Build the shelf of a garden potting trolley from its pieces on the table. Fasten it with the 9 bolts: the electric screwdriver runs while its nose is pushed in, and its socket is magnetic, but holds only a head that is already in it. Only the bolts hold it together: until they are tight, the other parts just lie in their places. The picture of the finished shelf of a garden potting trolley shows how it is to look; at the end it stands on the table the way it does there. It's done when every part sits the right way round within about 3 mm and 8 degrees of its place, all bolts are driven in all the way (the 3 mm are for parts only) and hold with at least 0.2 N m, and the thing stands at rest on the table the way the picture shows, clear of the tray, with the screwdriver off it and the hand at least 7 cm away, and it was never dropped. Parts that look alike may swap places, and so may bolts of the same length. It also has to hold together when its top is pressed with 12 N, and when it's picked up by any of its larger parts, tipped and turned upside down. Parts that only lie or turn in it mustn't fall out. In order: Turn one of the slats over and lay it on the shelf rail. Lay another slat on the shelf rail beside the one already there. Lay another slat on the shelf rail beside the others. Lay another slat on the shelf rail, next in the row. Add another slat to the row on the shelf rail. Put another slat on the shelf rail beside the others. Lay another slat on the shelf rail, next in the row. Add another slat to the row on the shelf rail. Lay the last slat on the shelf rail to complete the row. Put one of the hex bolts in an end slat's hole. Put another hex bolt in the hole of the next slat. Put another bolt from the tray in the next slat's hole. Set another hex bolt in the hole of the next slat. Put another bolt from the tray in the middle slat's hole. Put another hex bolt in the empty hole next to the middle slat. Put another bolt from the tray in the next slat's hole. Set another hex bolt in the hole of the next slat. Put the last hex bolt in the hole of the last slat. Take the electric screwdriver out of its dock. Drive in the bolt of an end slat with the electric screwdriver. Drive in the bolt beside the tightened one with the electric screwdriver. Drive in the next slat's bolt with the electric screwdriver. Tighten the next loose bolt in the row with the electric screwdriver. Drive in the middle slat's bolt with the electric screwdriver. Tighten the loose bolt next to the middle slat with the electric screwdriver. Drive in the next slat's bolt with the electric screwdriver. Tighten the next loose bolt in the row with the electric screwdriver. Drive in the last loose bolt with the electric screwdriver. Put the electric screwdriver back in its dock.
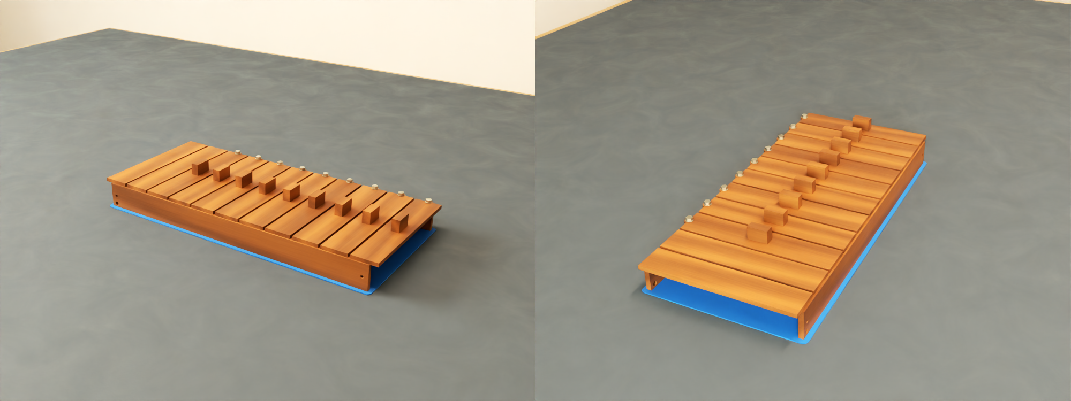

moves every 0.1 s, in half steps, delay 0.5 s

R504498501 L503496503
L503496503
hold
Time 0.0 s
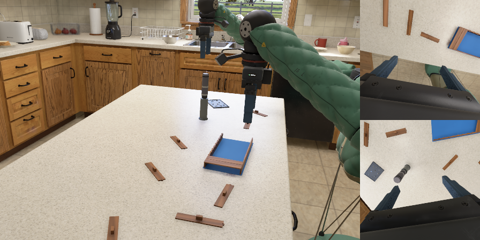C520 R531559620501600500473501404110e614558698 L549570454501600500527500596110e619570365

R501496501
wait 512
B499502500
B493510500
B484522500
B476533499
L507498490 B471540500
B469542500
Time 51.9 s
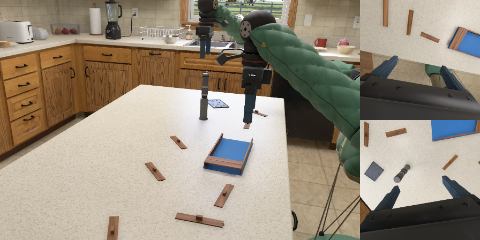C520 R531559620501600500473501404110e614558698 L549570454501600500527500596110e619570365

B473537500
B480528500
B491513500
hold
hold
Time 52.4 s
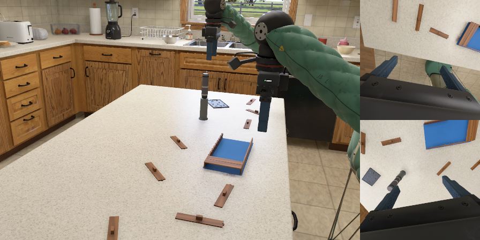C520 R538558602500600501473501404110e620557684 L556570436501600500527500596110e625571350

L504496499
R508490489
hold
hold
hold
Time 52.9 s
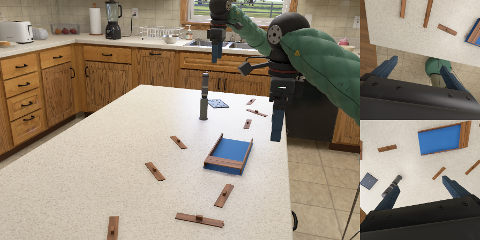C520 R541560594501600500473500404110e625558671 L559570427501600500527500596110e628570338

hold
hold
hold
hold
hold
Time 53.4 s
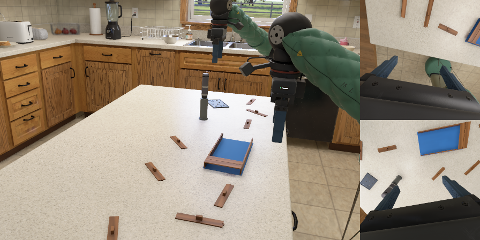C520 R541559592501600501473501404110e625558671 L559570426501600500527499596110e629571337

hold
hold
R503500503 L503498503
hold
Le496492501
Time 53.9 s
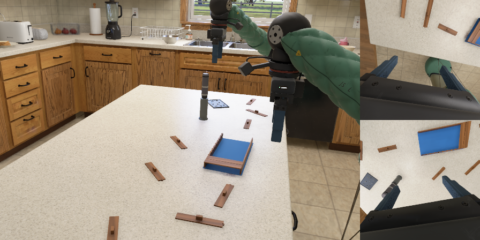C520 R541559593501600501473501404110e625558671 L559570426501600500527500596110e629571338

hold
Le500484500
Le501484499
Le501478499
Le503478497
Le504478499
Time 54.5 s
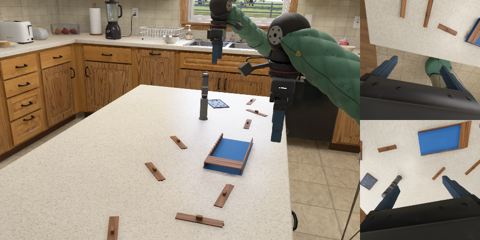C520 R541559593501600500473501404110e625558671 L559570426501600500527500596110e629570337

Re496492499 Le504476499
Re494488500 Le503474497
Re496482501 L501496501e503468497
Re496484501 Le506466497
Re496486501 Le506466497
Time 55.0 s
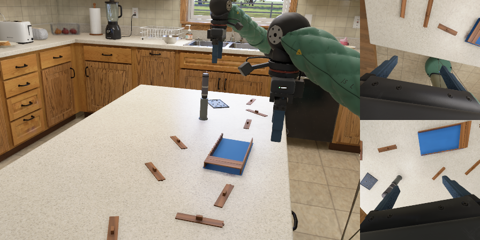C520 R541559593501600501473501404110e626554673 L559570426501600500527500596110e631566336

Re496484501 Le504464499
Re497480500 Le504462499
Re497482500 Le504462499
Re497482500 Le503460497
Re497480500 Le501458499
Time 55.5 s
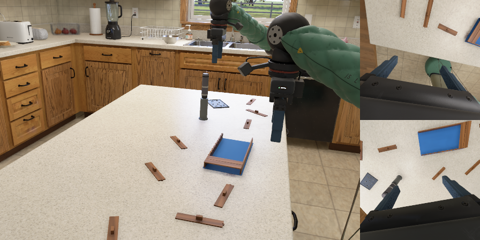C520 R541559593501600500473501404110e626550674 L559571426501600500527500596110e634559335

Re497480500 Le501458499
Re496480499 Le501458499
Re496480499 Le500458500
Re496480499 Le500456500
Re496482499 Le499456501
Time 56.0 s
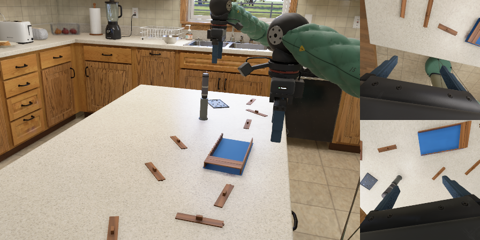C520 R541559593501600501473501404110e628544676 L559570426501600500527500596110e637549333

Re497482497 Le497458500
Re497482497 Le496460501
Re496484496 Le496462501
Re496484496 Le494462503
Le493462501
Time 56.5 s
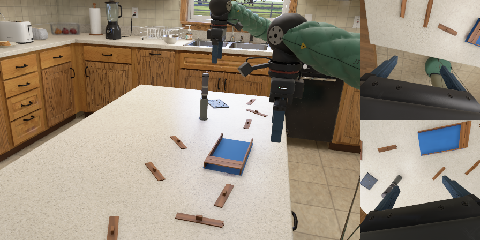C520 R541559593501600501473501404110e629538678 L559571426501600500527500596110e640539332

Le492466503
Le492468503
Le490470504
R503496500
L503494500e490478504
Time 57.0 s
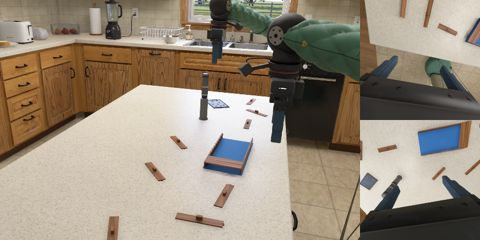C520 R541559593501600501473501404110e630532679 L559571426501600500527500596110e642530332

hold
L503492503e487478504
hold
hold
hold
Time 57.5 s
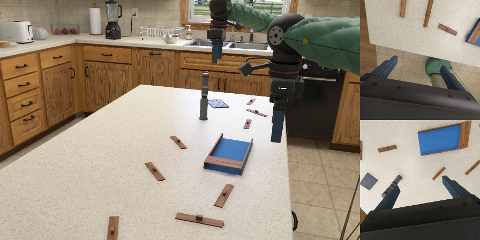C520 R541559593501600500473501404110e631529679 L559571426501600500527500596110e643523331

hold
hold
hold
hold
hold
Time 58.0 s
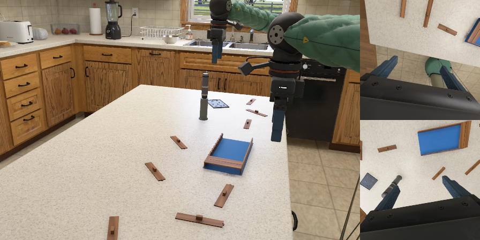C520 R541559593501600500473501404110e631527679 L559570426501600500527500596110e643521331

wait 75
L500498500500500500497
L494504497503500500500
L483514494504500499489
L467528490508500497500
L450538485514500497488
L436550479518502496500
L429556475520502494488
L425562474523500494500
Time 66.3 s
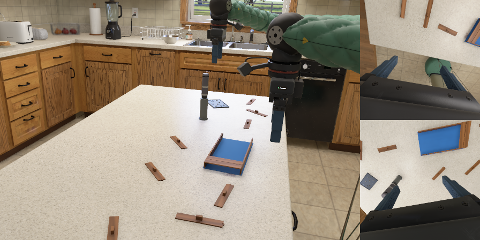C520 R541559593501600500473501404110e631527679 L558571426501600501527499596107e643521331

L425562474521500496488
L423564475521500496500
L425560476521502496488
L423562475521502496500e427488534
L426560475521500496488
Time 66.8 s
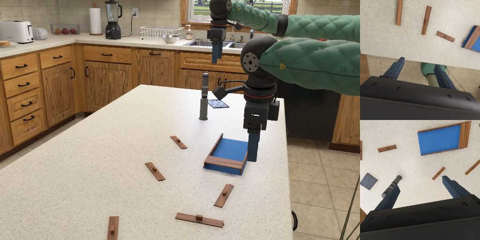C520 R541559593501600501473501404110e631527679 L544583421506599514528485595075e639520333

L428560474521500496500
L431560474520500494490
L432558478518500496500e414512553
L438558481517500497492
L448554485514500497500
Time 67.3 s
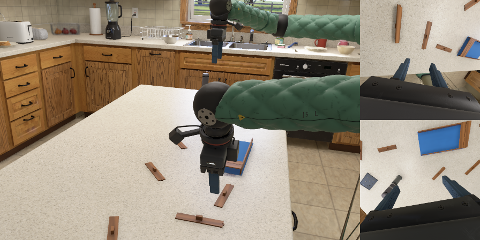C520 R541559593501600501473501404110e631527680 L524600414512594533527465590051e627519338

L459552490513500499495
L467550496510500499500e435532551
L475550500508500497500
L482544504506500500500
R503496503 L490540507503500500500
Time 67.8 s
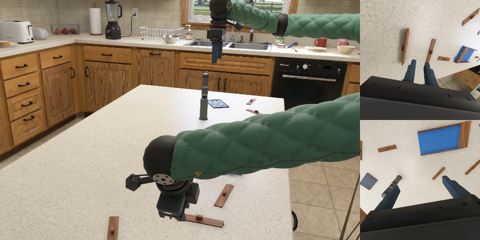C520 R541559593501600501473501404110e631526680 L505617408517585549525448582021e610520348

L496532507
L500522506500500500503
hold
L503498503
L503494503500500500495
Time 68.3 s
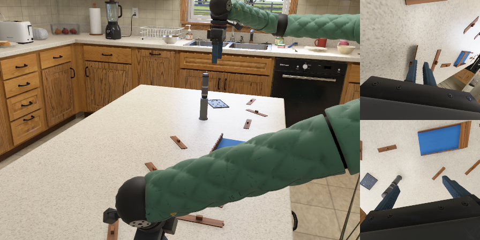C520 R541559593501600500473501404110e631526680 L496631407519580557524440576016e598528357

hold
hold
L503496500
hold
hold
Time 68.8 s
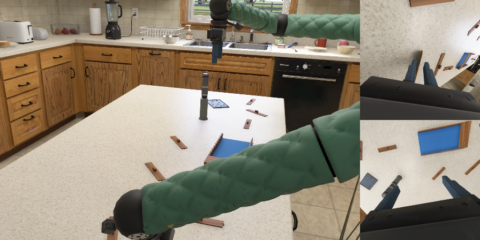C520 R541559593501600500473501404110e631526680 L495637408519579558524439576019e596531359

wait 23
L503498503
L506502503501500501500
L507506504
L507510507
L506510511
L507508510
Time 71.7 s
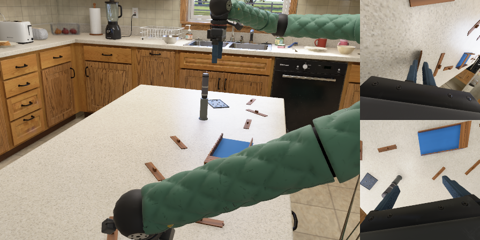C520 R541559593501600500473501404110e631526680 L495637408519579558524439576014e596531359

L504504507
L504502504
hold
hold
L503494500500500500486
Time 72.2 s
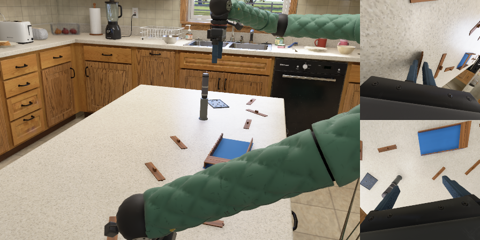C520 R541559593501600500473501404110e631526680 L496640409519579558524439575014e596532360

hold
hold
hold
hold
hold
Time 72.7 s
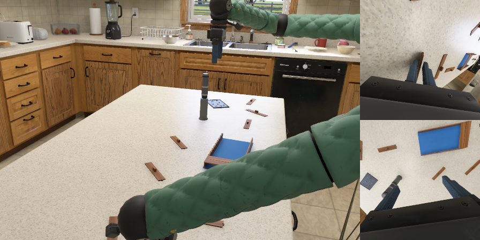C520 R541559593501600500473501404110e631526680 L496641410519579558524439575014e596532360

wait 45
R504498499500504500500 L503488500
R504500496499508501495 L501478501
R507506490497518500500 L504458507501502501500
R510510487496530501494 L510438515503508506500
R511516480493542501500 L521430535509520514500e508480491
R513520476492552500493 L536430561514532523500
R514524472490560499500 L546442582519540530500
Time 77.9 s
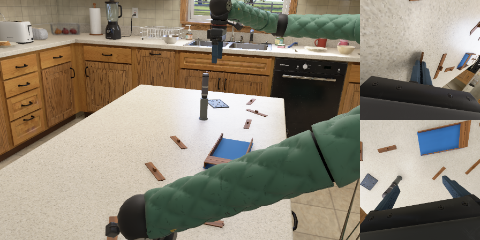C520 R541559592501600500471501404110e631526680 L496640410519579558524439575003e596532360

R514522472490562499494 L551458585520544534500e510500493
R515526467490564499500 L557474593524548538500
R517524469489564497493 L553480594524548541500
R517526469489564494500 L553488594523548539500e493514507
R515524470489564494494 L552484596523548542500
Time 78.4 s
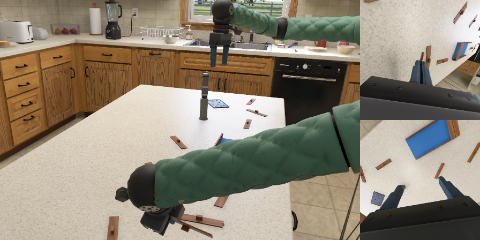C520 R543564587500600495440496420092e632531680 L501625419519577561544438565003e601527354

R515524467489564494500 L554486596524546544500
R517526469487564493493 L556490594524546544500e487518510
R515524467487564490500e494532489 L556488594524544544500
R514526469487564490494 L556486594526544545500
R515522467487564490500 L556486594524542547500
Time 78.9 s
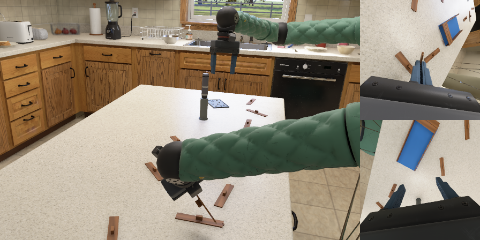C520 R546571579498599487406494467073e632537679 L514619443521571567584452525003e606528351

R520526469487562487493 L553490592524540547500
R518524467487562487500 L553486594524540547500
R517524466487562487494 L554488596526540548500e473528524
R515524467486562486500 L554488596524538549500
R514522469484562485493 L557484596524538549500
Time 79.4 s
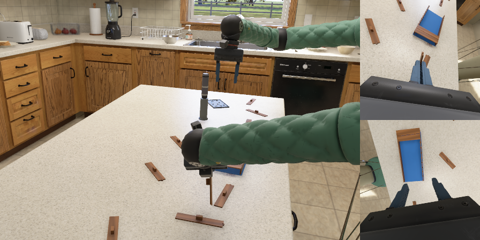C520 R549578571495597478403501525060e633544678 L528617468522564573597490480003e606530351

R515524470486562483500 L557486593524536549500e472534528
R518526467484562482494e500534486 L556488594526536551500
R518526467484562482500 L554488596526534554500
R517524469486560480494 L553486594526534554500
R517530466484558479500 L556488594526532554500e469550543
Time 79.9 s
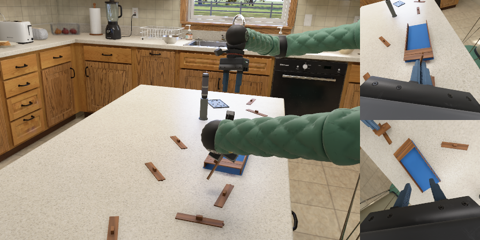C520 R553585562493595470433517572041e634553677 L542614493523557579578537450003e602536355

R513528467486556480496 L553486592526530551500
R513528470487548482500 L550488583523526548500
R510526473490540485500 L543490573520522542500e473542541
R506520480493526490500 L531490554514516531500
R504514487494514494500 L521492535509510520500
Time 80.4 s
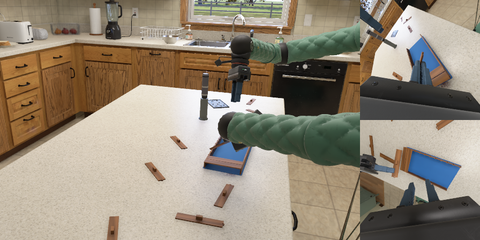C520 R557592553490592463485536592028e635561675 L556612517524549584533577445003e596545362

R503506494 L513494518506506511500
R503500497500502500500 L507496507
R503498500
hold
L501498501
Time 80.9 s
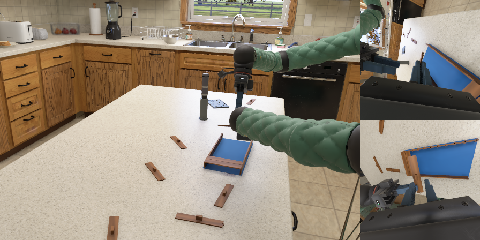C520 R559600546489590458523544587024e636570671 L566610536524543587492590457003e590554371

hold
hold
hold
hold
hold
hold
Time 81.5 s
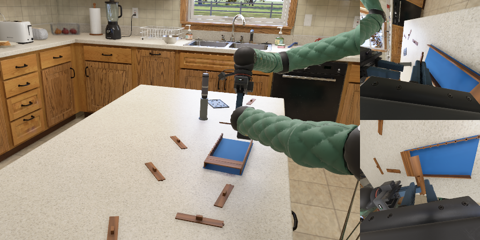C520 R559600546488590458525544586024e636572671 L567610537524542587488591459003e590556372

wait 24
R503502497
R501510493
R500516489501502501500
R499520487
R499522490
R500522492
R501518493
R501514493
R500506497
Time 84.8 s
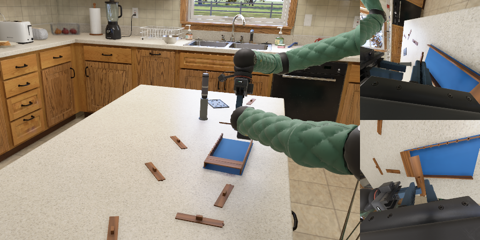C520 R559603544488590458525544586024e636573669 L567610537524542587488591459003e590556372

hold
R501496501500500500476
hold
hold
hold
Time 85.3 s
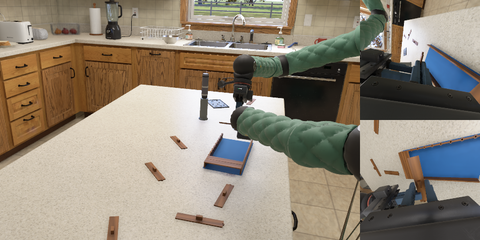C520 R558608542488590458525544586024e635576667 L567610537524542587488591459003e590556372

hold
hold
hold
hold
hold
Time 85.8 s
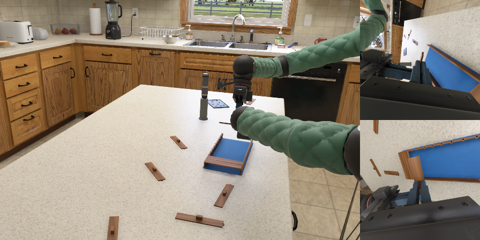C520 R558609542488590458525543586007e635576667 L567610537524542587488591459003e590556372

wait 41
L503496503500500500514
L503496503500500500511
hold
R503498500
hold
hold
L503498500
hold
R503500506 L501496499
R504502513501496501500 L499494493
R504506513503486506500 L494492483496498499500
R503508506507470513500 L491490469493496496500e504480487
R500510497513454518500 L486492455484492490504
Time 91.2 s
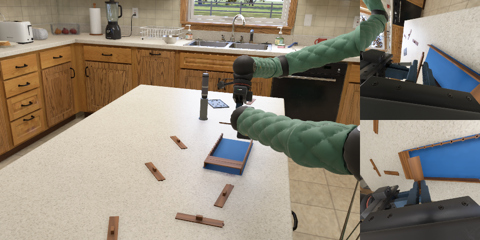C520 R558609541488590458525543586007e635576667 L567609537524542587488591459014e590556372

R496510490517440523500e469476483 L480500438472486483500
R494510486517434523500 L473508428462480476503
R494510486517432523500 L470514425456476473500
R496512487517430523500 L470518425452472475500
R494508486516428521500 L470516428452468478500e491446497
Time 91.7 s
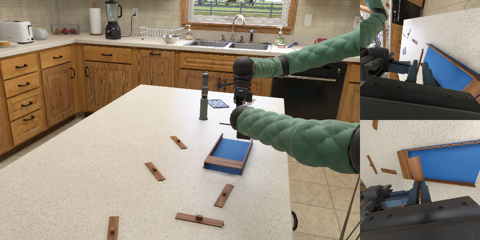C520 R558610543488591459514542590007e636575668 L566609533523544587490590457014e591553369

R494508483516428518500 L473518428453464479500
R493508484516430518500e460472469 L474518429453462479505
R494508483517428517500 L475518431453460482504
R491508486516428515500 L474518435455460486500
R493510484514426514500 L474522435455458489500
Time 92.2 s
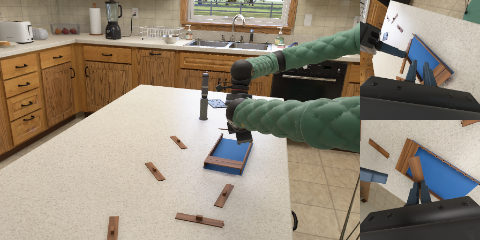C520 R556614540491594468453525585007e628569664 L558612515520566572518570431017e593538363

R494508486513428513500 L476522437456456493500
R496508484514426511500 L476526437456454496500e479484519
R493506484513426510500e464474462 L476530439460458497500
R493508484513424507500 L477532446466462500503
R493506484513426507500 L481532453472466503500
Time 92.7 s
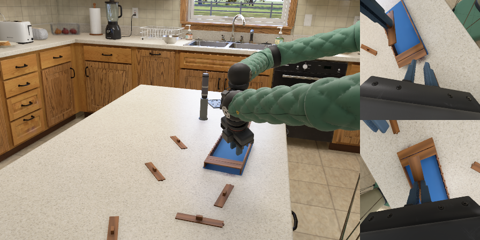C520 R554617535494597477408504538007e619561657 L551617496512588546554533422021e593527362

R496514484513426504500 L488540460476472504500
R493510484513424504500 L491536469479478504500
R491514486511426503500 L494534480486484503500
R494520486510428501500 L496532487492490503500
R494528489508438500500 L499526493496494501500
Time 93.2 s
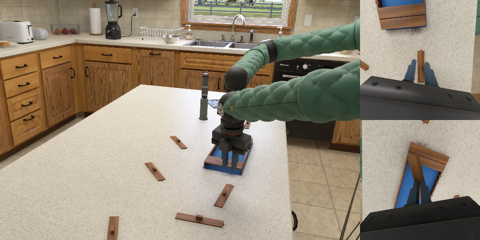C520 R551620530498599486404494472007e610554650 L543625480504599516582505442021e590522364

R496536490506448500500 L501520499
R499536493503466500500 L501510501
R501528496501484501500 L503502503499500501500
R501516501501496501500
hold
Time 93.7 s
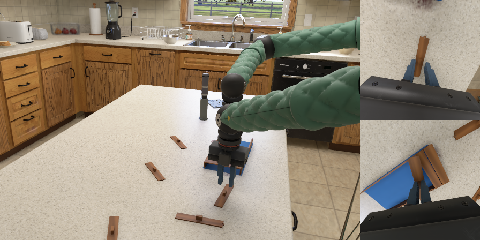C520 R549625526501600496443497418007e603549641 L540635472500600501591500458024e588525367

R501498501500500500500
hold
hold
hold
hold
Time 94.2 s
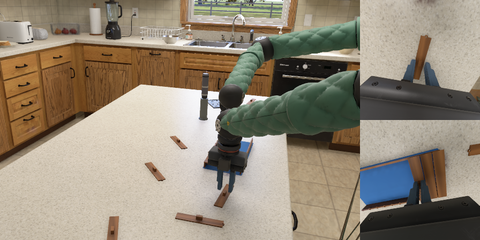C520 R548633524501600500466500406007e601551636 L540639472500600499591500459024e587527368

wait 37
R504500501499500501500 L501502499
R504504501 L501510499
R503506500499500501500 L501514499
R503506500 L501514501
L503508500
R501500501
R501498501
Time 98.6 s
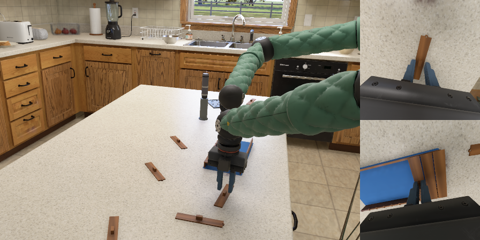C520 R548634524501600500467500406007e602551636 L540639471500600499591500459024e587527368

L501496501500500500476
hold
hold
hold
hold
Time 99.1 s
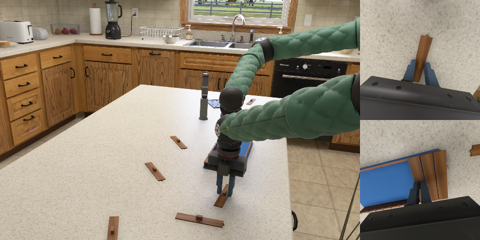C520 R548635524500600499466500406007e602552636 L540642471500600499591500459024e586528369

hold
hold
hold
hold
hold
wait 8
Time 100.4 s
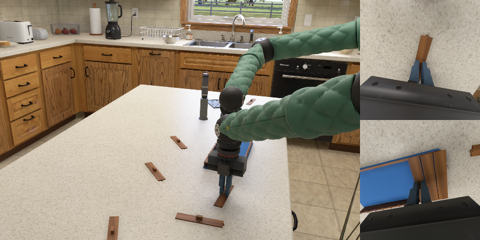C520 R548635524500600499466499406007e602552636 L540642471500600500591500459006e586528369

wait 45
R501498501499500501514
R501498501499500501511
hold
hold
R503496500
R503488500 L503490500
R500478503 L501478501
R492464514500506500500 L503460508500496500500
R478454528501514499505 L506444517500488500500
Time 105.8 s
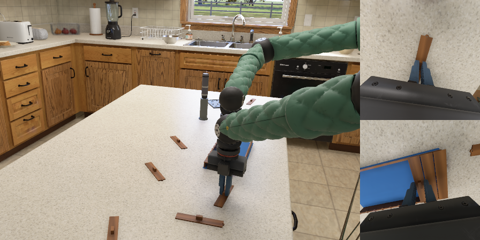C520 R548635524500600499466499406018e602552637 L540642471500600500591500459006e586528369

R458456548501524499500 L510436538500470500500
R444468565499532499503 L512438562500450500500e468486536
R433480577500538500500 L515452585500436500500
R427488583500540500500 L515466596501428499500
R428492575500538500500 L516482595501426499500e447512571
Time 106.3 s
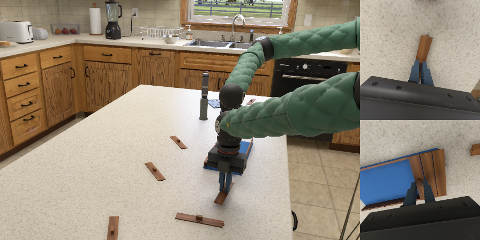C520 R547631525500600499465499406018e602550638 L540638472500600500592500460006e587527368

R428494575501540501500 L518492593501424499500
R434496570503538500500 L519496592500426500500
R437498567501536501500 L519498592500428500500e452520580
R441506563500532500506 L518500590500430500500
R444514560501530501503 L519502589503432500500
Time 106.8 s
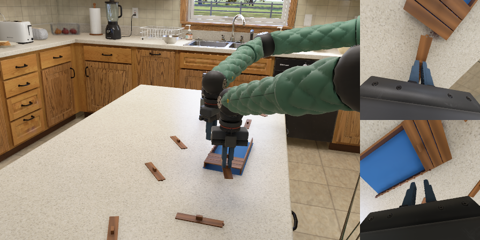C520 R532625541501600499440500420021e605546644 L542625488500600500600500505006e580524376

R452528551501526501500 L519510580503438500500e467530571
R459530544501522501500 L516514569501444499500
R472536531500516500500 L515520556500456500500
R483536520501510501500 L512526545500466500500
R493534510501506501500 L507526527501478501500
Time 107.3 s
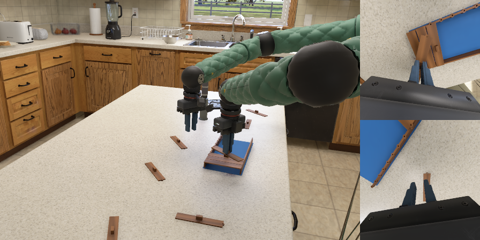C520 R513625560501600499417501445021e605545645 L546625512501600500575500566006e568528395

R499524504 L506524511
R503512500 L504512504500498500500
hold
hold
hold
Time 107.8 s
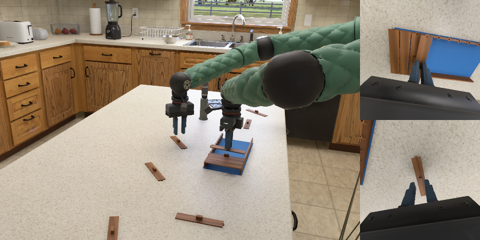C520 R503634570502600500408501460024e605550642 L550630529501600501538499593006e562535410

hold
hold
hold
hold
hold
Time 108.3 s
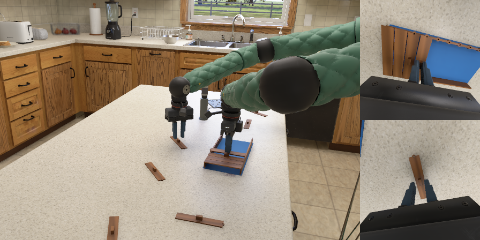C520 R503638570501600500408501462024e605552641 L550634531501600501534499594006e561537412

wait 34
R501498501 L503498500
R501506501 L501502501
R503512500 L503506503
R504514501 L503506503e496506513
R503512503 L503504503
hold
R501500501
R501496501500500500476 L503498500
hold
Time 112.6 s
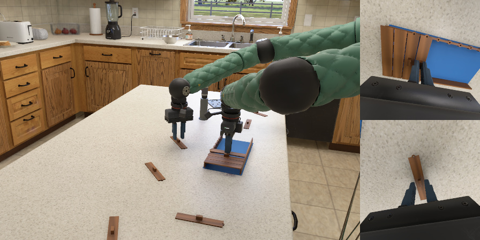C520 R503640570501600500408501462024e605553641 L550635531501600501534499594006e561538412

hold
hold
hold
R503496500
hold
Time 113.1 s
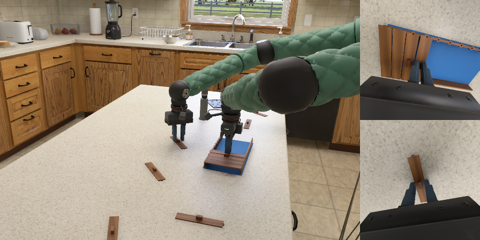C520 R503642570501600500408501462022e605554640 L550636531501600501534499594006e561538412

hold
hold
hold
hold
hold
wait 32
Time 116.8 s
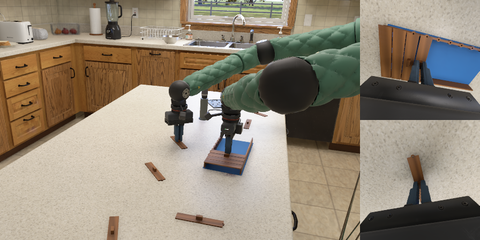C520 R503642570501600500408501462007e605554640 L550636531501600501534499594006e561538412

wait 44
L501498501500500500514
L501498501500500500511
hold
hold
R501494501 L503494500
R503486500 L503486500
R506472500499502501500 L500476500
R514450494499512501500 L486464494500506500500
R524438487500528500500 L467456487500512500505
R542438474501550499500 L439456479499520501500e499474493
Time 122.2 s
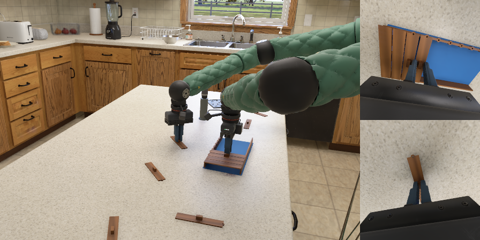C520 R503642570501600500408501462007e605554640 L550636531501600501534499594017e561538412

R555450467501568499500 L418468469499526501500
R561464461500578500500 L404478467499530501500
R561476459500580500500 L402486468500532500500e499492504
R562488460501580499500 L401490467500534500500
R561490461501580499500 L402492465499532501500
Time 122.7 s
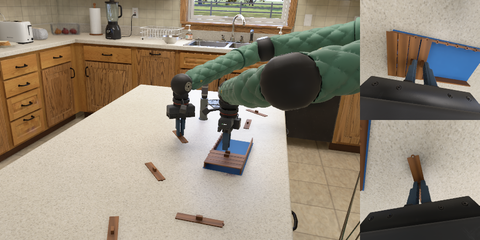C520 R505633569501600500404500471007e605550644 L546629530501600501538498593017e561534410

R563496461500582500500 L405496465499532501500
R561496461501580501500 L411496468500532503500e490504521
R561500461501578501500e503528491 L415500469500530503500
R561500461501578501500 L418504472499528501500
R562498463500580500500 L423508475499526501500
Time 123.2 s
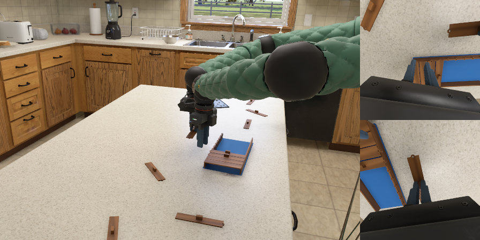C520 R520625559501600500407501537007e608549648 L522624521501600501561499579022e562529407

R563508464501580499500 L435522475499522501500
R561508464503578500500 L443526478499518501500
R559514463501576501500 L456534482499516501504
R549522470501562501500 L473540490500512503500
R538528479500548500500 L484538493501506501500
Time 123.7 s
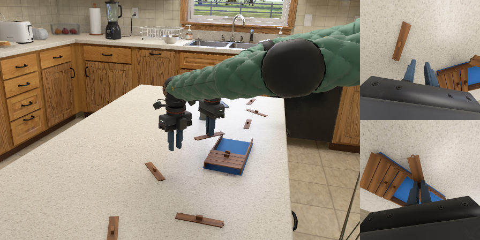C520 R535624549500600501455499590007e610555649 L497625513501600500581499559022e561528410

R523526489500528500500 L493530496
R511522497500512500500 L499522499499502501497
R504510501
hold
hold
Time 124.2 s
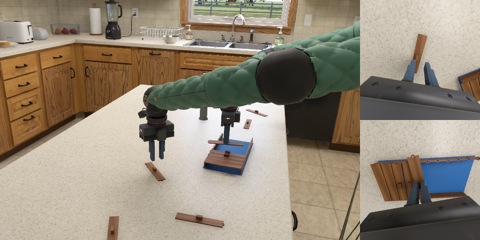C520 R550629540501600502521498598007e613565647 L484633507501600500589499545024e560534414

hold
R503498500
hold
hold
hold
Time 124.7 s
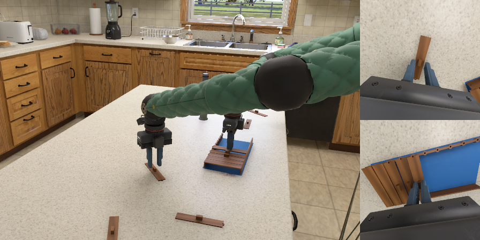C520 R553634538501600502533498594007e614569646 L482639507500600500590500543023e560537416

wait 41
R501498501 L501500501
R501502501 L501506501
R501506501 L503512500500498500500
R501506501 L503514500
R501504501 L503512500
hold
hold
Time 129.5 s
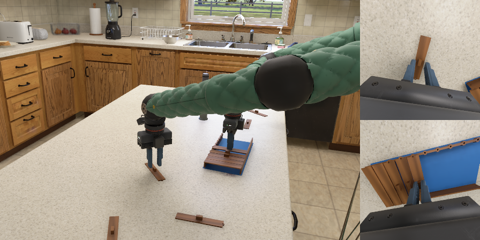C520 R553634538501600502533498594007e614569646 L482639507500600500590500543023e560537416

L501496501500500500476
hold
hold
hold
hold
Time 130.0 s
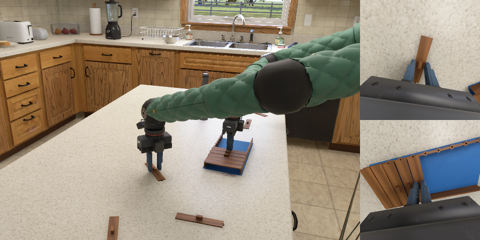C520 R553635538501600502533498594007e615570646 L482643507500600500590500544023e560539416

hold
hold
hold
hold
hold
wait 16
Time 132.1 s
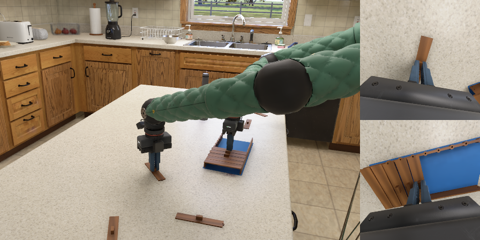C520 R553635538501600502533498594007e615570646 L482643507501600500590500544006e560539417

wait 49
R503498500500502500515
R503498500500502500511
hold
hold
L503494500
R501488501 L503488500e494502517
R504476504500498500500 L504478501500502500500
R510462518500490500500 L510460504500506500500
R517452537500482500504 L517444508500512500500
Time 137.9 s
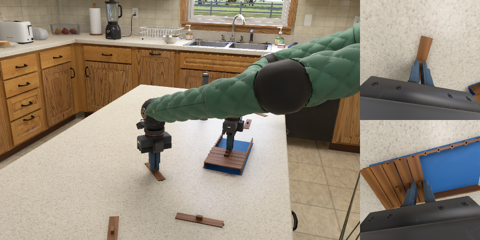C520 R553635538501600502534498594018e615570646 L482643507501600500590500544006e560539417

R527454566499468499500 L533434518500528500500
R536464589499458499500 L554438528500548500500e497476500
R539478597499454499500 L568452536500562500500
R537486599499452499500e554466576 L575464541500568500500
R539496597499450499500 L579484539500570497500
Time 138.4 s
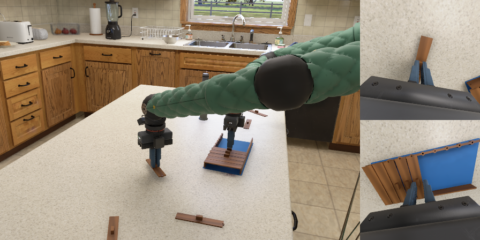C520 R554630541501600502530498595018e615568648 L483637507500600500591500541006e560537415

R540496602499450499500 L579492539501572499500e494500514
R542496603500450500500 L578496540500572500500
R540496602500452500500 L577496542500572500500
R542500603499450499500 L579498542500572500500e492506523
R540500602499452499500 L579498542500570500500
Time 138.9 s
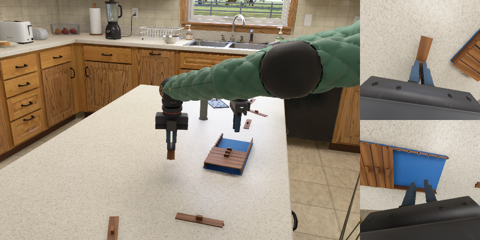C520 R563624563501600501491499600022e626559667 L498625515500600500600500494006e560530411

R539498600499452499500e578470555 L578496540500570500500
R539496600500452500504 L577496539500572500500
R537500599500452500500 L577496536503572500500e490502530
R539504592500454500500 L577500536501570499500
R537508585500456500500 L575502538500570500500
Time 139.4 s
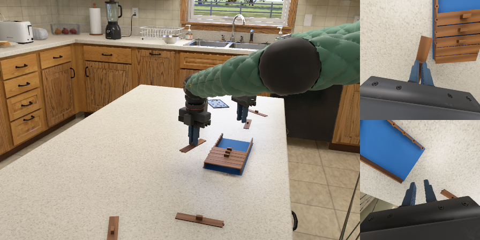C520 R573624590501600500448500585022e647551687 L519625526500600500575500434006e560528412

R534514576500462500500 L571508536501566501500
R527524566500468500500 L565512531501558501500e489508537
R522530555500472500500e534496511 L557516528500552500500
R517538539500480500503 L545524522500542500500
R511538525500486500500 L534528514501530499500
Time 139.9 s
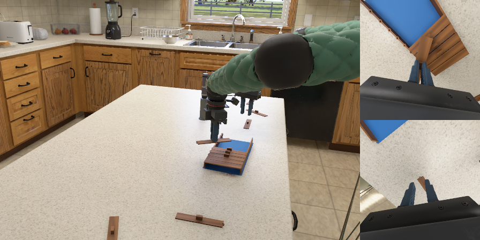C520 R582625616500600500417500556026e670544700 L539625537500600501519501402006e558527417

R510538513 L523530506501518499500
R503524506500498500495 L509520503501508501500
R503512500 L503512500
hold
hold
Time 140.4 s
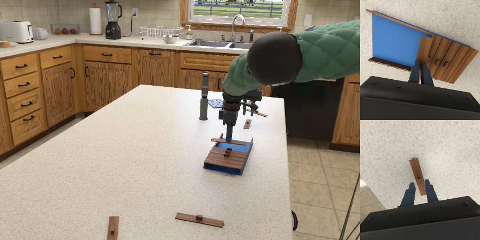C520 R588633631500600499406500533027e684541706 L553630544500600501472501404006e556528425

hold
hold
R500498497
hold
hold
hold
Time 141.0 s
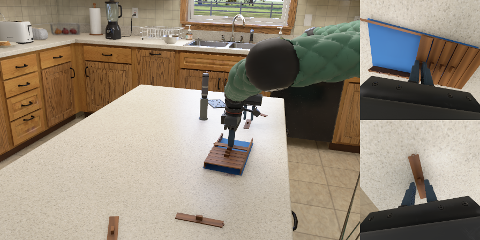C520 R589638633501600499405501531024e685543706 L555634545500600501467501406006e555531427

hold
hold
R501496499
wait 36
R501498499 L501498496
R501506496 L503502494
R501512496 L503506494
R501516496 L501506496
R501512499 L500504497
L501502499
hold
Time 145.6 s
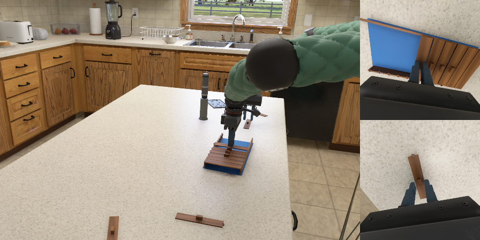C520 R589638632501600499405501531024e685544705 L555634545500600501467501406006e556531427

hold
R501498499500500500476
hold
hold
hold
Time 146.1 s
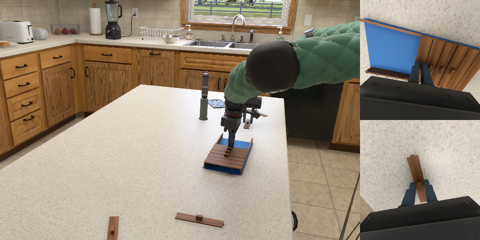C520 R589642632501600499405501531024e684545705 L555636545500600501467501406006e556532427

hold
hold
hold
hold
hold
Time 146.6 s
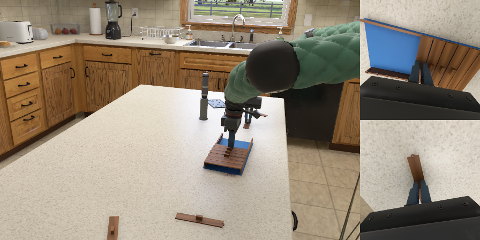C520 R589642632501600499405501531007e684545705 L555636545500600501467501406006e556532427

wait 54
L501498499500500500514
L501498499500500500511
hold
hold
hold
hold
hold
hold
R503494497 L501492496
R501488496 L501482496
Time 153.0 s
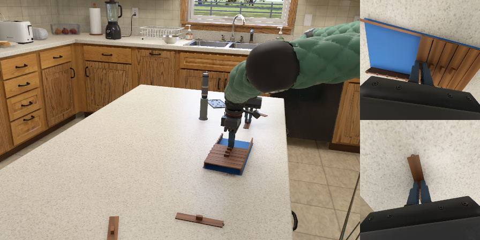C520 R589642632501600499405501531007e684545705 L555636545500600501467501406006e556532427

R501474496 L499470487
R500458494500502500500 L493458470
R494444483500510500500 L484454448500500500504
R486438463501518499500e465488493 L475460422500498500500
R480442444501528499500 L468472404
R473458428501538499500 L465484396500498500500e532486419
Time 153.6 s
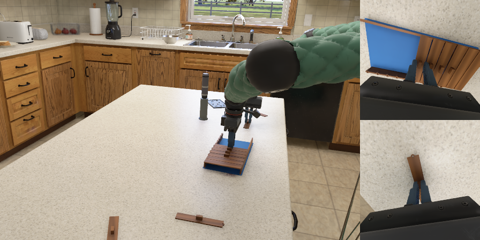C520 R589641632501600499405501531007e684545705 L555635545500600501467501406017e556531426

R470472420501544501500 L465492396499498499500
R467480414501546501500 L463496396
R473490417500546500500 L465502398500498500503
R470490414500548500500 L464496397499496501500e539494429
R470494414500548500500 L467496394
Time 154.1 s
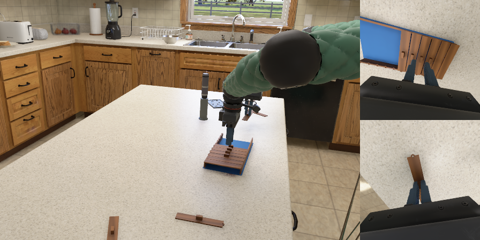C520 R586629626501600499410501543007e680542704 L550625529500600501468501405021e561525410

R470500414500548500500e419530451 L468498398500498500497
R468498415501548501500 L468496398500498500500
R467498414501548501500 L468498398e539496449
R470498417499546501500 L467498400499498501500
R471496421499546501500 L468498401
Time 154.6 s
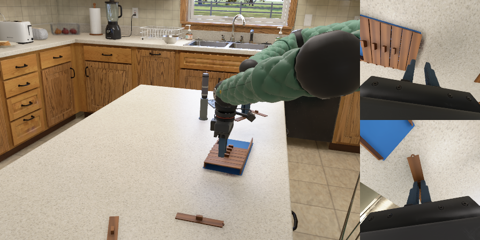C520 R578624604501600500435501576007e662546696 L540625503500600501470501405024e572523388

R474498424500546503500 L471500404497496500500
R475502422501544501500 L471498404e532500467
R477508427500540500500 L471502413500498500504
R475508431500538500500 L471508418499498501500
R478512439500536500500 L475518431
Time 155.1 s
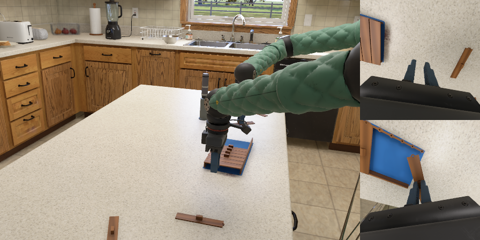C520 R569624582501600500473500596007e643554683 L531625476500600501471501404021e585521370

R478514448500532503500 L480522444
R484520459500526503500e467526459 L487530453
R488524469499520501500 L490536465500498500500e490512507
R494524480500512500500e483522475 L494534480
R499518493500506500500 L497522494499500501503e480506517
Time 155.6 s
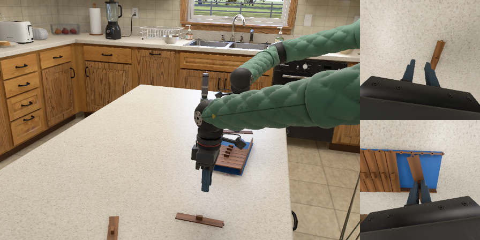C520 R562626562501600500511500599007e629560668 L523627451500600500473500404025e596522359

R500508500e496502487 L503516500
Le489518511
L500494503500500500495
R506504500
hold
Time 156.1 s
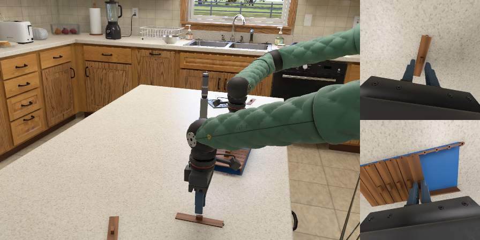C520 R558632551500600500533500595007e622568659 L519636440500600500474500403025e598524358

hold
R501496501
hold
hold
hold
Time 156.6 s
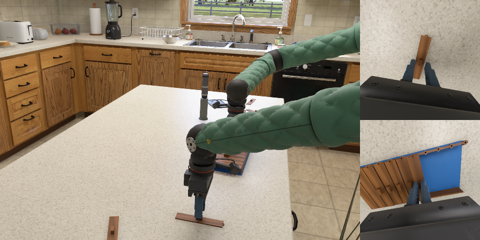C520 R558634551500600500533500594007e622567659 L519639440500600500474500403023e597525358

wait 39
R503498500 L503498500
R503502500 L503504500
R501504501 L504512499501500501500
R501504501 L503514500
R501504501 L503510500
L503504503
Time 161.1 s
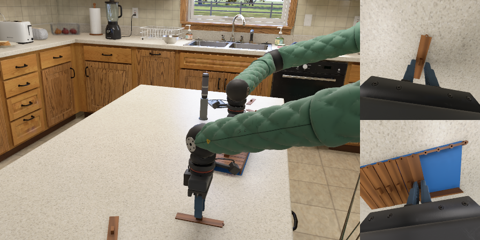C520 R558634551500600500533500594007e623567659 L519638440500600500474500403023e597525358

hold
hold
L503496500500500500476
hold
hold
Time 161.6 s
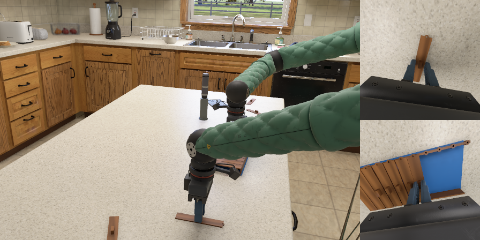C520 R558635551500600500533500594007e623568658 L519642440500600500474500403023e597526358

hold
hold
hold
hold
hold
hold
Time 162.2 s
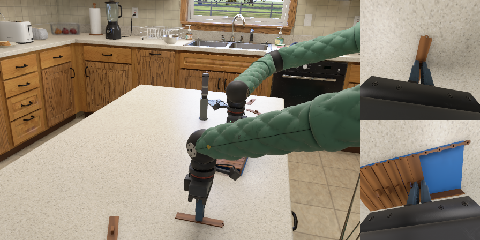C520 R558635551500600500533500594007e623568658 L519642440500600500474500403006e597526358

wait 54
R503498500500500500514
R503498500500500500511
hold
R501496501
R501494501
R503486503 L503488500
R506476506 L503476503
R510462521500502500500 L504456507500494500500
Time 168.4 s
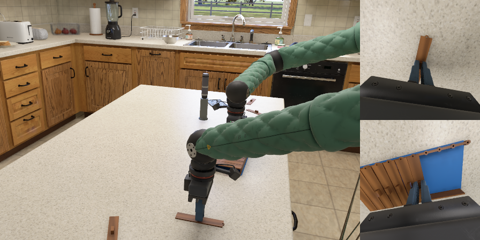C520 R558635551500600500533500594017e623568658 L519642440500600500474500403006e597526358

R519454541500506500504 L509442517500486500500
R530456569500510500500 L516436541500470500500e485484513
R539466589500512500500 L523440565500454500500
R543480602500512500500 L527454583499440499500
R545490600500512500500 L529470590500434497500
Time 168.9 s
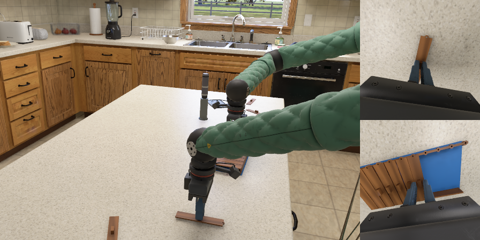C520 R558633551500600500533500594018e623567659 L519640440500600500474500403006e597526358

R543496602500512500500 L533484597501430499500e448502550
R543498599500512500500e575484560 L535492596500430500500
R545498600500514500503 L533494597500428500500
R545494603500514500500 L533494603501426499500
R545500600499512499500 L535498599501428499500
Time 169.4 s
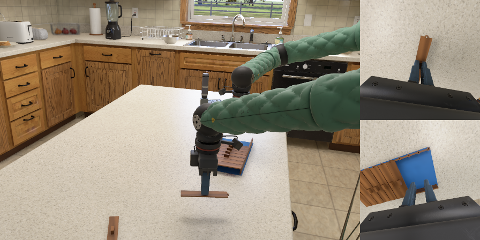C520 R565624569500600500541500591022e635562674 L523627452500600500506500400006e596522359

R543500599500512500496 L533494597500430500500
R545500600500512500500e584474543 L535496596500428500500
R546498604500514500497 L536500595501428499500e451516572
R545496603500514500500e584472535 L536498592503430500500
R546496599500512500500 L536498595501428499500e452518577
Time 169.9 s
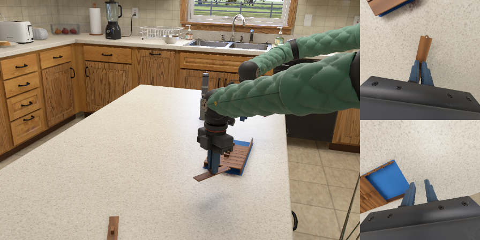C520 R576624596499600500551500586025e658557692 L531625477501600500565500424006e584522372

R544500594501512499500e578484524 L537500593501428499500
R542492600500514500500 L535490599501428499500e455514585
R543496599500512500500e576466516 L536496595501428499500
R549504596501512499505 L539504594501428499500e465538587
R540494593501512501500 L533494595501430499500
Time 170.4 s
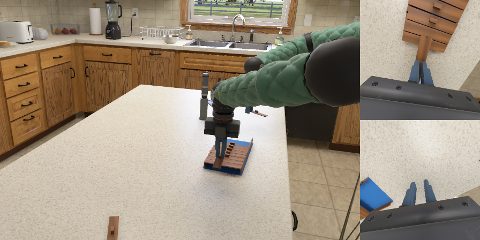C520 R588624623499600500561501579021e683549704 L539624503500600501598500479006e572526387

R542504589500512500497 L533506589501432499500
R537504585500512500500 L530504583501434499500e474528586
R533510575500510500500 L530506575501440499500
R526520565500508500500 L529510568501446499500
R522528552500508500500 L523514559500454500500
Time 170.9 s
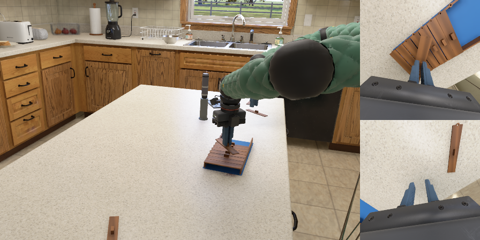C520 R599624649499600500570501572027e706541710 L548624528501600501591499542006e562529407

R517538537 L517522548500462500500
R511540523503502500500 L513526535501472499500
R506534508 L509528520501482499500
R501526501 L504522507e497516523
R501512499500502500500e483506500 L501510499
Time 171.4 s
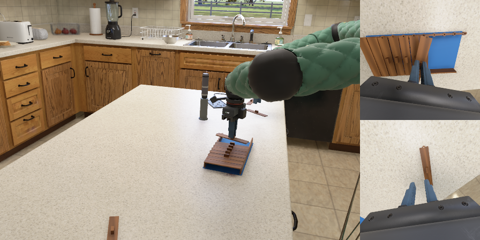C520 R608628670499600499576501565024e722536711 L556626549501600502554498584006e556537426

L501500499501500501500
hold
hold
hold
hold
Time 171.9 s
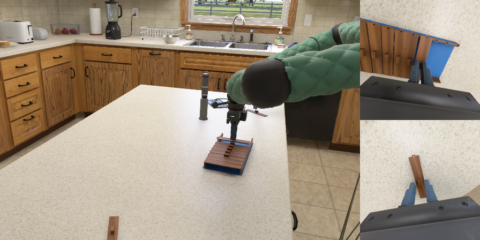C520 R610638676500600500578500563024e723538711 L559633558502600502534498594006e555543435

hold
L503498497
hold
hold
hold
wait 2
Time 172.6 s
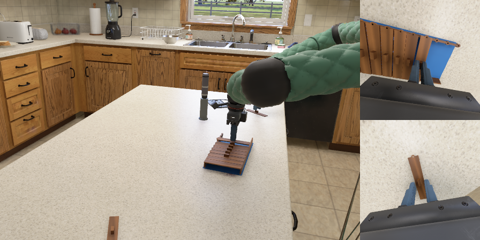C520 R610638676500600500578500562024e723537711 L559634558501600503534497594006e555543435

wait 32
R500498497
R500506497 L503500497
R500512497 L503504497
R500514497 L503506497
R500512497 L501504499
R503506497
hold
R501496499
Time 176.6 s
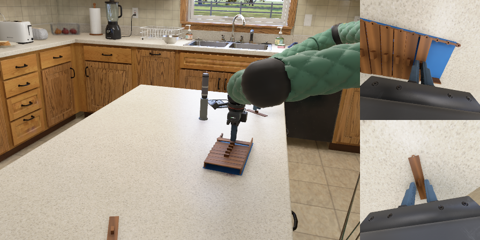C520 R610639676500600500578501562024e723537711 L559634558501600503534497594006e555543435

R501496499500498500476
hold
hold
hold
hold
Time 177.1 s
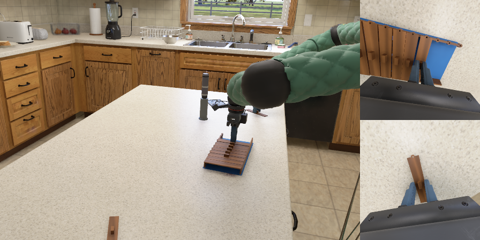C520 R610642676500600500578500562024e722538711 L559635558501600503534497594006e555544435

hold
hold
hold
hold
hold
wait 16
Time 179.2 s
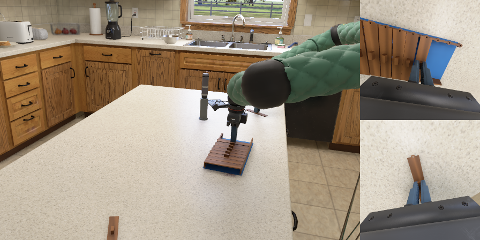C520 R610642676500600500578500563007e722538711 L559635558501600503534497594006e555544435

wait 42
R500496497
hold
hold
hold
hold
hold
hold
hold
hold
hold
hold
hold
hold
hold
hold
hold
hold
hold
hold
hold
hold
hold
hold
hold
hold
hold
hold
hold
hold
hold
hold
hold
hold
hold
hold
L501498496500500500514
L501498496500500500511
L501498499
hold
R501494499 L501494499
R501488499 L501484496
R501480496 L496472490500496500500
R501466493 L487458476500490500500
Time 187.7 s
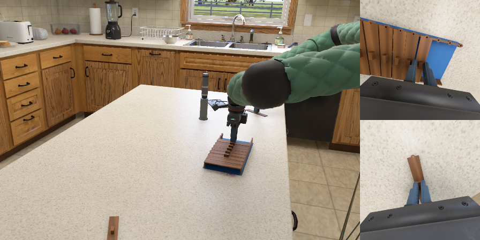C520 R610642676500600500578500563007e722539711 L559635558501600502534497594020e555544435

R499452487 L473452456500482500504
R493444473500498500500 L456460434500474500500
R486444458500494500500 L441472417499466499497e514482435
R477450444500492500500 L439484411499462499500
R471462435500490500500 L440492413500462500500
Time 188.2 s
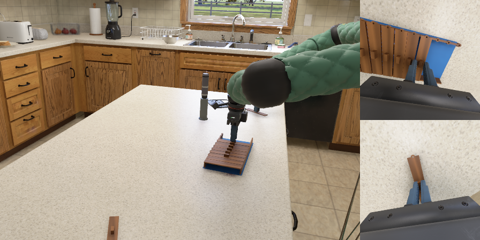C520 R610640676500600500578501563007e722538711 L559633557501600502533497594017e555543434

R468474427500490500500e436516496 L440496413500462500500e522496438
R468484424500490500500 L441498414499462499500
R468490424500488500500 L441496414499464499500
R467494422500488500500 L440496413500464500505e524498450
R467496420500490500500 L441494411500462500500
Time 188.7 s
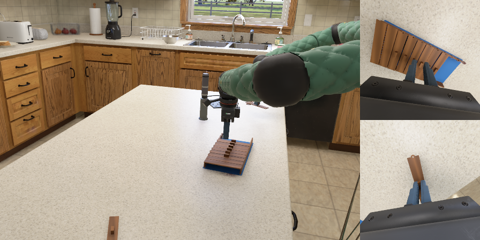C520 R607628668499600500576501565007e720537711 L547625541501600502509498600018e559538418

R468500418500490500500 L441494411499462501500
R467502420500488500500 L439498408499462501497e521500462
R467498422501488501500 L437498410500462500500
R467496425501490501500 L437498413500462500500
R468496424500490500500 L439498414499462499500e514500477
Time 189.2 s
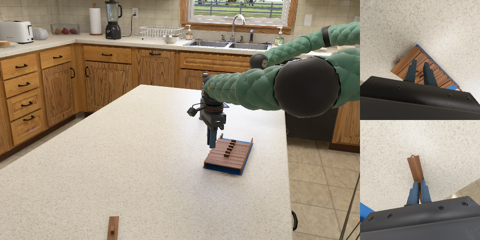C520 R598624649500600500569501573007e705542710 L531624518501600502475498597018e566536400

R471494424500488500500 L439498417499462501500
R473494422500488500500e418520469 L434496416499462501500
R473496425500490500500 L440496416500464500500e508500489
R470498422500490500500 L439492414500462500504
R471498421500488500500 L437492416499462501500
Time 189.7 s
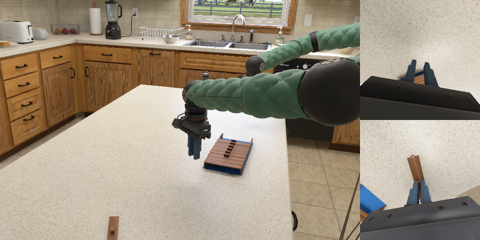C520 R589625628499600500561500579007e687549705 L515624495501600502443499582020e573535387

R473498422500488500500 L439498417499462501500
R471496424499488501500 L439498417499462501500e496504504
R471496427500490500500 L440500416499462501500
R470498428500490500500e428516451 L440496413499462501500
R470496431500490500500 L443496416500464500500
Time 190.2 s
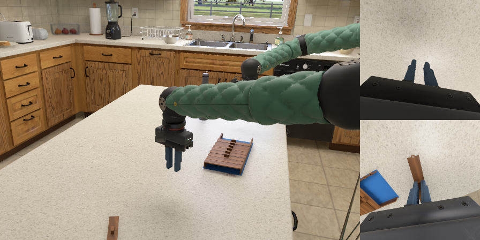C520 R581624608500600500553500585007e668553697 L498624473501600502418500558020e578533380

R473502434499490501500 L444500420499466501503
R474508438499490501500 L446508427499468501500
R476508442500492500500 L449508435499470501500
R480510446500494500500 L456516442499472501496
R481514451499494501500 L464524448499476501500e476520538
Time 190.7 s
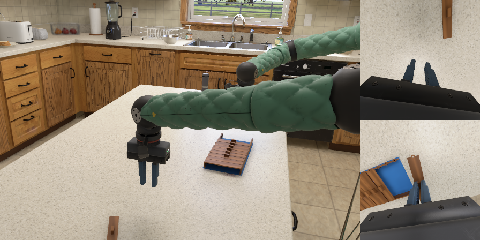C520 R572624588500600501544499590007e650559686 L481624450500600501404500526024e580533377

R484518462500494503500 L474530458499482501500
R490524470 L481534470499488501500
R497526483500496500500 L491538483499494501500
R500520494 L496528493
R500512500 L500518497499498501500
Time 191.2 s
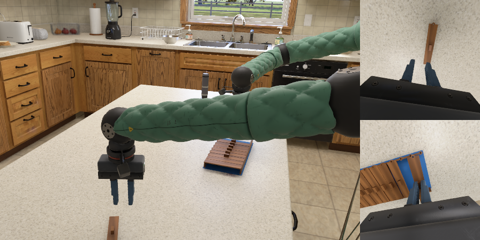C520 R565626572501600501537499593007e636562675 L467627431500600501400500497027e578536380

R501504501
hold
hold
L503496500
hold
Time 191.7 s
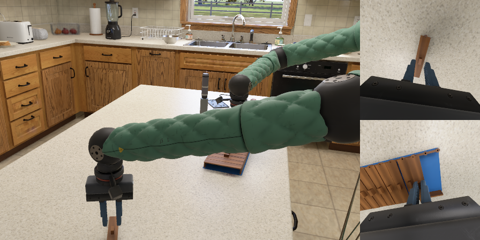C520 R562633565500600501533499594007e632566669 L462637424500600500401500488023e576540384

hold
hold
hold
hold
hold
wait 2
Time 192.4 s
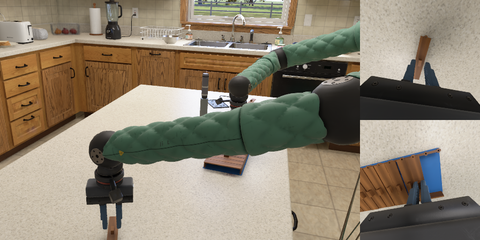C520 R562634565500600501533500594007e632566669 L462639424500600500401500487023e576541384

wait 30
R503500500 L503498503
R503504500501500499500 L503506503
R501506501 L504512504
R501506501 L503516503
L503512503
R503500500
hold
L501496501500500500476
L501496501
hold
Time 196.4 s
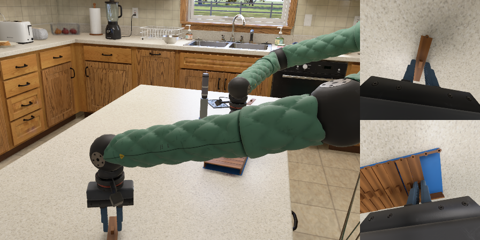C520 R562635565501600501533499594007e632567668 L462642424500600500401500487023e576543385

hold
hold
hold
hold
hold
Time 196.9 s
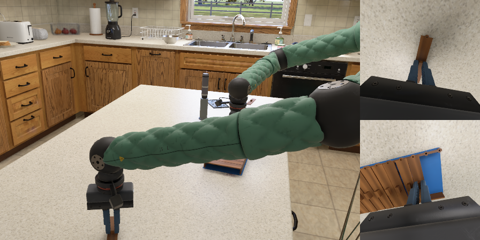C520 R562635565501600501533499594007e632567668 L462643424500600500401500487007e576543386

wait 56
R501498501500500500514
R501498501500500500511
hold
hold
R504494501 L503490500
R504486501 L503480500
R504472507 L504466504500502500500
R509458523500496500500 L510446513500504500500
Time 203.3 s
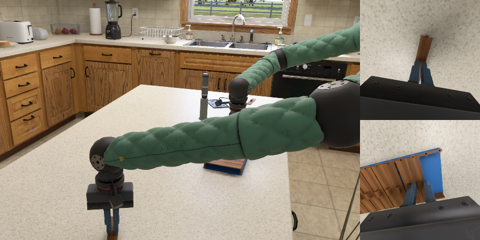C520 R562635565501600501533499594018e632567668 L462643424500600500401500487006e576543386

R514452545500488500500 L520432525500510500500
R525460572500482500500 L536432546500518500500e500476494
R532470590500478500504 L551444568501526499500
R533482597500476500500 L557460582501532499500
R532490599499474499500 L560478587501534499500e493498510
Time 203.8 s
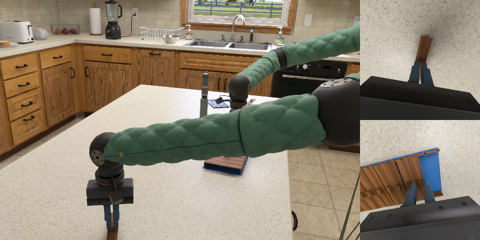C520 R562632566501600501533499594018e632566669 L462638425500600500401500488006e576542385

R535496599499474499497 L561488589500534500500
R535498599500476500500 L561494589500534500500
R537502599500476500500e568474545 L566498590501536499500e485506521
R535502599500476500500 L566498590501536499500
R532498599500474500500 L564496589501534499500
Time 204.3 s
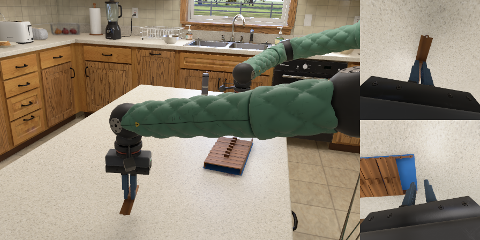C520 R569624586500600501515499599022e644558683 L473625440500600501400500509006e579535378

R529496596500474500500 L563498587500534500500
R529494599500476500500 L563498587500534500500e476506536
R529492599499476499505 L561498586500534500500
R530492600499474499500 L560496587501536499500
R532496599500474500503 L561498586501536499500e472510543
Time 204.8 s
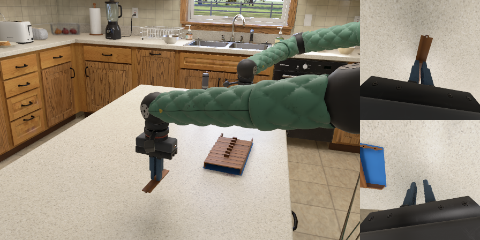C520 R577625612500600501492499600019e665550697 L489625463500600501408500540006e579534379

R532498599500476500500e561476518 L561496586500534500500
R532498599500476500500 L563498587500534500500
R532496602500476500500 L566496587500536500500
R536500600500474500500 L570500589500536500500
R532496599500474500500 L567496589500536500500
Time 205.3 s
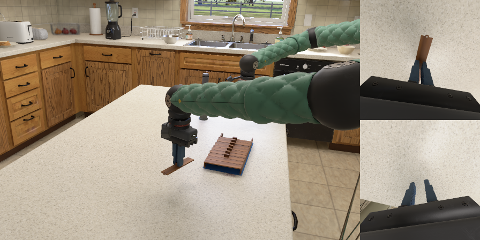C520 R585624638501600500469500595024e686543706 L505625486500600501426500567006e575535384

R530496595500476500500 L563498584501534499500e471510561
R530494595501476501500 L560500582501534499500
R533494595501476501504 L560498582501534501500
R535498596500476500500 L563496582501534501500e472510571
R535498599500474500500 L566496587501536499500
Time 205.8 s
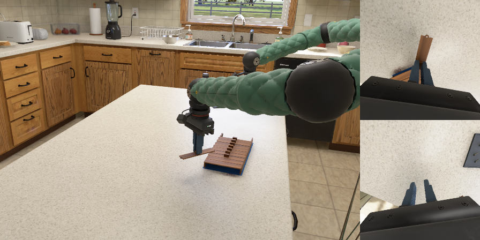C520 R593624665500600500448501585022e705536710 L522624510500600500451500587006e569536395

R533496600500474500500 L563496587501536499500
R532498599500476500500 L566498587500536500500e474510586
R530500589500478500500 L566498584501534501500
R529504582501478501500 L561500583501532501500
R527510578503480500500 L557504579500532500500e482514589
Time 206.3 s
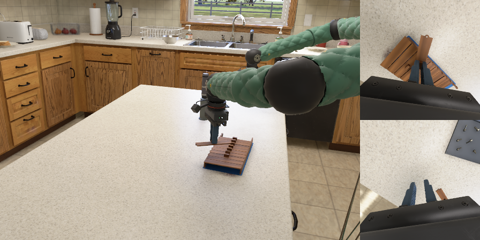C520 R601624691500600499430501572026e720531711 L537624532500600501480499598006e562538409

R523516568501482499503 L549508570500528500500
R519524558500484500500 L546514565503526500500
R514530542501488501500 L541520552503522500500e493518567
R513536527501492501495e479510502 L534528539500518500500
R510536515 L523530528500512500500
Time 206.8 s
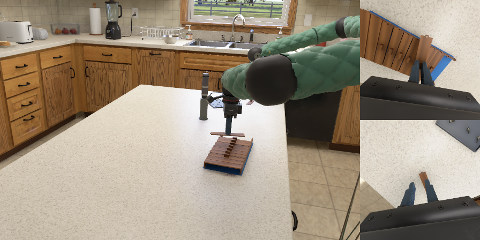C520 R608625715500600499417500555026e729528711 L554625555500600501512499599006e556540429

R504526507500498500500 L513526515500506500500
R503520500 L506520503
R501506499 L501508499501502501500
hold
hold
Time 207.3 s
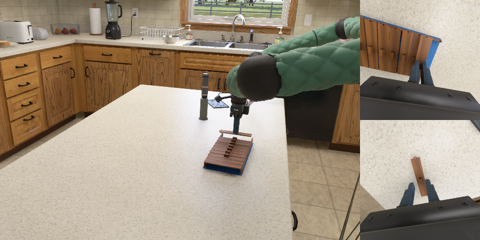C520 R613634728500600499411500545024e730529711 L564631570501600501532499595006e554543446

hold
hold
hold
hold
hold
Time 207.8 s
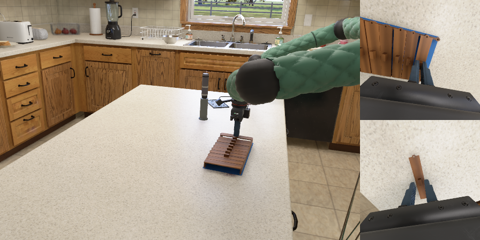C520 R613638729500600499411501545024e729530711 L565635571500600501534499594006e554546449

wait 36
R501502499 L501500499
R501510499 L501504496
R501514499 L501506496
R503514497 L500506497
R503510497
hold
hold
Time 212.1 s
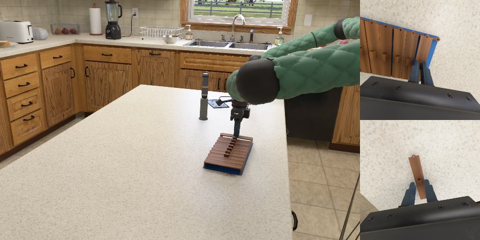C520 R613639729500600499411501545024e728530711 L564635571500600501534499594006e554546449

R500496497500500500476
hold
hold
hold
hold
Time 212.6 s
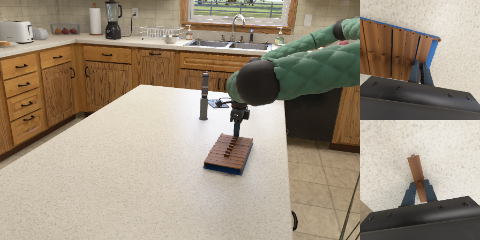C520 R613642729500600499411501545024e727531711 L564636571500600501534499594006e554547449

hold
hold
hold
hold
hold
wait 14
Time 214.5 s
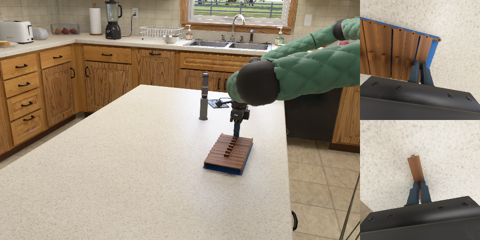C520 R613642729500600499411501545007e727531711 L564636571500600501534499594006e554547449

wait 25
L503498497500500500514
L503498497500500500511
hold
hold
R503492497 L501496499
R501482499 L501490499
R500468494 L500480497
R497448486500504500500 L500468492
R494436469500508500500 L500462480
R487436445500516500500 L498458462
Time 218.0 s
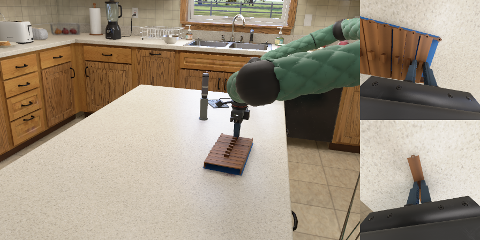C520 R613642729500600499411501545007e727531711 L565636571500600501534499594017e554547449

R480446421501522499500 L495460445500500500504e501474456
R471460404501526499500 L495466431
R468476398500528500500 L494474424
R468490398500528500500 L494484421500500500497
R467496400500528500500 L494486421e514488435
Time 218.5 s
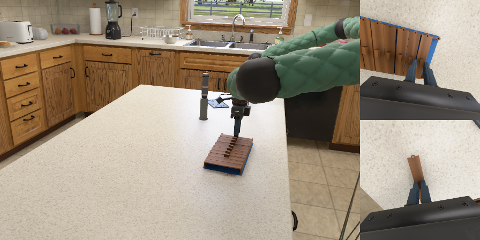C520 R612633726500600499412501547007e730529711 L564631570500600501534499594017e554544446

R467498397499528501500 L495490419
R468496396499528501500e439518499 L495492417
R471496393500528500500 L494496415499500499500
R470494391500528500500 L492496414e524490433
R470496394500528500500 L494494415
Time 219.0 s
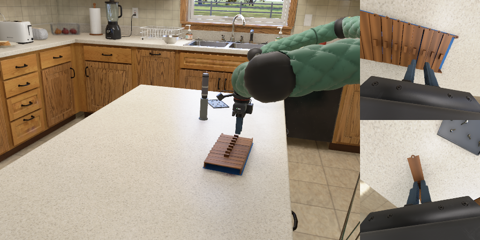C520 R605625703500600500425500566007e726529711 L563624552500600501534499594020e556539429

R470496394500528500500 L495492417499498501505
R468496393500528500500 L494492415e532488433
R470496397500528500500 L491492418500500500503
R471498393500528500500 L491494418
R474498393500528500500e416528479 L492496417
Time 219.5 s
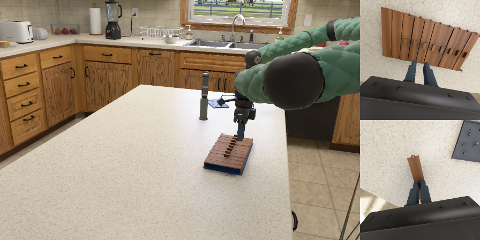C520 R596624675500600500445500583007e713533711 L561622531501600501534499594018e562535408

R472496394500528503500 L492492419
R472496394499528501500 L495490419
R470500394500528500500 L498494419497500500500
R467498394500528500500e402532462 L495494417e543486445
R468498398500528500500 L494492421
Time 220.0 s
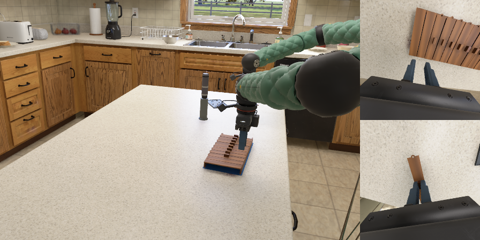C520 R588624648500600500468500595007e695540708 L559621510500600501534499594021e572532388

R468496398500528500500 L492490419500500500505
R471496401501528501500 L494492421
R472500405500526503500 L494494421
R473502411499524501500e422528448 L495494428500500500497e544490462
R475506417500524500500 L498492436
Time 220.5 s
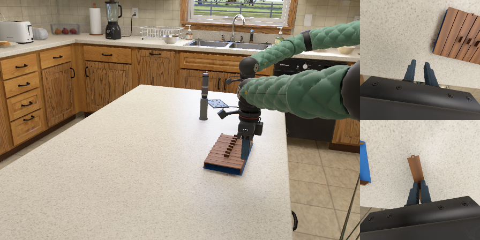C520 R580625621500600500493500600007e675547701 L557620489500600500534500594021e585529371

R478510425500522500500 L498492451
R484518436499518501500 L500494463
R487526451499514501500 L500494475
R491530466500510500500 L500496486
R498528482
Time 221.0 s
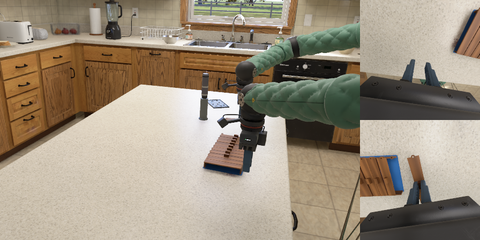C520 R572625595499600500518500598007e654555690 L555619468501600501534499594026e600526355

R500518494
R501508501
hold
hold
hold
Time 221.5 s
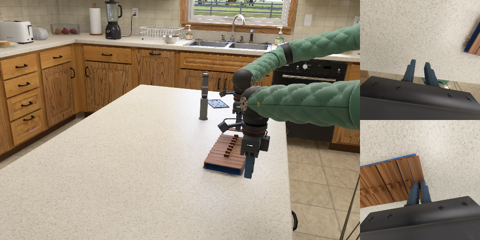C520 R567631579500600500533500595007e642562679 L554618458501600501534499594023e608525350

hold
hold
hold
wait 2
L503496500
hold
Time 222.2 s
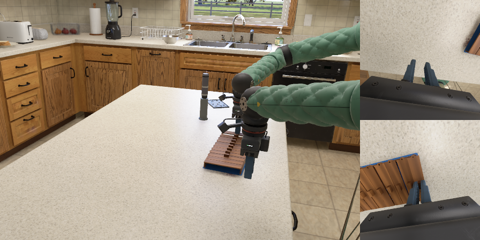C520 R567634578500600500533500594007e642564678 L554618458501600500534499594023e608525350

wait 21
R501502501501502501500
R501506501503502500500
R501508501
R501506501
hold
hold
hold
hold
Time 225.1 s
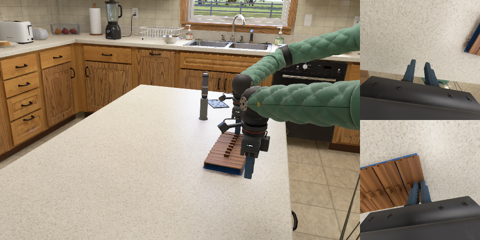C520 R567635578500600502534499594007e641564678 L554618458501600500534499594023e608525349

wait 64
R503498500500500500515
R503498500500500500511
hold
R501498501
hold
R501490501
R503478500
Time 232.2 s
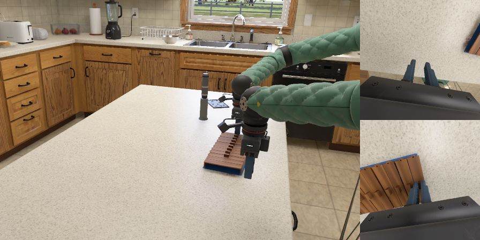C520 R567635578500600502534499594007e641565678 L554618458501600500534499594023e608525350

R501460501e490480501
R501446501
R501448501
R504464501
R503480503
hold
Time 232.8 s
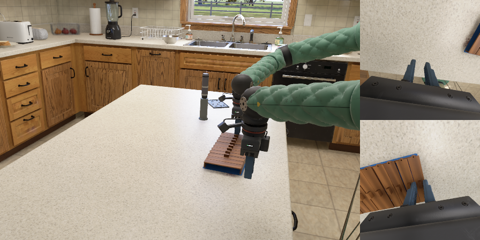C520 R567634578500600502534499594018e641564678 L554618458501600500534499594023e608525349

hold
hold
hold
hold
hold
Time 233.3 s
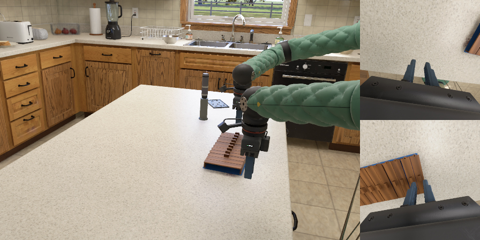C520 R567624578500600502534499594018e640559679 L554618458501600500534499594023e608525349

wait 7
B500498500
B500489500
B500476500
R504498507 L504494507497500500500 B500462500
B500451500
L504494507 B500443500
B500439500
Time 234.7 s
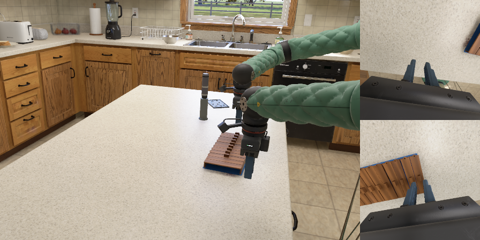C520 R567624579500600502534498594018e640559679 L554618458501600501534499594023e608525350

B500440500
B500443500
B500452500
B500463499
B500476499
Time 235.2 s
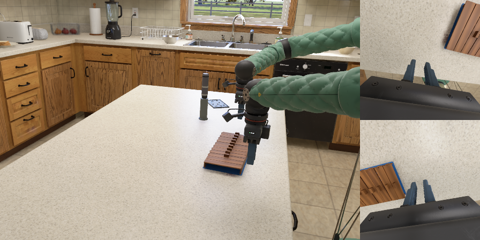C520 R574624602500600501534499594018e647559700 L561617482501600499534500594023e612525371

hold
hold
hold
hold
hold
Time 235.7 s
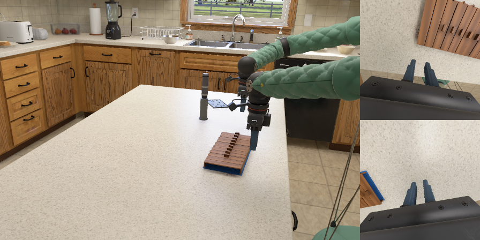C520 R580624626500600501534499594018e653559725 L567617506501600499534500594023e621525395

hold
hold
hold
hold
hold
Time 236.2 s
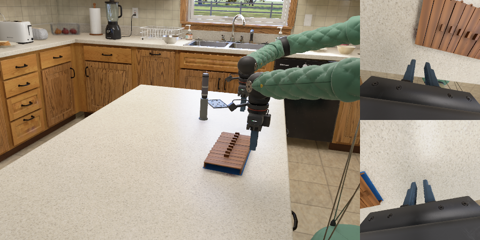C520 R580624626500600502534498594018e654559727 L567618506501600500534500594023e621525398

hold
hold
hold
hold
hold
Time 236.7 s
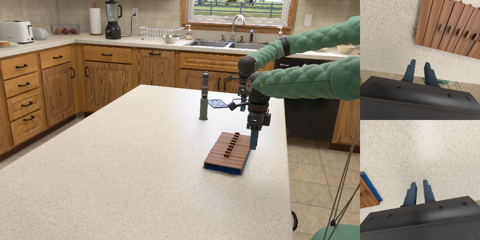C520 R580624626500600502534499594018e654559727 L567618506501600500534500594023e621525398

hold
hold
hold
hold
hold
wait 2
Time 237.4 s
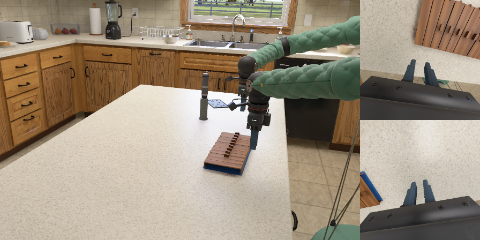C520 R580624626500600502534499594018e654559727 L567618506501600500534500594023e621525398

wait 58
R500498508500498503500
R494498517499496504500
R490498535497492511500
R485500555496488518500
R478504579496484524500
R472506596495480528500
R471504601497478531500
R470504605497476534500e581484546
R468504601499478533500
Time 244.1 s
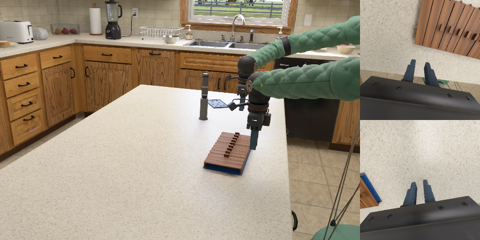C520 R579624630496600501531500595018e656558730 L567618506501600500534500594023e621525398

R465502606500478534500
R465502603502478535500
R468502603502480535503
R474504595502482533500e555490521
R475506591503484531497
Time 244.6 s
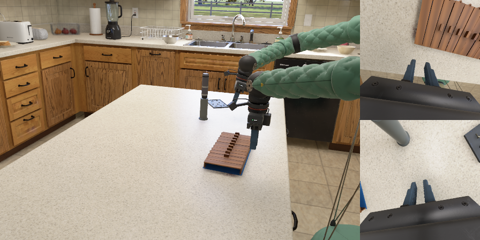C520 R571626653472596495512509599018e677555743 L567618506501600500534500594023e621525398

R475512579506486528500
R478516568504488524500
R482524558504490521500
R486530543503492517500
R492534526
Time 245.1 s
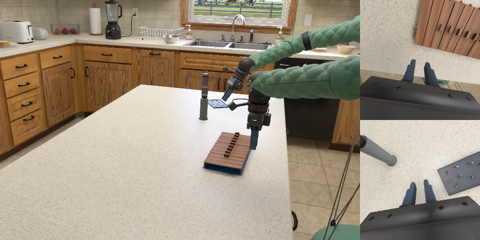C520 R562627680447584488491508599021e696551751 L567618506501600500534500594023e621525398

R496528513500498506500
R500518503
Re487502496
hold
R503496500
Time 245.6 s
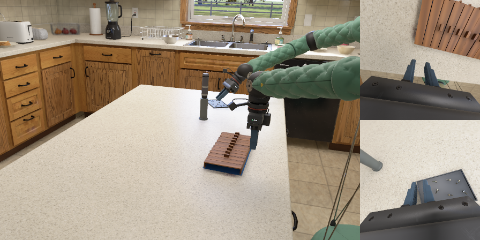C520 R557633697432572484479501598016e704553753 L567618506501600500534500594023e621525398

hold
hold
hold
hold
hold
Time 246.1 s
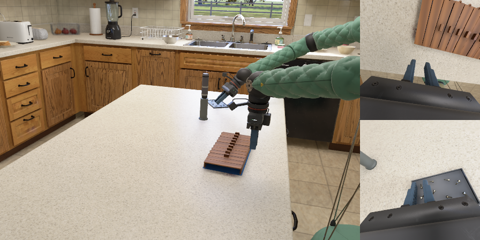C520 R556637698431570484478501598016e704554752 L567618506501600500534500594023e621525398

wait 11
R500500500
R500504500
R500508500
R500512500
R500512500
R500508500
R501504499
hold
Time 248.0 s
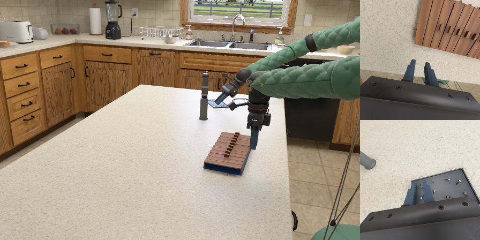C520 R556639698431570484478501598016e704554752 L567618506501600500534500594023e621525398

hold
R501498499500500500495
hold
hold
hold
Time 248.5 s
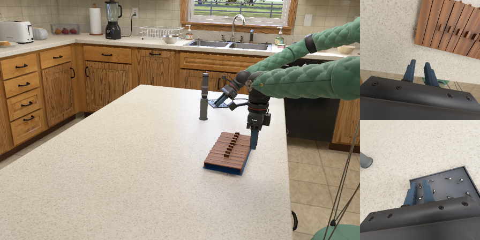C520 R555641699431570484478501598016e703556752 L567618506501600500534500594023e621525398

R501498499500500500497
hold
R503498500500500500497
hold
hold
hold
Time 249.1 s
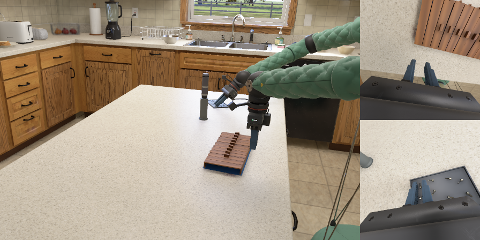C520 R555641699431570484478501598007e703556752 L567618506501600500534500594023e621525398

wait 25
R501494499
R500484500
R500468492500500497500
R503452477499502496500
R504446453496504490500
R508452426493504482500e459488493
R509466405491506477500
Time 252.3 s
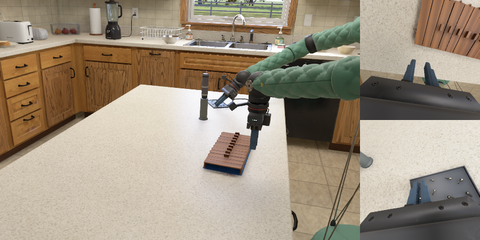C520 R555641698431570484478501598006e703556752 L567618506501600500534500594023e621525398

R509482394490508476500e433508479
R513494390490508476500
R516496390491508475500
R518496391491508475500e423518467
R513496390491508475500
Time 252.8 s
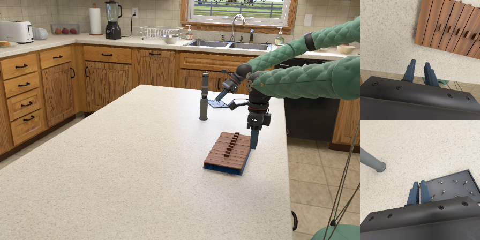C520 R556631689436575483481505598006e700553752 L567618506501600500534500594023e621525398

R511498392491510475500
R508498390493510473500e412520450
R506498391494510475500
R505498392494510475500
R505498390493510473500e410522434
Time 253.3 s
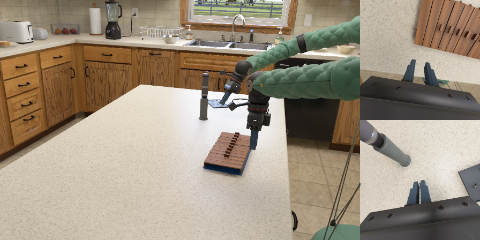C520 R559629661452586481490517598006e684556746 L567618506501600500534500594023e621525398

R501496394494510475500
R496496395496510473500
R494496395496510473500
R488494395496510473500e416516411
R485496398497510475500
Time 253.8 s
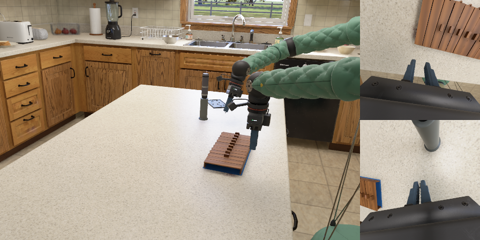C520 R561629632471593479504524597006e664561734 L567618506501600500534500594023e621525398

R480496398497512475500
R474498398497512475500
R468494401498510476500
R464494403500510475500
R463494401500510475500
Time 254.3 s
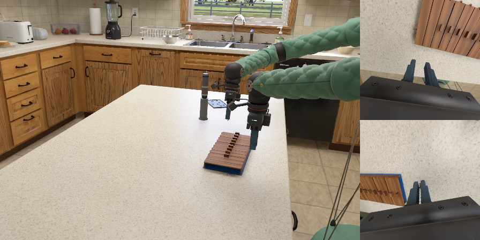C520 R559629604493597476519525595006e642565715 L567618506501600500534500594023e621525398

R461494406500510475500
R460494404500510475500
R461494408501510476500
R464494411503510477500
R465492415501510479500
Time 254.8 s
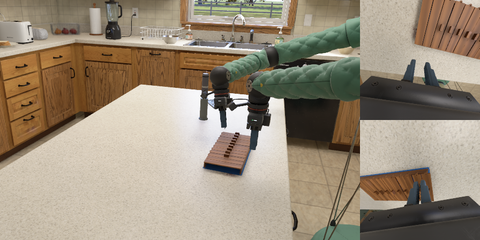C520 R551628577514596474534520592006e624568689 L567618506501600500534500594023e621525398

R468494421501508479500
R471500429501508482500
R474508438503506486500
R478516445503506486500
R487520462501504490500
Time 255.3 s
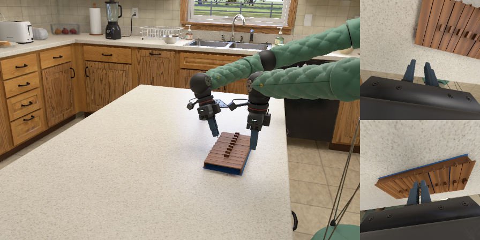C520 R540628552534590473546510588006e611568657 L567618506501600500534500594023e621525398

R496522479
R500516494500500500500
R501506501
hold
hold
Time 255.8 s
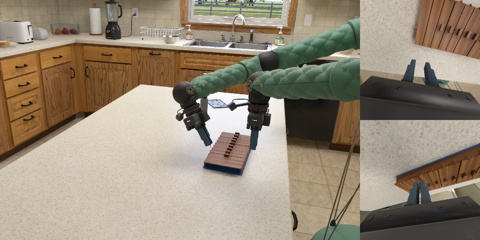C520 R532630534547584472552499585006e605566627 L567618506501600500534500594023e620525398

hold
hold
hold
hold
hold
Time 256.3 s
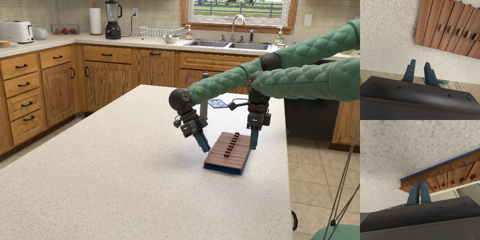C520 R531634531549582472553498585006e606566620 L567618506501600500534500594023e620525398

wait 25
R504498501
R507500501
R507500501
R506500503
hold
R504500501
R504500501
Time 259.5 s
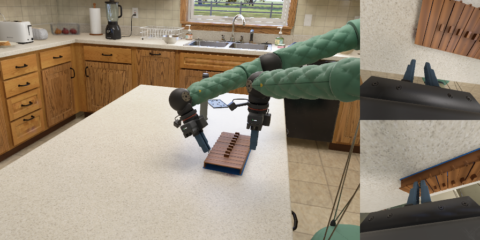C520 R531634531549583472553498585006e606566620 L567618506501600500534500594023e620525398

hold
R503498503
R504500501
R504500501
hold
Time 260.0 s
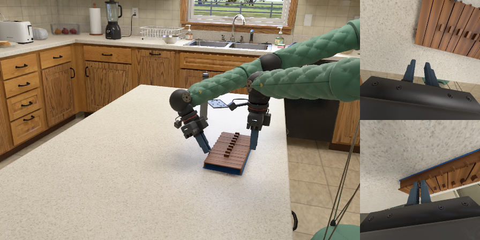C520 R532635531549583472553498585006e606567620 L567618506501600500534500594023e620525398

R501498501
R501500501
R503500503
R503502503
hold
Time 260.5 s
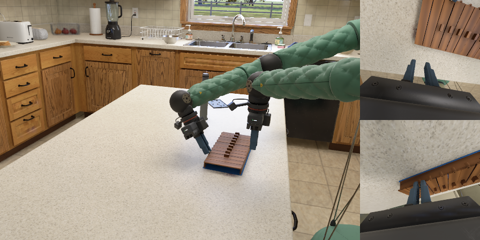C520 R532636531549583472553498585006e606567620 L567618506501600500534500594023e620525398

hold
R504496501
hold
hold
hold
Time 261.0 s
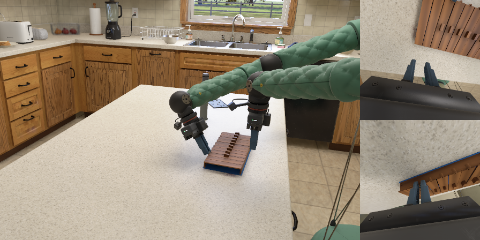C520 R531637531549583472553498585006e606567620 L567618506501600500534500594023e620525398

hold
hold
hold
hold
hold
hold
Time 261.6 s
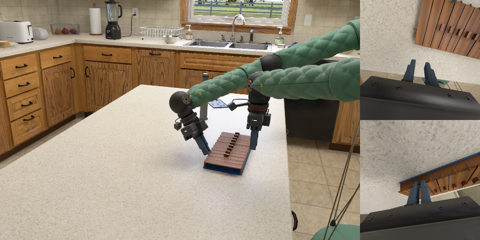C520 R531637531549583472553498585006e606568620 L567618506501600500534500594023e620525398

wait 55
R503496503500500500506
hold
hold
R501488501
R499478504
R502468518503502503500
R509460540506502506500
R522464566509502511500
R536478583511502514500
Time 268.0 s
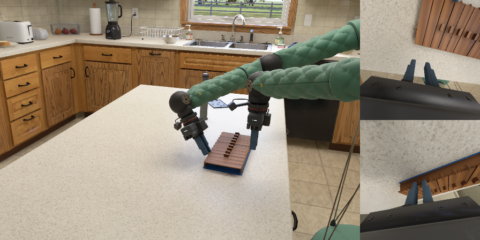C520 R531637531549582472553498585012e606567620 L567618506501600500534500594023e620525398

R546488599514502517500
R550490603514502517500
R550494600514502517500
R549498599516502515500
R550502600516502515500
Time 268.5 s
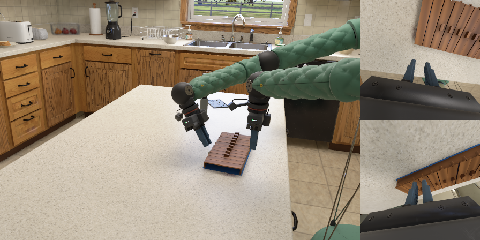C520 R532630538545586474554497584012e605565632 L567618506501600500534500594023e620525398

R552504599516502515500
R550502600514502517500
R546498599514502517500
R542498600516502518500
R539498600516502518500
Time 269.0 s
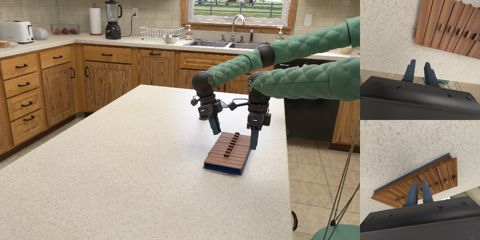C520 R544628564530594486556495583012e611562666 L567618506501600500534500594023e621525398

R536498603514502517500
R532500607514504517500
R528500612516504518500
R523498613514502520504
R519496612514502520500
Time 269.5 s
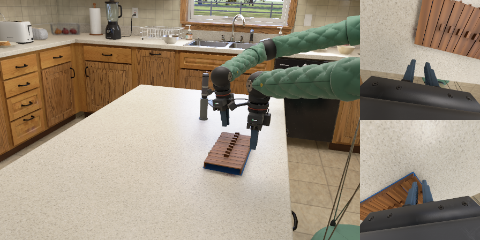C520 R556629590514599498559493581012e622557692 L567618506501600500534500594023e621525398

R515496610514502520500
R511496612516502518500
R509500610514504517497
R504498610513504518500e554484548
R498496610513502521500
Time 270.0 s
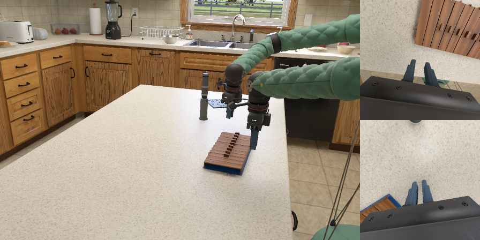C520 R564629618497599511562493578012e636552714 L567618506501600500534500594023e621525398

R494494606514502520500
R494496609514502520500e548488536
R494494609514502520500
R495496605513502518500
R496500603513502518500e551496528
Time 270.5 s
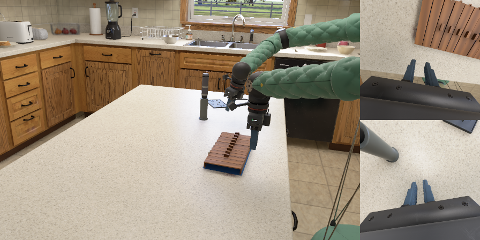C520 R566630647481595524565494575013e653547730 L567618506501600500534500594023e621525398

R498504596510502518500
R499510586509502517500
R501518576509502514500e530506513
R499522558507500510500
R499528547506500508500
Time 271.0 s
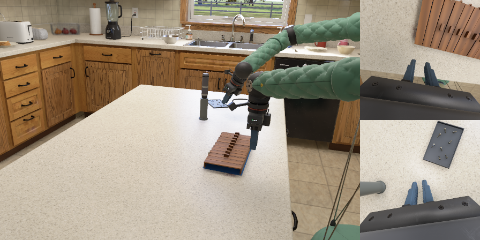C520 R564629675465587535567497574013e668544741 L567618506501600500534500594023e621525398

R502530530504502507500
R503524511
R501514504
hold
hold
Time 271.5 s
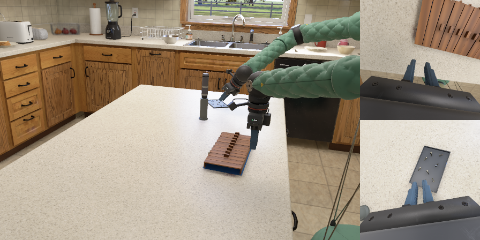C520 R563633696455578542568500573013e679543747 L567618506501600500534500594023e621524398

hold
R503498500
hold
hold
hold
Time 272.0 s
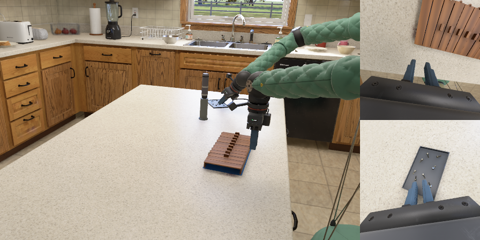C520 R563638700453576544569501572013e680546747 L567618506501600500534500594023e621524398

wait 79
R500498500500500500504
R494496503500506500500
R486494509500514500500
R476492513500524500500e456506479
R473492513500530500500
R479498510500524500500
R490504507500514500503
R499502504
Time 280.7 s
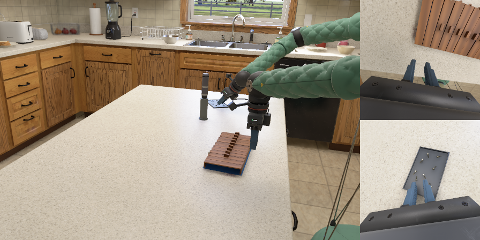C520 R561638700454576546571501570017e680547746 L567618506501600500534500594023e621524398

hold
R504498501500500500496
hold
R501498501
hold
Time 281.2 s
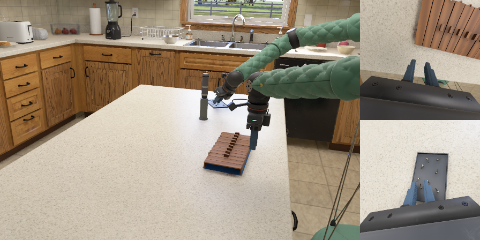C520 R556638703464576553583501556018e672548742 L567618506501600500534500594023e621525398

hold
hold
hold
hold
hold
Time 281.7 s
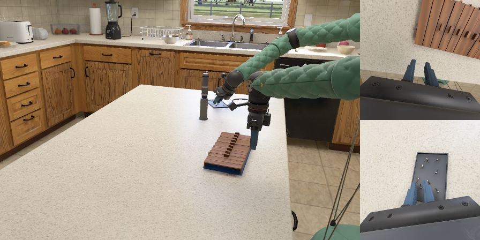C520 R556638703464576553583500556016e671549742 L567618506501600500534500594023e621525398

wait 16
R501500501
R501504501
R501508501
R501510501
R501508499
R501504499
hold
R501498501
R501498501500500500495
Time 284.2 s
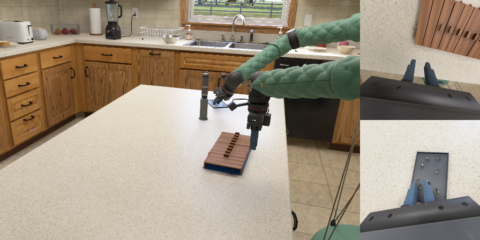C520 R556640703464576553583500556016e671549742 L567618506501600500534500594023e621525398

hold
hold
R501498501499500501497
hold
R503498500500500500497
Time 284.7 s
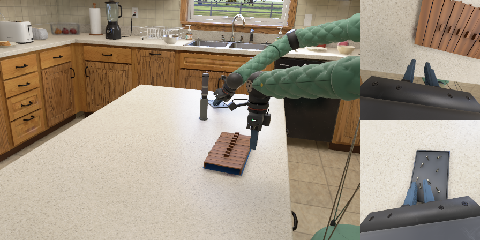C520 R556641703464576553583500556016e671550741 L567618506501600500534500594023e621525398

hold
hold
hold
hold
hold
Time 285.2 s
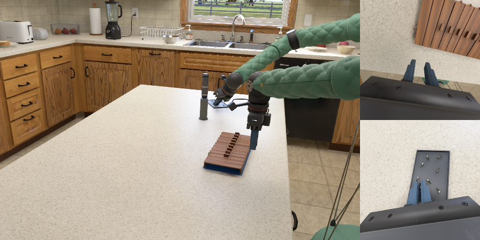C520 R556641703464577553583501556006e671550741 L567618506501600500534500594023e621525398

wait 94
R503496503
R503488503
R503478500
R504462487499500499500
R508446469497498494500e483478497
R509448439493498487500
R511458412487496482500
R511474395484496479500e446500469
R513486390486494477500
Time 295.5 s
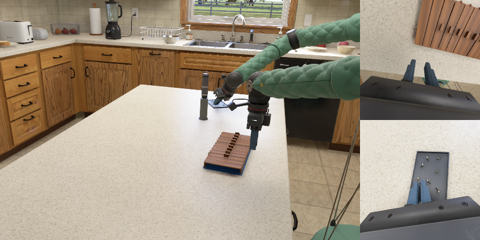C520 R556639703464577553583501556006e671549742 L567618506501600500534500594023e621525398

R515494388486494477500
R519498384483494477500e440516455
R518500388483494477500
R513498390484494479500
R512498391483494480500e442520448
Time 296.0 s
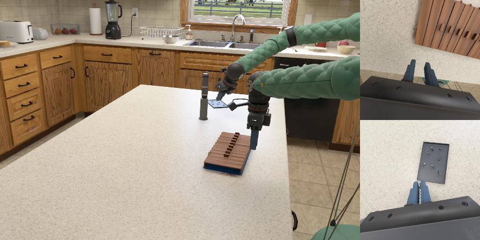C520 R558629685472584546581495558006e665545739 L567618506501600500534500594023e621525398

R511498390481494479500
R508498390481494479500
R503500385481492479500
R498500388481492479500
R492498391481494479500
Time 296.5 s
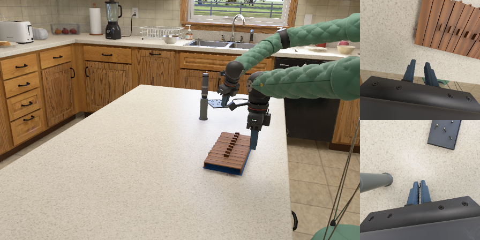C520 R562628656488594533576488564006e651549729 L567618506501600500534500594023e621525398

R487496391480494480500e441524423
R484494391480492480500
R481494394481492482500
R479498393480494480500
R472496394479494482500
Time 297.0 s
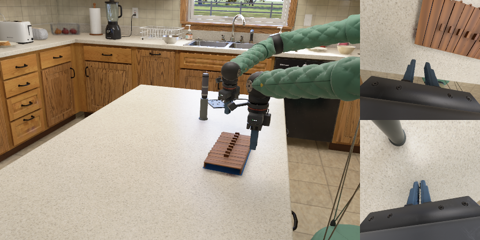C520 R562629626505598517569485571006e637554714 L567618506501600500534500594023e621525398

R468496396480494483500
R465494398480494483500
R461496397480494483500
R460492401479494485500
R460490401479494485500
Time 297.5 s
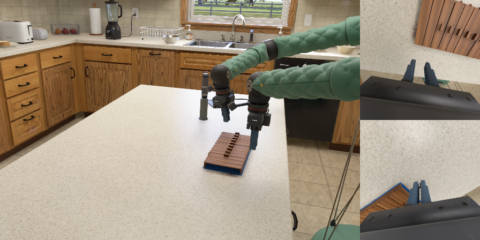C520 R557628597522597501562485577006e624560694 L567618506501600500534500594023e621525398

R461492406480494486500
R464496405480494486500
R467502417482496487500
R470506425483496489500
R474512435486498492500
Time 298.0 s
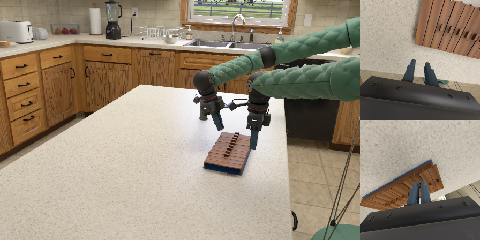C520 R547628570539591485555490583006e613566669 L567618506501600500534500594023e621525398

R480520444489498494500
R488522463493498496500
R497520483
R500512497
hold
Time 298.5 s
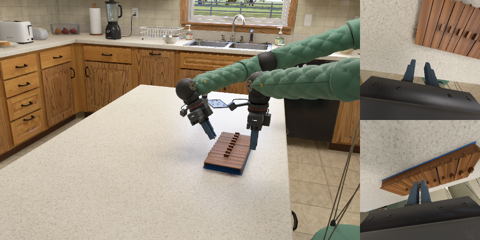C520 R537628546551581473550498587006e607568640 L567618506501600500534500594023e621525398

hold
hold
hold
hold
hold
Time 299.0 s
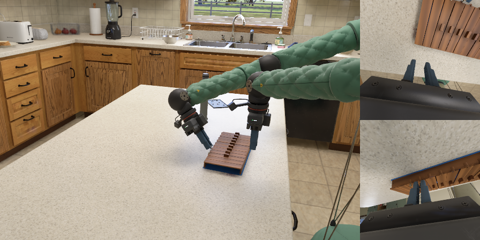C520 R534634538555577469549501587006e607569626 L567618506501600500534500594023e620525398

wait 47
R504498501497500500500
R504498501496498501500
R506500503496496501500
hold
R504500501
hold
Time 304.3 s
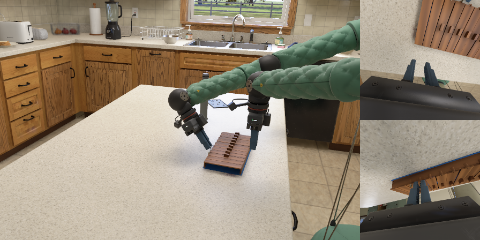C520 R533634538555578469549501587006e607569626 L567618506501600500534500594023e620525398

R504500501
hold
hold
R503498503
hold
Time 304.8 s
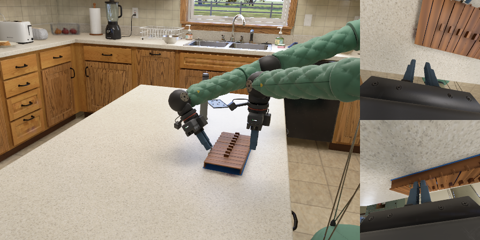C520 R534635538555577468547503588006e607570626 L567618506501600500534500594023e620525398

R504500501
hold
R504500501
R503500500
R503500500
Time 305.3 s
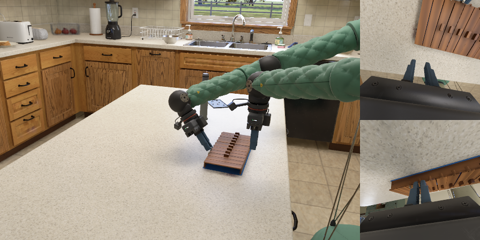C520 R534635538555577468547503588006e607570626 L567618506501600500534500594023e620525398

R504500501
hold
hold
hold
hold
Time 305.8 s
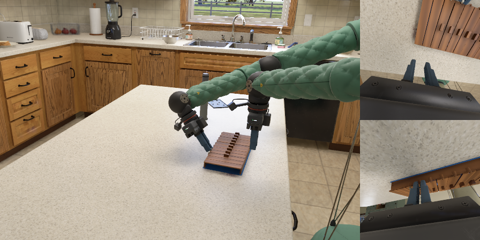C520 R534636538555577468547503588006e607570626 L567618506501600500534500594023e620525398

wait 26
R503496500501502499500
hold
hold
hold
hold
R504498501
hold
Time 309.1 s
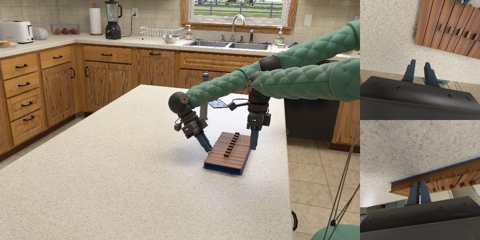C520 R534637538555577468548502588006e607571625 L567618506501600500534500594023e620525398

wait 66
R504498501500500500504
hold
hold
hold
R503492503
R499482504
R503470517503502500500
R514460537508504500500
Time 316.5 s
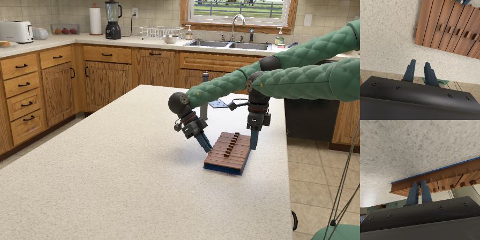C520 R534637537556577468548502588010e607571625 L567618506501600500534500594023e620525398

R532462562516506501504
R551472579521508504500
R563484590525512505500
R569492596527512504500e523504602
R570494591527512504505
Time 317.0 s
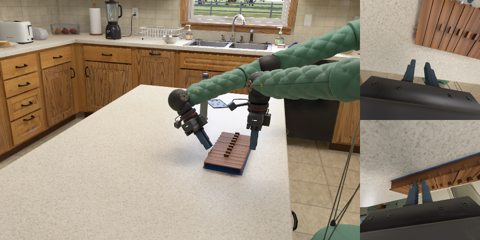C520 R534633540555577469549500587010e607569627 L567618506501600500534500594023e620525398

R571498590527512504500
R573498591527512504497
R574498590527512504500
R573498589527512507500
R569498593527512507500
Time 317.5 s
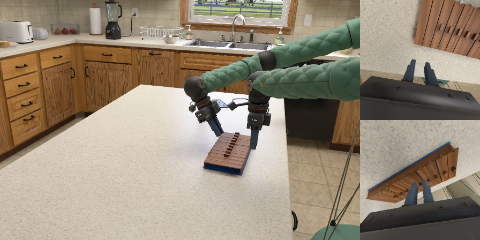C520 R548628561550585481557485581015e610569656 L567618506501600500534500594023e621525398

R563498596527514507500
R559498597528514508500
R553498603528514511500
R545498606527514510500
R538500613527516510500e527446563
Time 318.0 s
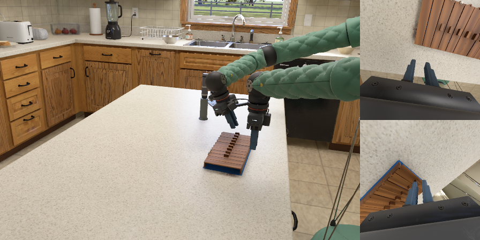C520 R566628584543590497567471568012e619565683 L567618506501600500534500594023e621525398

R530498614527514513500
R521496619528514514505e531452556
R516498617528516514500
R508498615527516515500
R501498613526514514497
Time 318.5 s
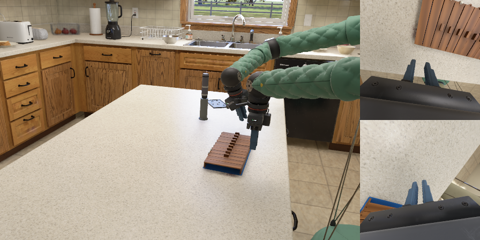C520 R580629611536592514578462550012e630559704 L567618506501600500534500594023e621525398

R491498612526514514500
R482496615526514517500
R478496616524512518500e524474527
R473492619523512517500
R470492613523512517500
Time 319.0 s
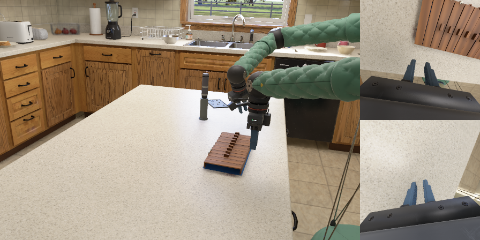C520 R584629640527591532588464530017e640547720 L567618506501600500534500594023e621525398

R470494613521512518500
R468494609521512518504
R470494605521510518500e510488510
R471496598521510518500
R471500595519510518497
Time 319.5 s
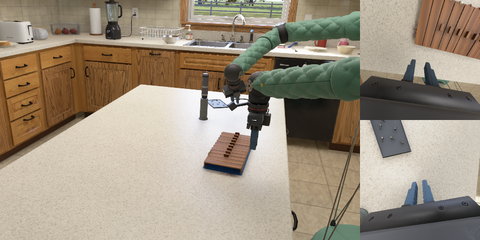C520 R578628670519585548595472511014e649540730 L567618506501600500534500594023e621525398

R472508588517508517500
R476516578516506515500
R482524564511504514500
R486532548509504511500e490516490
R492534534507502507500
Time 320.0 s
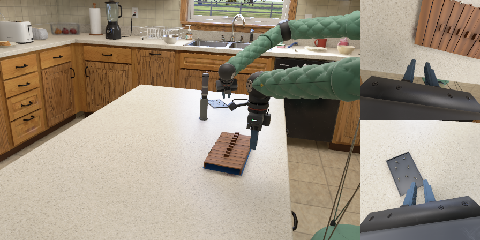C520 R569628698512577562599487497018e655536735 L567618506501600500534500594023e621525398

R497530517
R501520507501500501500
R503508503
R503500500
hold
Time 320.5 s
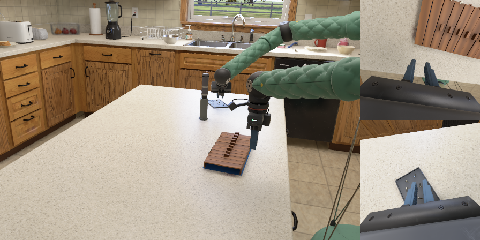C520 R563634715507571570600500491015e657538736 L567618506501600500534500594023e621525398

hold
hold
hold
hold
hold
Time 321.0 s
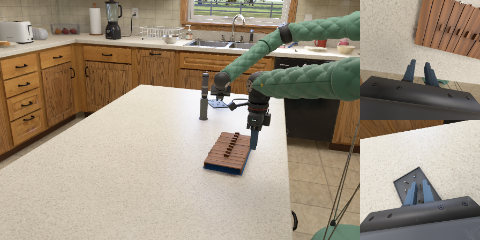C520 R563638717506570571600501491015e657540735 L567618506501600500534500594023e621525398

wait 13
R501502501
R500508503
R500510503
R503510503
R504508501
R503506500
hold
R503498500
R503498500500500500495
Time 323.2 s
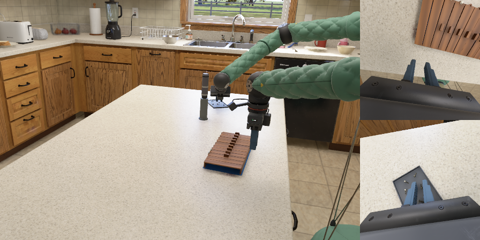C520 R563640717506570571600501491015e656541735 L567618506501600500534500594023e621525398

hold
hold
hold
R503498503499500501497
hold
R501498501500500500497
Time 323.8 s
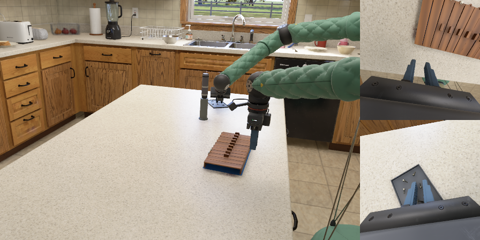C520 R563641717506570571600500491015e656542734 L567618506501600500534500594023e621525398

hold
hold
hold
hold
hold
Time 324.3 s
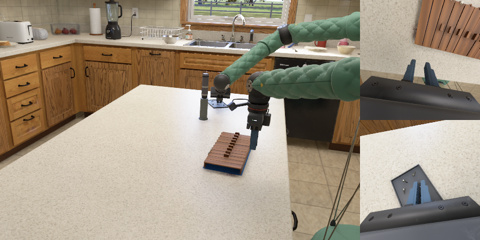C520 R563641717506571571600501491006e656542735 L567618506501600500534500594023e621525398

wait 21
R504496501
R503488500
R503476497
R507458484497498497500
R514448469494496494500
R522448443490494487500e489478494
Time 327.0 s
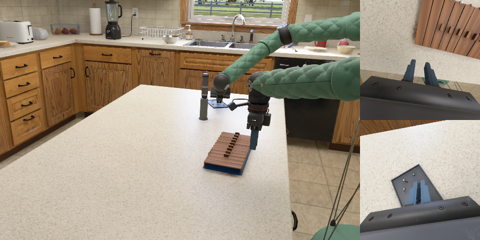C520 R563641717506570571600501491006e656542734 L567618506501600500534500594023e621525398

R531456418486490483500
R538472399483488480500
R542488398481488479500
R539492395481488479500e469508478
R537496394481486479500
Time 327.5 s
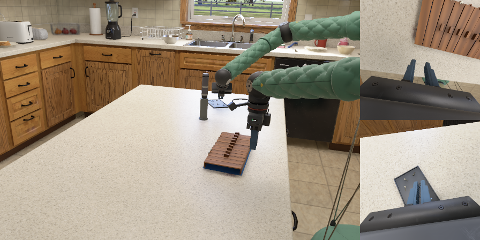C520 R565633712507572569600498493006e657539736 L567618506501600500534500594023e621525398

R537500397481486479500
R536502398480486480500
R537502394479486482500
R535500394479486482500e463520466
R529498394479484482500
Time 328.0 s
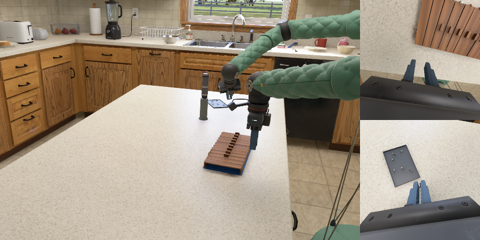C520 R574627686513580558598480506006e654537734 L567618506501600500534500594023e621525398

R525498392479484482500
R518500391476484482500
R511502390476484482500
R501498391474482483500e452524444
R495498391474482483500
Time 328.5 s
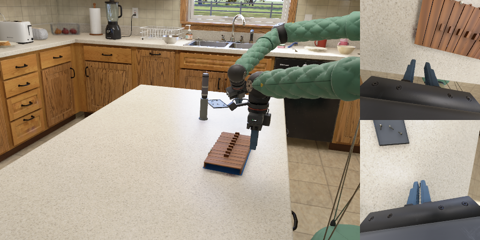C520 R583628658520586546591466524006e647541728 L567618506501600500534500594023e621525398

R487496394474482486500
R481498394474482486500
R472496394474482486500
R464496397473482487500
R455494400473482487500
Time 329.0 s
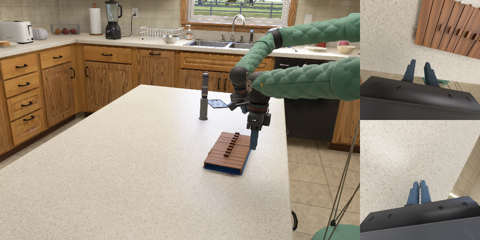C520 R585628629529591531579459546006e637547716 L567618506501600500534500594023e621525398

R451496404473484490500
R446496407474484492500
R441496414476484493500
R436494411474484492500
R434498416476484493500
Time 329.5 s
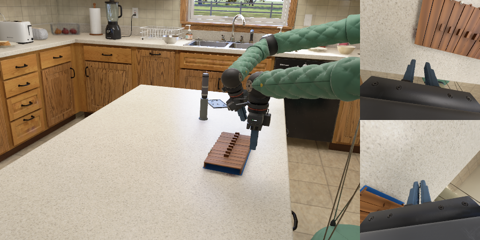C520 R577627601537592515565463567006e625553699 L567618506501600500534500594023e621525398

R434498416475484495500
R437496418475486495500
R440496421476486496500
R443496424477486497500
R449502432479488499500
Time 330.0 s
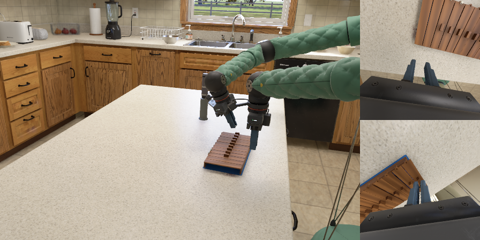C520 R561627577544590501550475583006e615559678 L567618506501600500534500594023e621525398

R454508441482490499500
R461514448483492497500
R471520458486492500500
R483522475492496500500
R494518489496498501500
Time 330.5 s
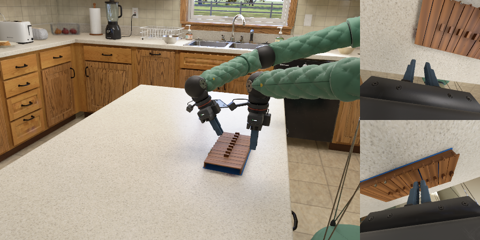C520 R545627555550586488538491592006e607562653 L567618506501600500534500594023e621525398

R500510500
hold
hold
hold
hold
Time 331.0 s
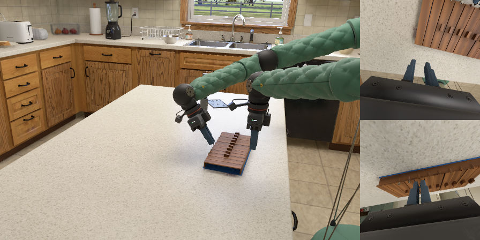C520 R536632544553583481532502595006e605564634 L567618506501600500534500594023e620525398

hold
hold
hold
hold
hold
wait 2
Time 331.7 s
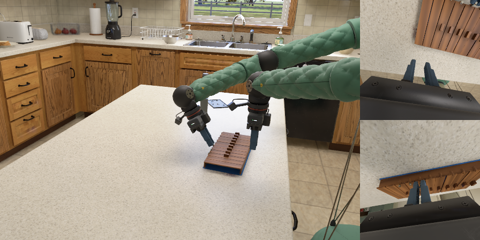C520 R536633544552583481531502595006e605565633 L567618506501600500534500594023e620525398

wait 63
R503498503
R503500503
R503502503
R504502501
R504502501
hold
R501500501
hold
hold
R504498501
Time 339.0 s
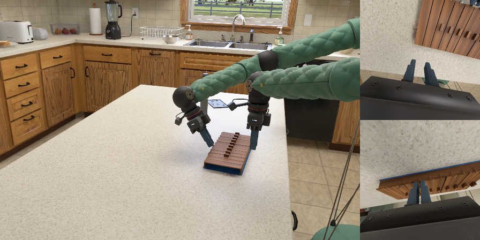C520 R536634544552583481531502595006e605565633 L567618506501600500534500594023e620525398

R503500500
R503500500
R503500500
R503500503
R503502503
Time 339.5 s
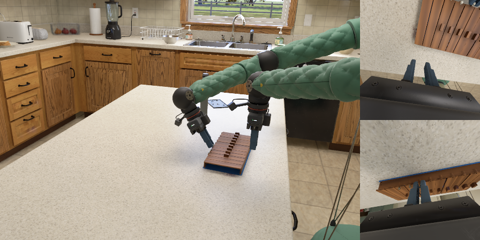C520 R536635544552583481531502595006e606565632 L567618506501600500534500594023e620525398

hold
R504500501
hold
hold
hold
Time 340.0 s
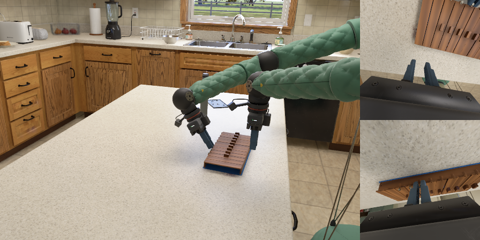C520 R536636544552583481531502595006e606566632 L567618506501600500534500594023e620525398

hold
hold
hold
hold
hold
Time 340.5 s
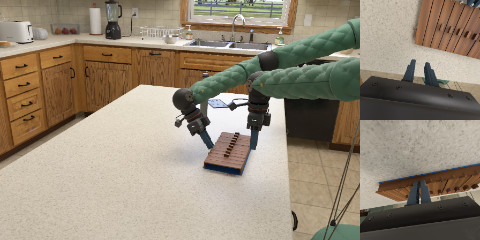C520 R536636544552583481531502595006e606566632 L567618506501600500534500594023e620525398

hold
hold
hold
hold
hold
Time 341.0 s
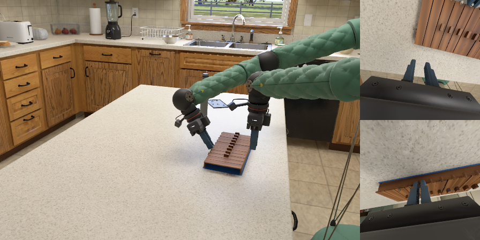C520 R536636544552583481531502595006e606566632 L567618506501600500534500594023e620525398

hold
hold
hold
hold
hold
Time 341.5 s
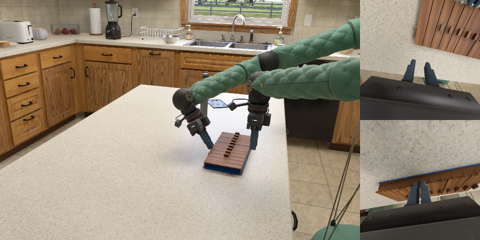C520 R536636544552583481531502595006e606566632 L567618506501600500534500594023e620525398

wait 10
R503498500500502500500
R503496500503506497500
R504496501504506496500
hold
hold
hold
R503498503
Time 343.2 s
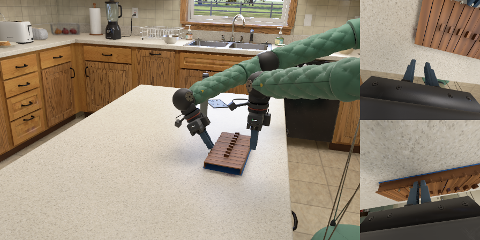C520 R536636544552583480532502595006e606566632 L567618506501600500534500594023e620525398

hold
hold
hold
hold
hold
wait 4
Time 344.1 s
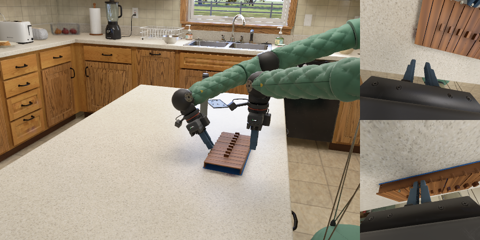C520 R536636544554582481534500594006e606566631 L567618506501600500534500594023e620525398

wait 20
R503496500501502501500
hold
hold
hold
R503498500
hold
hold
R504496501
hold
hold
hold
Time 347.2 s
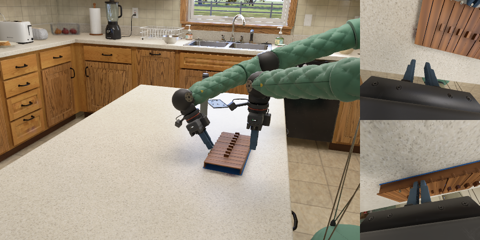C520 R536636544553583481535499594006e606566631 L567618506501600500534500594023e620525398

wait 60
R504496501500500500506
hold
hold
hold
R501494501
R499486501
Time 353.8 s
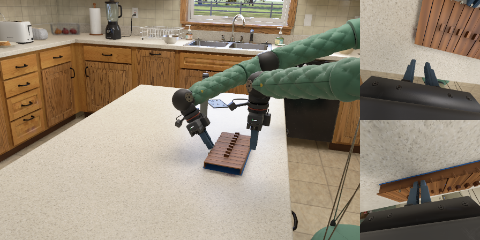C520 R536636544553583481535499594006e606566631 L567618506501600500534500594023e620525398

R500474508499500501500
R509464528494496506500
R520458551489492509500
R539466575483486511500
R554476590479482516500
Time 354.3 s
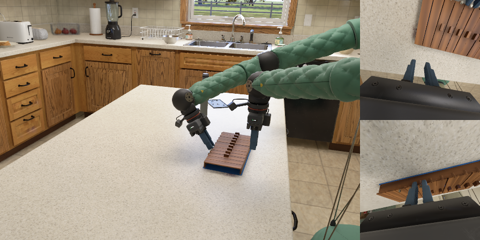C520 R536636544553582481535499594012e606566631 L567618506501600500534500594023e620525398

R561490592479480519500
R566494590479480519500
R566498587479480516500
R564500586480480517500
R561498589479480519500
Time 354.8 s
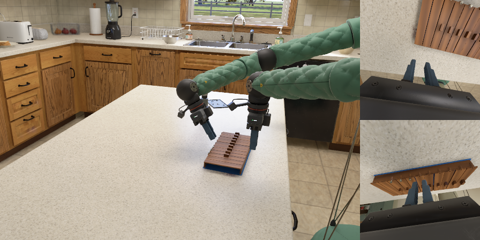C520 R540629553549584478530508595012e607565649 L567618506501600500534500594023e620525398

R563496590480480520504
R559498589482480519500
R556498592482478519500
R554500596482478521500
R550500594482478524500
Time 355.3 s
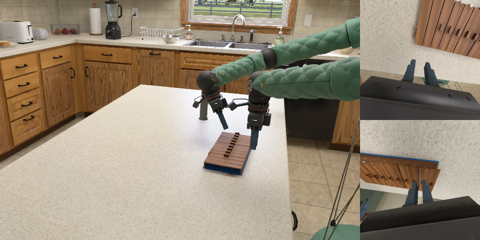C520 R555628576539587470509529595012e621569684 L567618506501600500534500594023e621525398

R542498600482478524500
R533496603483478523500
R526498610483478526500
R518500607483478526503
R506498610485478527500
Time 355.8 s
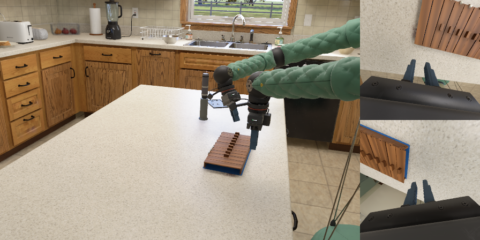C520 R570628600529588462485544589016e643571711 L567618506501600500534500594023e621525398

R499498609486478526496
R492498608487478527500
R487500610487478527500
R480498609487478530500
R474498606489480528500
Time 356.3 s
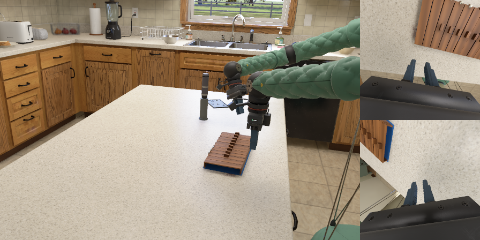C520 R578628628517586453457550575019e667570732 L567618506501600500534500594023e621525398

R470498602490480527500
R461498602490482527500
R460500598492482528500
R460498601492482528500
R462496598492482528500
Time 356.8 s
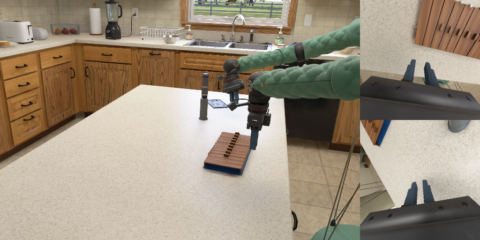C520 R574628656506583445431544558015e685568742 L567618506501600500534500594023e621525398

R462498598493484530500
R465502589495486525500
R468506584496486524504
R471512575497486523500
R472518565497490520500
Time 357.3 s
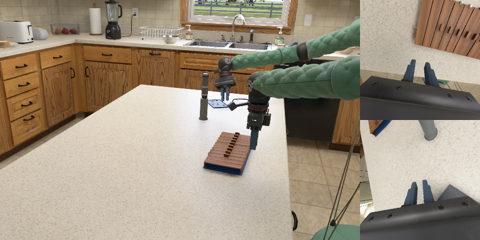C520 R564628683496578438414529541015e690568744 L567618506501600500534500594023e621525398

R479528552497492514497
R485532538497494511500
R490530521
R497524511501500504500
hold
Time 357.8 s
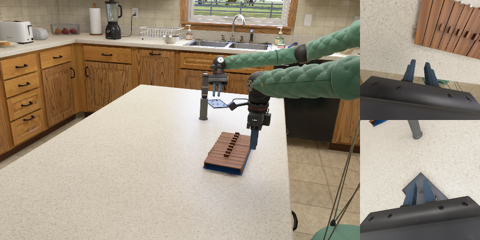C520 R555630706488573433404509527019e688570742 L567618506501600500534500594023e621525398

R504502499
hold
hold
hold
hold
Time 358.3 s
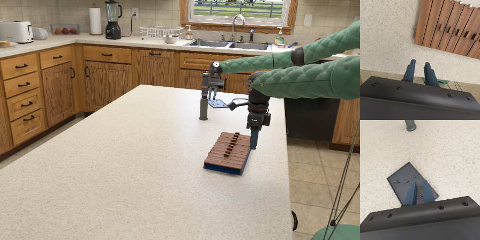C520 R551638715485570430403501523016e684574738 L567618506501600500534500594023e621525398

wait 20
R500500500
R500504500
R501506499e480502492
R504508499
R503506500
R501504499
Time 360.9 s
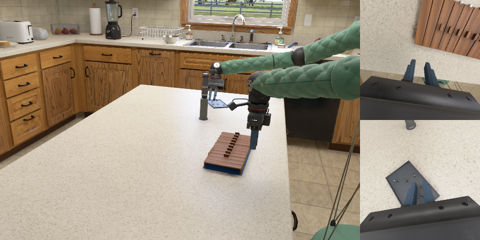C520 R551638715484571431403501523016e685575738 L567618506501600500534500594023e621525398

R501504499
hold
hold
R501498501500500500495
hold
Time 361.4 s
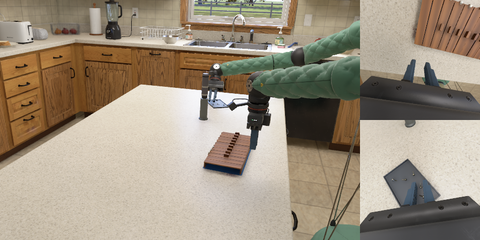C520 R551641715484571431403501523016e684575738 L567618506501600500534500594023e621525398

hold
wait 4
R503498500500500500497
hold
R503498500500500500497
hold
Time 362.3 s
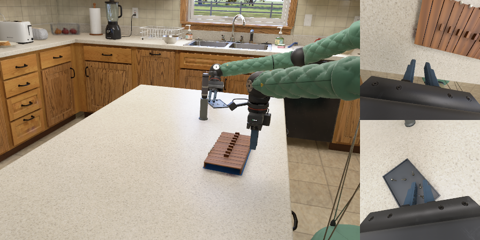C520 R551641715484570431403501523016e684575738 L567618506501600500534500594023e621525398

hold
hold
R501498499
hold
hold
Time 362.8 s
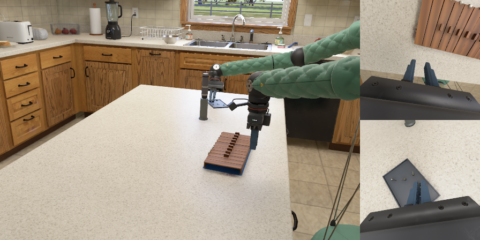C520 R551641715484570431403501523006e684575738 L567618506501600500534500594023e621525398

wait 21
R503494500
R504484499
R507468493501502499500
R511452483500502494500
R520444463501506487500
R531448438503510480500
R540464416505514475500
R546480405505516472500
R547488401505516472500
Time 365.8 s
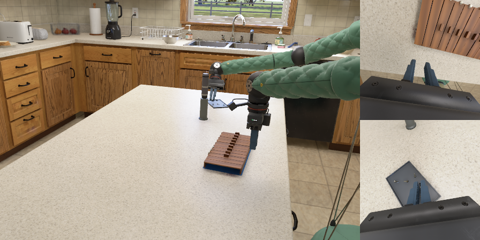C520 R551637714484571431403502524006e685574739 L567618506501600500534500594023e621525398

R547494401507516470500
R547494401508518472500
R547494401507518473500
R549496399507518473500
R545496401508518472500
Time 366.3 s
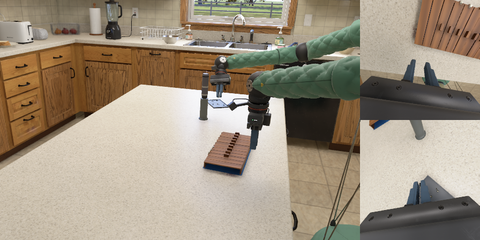C520 R560628695492576435408520535006e690568743 L567618506501600500534500594023e621525398

R542498398510518470500e462502485
R533498401511520472500
R528498398511520472500
R521498397511520472500
R515500399514522472500
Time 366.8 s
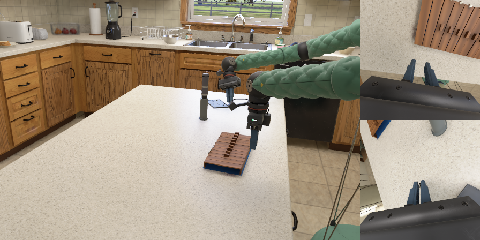C520 R573628669502581442423538551006e691567744 L567618506501600500534500594023e621525398

R506498397514522472500
R499498398515522473500
R494496395515522473500
R485494398515522473500
R475496400517522474500e400506421
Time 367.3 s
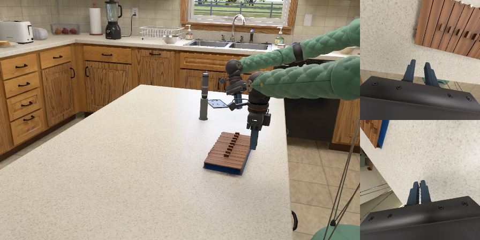C520 R580628642514585449446550568006e680568739 L567618506501600500534500594023e621525398

R470496405518522476500
R464494408518522476500
R457496410518520476500
R450496414518520479500
R450496414518520481500
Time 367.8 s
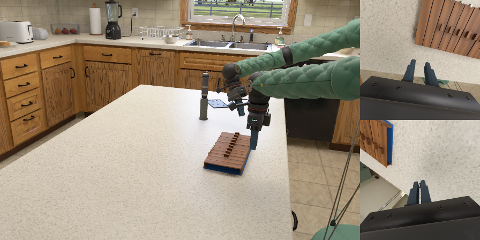C520 R577628615526586457474549583006e659572725 L567618506501600500534500594023e621525398

R447496411518520481500
R447496414518520481500
R444494414520520483500
R446492421520518483500
R447494423520516483500
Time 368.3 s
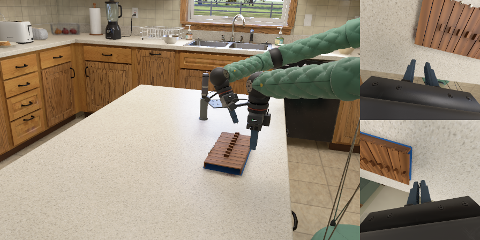C520 R566628591538586466501537593006e635571703 L567618506501600500534500594023e621525398

R451496430518516484500
R456502434517516489500
R463510444515512490500
R469518452514510491500
R477520463510508493500
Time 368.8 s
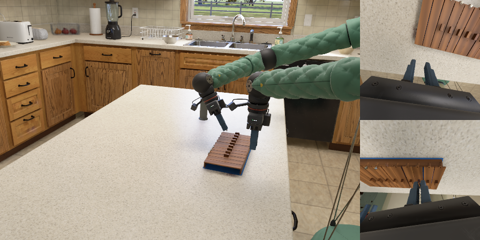C520 R551627568548584473522518596006e616568674 L567618506501600500534500594023e621525398

R489520480
R499516496501502501500
R501508501
hold
hold
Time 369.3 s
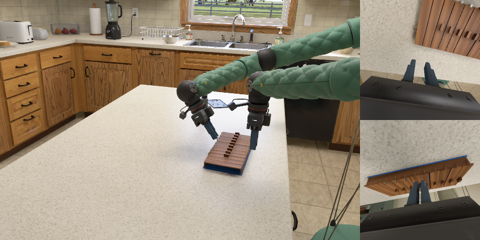C520 R540630552555581480534501594006e607565646 L567618506501600500534500594023e620525398

hold
hold
hold
hold
hold
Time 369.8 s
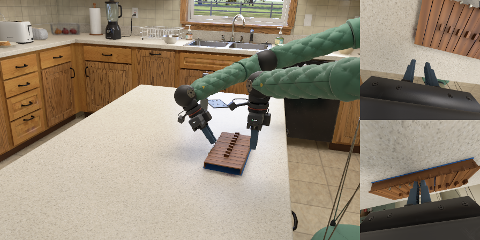C520 R539634551555581480535499593006e606565640 L567618506501600500534500594023e620525398

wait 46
R501498501503502503500
R500500503504504504500
R501502504
hold
R504500501
hold
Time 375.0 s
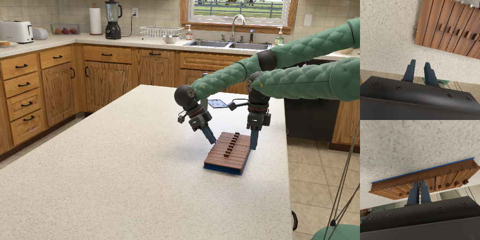C520 R539634551555581480536499593006e606565640 L567618506501600500534500594023e620525398

R501500501
hold
hold
R504498501
R501500501
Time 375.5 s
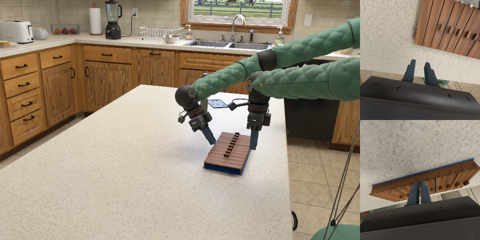C520 R539635551553583480537498593006e606565641 L567618506501600500534500594023e620525398

R501500501
hold
R504500501
R504502501
hold
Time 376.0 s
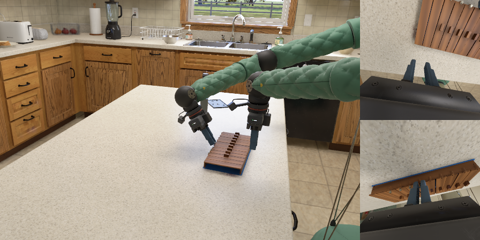C520 R539635551553583480537498593006e606566641 L567618506501600500534500594023e620525398

R501498501
hold
hold
hold
hold
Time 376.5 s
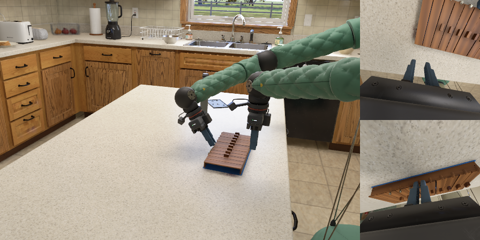C520 R538636551553582480537498593006e606566640 L567618506501600500534500594023e620525398

hold
hold
hold
hold
hold
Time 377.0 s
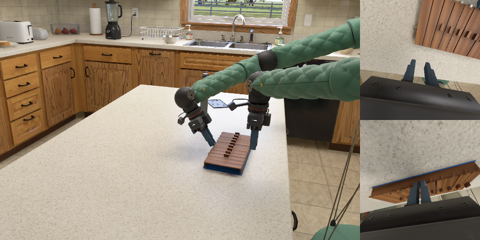C520 R538636551553582480537498593006e606566640 L567618506501600500534500594023e620525398

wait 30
R503496500501500499500
R504496499
hold
R504500501
hold
R503500503
R501500501500502500500
hold
R504496501500500500500
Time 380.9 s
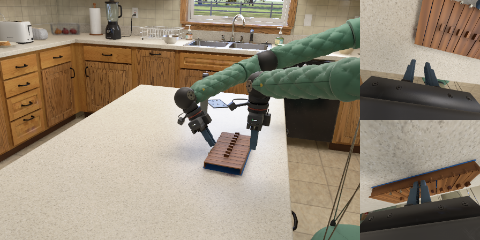C520 R538636551554582481537497593006e606566639 L567618506501600500534500594023e620525398

hold
hold
hold
hold
hold
hold
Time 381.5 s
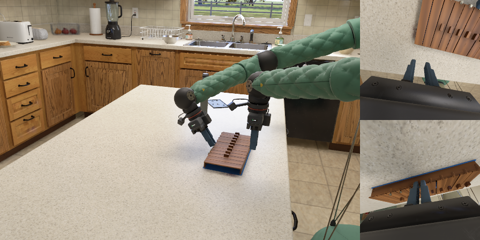C520 R538636551554582481537497593006e606566639 L567618506501600500534500594023e620525398

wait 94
R503496500500500500506
hold
hold
hold
R501496501
R500488503
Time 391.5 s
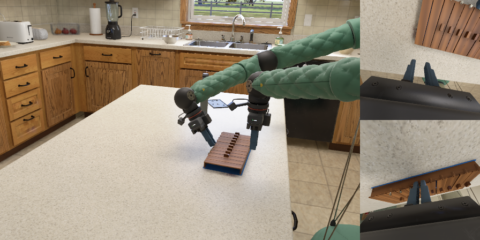C520 R538636551554582481537497593006e606566639 L567618506501600500534500594023e620525398

R499476507
R506464523506504500500
R519460544511510500500
R540466568518516498500
R556478586524520498500
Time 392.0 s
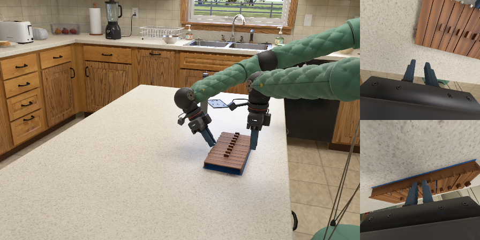C520 R538636551554582481537497593012e606566639 L567618506501600500534500594023e620525398

R564486591527522498500
R568488590527522498500
R571494590527522498500
R573498594527522498500
R571500593527520498500
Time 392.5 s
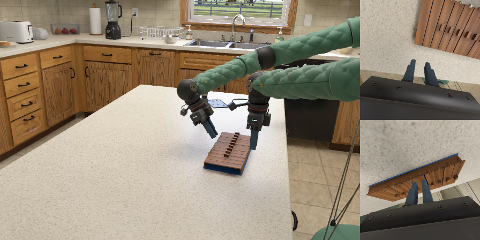C520 R542629559553583484543490590012e607562651 L567618506501600500534500594023e620525398

R571500596528522500500
R567500594527522501500
R561500597527522501500
R559500600528524503500
R554500601530524504500
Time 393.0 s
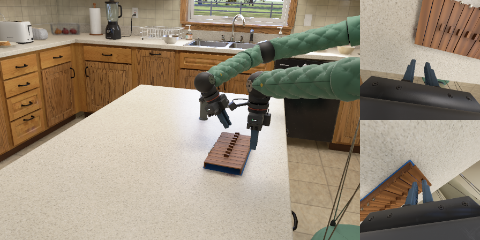C520 R559627582551586494560470574012e615559678 L567618506501600500534500594023e621525398

R546498604530524504500
R536496609530526504500
R528496609528526505500
R522498609530524507504
R516498612531524508500
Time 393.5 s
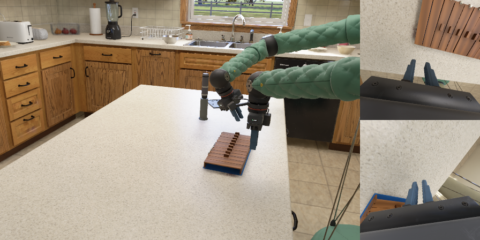C520 R575628607549587505574456551012e626554701 L567618506501600500534500594023e621525398

R509496610530524510500e521448535
R501498613530526510497e517444531
R492496616528526511500
R484500613527524510500
R474498612526522511500
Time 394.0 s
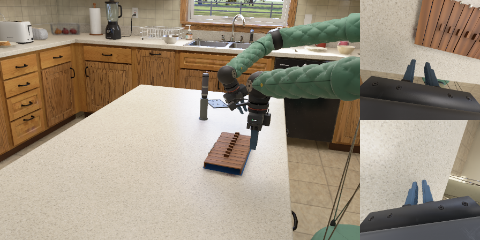C520 R584628635547587517584450520012e638547718 L567618506501600500534500594023e621525398

R470498608526522511500
R467498611527522513500e504484504
R465498606526520514500
R465496603526520514500
R467498602526520514500
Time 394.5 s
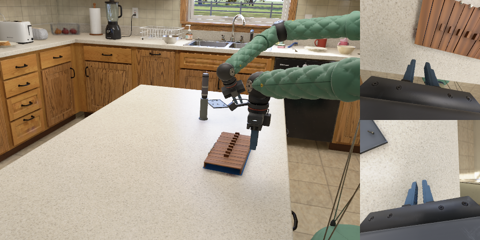C520 R583628665545585529590457487013e647537728 L567618506501600500534500594023e621525398

R463496603524520515500
R465498598523518514500
R468504589521516513500
R472512577518514513500
R475520568516512513500
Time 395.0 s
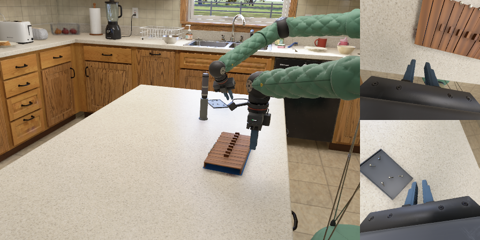C520 R574628692542582539588473462013e650533732 L567618506501600500534500594023e621524398

R482528555513508510500e477518480
R488534541510506507500
R492532523
R497526509
R501514501501500501500
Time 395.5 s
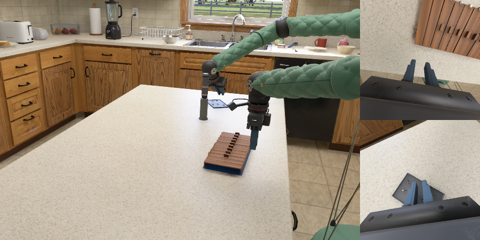C520 R565630717540578548582492444013e650533732 L567618506501600500534500594023e621525398

hold
R501498501
hold
hold
hold
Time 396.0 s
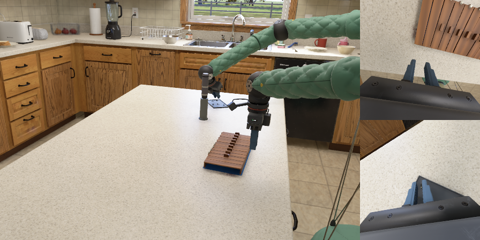C520 R561638726539576551579500439013e648536729 L567618506501600500534500594023e621525398

hold
hold
hold
hold
hold
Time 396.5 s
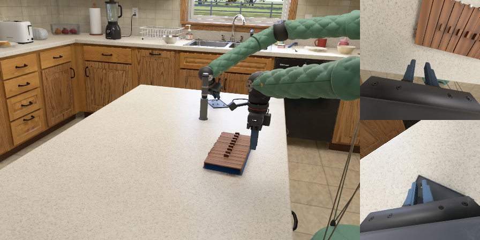C520 R561638726539576552579501439013e648537729 L567618506501600500534500594023e621525398

hold
hold
hold
hold
hold
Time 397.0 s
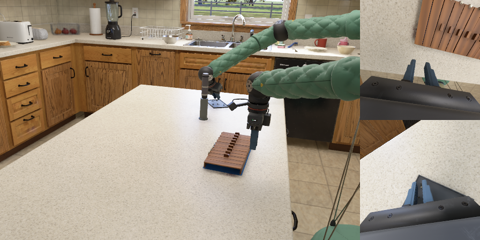C520 R561638726539576552579501439013e648537729 L567618506501600500534500594023e621525398

hold
hold
hold
R504500501
R504504501
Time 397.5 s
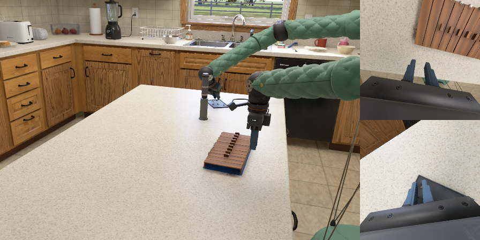C520 R561638726539576552579501439013e648537729 L567618506501600500534500594023e621525398

R504508501
R504510501
R504508501
R503506503
hold
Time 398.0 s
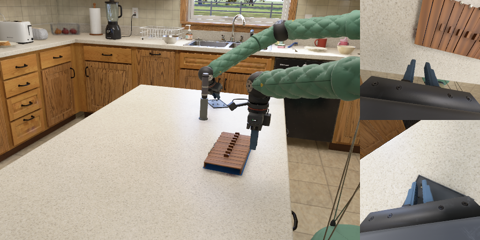C520 R561639726539576552579501439013e648537729 L567618506501600500534500594023e621525398

hold
R503498500499500501496
hold
hold
hold
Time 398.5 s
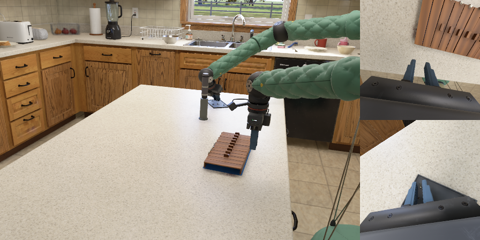C520 R561641726539576552579501439013e648538729 L567618506501600500534500594023e621525398

R501498501500500500497
hold
hold
R503498500
hold
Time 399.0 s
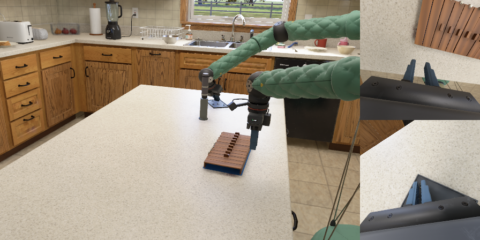C520 R562641726539577551579501439008e648538729 L567618506501600500534500594023e621525398

hold
hold
hold
hold
hold
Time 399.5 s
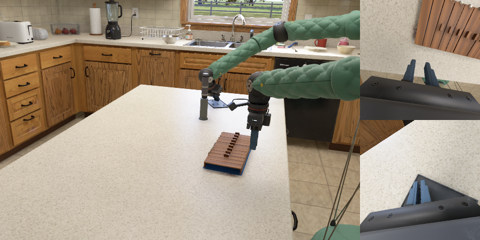C520 R561641726539577551579501439006e648538729 L567618506501600500534500594023e621525398

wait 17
R503494500
R503482500
R506466494499498499500
R511448477496494496500
R521444453489490492500
R535450425482486487500
R543468408477482483500e497490500
R543482399474480483500 Le487502510
R543492391473480482500e489508489
R543496391473480485500
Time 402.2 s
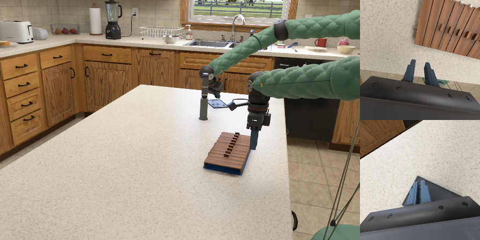C520 R562635724539577551580499440006e649535731 L567618506501600500534500594023e621525398

R546506394473478485500
R546498394473478485500
R542498395473478485500
R539500392472478486500
R536500387469476486500e469522472
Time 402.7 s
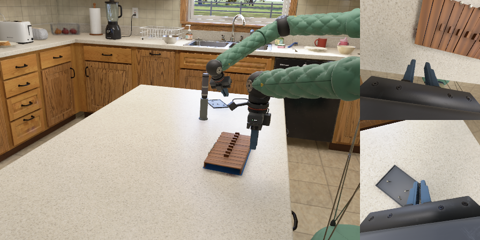C520 R572627700541581542587478457006e651530732 L567617506501600500534500594023e621525398

R529500388470476487500
R523500382469476486500
R512498383467474487500
R502496384466474489500
R494494390467474490500
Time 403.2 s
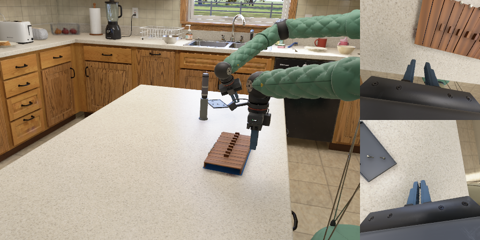C520 R583628672545584532590459483006e649536730 L567618506501600500534500594023e621525398

R487496388467474490500
R477496393467474493500
R468494396467474493500
R463494398467476493500
R455496400469476495500e447528420
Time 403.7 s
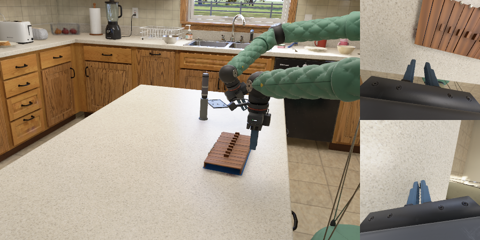C520 R587628642548586519584449516006e641542722 L567618506501600500534500594023e621525398

R450496403469476497500
R447498403469476497500
R443500407470478499500
R440498410470478499500
R436498411470478502500
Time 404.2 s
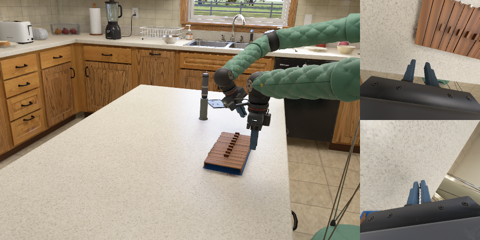C520 R580627613552585506572452550006e628550706 L567618506501600500534500594023e621525398

R436498411470478502500
R439498417473480502500
R443500424473482502500
R446504430475484503500
R453510437477486503500
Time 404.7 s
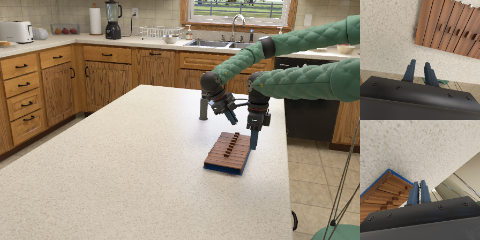C520 R564627588555583494557468575006e617556684 L567618506501600500534500594023e621525398

R463516447482488504500
R471522461486490503500
R484520479
R494516492496498501500
R500506500499500501500
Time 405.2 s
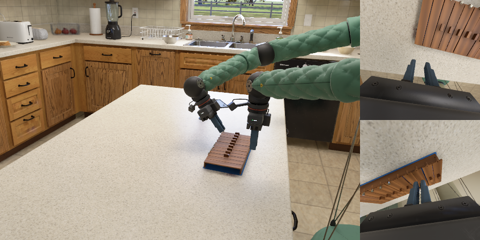C520 R548628566557580483542489590006e609561660 L567618506501600500534500594023e621525398

R501500501
hold
hold
hold
hold
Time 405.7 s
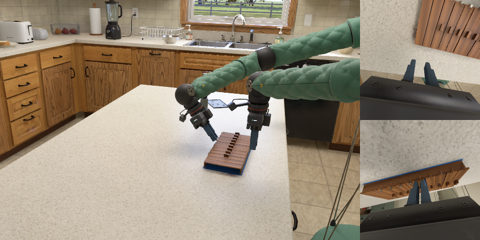C520 R541633557558579479535499594006e607564647 L567618506501600500534500594023e621525398

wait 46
R504498501
R503500503
R503502503
R503502500
R503502500
hold
R503498503
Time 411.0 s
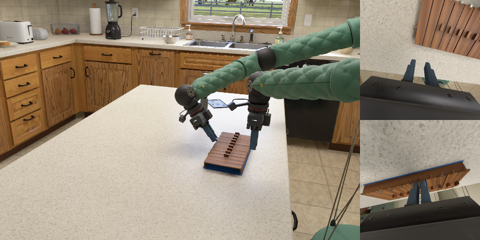C520 R541634557557579479535499594006e607564646 L567618506501600500534500594023e621525398

R504498501
R503500503
hold
R501500501
hold
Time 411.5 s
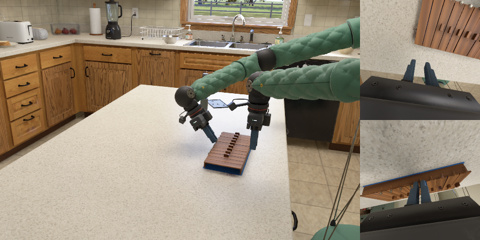C520 R541635557557579479535499594006e607565646 L567618506501600500534500594023e621525398

hold
R503498503
R503500503
R504502501
hold
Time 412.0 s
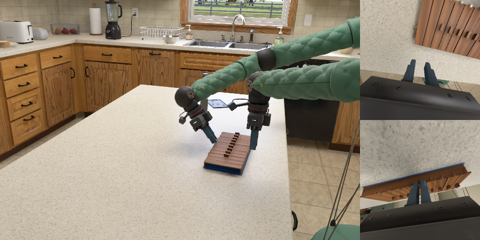C520 R541636557557579479535499594006e607565646 L567618506501600500534500594023e621525398

hold
hold
hold
hold
hold
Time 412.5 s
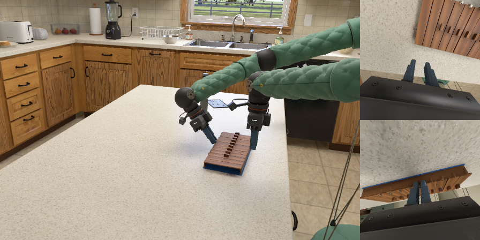C520 R541637557557579479535499594006e607565646 L567618506501600500534500594023e621525398

hold
hold
hold
hold
hold
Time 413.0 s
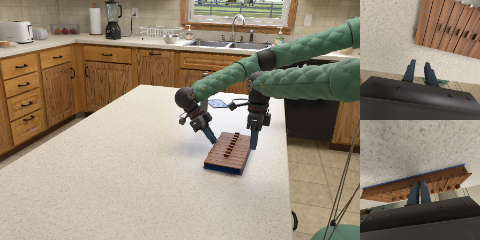C520 R541637557557579479535499594006e607565646 L567618506501600500534500594023e621525398

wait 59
R501498501500500500504
hold
hold
R504496501
hold
R500488503
R497478506501500501500
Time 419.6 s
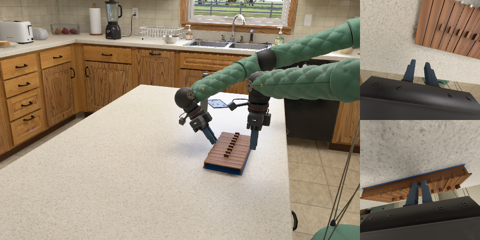C520 R541637557558579479535499594010e607565645 L567618506501600500534500594023e621525398

R502466521503500506500
R512460542507502510500
R526464573510502515500
R540474590513504518500
R549488599514504523500
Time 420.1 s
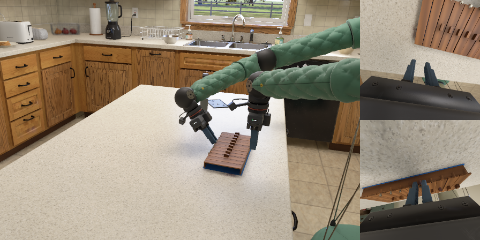C520 R540636558558579479535499594010e607565646 L567618506501600500534500594023e621525398

R553496597514504523500
R553500594516504521500
R554504593516504521500
R552502596516504524500
R546500599514504523500
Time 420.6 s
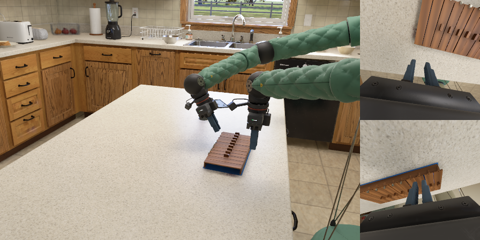C520 R546628573547587485538496593010e609559665 L567618506501600500534500594023e621525398

R542500600514504523500
R540502602514504523505
R536498606516504524500
R530496606514506525500
R525496606514506525500
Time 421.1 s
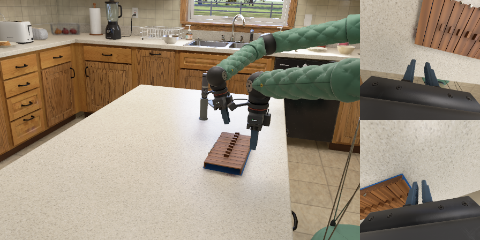C520 R559629598526597497542492590010e621552694 L567618506501600500534500594023e621525398

R522496609514504525497
R515498607513504524500e560482556
R511498612514506525500
R505496615514504525500
R504496616513504524500
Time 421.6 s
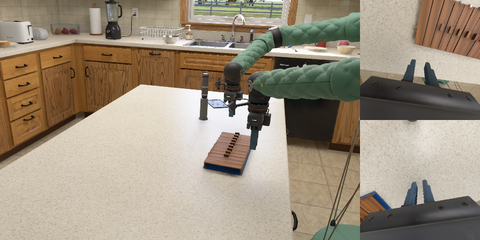C520 R568630626504600509549490587015e637545717 L567618506501600500534500594023e621525398

R498494619513504527500e567488546
R494494612513504527500 Le489498509
R491492609511504525500
R491494609511504525500
R495502602510504524500
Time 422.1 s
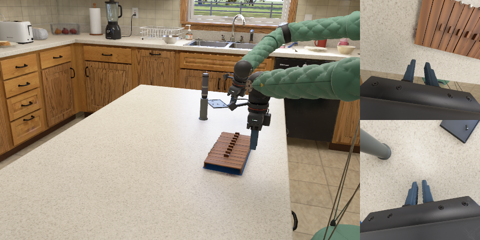C520 R570629654483596521554491584012e655540734 L567618506501600500534500594023e621525398

R496504595509504523500
R496508583509504520500e540506517
R499514572507502518500
R499524558507502516500
R500532545506502511500
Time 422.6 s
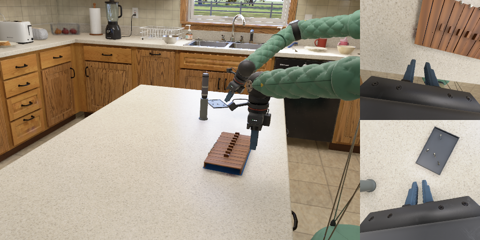C520 R568629683462587532559496581012e674537745 L567618506501600500534500594023e621525398

R499532527
R501526510500500503500e489512494
R501514501
hold
hold
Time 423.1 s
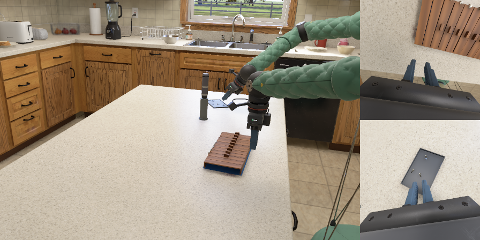C520 R567633702450578539561500579012e686539750 L567618506501600500534500594023e621525398

hold
hold
hold
hold
hold
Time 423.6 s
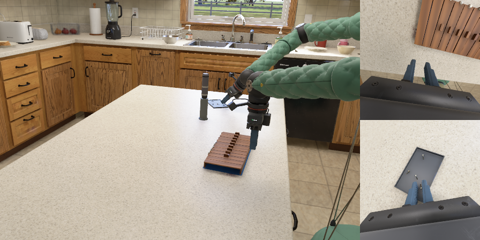C520 R567638705449577539561501579012e687542750 L567618506501600500534500594023e621525398

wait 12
R503502500501498501500
R503506500501496501500
R503510500500496500500
R503508500
R504506499
R503506497
hold
hold
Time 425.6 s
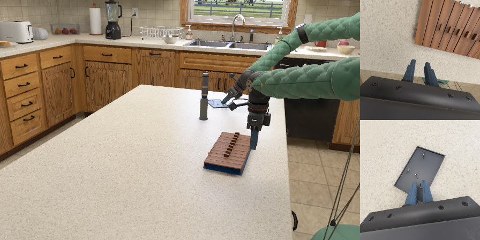C520 R567639704448576539560500580012e687542750 L567618506501600500534500594023e621525398

R501498501500500500496
hold
hold
R503498500500500500497
hold
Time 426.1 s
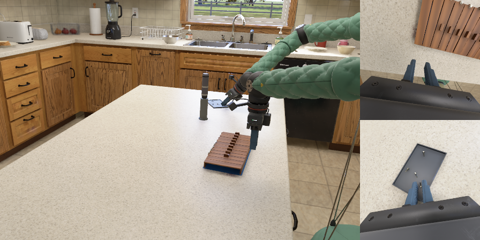C520 R567641704448576538560500580012e687543750 L567618506501600500534500594023e621525398

hold
hold
hold
hold
hold
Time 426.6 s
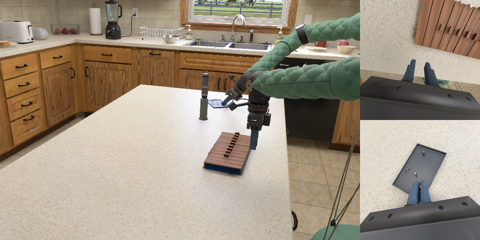C520 R567641704448576538560500580006e687543750 L567618506501600500534500594023e621525398

R501498501
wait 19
R503490500
R503478500
R503460489497498497500
R504446470496498493500e482476496
R507444439494498486500
R511456412493498479500
R513476395490496473500e431492474
R513488390488496472500
R516496390488496472500e419500462
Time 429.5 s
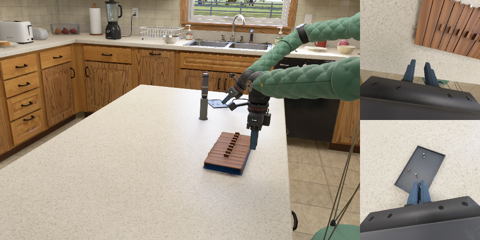C520 R567638703449577537559500581006e688542751 L567618506501600500534500594023e621525398

R518498388487496470500
R518498385486496472500
R515498385486496472500e420512450
R511498384486494472500
R503498385486494472500
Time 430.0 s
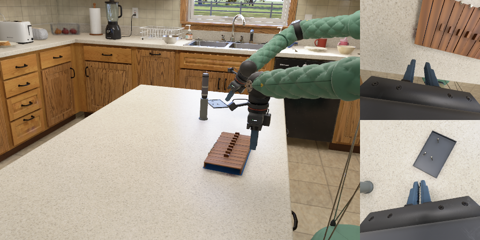C520 R569629681463588530557496582006e676537746 L567618506501600500534500594023e621525398

R498500388486496472500e418522433
R494498390486496472500
R487498394486494472500
R482500393483494472500
R475496394483494472500e424528414
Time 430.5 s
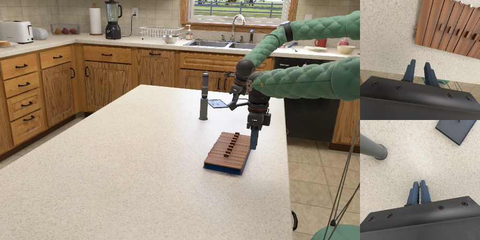C520 R573628651486597518551492585006e657539735 L567618506501600500534500594023e621525398

R470494397484496473500
R463492398484496476500
R460492398483496475500
R456492403483494475500
R453492406484496476500
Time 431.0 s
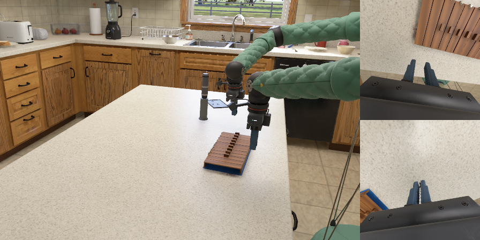C520 R570629622511599505545490589006e637545718 L567618506501600500534500594023e621525398

R454496407484496476500
R458498414484496479500
R461500422486496480500
R466504430487498482500
R468510438489498486500
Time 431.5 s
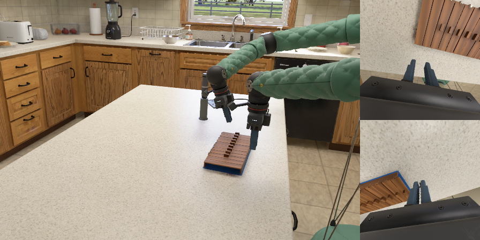C520 R559628595535593492538493592006e621551694 L567618506501600500534500594023e621525398

R473514448490498487500
R484520465493498493500
R494522483497500497500
R500512497
hold
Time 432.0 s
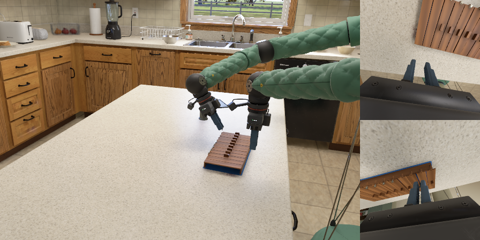C520 R548628573553583482535498594006e610559668 L567618506501600500534500594023e621525398

hold
hold
hold
hold
hold
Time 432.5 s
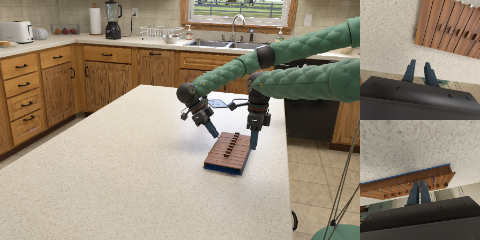C520 R543633565559578478534500594006e608563655 L567618506501600500534500594023e621525398

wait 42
R501498501
R501500499
R503500497
R503502497
R503502500
R501502501
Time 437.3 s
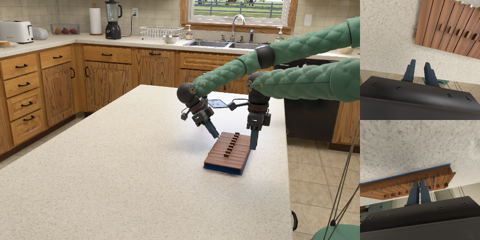C520 R543633565559578479534501594006e608563655 L567618506501600500534500594023e621525398

R501500501
hold
R503500500
hold
R503500500
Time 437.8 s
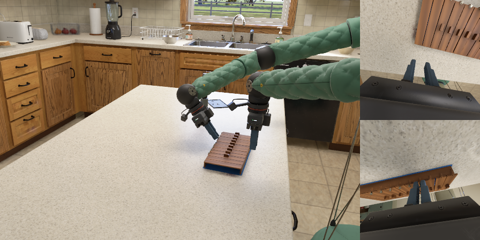C520 R543635564559578479534501594006e608563654 L567618506501600500534500594023e621525398

hold
R503500500
hold
R503500500
R501502501
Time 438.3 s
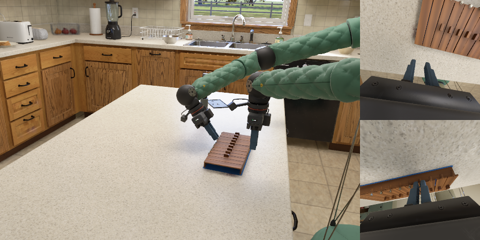C520 R543635564559578479534501594006e608564653 L567618506501600500534500594023e621525398

R503502503
R503500503
R504496501
hold
hold
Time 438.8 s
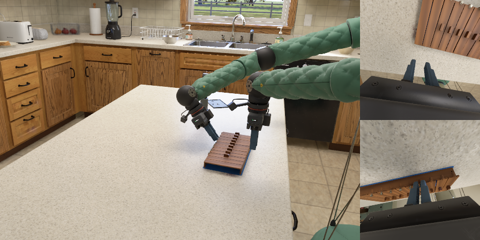C520 R543636564559578479534501594006e608564653 L567618506501600500534500594023e621525398

hold
hold
hold
hold
hold
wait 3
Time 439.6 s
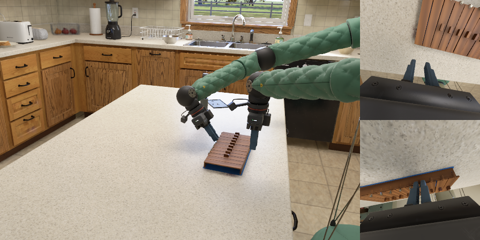C520 R543636564559578479534501594006e608564653 L567618506501600500534500594023e621525398

hold
hold
hold
hold
hold
hold
hold
hold
hold
hold
hold
hold
hold
hold
hold
hold
hold
hold
hold
hold
R503496503
hold
R504498501
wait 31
R504498501500500500506
hold
hold
hold
R501496501
hold
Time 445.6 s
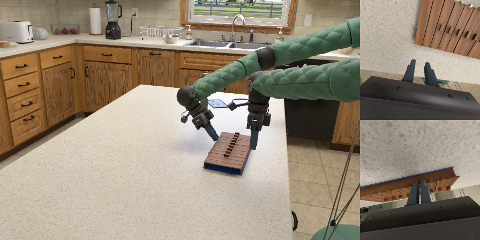C520 R543636564559578479534501594006e608564653 L567618506501600500534500594023e621525398

hold
hold
hold
hold
hold
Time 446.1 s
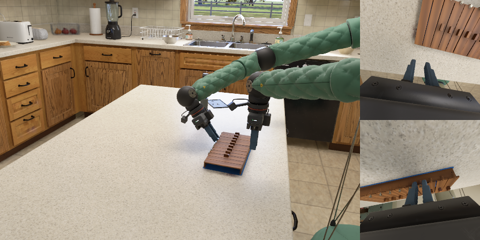C520 R543636564559578479534500594012e608564653 L567618506501600500534500594023e621525398

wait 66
R500488503
R499478504499498501500
R506468520493496504500
R520464539487492507500
R540468565482486513500
R557476579476480519500
R567486589473478521500
R568492584475478520500
R571496584475478520500
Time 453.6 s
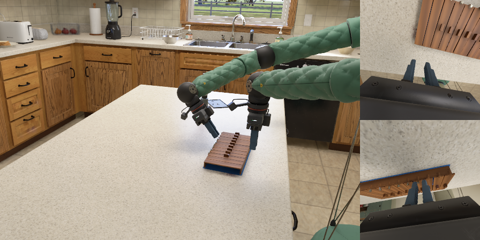C520 R544632567558579477532504595012e608563656 L567618506501600500534500594023e621525398

R567496580475478520500
R564500583475478523500
R563502584476478524500
R559500586476476524500
R554500587476476524500
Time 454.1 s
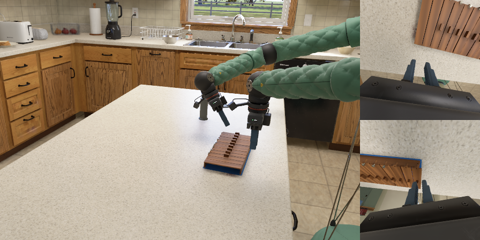C520 R559628587548582470511528595012e621564687 L567618506501600500534500594023e621525398

R549500593476474527500
R537498593478474528500
R528498597479474530500
R519496600478474531500
R508496603478474531500
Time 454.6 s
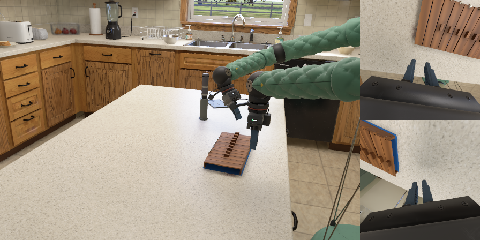C520 R574629609537584461483548586012e643566714 L567618506501600500534500594023e621525398

R499498606479472533500
R487498605480472534500
R478498605483474534500
R468498601485476533500e533496515
R461498599485478533503
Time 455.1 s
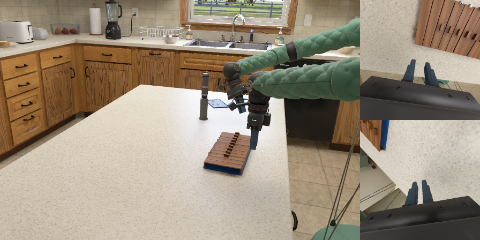C520 R582629634525584451451554568012e667566734 L567618506501600500534500594023e621525398

R455496599485478533500
R451496598487478533500
R450494594490480533496
R453496594490480533500
R455498588492482531500
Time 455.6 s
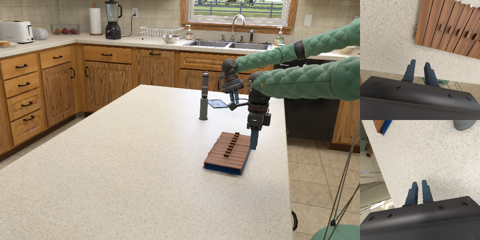C520 R576629661512580442422544544012e684565742 L567618506501600500534500594023e621525398

R458504582492484528500
R462512572493486527500
R466518562493486524500
R475526548496490518500
R480534537497494514500
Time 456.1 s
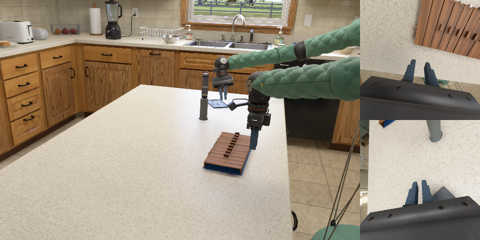C520 R563628686501575434406523524011e687566743 L567618506501600500534500594023e621525398

R489534520500496508500
R497526509
R500512500
hold
hold
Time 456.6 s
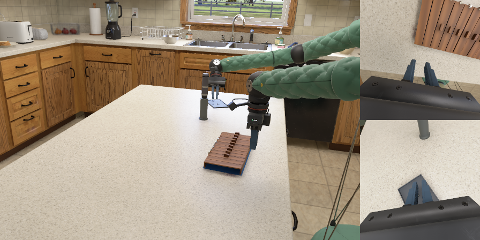C520 R553633703494571429401504512011e683570740 L567618506501600500534500594023e621525398

hold
hold
hold
hold
hold
hold
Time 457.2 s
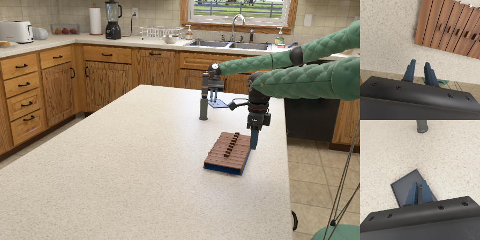C520 R552638705493571430401501511011e681573738 L567618506501600500534500594023e621525398

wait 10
R503498500
R503502497
R503508497
R503510497
R503508500
R503506500
R503506500
hold
hold
R501498499500500500497
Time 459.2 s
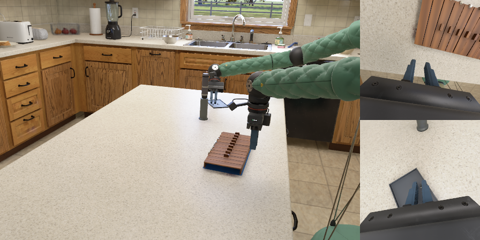C520 R552640704493571430401501510011e681574737 L567618506501600500534500594023e621525398

hold
R501498499500500500497
R503498500499500501497
hold
hold
hold
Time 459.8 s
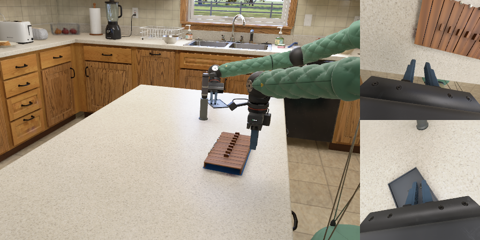C520 R552641704493571430401501510011e681574737 L567618506501600500534500594023e621525398

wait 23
R501496499
R504486499
R506470494501502499500
R514452483503504494500e499476510
R522444463504508487500
R538446439506512477500
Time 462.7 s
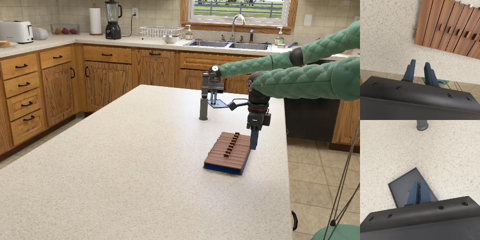C520 R552641704493570429401501510006e681574737 L567618506501600500534500594023e621525398

R550462418508518472500
R559476406510520467500
R562486406511522466500
R560494410510522467500
R560496408510522467500
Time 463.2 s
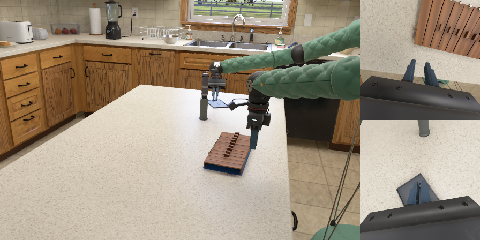C520 R555633700494572431401505514006e684569740 L567618506501600500534500594023e621525398

R560500405513522467500
R554500399515524467500
R547498398515526467500
R538496399515526467500e448502479
R530496398517526466500
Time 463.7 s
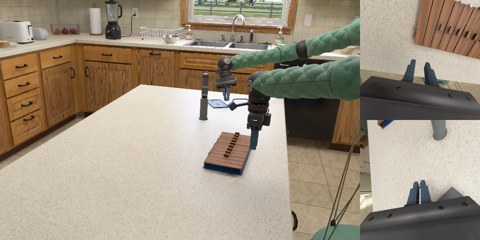C520 R569628677503578438410530533006e689564745 L567618506501600500534500594023e621525398

R522498392518528465500
R508496392520530466500
R494494395522530469500
R482494398524530467500
R472496400525530469500
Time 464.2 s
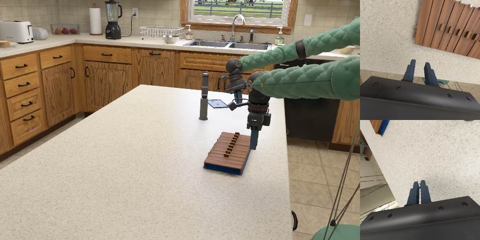C520 R582628652514583446432548556006e684564743 L567618506501600500534500594023e621525398

R461496406524528473500
R451496407522528474500e392498407
R444494411524528476500
R440494413524526476500
R437496416524524479500
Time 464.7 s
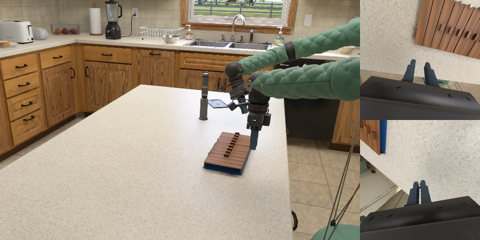C520 R583628624528586457466550579006e662566730 L567618506501600500534500594023e621525398

R437498421525524480500
R439498425524524481500
R443502427523522483500
R443504432523520486500
R449508441520518489500
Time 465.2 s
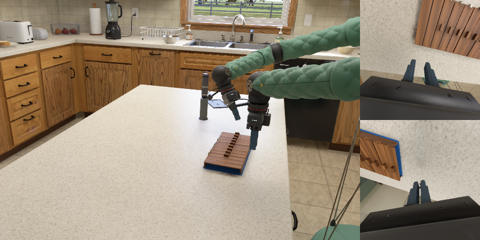C520 R569627599539586468499536593006e635565707 L567618506501600500534500594023e621525398

R459514451515516490500
R471520463513512493500
R484522479508506497500
R494518492504502499500
R500508500
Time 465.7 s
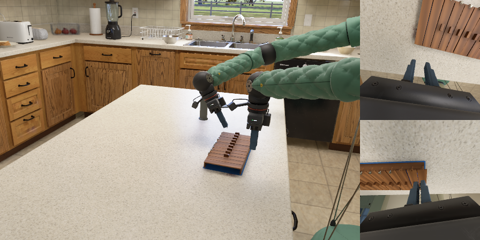C520 R553628579549584477523513596006e616563679 L567618506501600500534500594023e621525398

hold
R503498500
hold
hold
hold
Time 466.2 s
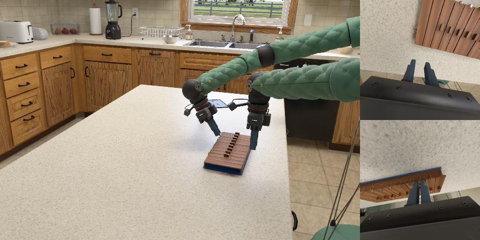C520 R545634571553583481532501595006e610563663 L567618506501600500534500594023e621525398

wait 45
R501500501
R501502501
R503502500
hold
hold
R503500503
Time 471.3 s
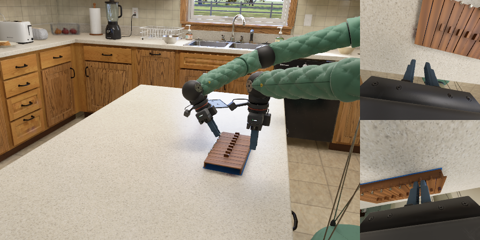C520 R545634570553583481532501595006e610563663 L567618506501600500534500594023e621525398

hold
hold
R504498501
hold
R503500503
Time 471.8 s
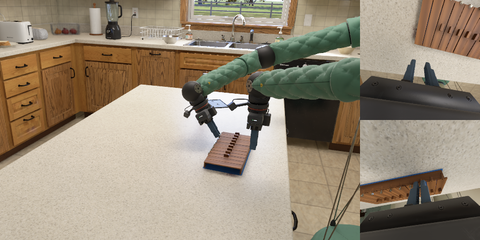C520 R545635570553583481532501595006e610564662 L567618506501600500534500594023e621525398

hold
R501500501
R501500501
hold
hold
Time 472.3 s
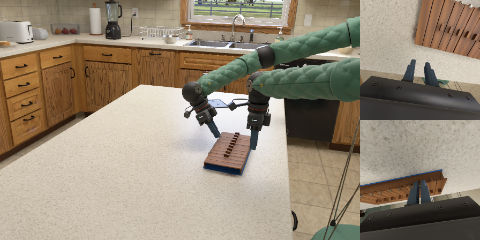C520 R545636571553583481532501595006e610564663 L567618506501600500534500594023e621525398

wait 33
R503496500501502499500
R503496500501504496500
R504496501500504494500
hold
R501498501
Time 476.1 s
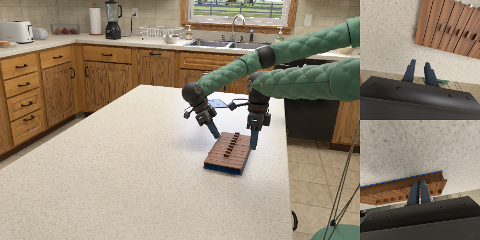C520 R545636571553583481532501595006e611564662 L567618506501600500534500594023e621525398

hold
R503498500
hold
hold
hold
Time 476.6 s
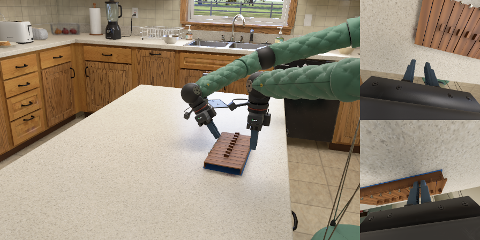C520 R545636571555581480534500594006e611565662 L567618506501600500534500594023e621525398

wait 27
R503496503500502500500
hold
hold
hold
R503498500
hold
hold
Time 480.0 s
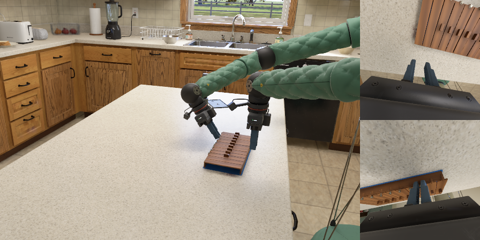C520 R545637571555581480535500594006e611565662 L567618506501600500534500594023e621525398

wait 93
R503498503500500500504
hold
hold
hold
hold
hold
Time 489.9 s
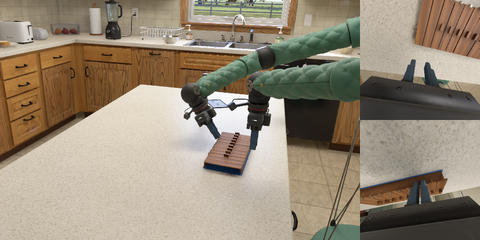C520 R545637571555581480535500594006e611565662 L567618506501600500534500594023e621525398

hold
hold
hold
hold
hold
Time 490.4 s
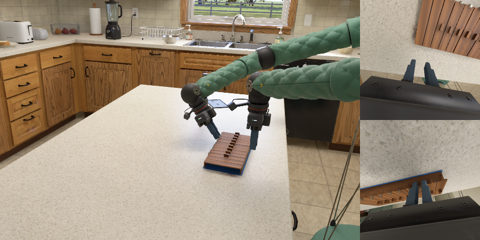C520 R545637571555581480535500594010e611565662 L567618506501600500534500594023e621525398

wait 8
R503496500e489488480
Re480462480
Re474444480
R501496501e476442476
Re476444473
Re477444469
Re479448465
Re480448461
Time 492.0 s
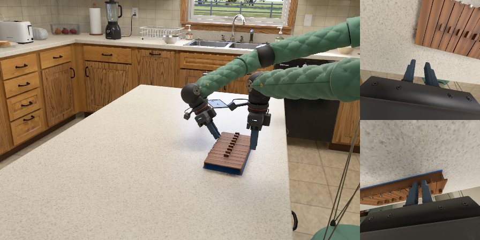C520 R546637571555581480535500594010e609561662 L567618506501600500534500594023e621525398

Re483460461
hold
hold
hold
hold
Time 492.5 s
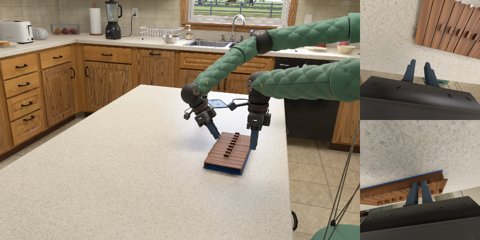C520 R546637571555581480535500594010e604544660 L567618506501600500534500594023e621525398

hold
hold
hold
hold
hold
hold
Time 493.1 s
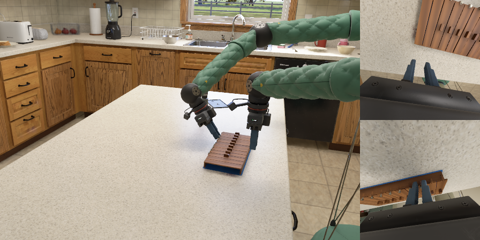C520 R545637571555581480535500594010e602537657 L567618506501600500534500594023e621525398

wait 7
R500492503
R499484504
R496468510499498501500
R493448518496494501500
R493430533490488504500
R499418550483482506500
R503410565479476507504
R506412573479472507500e516466555
R508416572477470509500 Le493506504
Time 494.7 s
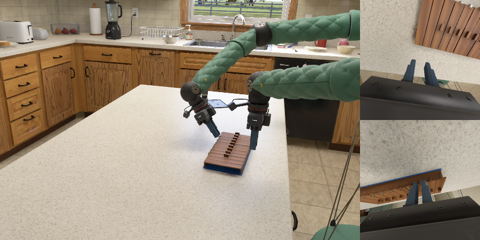C520 R545634571555581480534500594010e602535658 L567618506501600500534500594023e621525398

R506414571475470509497
R505410572475470509500
R508418575476470510500
R508420572476470510500
R509418571476470510500
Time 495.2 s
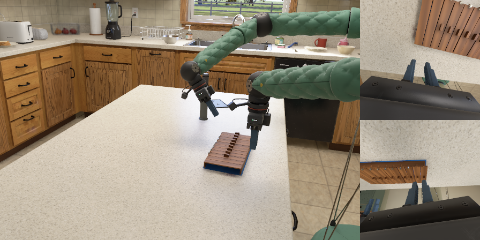C520 R544614585554581478517515597014e606524673 L567618506501600500534500594023e621526398

R509416573476468510500
R509420579476468510500
R510428586473466510505
R509434590472464512500e531496542
R509440596469462514500 Le490502507
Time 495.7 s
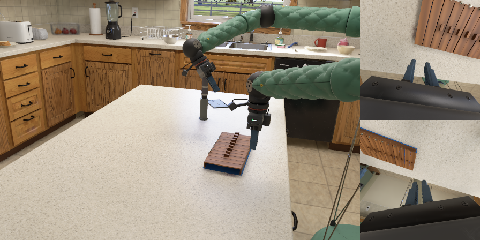C520 R545593603553581474488537592011e615515692 L567618506501600500534500594023e621525398

R509450599468460516497
R512470602466458517500
R511484603468458519500e530522535
R512504610468456519500
R512520610468456519500
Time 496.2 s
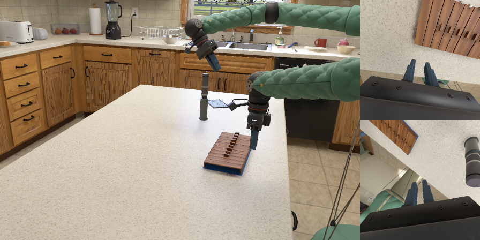C520 R546573624552580471458554573016e625511707 L567618506501600500534500594023e621525398

R513534606468458519500
R513546600469460520500
R511554595470462519504e517542514
R510562586473466516500
R510566581476468516500
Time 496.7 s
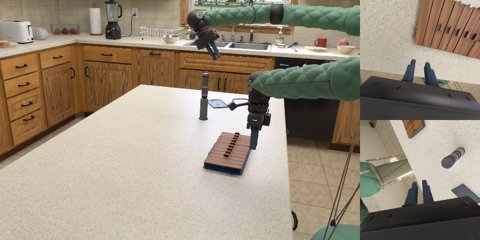C520 R548567651551579467428560534013e637514721 L567618506501600500534500594023e621525398

R509572579477470517500
R506574576477470517500
R509580573477470517500
R510580575477470517500
R510580575477470517500
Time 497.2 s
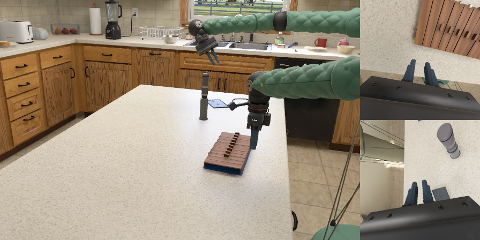C520 R550580676550578463414550490013e646525729 L567618506501600500534500594023e621525398

R509574571480472517503e486538483
R508574566482474516500
R506570562483476514500
R506570554485478513495
R503564545486482511500
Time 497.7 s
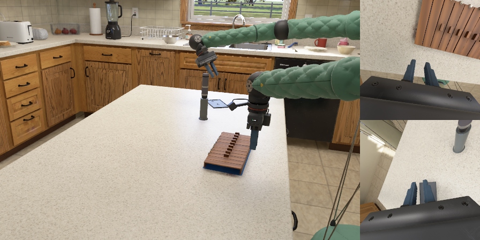C520 R552600696549577460415532457017e651537732 L567618506501600500534500594023e621525398

R504562538489484511500
R506554531492486509500
R507550524494490506500
R504544516496494504500
R503536508
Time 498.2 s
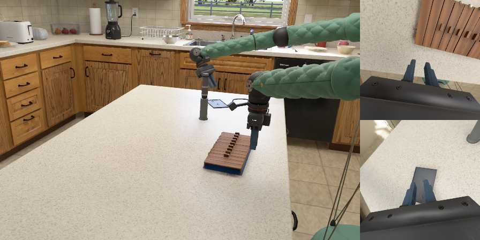C520 R553620713548576458425512435020e651546729 L567618506501600500534500594023e621525398

R503524506
R503510503
R503500500
hold
hold
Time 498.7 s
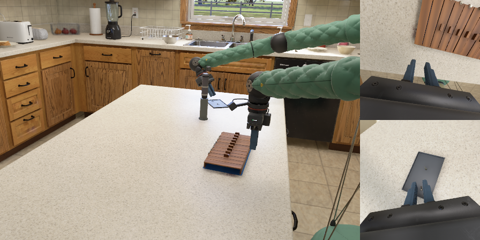C520 R554635721548576456432501427015e648553725 L567618506501600500534500594023e621525398

hold
hold
hold
hold
hold
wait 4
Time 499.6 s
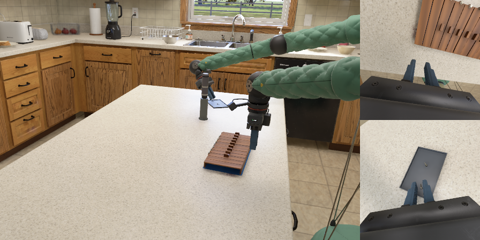C520 R554638721548576457432501427015e647555723 L567618506501600500534500594023e621525398

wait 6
R503498500
R501504501
R501508501
R503510500
R504508501
R504508501
R504506501
hold
hold
R503500500500500500495
hold
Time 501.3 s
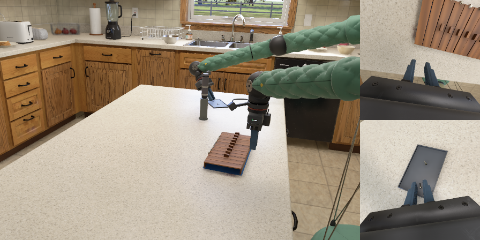C520 R553641721548576457432501427015e646556722 L567618506501600500534500594023e621525398

R503500500500500500495
R506500500500500500497
hold
R504500501500500503497
hold
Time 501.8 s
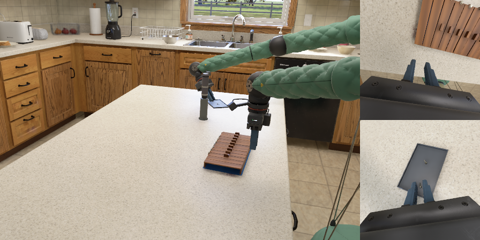C520 R553641721548576457432501427010e646557722 L567618506501600500534500594023e621525398

hold
hold
hold
hold
hold
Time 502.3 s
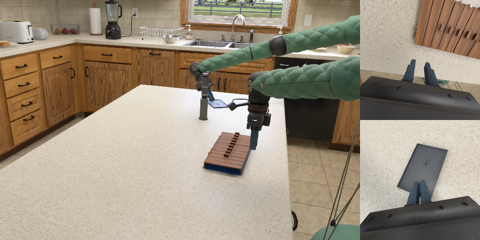C520 R553641721547576456432500427006e646557722 L567618506501600500534500594023e621525398

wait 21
R506492500
R504484499
R504464496501502499500
R503442489504504496500
R503422477507508493500
R503410463511514491500e499460513
R502406449514520489500
R500408443517524486500
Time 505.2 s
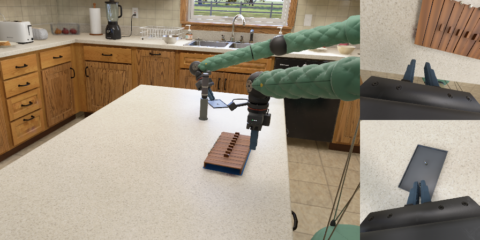C520 R554640721547577456432501427006e647556723 L567618506501600500534500594023e621525398

R498414439518526484500
R497416435520528483500
R497418435520528483500
R497418435521528481500e473464485
R498414434523530483500
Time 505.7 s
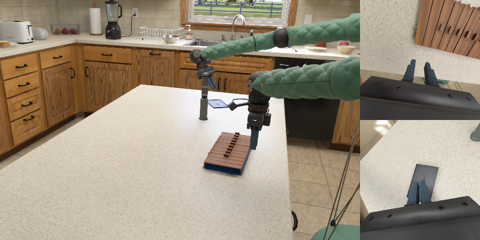C520 R554619712548577458424513436006e651546730 L567618506501600500534500594023e621525398

R500412429521530484500
R501416428523530483500
R500416426523530483500
R501424425524530481500e463462475
R502430421524532481500 Le489506509
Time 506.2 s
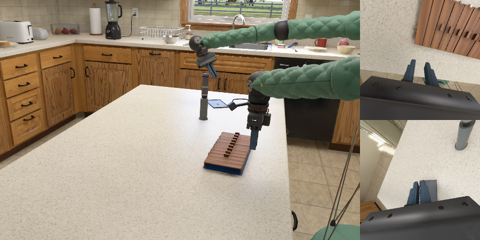C520 R552598695550577461415536461006e651536732 L567618506501600500534500594023e621525398

R501434414527536481500
R498438414530538481500
R498458405532540479500
R496468398532542479500
R495486397532542479500
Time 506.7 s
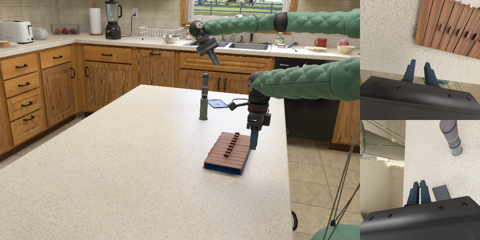C520 R552578676552577464416554495006e647525730 L567618506501600500534500594023e621526398

R495502397535544479500
R496518398535542481500
R498534402534540483500
R499552407531538483500e444506434
R499560415530536484500 Le490504507
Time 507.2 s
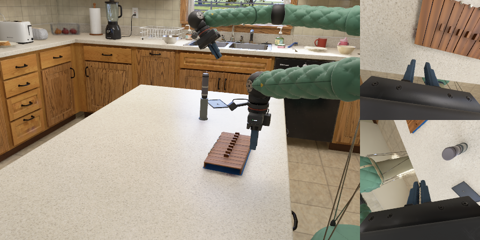C520 R551566651554578467433563539006e639514722 L567618506501600500534500594023e621525398

R502566421528534486500e451518435
R504572428527532487500 Le492514506
R500566432525530489500e457522435
R501582434525530489500 Le492512506
R498572434525528491500e457528427
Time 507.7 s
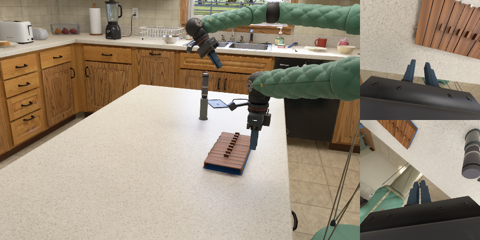C520 R549574625556577471465554577006e627511709 L567617506501600500534500594023e621525398

R502584432525528491500 Le492512506
R498570434525528491500e460532421
R502578435524528490500
R500566438523526491500
R502566446521524493500
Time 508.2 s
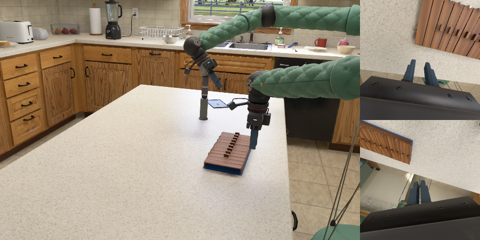C520 R549594606558577474495535593006e617516695 L567618506501600500534500594023e621524398

R502562449520522494500
R501560453516518496500
R503554463513514496500
R503550472511512497500
R501540482507508499500
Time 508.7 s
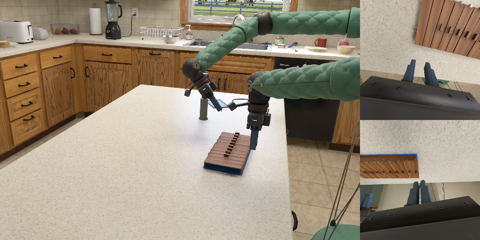C520 R548615589559577477521513597006e608524678 L567618506501600500534500594023e621525398

R500528492503504500500
R503516497
hold
hold
hold
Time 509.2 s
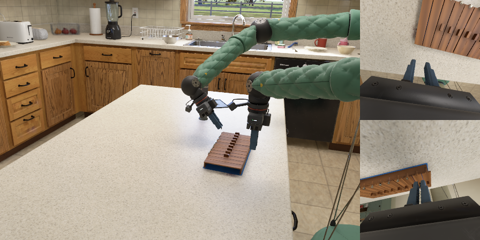C520 R548630578560577479535499594006e604532666 L567618506501600500534500594023e621525398

hold
hold
hold
hold
hold
hold
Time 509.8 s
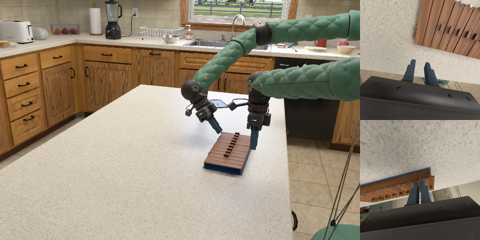C520 R548633577559577478536499593006e603535663 L567618506501600500534500594023e621525398

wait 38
R503498503501502501500
R503500503504504501500
R501502501
R503504500e496510476
R503504500
R501502501
hold
R501500501
hold
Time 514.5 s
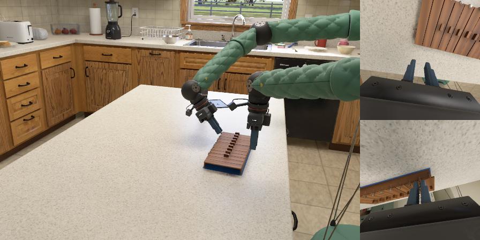C520 R548634577559578479537497593006e603535663 L567618506501600500534500594023e621525398

R504500501
hold
R503500500
hold
R503500500
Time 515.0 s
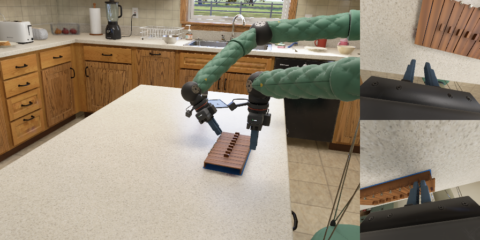C520 R548635578559578479537497593006e603535662 L567618506501600500534500594023e621525398

R501500501
R501502501
hold
hold
hold
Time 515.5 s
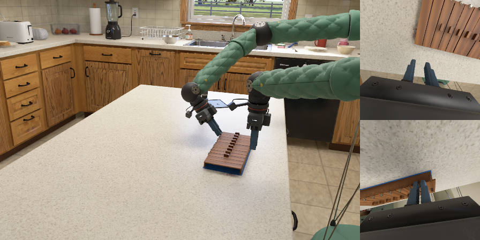C520 R548636577559578479537497593006e603535662 L567618506501600500534500594023e621525398

hold
hold
hold
hold
hold
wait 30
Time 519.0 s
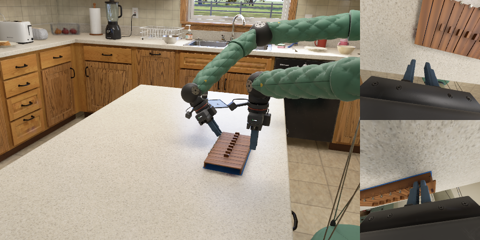C520 R548636577559578479537497593006e603536662 L567618506501600500534500594023e621525398

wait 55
R503498500499500501506
hold
hold
hold
R501494501
R499486504
R497472509
R494452517496494501500
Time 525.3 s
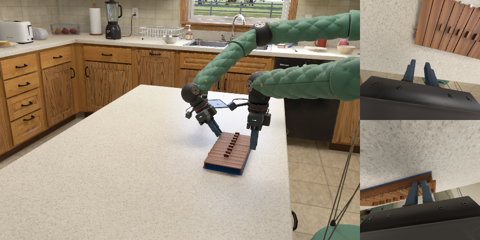C520 R548637577559578478537498593012e603536662 L567618506501600500534500594023e621525398

R493432530490488504500
R497418542484480507500
R503410554479472507500
R507408561475468509500
R510408564472466509500
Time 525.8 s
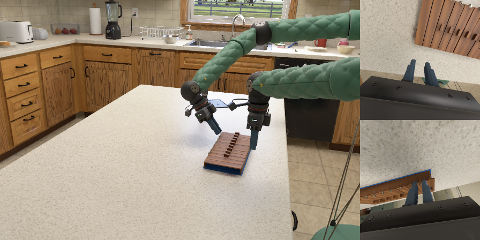C520 R547633578558578479537498593012e603535663 L567618506501600500534500594023e621525398

R513414564472466509500
R512412565472466509500e522474547
R512414565473466510500 Le493510504
R512412565473466510500e521478541
R515414568472464509500
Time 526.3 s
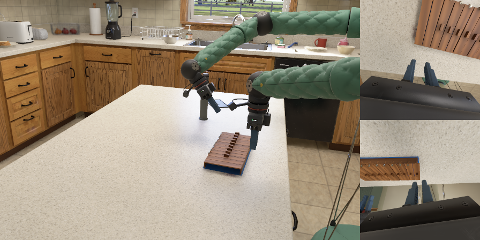C520 R547612591558579478515517597012e607524676 L567618506501600500534500594023e621525398

R513408572470462510504
R512424576470462510500
R510430578469460512500
R512436585466456512497
R513446592463452514500e533506541
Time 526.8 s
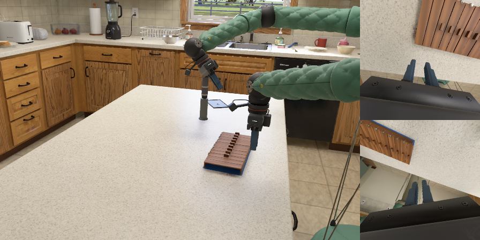C520 R549590607558578476483540590012e615516693 L567618506501600500534500594023e621525398

R513460597459450516500
R513476603458446517500
R513498603458446517500e528510531
R513522600459448516500e524508527 Le489502509
R513536597461450517500e521518524
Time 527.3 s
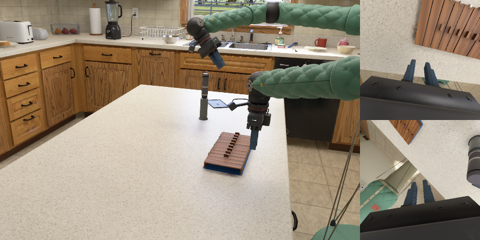C520 R551571628558577475448559562014e626512708 L567618506501600500534500594023e621525398

R512548590463452517505e519514518
R513568586465454516500
R510568578469458514500e510544510
R512578573470462513497 Le487494510
R510580569472464514500
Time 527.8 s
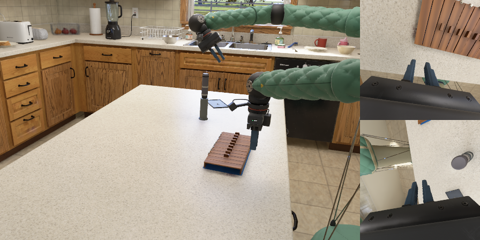C520 R554570654558577473421562506013e637514721 L567617506501600500534500594023e621526398

R510582566472466514500
R515584565473466513500
R512580568473466513500
R510578564476466513500
R510578561476468513500
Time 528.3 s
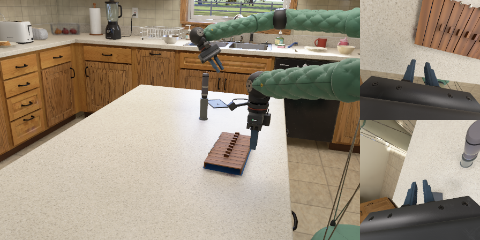C520 R556588675558576472421545458015e644521728 L567617506501600500534500594023e621526398

R509570554477472511500
R507570549482476510500
R506568540485478510500
R507562532486482509500
R510558527489486506500
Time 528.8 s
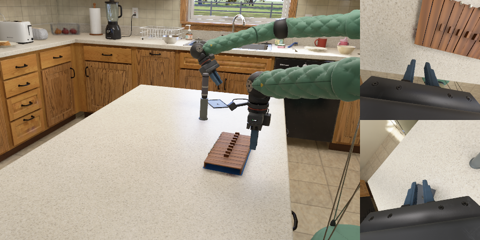C520 R559610692558576472435523428015e649533730 L567618506501600500534500594023e621525398

R509554523493488504500
R506546517496492504500
R504534510497496503500
R503522506
hold
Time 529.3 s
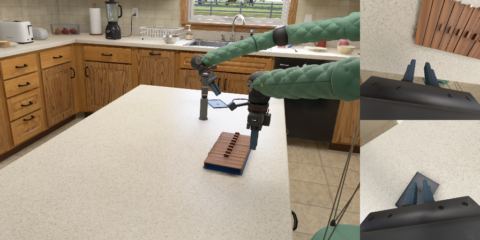C520 R560628703558576470449505414015e650544729 L567618506501600500534500594023e621525398

hold
hold
hold
hold
hold
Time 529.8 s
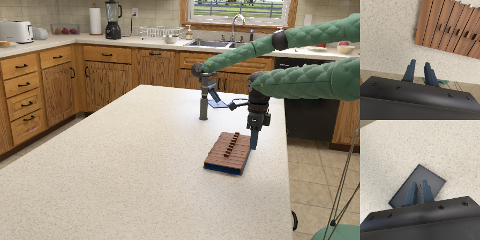C520 R561638706558576471454501411015e649549727 L567618506501600500534500594023e621525398

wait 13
R503500503
R503504503
R503508503
R501510501
R501508501
R503506500
R504504501
Re482504485
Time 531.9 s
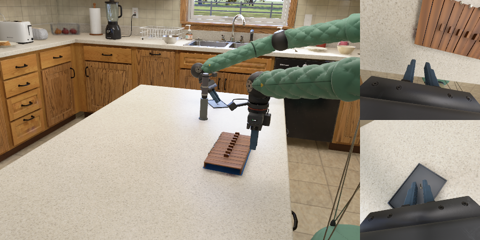C520 R561639706557577471454501411015e649550726 L567618506501600500534500594023e621525398

hold
hold
R503498500500500500495
hold
R503498500500500500497
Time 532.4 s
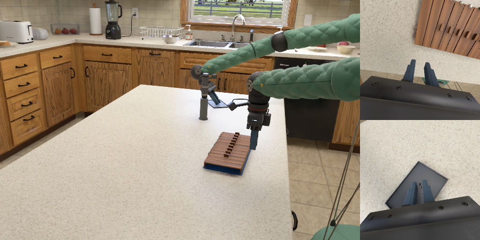C520 R561641706558576471454501411015e648551726 L567618506501600500534500594023e621525398

R503498500499500501497
R503498500499500501497
R504498501500500500500
hold
hold
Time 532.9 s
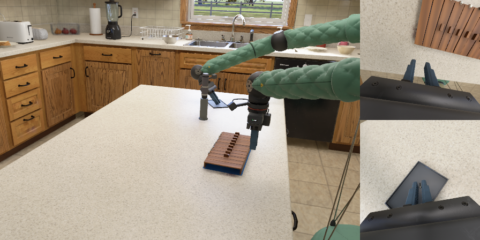C520 R561641706558576471454501411010e648550726 L567618506501600500534500594023e621526398

R501498501
hold
hold
hold
hold
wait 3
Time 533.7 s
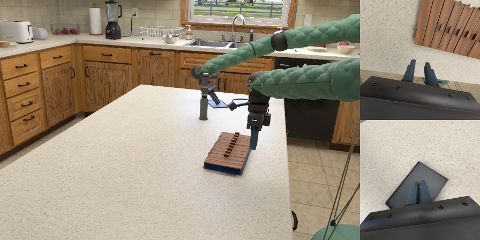C520 R561641706558576471454501411006e648550726 L567618506501600500534500594023e621526398

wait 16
R503492500
R503482500
R501460496501502499500
R500438492504506499500
R500418480508510497500
R504408467514518494500
R503402455518524490500
R500400446521530487500e483456494
R497404441524532487500
R495408442527532487500
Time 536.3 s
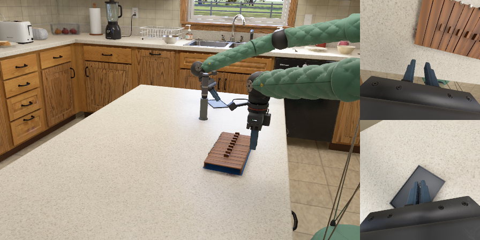C520 R560634705557576471452502412006e649547728 L567618506501600500534500594023e621526398

R497410438528534486500
R495408436525536486500
R498410436525536486500e472456480
R500410435527536487500
R497412432528536486500
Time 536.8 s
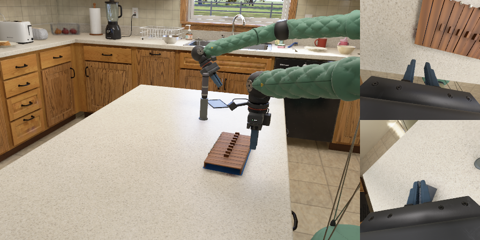C520 R560610693557577472435521427006e650534731 L567618506501600500534500594023e621525398

R494414429528538486500
R492420425532542484500e459452462
R492428417535546484500 Le490508507
R494442407539548483500
R494454401544552481500
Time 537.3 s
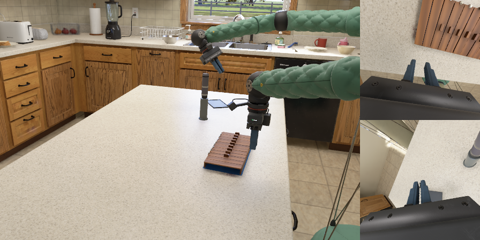C520 R558587676558577473421545459006e647522730 L567618506501600500534500594023e621525398

R497490401544556481500
R495506400544556481500
R494528401542554483500
R495544405539550483500e443500430
R497560412538548484500
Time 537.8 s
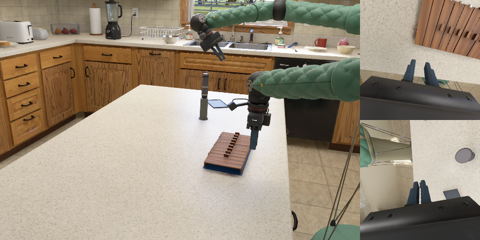C520 R556567655559577474422562507006e639507722 L567617506501600500534500594023e621525398

R497570421534544488500
R497578426531540488500
R498584434531538488500e450532428
R497584438530536490500
R494582438528534491500
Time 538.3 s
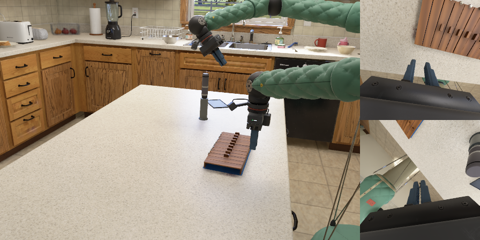C520 R554572628560576475451559564006e627501708 L567618506501600500534500594023e621525398

R494580438527534490500
R497582438528534491500
R498578442527532493500e461542422
R500574446524530493500
R500570452520526494500
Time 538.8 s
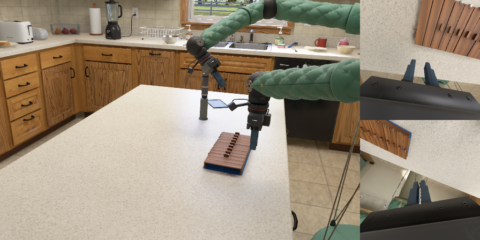C520 R553593609560577477486539591006e616506693 L567618506501600500534500594023e621526398

R500566458518522496500
R500560466516518496500
R500554472513516496500
R501548482508512497500
R501534493e490534465
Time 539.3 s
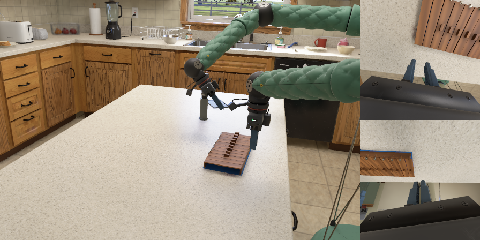C520 R551614593560577478517515597006e607514677 L567618506501600500534500594023e621526398

R503520500501502501500 Le490498507
R503506500
hold
hold
hold
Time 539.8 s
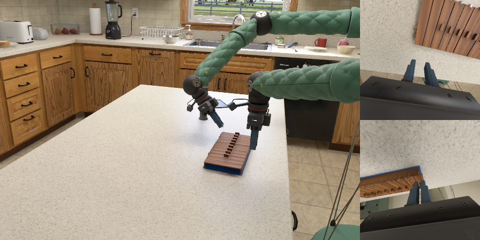C520 R550630584560577478533501595006e603524666 L567618506501600500534500594023e621526398

hold
hold
hold
hold
hold
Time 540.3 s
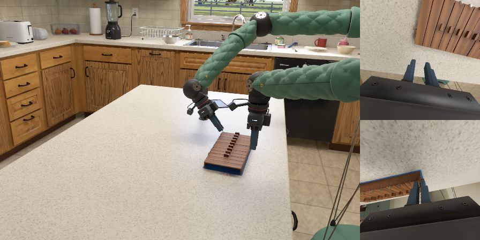C520 R550633584560577478533501594006e603524664 L567618506501600500534500594023e621525398

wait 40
R503498500
R503500500
R503502500
R501504501
R501504501
hold
R504500501
R504500501
hold
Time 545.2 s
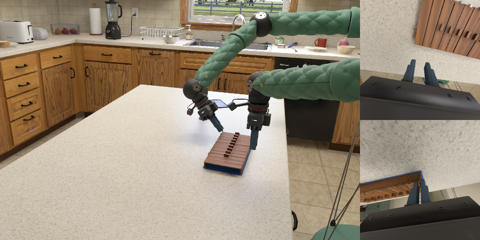C520 R550634584560577478533501594006e603525664 L567618506501600500534500594023e621525398

R503500503
R503502503
hold
R501500501
hold
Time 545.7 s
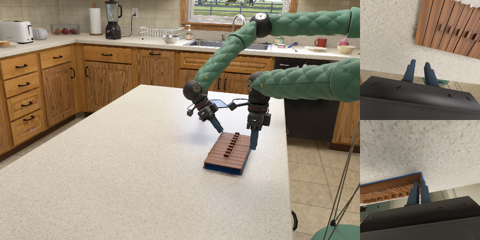C520 R550635584560577478533501594006e603525664 L567618506501600500534500594023e621525398

R503500500
R503502500
hold
R503500503
R504496501
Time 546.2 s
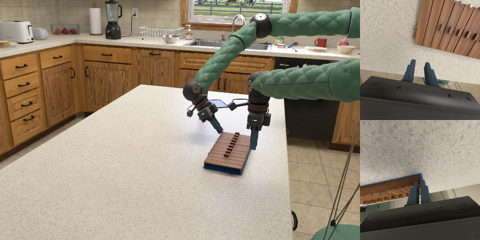C520 R550636584560577478533501594006e603526663 L567618506501600500534500594023e621525398

hold
hold
R501498501
hold
hold
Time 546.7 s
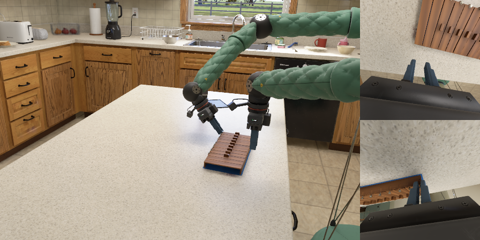C520 R550637584560577478533501594006e603527663 L567618506501600500534500594023e621525398

hold
hold
hold
hold
hold
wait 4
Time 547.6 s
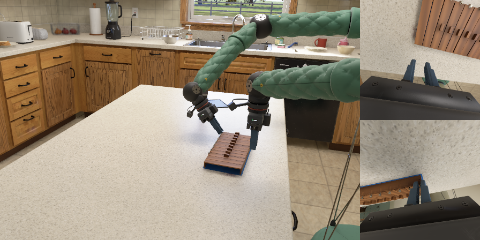C520 R550637584560577478533501594006e603527663 L567618506501600500534500594023e621525398

hold
hold
hold
hold
hold
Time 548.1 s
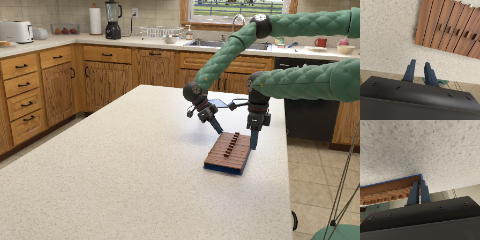C520 R550637584560577478533501594006e603527663 L567618506501600500534500594023e621525398

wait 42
R503496503500500500504
hold
hold
hold
R501492501
R499482504
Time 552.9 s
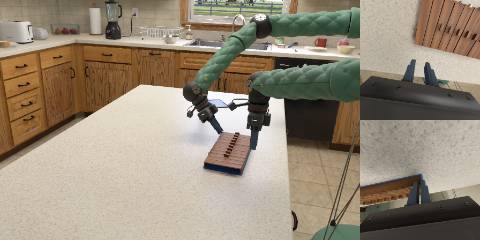C520 R550637584560577478533501594006e603527663 L567618506501600500534500594023e621525398

R501468513500500503500
R511452525501500504505
R527440541503500508506
R546438553504498513500
R560440565504498516505
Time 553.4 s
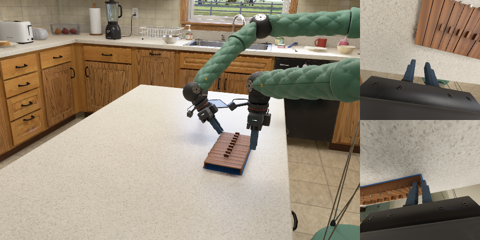C520 R550636584560577478533501594010e603526663 L567618506501600500534500594023e621525398

R568444570504498516500
R568450570504498516504e543432570
R567450572504498516500
R556446575506498517507e554450576
R536438580507498521500e561464583
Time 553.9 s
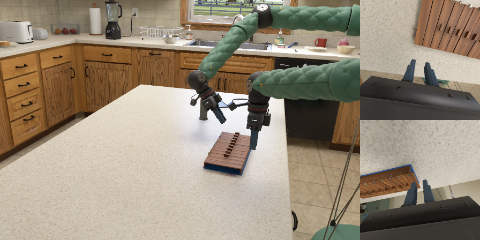C520 R555625592555581480533501594016e607514675 L567618506501600500534500594023e621525398

R509434582507498524506
R484434579507498524500
R461432577509498523506
R444436568507498521500
R431436564507498521505
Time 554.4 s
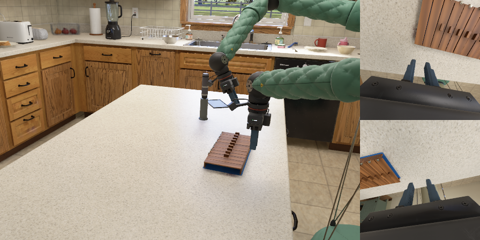C520 R571611610542589484531502595032e621493697 L567618506501600500534500594023e621525398

R424440560507498521500
R421444554509498520505e499480487
R420446550507498518500
R425450542506498517500
R434458536506498514500
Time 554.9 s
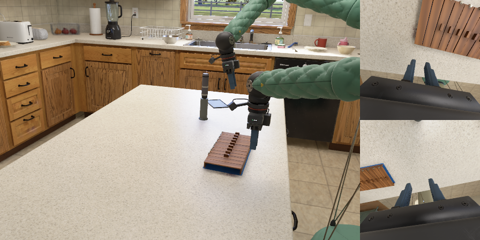C520 R565595630522597491529502596044e635480711 L567618506501600500534500594023e621525398

R449470526506498511504
R462478519503500508500e483502480
R477486511
R492490506500500503500
R501494501
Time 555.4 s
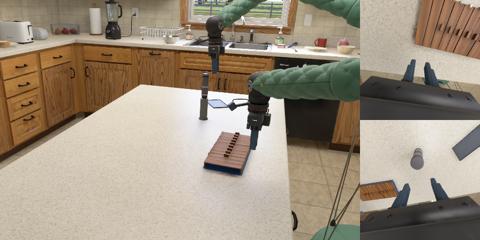C520 R544581644506600497527501596054e638474711 L567618506501600500534500594023e621526398

hold
hold
hold
hold
hold
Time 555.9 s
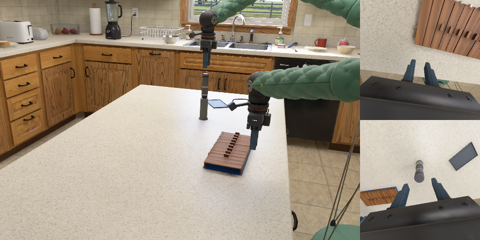C520 R535576648500600499527501596058e636473709 L567618506501600500534500594023e621526398

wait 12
R501508501
R503520500
R503540500
R500554500e473554496
R500566500e473576504
R501570501
R503564503
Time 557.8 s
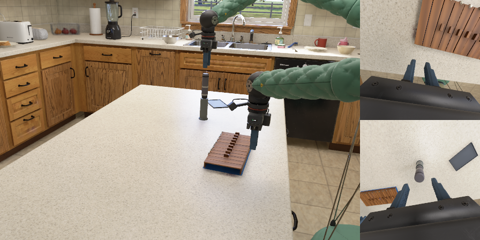C520 R535577648500600499527501596058e636473709 L567618506501600500534500594023e621526398

R504550501
R504536501
R503522500
R501512501
R501504501
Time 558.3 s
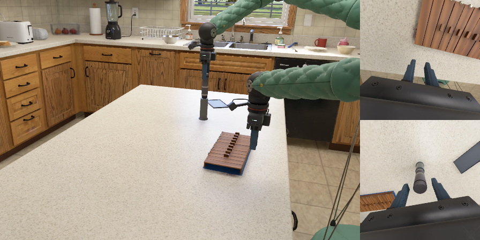C520 R535592647500600499527501596058e633484710 L567618506501600500534500594023e621526398

hold
R503496500501500501460
R503496500501500501460
R503496500500500500460
R503498503500500500460
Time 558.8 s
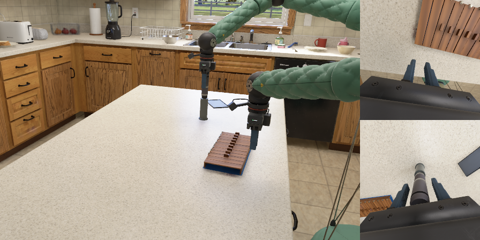C520 R535601647500600499527501596058e631490710 L567618506501600500534500594023e621525398

R503498503500500500490
R503498503500500500490
R503498503500500500490
hold
hold
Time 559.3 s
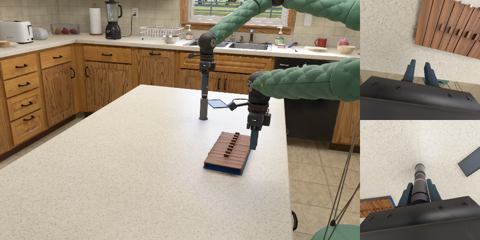C520 R535601647500600500527500596032e631489709 L567618506501600500534500594023e621525398

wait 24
R501492501 L501498501501502501500
R501482501 L499498504504506501500
R501462501 L494500506507512504497
R503436500 L490502507514518508507
R504416499 L485504510520526511504
R503400500 L480506514527536515500
R503400491e504464490 L476510519530542521490
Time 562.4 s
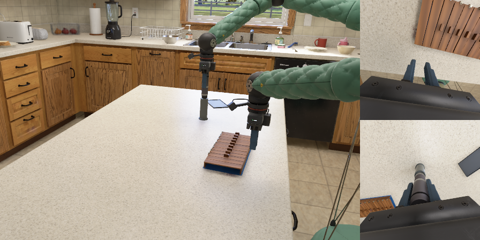C520 R534601647500600499527501596032e631490710 L567618506500600500534500594023e621526398

R504402476 L472512520533544527491
R504426448 L470512521531544531500
R502458418e466486449 L469510523531544534500
R499486398 L471512530529542534495
R498496394 L468516533524536532500
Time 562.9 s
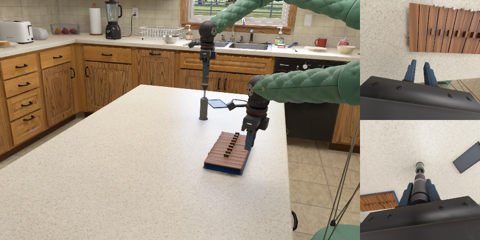C520 R534585647500600500527500596032e634482711 L563620508495599515552490585020e626526395

R498500397 L472518537520528528500e473512519
R501504402 L476518538514520523500
R502504398 L480516540510512515500
R505508395 L485518535504506510500
R504506394e453518417 L490510527
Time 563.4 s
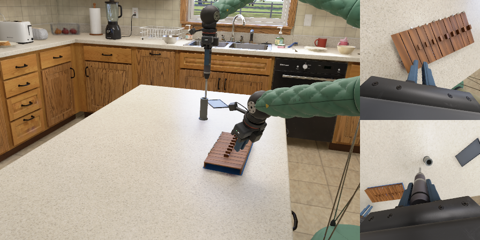C520 R535571631500600500527500596032e631473703 L555623514482587546584489554011e631528391

R504508391 L494506520501502501500e472510520
R501506394 L497502511
R499502395
R499506395
R498502397
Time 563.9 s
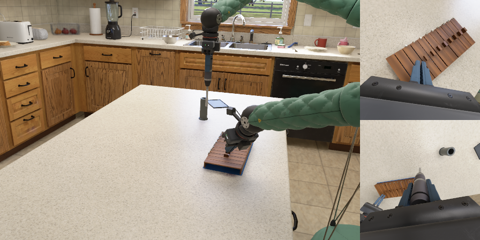C520 R534573603500600500527500596032e620473686 L548629524476577559592499538003e625532396

R501504400
R502506398
R502506401e471532404
R499506404
R499510415
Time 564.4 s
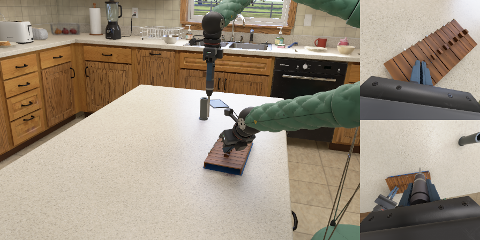C520 R533576575500600500527500596032e610475665 L547630526476577560593500538003e623533397

R499512421
R502518432
R504524445
R504524462
R501522482
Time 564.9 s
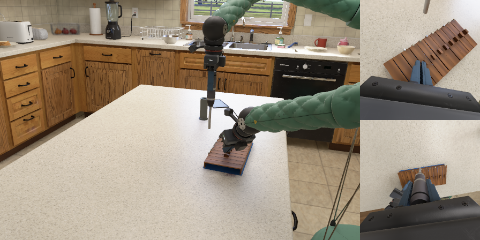C520 R533579548500600500527500596032e604479644 L547630526476577560593500538003e623533397

R501512496
R504502501
hold
hold
L504498501
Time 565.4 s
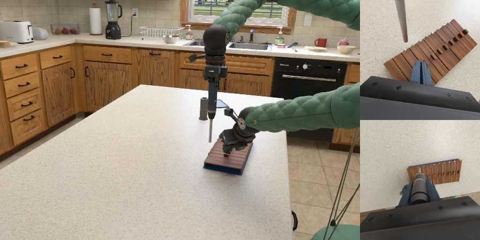C520 R532585531500600500527500596032e601485629 L547630526476577560593500538003e623533397

hold
R501496501
hold
hold
hold
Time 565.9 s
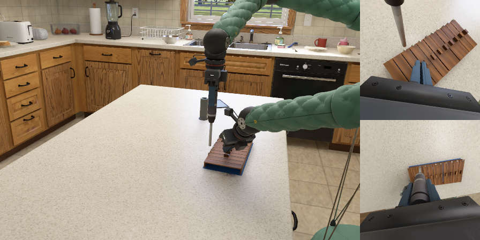C520 R532587530500600500527500596032e601486628 L547630526476577559593500538003e623533397

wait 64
R501500501
R501506501
R504510501
R504512501
R503510503
R503508503
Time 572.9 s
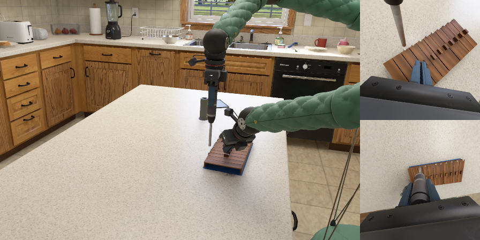C520 R532587530500600500527500596032e601487628 L547630526476577560593500538003e623533397

R503506500
R503504500
hold
hold
hold
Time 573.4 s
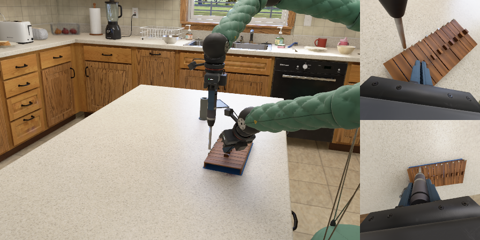C520 R532591530500600500527500596032e600489628 L547630526476577559593500538003e623533397

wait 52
R504496501 L503498503
R504498501 L503502503
L503504503
R501498501 L503502503
L503502503
R504498501 L503502503
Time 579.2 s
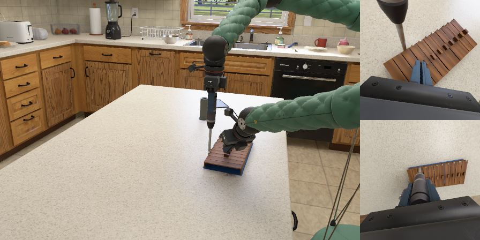C520 R532593530500600500527500596032e600490628 L547630526476577560593500538003e623533397

L504502501
L504502501499500501500
R500496500499500499500 L504504501
R503496500
R506496500e497512483
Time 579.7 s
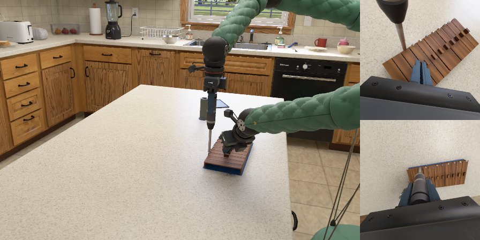C520 R532594530500600500527500596032e600490627 L547632526476577559593500538003e622534398

R507496501
R506496503
R501496504
R499496501
hold
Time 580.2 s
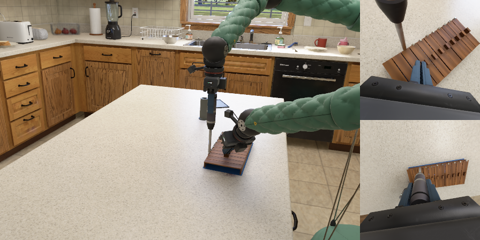C520 R532594530500600500527500596032e600491627 L547632526476577559593500538003e622534398

R503496500
R506494500
hold
hold
hold
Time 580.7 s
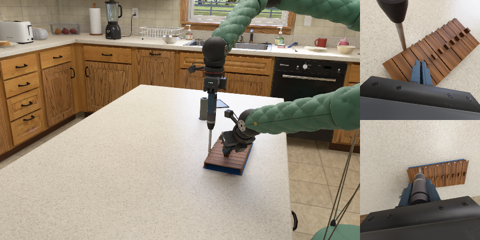C520 R532594530500600499527501596032e600490627 L547632526476577560593500538003e622534398

hold
hold
hold
hold
hold
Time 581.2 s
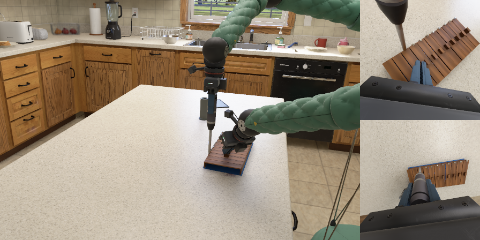C520 R532594530500600500527500596032e600490627 L547632526476577560593500538003e622534398

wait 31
L503504503
hold
hold
hold
hold
hold
hold
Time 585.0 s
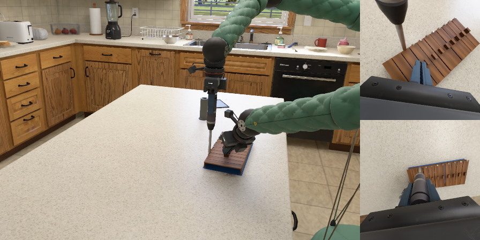C520 R532594530500600500527500596032e600490627 L547632526476577560593500538003e622534398

hold
hold
hold
hold
hold
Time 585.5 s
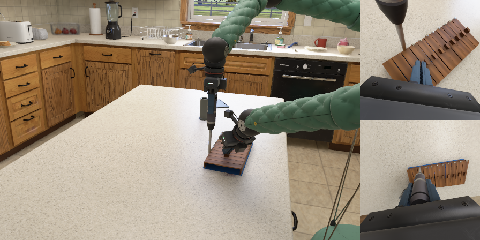C520 R532594530500600500527500596032e600490627 L547632526476577559593500538003e622534398

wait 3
R503496503
R503500503
R501502501
R503504500
R504506501
R503508503
hold
hold
R504504501
hold
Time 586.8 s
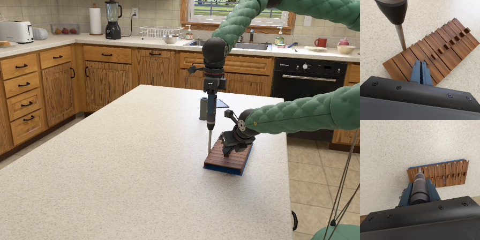C520 R532594530500600500527500596032e600491627 L547632526476577559593500538003e622534398

hold
hold
R503506500
hold
hold
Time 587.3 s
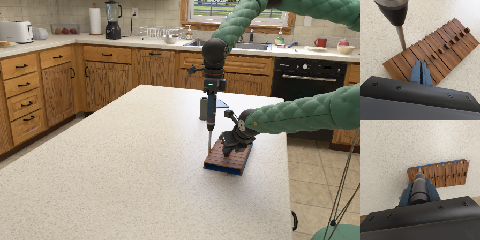C520 R532595530500600499527501596032e599491627 L547632526476577559593500538003e622534398

R504504501
hold
R504506501
hold
hold
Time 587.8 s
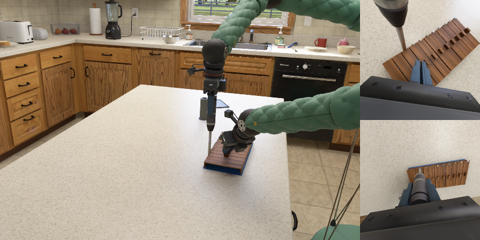C520 R532595530500600500527500596032e599491626 L547632526476577559593500538003e622534398

hold
hold
hold
hold
R504506501
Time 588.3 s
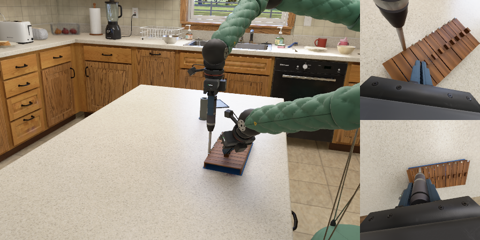C520 R532596530500600500527500596032e599491627 L547632526476577559593500538003e622534398

hold
hold
hold
hold
hold
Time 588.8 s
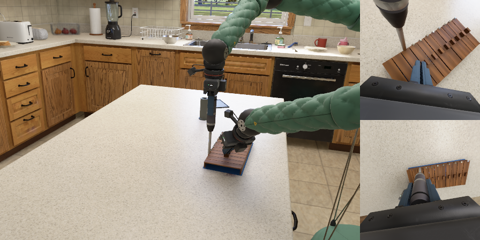C520 R532596530500600500527500596032e599491626 L547632526476577559593500538003e622534398

R506506500
hold
hold
R504504501
hold
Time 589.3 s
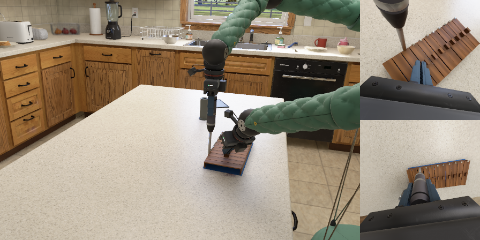C520 R532596530500600500527500596032e599491627 L547632526476577559593500538003e622534398

hold
hold
hold
hold
hold
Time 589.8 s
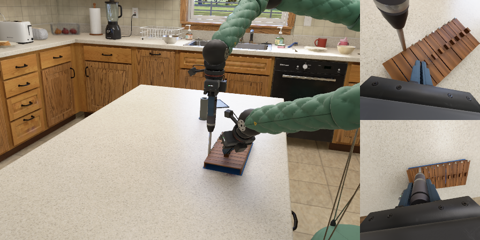C520 R532596530500600500527500596032e599491626 L547632526476577559593500538003e622534398

hold
hold
hold
hold
hold
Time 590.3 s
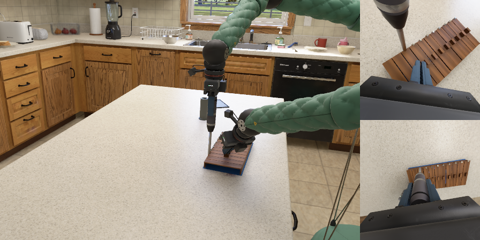C520 R532596530500600500527500596032e599491627 L547632526476577559593500538003e622534398

hold
hold
hold
hold
hold
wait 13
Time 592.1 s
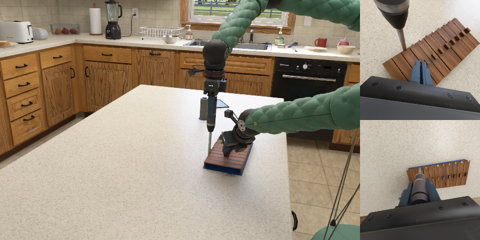C520 R532596530500600500527500596032e599491627 L547632526476577559593500538003e622534398

hold
hold
hold
hold
hold
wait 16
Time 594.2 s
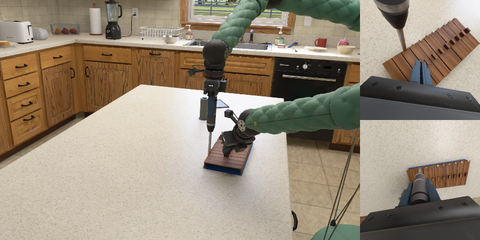C520 R532596530500600500527500596032e599491627 L547632526476577559593500538003e622534398

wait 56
R503498500
R503490500
R504482501
R506476503
R510472515 L504498504
R514484534 L506492506
R516496538 L510488518
R514498531 L514488534
R511496517 L514494537
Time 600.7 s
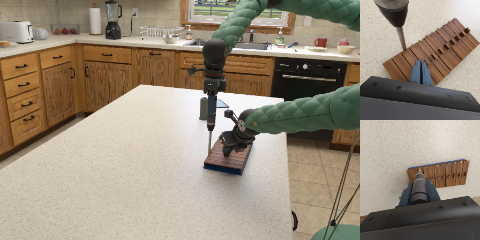C520 R532595530500600500527500596032e600491627 L547632526476577559593500538003e622534398

L512498528
R503496500 L509498514
hold
hold
hold
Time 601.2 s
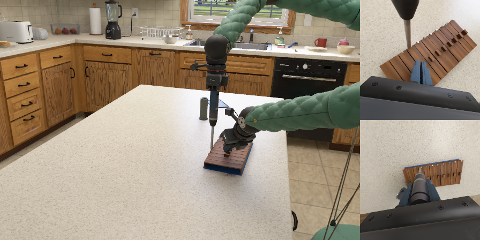C520 R535593536500600499527501596032e601487634 L548631530476577559593500538003e621534399

L504498504
hold
hold
hold
hold
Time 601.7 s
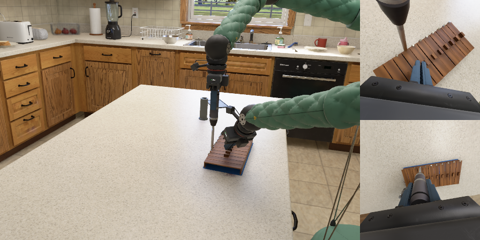C520 R535593537500600499527500596032e601487634 L549631533476577559593500538003e619535400

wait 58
R501496504
hold
R500498503
R501498501
hold
R503496503
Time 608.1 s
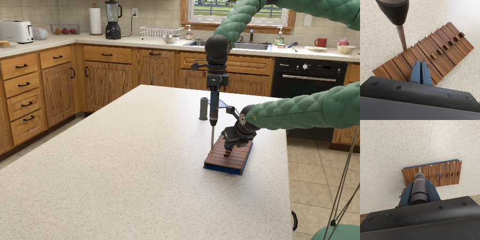C520 R535593537500600499527501596032e601487634 L549631533476577559593500538003e619535400

R503498503
hold
hold
hold
R503496500
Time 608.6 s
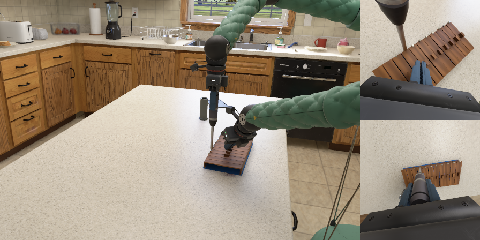C520 R535593537500600499527501596032e601488634 L549631533476577559593500538003e619535400

R501496499501500501500
hold
R500496500
R500494500 L504500501
L504502501
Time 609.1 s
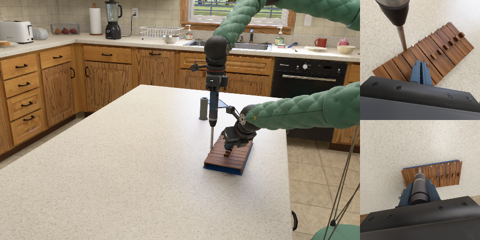C520 R535594538500600499527501596032e601488635 L549631533476577559593500538003e619535400

R503494503 L504504501
L504504501
R506496503 L504502501
L504504501
R506496503
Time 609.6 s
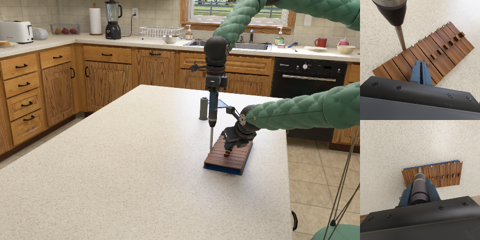C520 R534594537500600500527500596032e600488634 L549631533476577559593500538003e619535400

R501496504
R499498504 L503504500
R499498501
R500498497
R503498497
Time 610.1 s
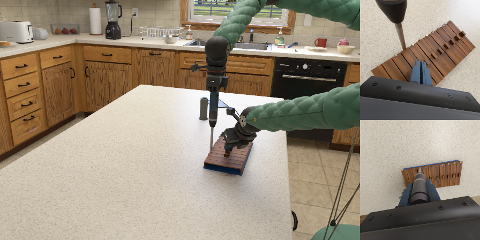C520 R535594537500600500527500596032e600488634 L549632533476577559593500538003e619536400

R504498501
hold
hold
hold
hold
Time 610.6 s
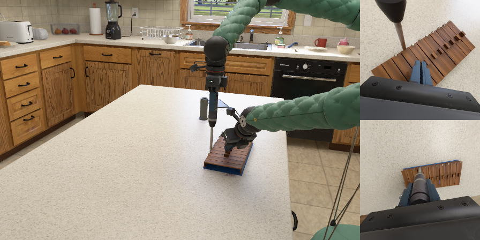C520 R534594537500600500527500596032e600488634 L549632533476576560593500537003e619536400

hold
hold
hold
hold
hold
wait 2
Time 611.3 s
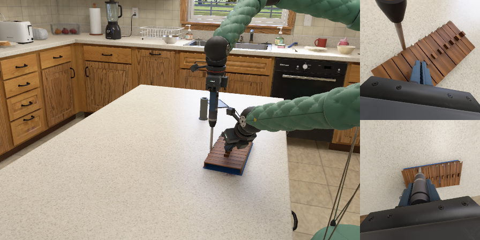C520 R534594537500600500527500596032e600488634 L549632533476576560593500537003e619536400

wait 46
L504500501
L503494503e487496507
L503492503
hold
R503496500
R504498499
hold
R504498501
R503498503
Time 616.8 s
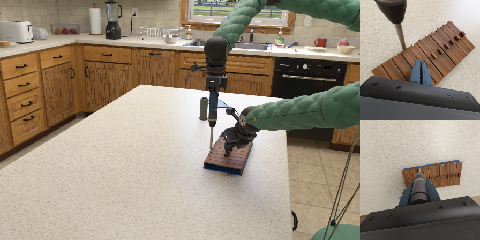C520 R534594537500600500527500596032e601489634 L549632533476577559593500538003e619535400

hold
R503498503
hold
hold
hold
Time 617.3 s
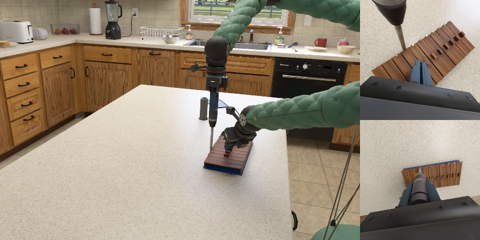C520 R534594537500600500527500596032e601488633 L549631533476577559593500538003e619535400

hold
hold
hold
hold
hold
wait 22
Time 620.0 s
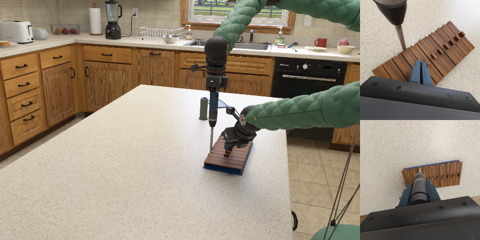C520 R534594537500600500527500596032e601488634 L549631533476577559593500538003e619535400

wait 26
R501498501
hold
hold
R503498500
R504498499
hold
R504498501
hold
R501498504
hold
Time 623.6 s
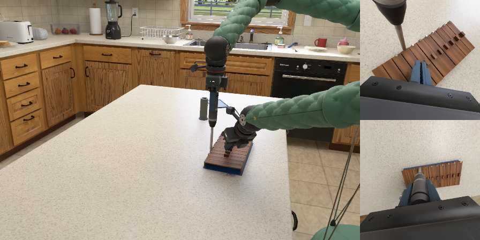C520 R534594537500600500527500596032e601489634 L549631533476577559593500538003e619535400

hold
hold
hold
hold
hold
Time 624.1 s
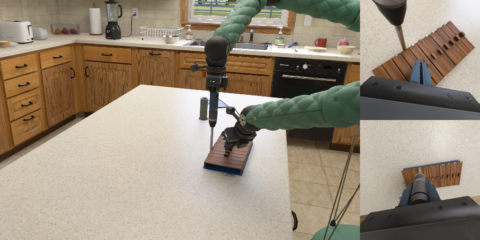C520 R534594537500600500527500596032e601489634 L549631533476577559593500538003e619535400

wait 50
R503496503
hold
R503496500
hold
R504496499
R506496500
hold
hold
R501496501
R500496503
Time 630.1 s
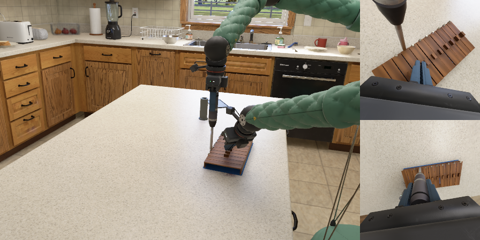C520 R534594537500600500527500596032e601489634 L549631533476577559593500538003e619535400

hold
R503496503
hold
hold
hold
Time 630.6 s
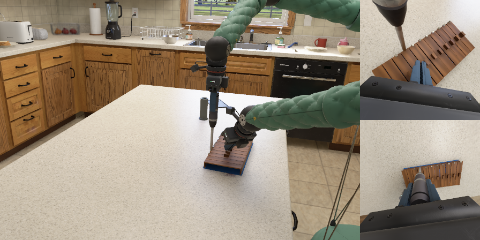C520 R534594537500600500527500596032e601488634 L549631533476577559593500538003e619535400

hold
hold
hold
hold
hold
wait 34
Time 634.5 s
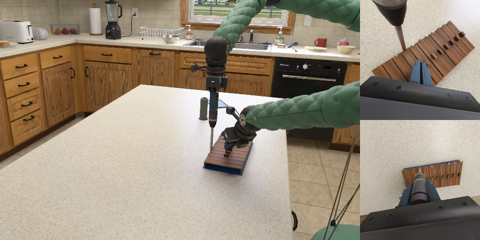C520 R534594537500600500527500596032e601489634 L549631533476577559593500538003e619535400

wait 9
R503500503
R503502503 L501500501
R501506504 L503502500
R501508504 L503502500
R503508503 L503502500
L501504501
R501506501
L501506501
R501506501
hold
hold
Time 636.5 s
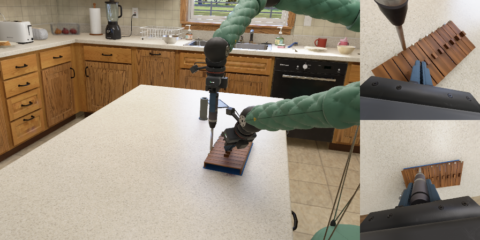C520 R534595537500600499527501596032e600490634 L549632533476577559593500538003e619535401

hold
R503506503
hold
hold
hold
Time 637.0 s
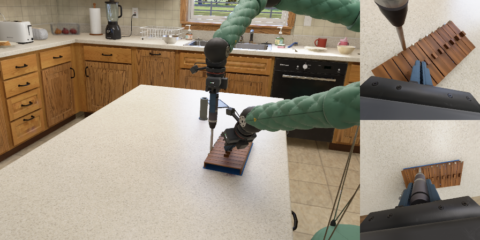C520 R534595537500600500527500596032e600490634 L549632533476577560593500537003e619535401

hold
hold
hold
hold
hold
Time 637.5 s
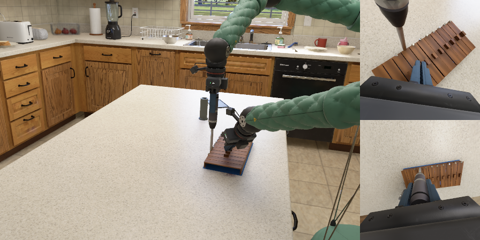C520 R534596537500600499527501596032e600490634 L549632533476577560593500537003e619535401

R503506503
hold
hold
hold
hold
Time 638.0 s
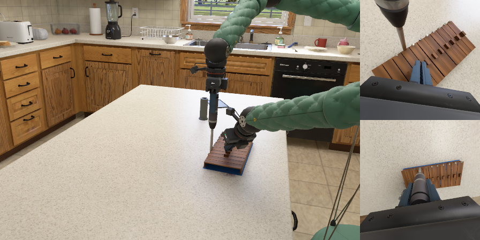C520 R534596537500600499527501596032e600490634 L549632533476577560593500537003e619535401

hold
hold
hold
R501506501
hold
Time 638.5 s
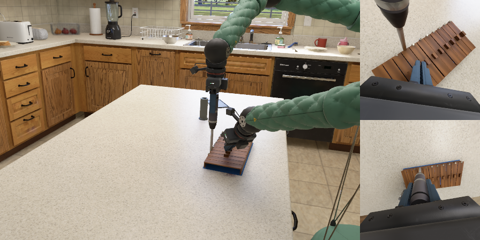C520 R534596537500600499527501596032e600490634 L549632533476577560593500537003e619535401

hold
hold
R503506503
hold
hold
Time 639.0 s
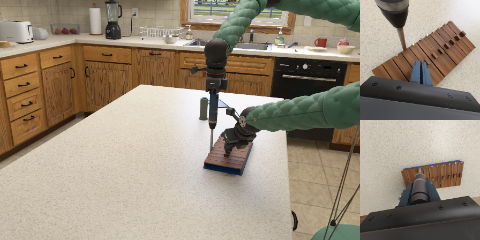C520 R534596537500600499527501596032e600490634 L549632533476577560593500537003e619535401

hold
hold
hold
hold
R503506503
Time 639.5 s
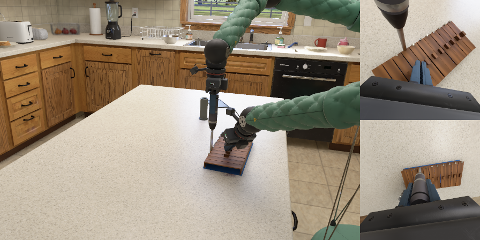C520 R534596537500600500527500596032e600491633 L549632533476577560593500537003e619535401

hold
hold
hold
hold
hold
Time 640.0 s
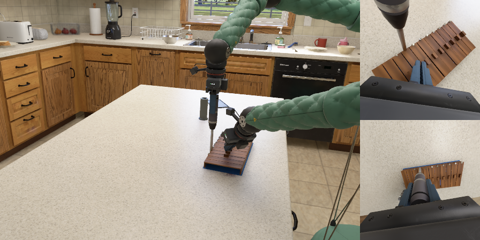C520 R534596537500600500526500597032e600491633 L549632533476577560593500537003e619535401

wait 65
R503500503
R503492503e496508487
R504484504
R504476504
R509472514500508500500 L503502503
R516476530500518500500 L504494504
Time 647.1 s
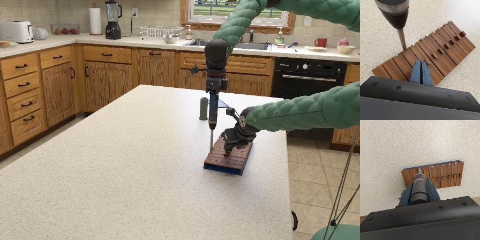C520 R534596537500600500527500596032e600490633 L549632533476577560593500537003e619535401

R520490534500522500500 L509490514
R517494528500518500500 L514490531
R511498517501510501500 L519494535
R507498507501504501500 L516498530
L509498517
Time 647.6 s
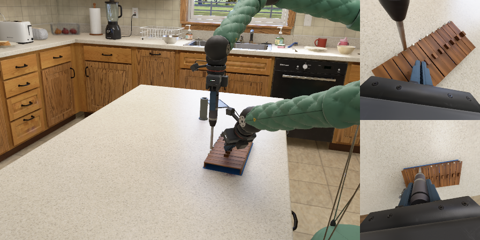C520 R535593538500600499529501596032e601487635 L549632533476577560593500537003e619534401

hold
hold
R503496503
hold
hold
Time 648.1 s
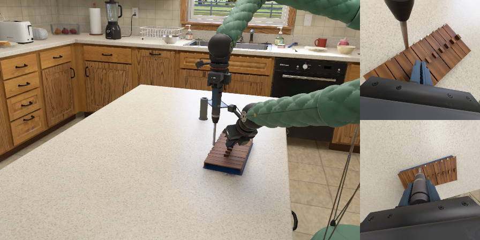C520 R538592544499600500541500591032e602483640 L552631539476577559593500538003e616536403

hold
L504498501
hold
hold
hold
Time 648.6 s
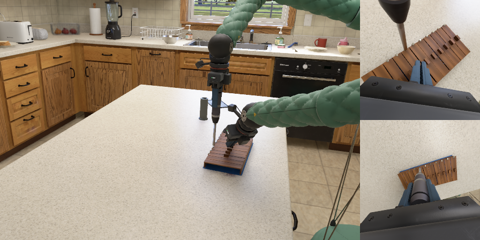C520 R538593544499600500541500591032e602483640 L552631539476577559593500538003e616536403

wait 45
R503496500
R501498499
hold
hold
R504496501
R504498501
hold
R501498501
hold
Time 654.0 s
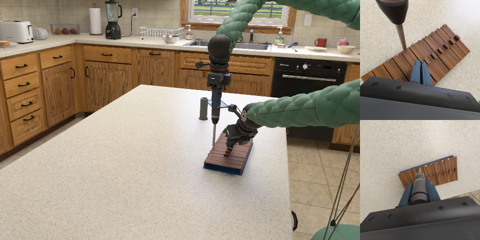C520 R537593543499600500541500591032e602484639 L552631539476577559593500538003e616536403

hold
R501496501
R500496503
R500496503
R500494503
L503498503
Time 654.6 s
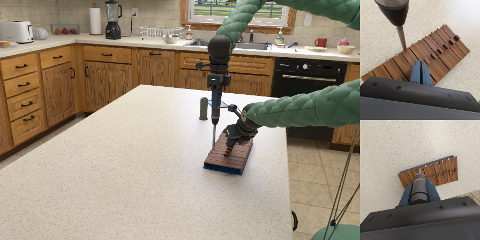C520 R537594543499600500541500591032e602484639 L552631539476577559593500538003e616536403

L503500503
L503502503
R503494500 L503502503
R503494497 L503502503
R504496499 L503502503
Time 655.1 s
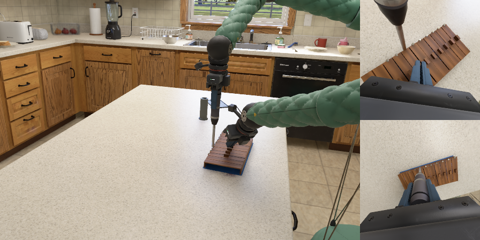C520 R537594543499600500541500591032e602485639 L552631539476577559593500538003e616536403

R506496500497500500500 L504504501
R506496503
R504496504
R501496504 L503504503
R500496503
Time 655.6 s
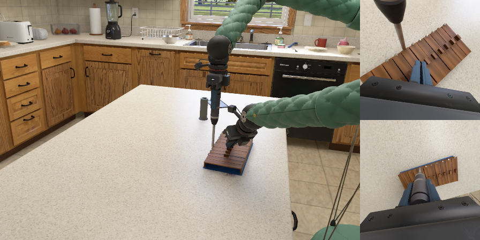C520 R537594543499600500541500591032e602484639 L552632540476577559593500538003e616537403

R500496500
R503496500
R504496499
hold
R503498500
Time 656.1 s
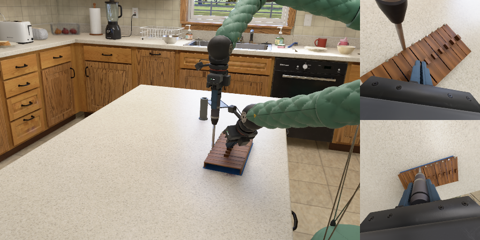C520 R537594544499600499541501591032e602485640 L552632540476577559593500538003e616537403

hold
hold
hold
hold
hold
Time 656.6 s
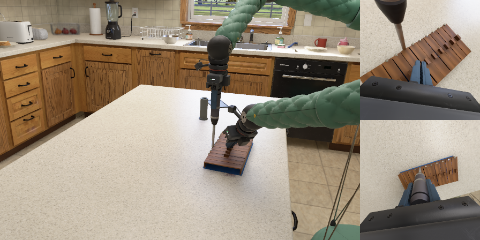C520 R537594543499600500541500591032e602485639 L552632540476577559593500538003e616537403

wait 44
L503502503
L503496503
R504496501 L503492503
hold
L504494501
R507496501
hold
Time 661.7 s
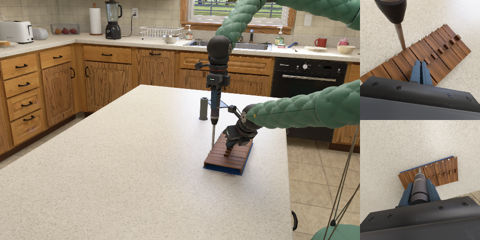C520 R537594543499600500541500591032e602485639 L552632540476577559593500538003e616537403

R504498501
hold
hold
R501498501
hold
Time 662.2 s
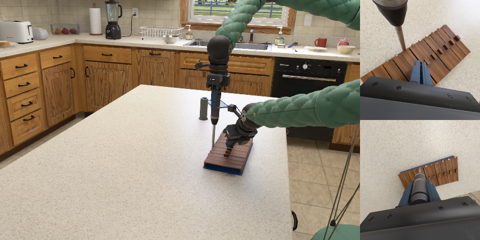C520 R537594543499600499541501591032e602484640 L552631540476577559593500538003e616537403

hold
hold
hold
hold
hold
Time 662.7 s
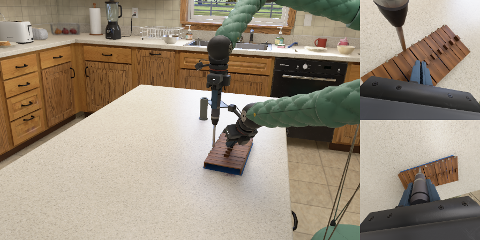C520 R537594543500600499541501591032e602485640 L552631540476577559593500538003e616537403

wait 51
R501496504
hold
R501498501 L503496503
hold
R504498499
hold
hold
hold
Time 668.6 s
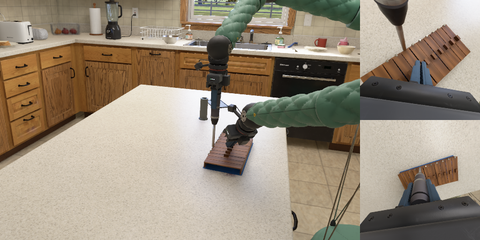C520 R537594544500600499541501591032e602485640 L552631540476577559593500538003e616537403

hold
hold
hold
hold
hold
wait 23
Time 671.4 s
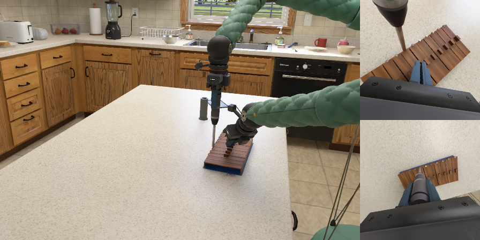C520 R537594543499600500541501591032e602485639 L552631540476577559593500538003e616537403

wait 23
R503496503
hold
hold
hold
R503496503
hold
hold
R503498500
hold
hold
hold
hold
hold
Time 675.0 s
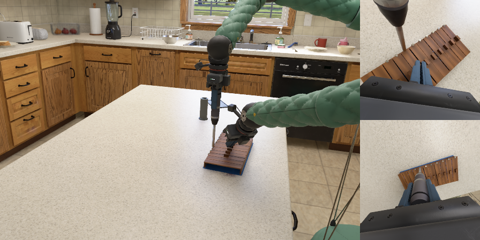C520 R537594544499600499541501591032e602485640 L552631540476577559593500538003e616537403

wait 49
R503496500
hold
R501496501
R501496504
hold
hold
R503496503
hold
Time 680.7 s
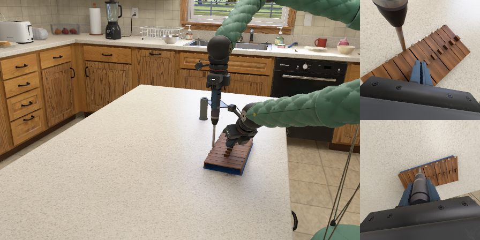C520 R537594543500600499541501591032e602485639 L552631540476577559593500538003e616537403

R503498500
hold
hold
hold
hold
hold
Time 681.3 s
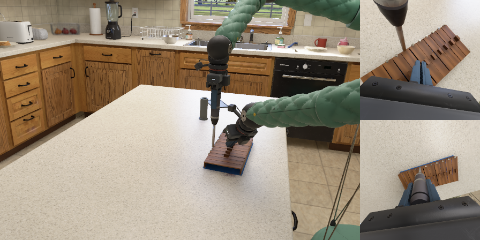C520 R537594544500600499541501591032e602485640 L552631540476577559593500538003e616537403

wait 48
R503500500 L504500501
R504502501
R504506501 L504502501
R504506501 L503502503
R503506500 L501504501
R503506500 L501504501
L503504500
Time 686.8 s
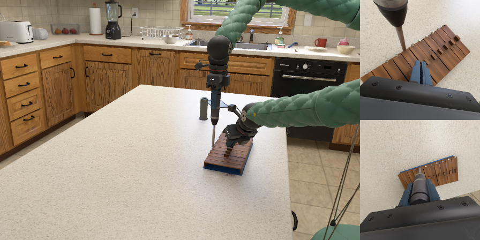C520 R537594544500600500541501591032e602485639 L552631540476577559593500538003e616537403

hold
hold
hold
R504504501
hold
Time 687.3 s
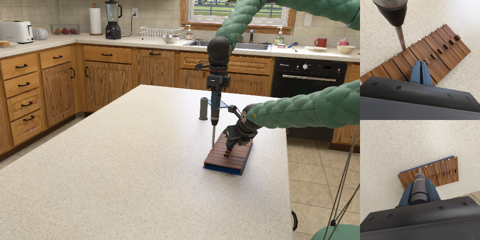C520 R537595544499600500541501591032e602485639 L552632540476577559593500537003e616537404

R503504503
hold
R503506500
hold
hold
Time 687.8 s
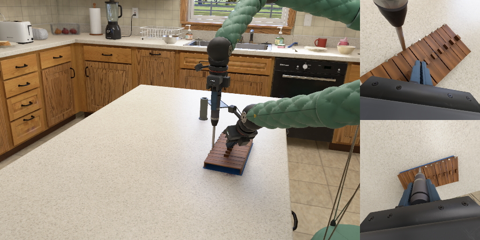C520 R537595544499600500541501591032e601486639 L552632540476577560593500537003e616537403

hold
hold
hold
R503504500
hold
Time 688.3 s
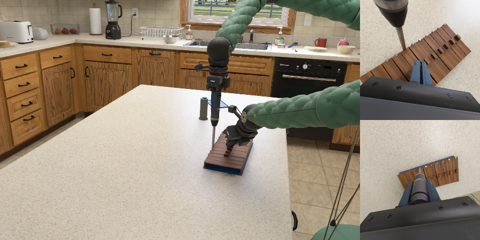C520 R537596543499600500541500591032e601486639 L552632540476577559593500538003e616537403

hold
R504504501
hold
hold
R504504499
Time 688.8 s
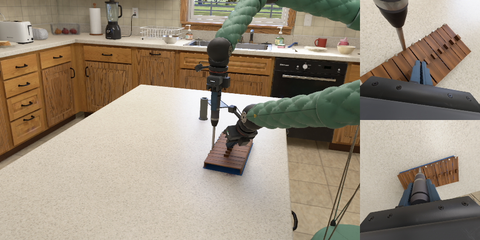C520 R537596543499600500541500591032e601486639 L552632540476577559593500538003e616537403

hold
R503504500
hold
R504504501
R504504501
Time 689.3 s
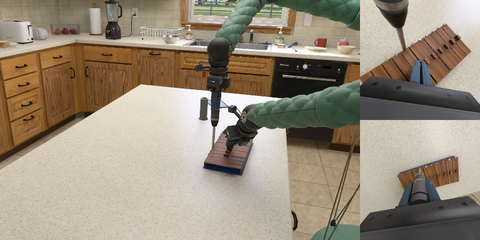C520 R537596544499600500541501591032e601486639 L552632540476577559593500538003e616537403

hold
hold
R503504500
hold
hold
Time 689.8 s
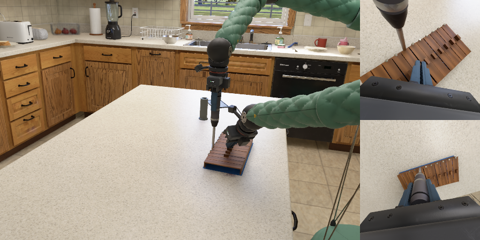C520 R537596543499600500541500591032e601486639 L552632540476577559593500538003e616537403

R504504501
hold
hold
hold
R503504500
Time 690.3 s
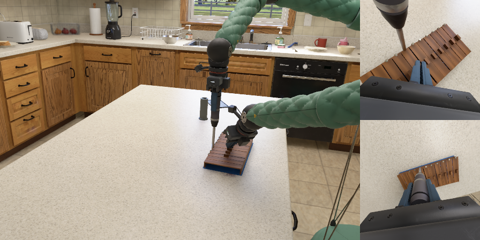C520 R537596543499600500541500591032e601486639 L552632540476577559593500538003e616537403

hold
hold
hold
hold
hold
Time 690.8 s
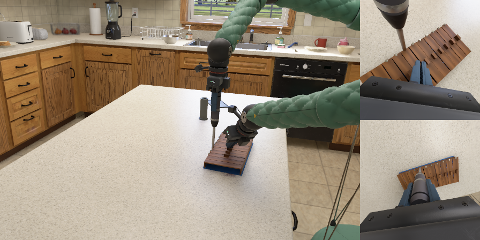C520 R537596544499600500540501591032e601486639 L552632540476577559593500538003e616537403

hold
hold
hold
hold
hold
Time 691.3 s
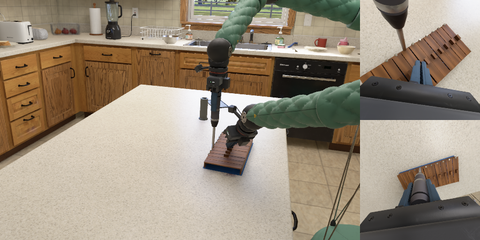C520 R537596543499600500541500591032e601486639 L552632540476577559593500538003e616537403

hold
hold
hold
hold
hold
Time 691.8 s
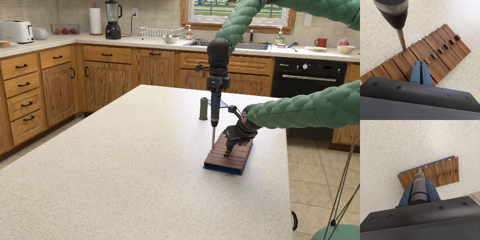C520 R537596543499600500541500591032e601486639 L552632540476577559593500538003e616537403

hold
hold
hold
hold
hold
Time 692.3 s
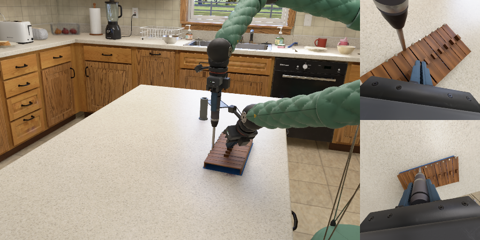C520 R537596543499600500541500591032e601486639 L552632540476577559593500538003e616537403

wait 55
R503498500
R504490501
R504480501
R506474506499504501500e501496493
R510474521499514499500 L503498503
R514484540500524500500 L506492506
R513492541500524500500 L510490521500500500500
R512496528500516500500 L516490535
R507498513500508500500 L516496535e475508523
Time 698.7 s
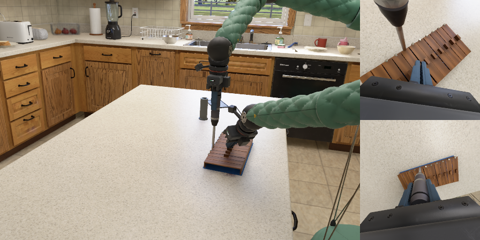C520 R537595544499600500541501591032e602486639 L552632540476577559593500538003e616537403

R503498506500504500500 L511498525
L506498514
hold
R504494501
L504496501
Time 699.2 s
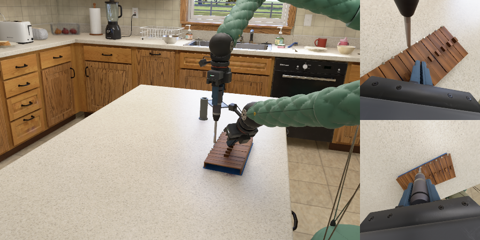C520 R539593550499600499555501584032e604480645 L553631543476577559593500538003e615538404

hold
hold
hold
hold
hold
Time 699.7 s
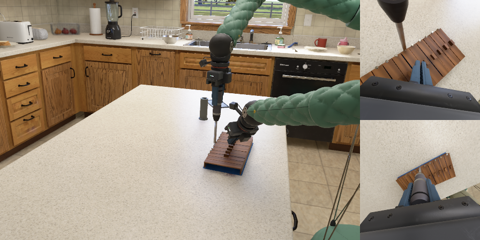C520 R539593551500600499556501583032e604480645 L554631547476577560593500538003e612539406

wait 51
R501496501
R501498501
R501498501
R503498503
hold
R504498501
hold
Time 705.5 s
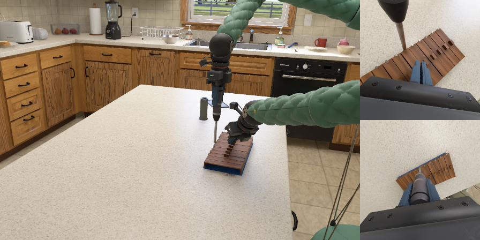C520 R539593551499600499556501583032e604480645 L554631547476577560593500538003e613539406

hold
R503496500
R503496497
hold
R503494497
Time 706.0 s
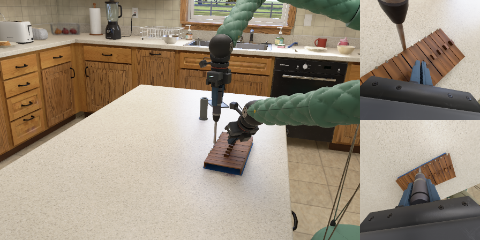C520 R539594551499600499556501583032e604481645 L554631547476577560593500538003e613539406

L504500501
L503502503
R503494503 L503502503
L503502503
R506494503 L501504501
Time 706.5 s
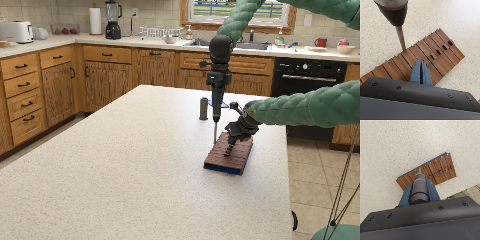C520 R539594550500600499556501583032e604481645 L554631547476577560593500538003e613539406

R506494503
R501494504 L501504501
R499496504
R499496501501500499500
R501496499
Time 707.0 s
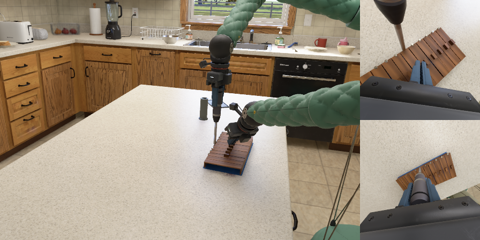C520 R539594550500600499556501583032e604481644 L554632547476577559593500538003e612540407

R503496497
hold
R503494503
R504496504
L501504501
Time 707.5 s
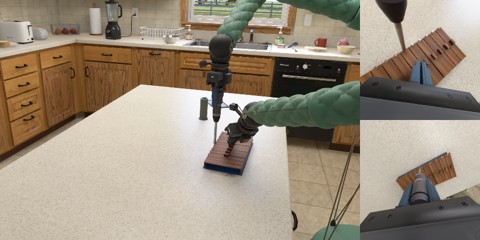C520 R539594550500600499556501583032e604481645 L554632547476576560593500537003e612540407

hold
R501496501
hold
hold
hold
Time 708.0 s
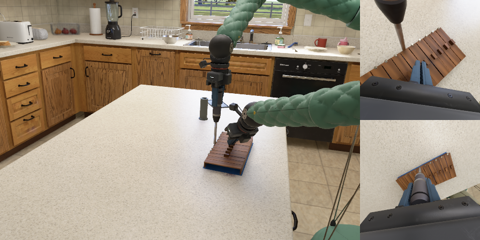C520 R539594550500600499556501583032e604481644 L554632547476576560593500537003e612540407

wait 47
L503500500
L503492500
R504494501 L503490500
R506494503
hold
R504494504
hold
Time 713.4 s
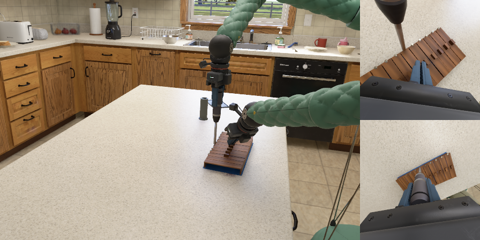C520 R539594550500600499556501583032e604481644 L554632547476576560593500537003e612540406

hold
hold
R503496500
hold
hold
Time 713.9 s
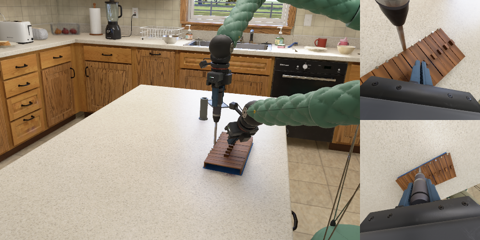C520 R539594551499600499556501583032e604481645 L554631546476577560593500538003e613539406

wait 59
R503496500
R501496499
hold
hold
hold
hold
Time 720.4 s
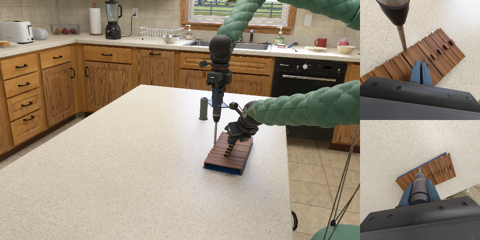C520 R540594551500600500556500583032e604481644 L554631546476577560593500538003e613539406

R503496503
hold
hold
hold
hold
hold
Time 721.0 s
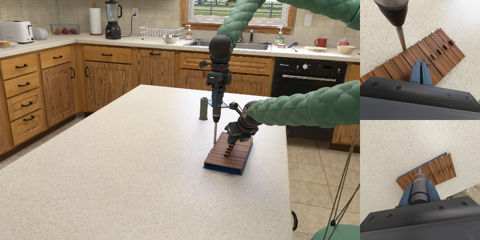C520 R539594550500600500556500583032e604481644 L554631546476577560593500538003e613539406

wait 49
R504498501 L503498503
R504502501 L503500503
R504504501 L504502501
R503506503 L504504501
R503508503 L503504503
L503504503
R504506501
hold
hold
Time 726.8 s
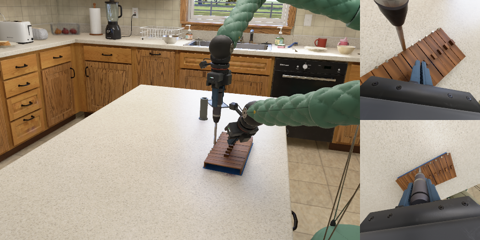C520 R539594550499600500556501583032e604481644 L554632546476577559593500538003e612539406

L503504503
hold
hold
hold
hold
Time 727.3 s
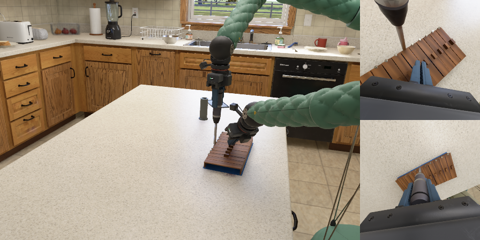C520 R540595550499600500556501583032e603482644 L554632546476576560593500538003e613540406

R504504501
R503506503
hold
hold
R503504500
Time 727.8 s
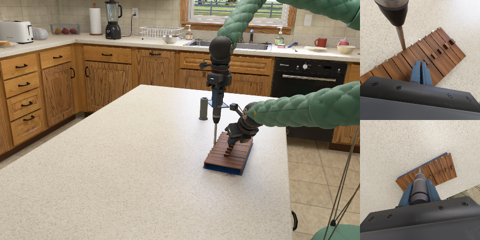C520 R539595550499600500556501583032e603482644 L554632546476576560593500538003e613540406

hold
hold
R503504503
R504504501
hold
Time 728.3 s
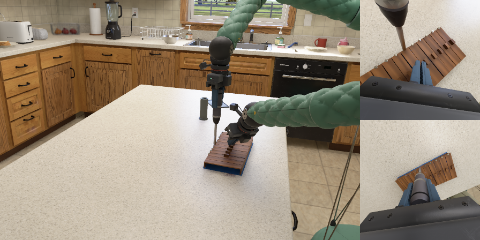C520 R539596550499600499556501583032e603482644 L554632546476576560593500538003e612540406

R504504501
hold
R504506501
hold
hold
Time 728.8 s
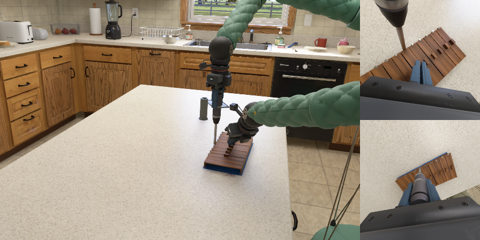C520 R539596550500600500556501583032e603482644 L554632546476576560593500538003e612540406

hold
hold
R504506501
hold
hold
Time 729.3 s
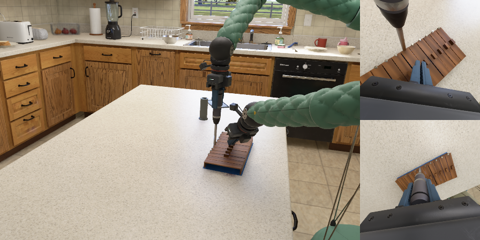C520 R539596550499600500556501583032e603482644 L554632546476576560593500538003e612540406

hold
hold
hold
hold
R501506501
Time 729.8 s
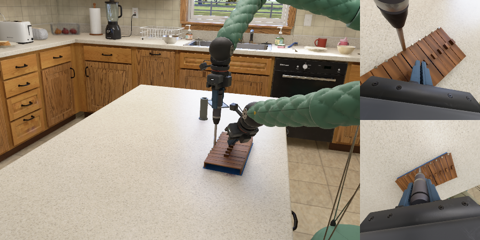C520 R540596550499600500556501583032e603482644 L554632546476576560593500538003e612540406

hold
hold
hold
hold
hold
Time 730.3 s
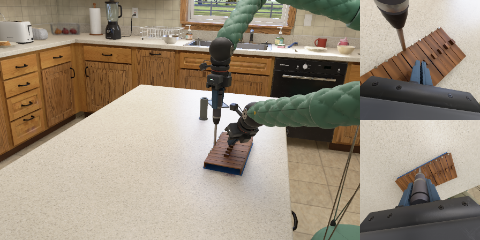C520 R539596550499600500556501583032e603482644 L554632546476576560593500538003e612540406

hold
hold
hold
hold
hold
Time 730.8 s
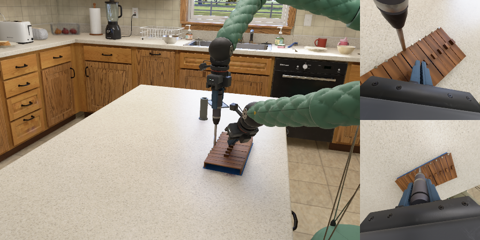C520 R539596550500600500556500583032e603483644 L554632546476576560593500538003e612540406

hold
hold
hold
hold
hold
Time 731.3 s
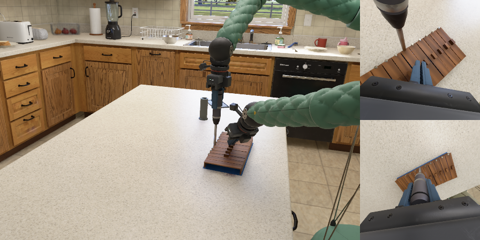C520 R539596550500600500556500583032e603483644 L554632546476576560593500538003e612540406

hold
hold
hold
hold
hold
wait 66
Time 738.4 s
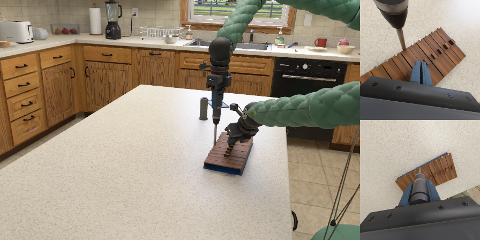C520 R539596550500600500556500583032e603483644 L554632546476576560593500538003e612540406

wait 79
R504500501
R504492501
R504482501
R504474501
R506472506500492500500 L503502503
R509478514500478500500 L504496504
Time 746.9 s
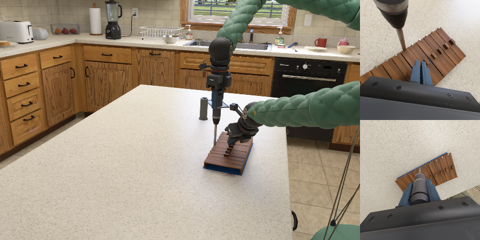C520 R539596550500600500556500583032e603483644 L554632546476576560593500538003e612540406

R510490524500464500500 L509490514
R512494528500458500500 L514488531
R511496525500462500500 L514492537
R510498518500474500500 L513496530
R507498510500486500500 L510496515
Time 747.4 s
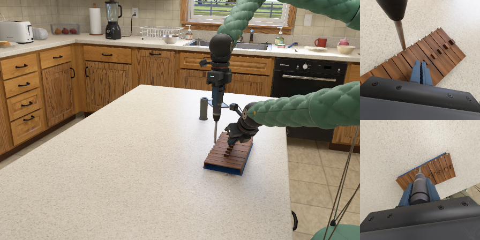C520 R540593551500600500554500584032e604480645 L554632546476576560593500538003e613540406

hold
L504498501
hold
hold
hold
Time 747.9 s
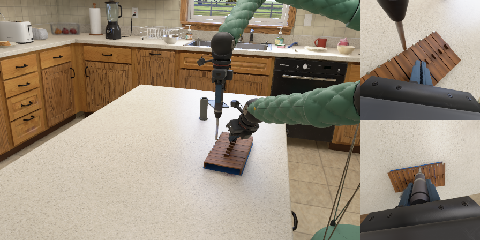C520 R541592556500600500526500596032e605482652 L556631552476577559593500538003e610542409

R503496503
hold
hold
hold
hold
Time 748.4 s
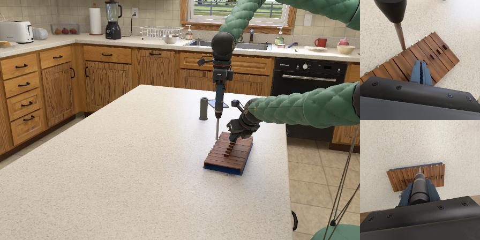C520 R542592556500600500524500597032e605482652 L557631553476577560593500538003e610542409

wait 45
R501498501
R501500501 L501500501
R501502501 L501502501
L503502503
R504498501 L503502503
L503502503
R504498501 L504504501
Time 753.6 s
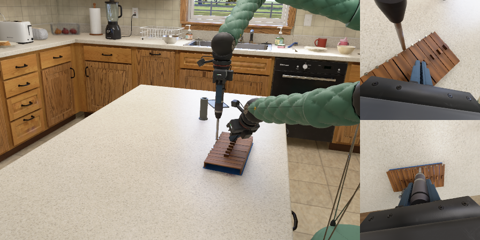C520 R542592557500600500524500597032e605482652 L557631553476577560593500538003e610542409

L504504501
R506496503 L504506501
hold
R503494503
R500494503 L503506500499498499500
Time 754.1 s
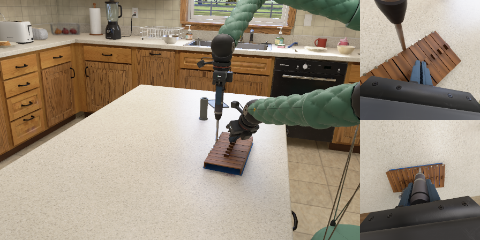C520 R542594557500600500524500597032e605483652 L556632553476577560593500538003e609543410

R499494501500500500500
R499494499
R501494496e491510483
R503496497
R504496501
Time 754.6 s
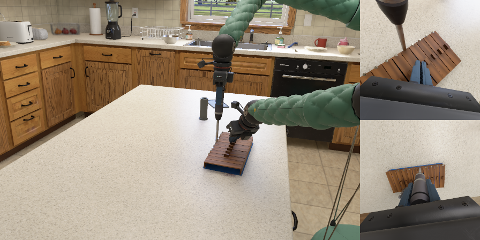C520 R542594557499600500524501597032e605483653 L556632553476576560593500538003e610543410

R504498504
hold
R503498503
R501498501
hold
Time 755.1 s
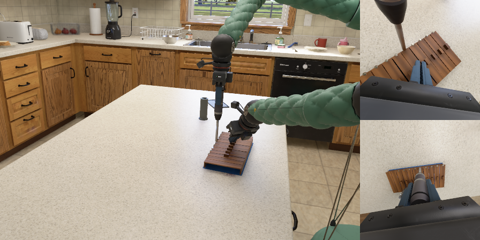C520 R541594556500600500524500597032e604482651 L556632553475576560592500538003e610542410

hold
hold
hold
hold
hold
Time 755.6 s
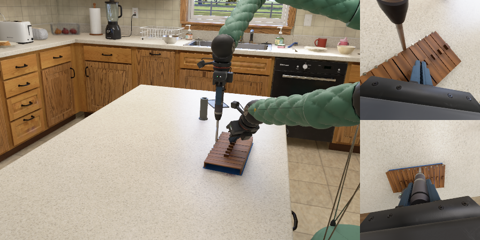C520 R542594557499600500524500597032e604482652 L556632553475576560592500538003e610542410

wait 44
R503502503
R503504503
R503506503
R501506501
R503508500
hold
hold
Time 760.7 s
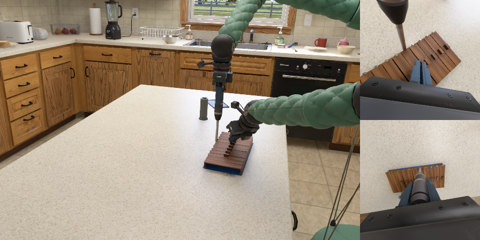C520 R542594557500600500524501597032e604483652 L556632553475576560592500538003e610542410

L504506501
R503506503
hold
hold
hold
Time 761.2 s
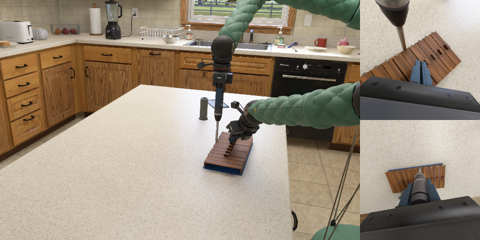C520 R542595557500600500524500597032e604483652 L556632553475576560592500538003e610542410

R501506501
hold
hold
hold
hold
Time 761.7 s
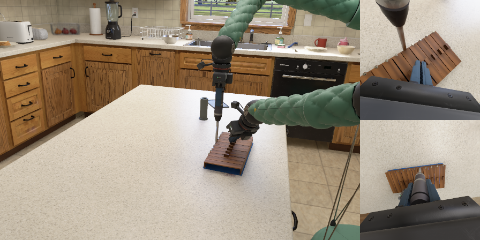C520 R542595557500600500524501597032e604483652 L556632553475576560592500538003e610543410

hold
hold
hold
R503506500
hold
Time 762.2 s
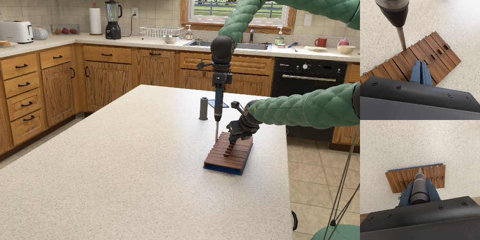C520 R541596557500600500524500597032e604484652 L556632553475576560592500538003e610543410

hold
hold
hold
R503506503
hold
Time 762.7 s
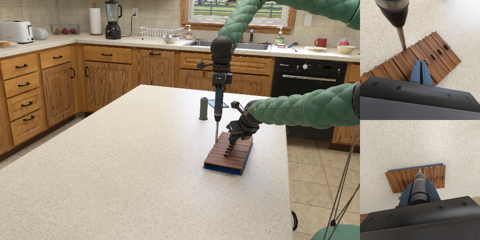C520 R541596557500600500524500597032e604484652 L556632553475576560592500538003e610543410

R504506501
R504506501
hold
hold
hold
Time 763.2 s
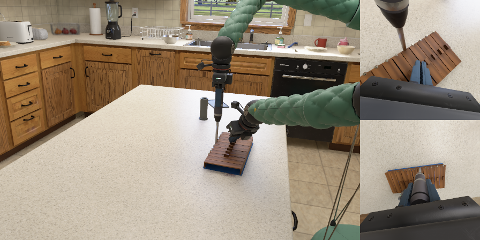C520 R541596557500600500524500597032e604484652 L556632553475576560592500538003e610543410

hold
hold
hold
hold
hold
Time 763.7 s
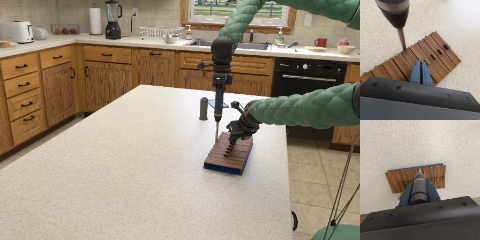C520 R542596557500600500524500597032e604484652 L556632553475576560592500538003e610543410

R501506501
hold
hold
hold
hold
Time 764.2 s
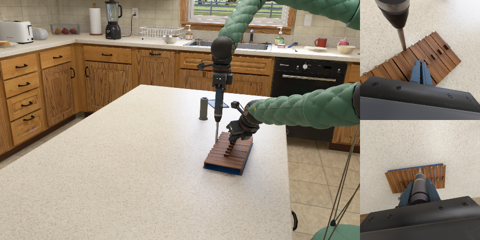C520 R542596557500600500524500597032e604484652 L556632553475576560592500538003e610543410

hold
hold
hold
hold
hold
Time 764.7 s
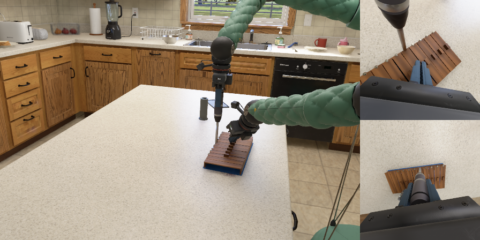C520 R541596557500600500524500597032e604484652 L556632553475576560592500538003e610543410

hold
hold
hold
hold
hold
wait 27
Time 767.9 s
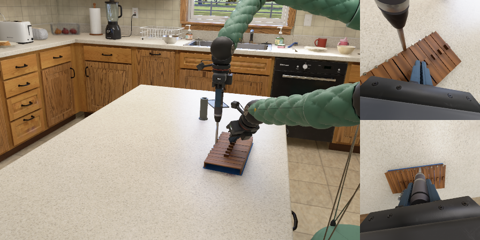C520 R541596557500600500524500597032e604484652 L556632553475576560592500538003e610543410

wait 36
R503500500
R503494500
R504484501
R506476503
R506474508499492501500 L504502501
R509478517500478500500 L504496504
R513488524500466500500 L509492514
R514494528500460500500 L514490531
R511496525500466500500 L516492535
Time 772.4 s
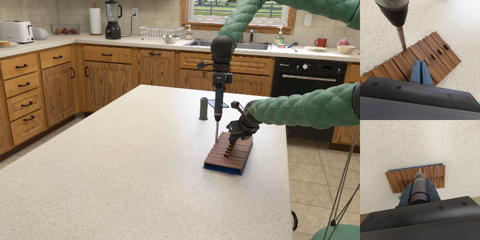C520 R542595557500600500524500597032e604483652 L556632553475576560592500538003e610543410

R510498518500476500500 L513496530
R509498508500488500500 L507498516
hold
L503496500
hold
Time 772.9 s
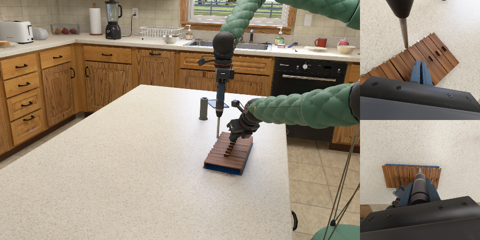C520 R543592561499600499503501600032e606482658 L557631556476577559592500538003e608543411

hold
L503498503
hold
hold
hold
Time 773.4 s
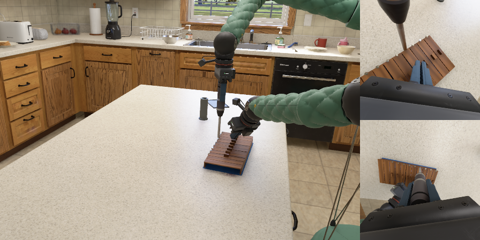C520 R544592563500600499492500600032e606483660 L559631559476577559592500538003e607545413

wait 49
R501496501
R501498501 L503498503
R501500501 L503500503
L503502503
R501498501 L504504501
L503504503
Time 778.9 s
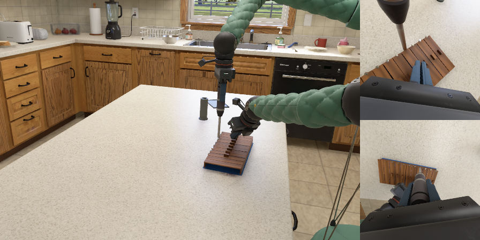C520 R544593563500600499492501600032e606483661 L559631560476577559592500538003e607545413

R504498501 L503504503
L503504503
R503498503 L503506503
hold
R506498503
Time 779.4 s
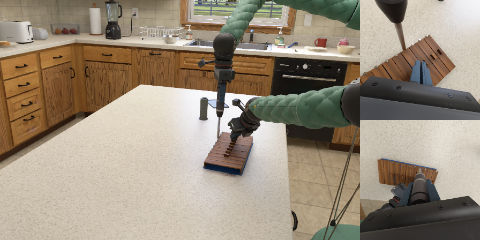C520 R544593563500600499492501600032e606484660 L559632560476577559592500538003e606545414

R504498504
R500498506
R497498503
R497498500
R501496499
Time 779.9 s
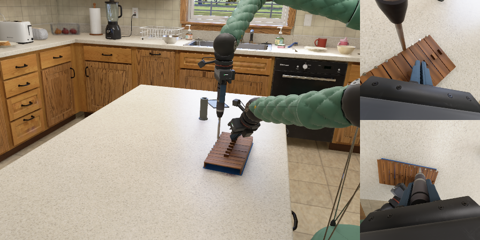C520 R544594563499600499492501600032e606484660 L559632560475577559592500538003e606546414

R503494497
R506494500
R503494503
R503496503
hold
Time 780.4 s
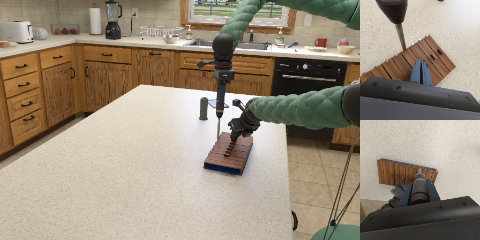C520 R544594564501600499492501600032e606485660 L559632560475577559592500538003e606546414

hold
hold
hold
R503496503
hold
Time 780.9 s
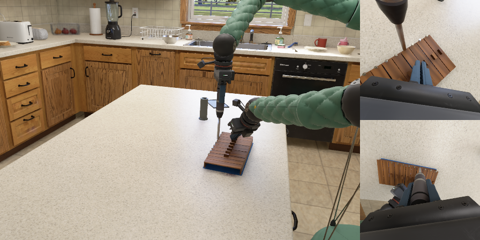C520 R544594564500600499492501600032e606484660 L559632560475577559592500538003e606546414

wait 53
R501498501e494510486
R501500501 Le489498509
R503502500
R503506500
R501508501
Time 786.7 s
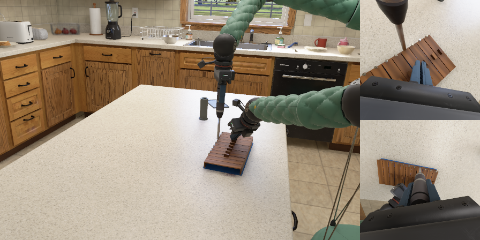C520 R544594564500600499492501600032e606484661 L559632560475577560592500538003e606546414

R501508501
R504508501
hold
R501506501
R501506501
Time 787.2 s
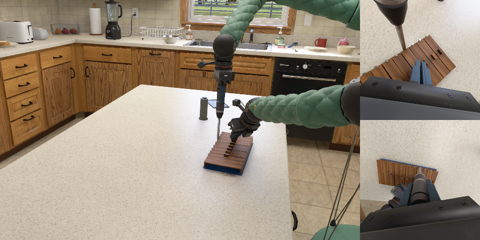C520 R544595563500600500492500600032e606484660 L559632560475577559592500538003e606545414

hold
R504506501
hold
hold
hold
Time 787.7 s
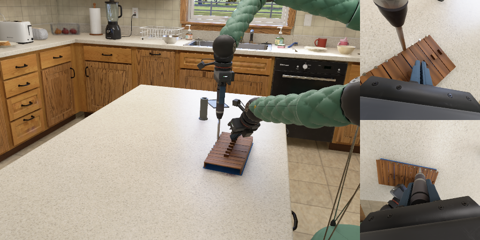C520 R544595563500600500492500600032e606485659 L559632560475577559592500538003e606545414

hold
L503506500
hold
hold
hold
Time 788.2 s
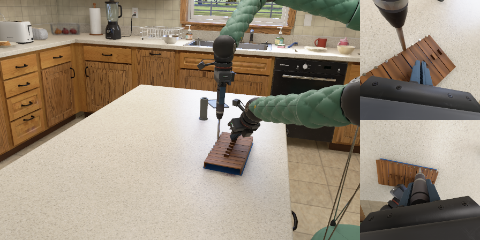C520 R544595563500600500492500600032e606485659 L559632560475577559592500538003e606545414

hold
R503506503
hold
hold
hold
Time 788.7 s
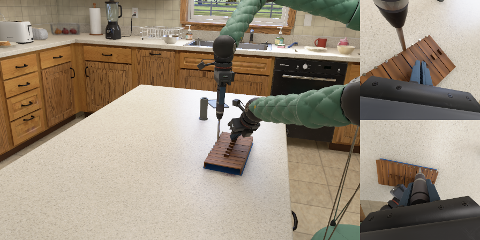C520 R544595563500600500492500600032e606485659 L559632560475576560592500538003e606545414

R504506501
hold
hold
hold
hold
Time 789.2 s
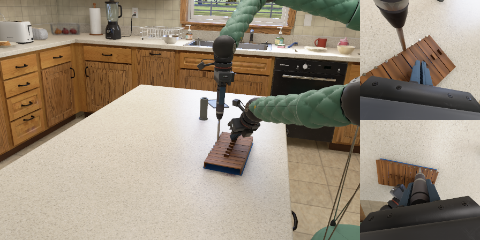C520 R544596563500600500492500600032e606485659 L559632560475576560592500538003e606545414

R504506501
hold
hold
R503506503
hold
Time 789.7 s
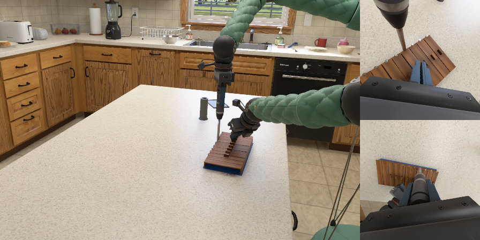C520 R544596563500600500492500600032e606485659 L559632560475576560592500538003e606545414

hold
R503506500
hold
hold
R503506503
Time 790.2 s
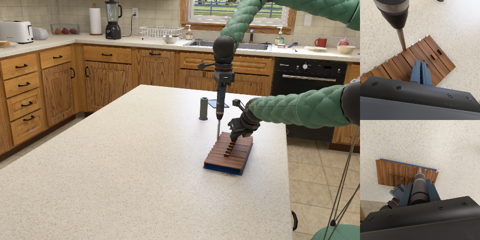C520 R544596563500600500492500600032e606485659 L559632560475576560592500538003e606545414

hold
R503506503499500501500
hold
hold
hold
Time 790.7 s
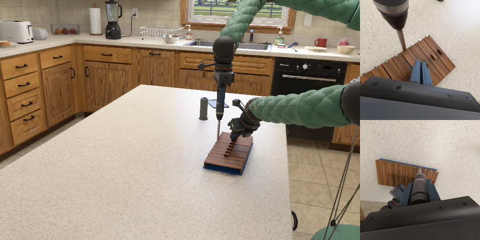C520 R544596563500600500492500600032e606485659 L559632560475576560592500538003e606545414

hold
hold
hold
hold
hold
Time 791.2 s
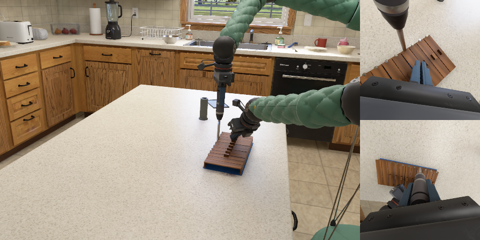C520 R544596563500600500491500600032e606485659 L559632560475576560592500538003e606545414

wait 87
R503502503
R503494503
R503486503
R504478501
R506472508499496501500 L504502501
R511474525499488501500 L504496504
R516488535500484500500 L507492513
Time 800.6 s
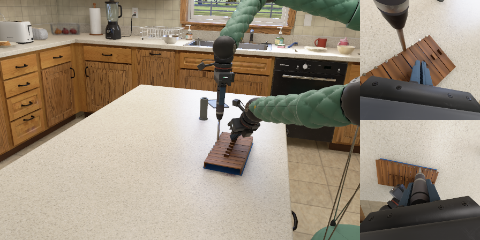C520 R544596563500600500491500600032e606485659 L559632560475576560592500538003e606545414

R514496531500486500500 L513490527
R510500518500490500500 L516492532
R506498508 L514498528
L510498518
hold
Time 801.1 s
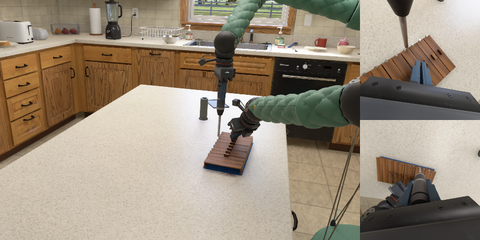C520 R545592567499600499486501599032e607483663 L559632560476577559592500538003e606545414

hold
L503498503
L503498503
hold
hold
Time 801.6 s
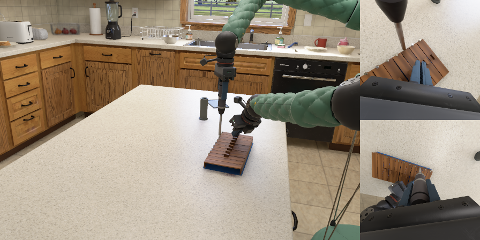C520 R546593570500600499480501598032e609483667 L561631566476577559592500538003e603548418

hold
hold
hold
hold
hold
hold
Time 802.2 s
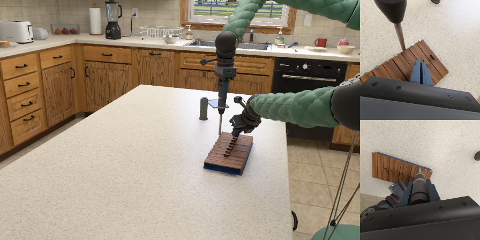C520 R546592570500600499480501598032e609483667 L561631566476577559592500538003e603548418

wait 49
R503498503 L503498500
L503500500
R503498503 L503502500
R503496503 L504504501
R503498503 L504504501
R503498503 L503504503
hold
R504498501 L501506501
hold
hold
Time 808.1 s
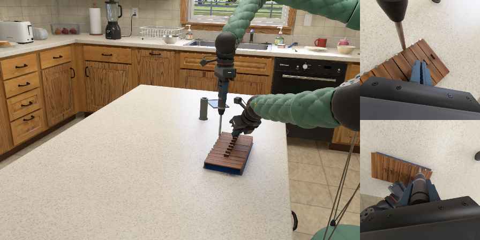C520 R546593570500600499480501598032e609483667 L561632566476577559592500538003e603548418

R503496503
R504496504
R503496506
R501496504
R500496503
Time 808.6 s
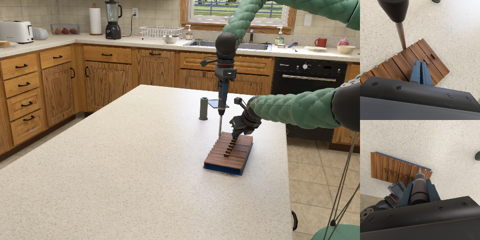C520 R547594570499600499480501598032e608483667 L561632566476577560592500538003e603548418

R500494500
R501496499
hold
R504496501
hold
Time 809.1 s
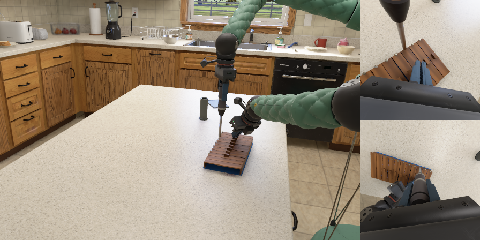C520 R546594571499600498480502598032e609484668 L561632566476576560592500538003e603548418

R503498503
hold
hold
hold
hold
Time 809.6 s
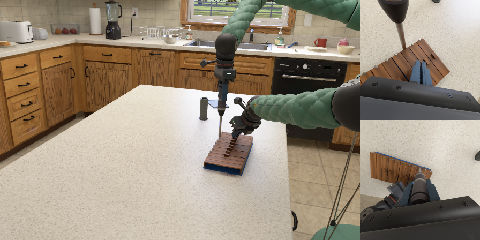C520 R546594570499600499480501598032e608484667 L561632566476576560592500538003e603548418

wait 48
R501500501
R501502501
R503506500
R504508501
hold
R501506501
R501506501
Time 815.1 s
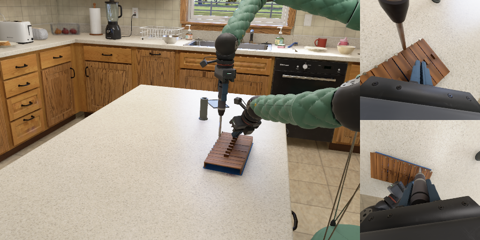C520 R546594570500600499480501598032e608484667 L561632566476576560592500538003e603548418

hold
hold
R503504503
hold
R503506503
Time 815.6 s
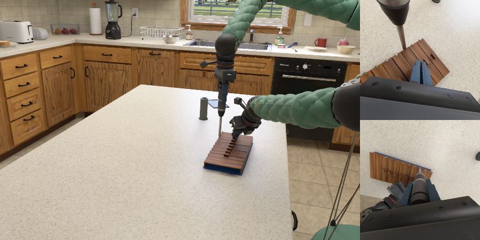C520 R546595570500600499480501598032e608485667 L561632566476576560592500538003e603548418

R501506501
hold
hold
hold
R503504503
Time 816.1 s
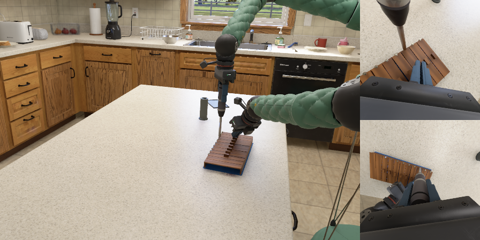C520 R546595570499600499480501598032e608485667 L561632566476576560592500538003e603548418

R503506503
hold
hold
hold
R504506501
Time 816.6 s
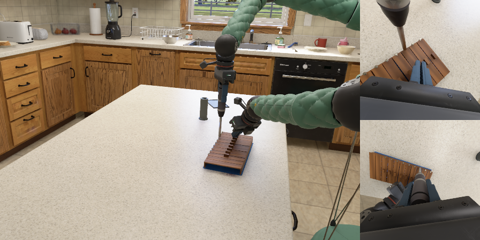C520 R546596570500600499480501598032e608485667 L561632566475576560592500538003e603548418

hold
hold
hold
hold
hold
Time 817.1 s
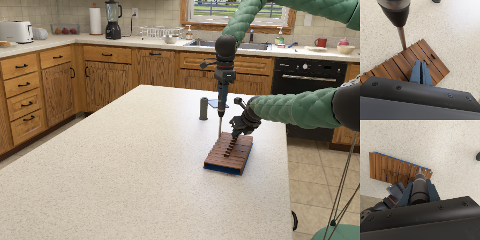C520 R546596570500600499480501598032e608485667 L561632566475576560592500538003e603548418

R504506501
hold
hold
hold
R503506503
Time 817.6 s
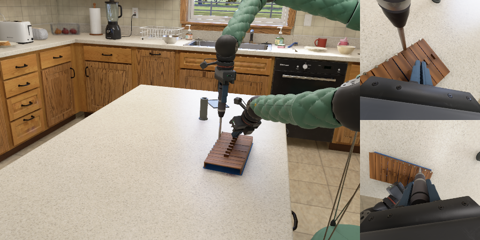C520 R546596570499600499480501598032e608485667 L561632566475576560592500538003e603548418

hold
hold
hold
hold
hold
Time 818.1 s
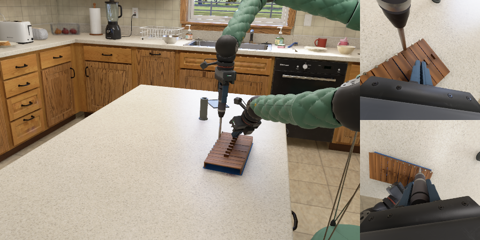C520 R547596570499600499480501598032e608485667 L561632566475576560592500538003e603548418

hold
hold
hold
hold
hold
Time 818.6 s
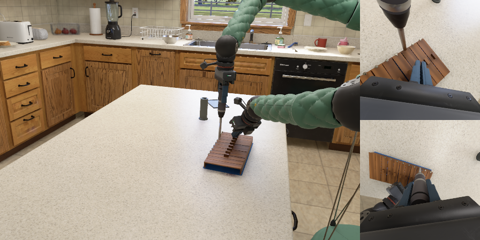C520 R546596570499600499480501598032e608485667 L561632566475576560592500538003e603548418

hold
hold
hold
hold
hold
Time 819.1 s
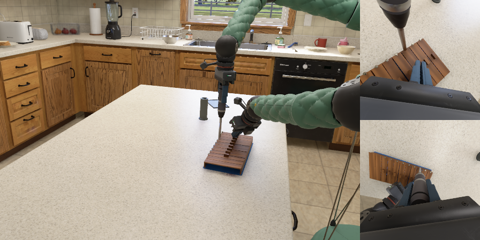C520 R546596570499600499480501598032e608485667 L561632566475576560592500538003e603548418

hold
hold
hold
hold
hold
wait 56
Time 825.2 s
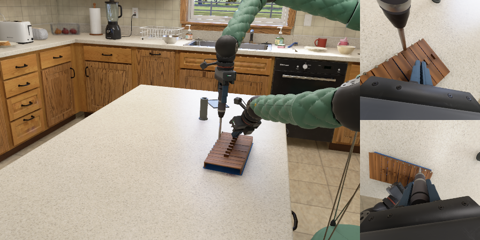C520 R546596570499600499480501598032e608485667 L561632566475576560592500538003e603548418

hold
R503496503
R503486503e496502490
R503478503
R503474503500506500500 L504504501
R506474508500520500500 L506496503
R509484514501534501500 L509492508
R509492520501548501500 L513490524
R510494521500556500500 L516492535
R510496521500554500500 L514496534
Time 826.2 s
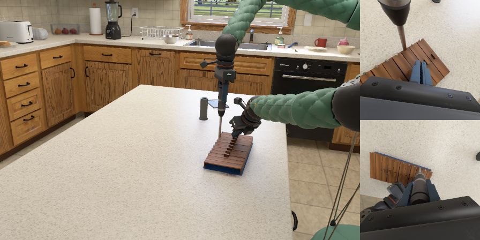C520 R546595570499600499480501598032e608483667 L561632566476576560592500538003e603548418

R509496520500546500500 L510498524
R507498513500530500500 L506498511
R506498506500516500500
R503498503500508500500
hold
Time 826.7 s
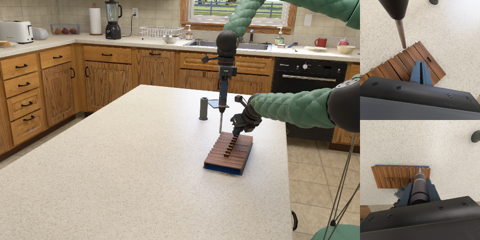C520 R548592574499600500514501599032e611478669 L563631570476577559592500538003e601550420

hold
hold
hold
hold
hold
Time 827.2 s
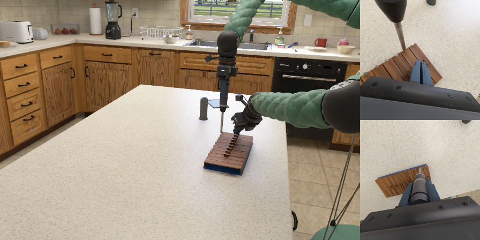C520 R549592577499600500538500592032e611476669 L564631573476577559592500538003e600551422

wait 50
R504496501
R503498500 L503500500
hold
R501498501 L503502503
R503498503 L501504504e490496510
R503498503 L501504501
R504498501 L500504500
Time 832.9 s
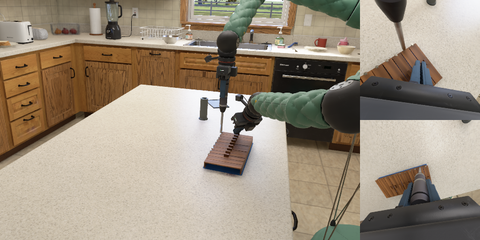C520 R549593577499600500538500592032e611476669 L564631573476577559592500538003e600551422

R503500500
R503498500
R504496501 L503506500
hold
R506494503
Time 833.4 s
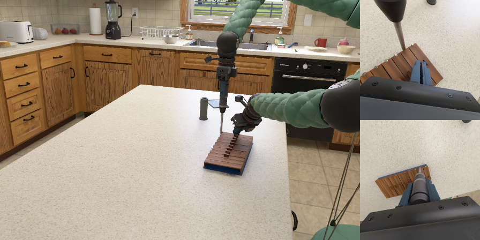C520 R549593577499600500538501592032e611477669 L563632573476577559592500538003e600551423

R504496504
R500494503
R499494501
R499494499
R501496499
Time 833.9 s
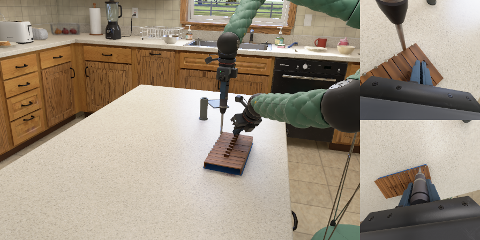C520 R549594577499600500538500592032e611477669 L563632573475576560592500538003e600551423

R503496500
R504496501
hold
R503496503
hold
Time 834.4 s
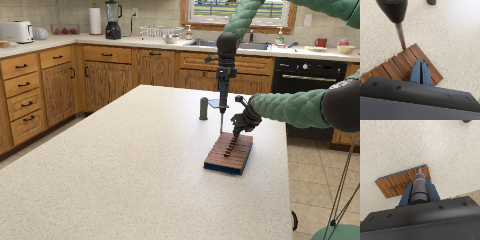C520 R549594577500600500539500592032e611477669 L563632573475576560592500538003e600551423

hold
hold
hold
hold
hold
hold
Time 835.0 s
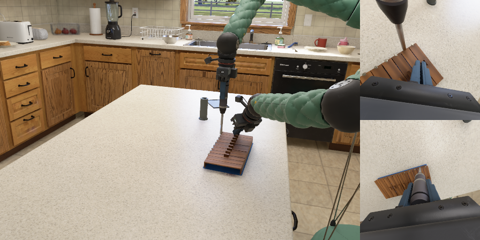C520 R549594577499600500538500592032e611477669 L563632573475576560592500538003e600551423

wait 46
R504496501
R503498500
R503502500
R501504501
R503506503
R503508503e493516490
hold
R504506501
hold
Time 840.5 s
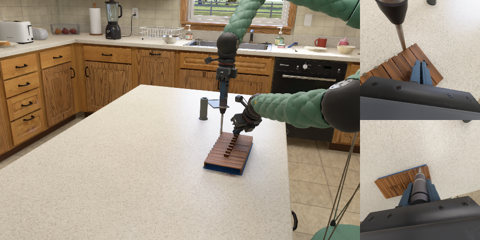C520 R549594577499600500539500592032e611477669 L563632573475576560592500538003e600551423

hold
R501506501
hold
hold
hold
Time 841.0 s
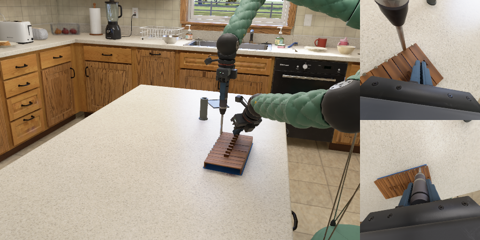C520 R549595577499600500539501592032e611477668 L563632573475576560592500538003e600551423

hold
R504506501
hold
hold
hold
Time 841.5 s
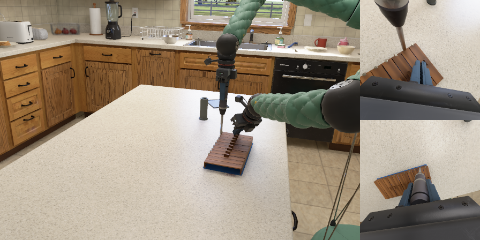C520 R549595577500600500539500592032e611478668 L563632573475576560592500538003e600551423

R504506501
hold
hold
hold
hold
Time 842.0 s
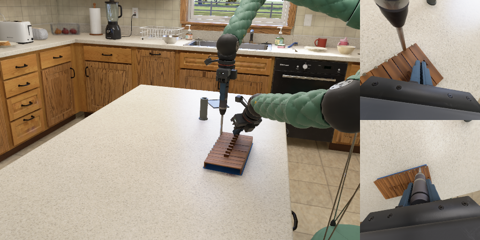C520 R549595577499600500539500592032e611478668 L563632573475576560592500538003e600551423

hold
hold
hold
hold
hold
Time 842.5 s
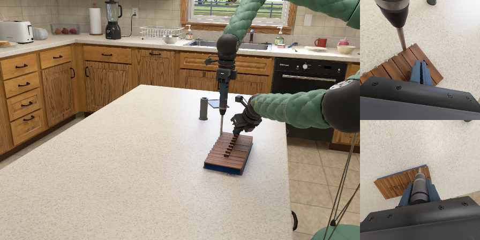C520 R549596577499600500539500592032e611478668 L563632573475576560592500538003e600551423

R504506501
hold
hold
hold
R504506501
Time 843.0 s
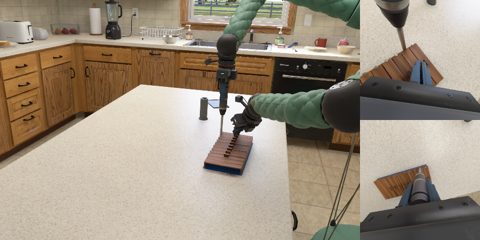C520 R549596577499600500539500592032e611478668 L563632573475576560592500538003e600551423

hold
hold
hold
R504506501
hold
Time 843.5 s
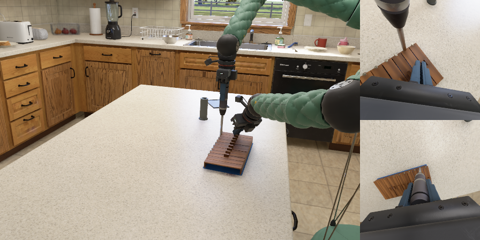C520 R549596577499600500539501592032e611478668 L563632573475576560592500538003e600551423

hold
hold
hold
hold
hold
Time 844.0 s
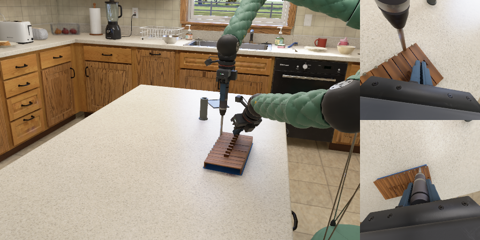C520 R549596577499600500539501592032e611478668 L563632573475576560592500538003e600551423

hold
hold
hold
hold
hold
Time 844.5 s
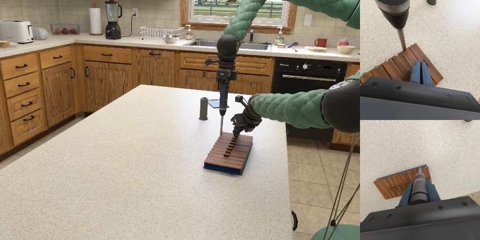C520 R549596577499600500538501592032e611478668 L563632573475576560592500538003e600551423

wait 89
R503498500
R503488500
R504480501500498500500
R506474506500496500500 L501504501
R509472520500484500500 L503500503
R513484532500472500500 L506494506
R513494532500472500500 L510490518
R510498524500478500500 L514490531499502501500
R507498513 L514496531
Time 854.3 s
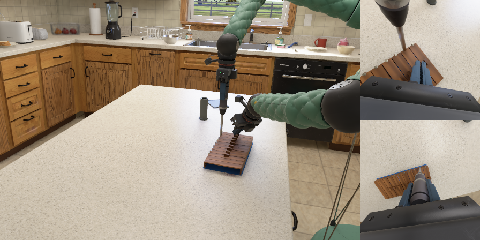C520 R549595577499600500538500592032e611477669 L563632573476576560592500538003e600551422

R504498504500496500500 L513498524
L509496514
hold
hold
hold
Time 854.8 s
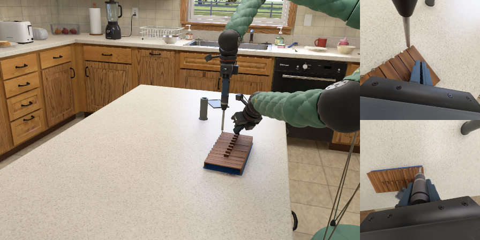C520 R551592583499600500520500598032e614477675 L565631576476577559593500538003e598552425

hold
hold
hold
hold
hold
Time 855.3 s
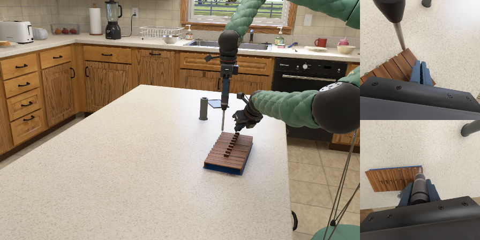C520 R551592583499600500518500598032e614477676 L566631580476577559593500538003e597554427

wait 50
R503498500 L503500500
R503500500 L501502501
R504500501 L501502501
R503498503 L501502501
R503498503 L503504500
R503498503 L503504500
R504498501 L503504500
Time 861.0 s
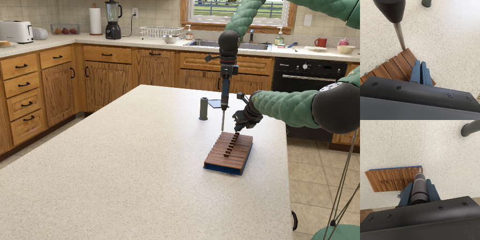C520 R551593583499600500518500598032e614477676 L566631580476577559593500538003e597554427

L501506501
R504498499
R506496500
R506496503
R503494506
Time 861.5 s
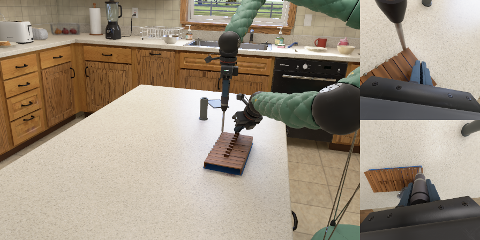C520 R551594583499600500518500598032e614477676 L566632580476577559593500537003e597554427

R500496506
R499496501
R500494497
R501494496
R503494500
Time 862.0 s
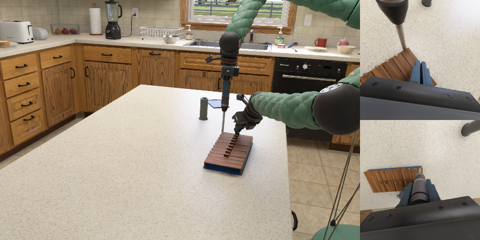C520 R551594583499600500518500598032e614477676 L566632580476576560593500537003e597554427

R504496504
hold
R503498503
hold
hold
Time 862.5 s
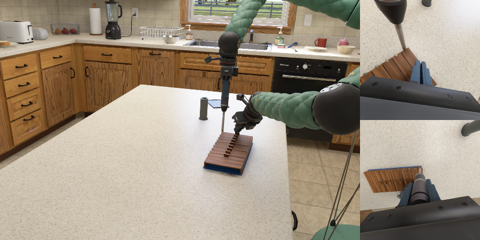C520 R551594583500600501518500598032e613478675 L566632580476577560593500537003e597554427

hold
hold
hold
hold
hold
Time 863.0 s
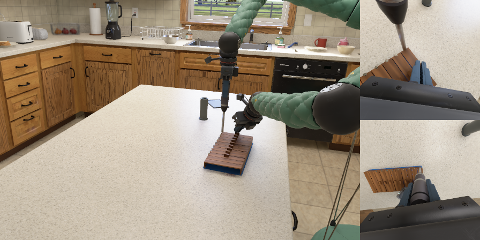C520 R551594584499600500518500598032e614478676 L566632580476577560593500537003e597554427

hold
hold
hold
hold
hold
hold
hold
hold
hold
hold
hold
hold
hold
hold
hold
hold
hold
hold
hold
hold
L503506500
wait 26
R503498500
R503502500
R501504501
R503506503
R503508503
R503508503
R501508501
hold
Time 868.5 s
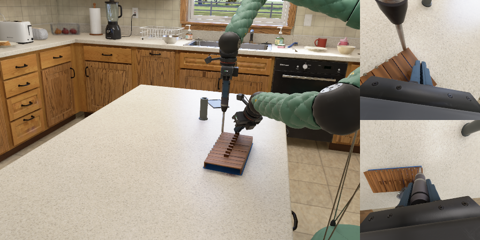C520 R551594583499600500518500598032e613478675 L566632580476576560593500537003e597554427

hold
hold
hold
hold
R501506501
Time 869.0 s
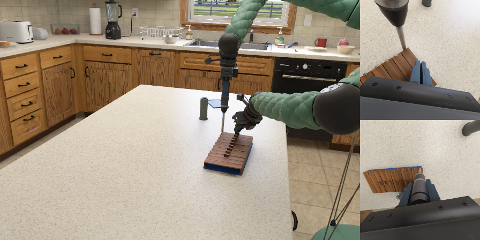C520 R551595584499600500518500598032e613479676 L566632580475576560593500537003e597554427

hold
hold
hold
hold
hold
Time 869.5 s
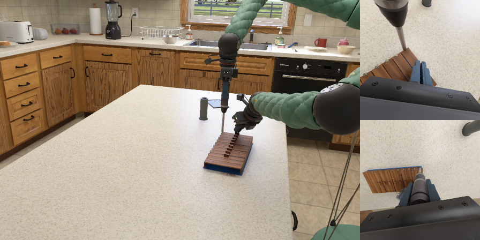C520 R551595583500600500518500598032e613479675 L566632580476576560593500537003e597554427

hold
R506504503
hold
R504504501
hold
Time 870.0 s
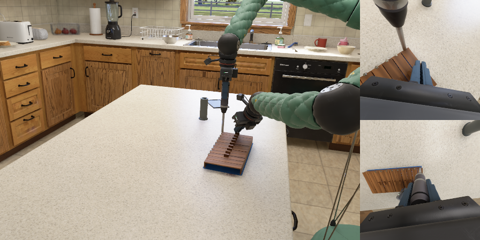C520 R551596583500600500518500598032e613479675 L566632580476576560593500537003e597554427

hold
hold
hold
hold
hold
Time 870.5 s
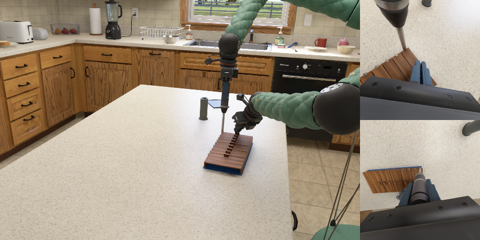C520 R551596583499600500518500598032e613479675 L566632580476576560593500537003e597554427

hold
R503506503
hold
hold
hold
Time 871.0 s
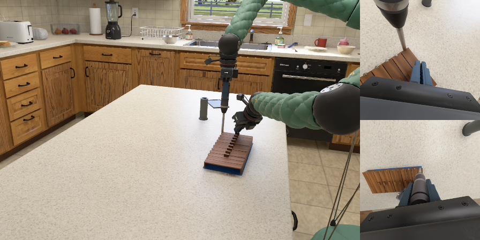C520 R551596583499600500518500598032e613479675 L566632580476576560593500537003e597554427

hold
R504506501
hold
hold
hold
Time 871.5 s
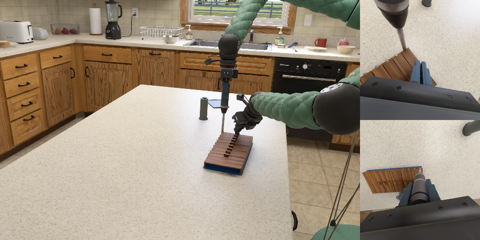C520 R551596583499600500518500598032e613479675 L566632580476576560593500537003e597554427

R503506503
hold
hold
hold
hold
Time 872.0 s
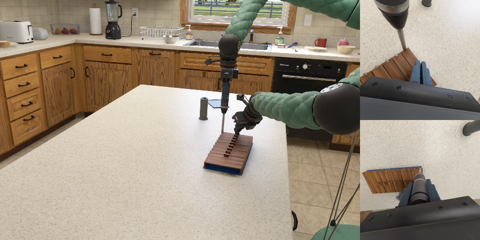C520 R551596583499600500518500598032e613479675 L566632580476576560593500537003e597554427

hold
hold
hold
hold
hold
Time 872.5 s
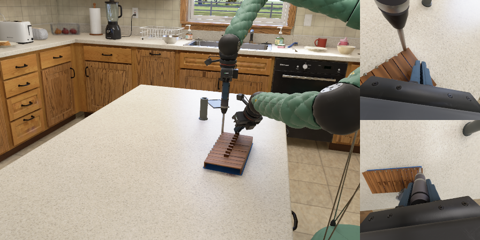C520 R551596584499600500518500598032e613479675 L566632580476576560593501537003e597554427

hold
hold
hold
hold
hold
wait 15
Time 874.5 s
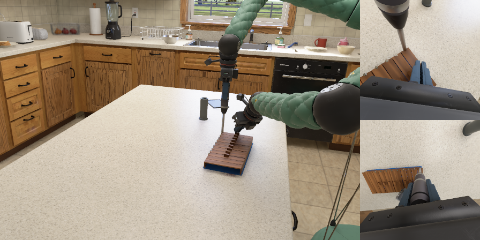C520 R551596584499600500518500598032e613479675 L566632580476576560593500537003e597554427

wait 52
R501502501
R501492501
R503478503e499496496
R503456506
R497432517 L503502500
R490428544 L504496496
R482434572 L507482490499498499504
R478448588 L511460483
R478458596 L515440473500500500512e510460473
R478466599 L521428462
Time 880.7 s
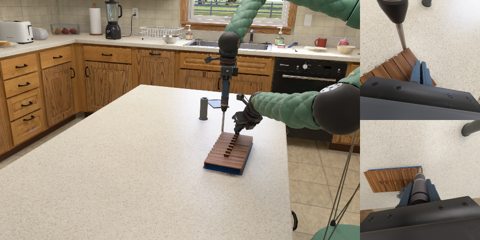C520 R551592584499600500518500598032e614476676 L566632580476576560593500537003e597554427

R479470601e524508547 L525422452500500500513
R481472596 L528424446
R478472596 L526426445500500500509
R478474593 L524438453
R481476588 L517452466500502500503
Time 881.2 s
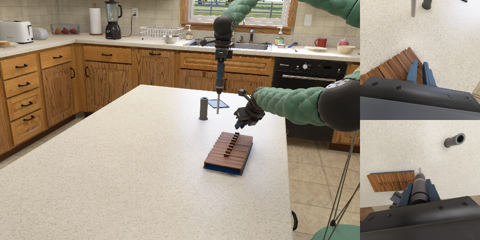C520 R546578601499600500518500598032e623471689 L567625576476577559592500538015e599550423

R484482582e513514524 L510470479
R485490575 L507480487
R483496565
R488502552
R495508534
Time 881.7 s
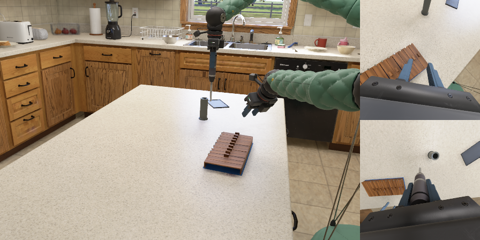C520 R539571627499600500518500598032e632471703 L573606562475577559592500538037e610537408

R500510517
hold
hold
hold
hold
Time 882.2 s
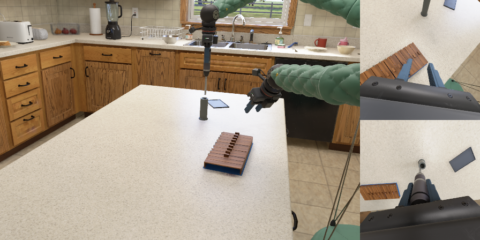C520 R535570645499600500518500598032e637474710 L575602559476577560593500538040e613534405

hold
hold
hold
hold
hold
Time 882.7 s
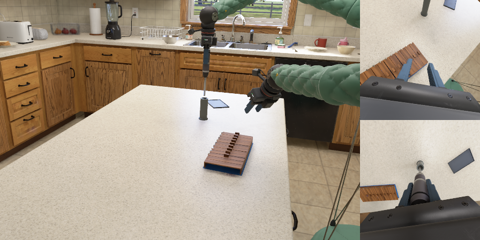C520 R534572647499600500518500598032e637475711 L575602559476577560593500538040e614534405

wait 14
R504498501
R504506504
R504518504
R503532503
R501544501e476530487
R501554501
R501556501
R504558501
R506556500
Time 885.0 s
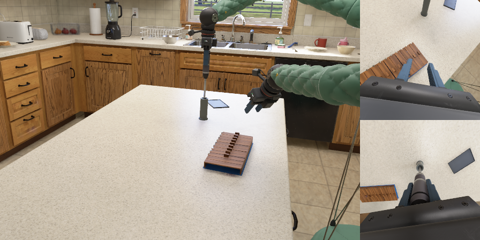C520 R535574647499600500518500598032e637476711 L575602559476577560593500538040e613534405

R506552500
R506546500e477536486
R503530500
R503516500
R501510501
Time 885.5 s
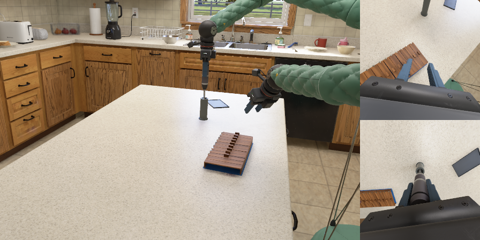C520 R534589647500600500518500598032e633483710 L574602559476577560593500538040e613534405

R501508501
hold
R503498500
hold
hold
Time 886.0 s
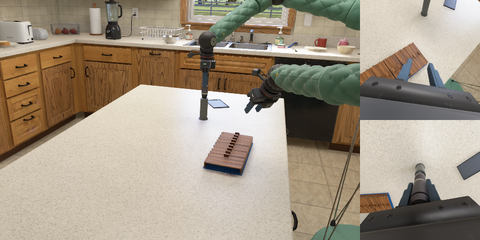C520 R534600647499600500518500598032e631488709 L574602559476577560593500538040e613534405

hold
hold
hold
hold
hold
hold
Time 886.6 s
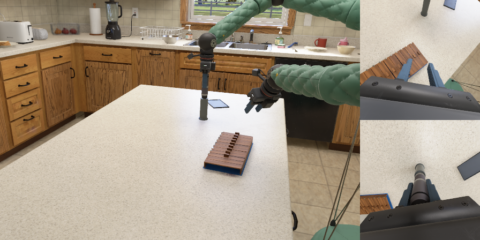C520 R535601647499600500518500598032e630489709 L575602559476577560593500538040e613534405

hold
hold
hold
R503500500499500501526
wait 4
R503486503
R503474503
R503452503
R504432501e503478494
R504420501
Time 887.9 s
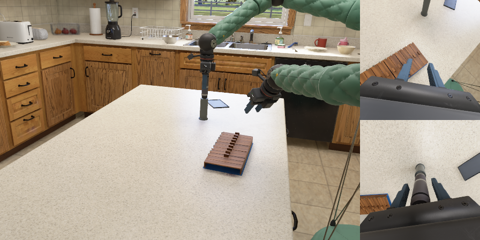C520 R534602647499600500518500598058e630489709 L574602559476577560593500538040e613534405

R503416500
R501434501
R501456501
R501478501
hold
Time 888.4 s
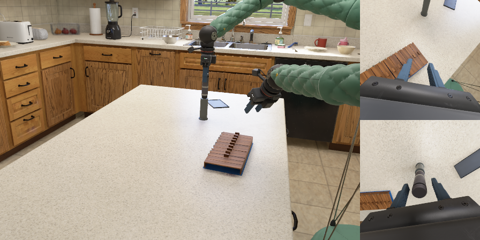C520 R535591647499600500518500598058e633485710 L575602559476577560593500538040e613534405

hold
hold
hold
hold
hold
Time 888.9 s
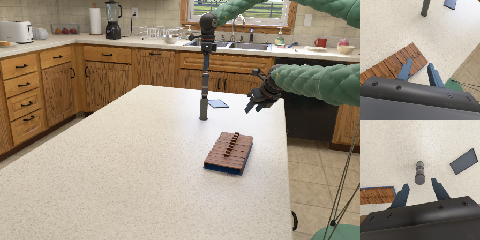C520 R534579647499600500518500598058e636478711 L575602559476577560593500538040e613535405

hold
hold
hold
hold
hold
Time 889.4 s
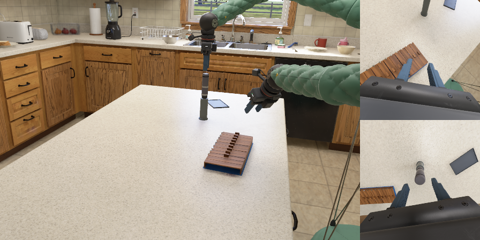C520 R534579647499600500518500598058e636478711 L575602559476577560593500538040e613535405

hold
hold
hold
hold
hold
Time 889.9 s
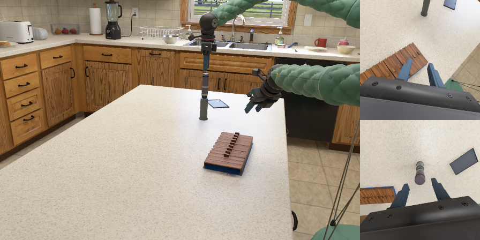C520 R534579647499600500518500598058e636478711 L575602559476577560593500538040e613535405

done
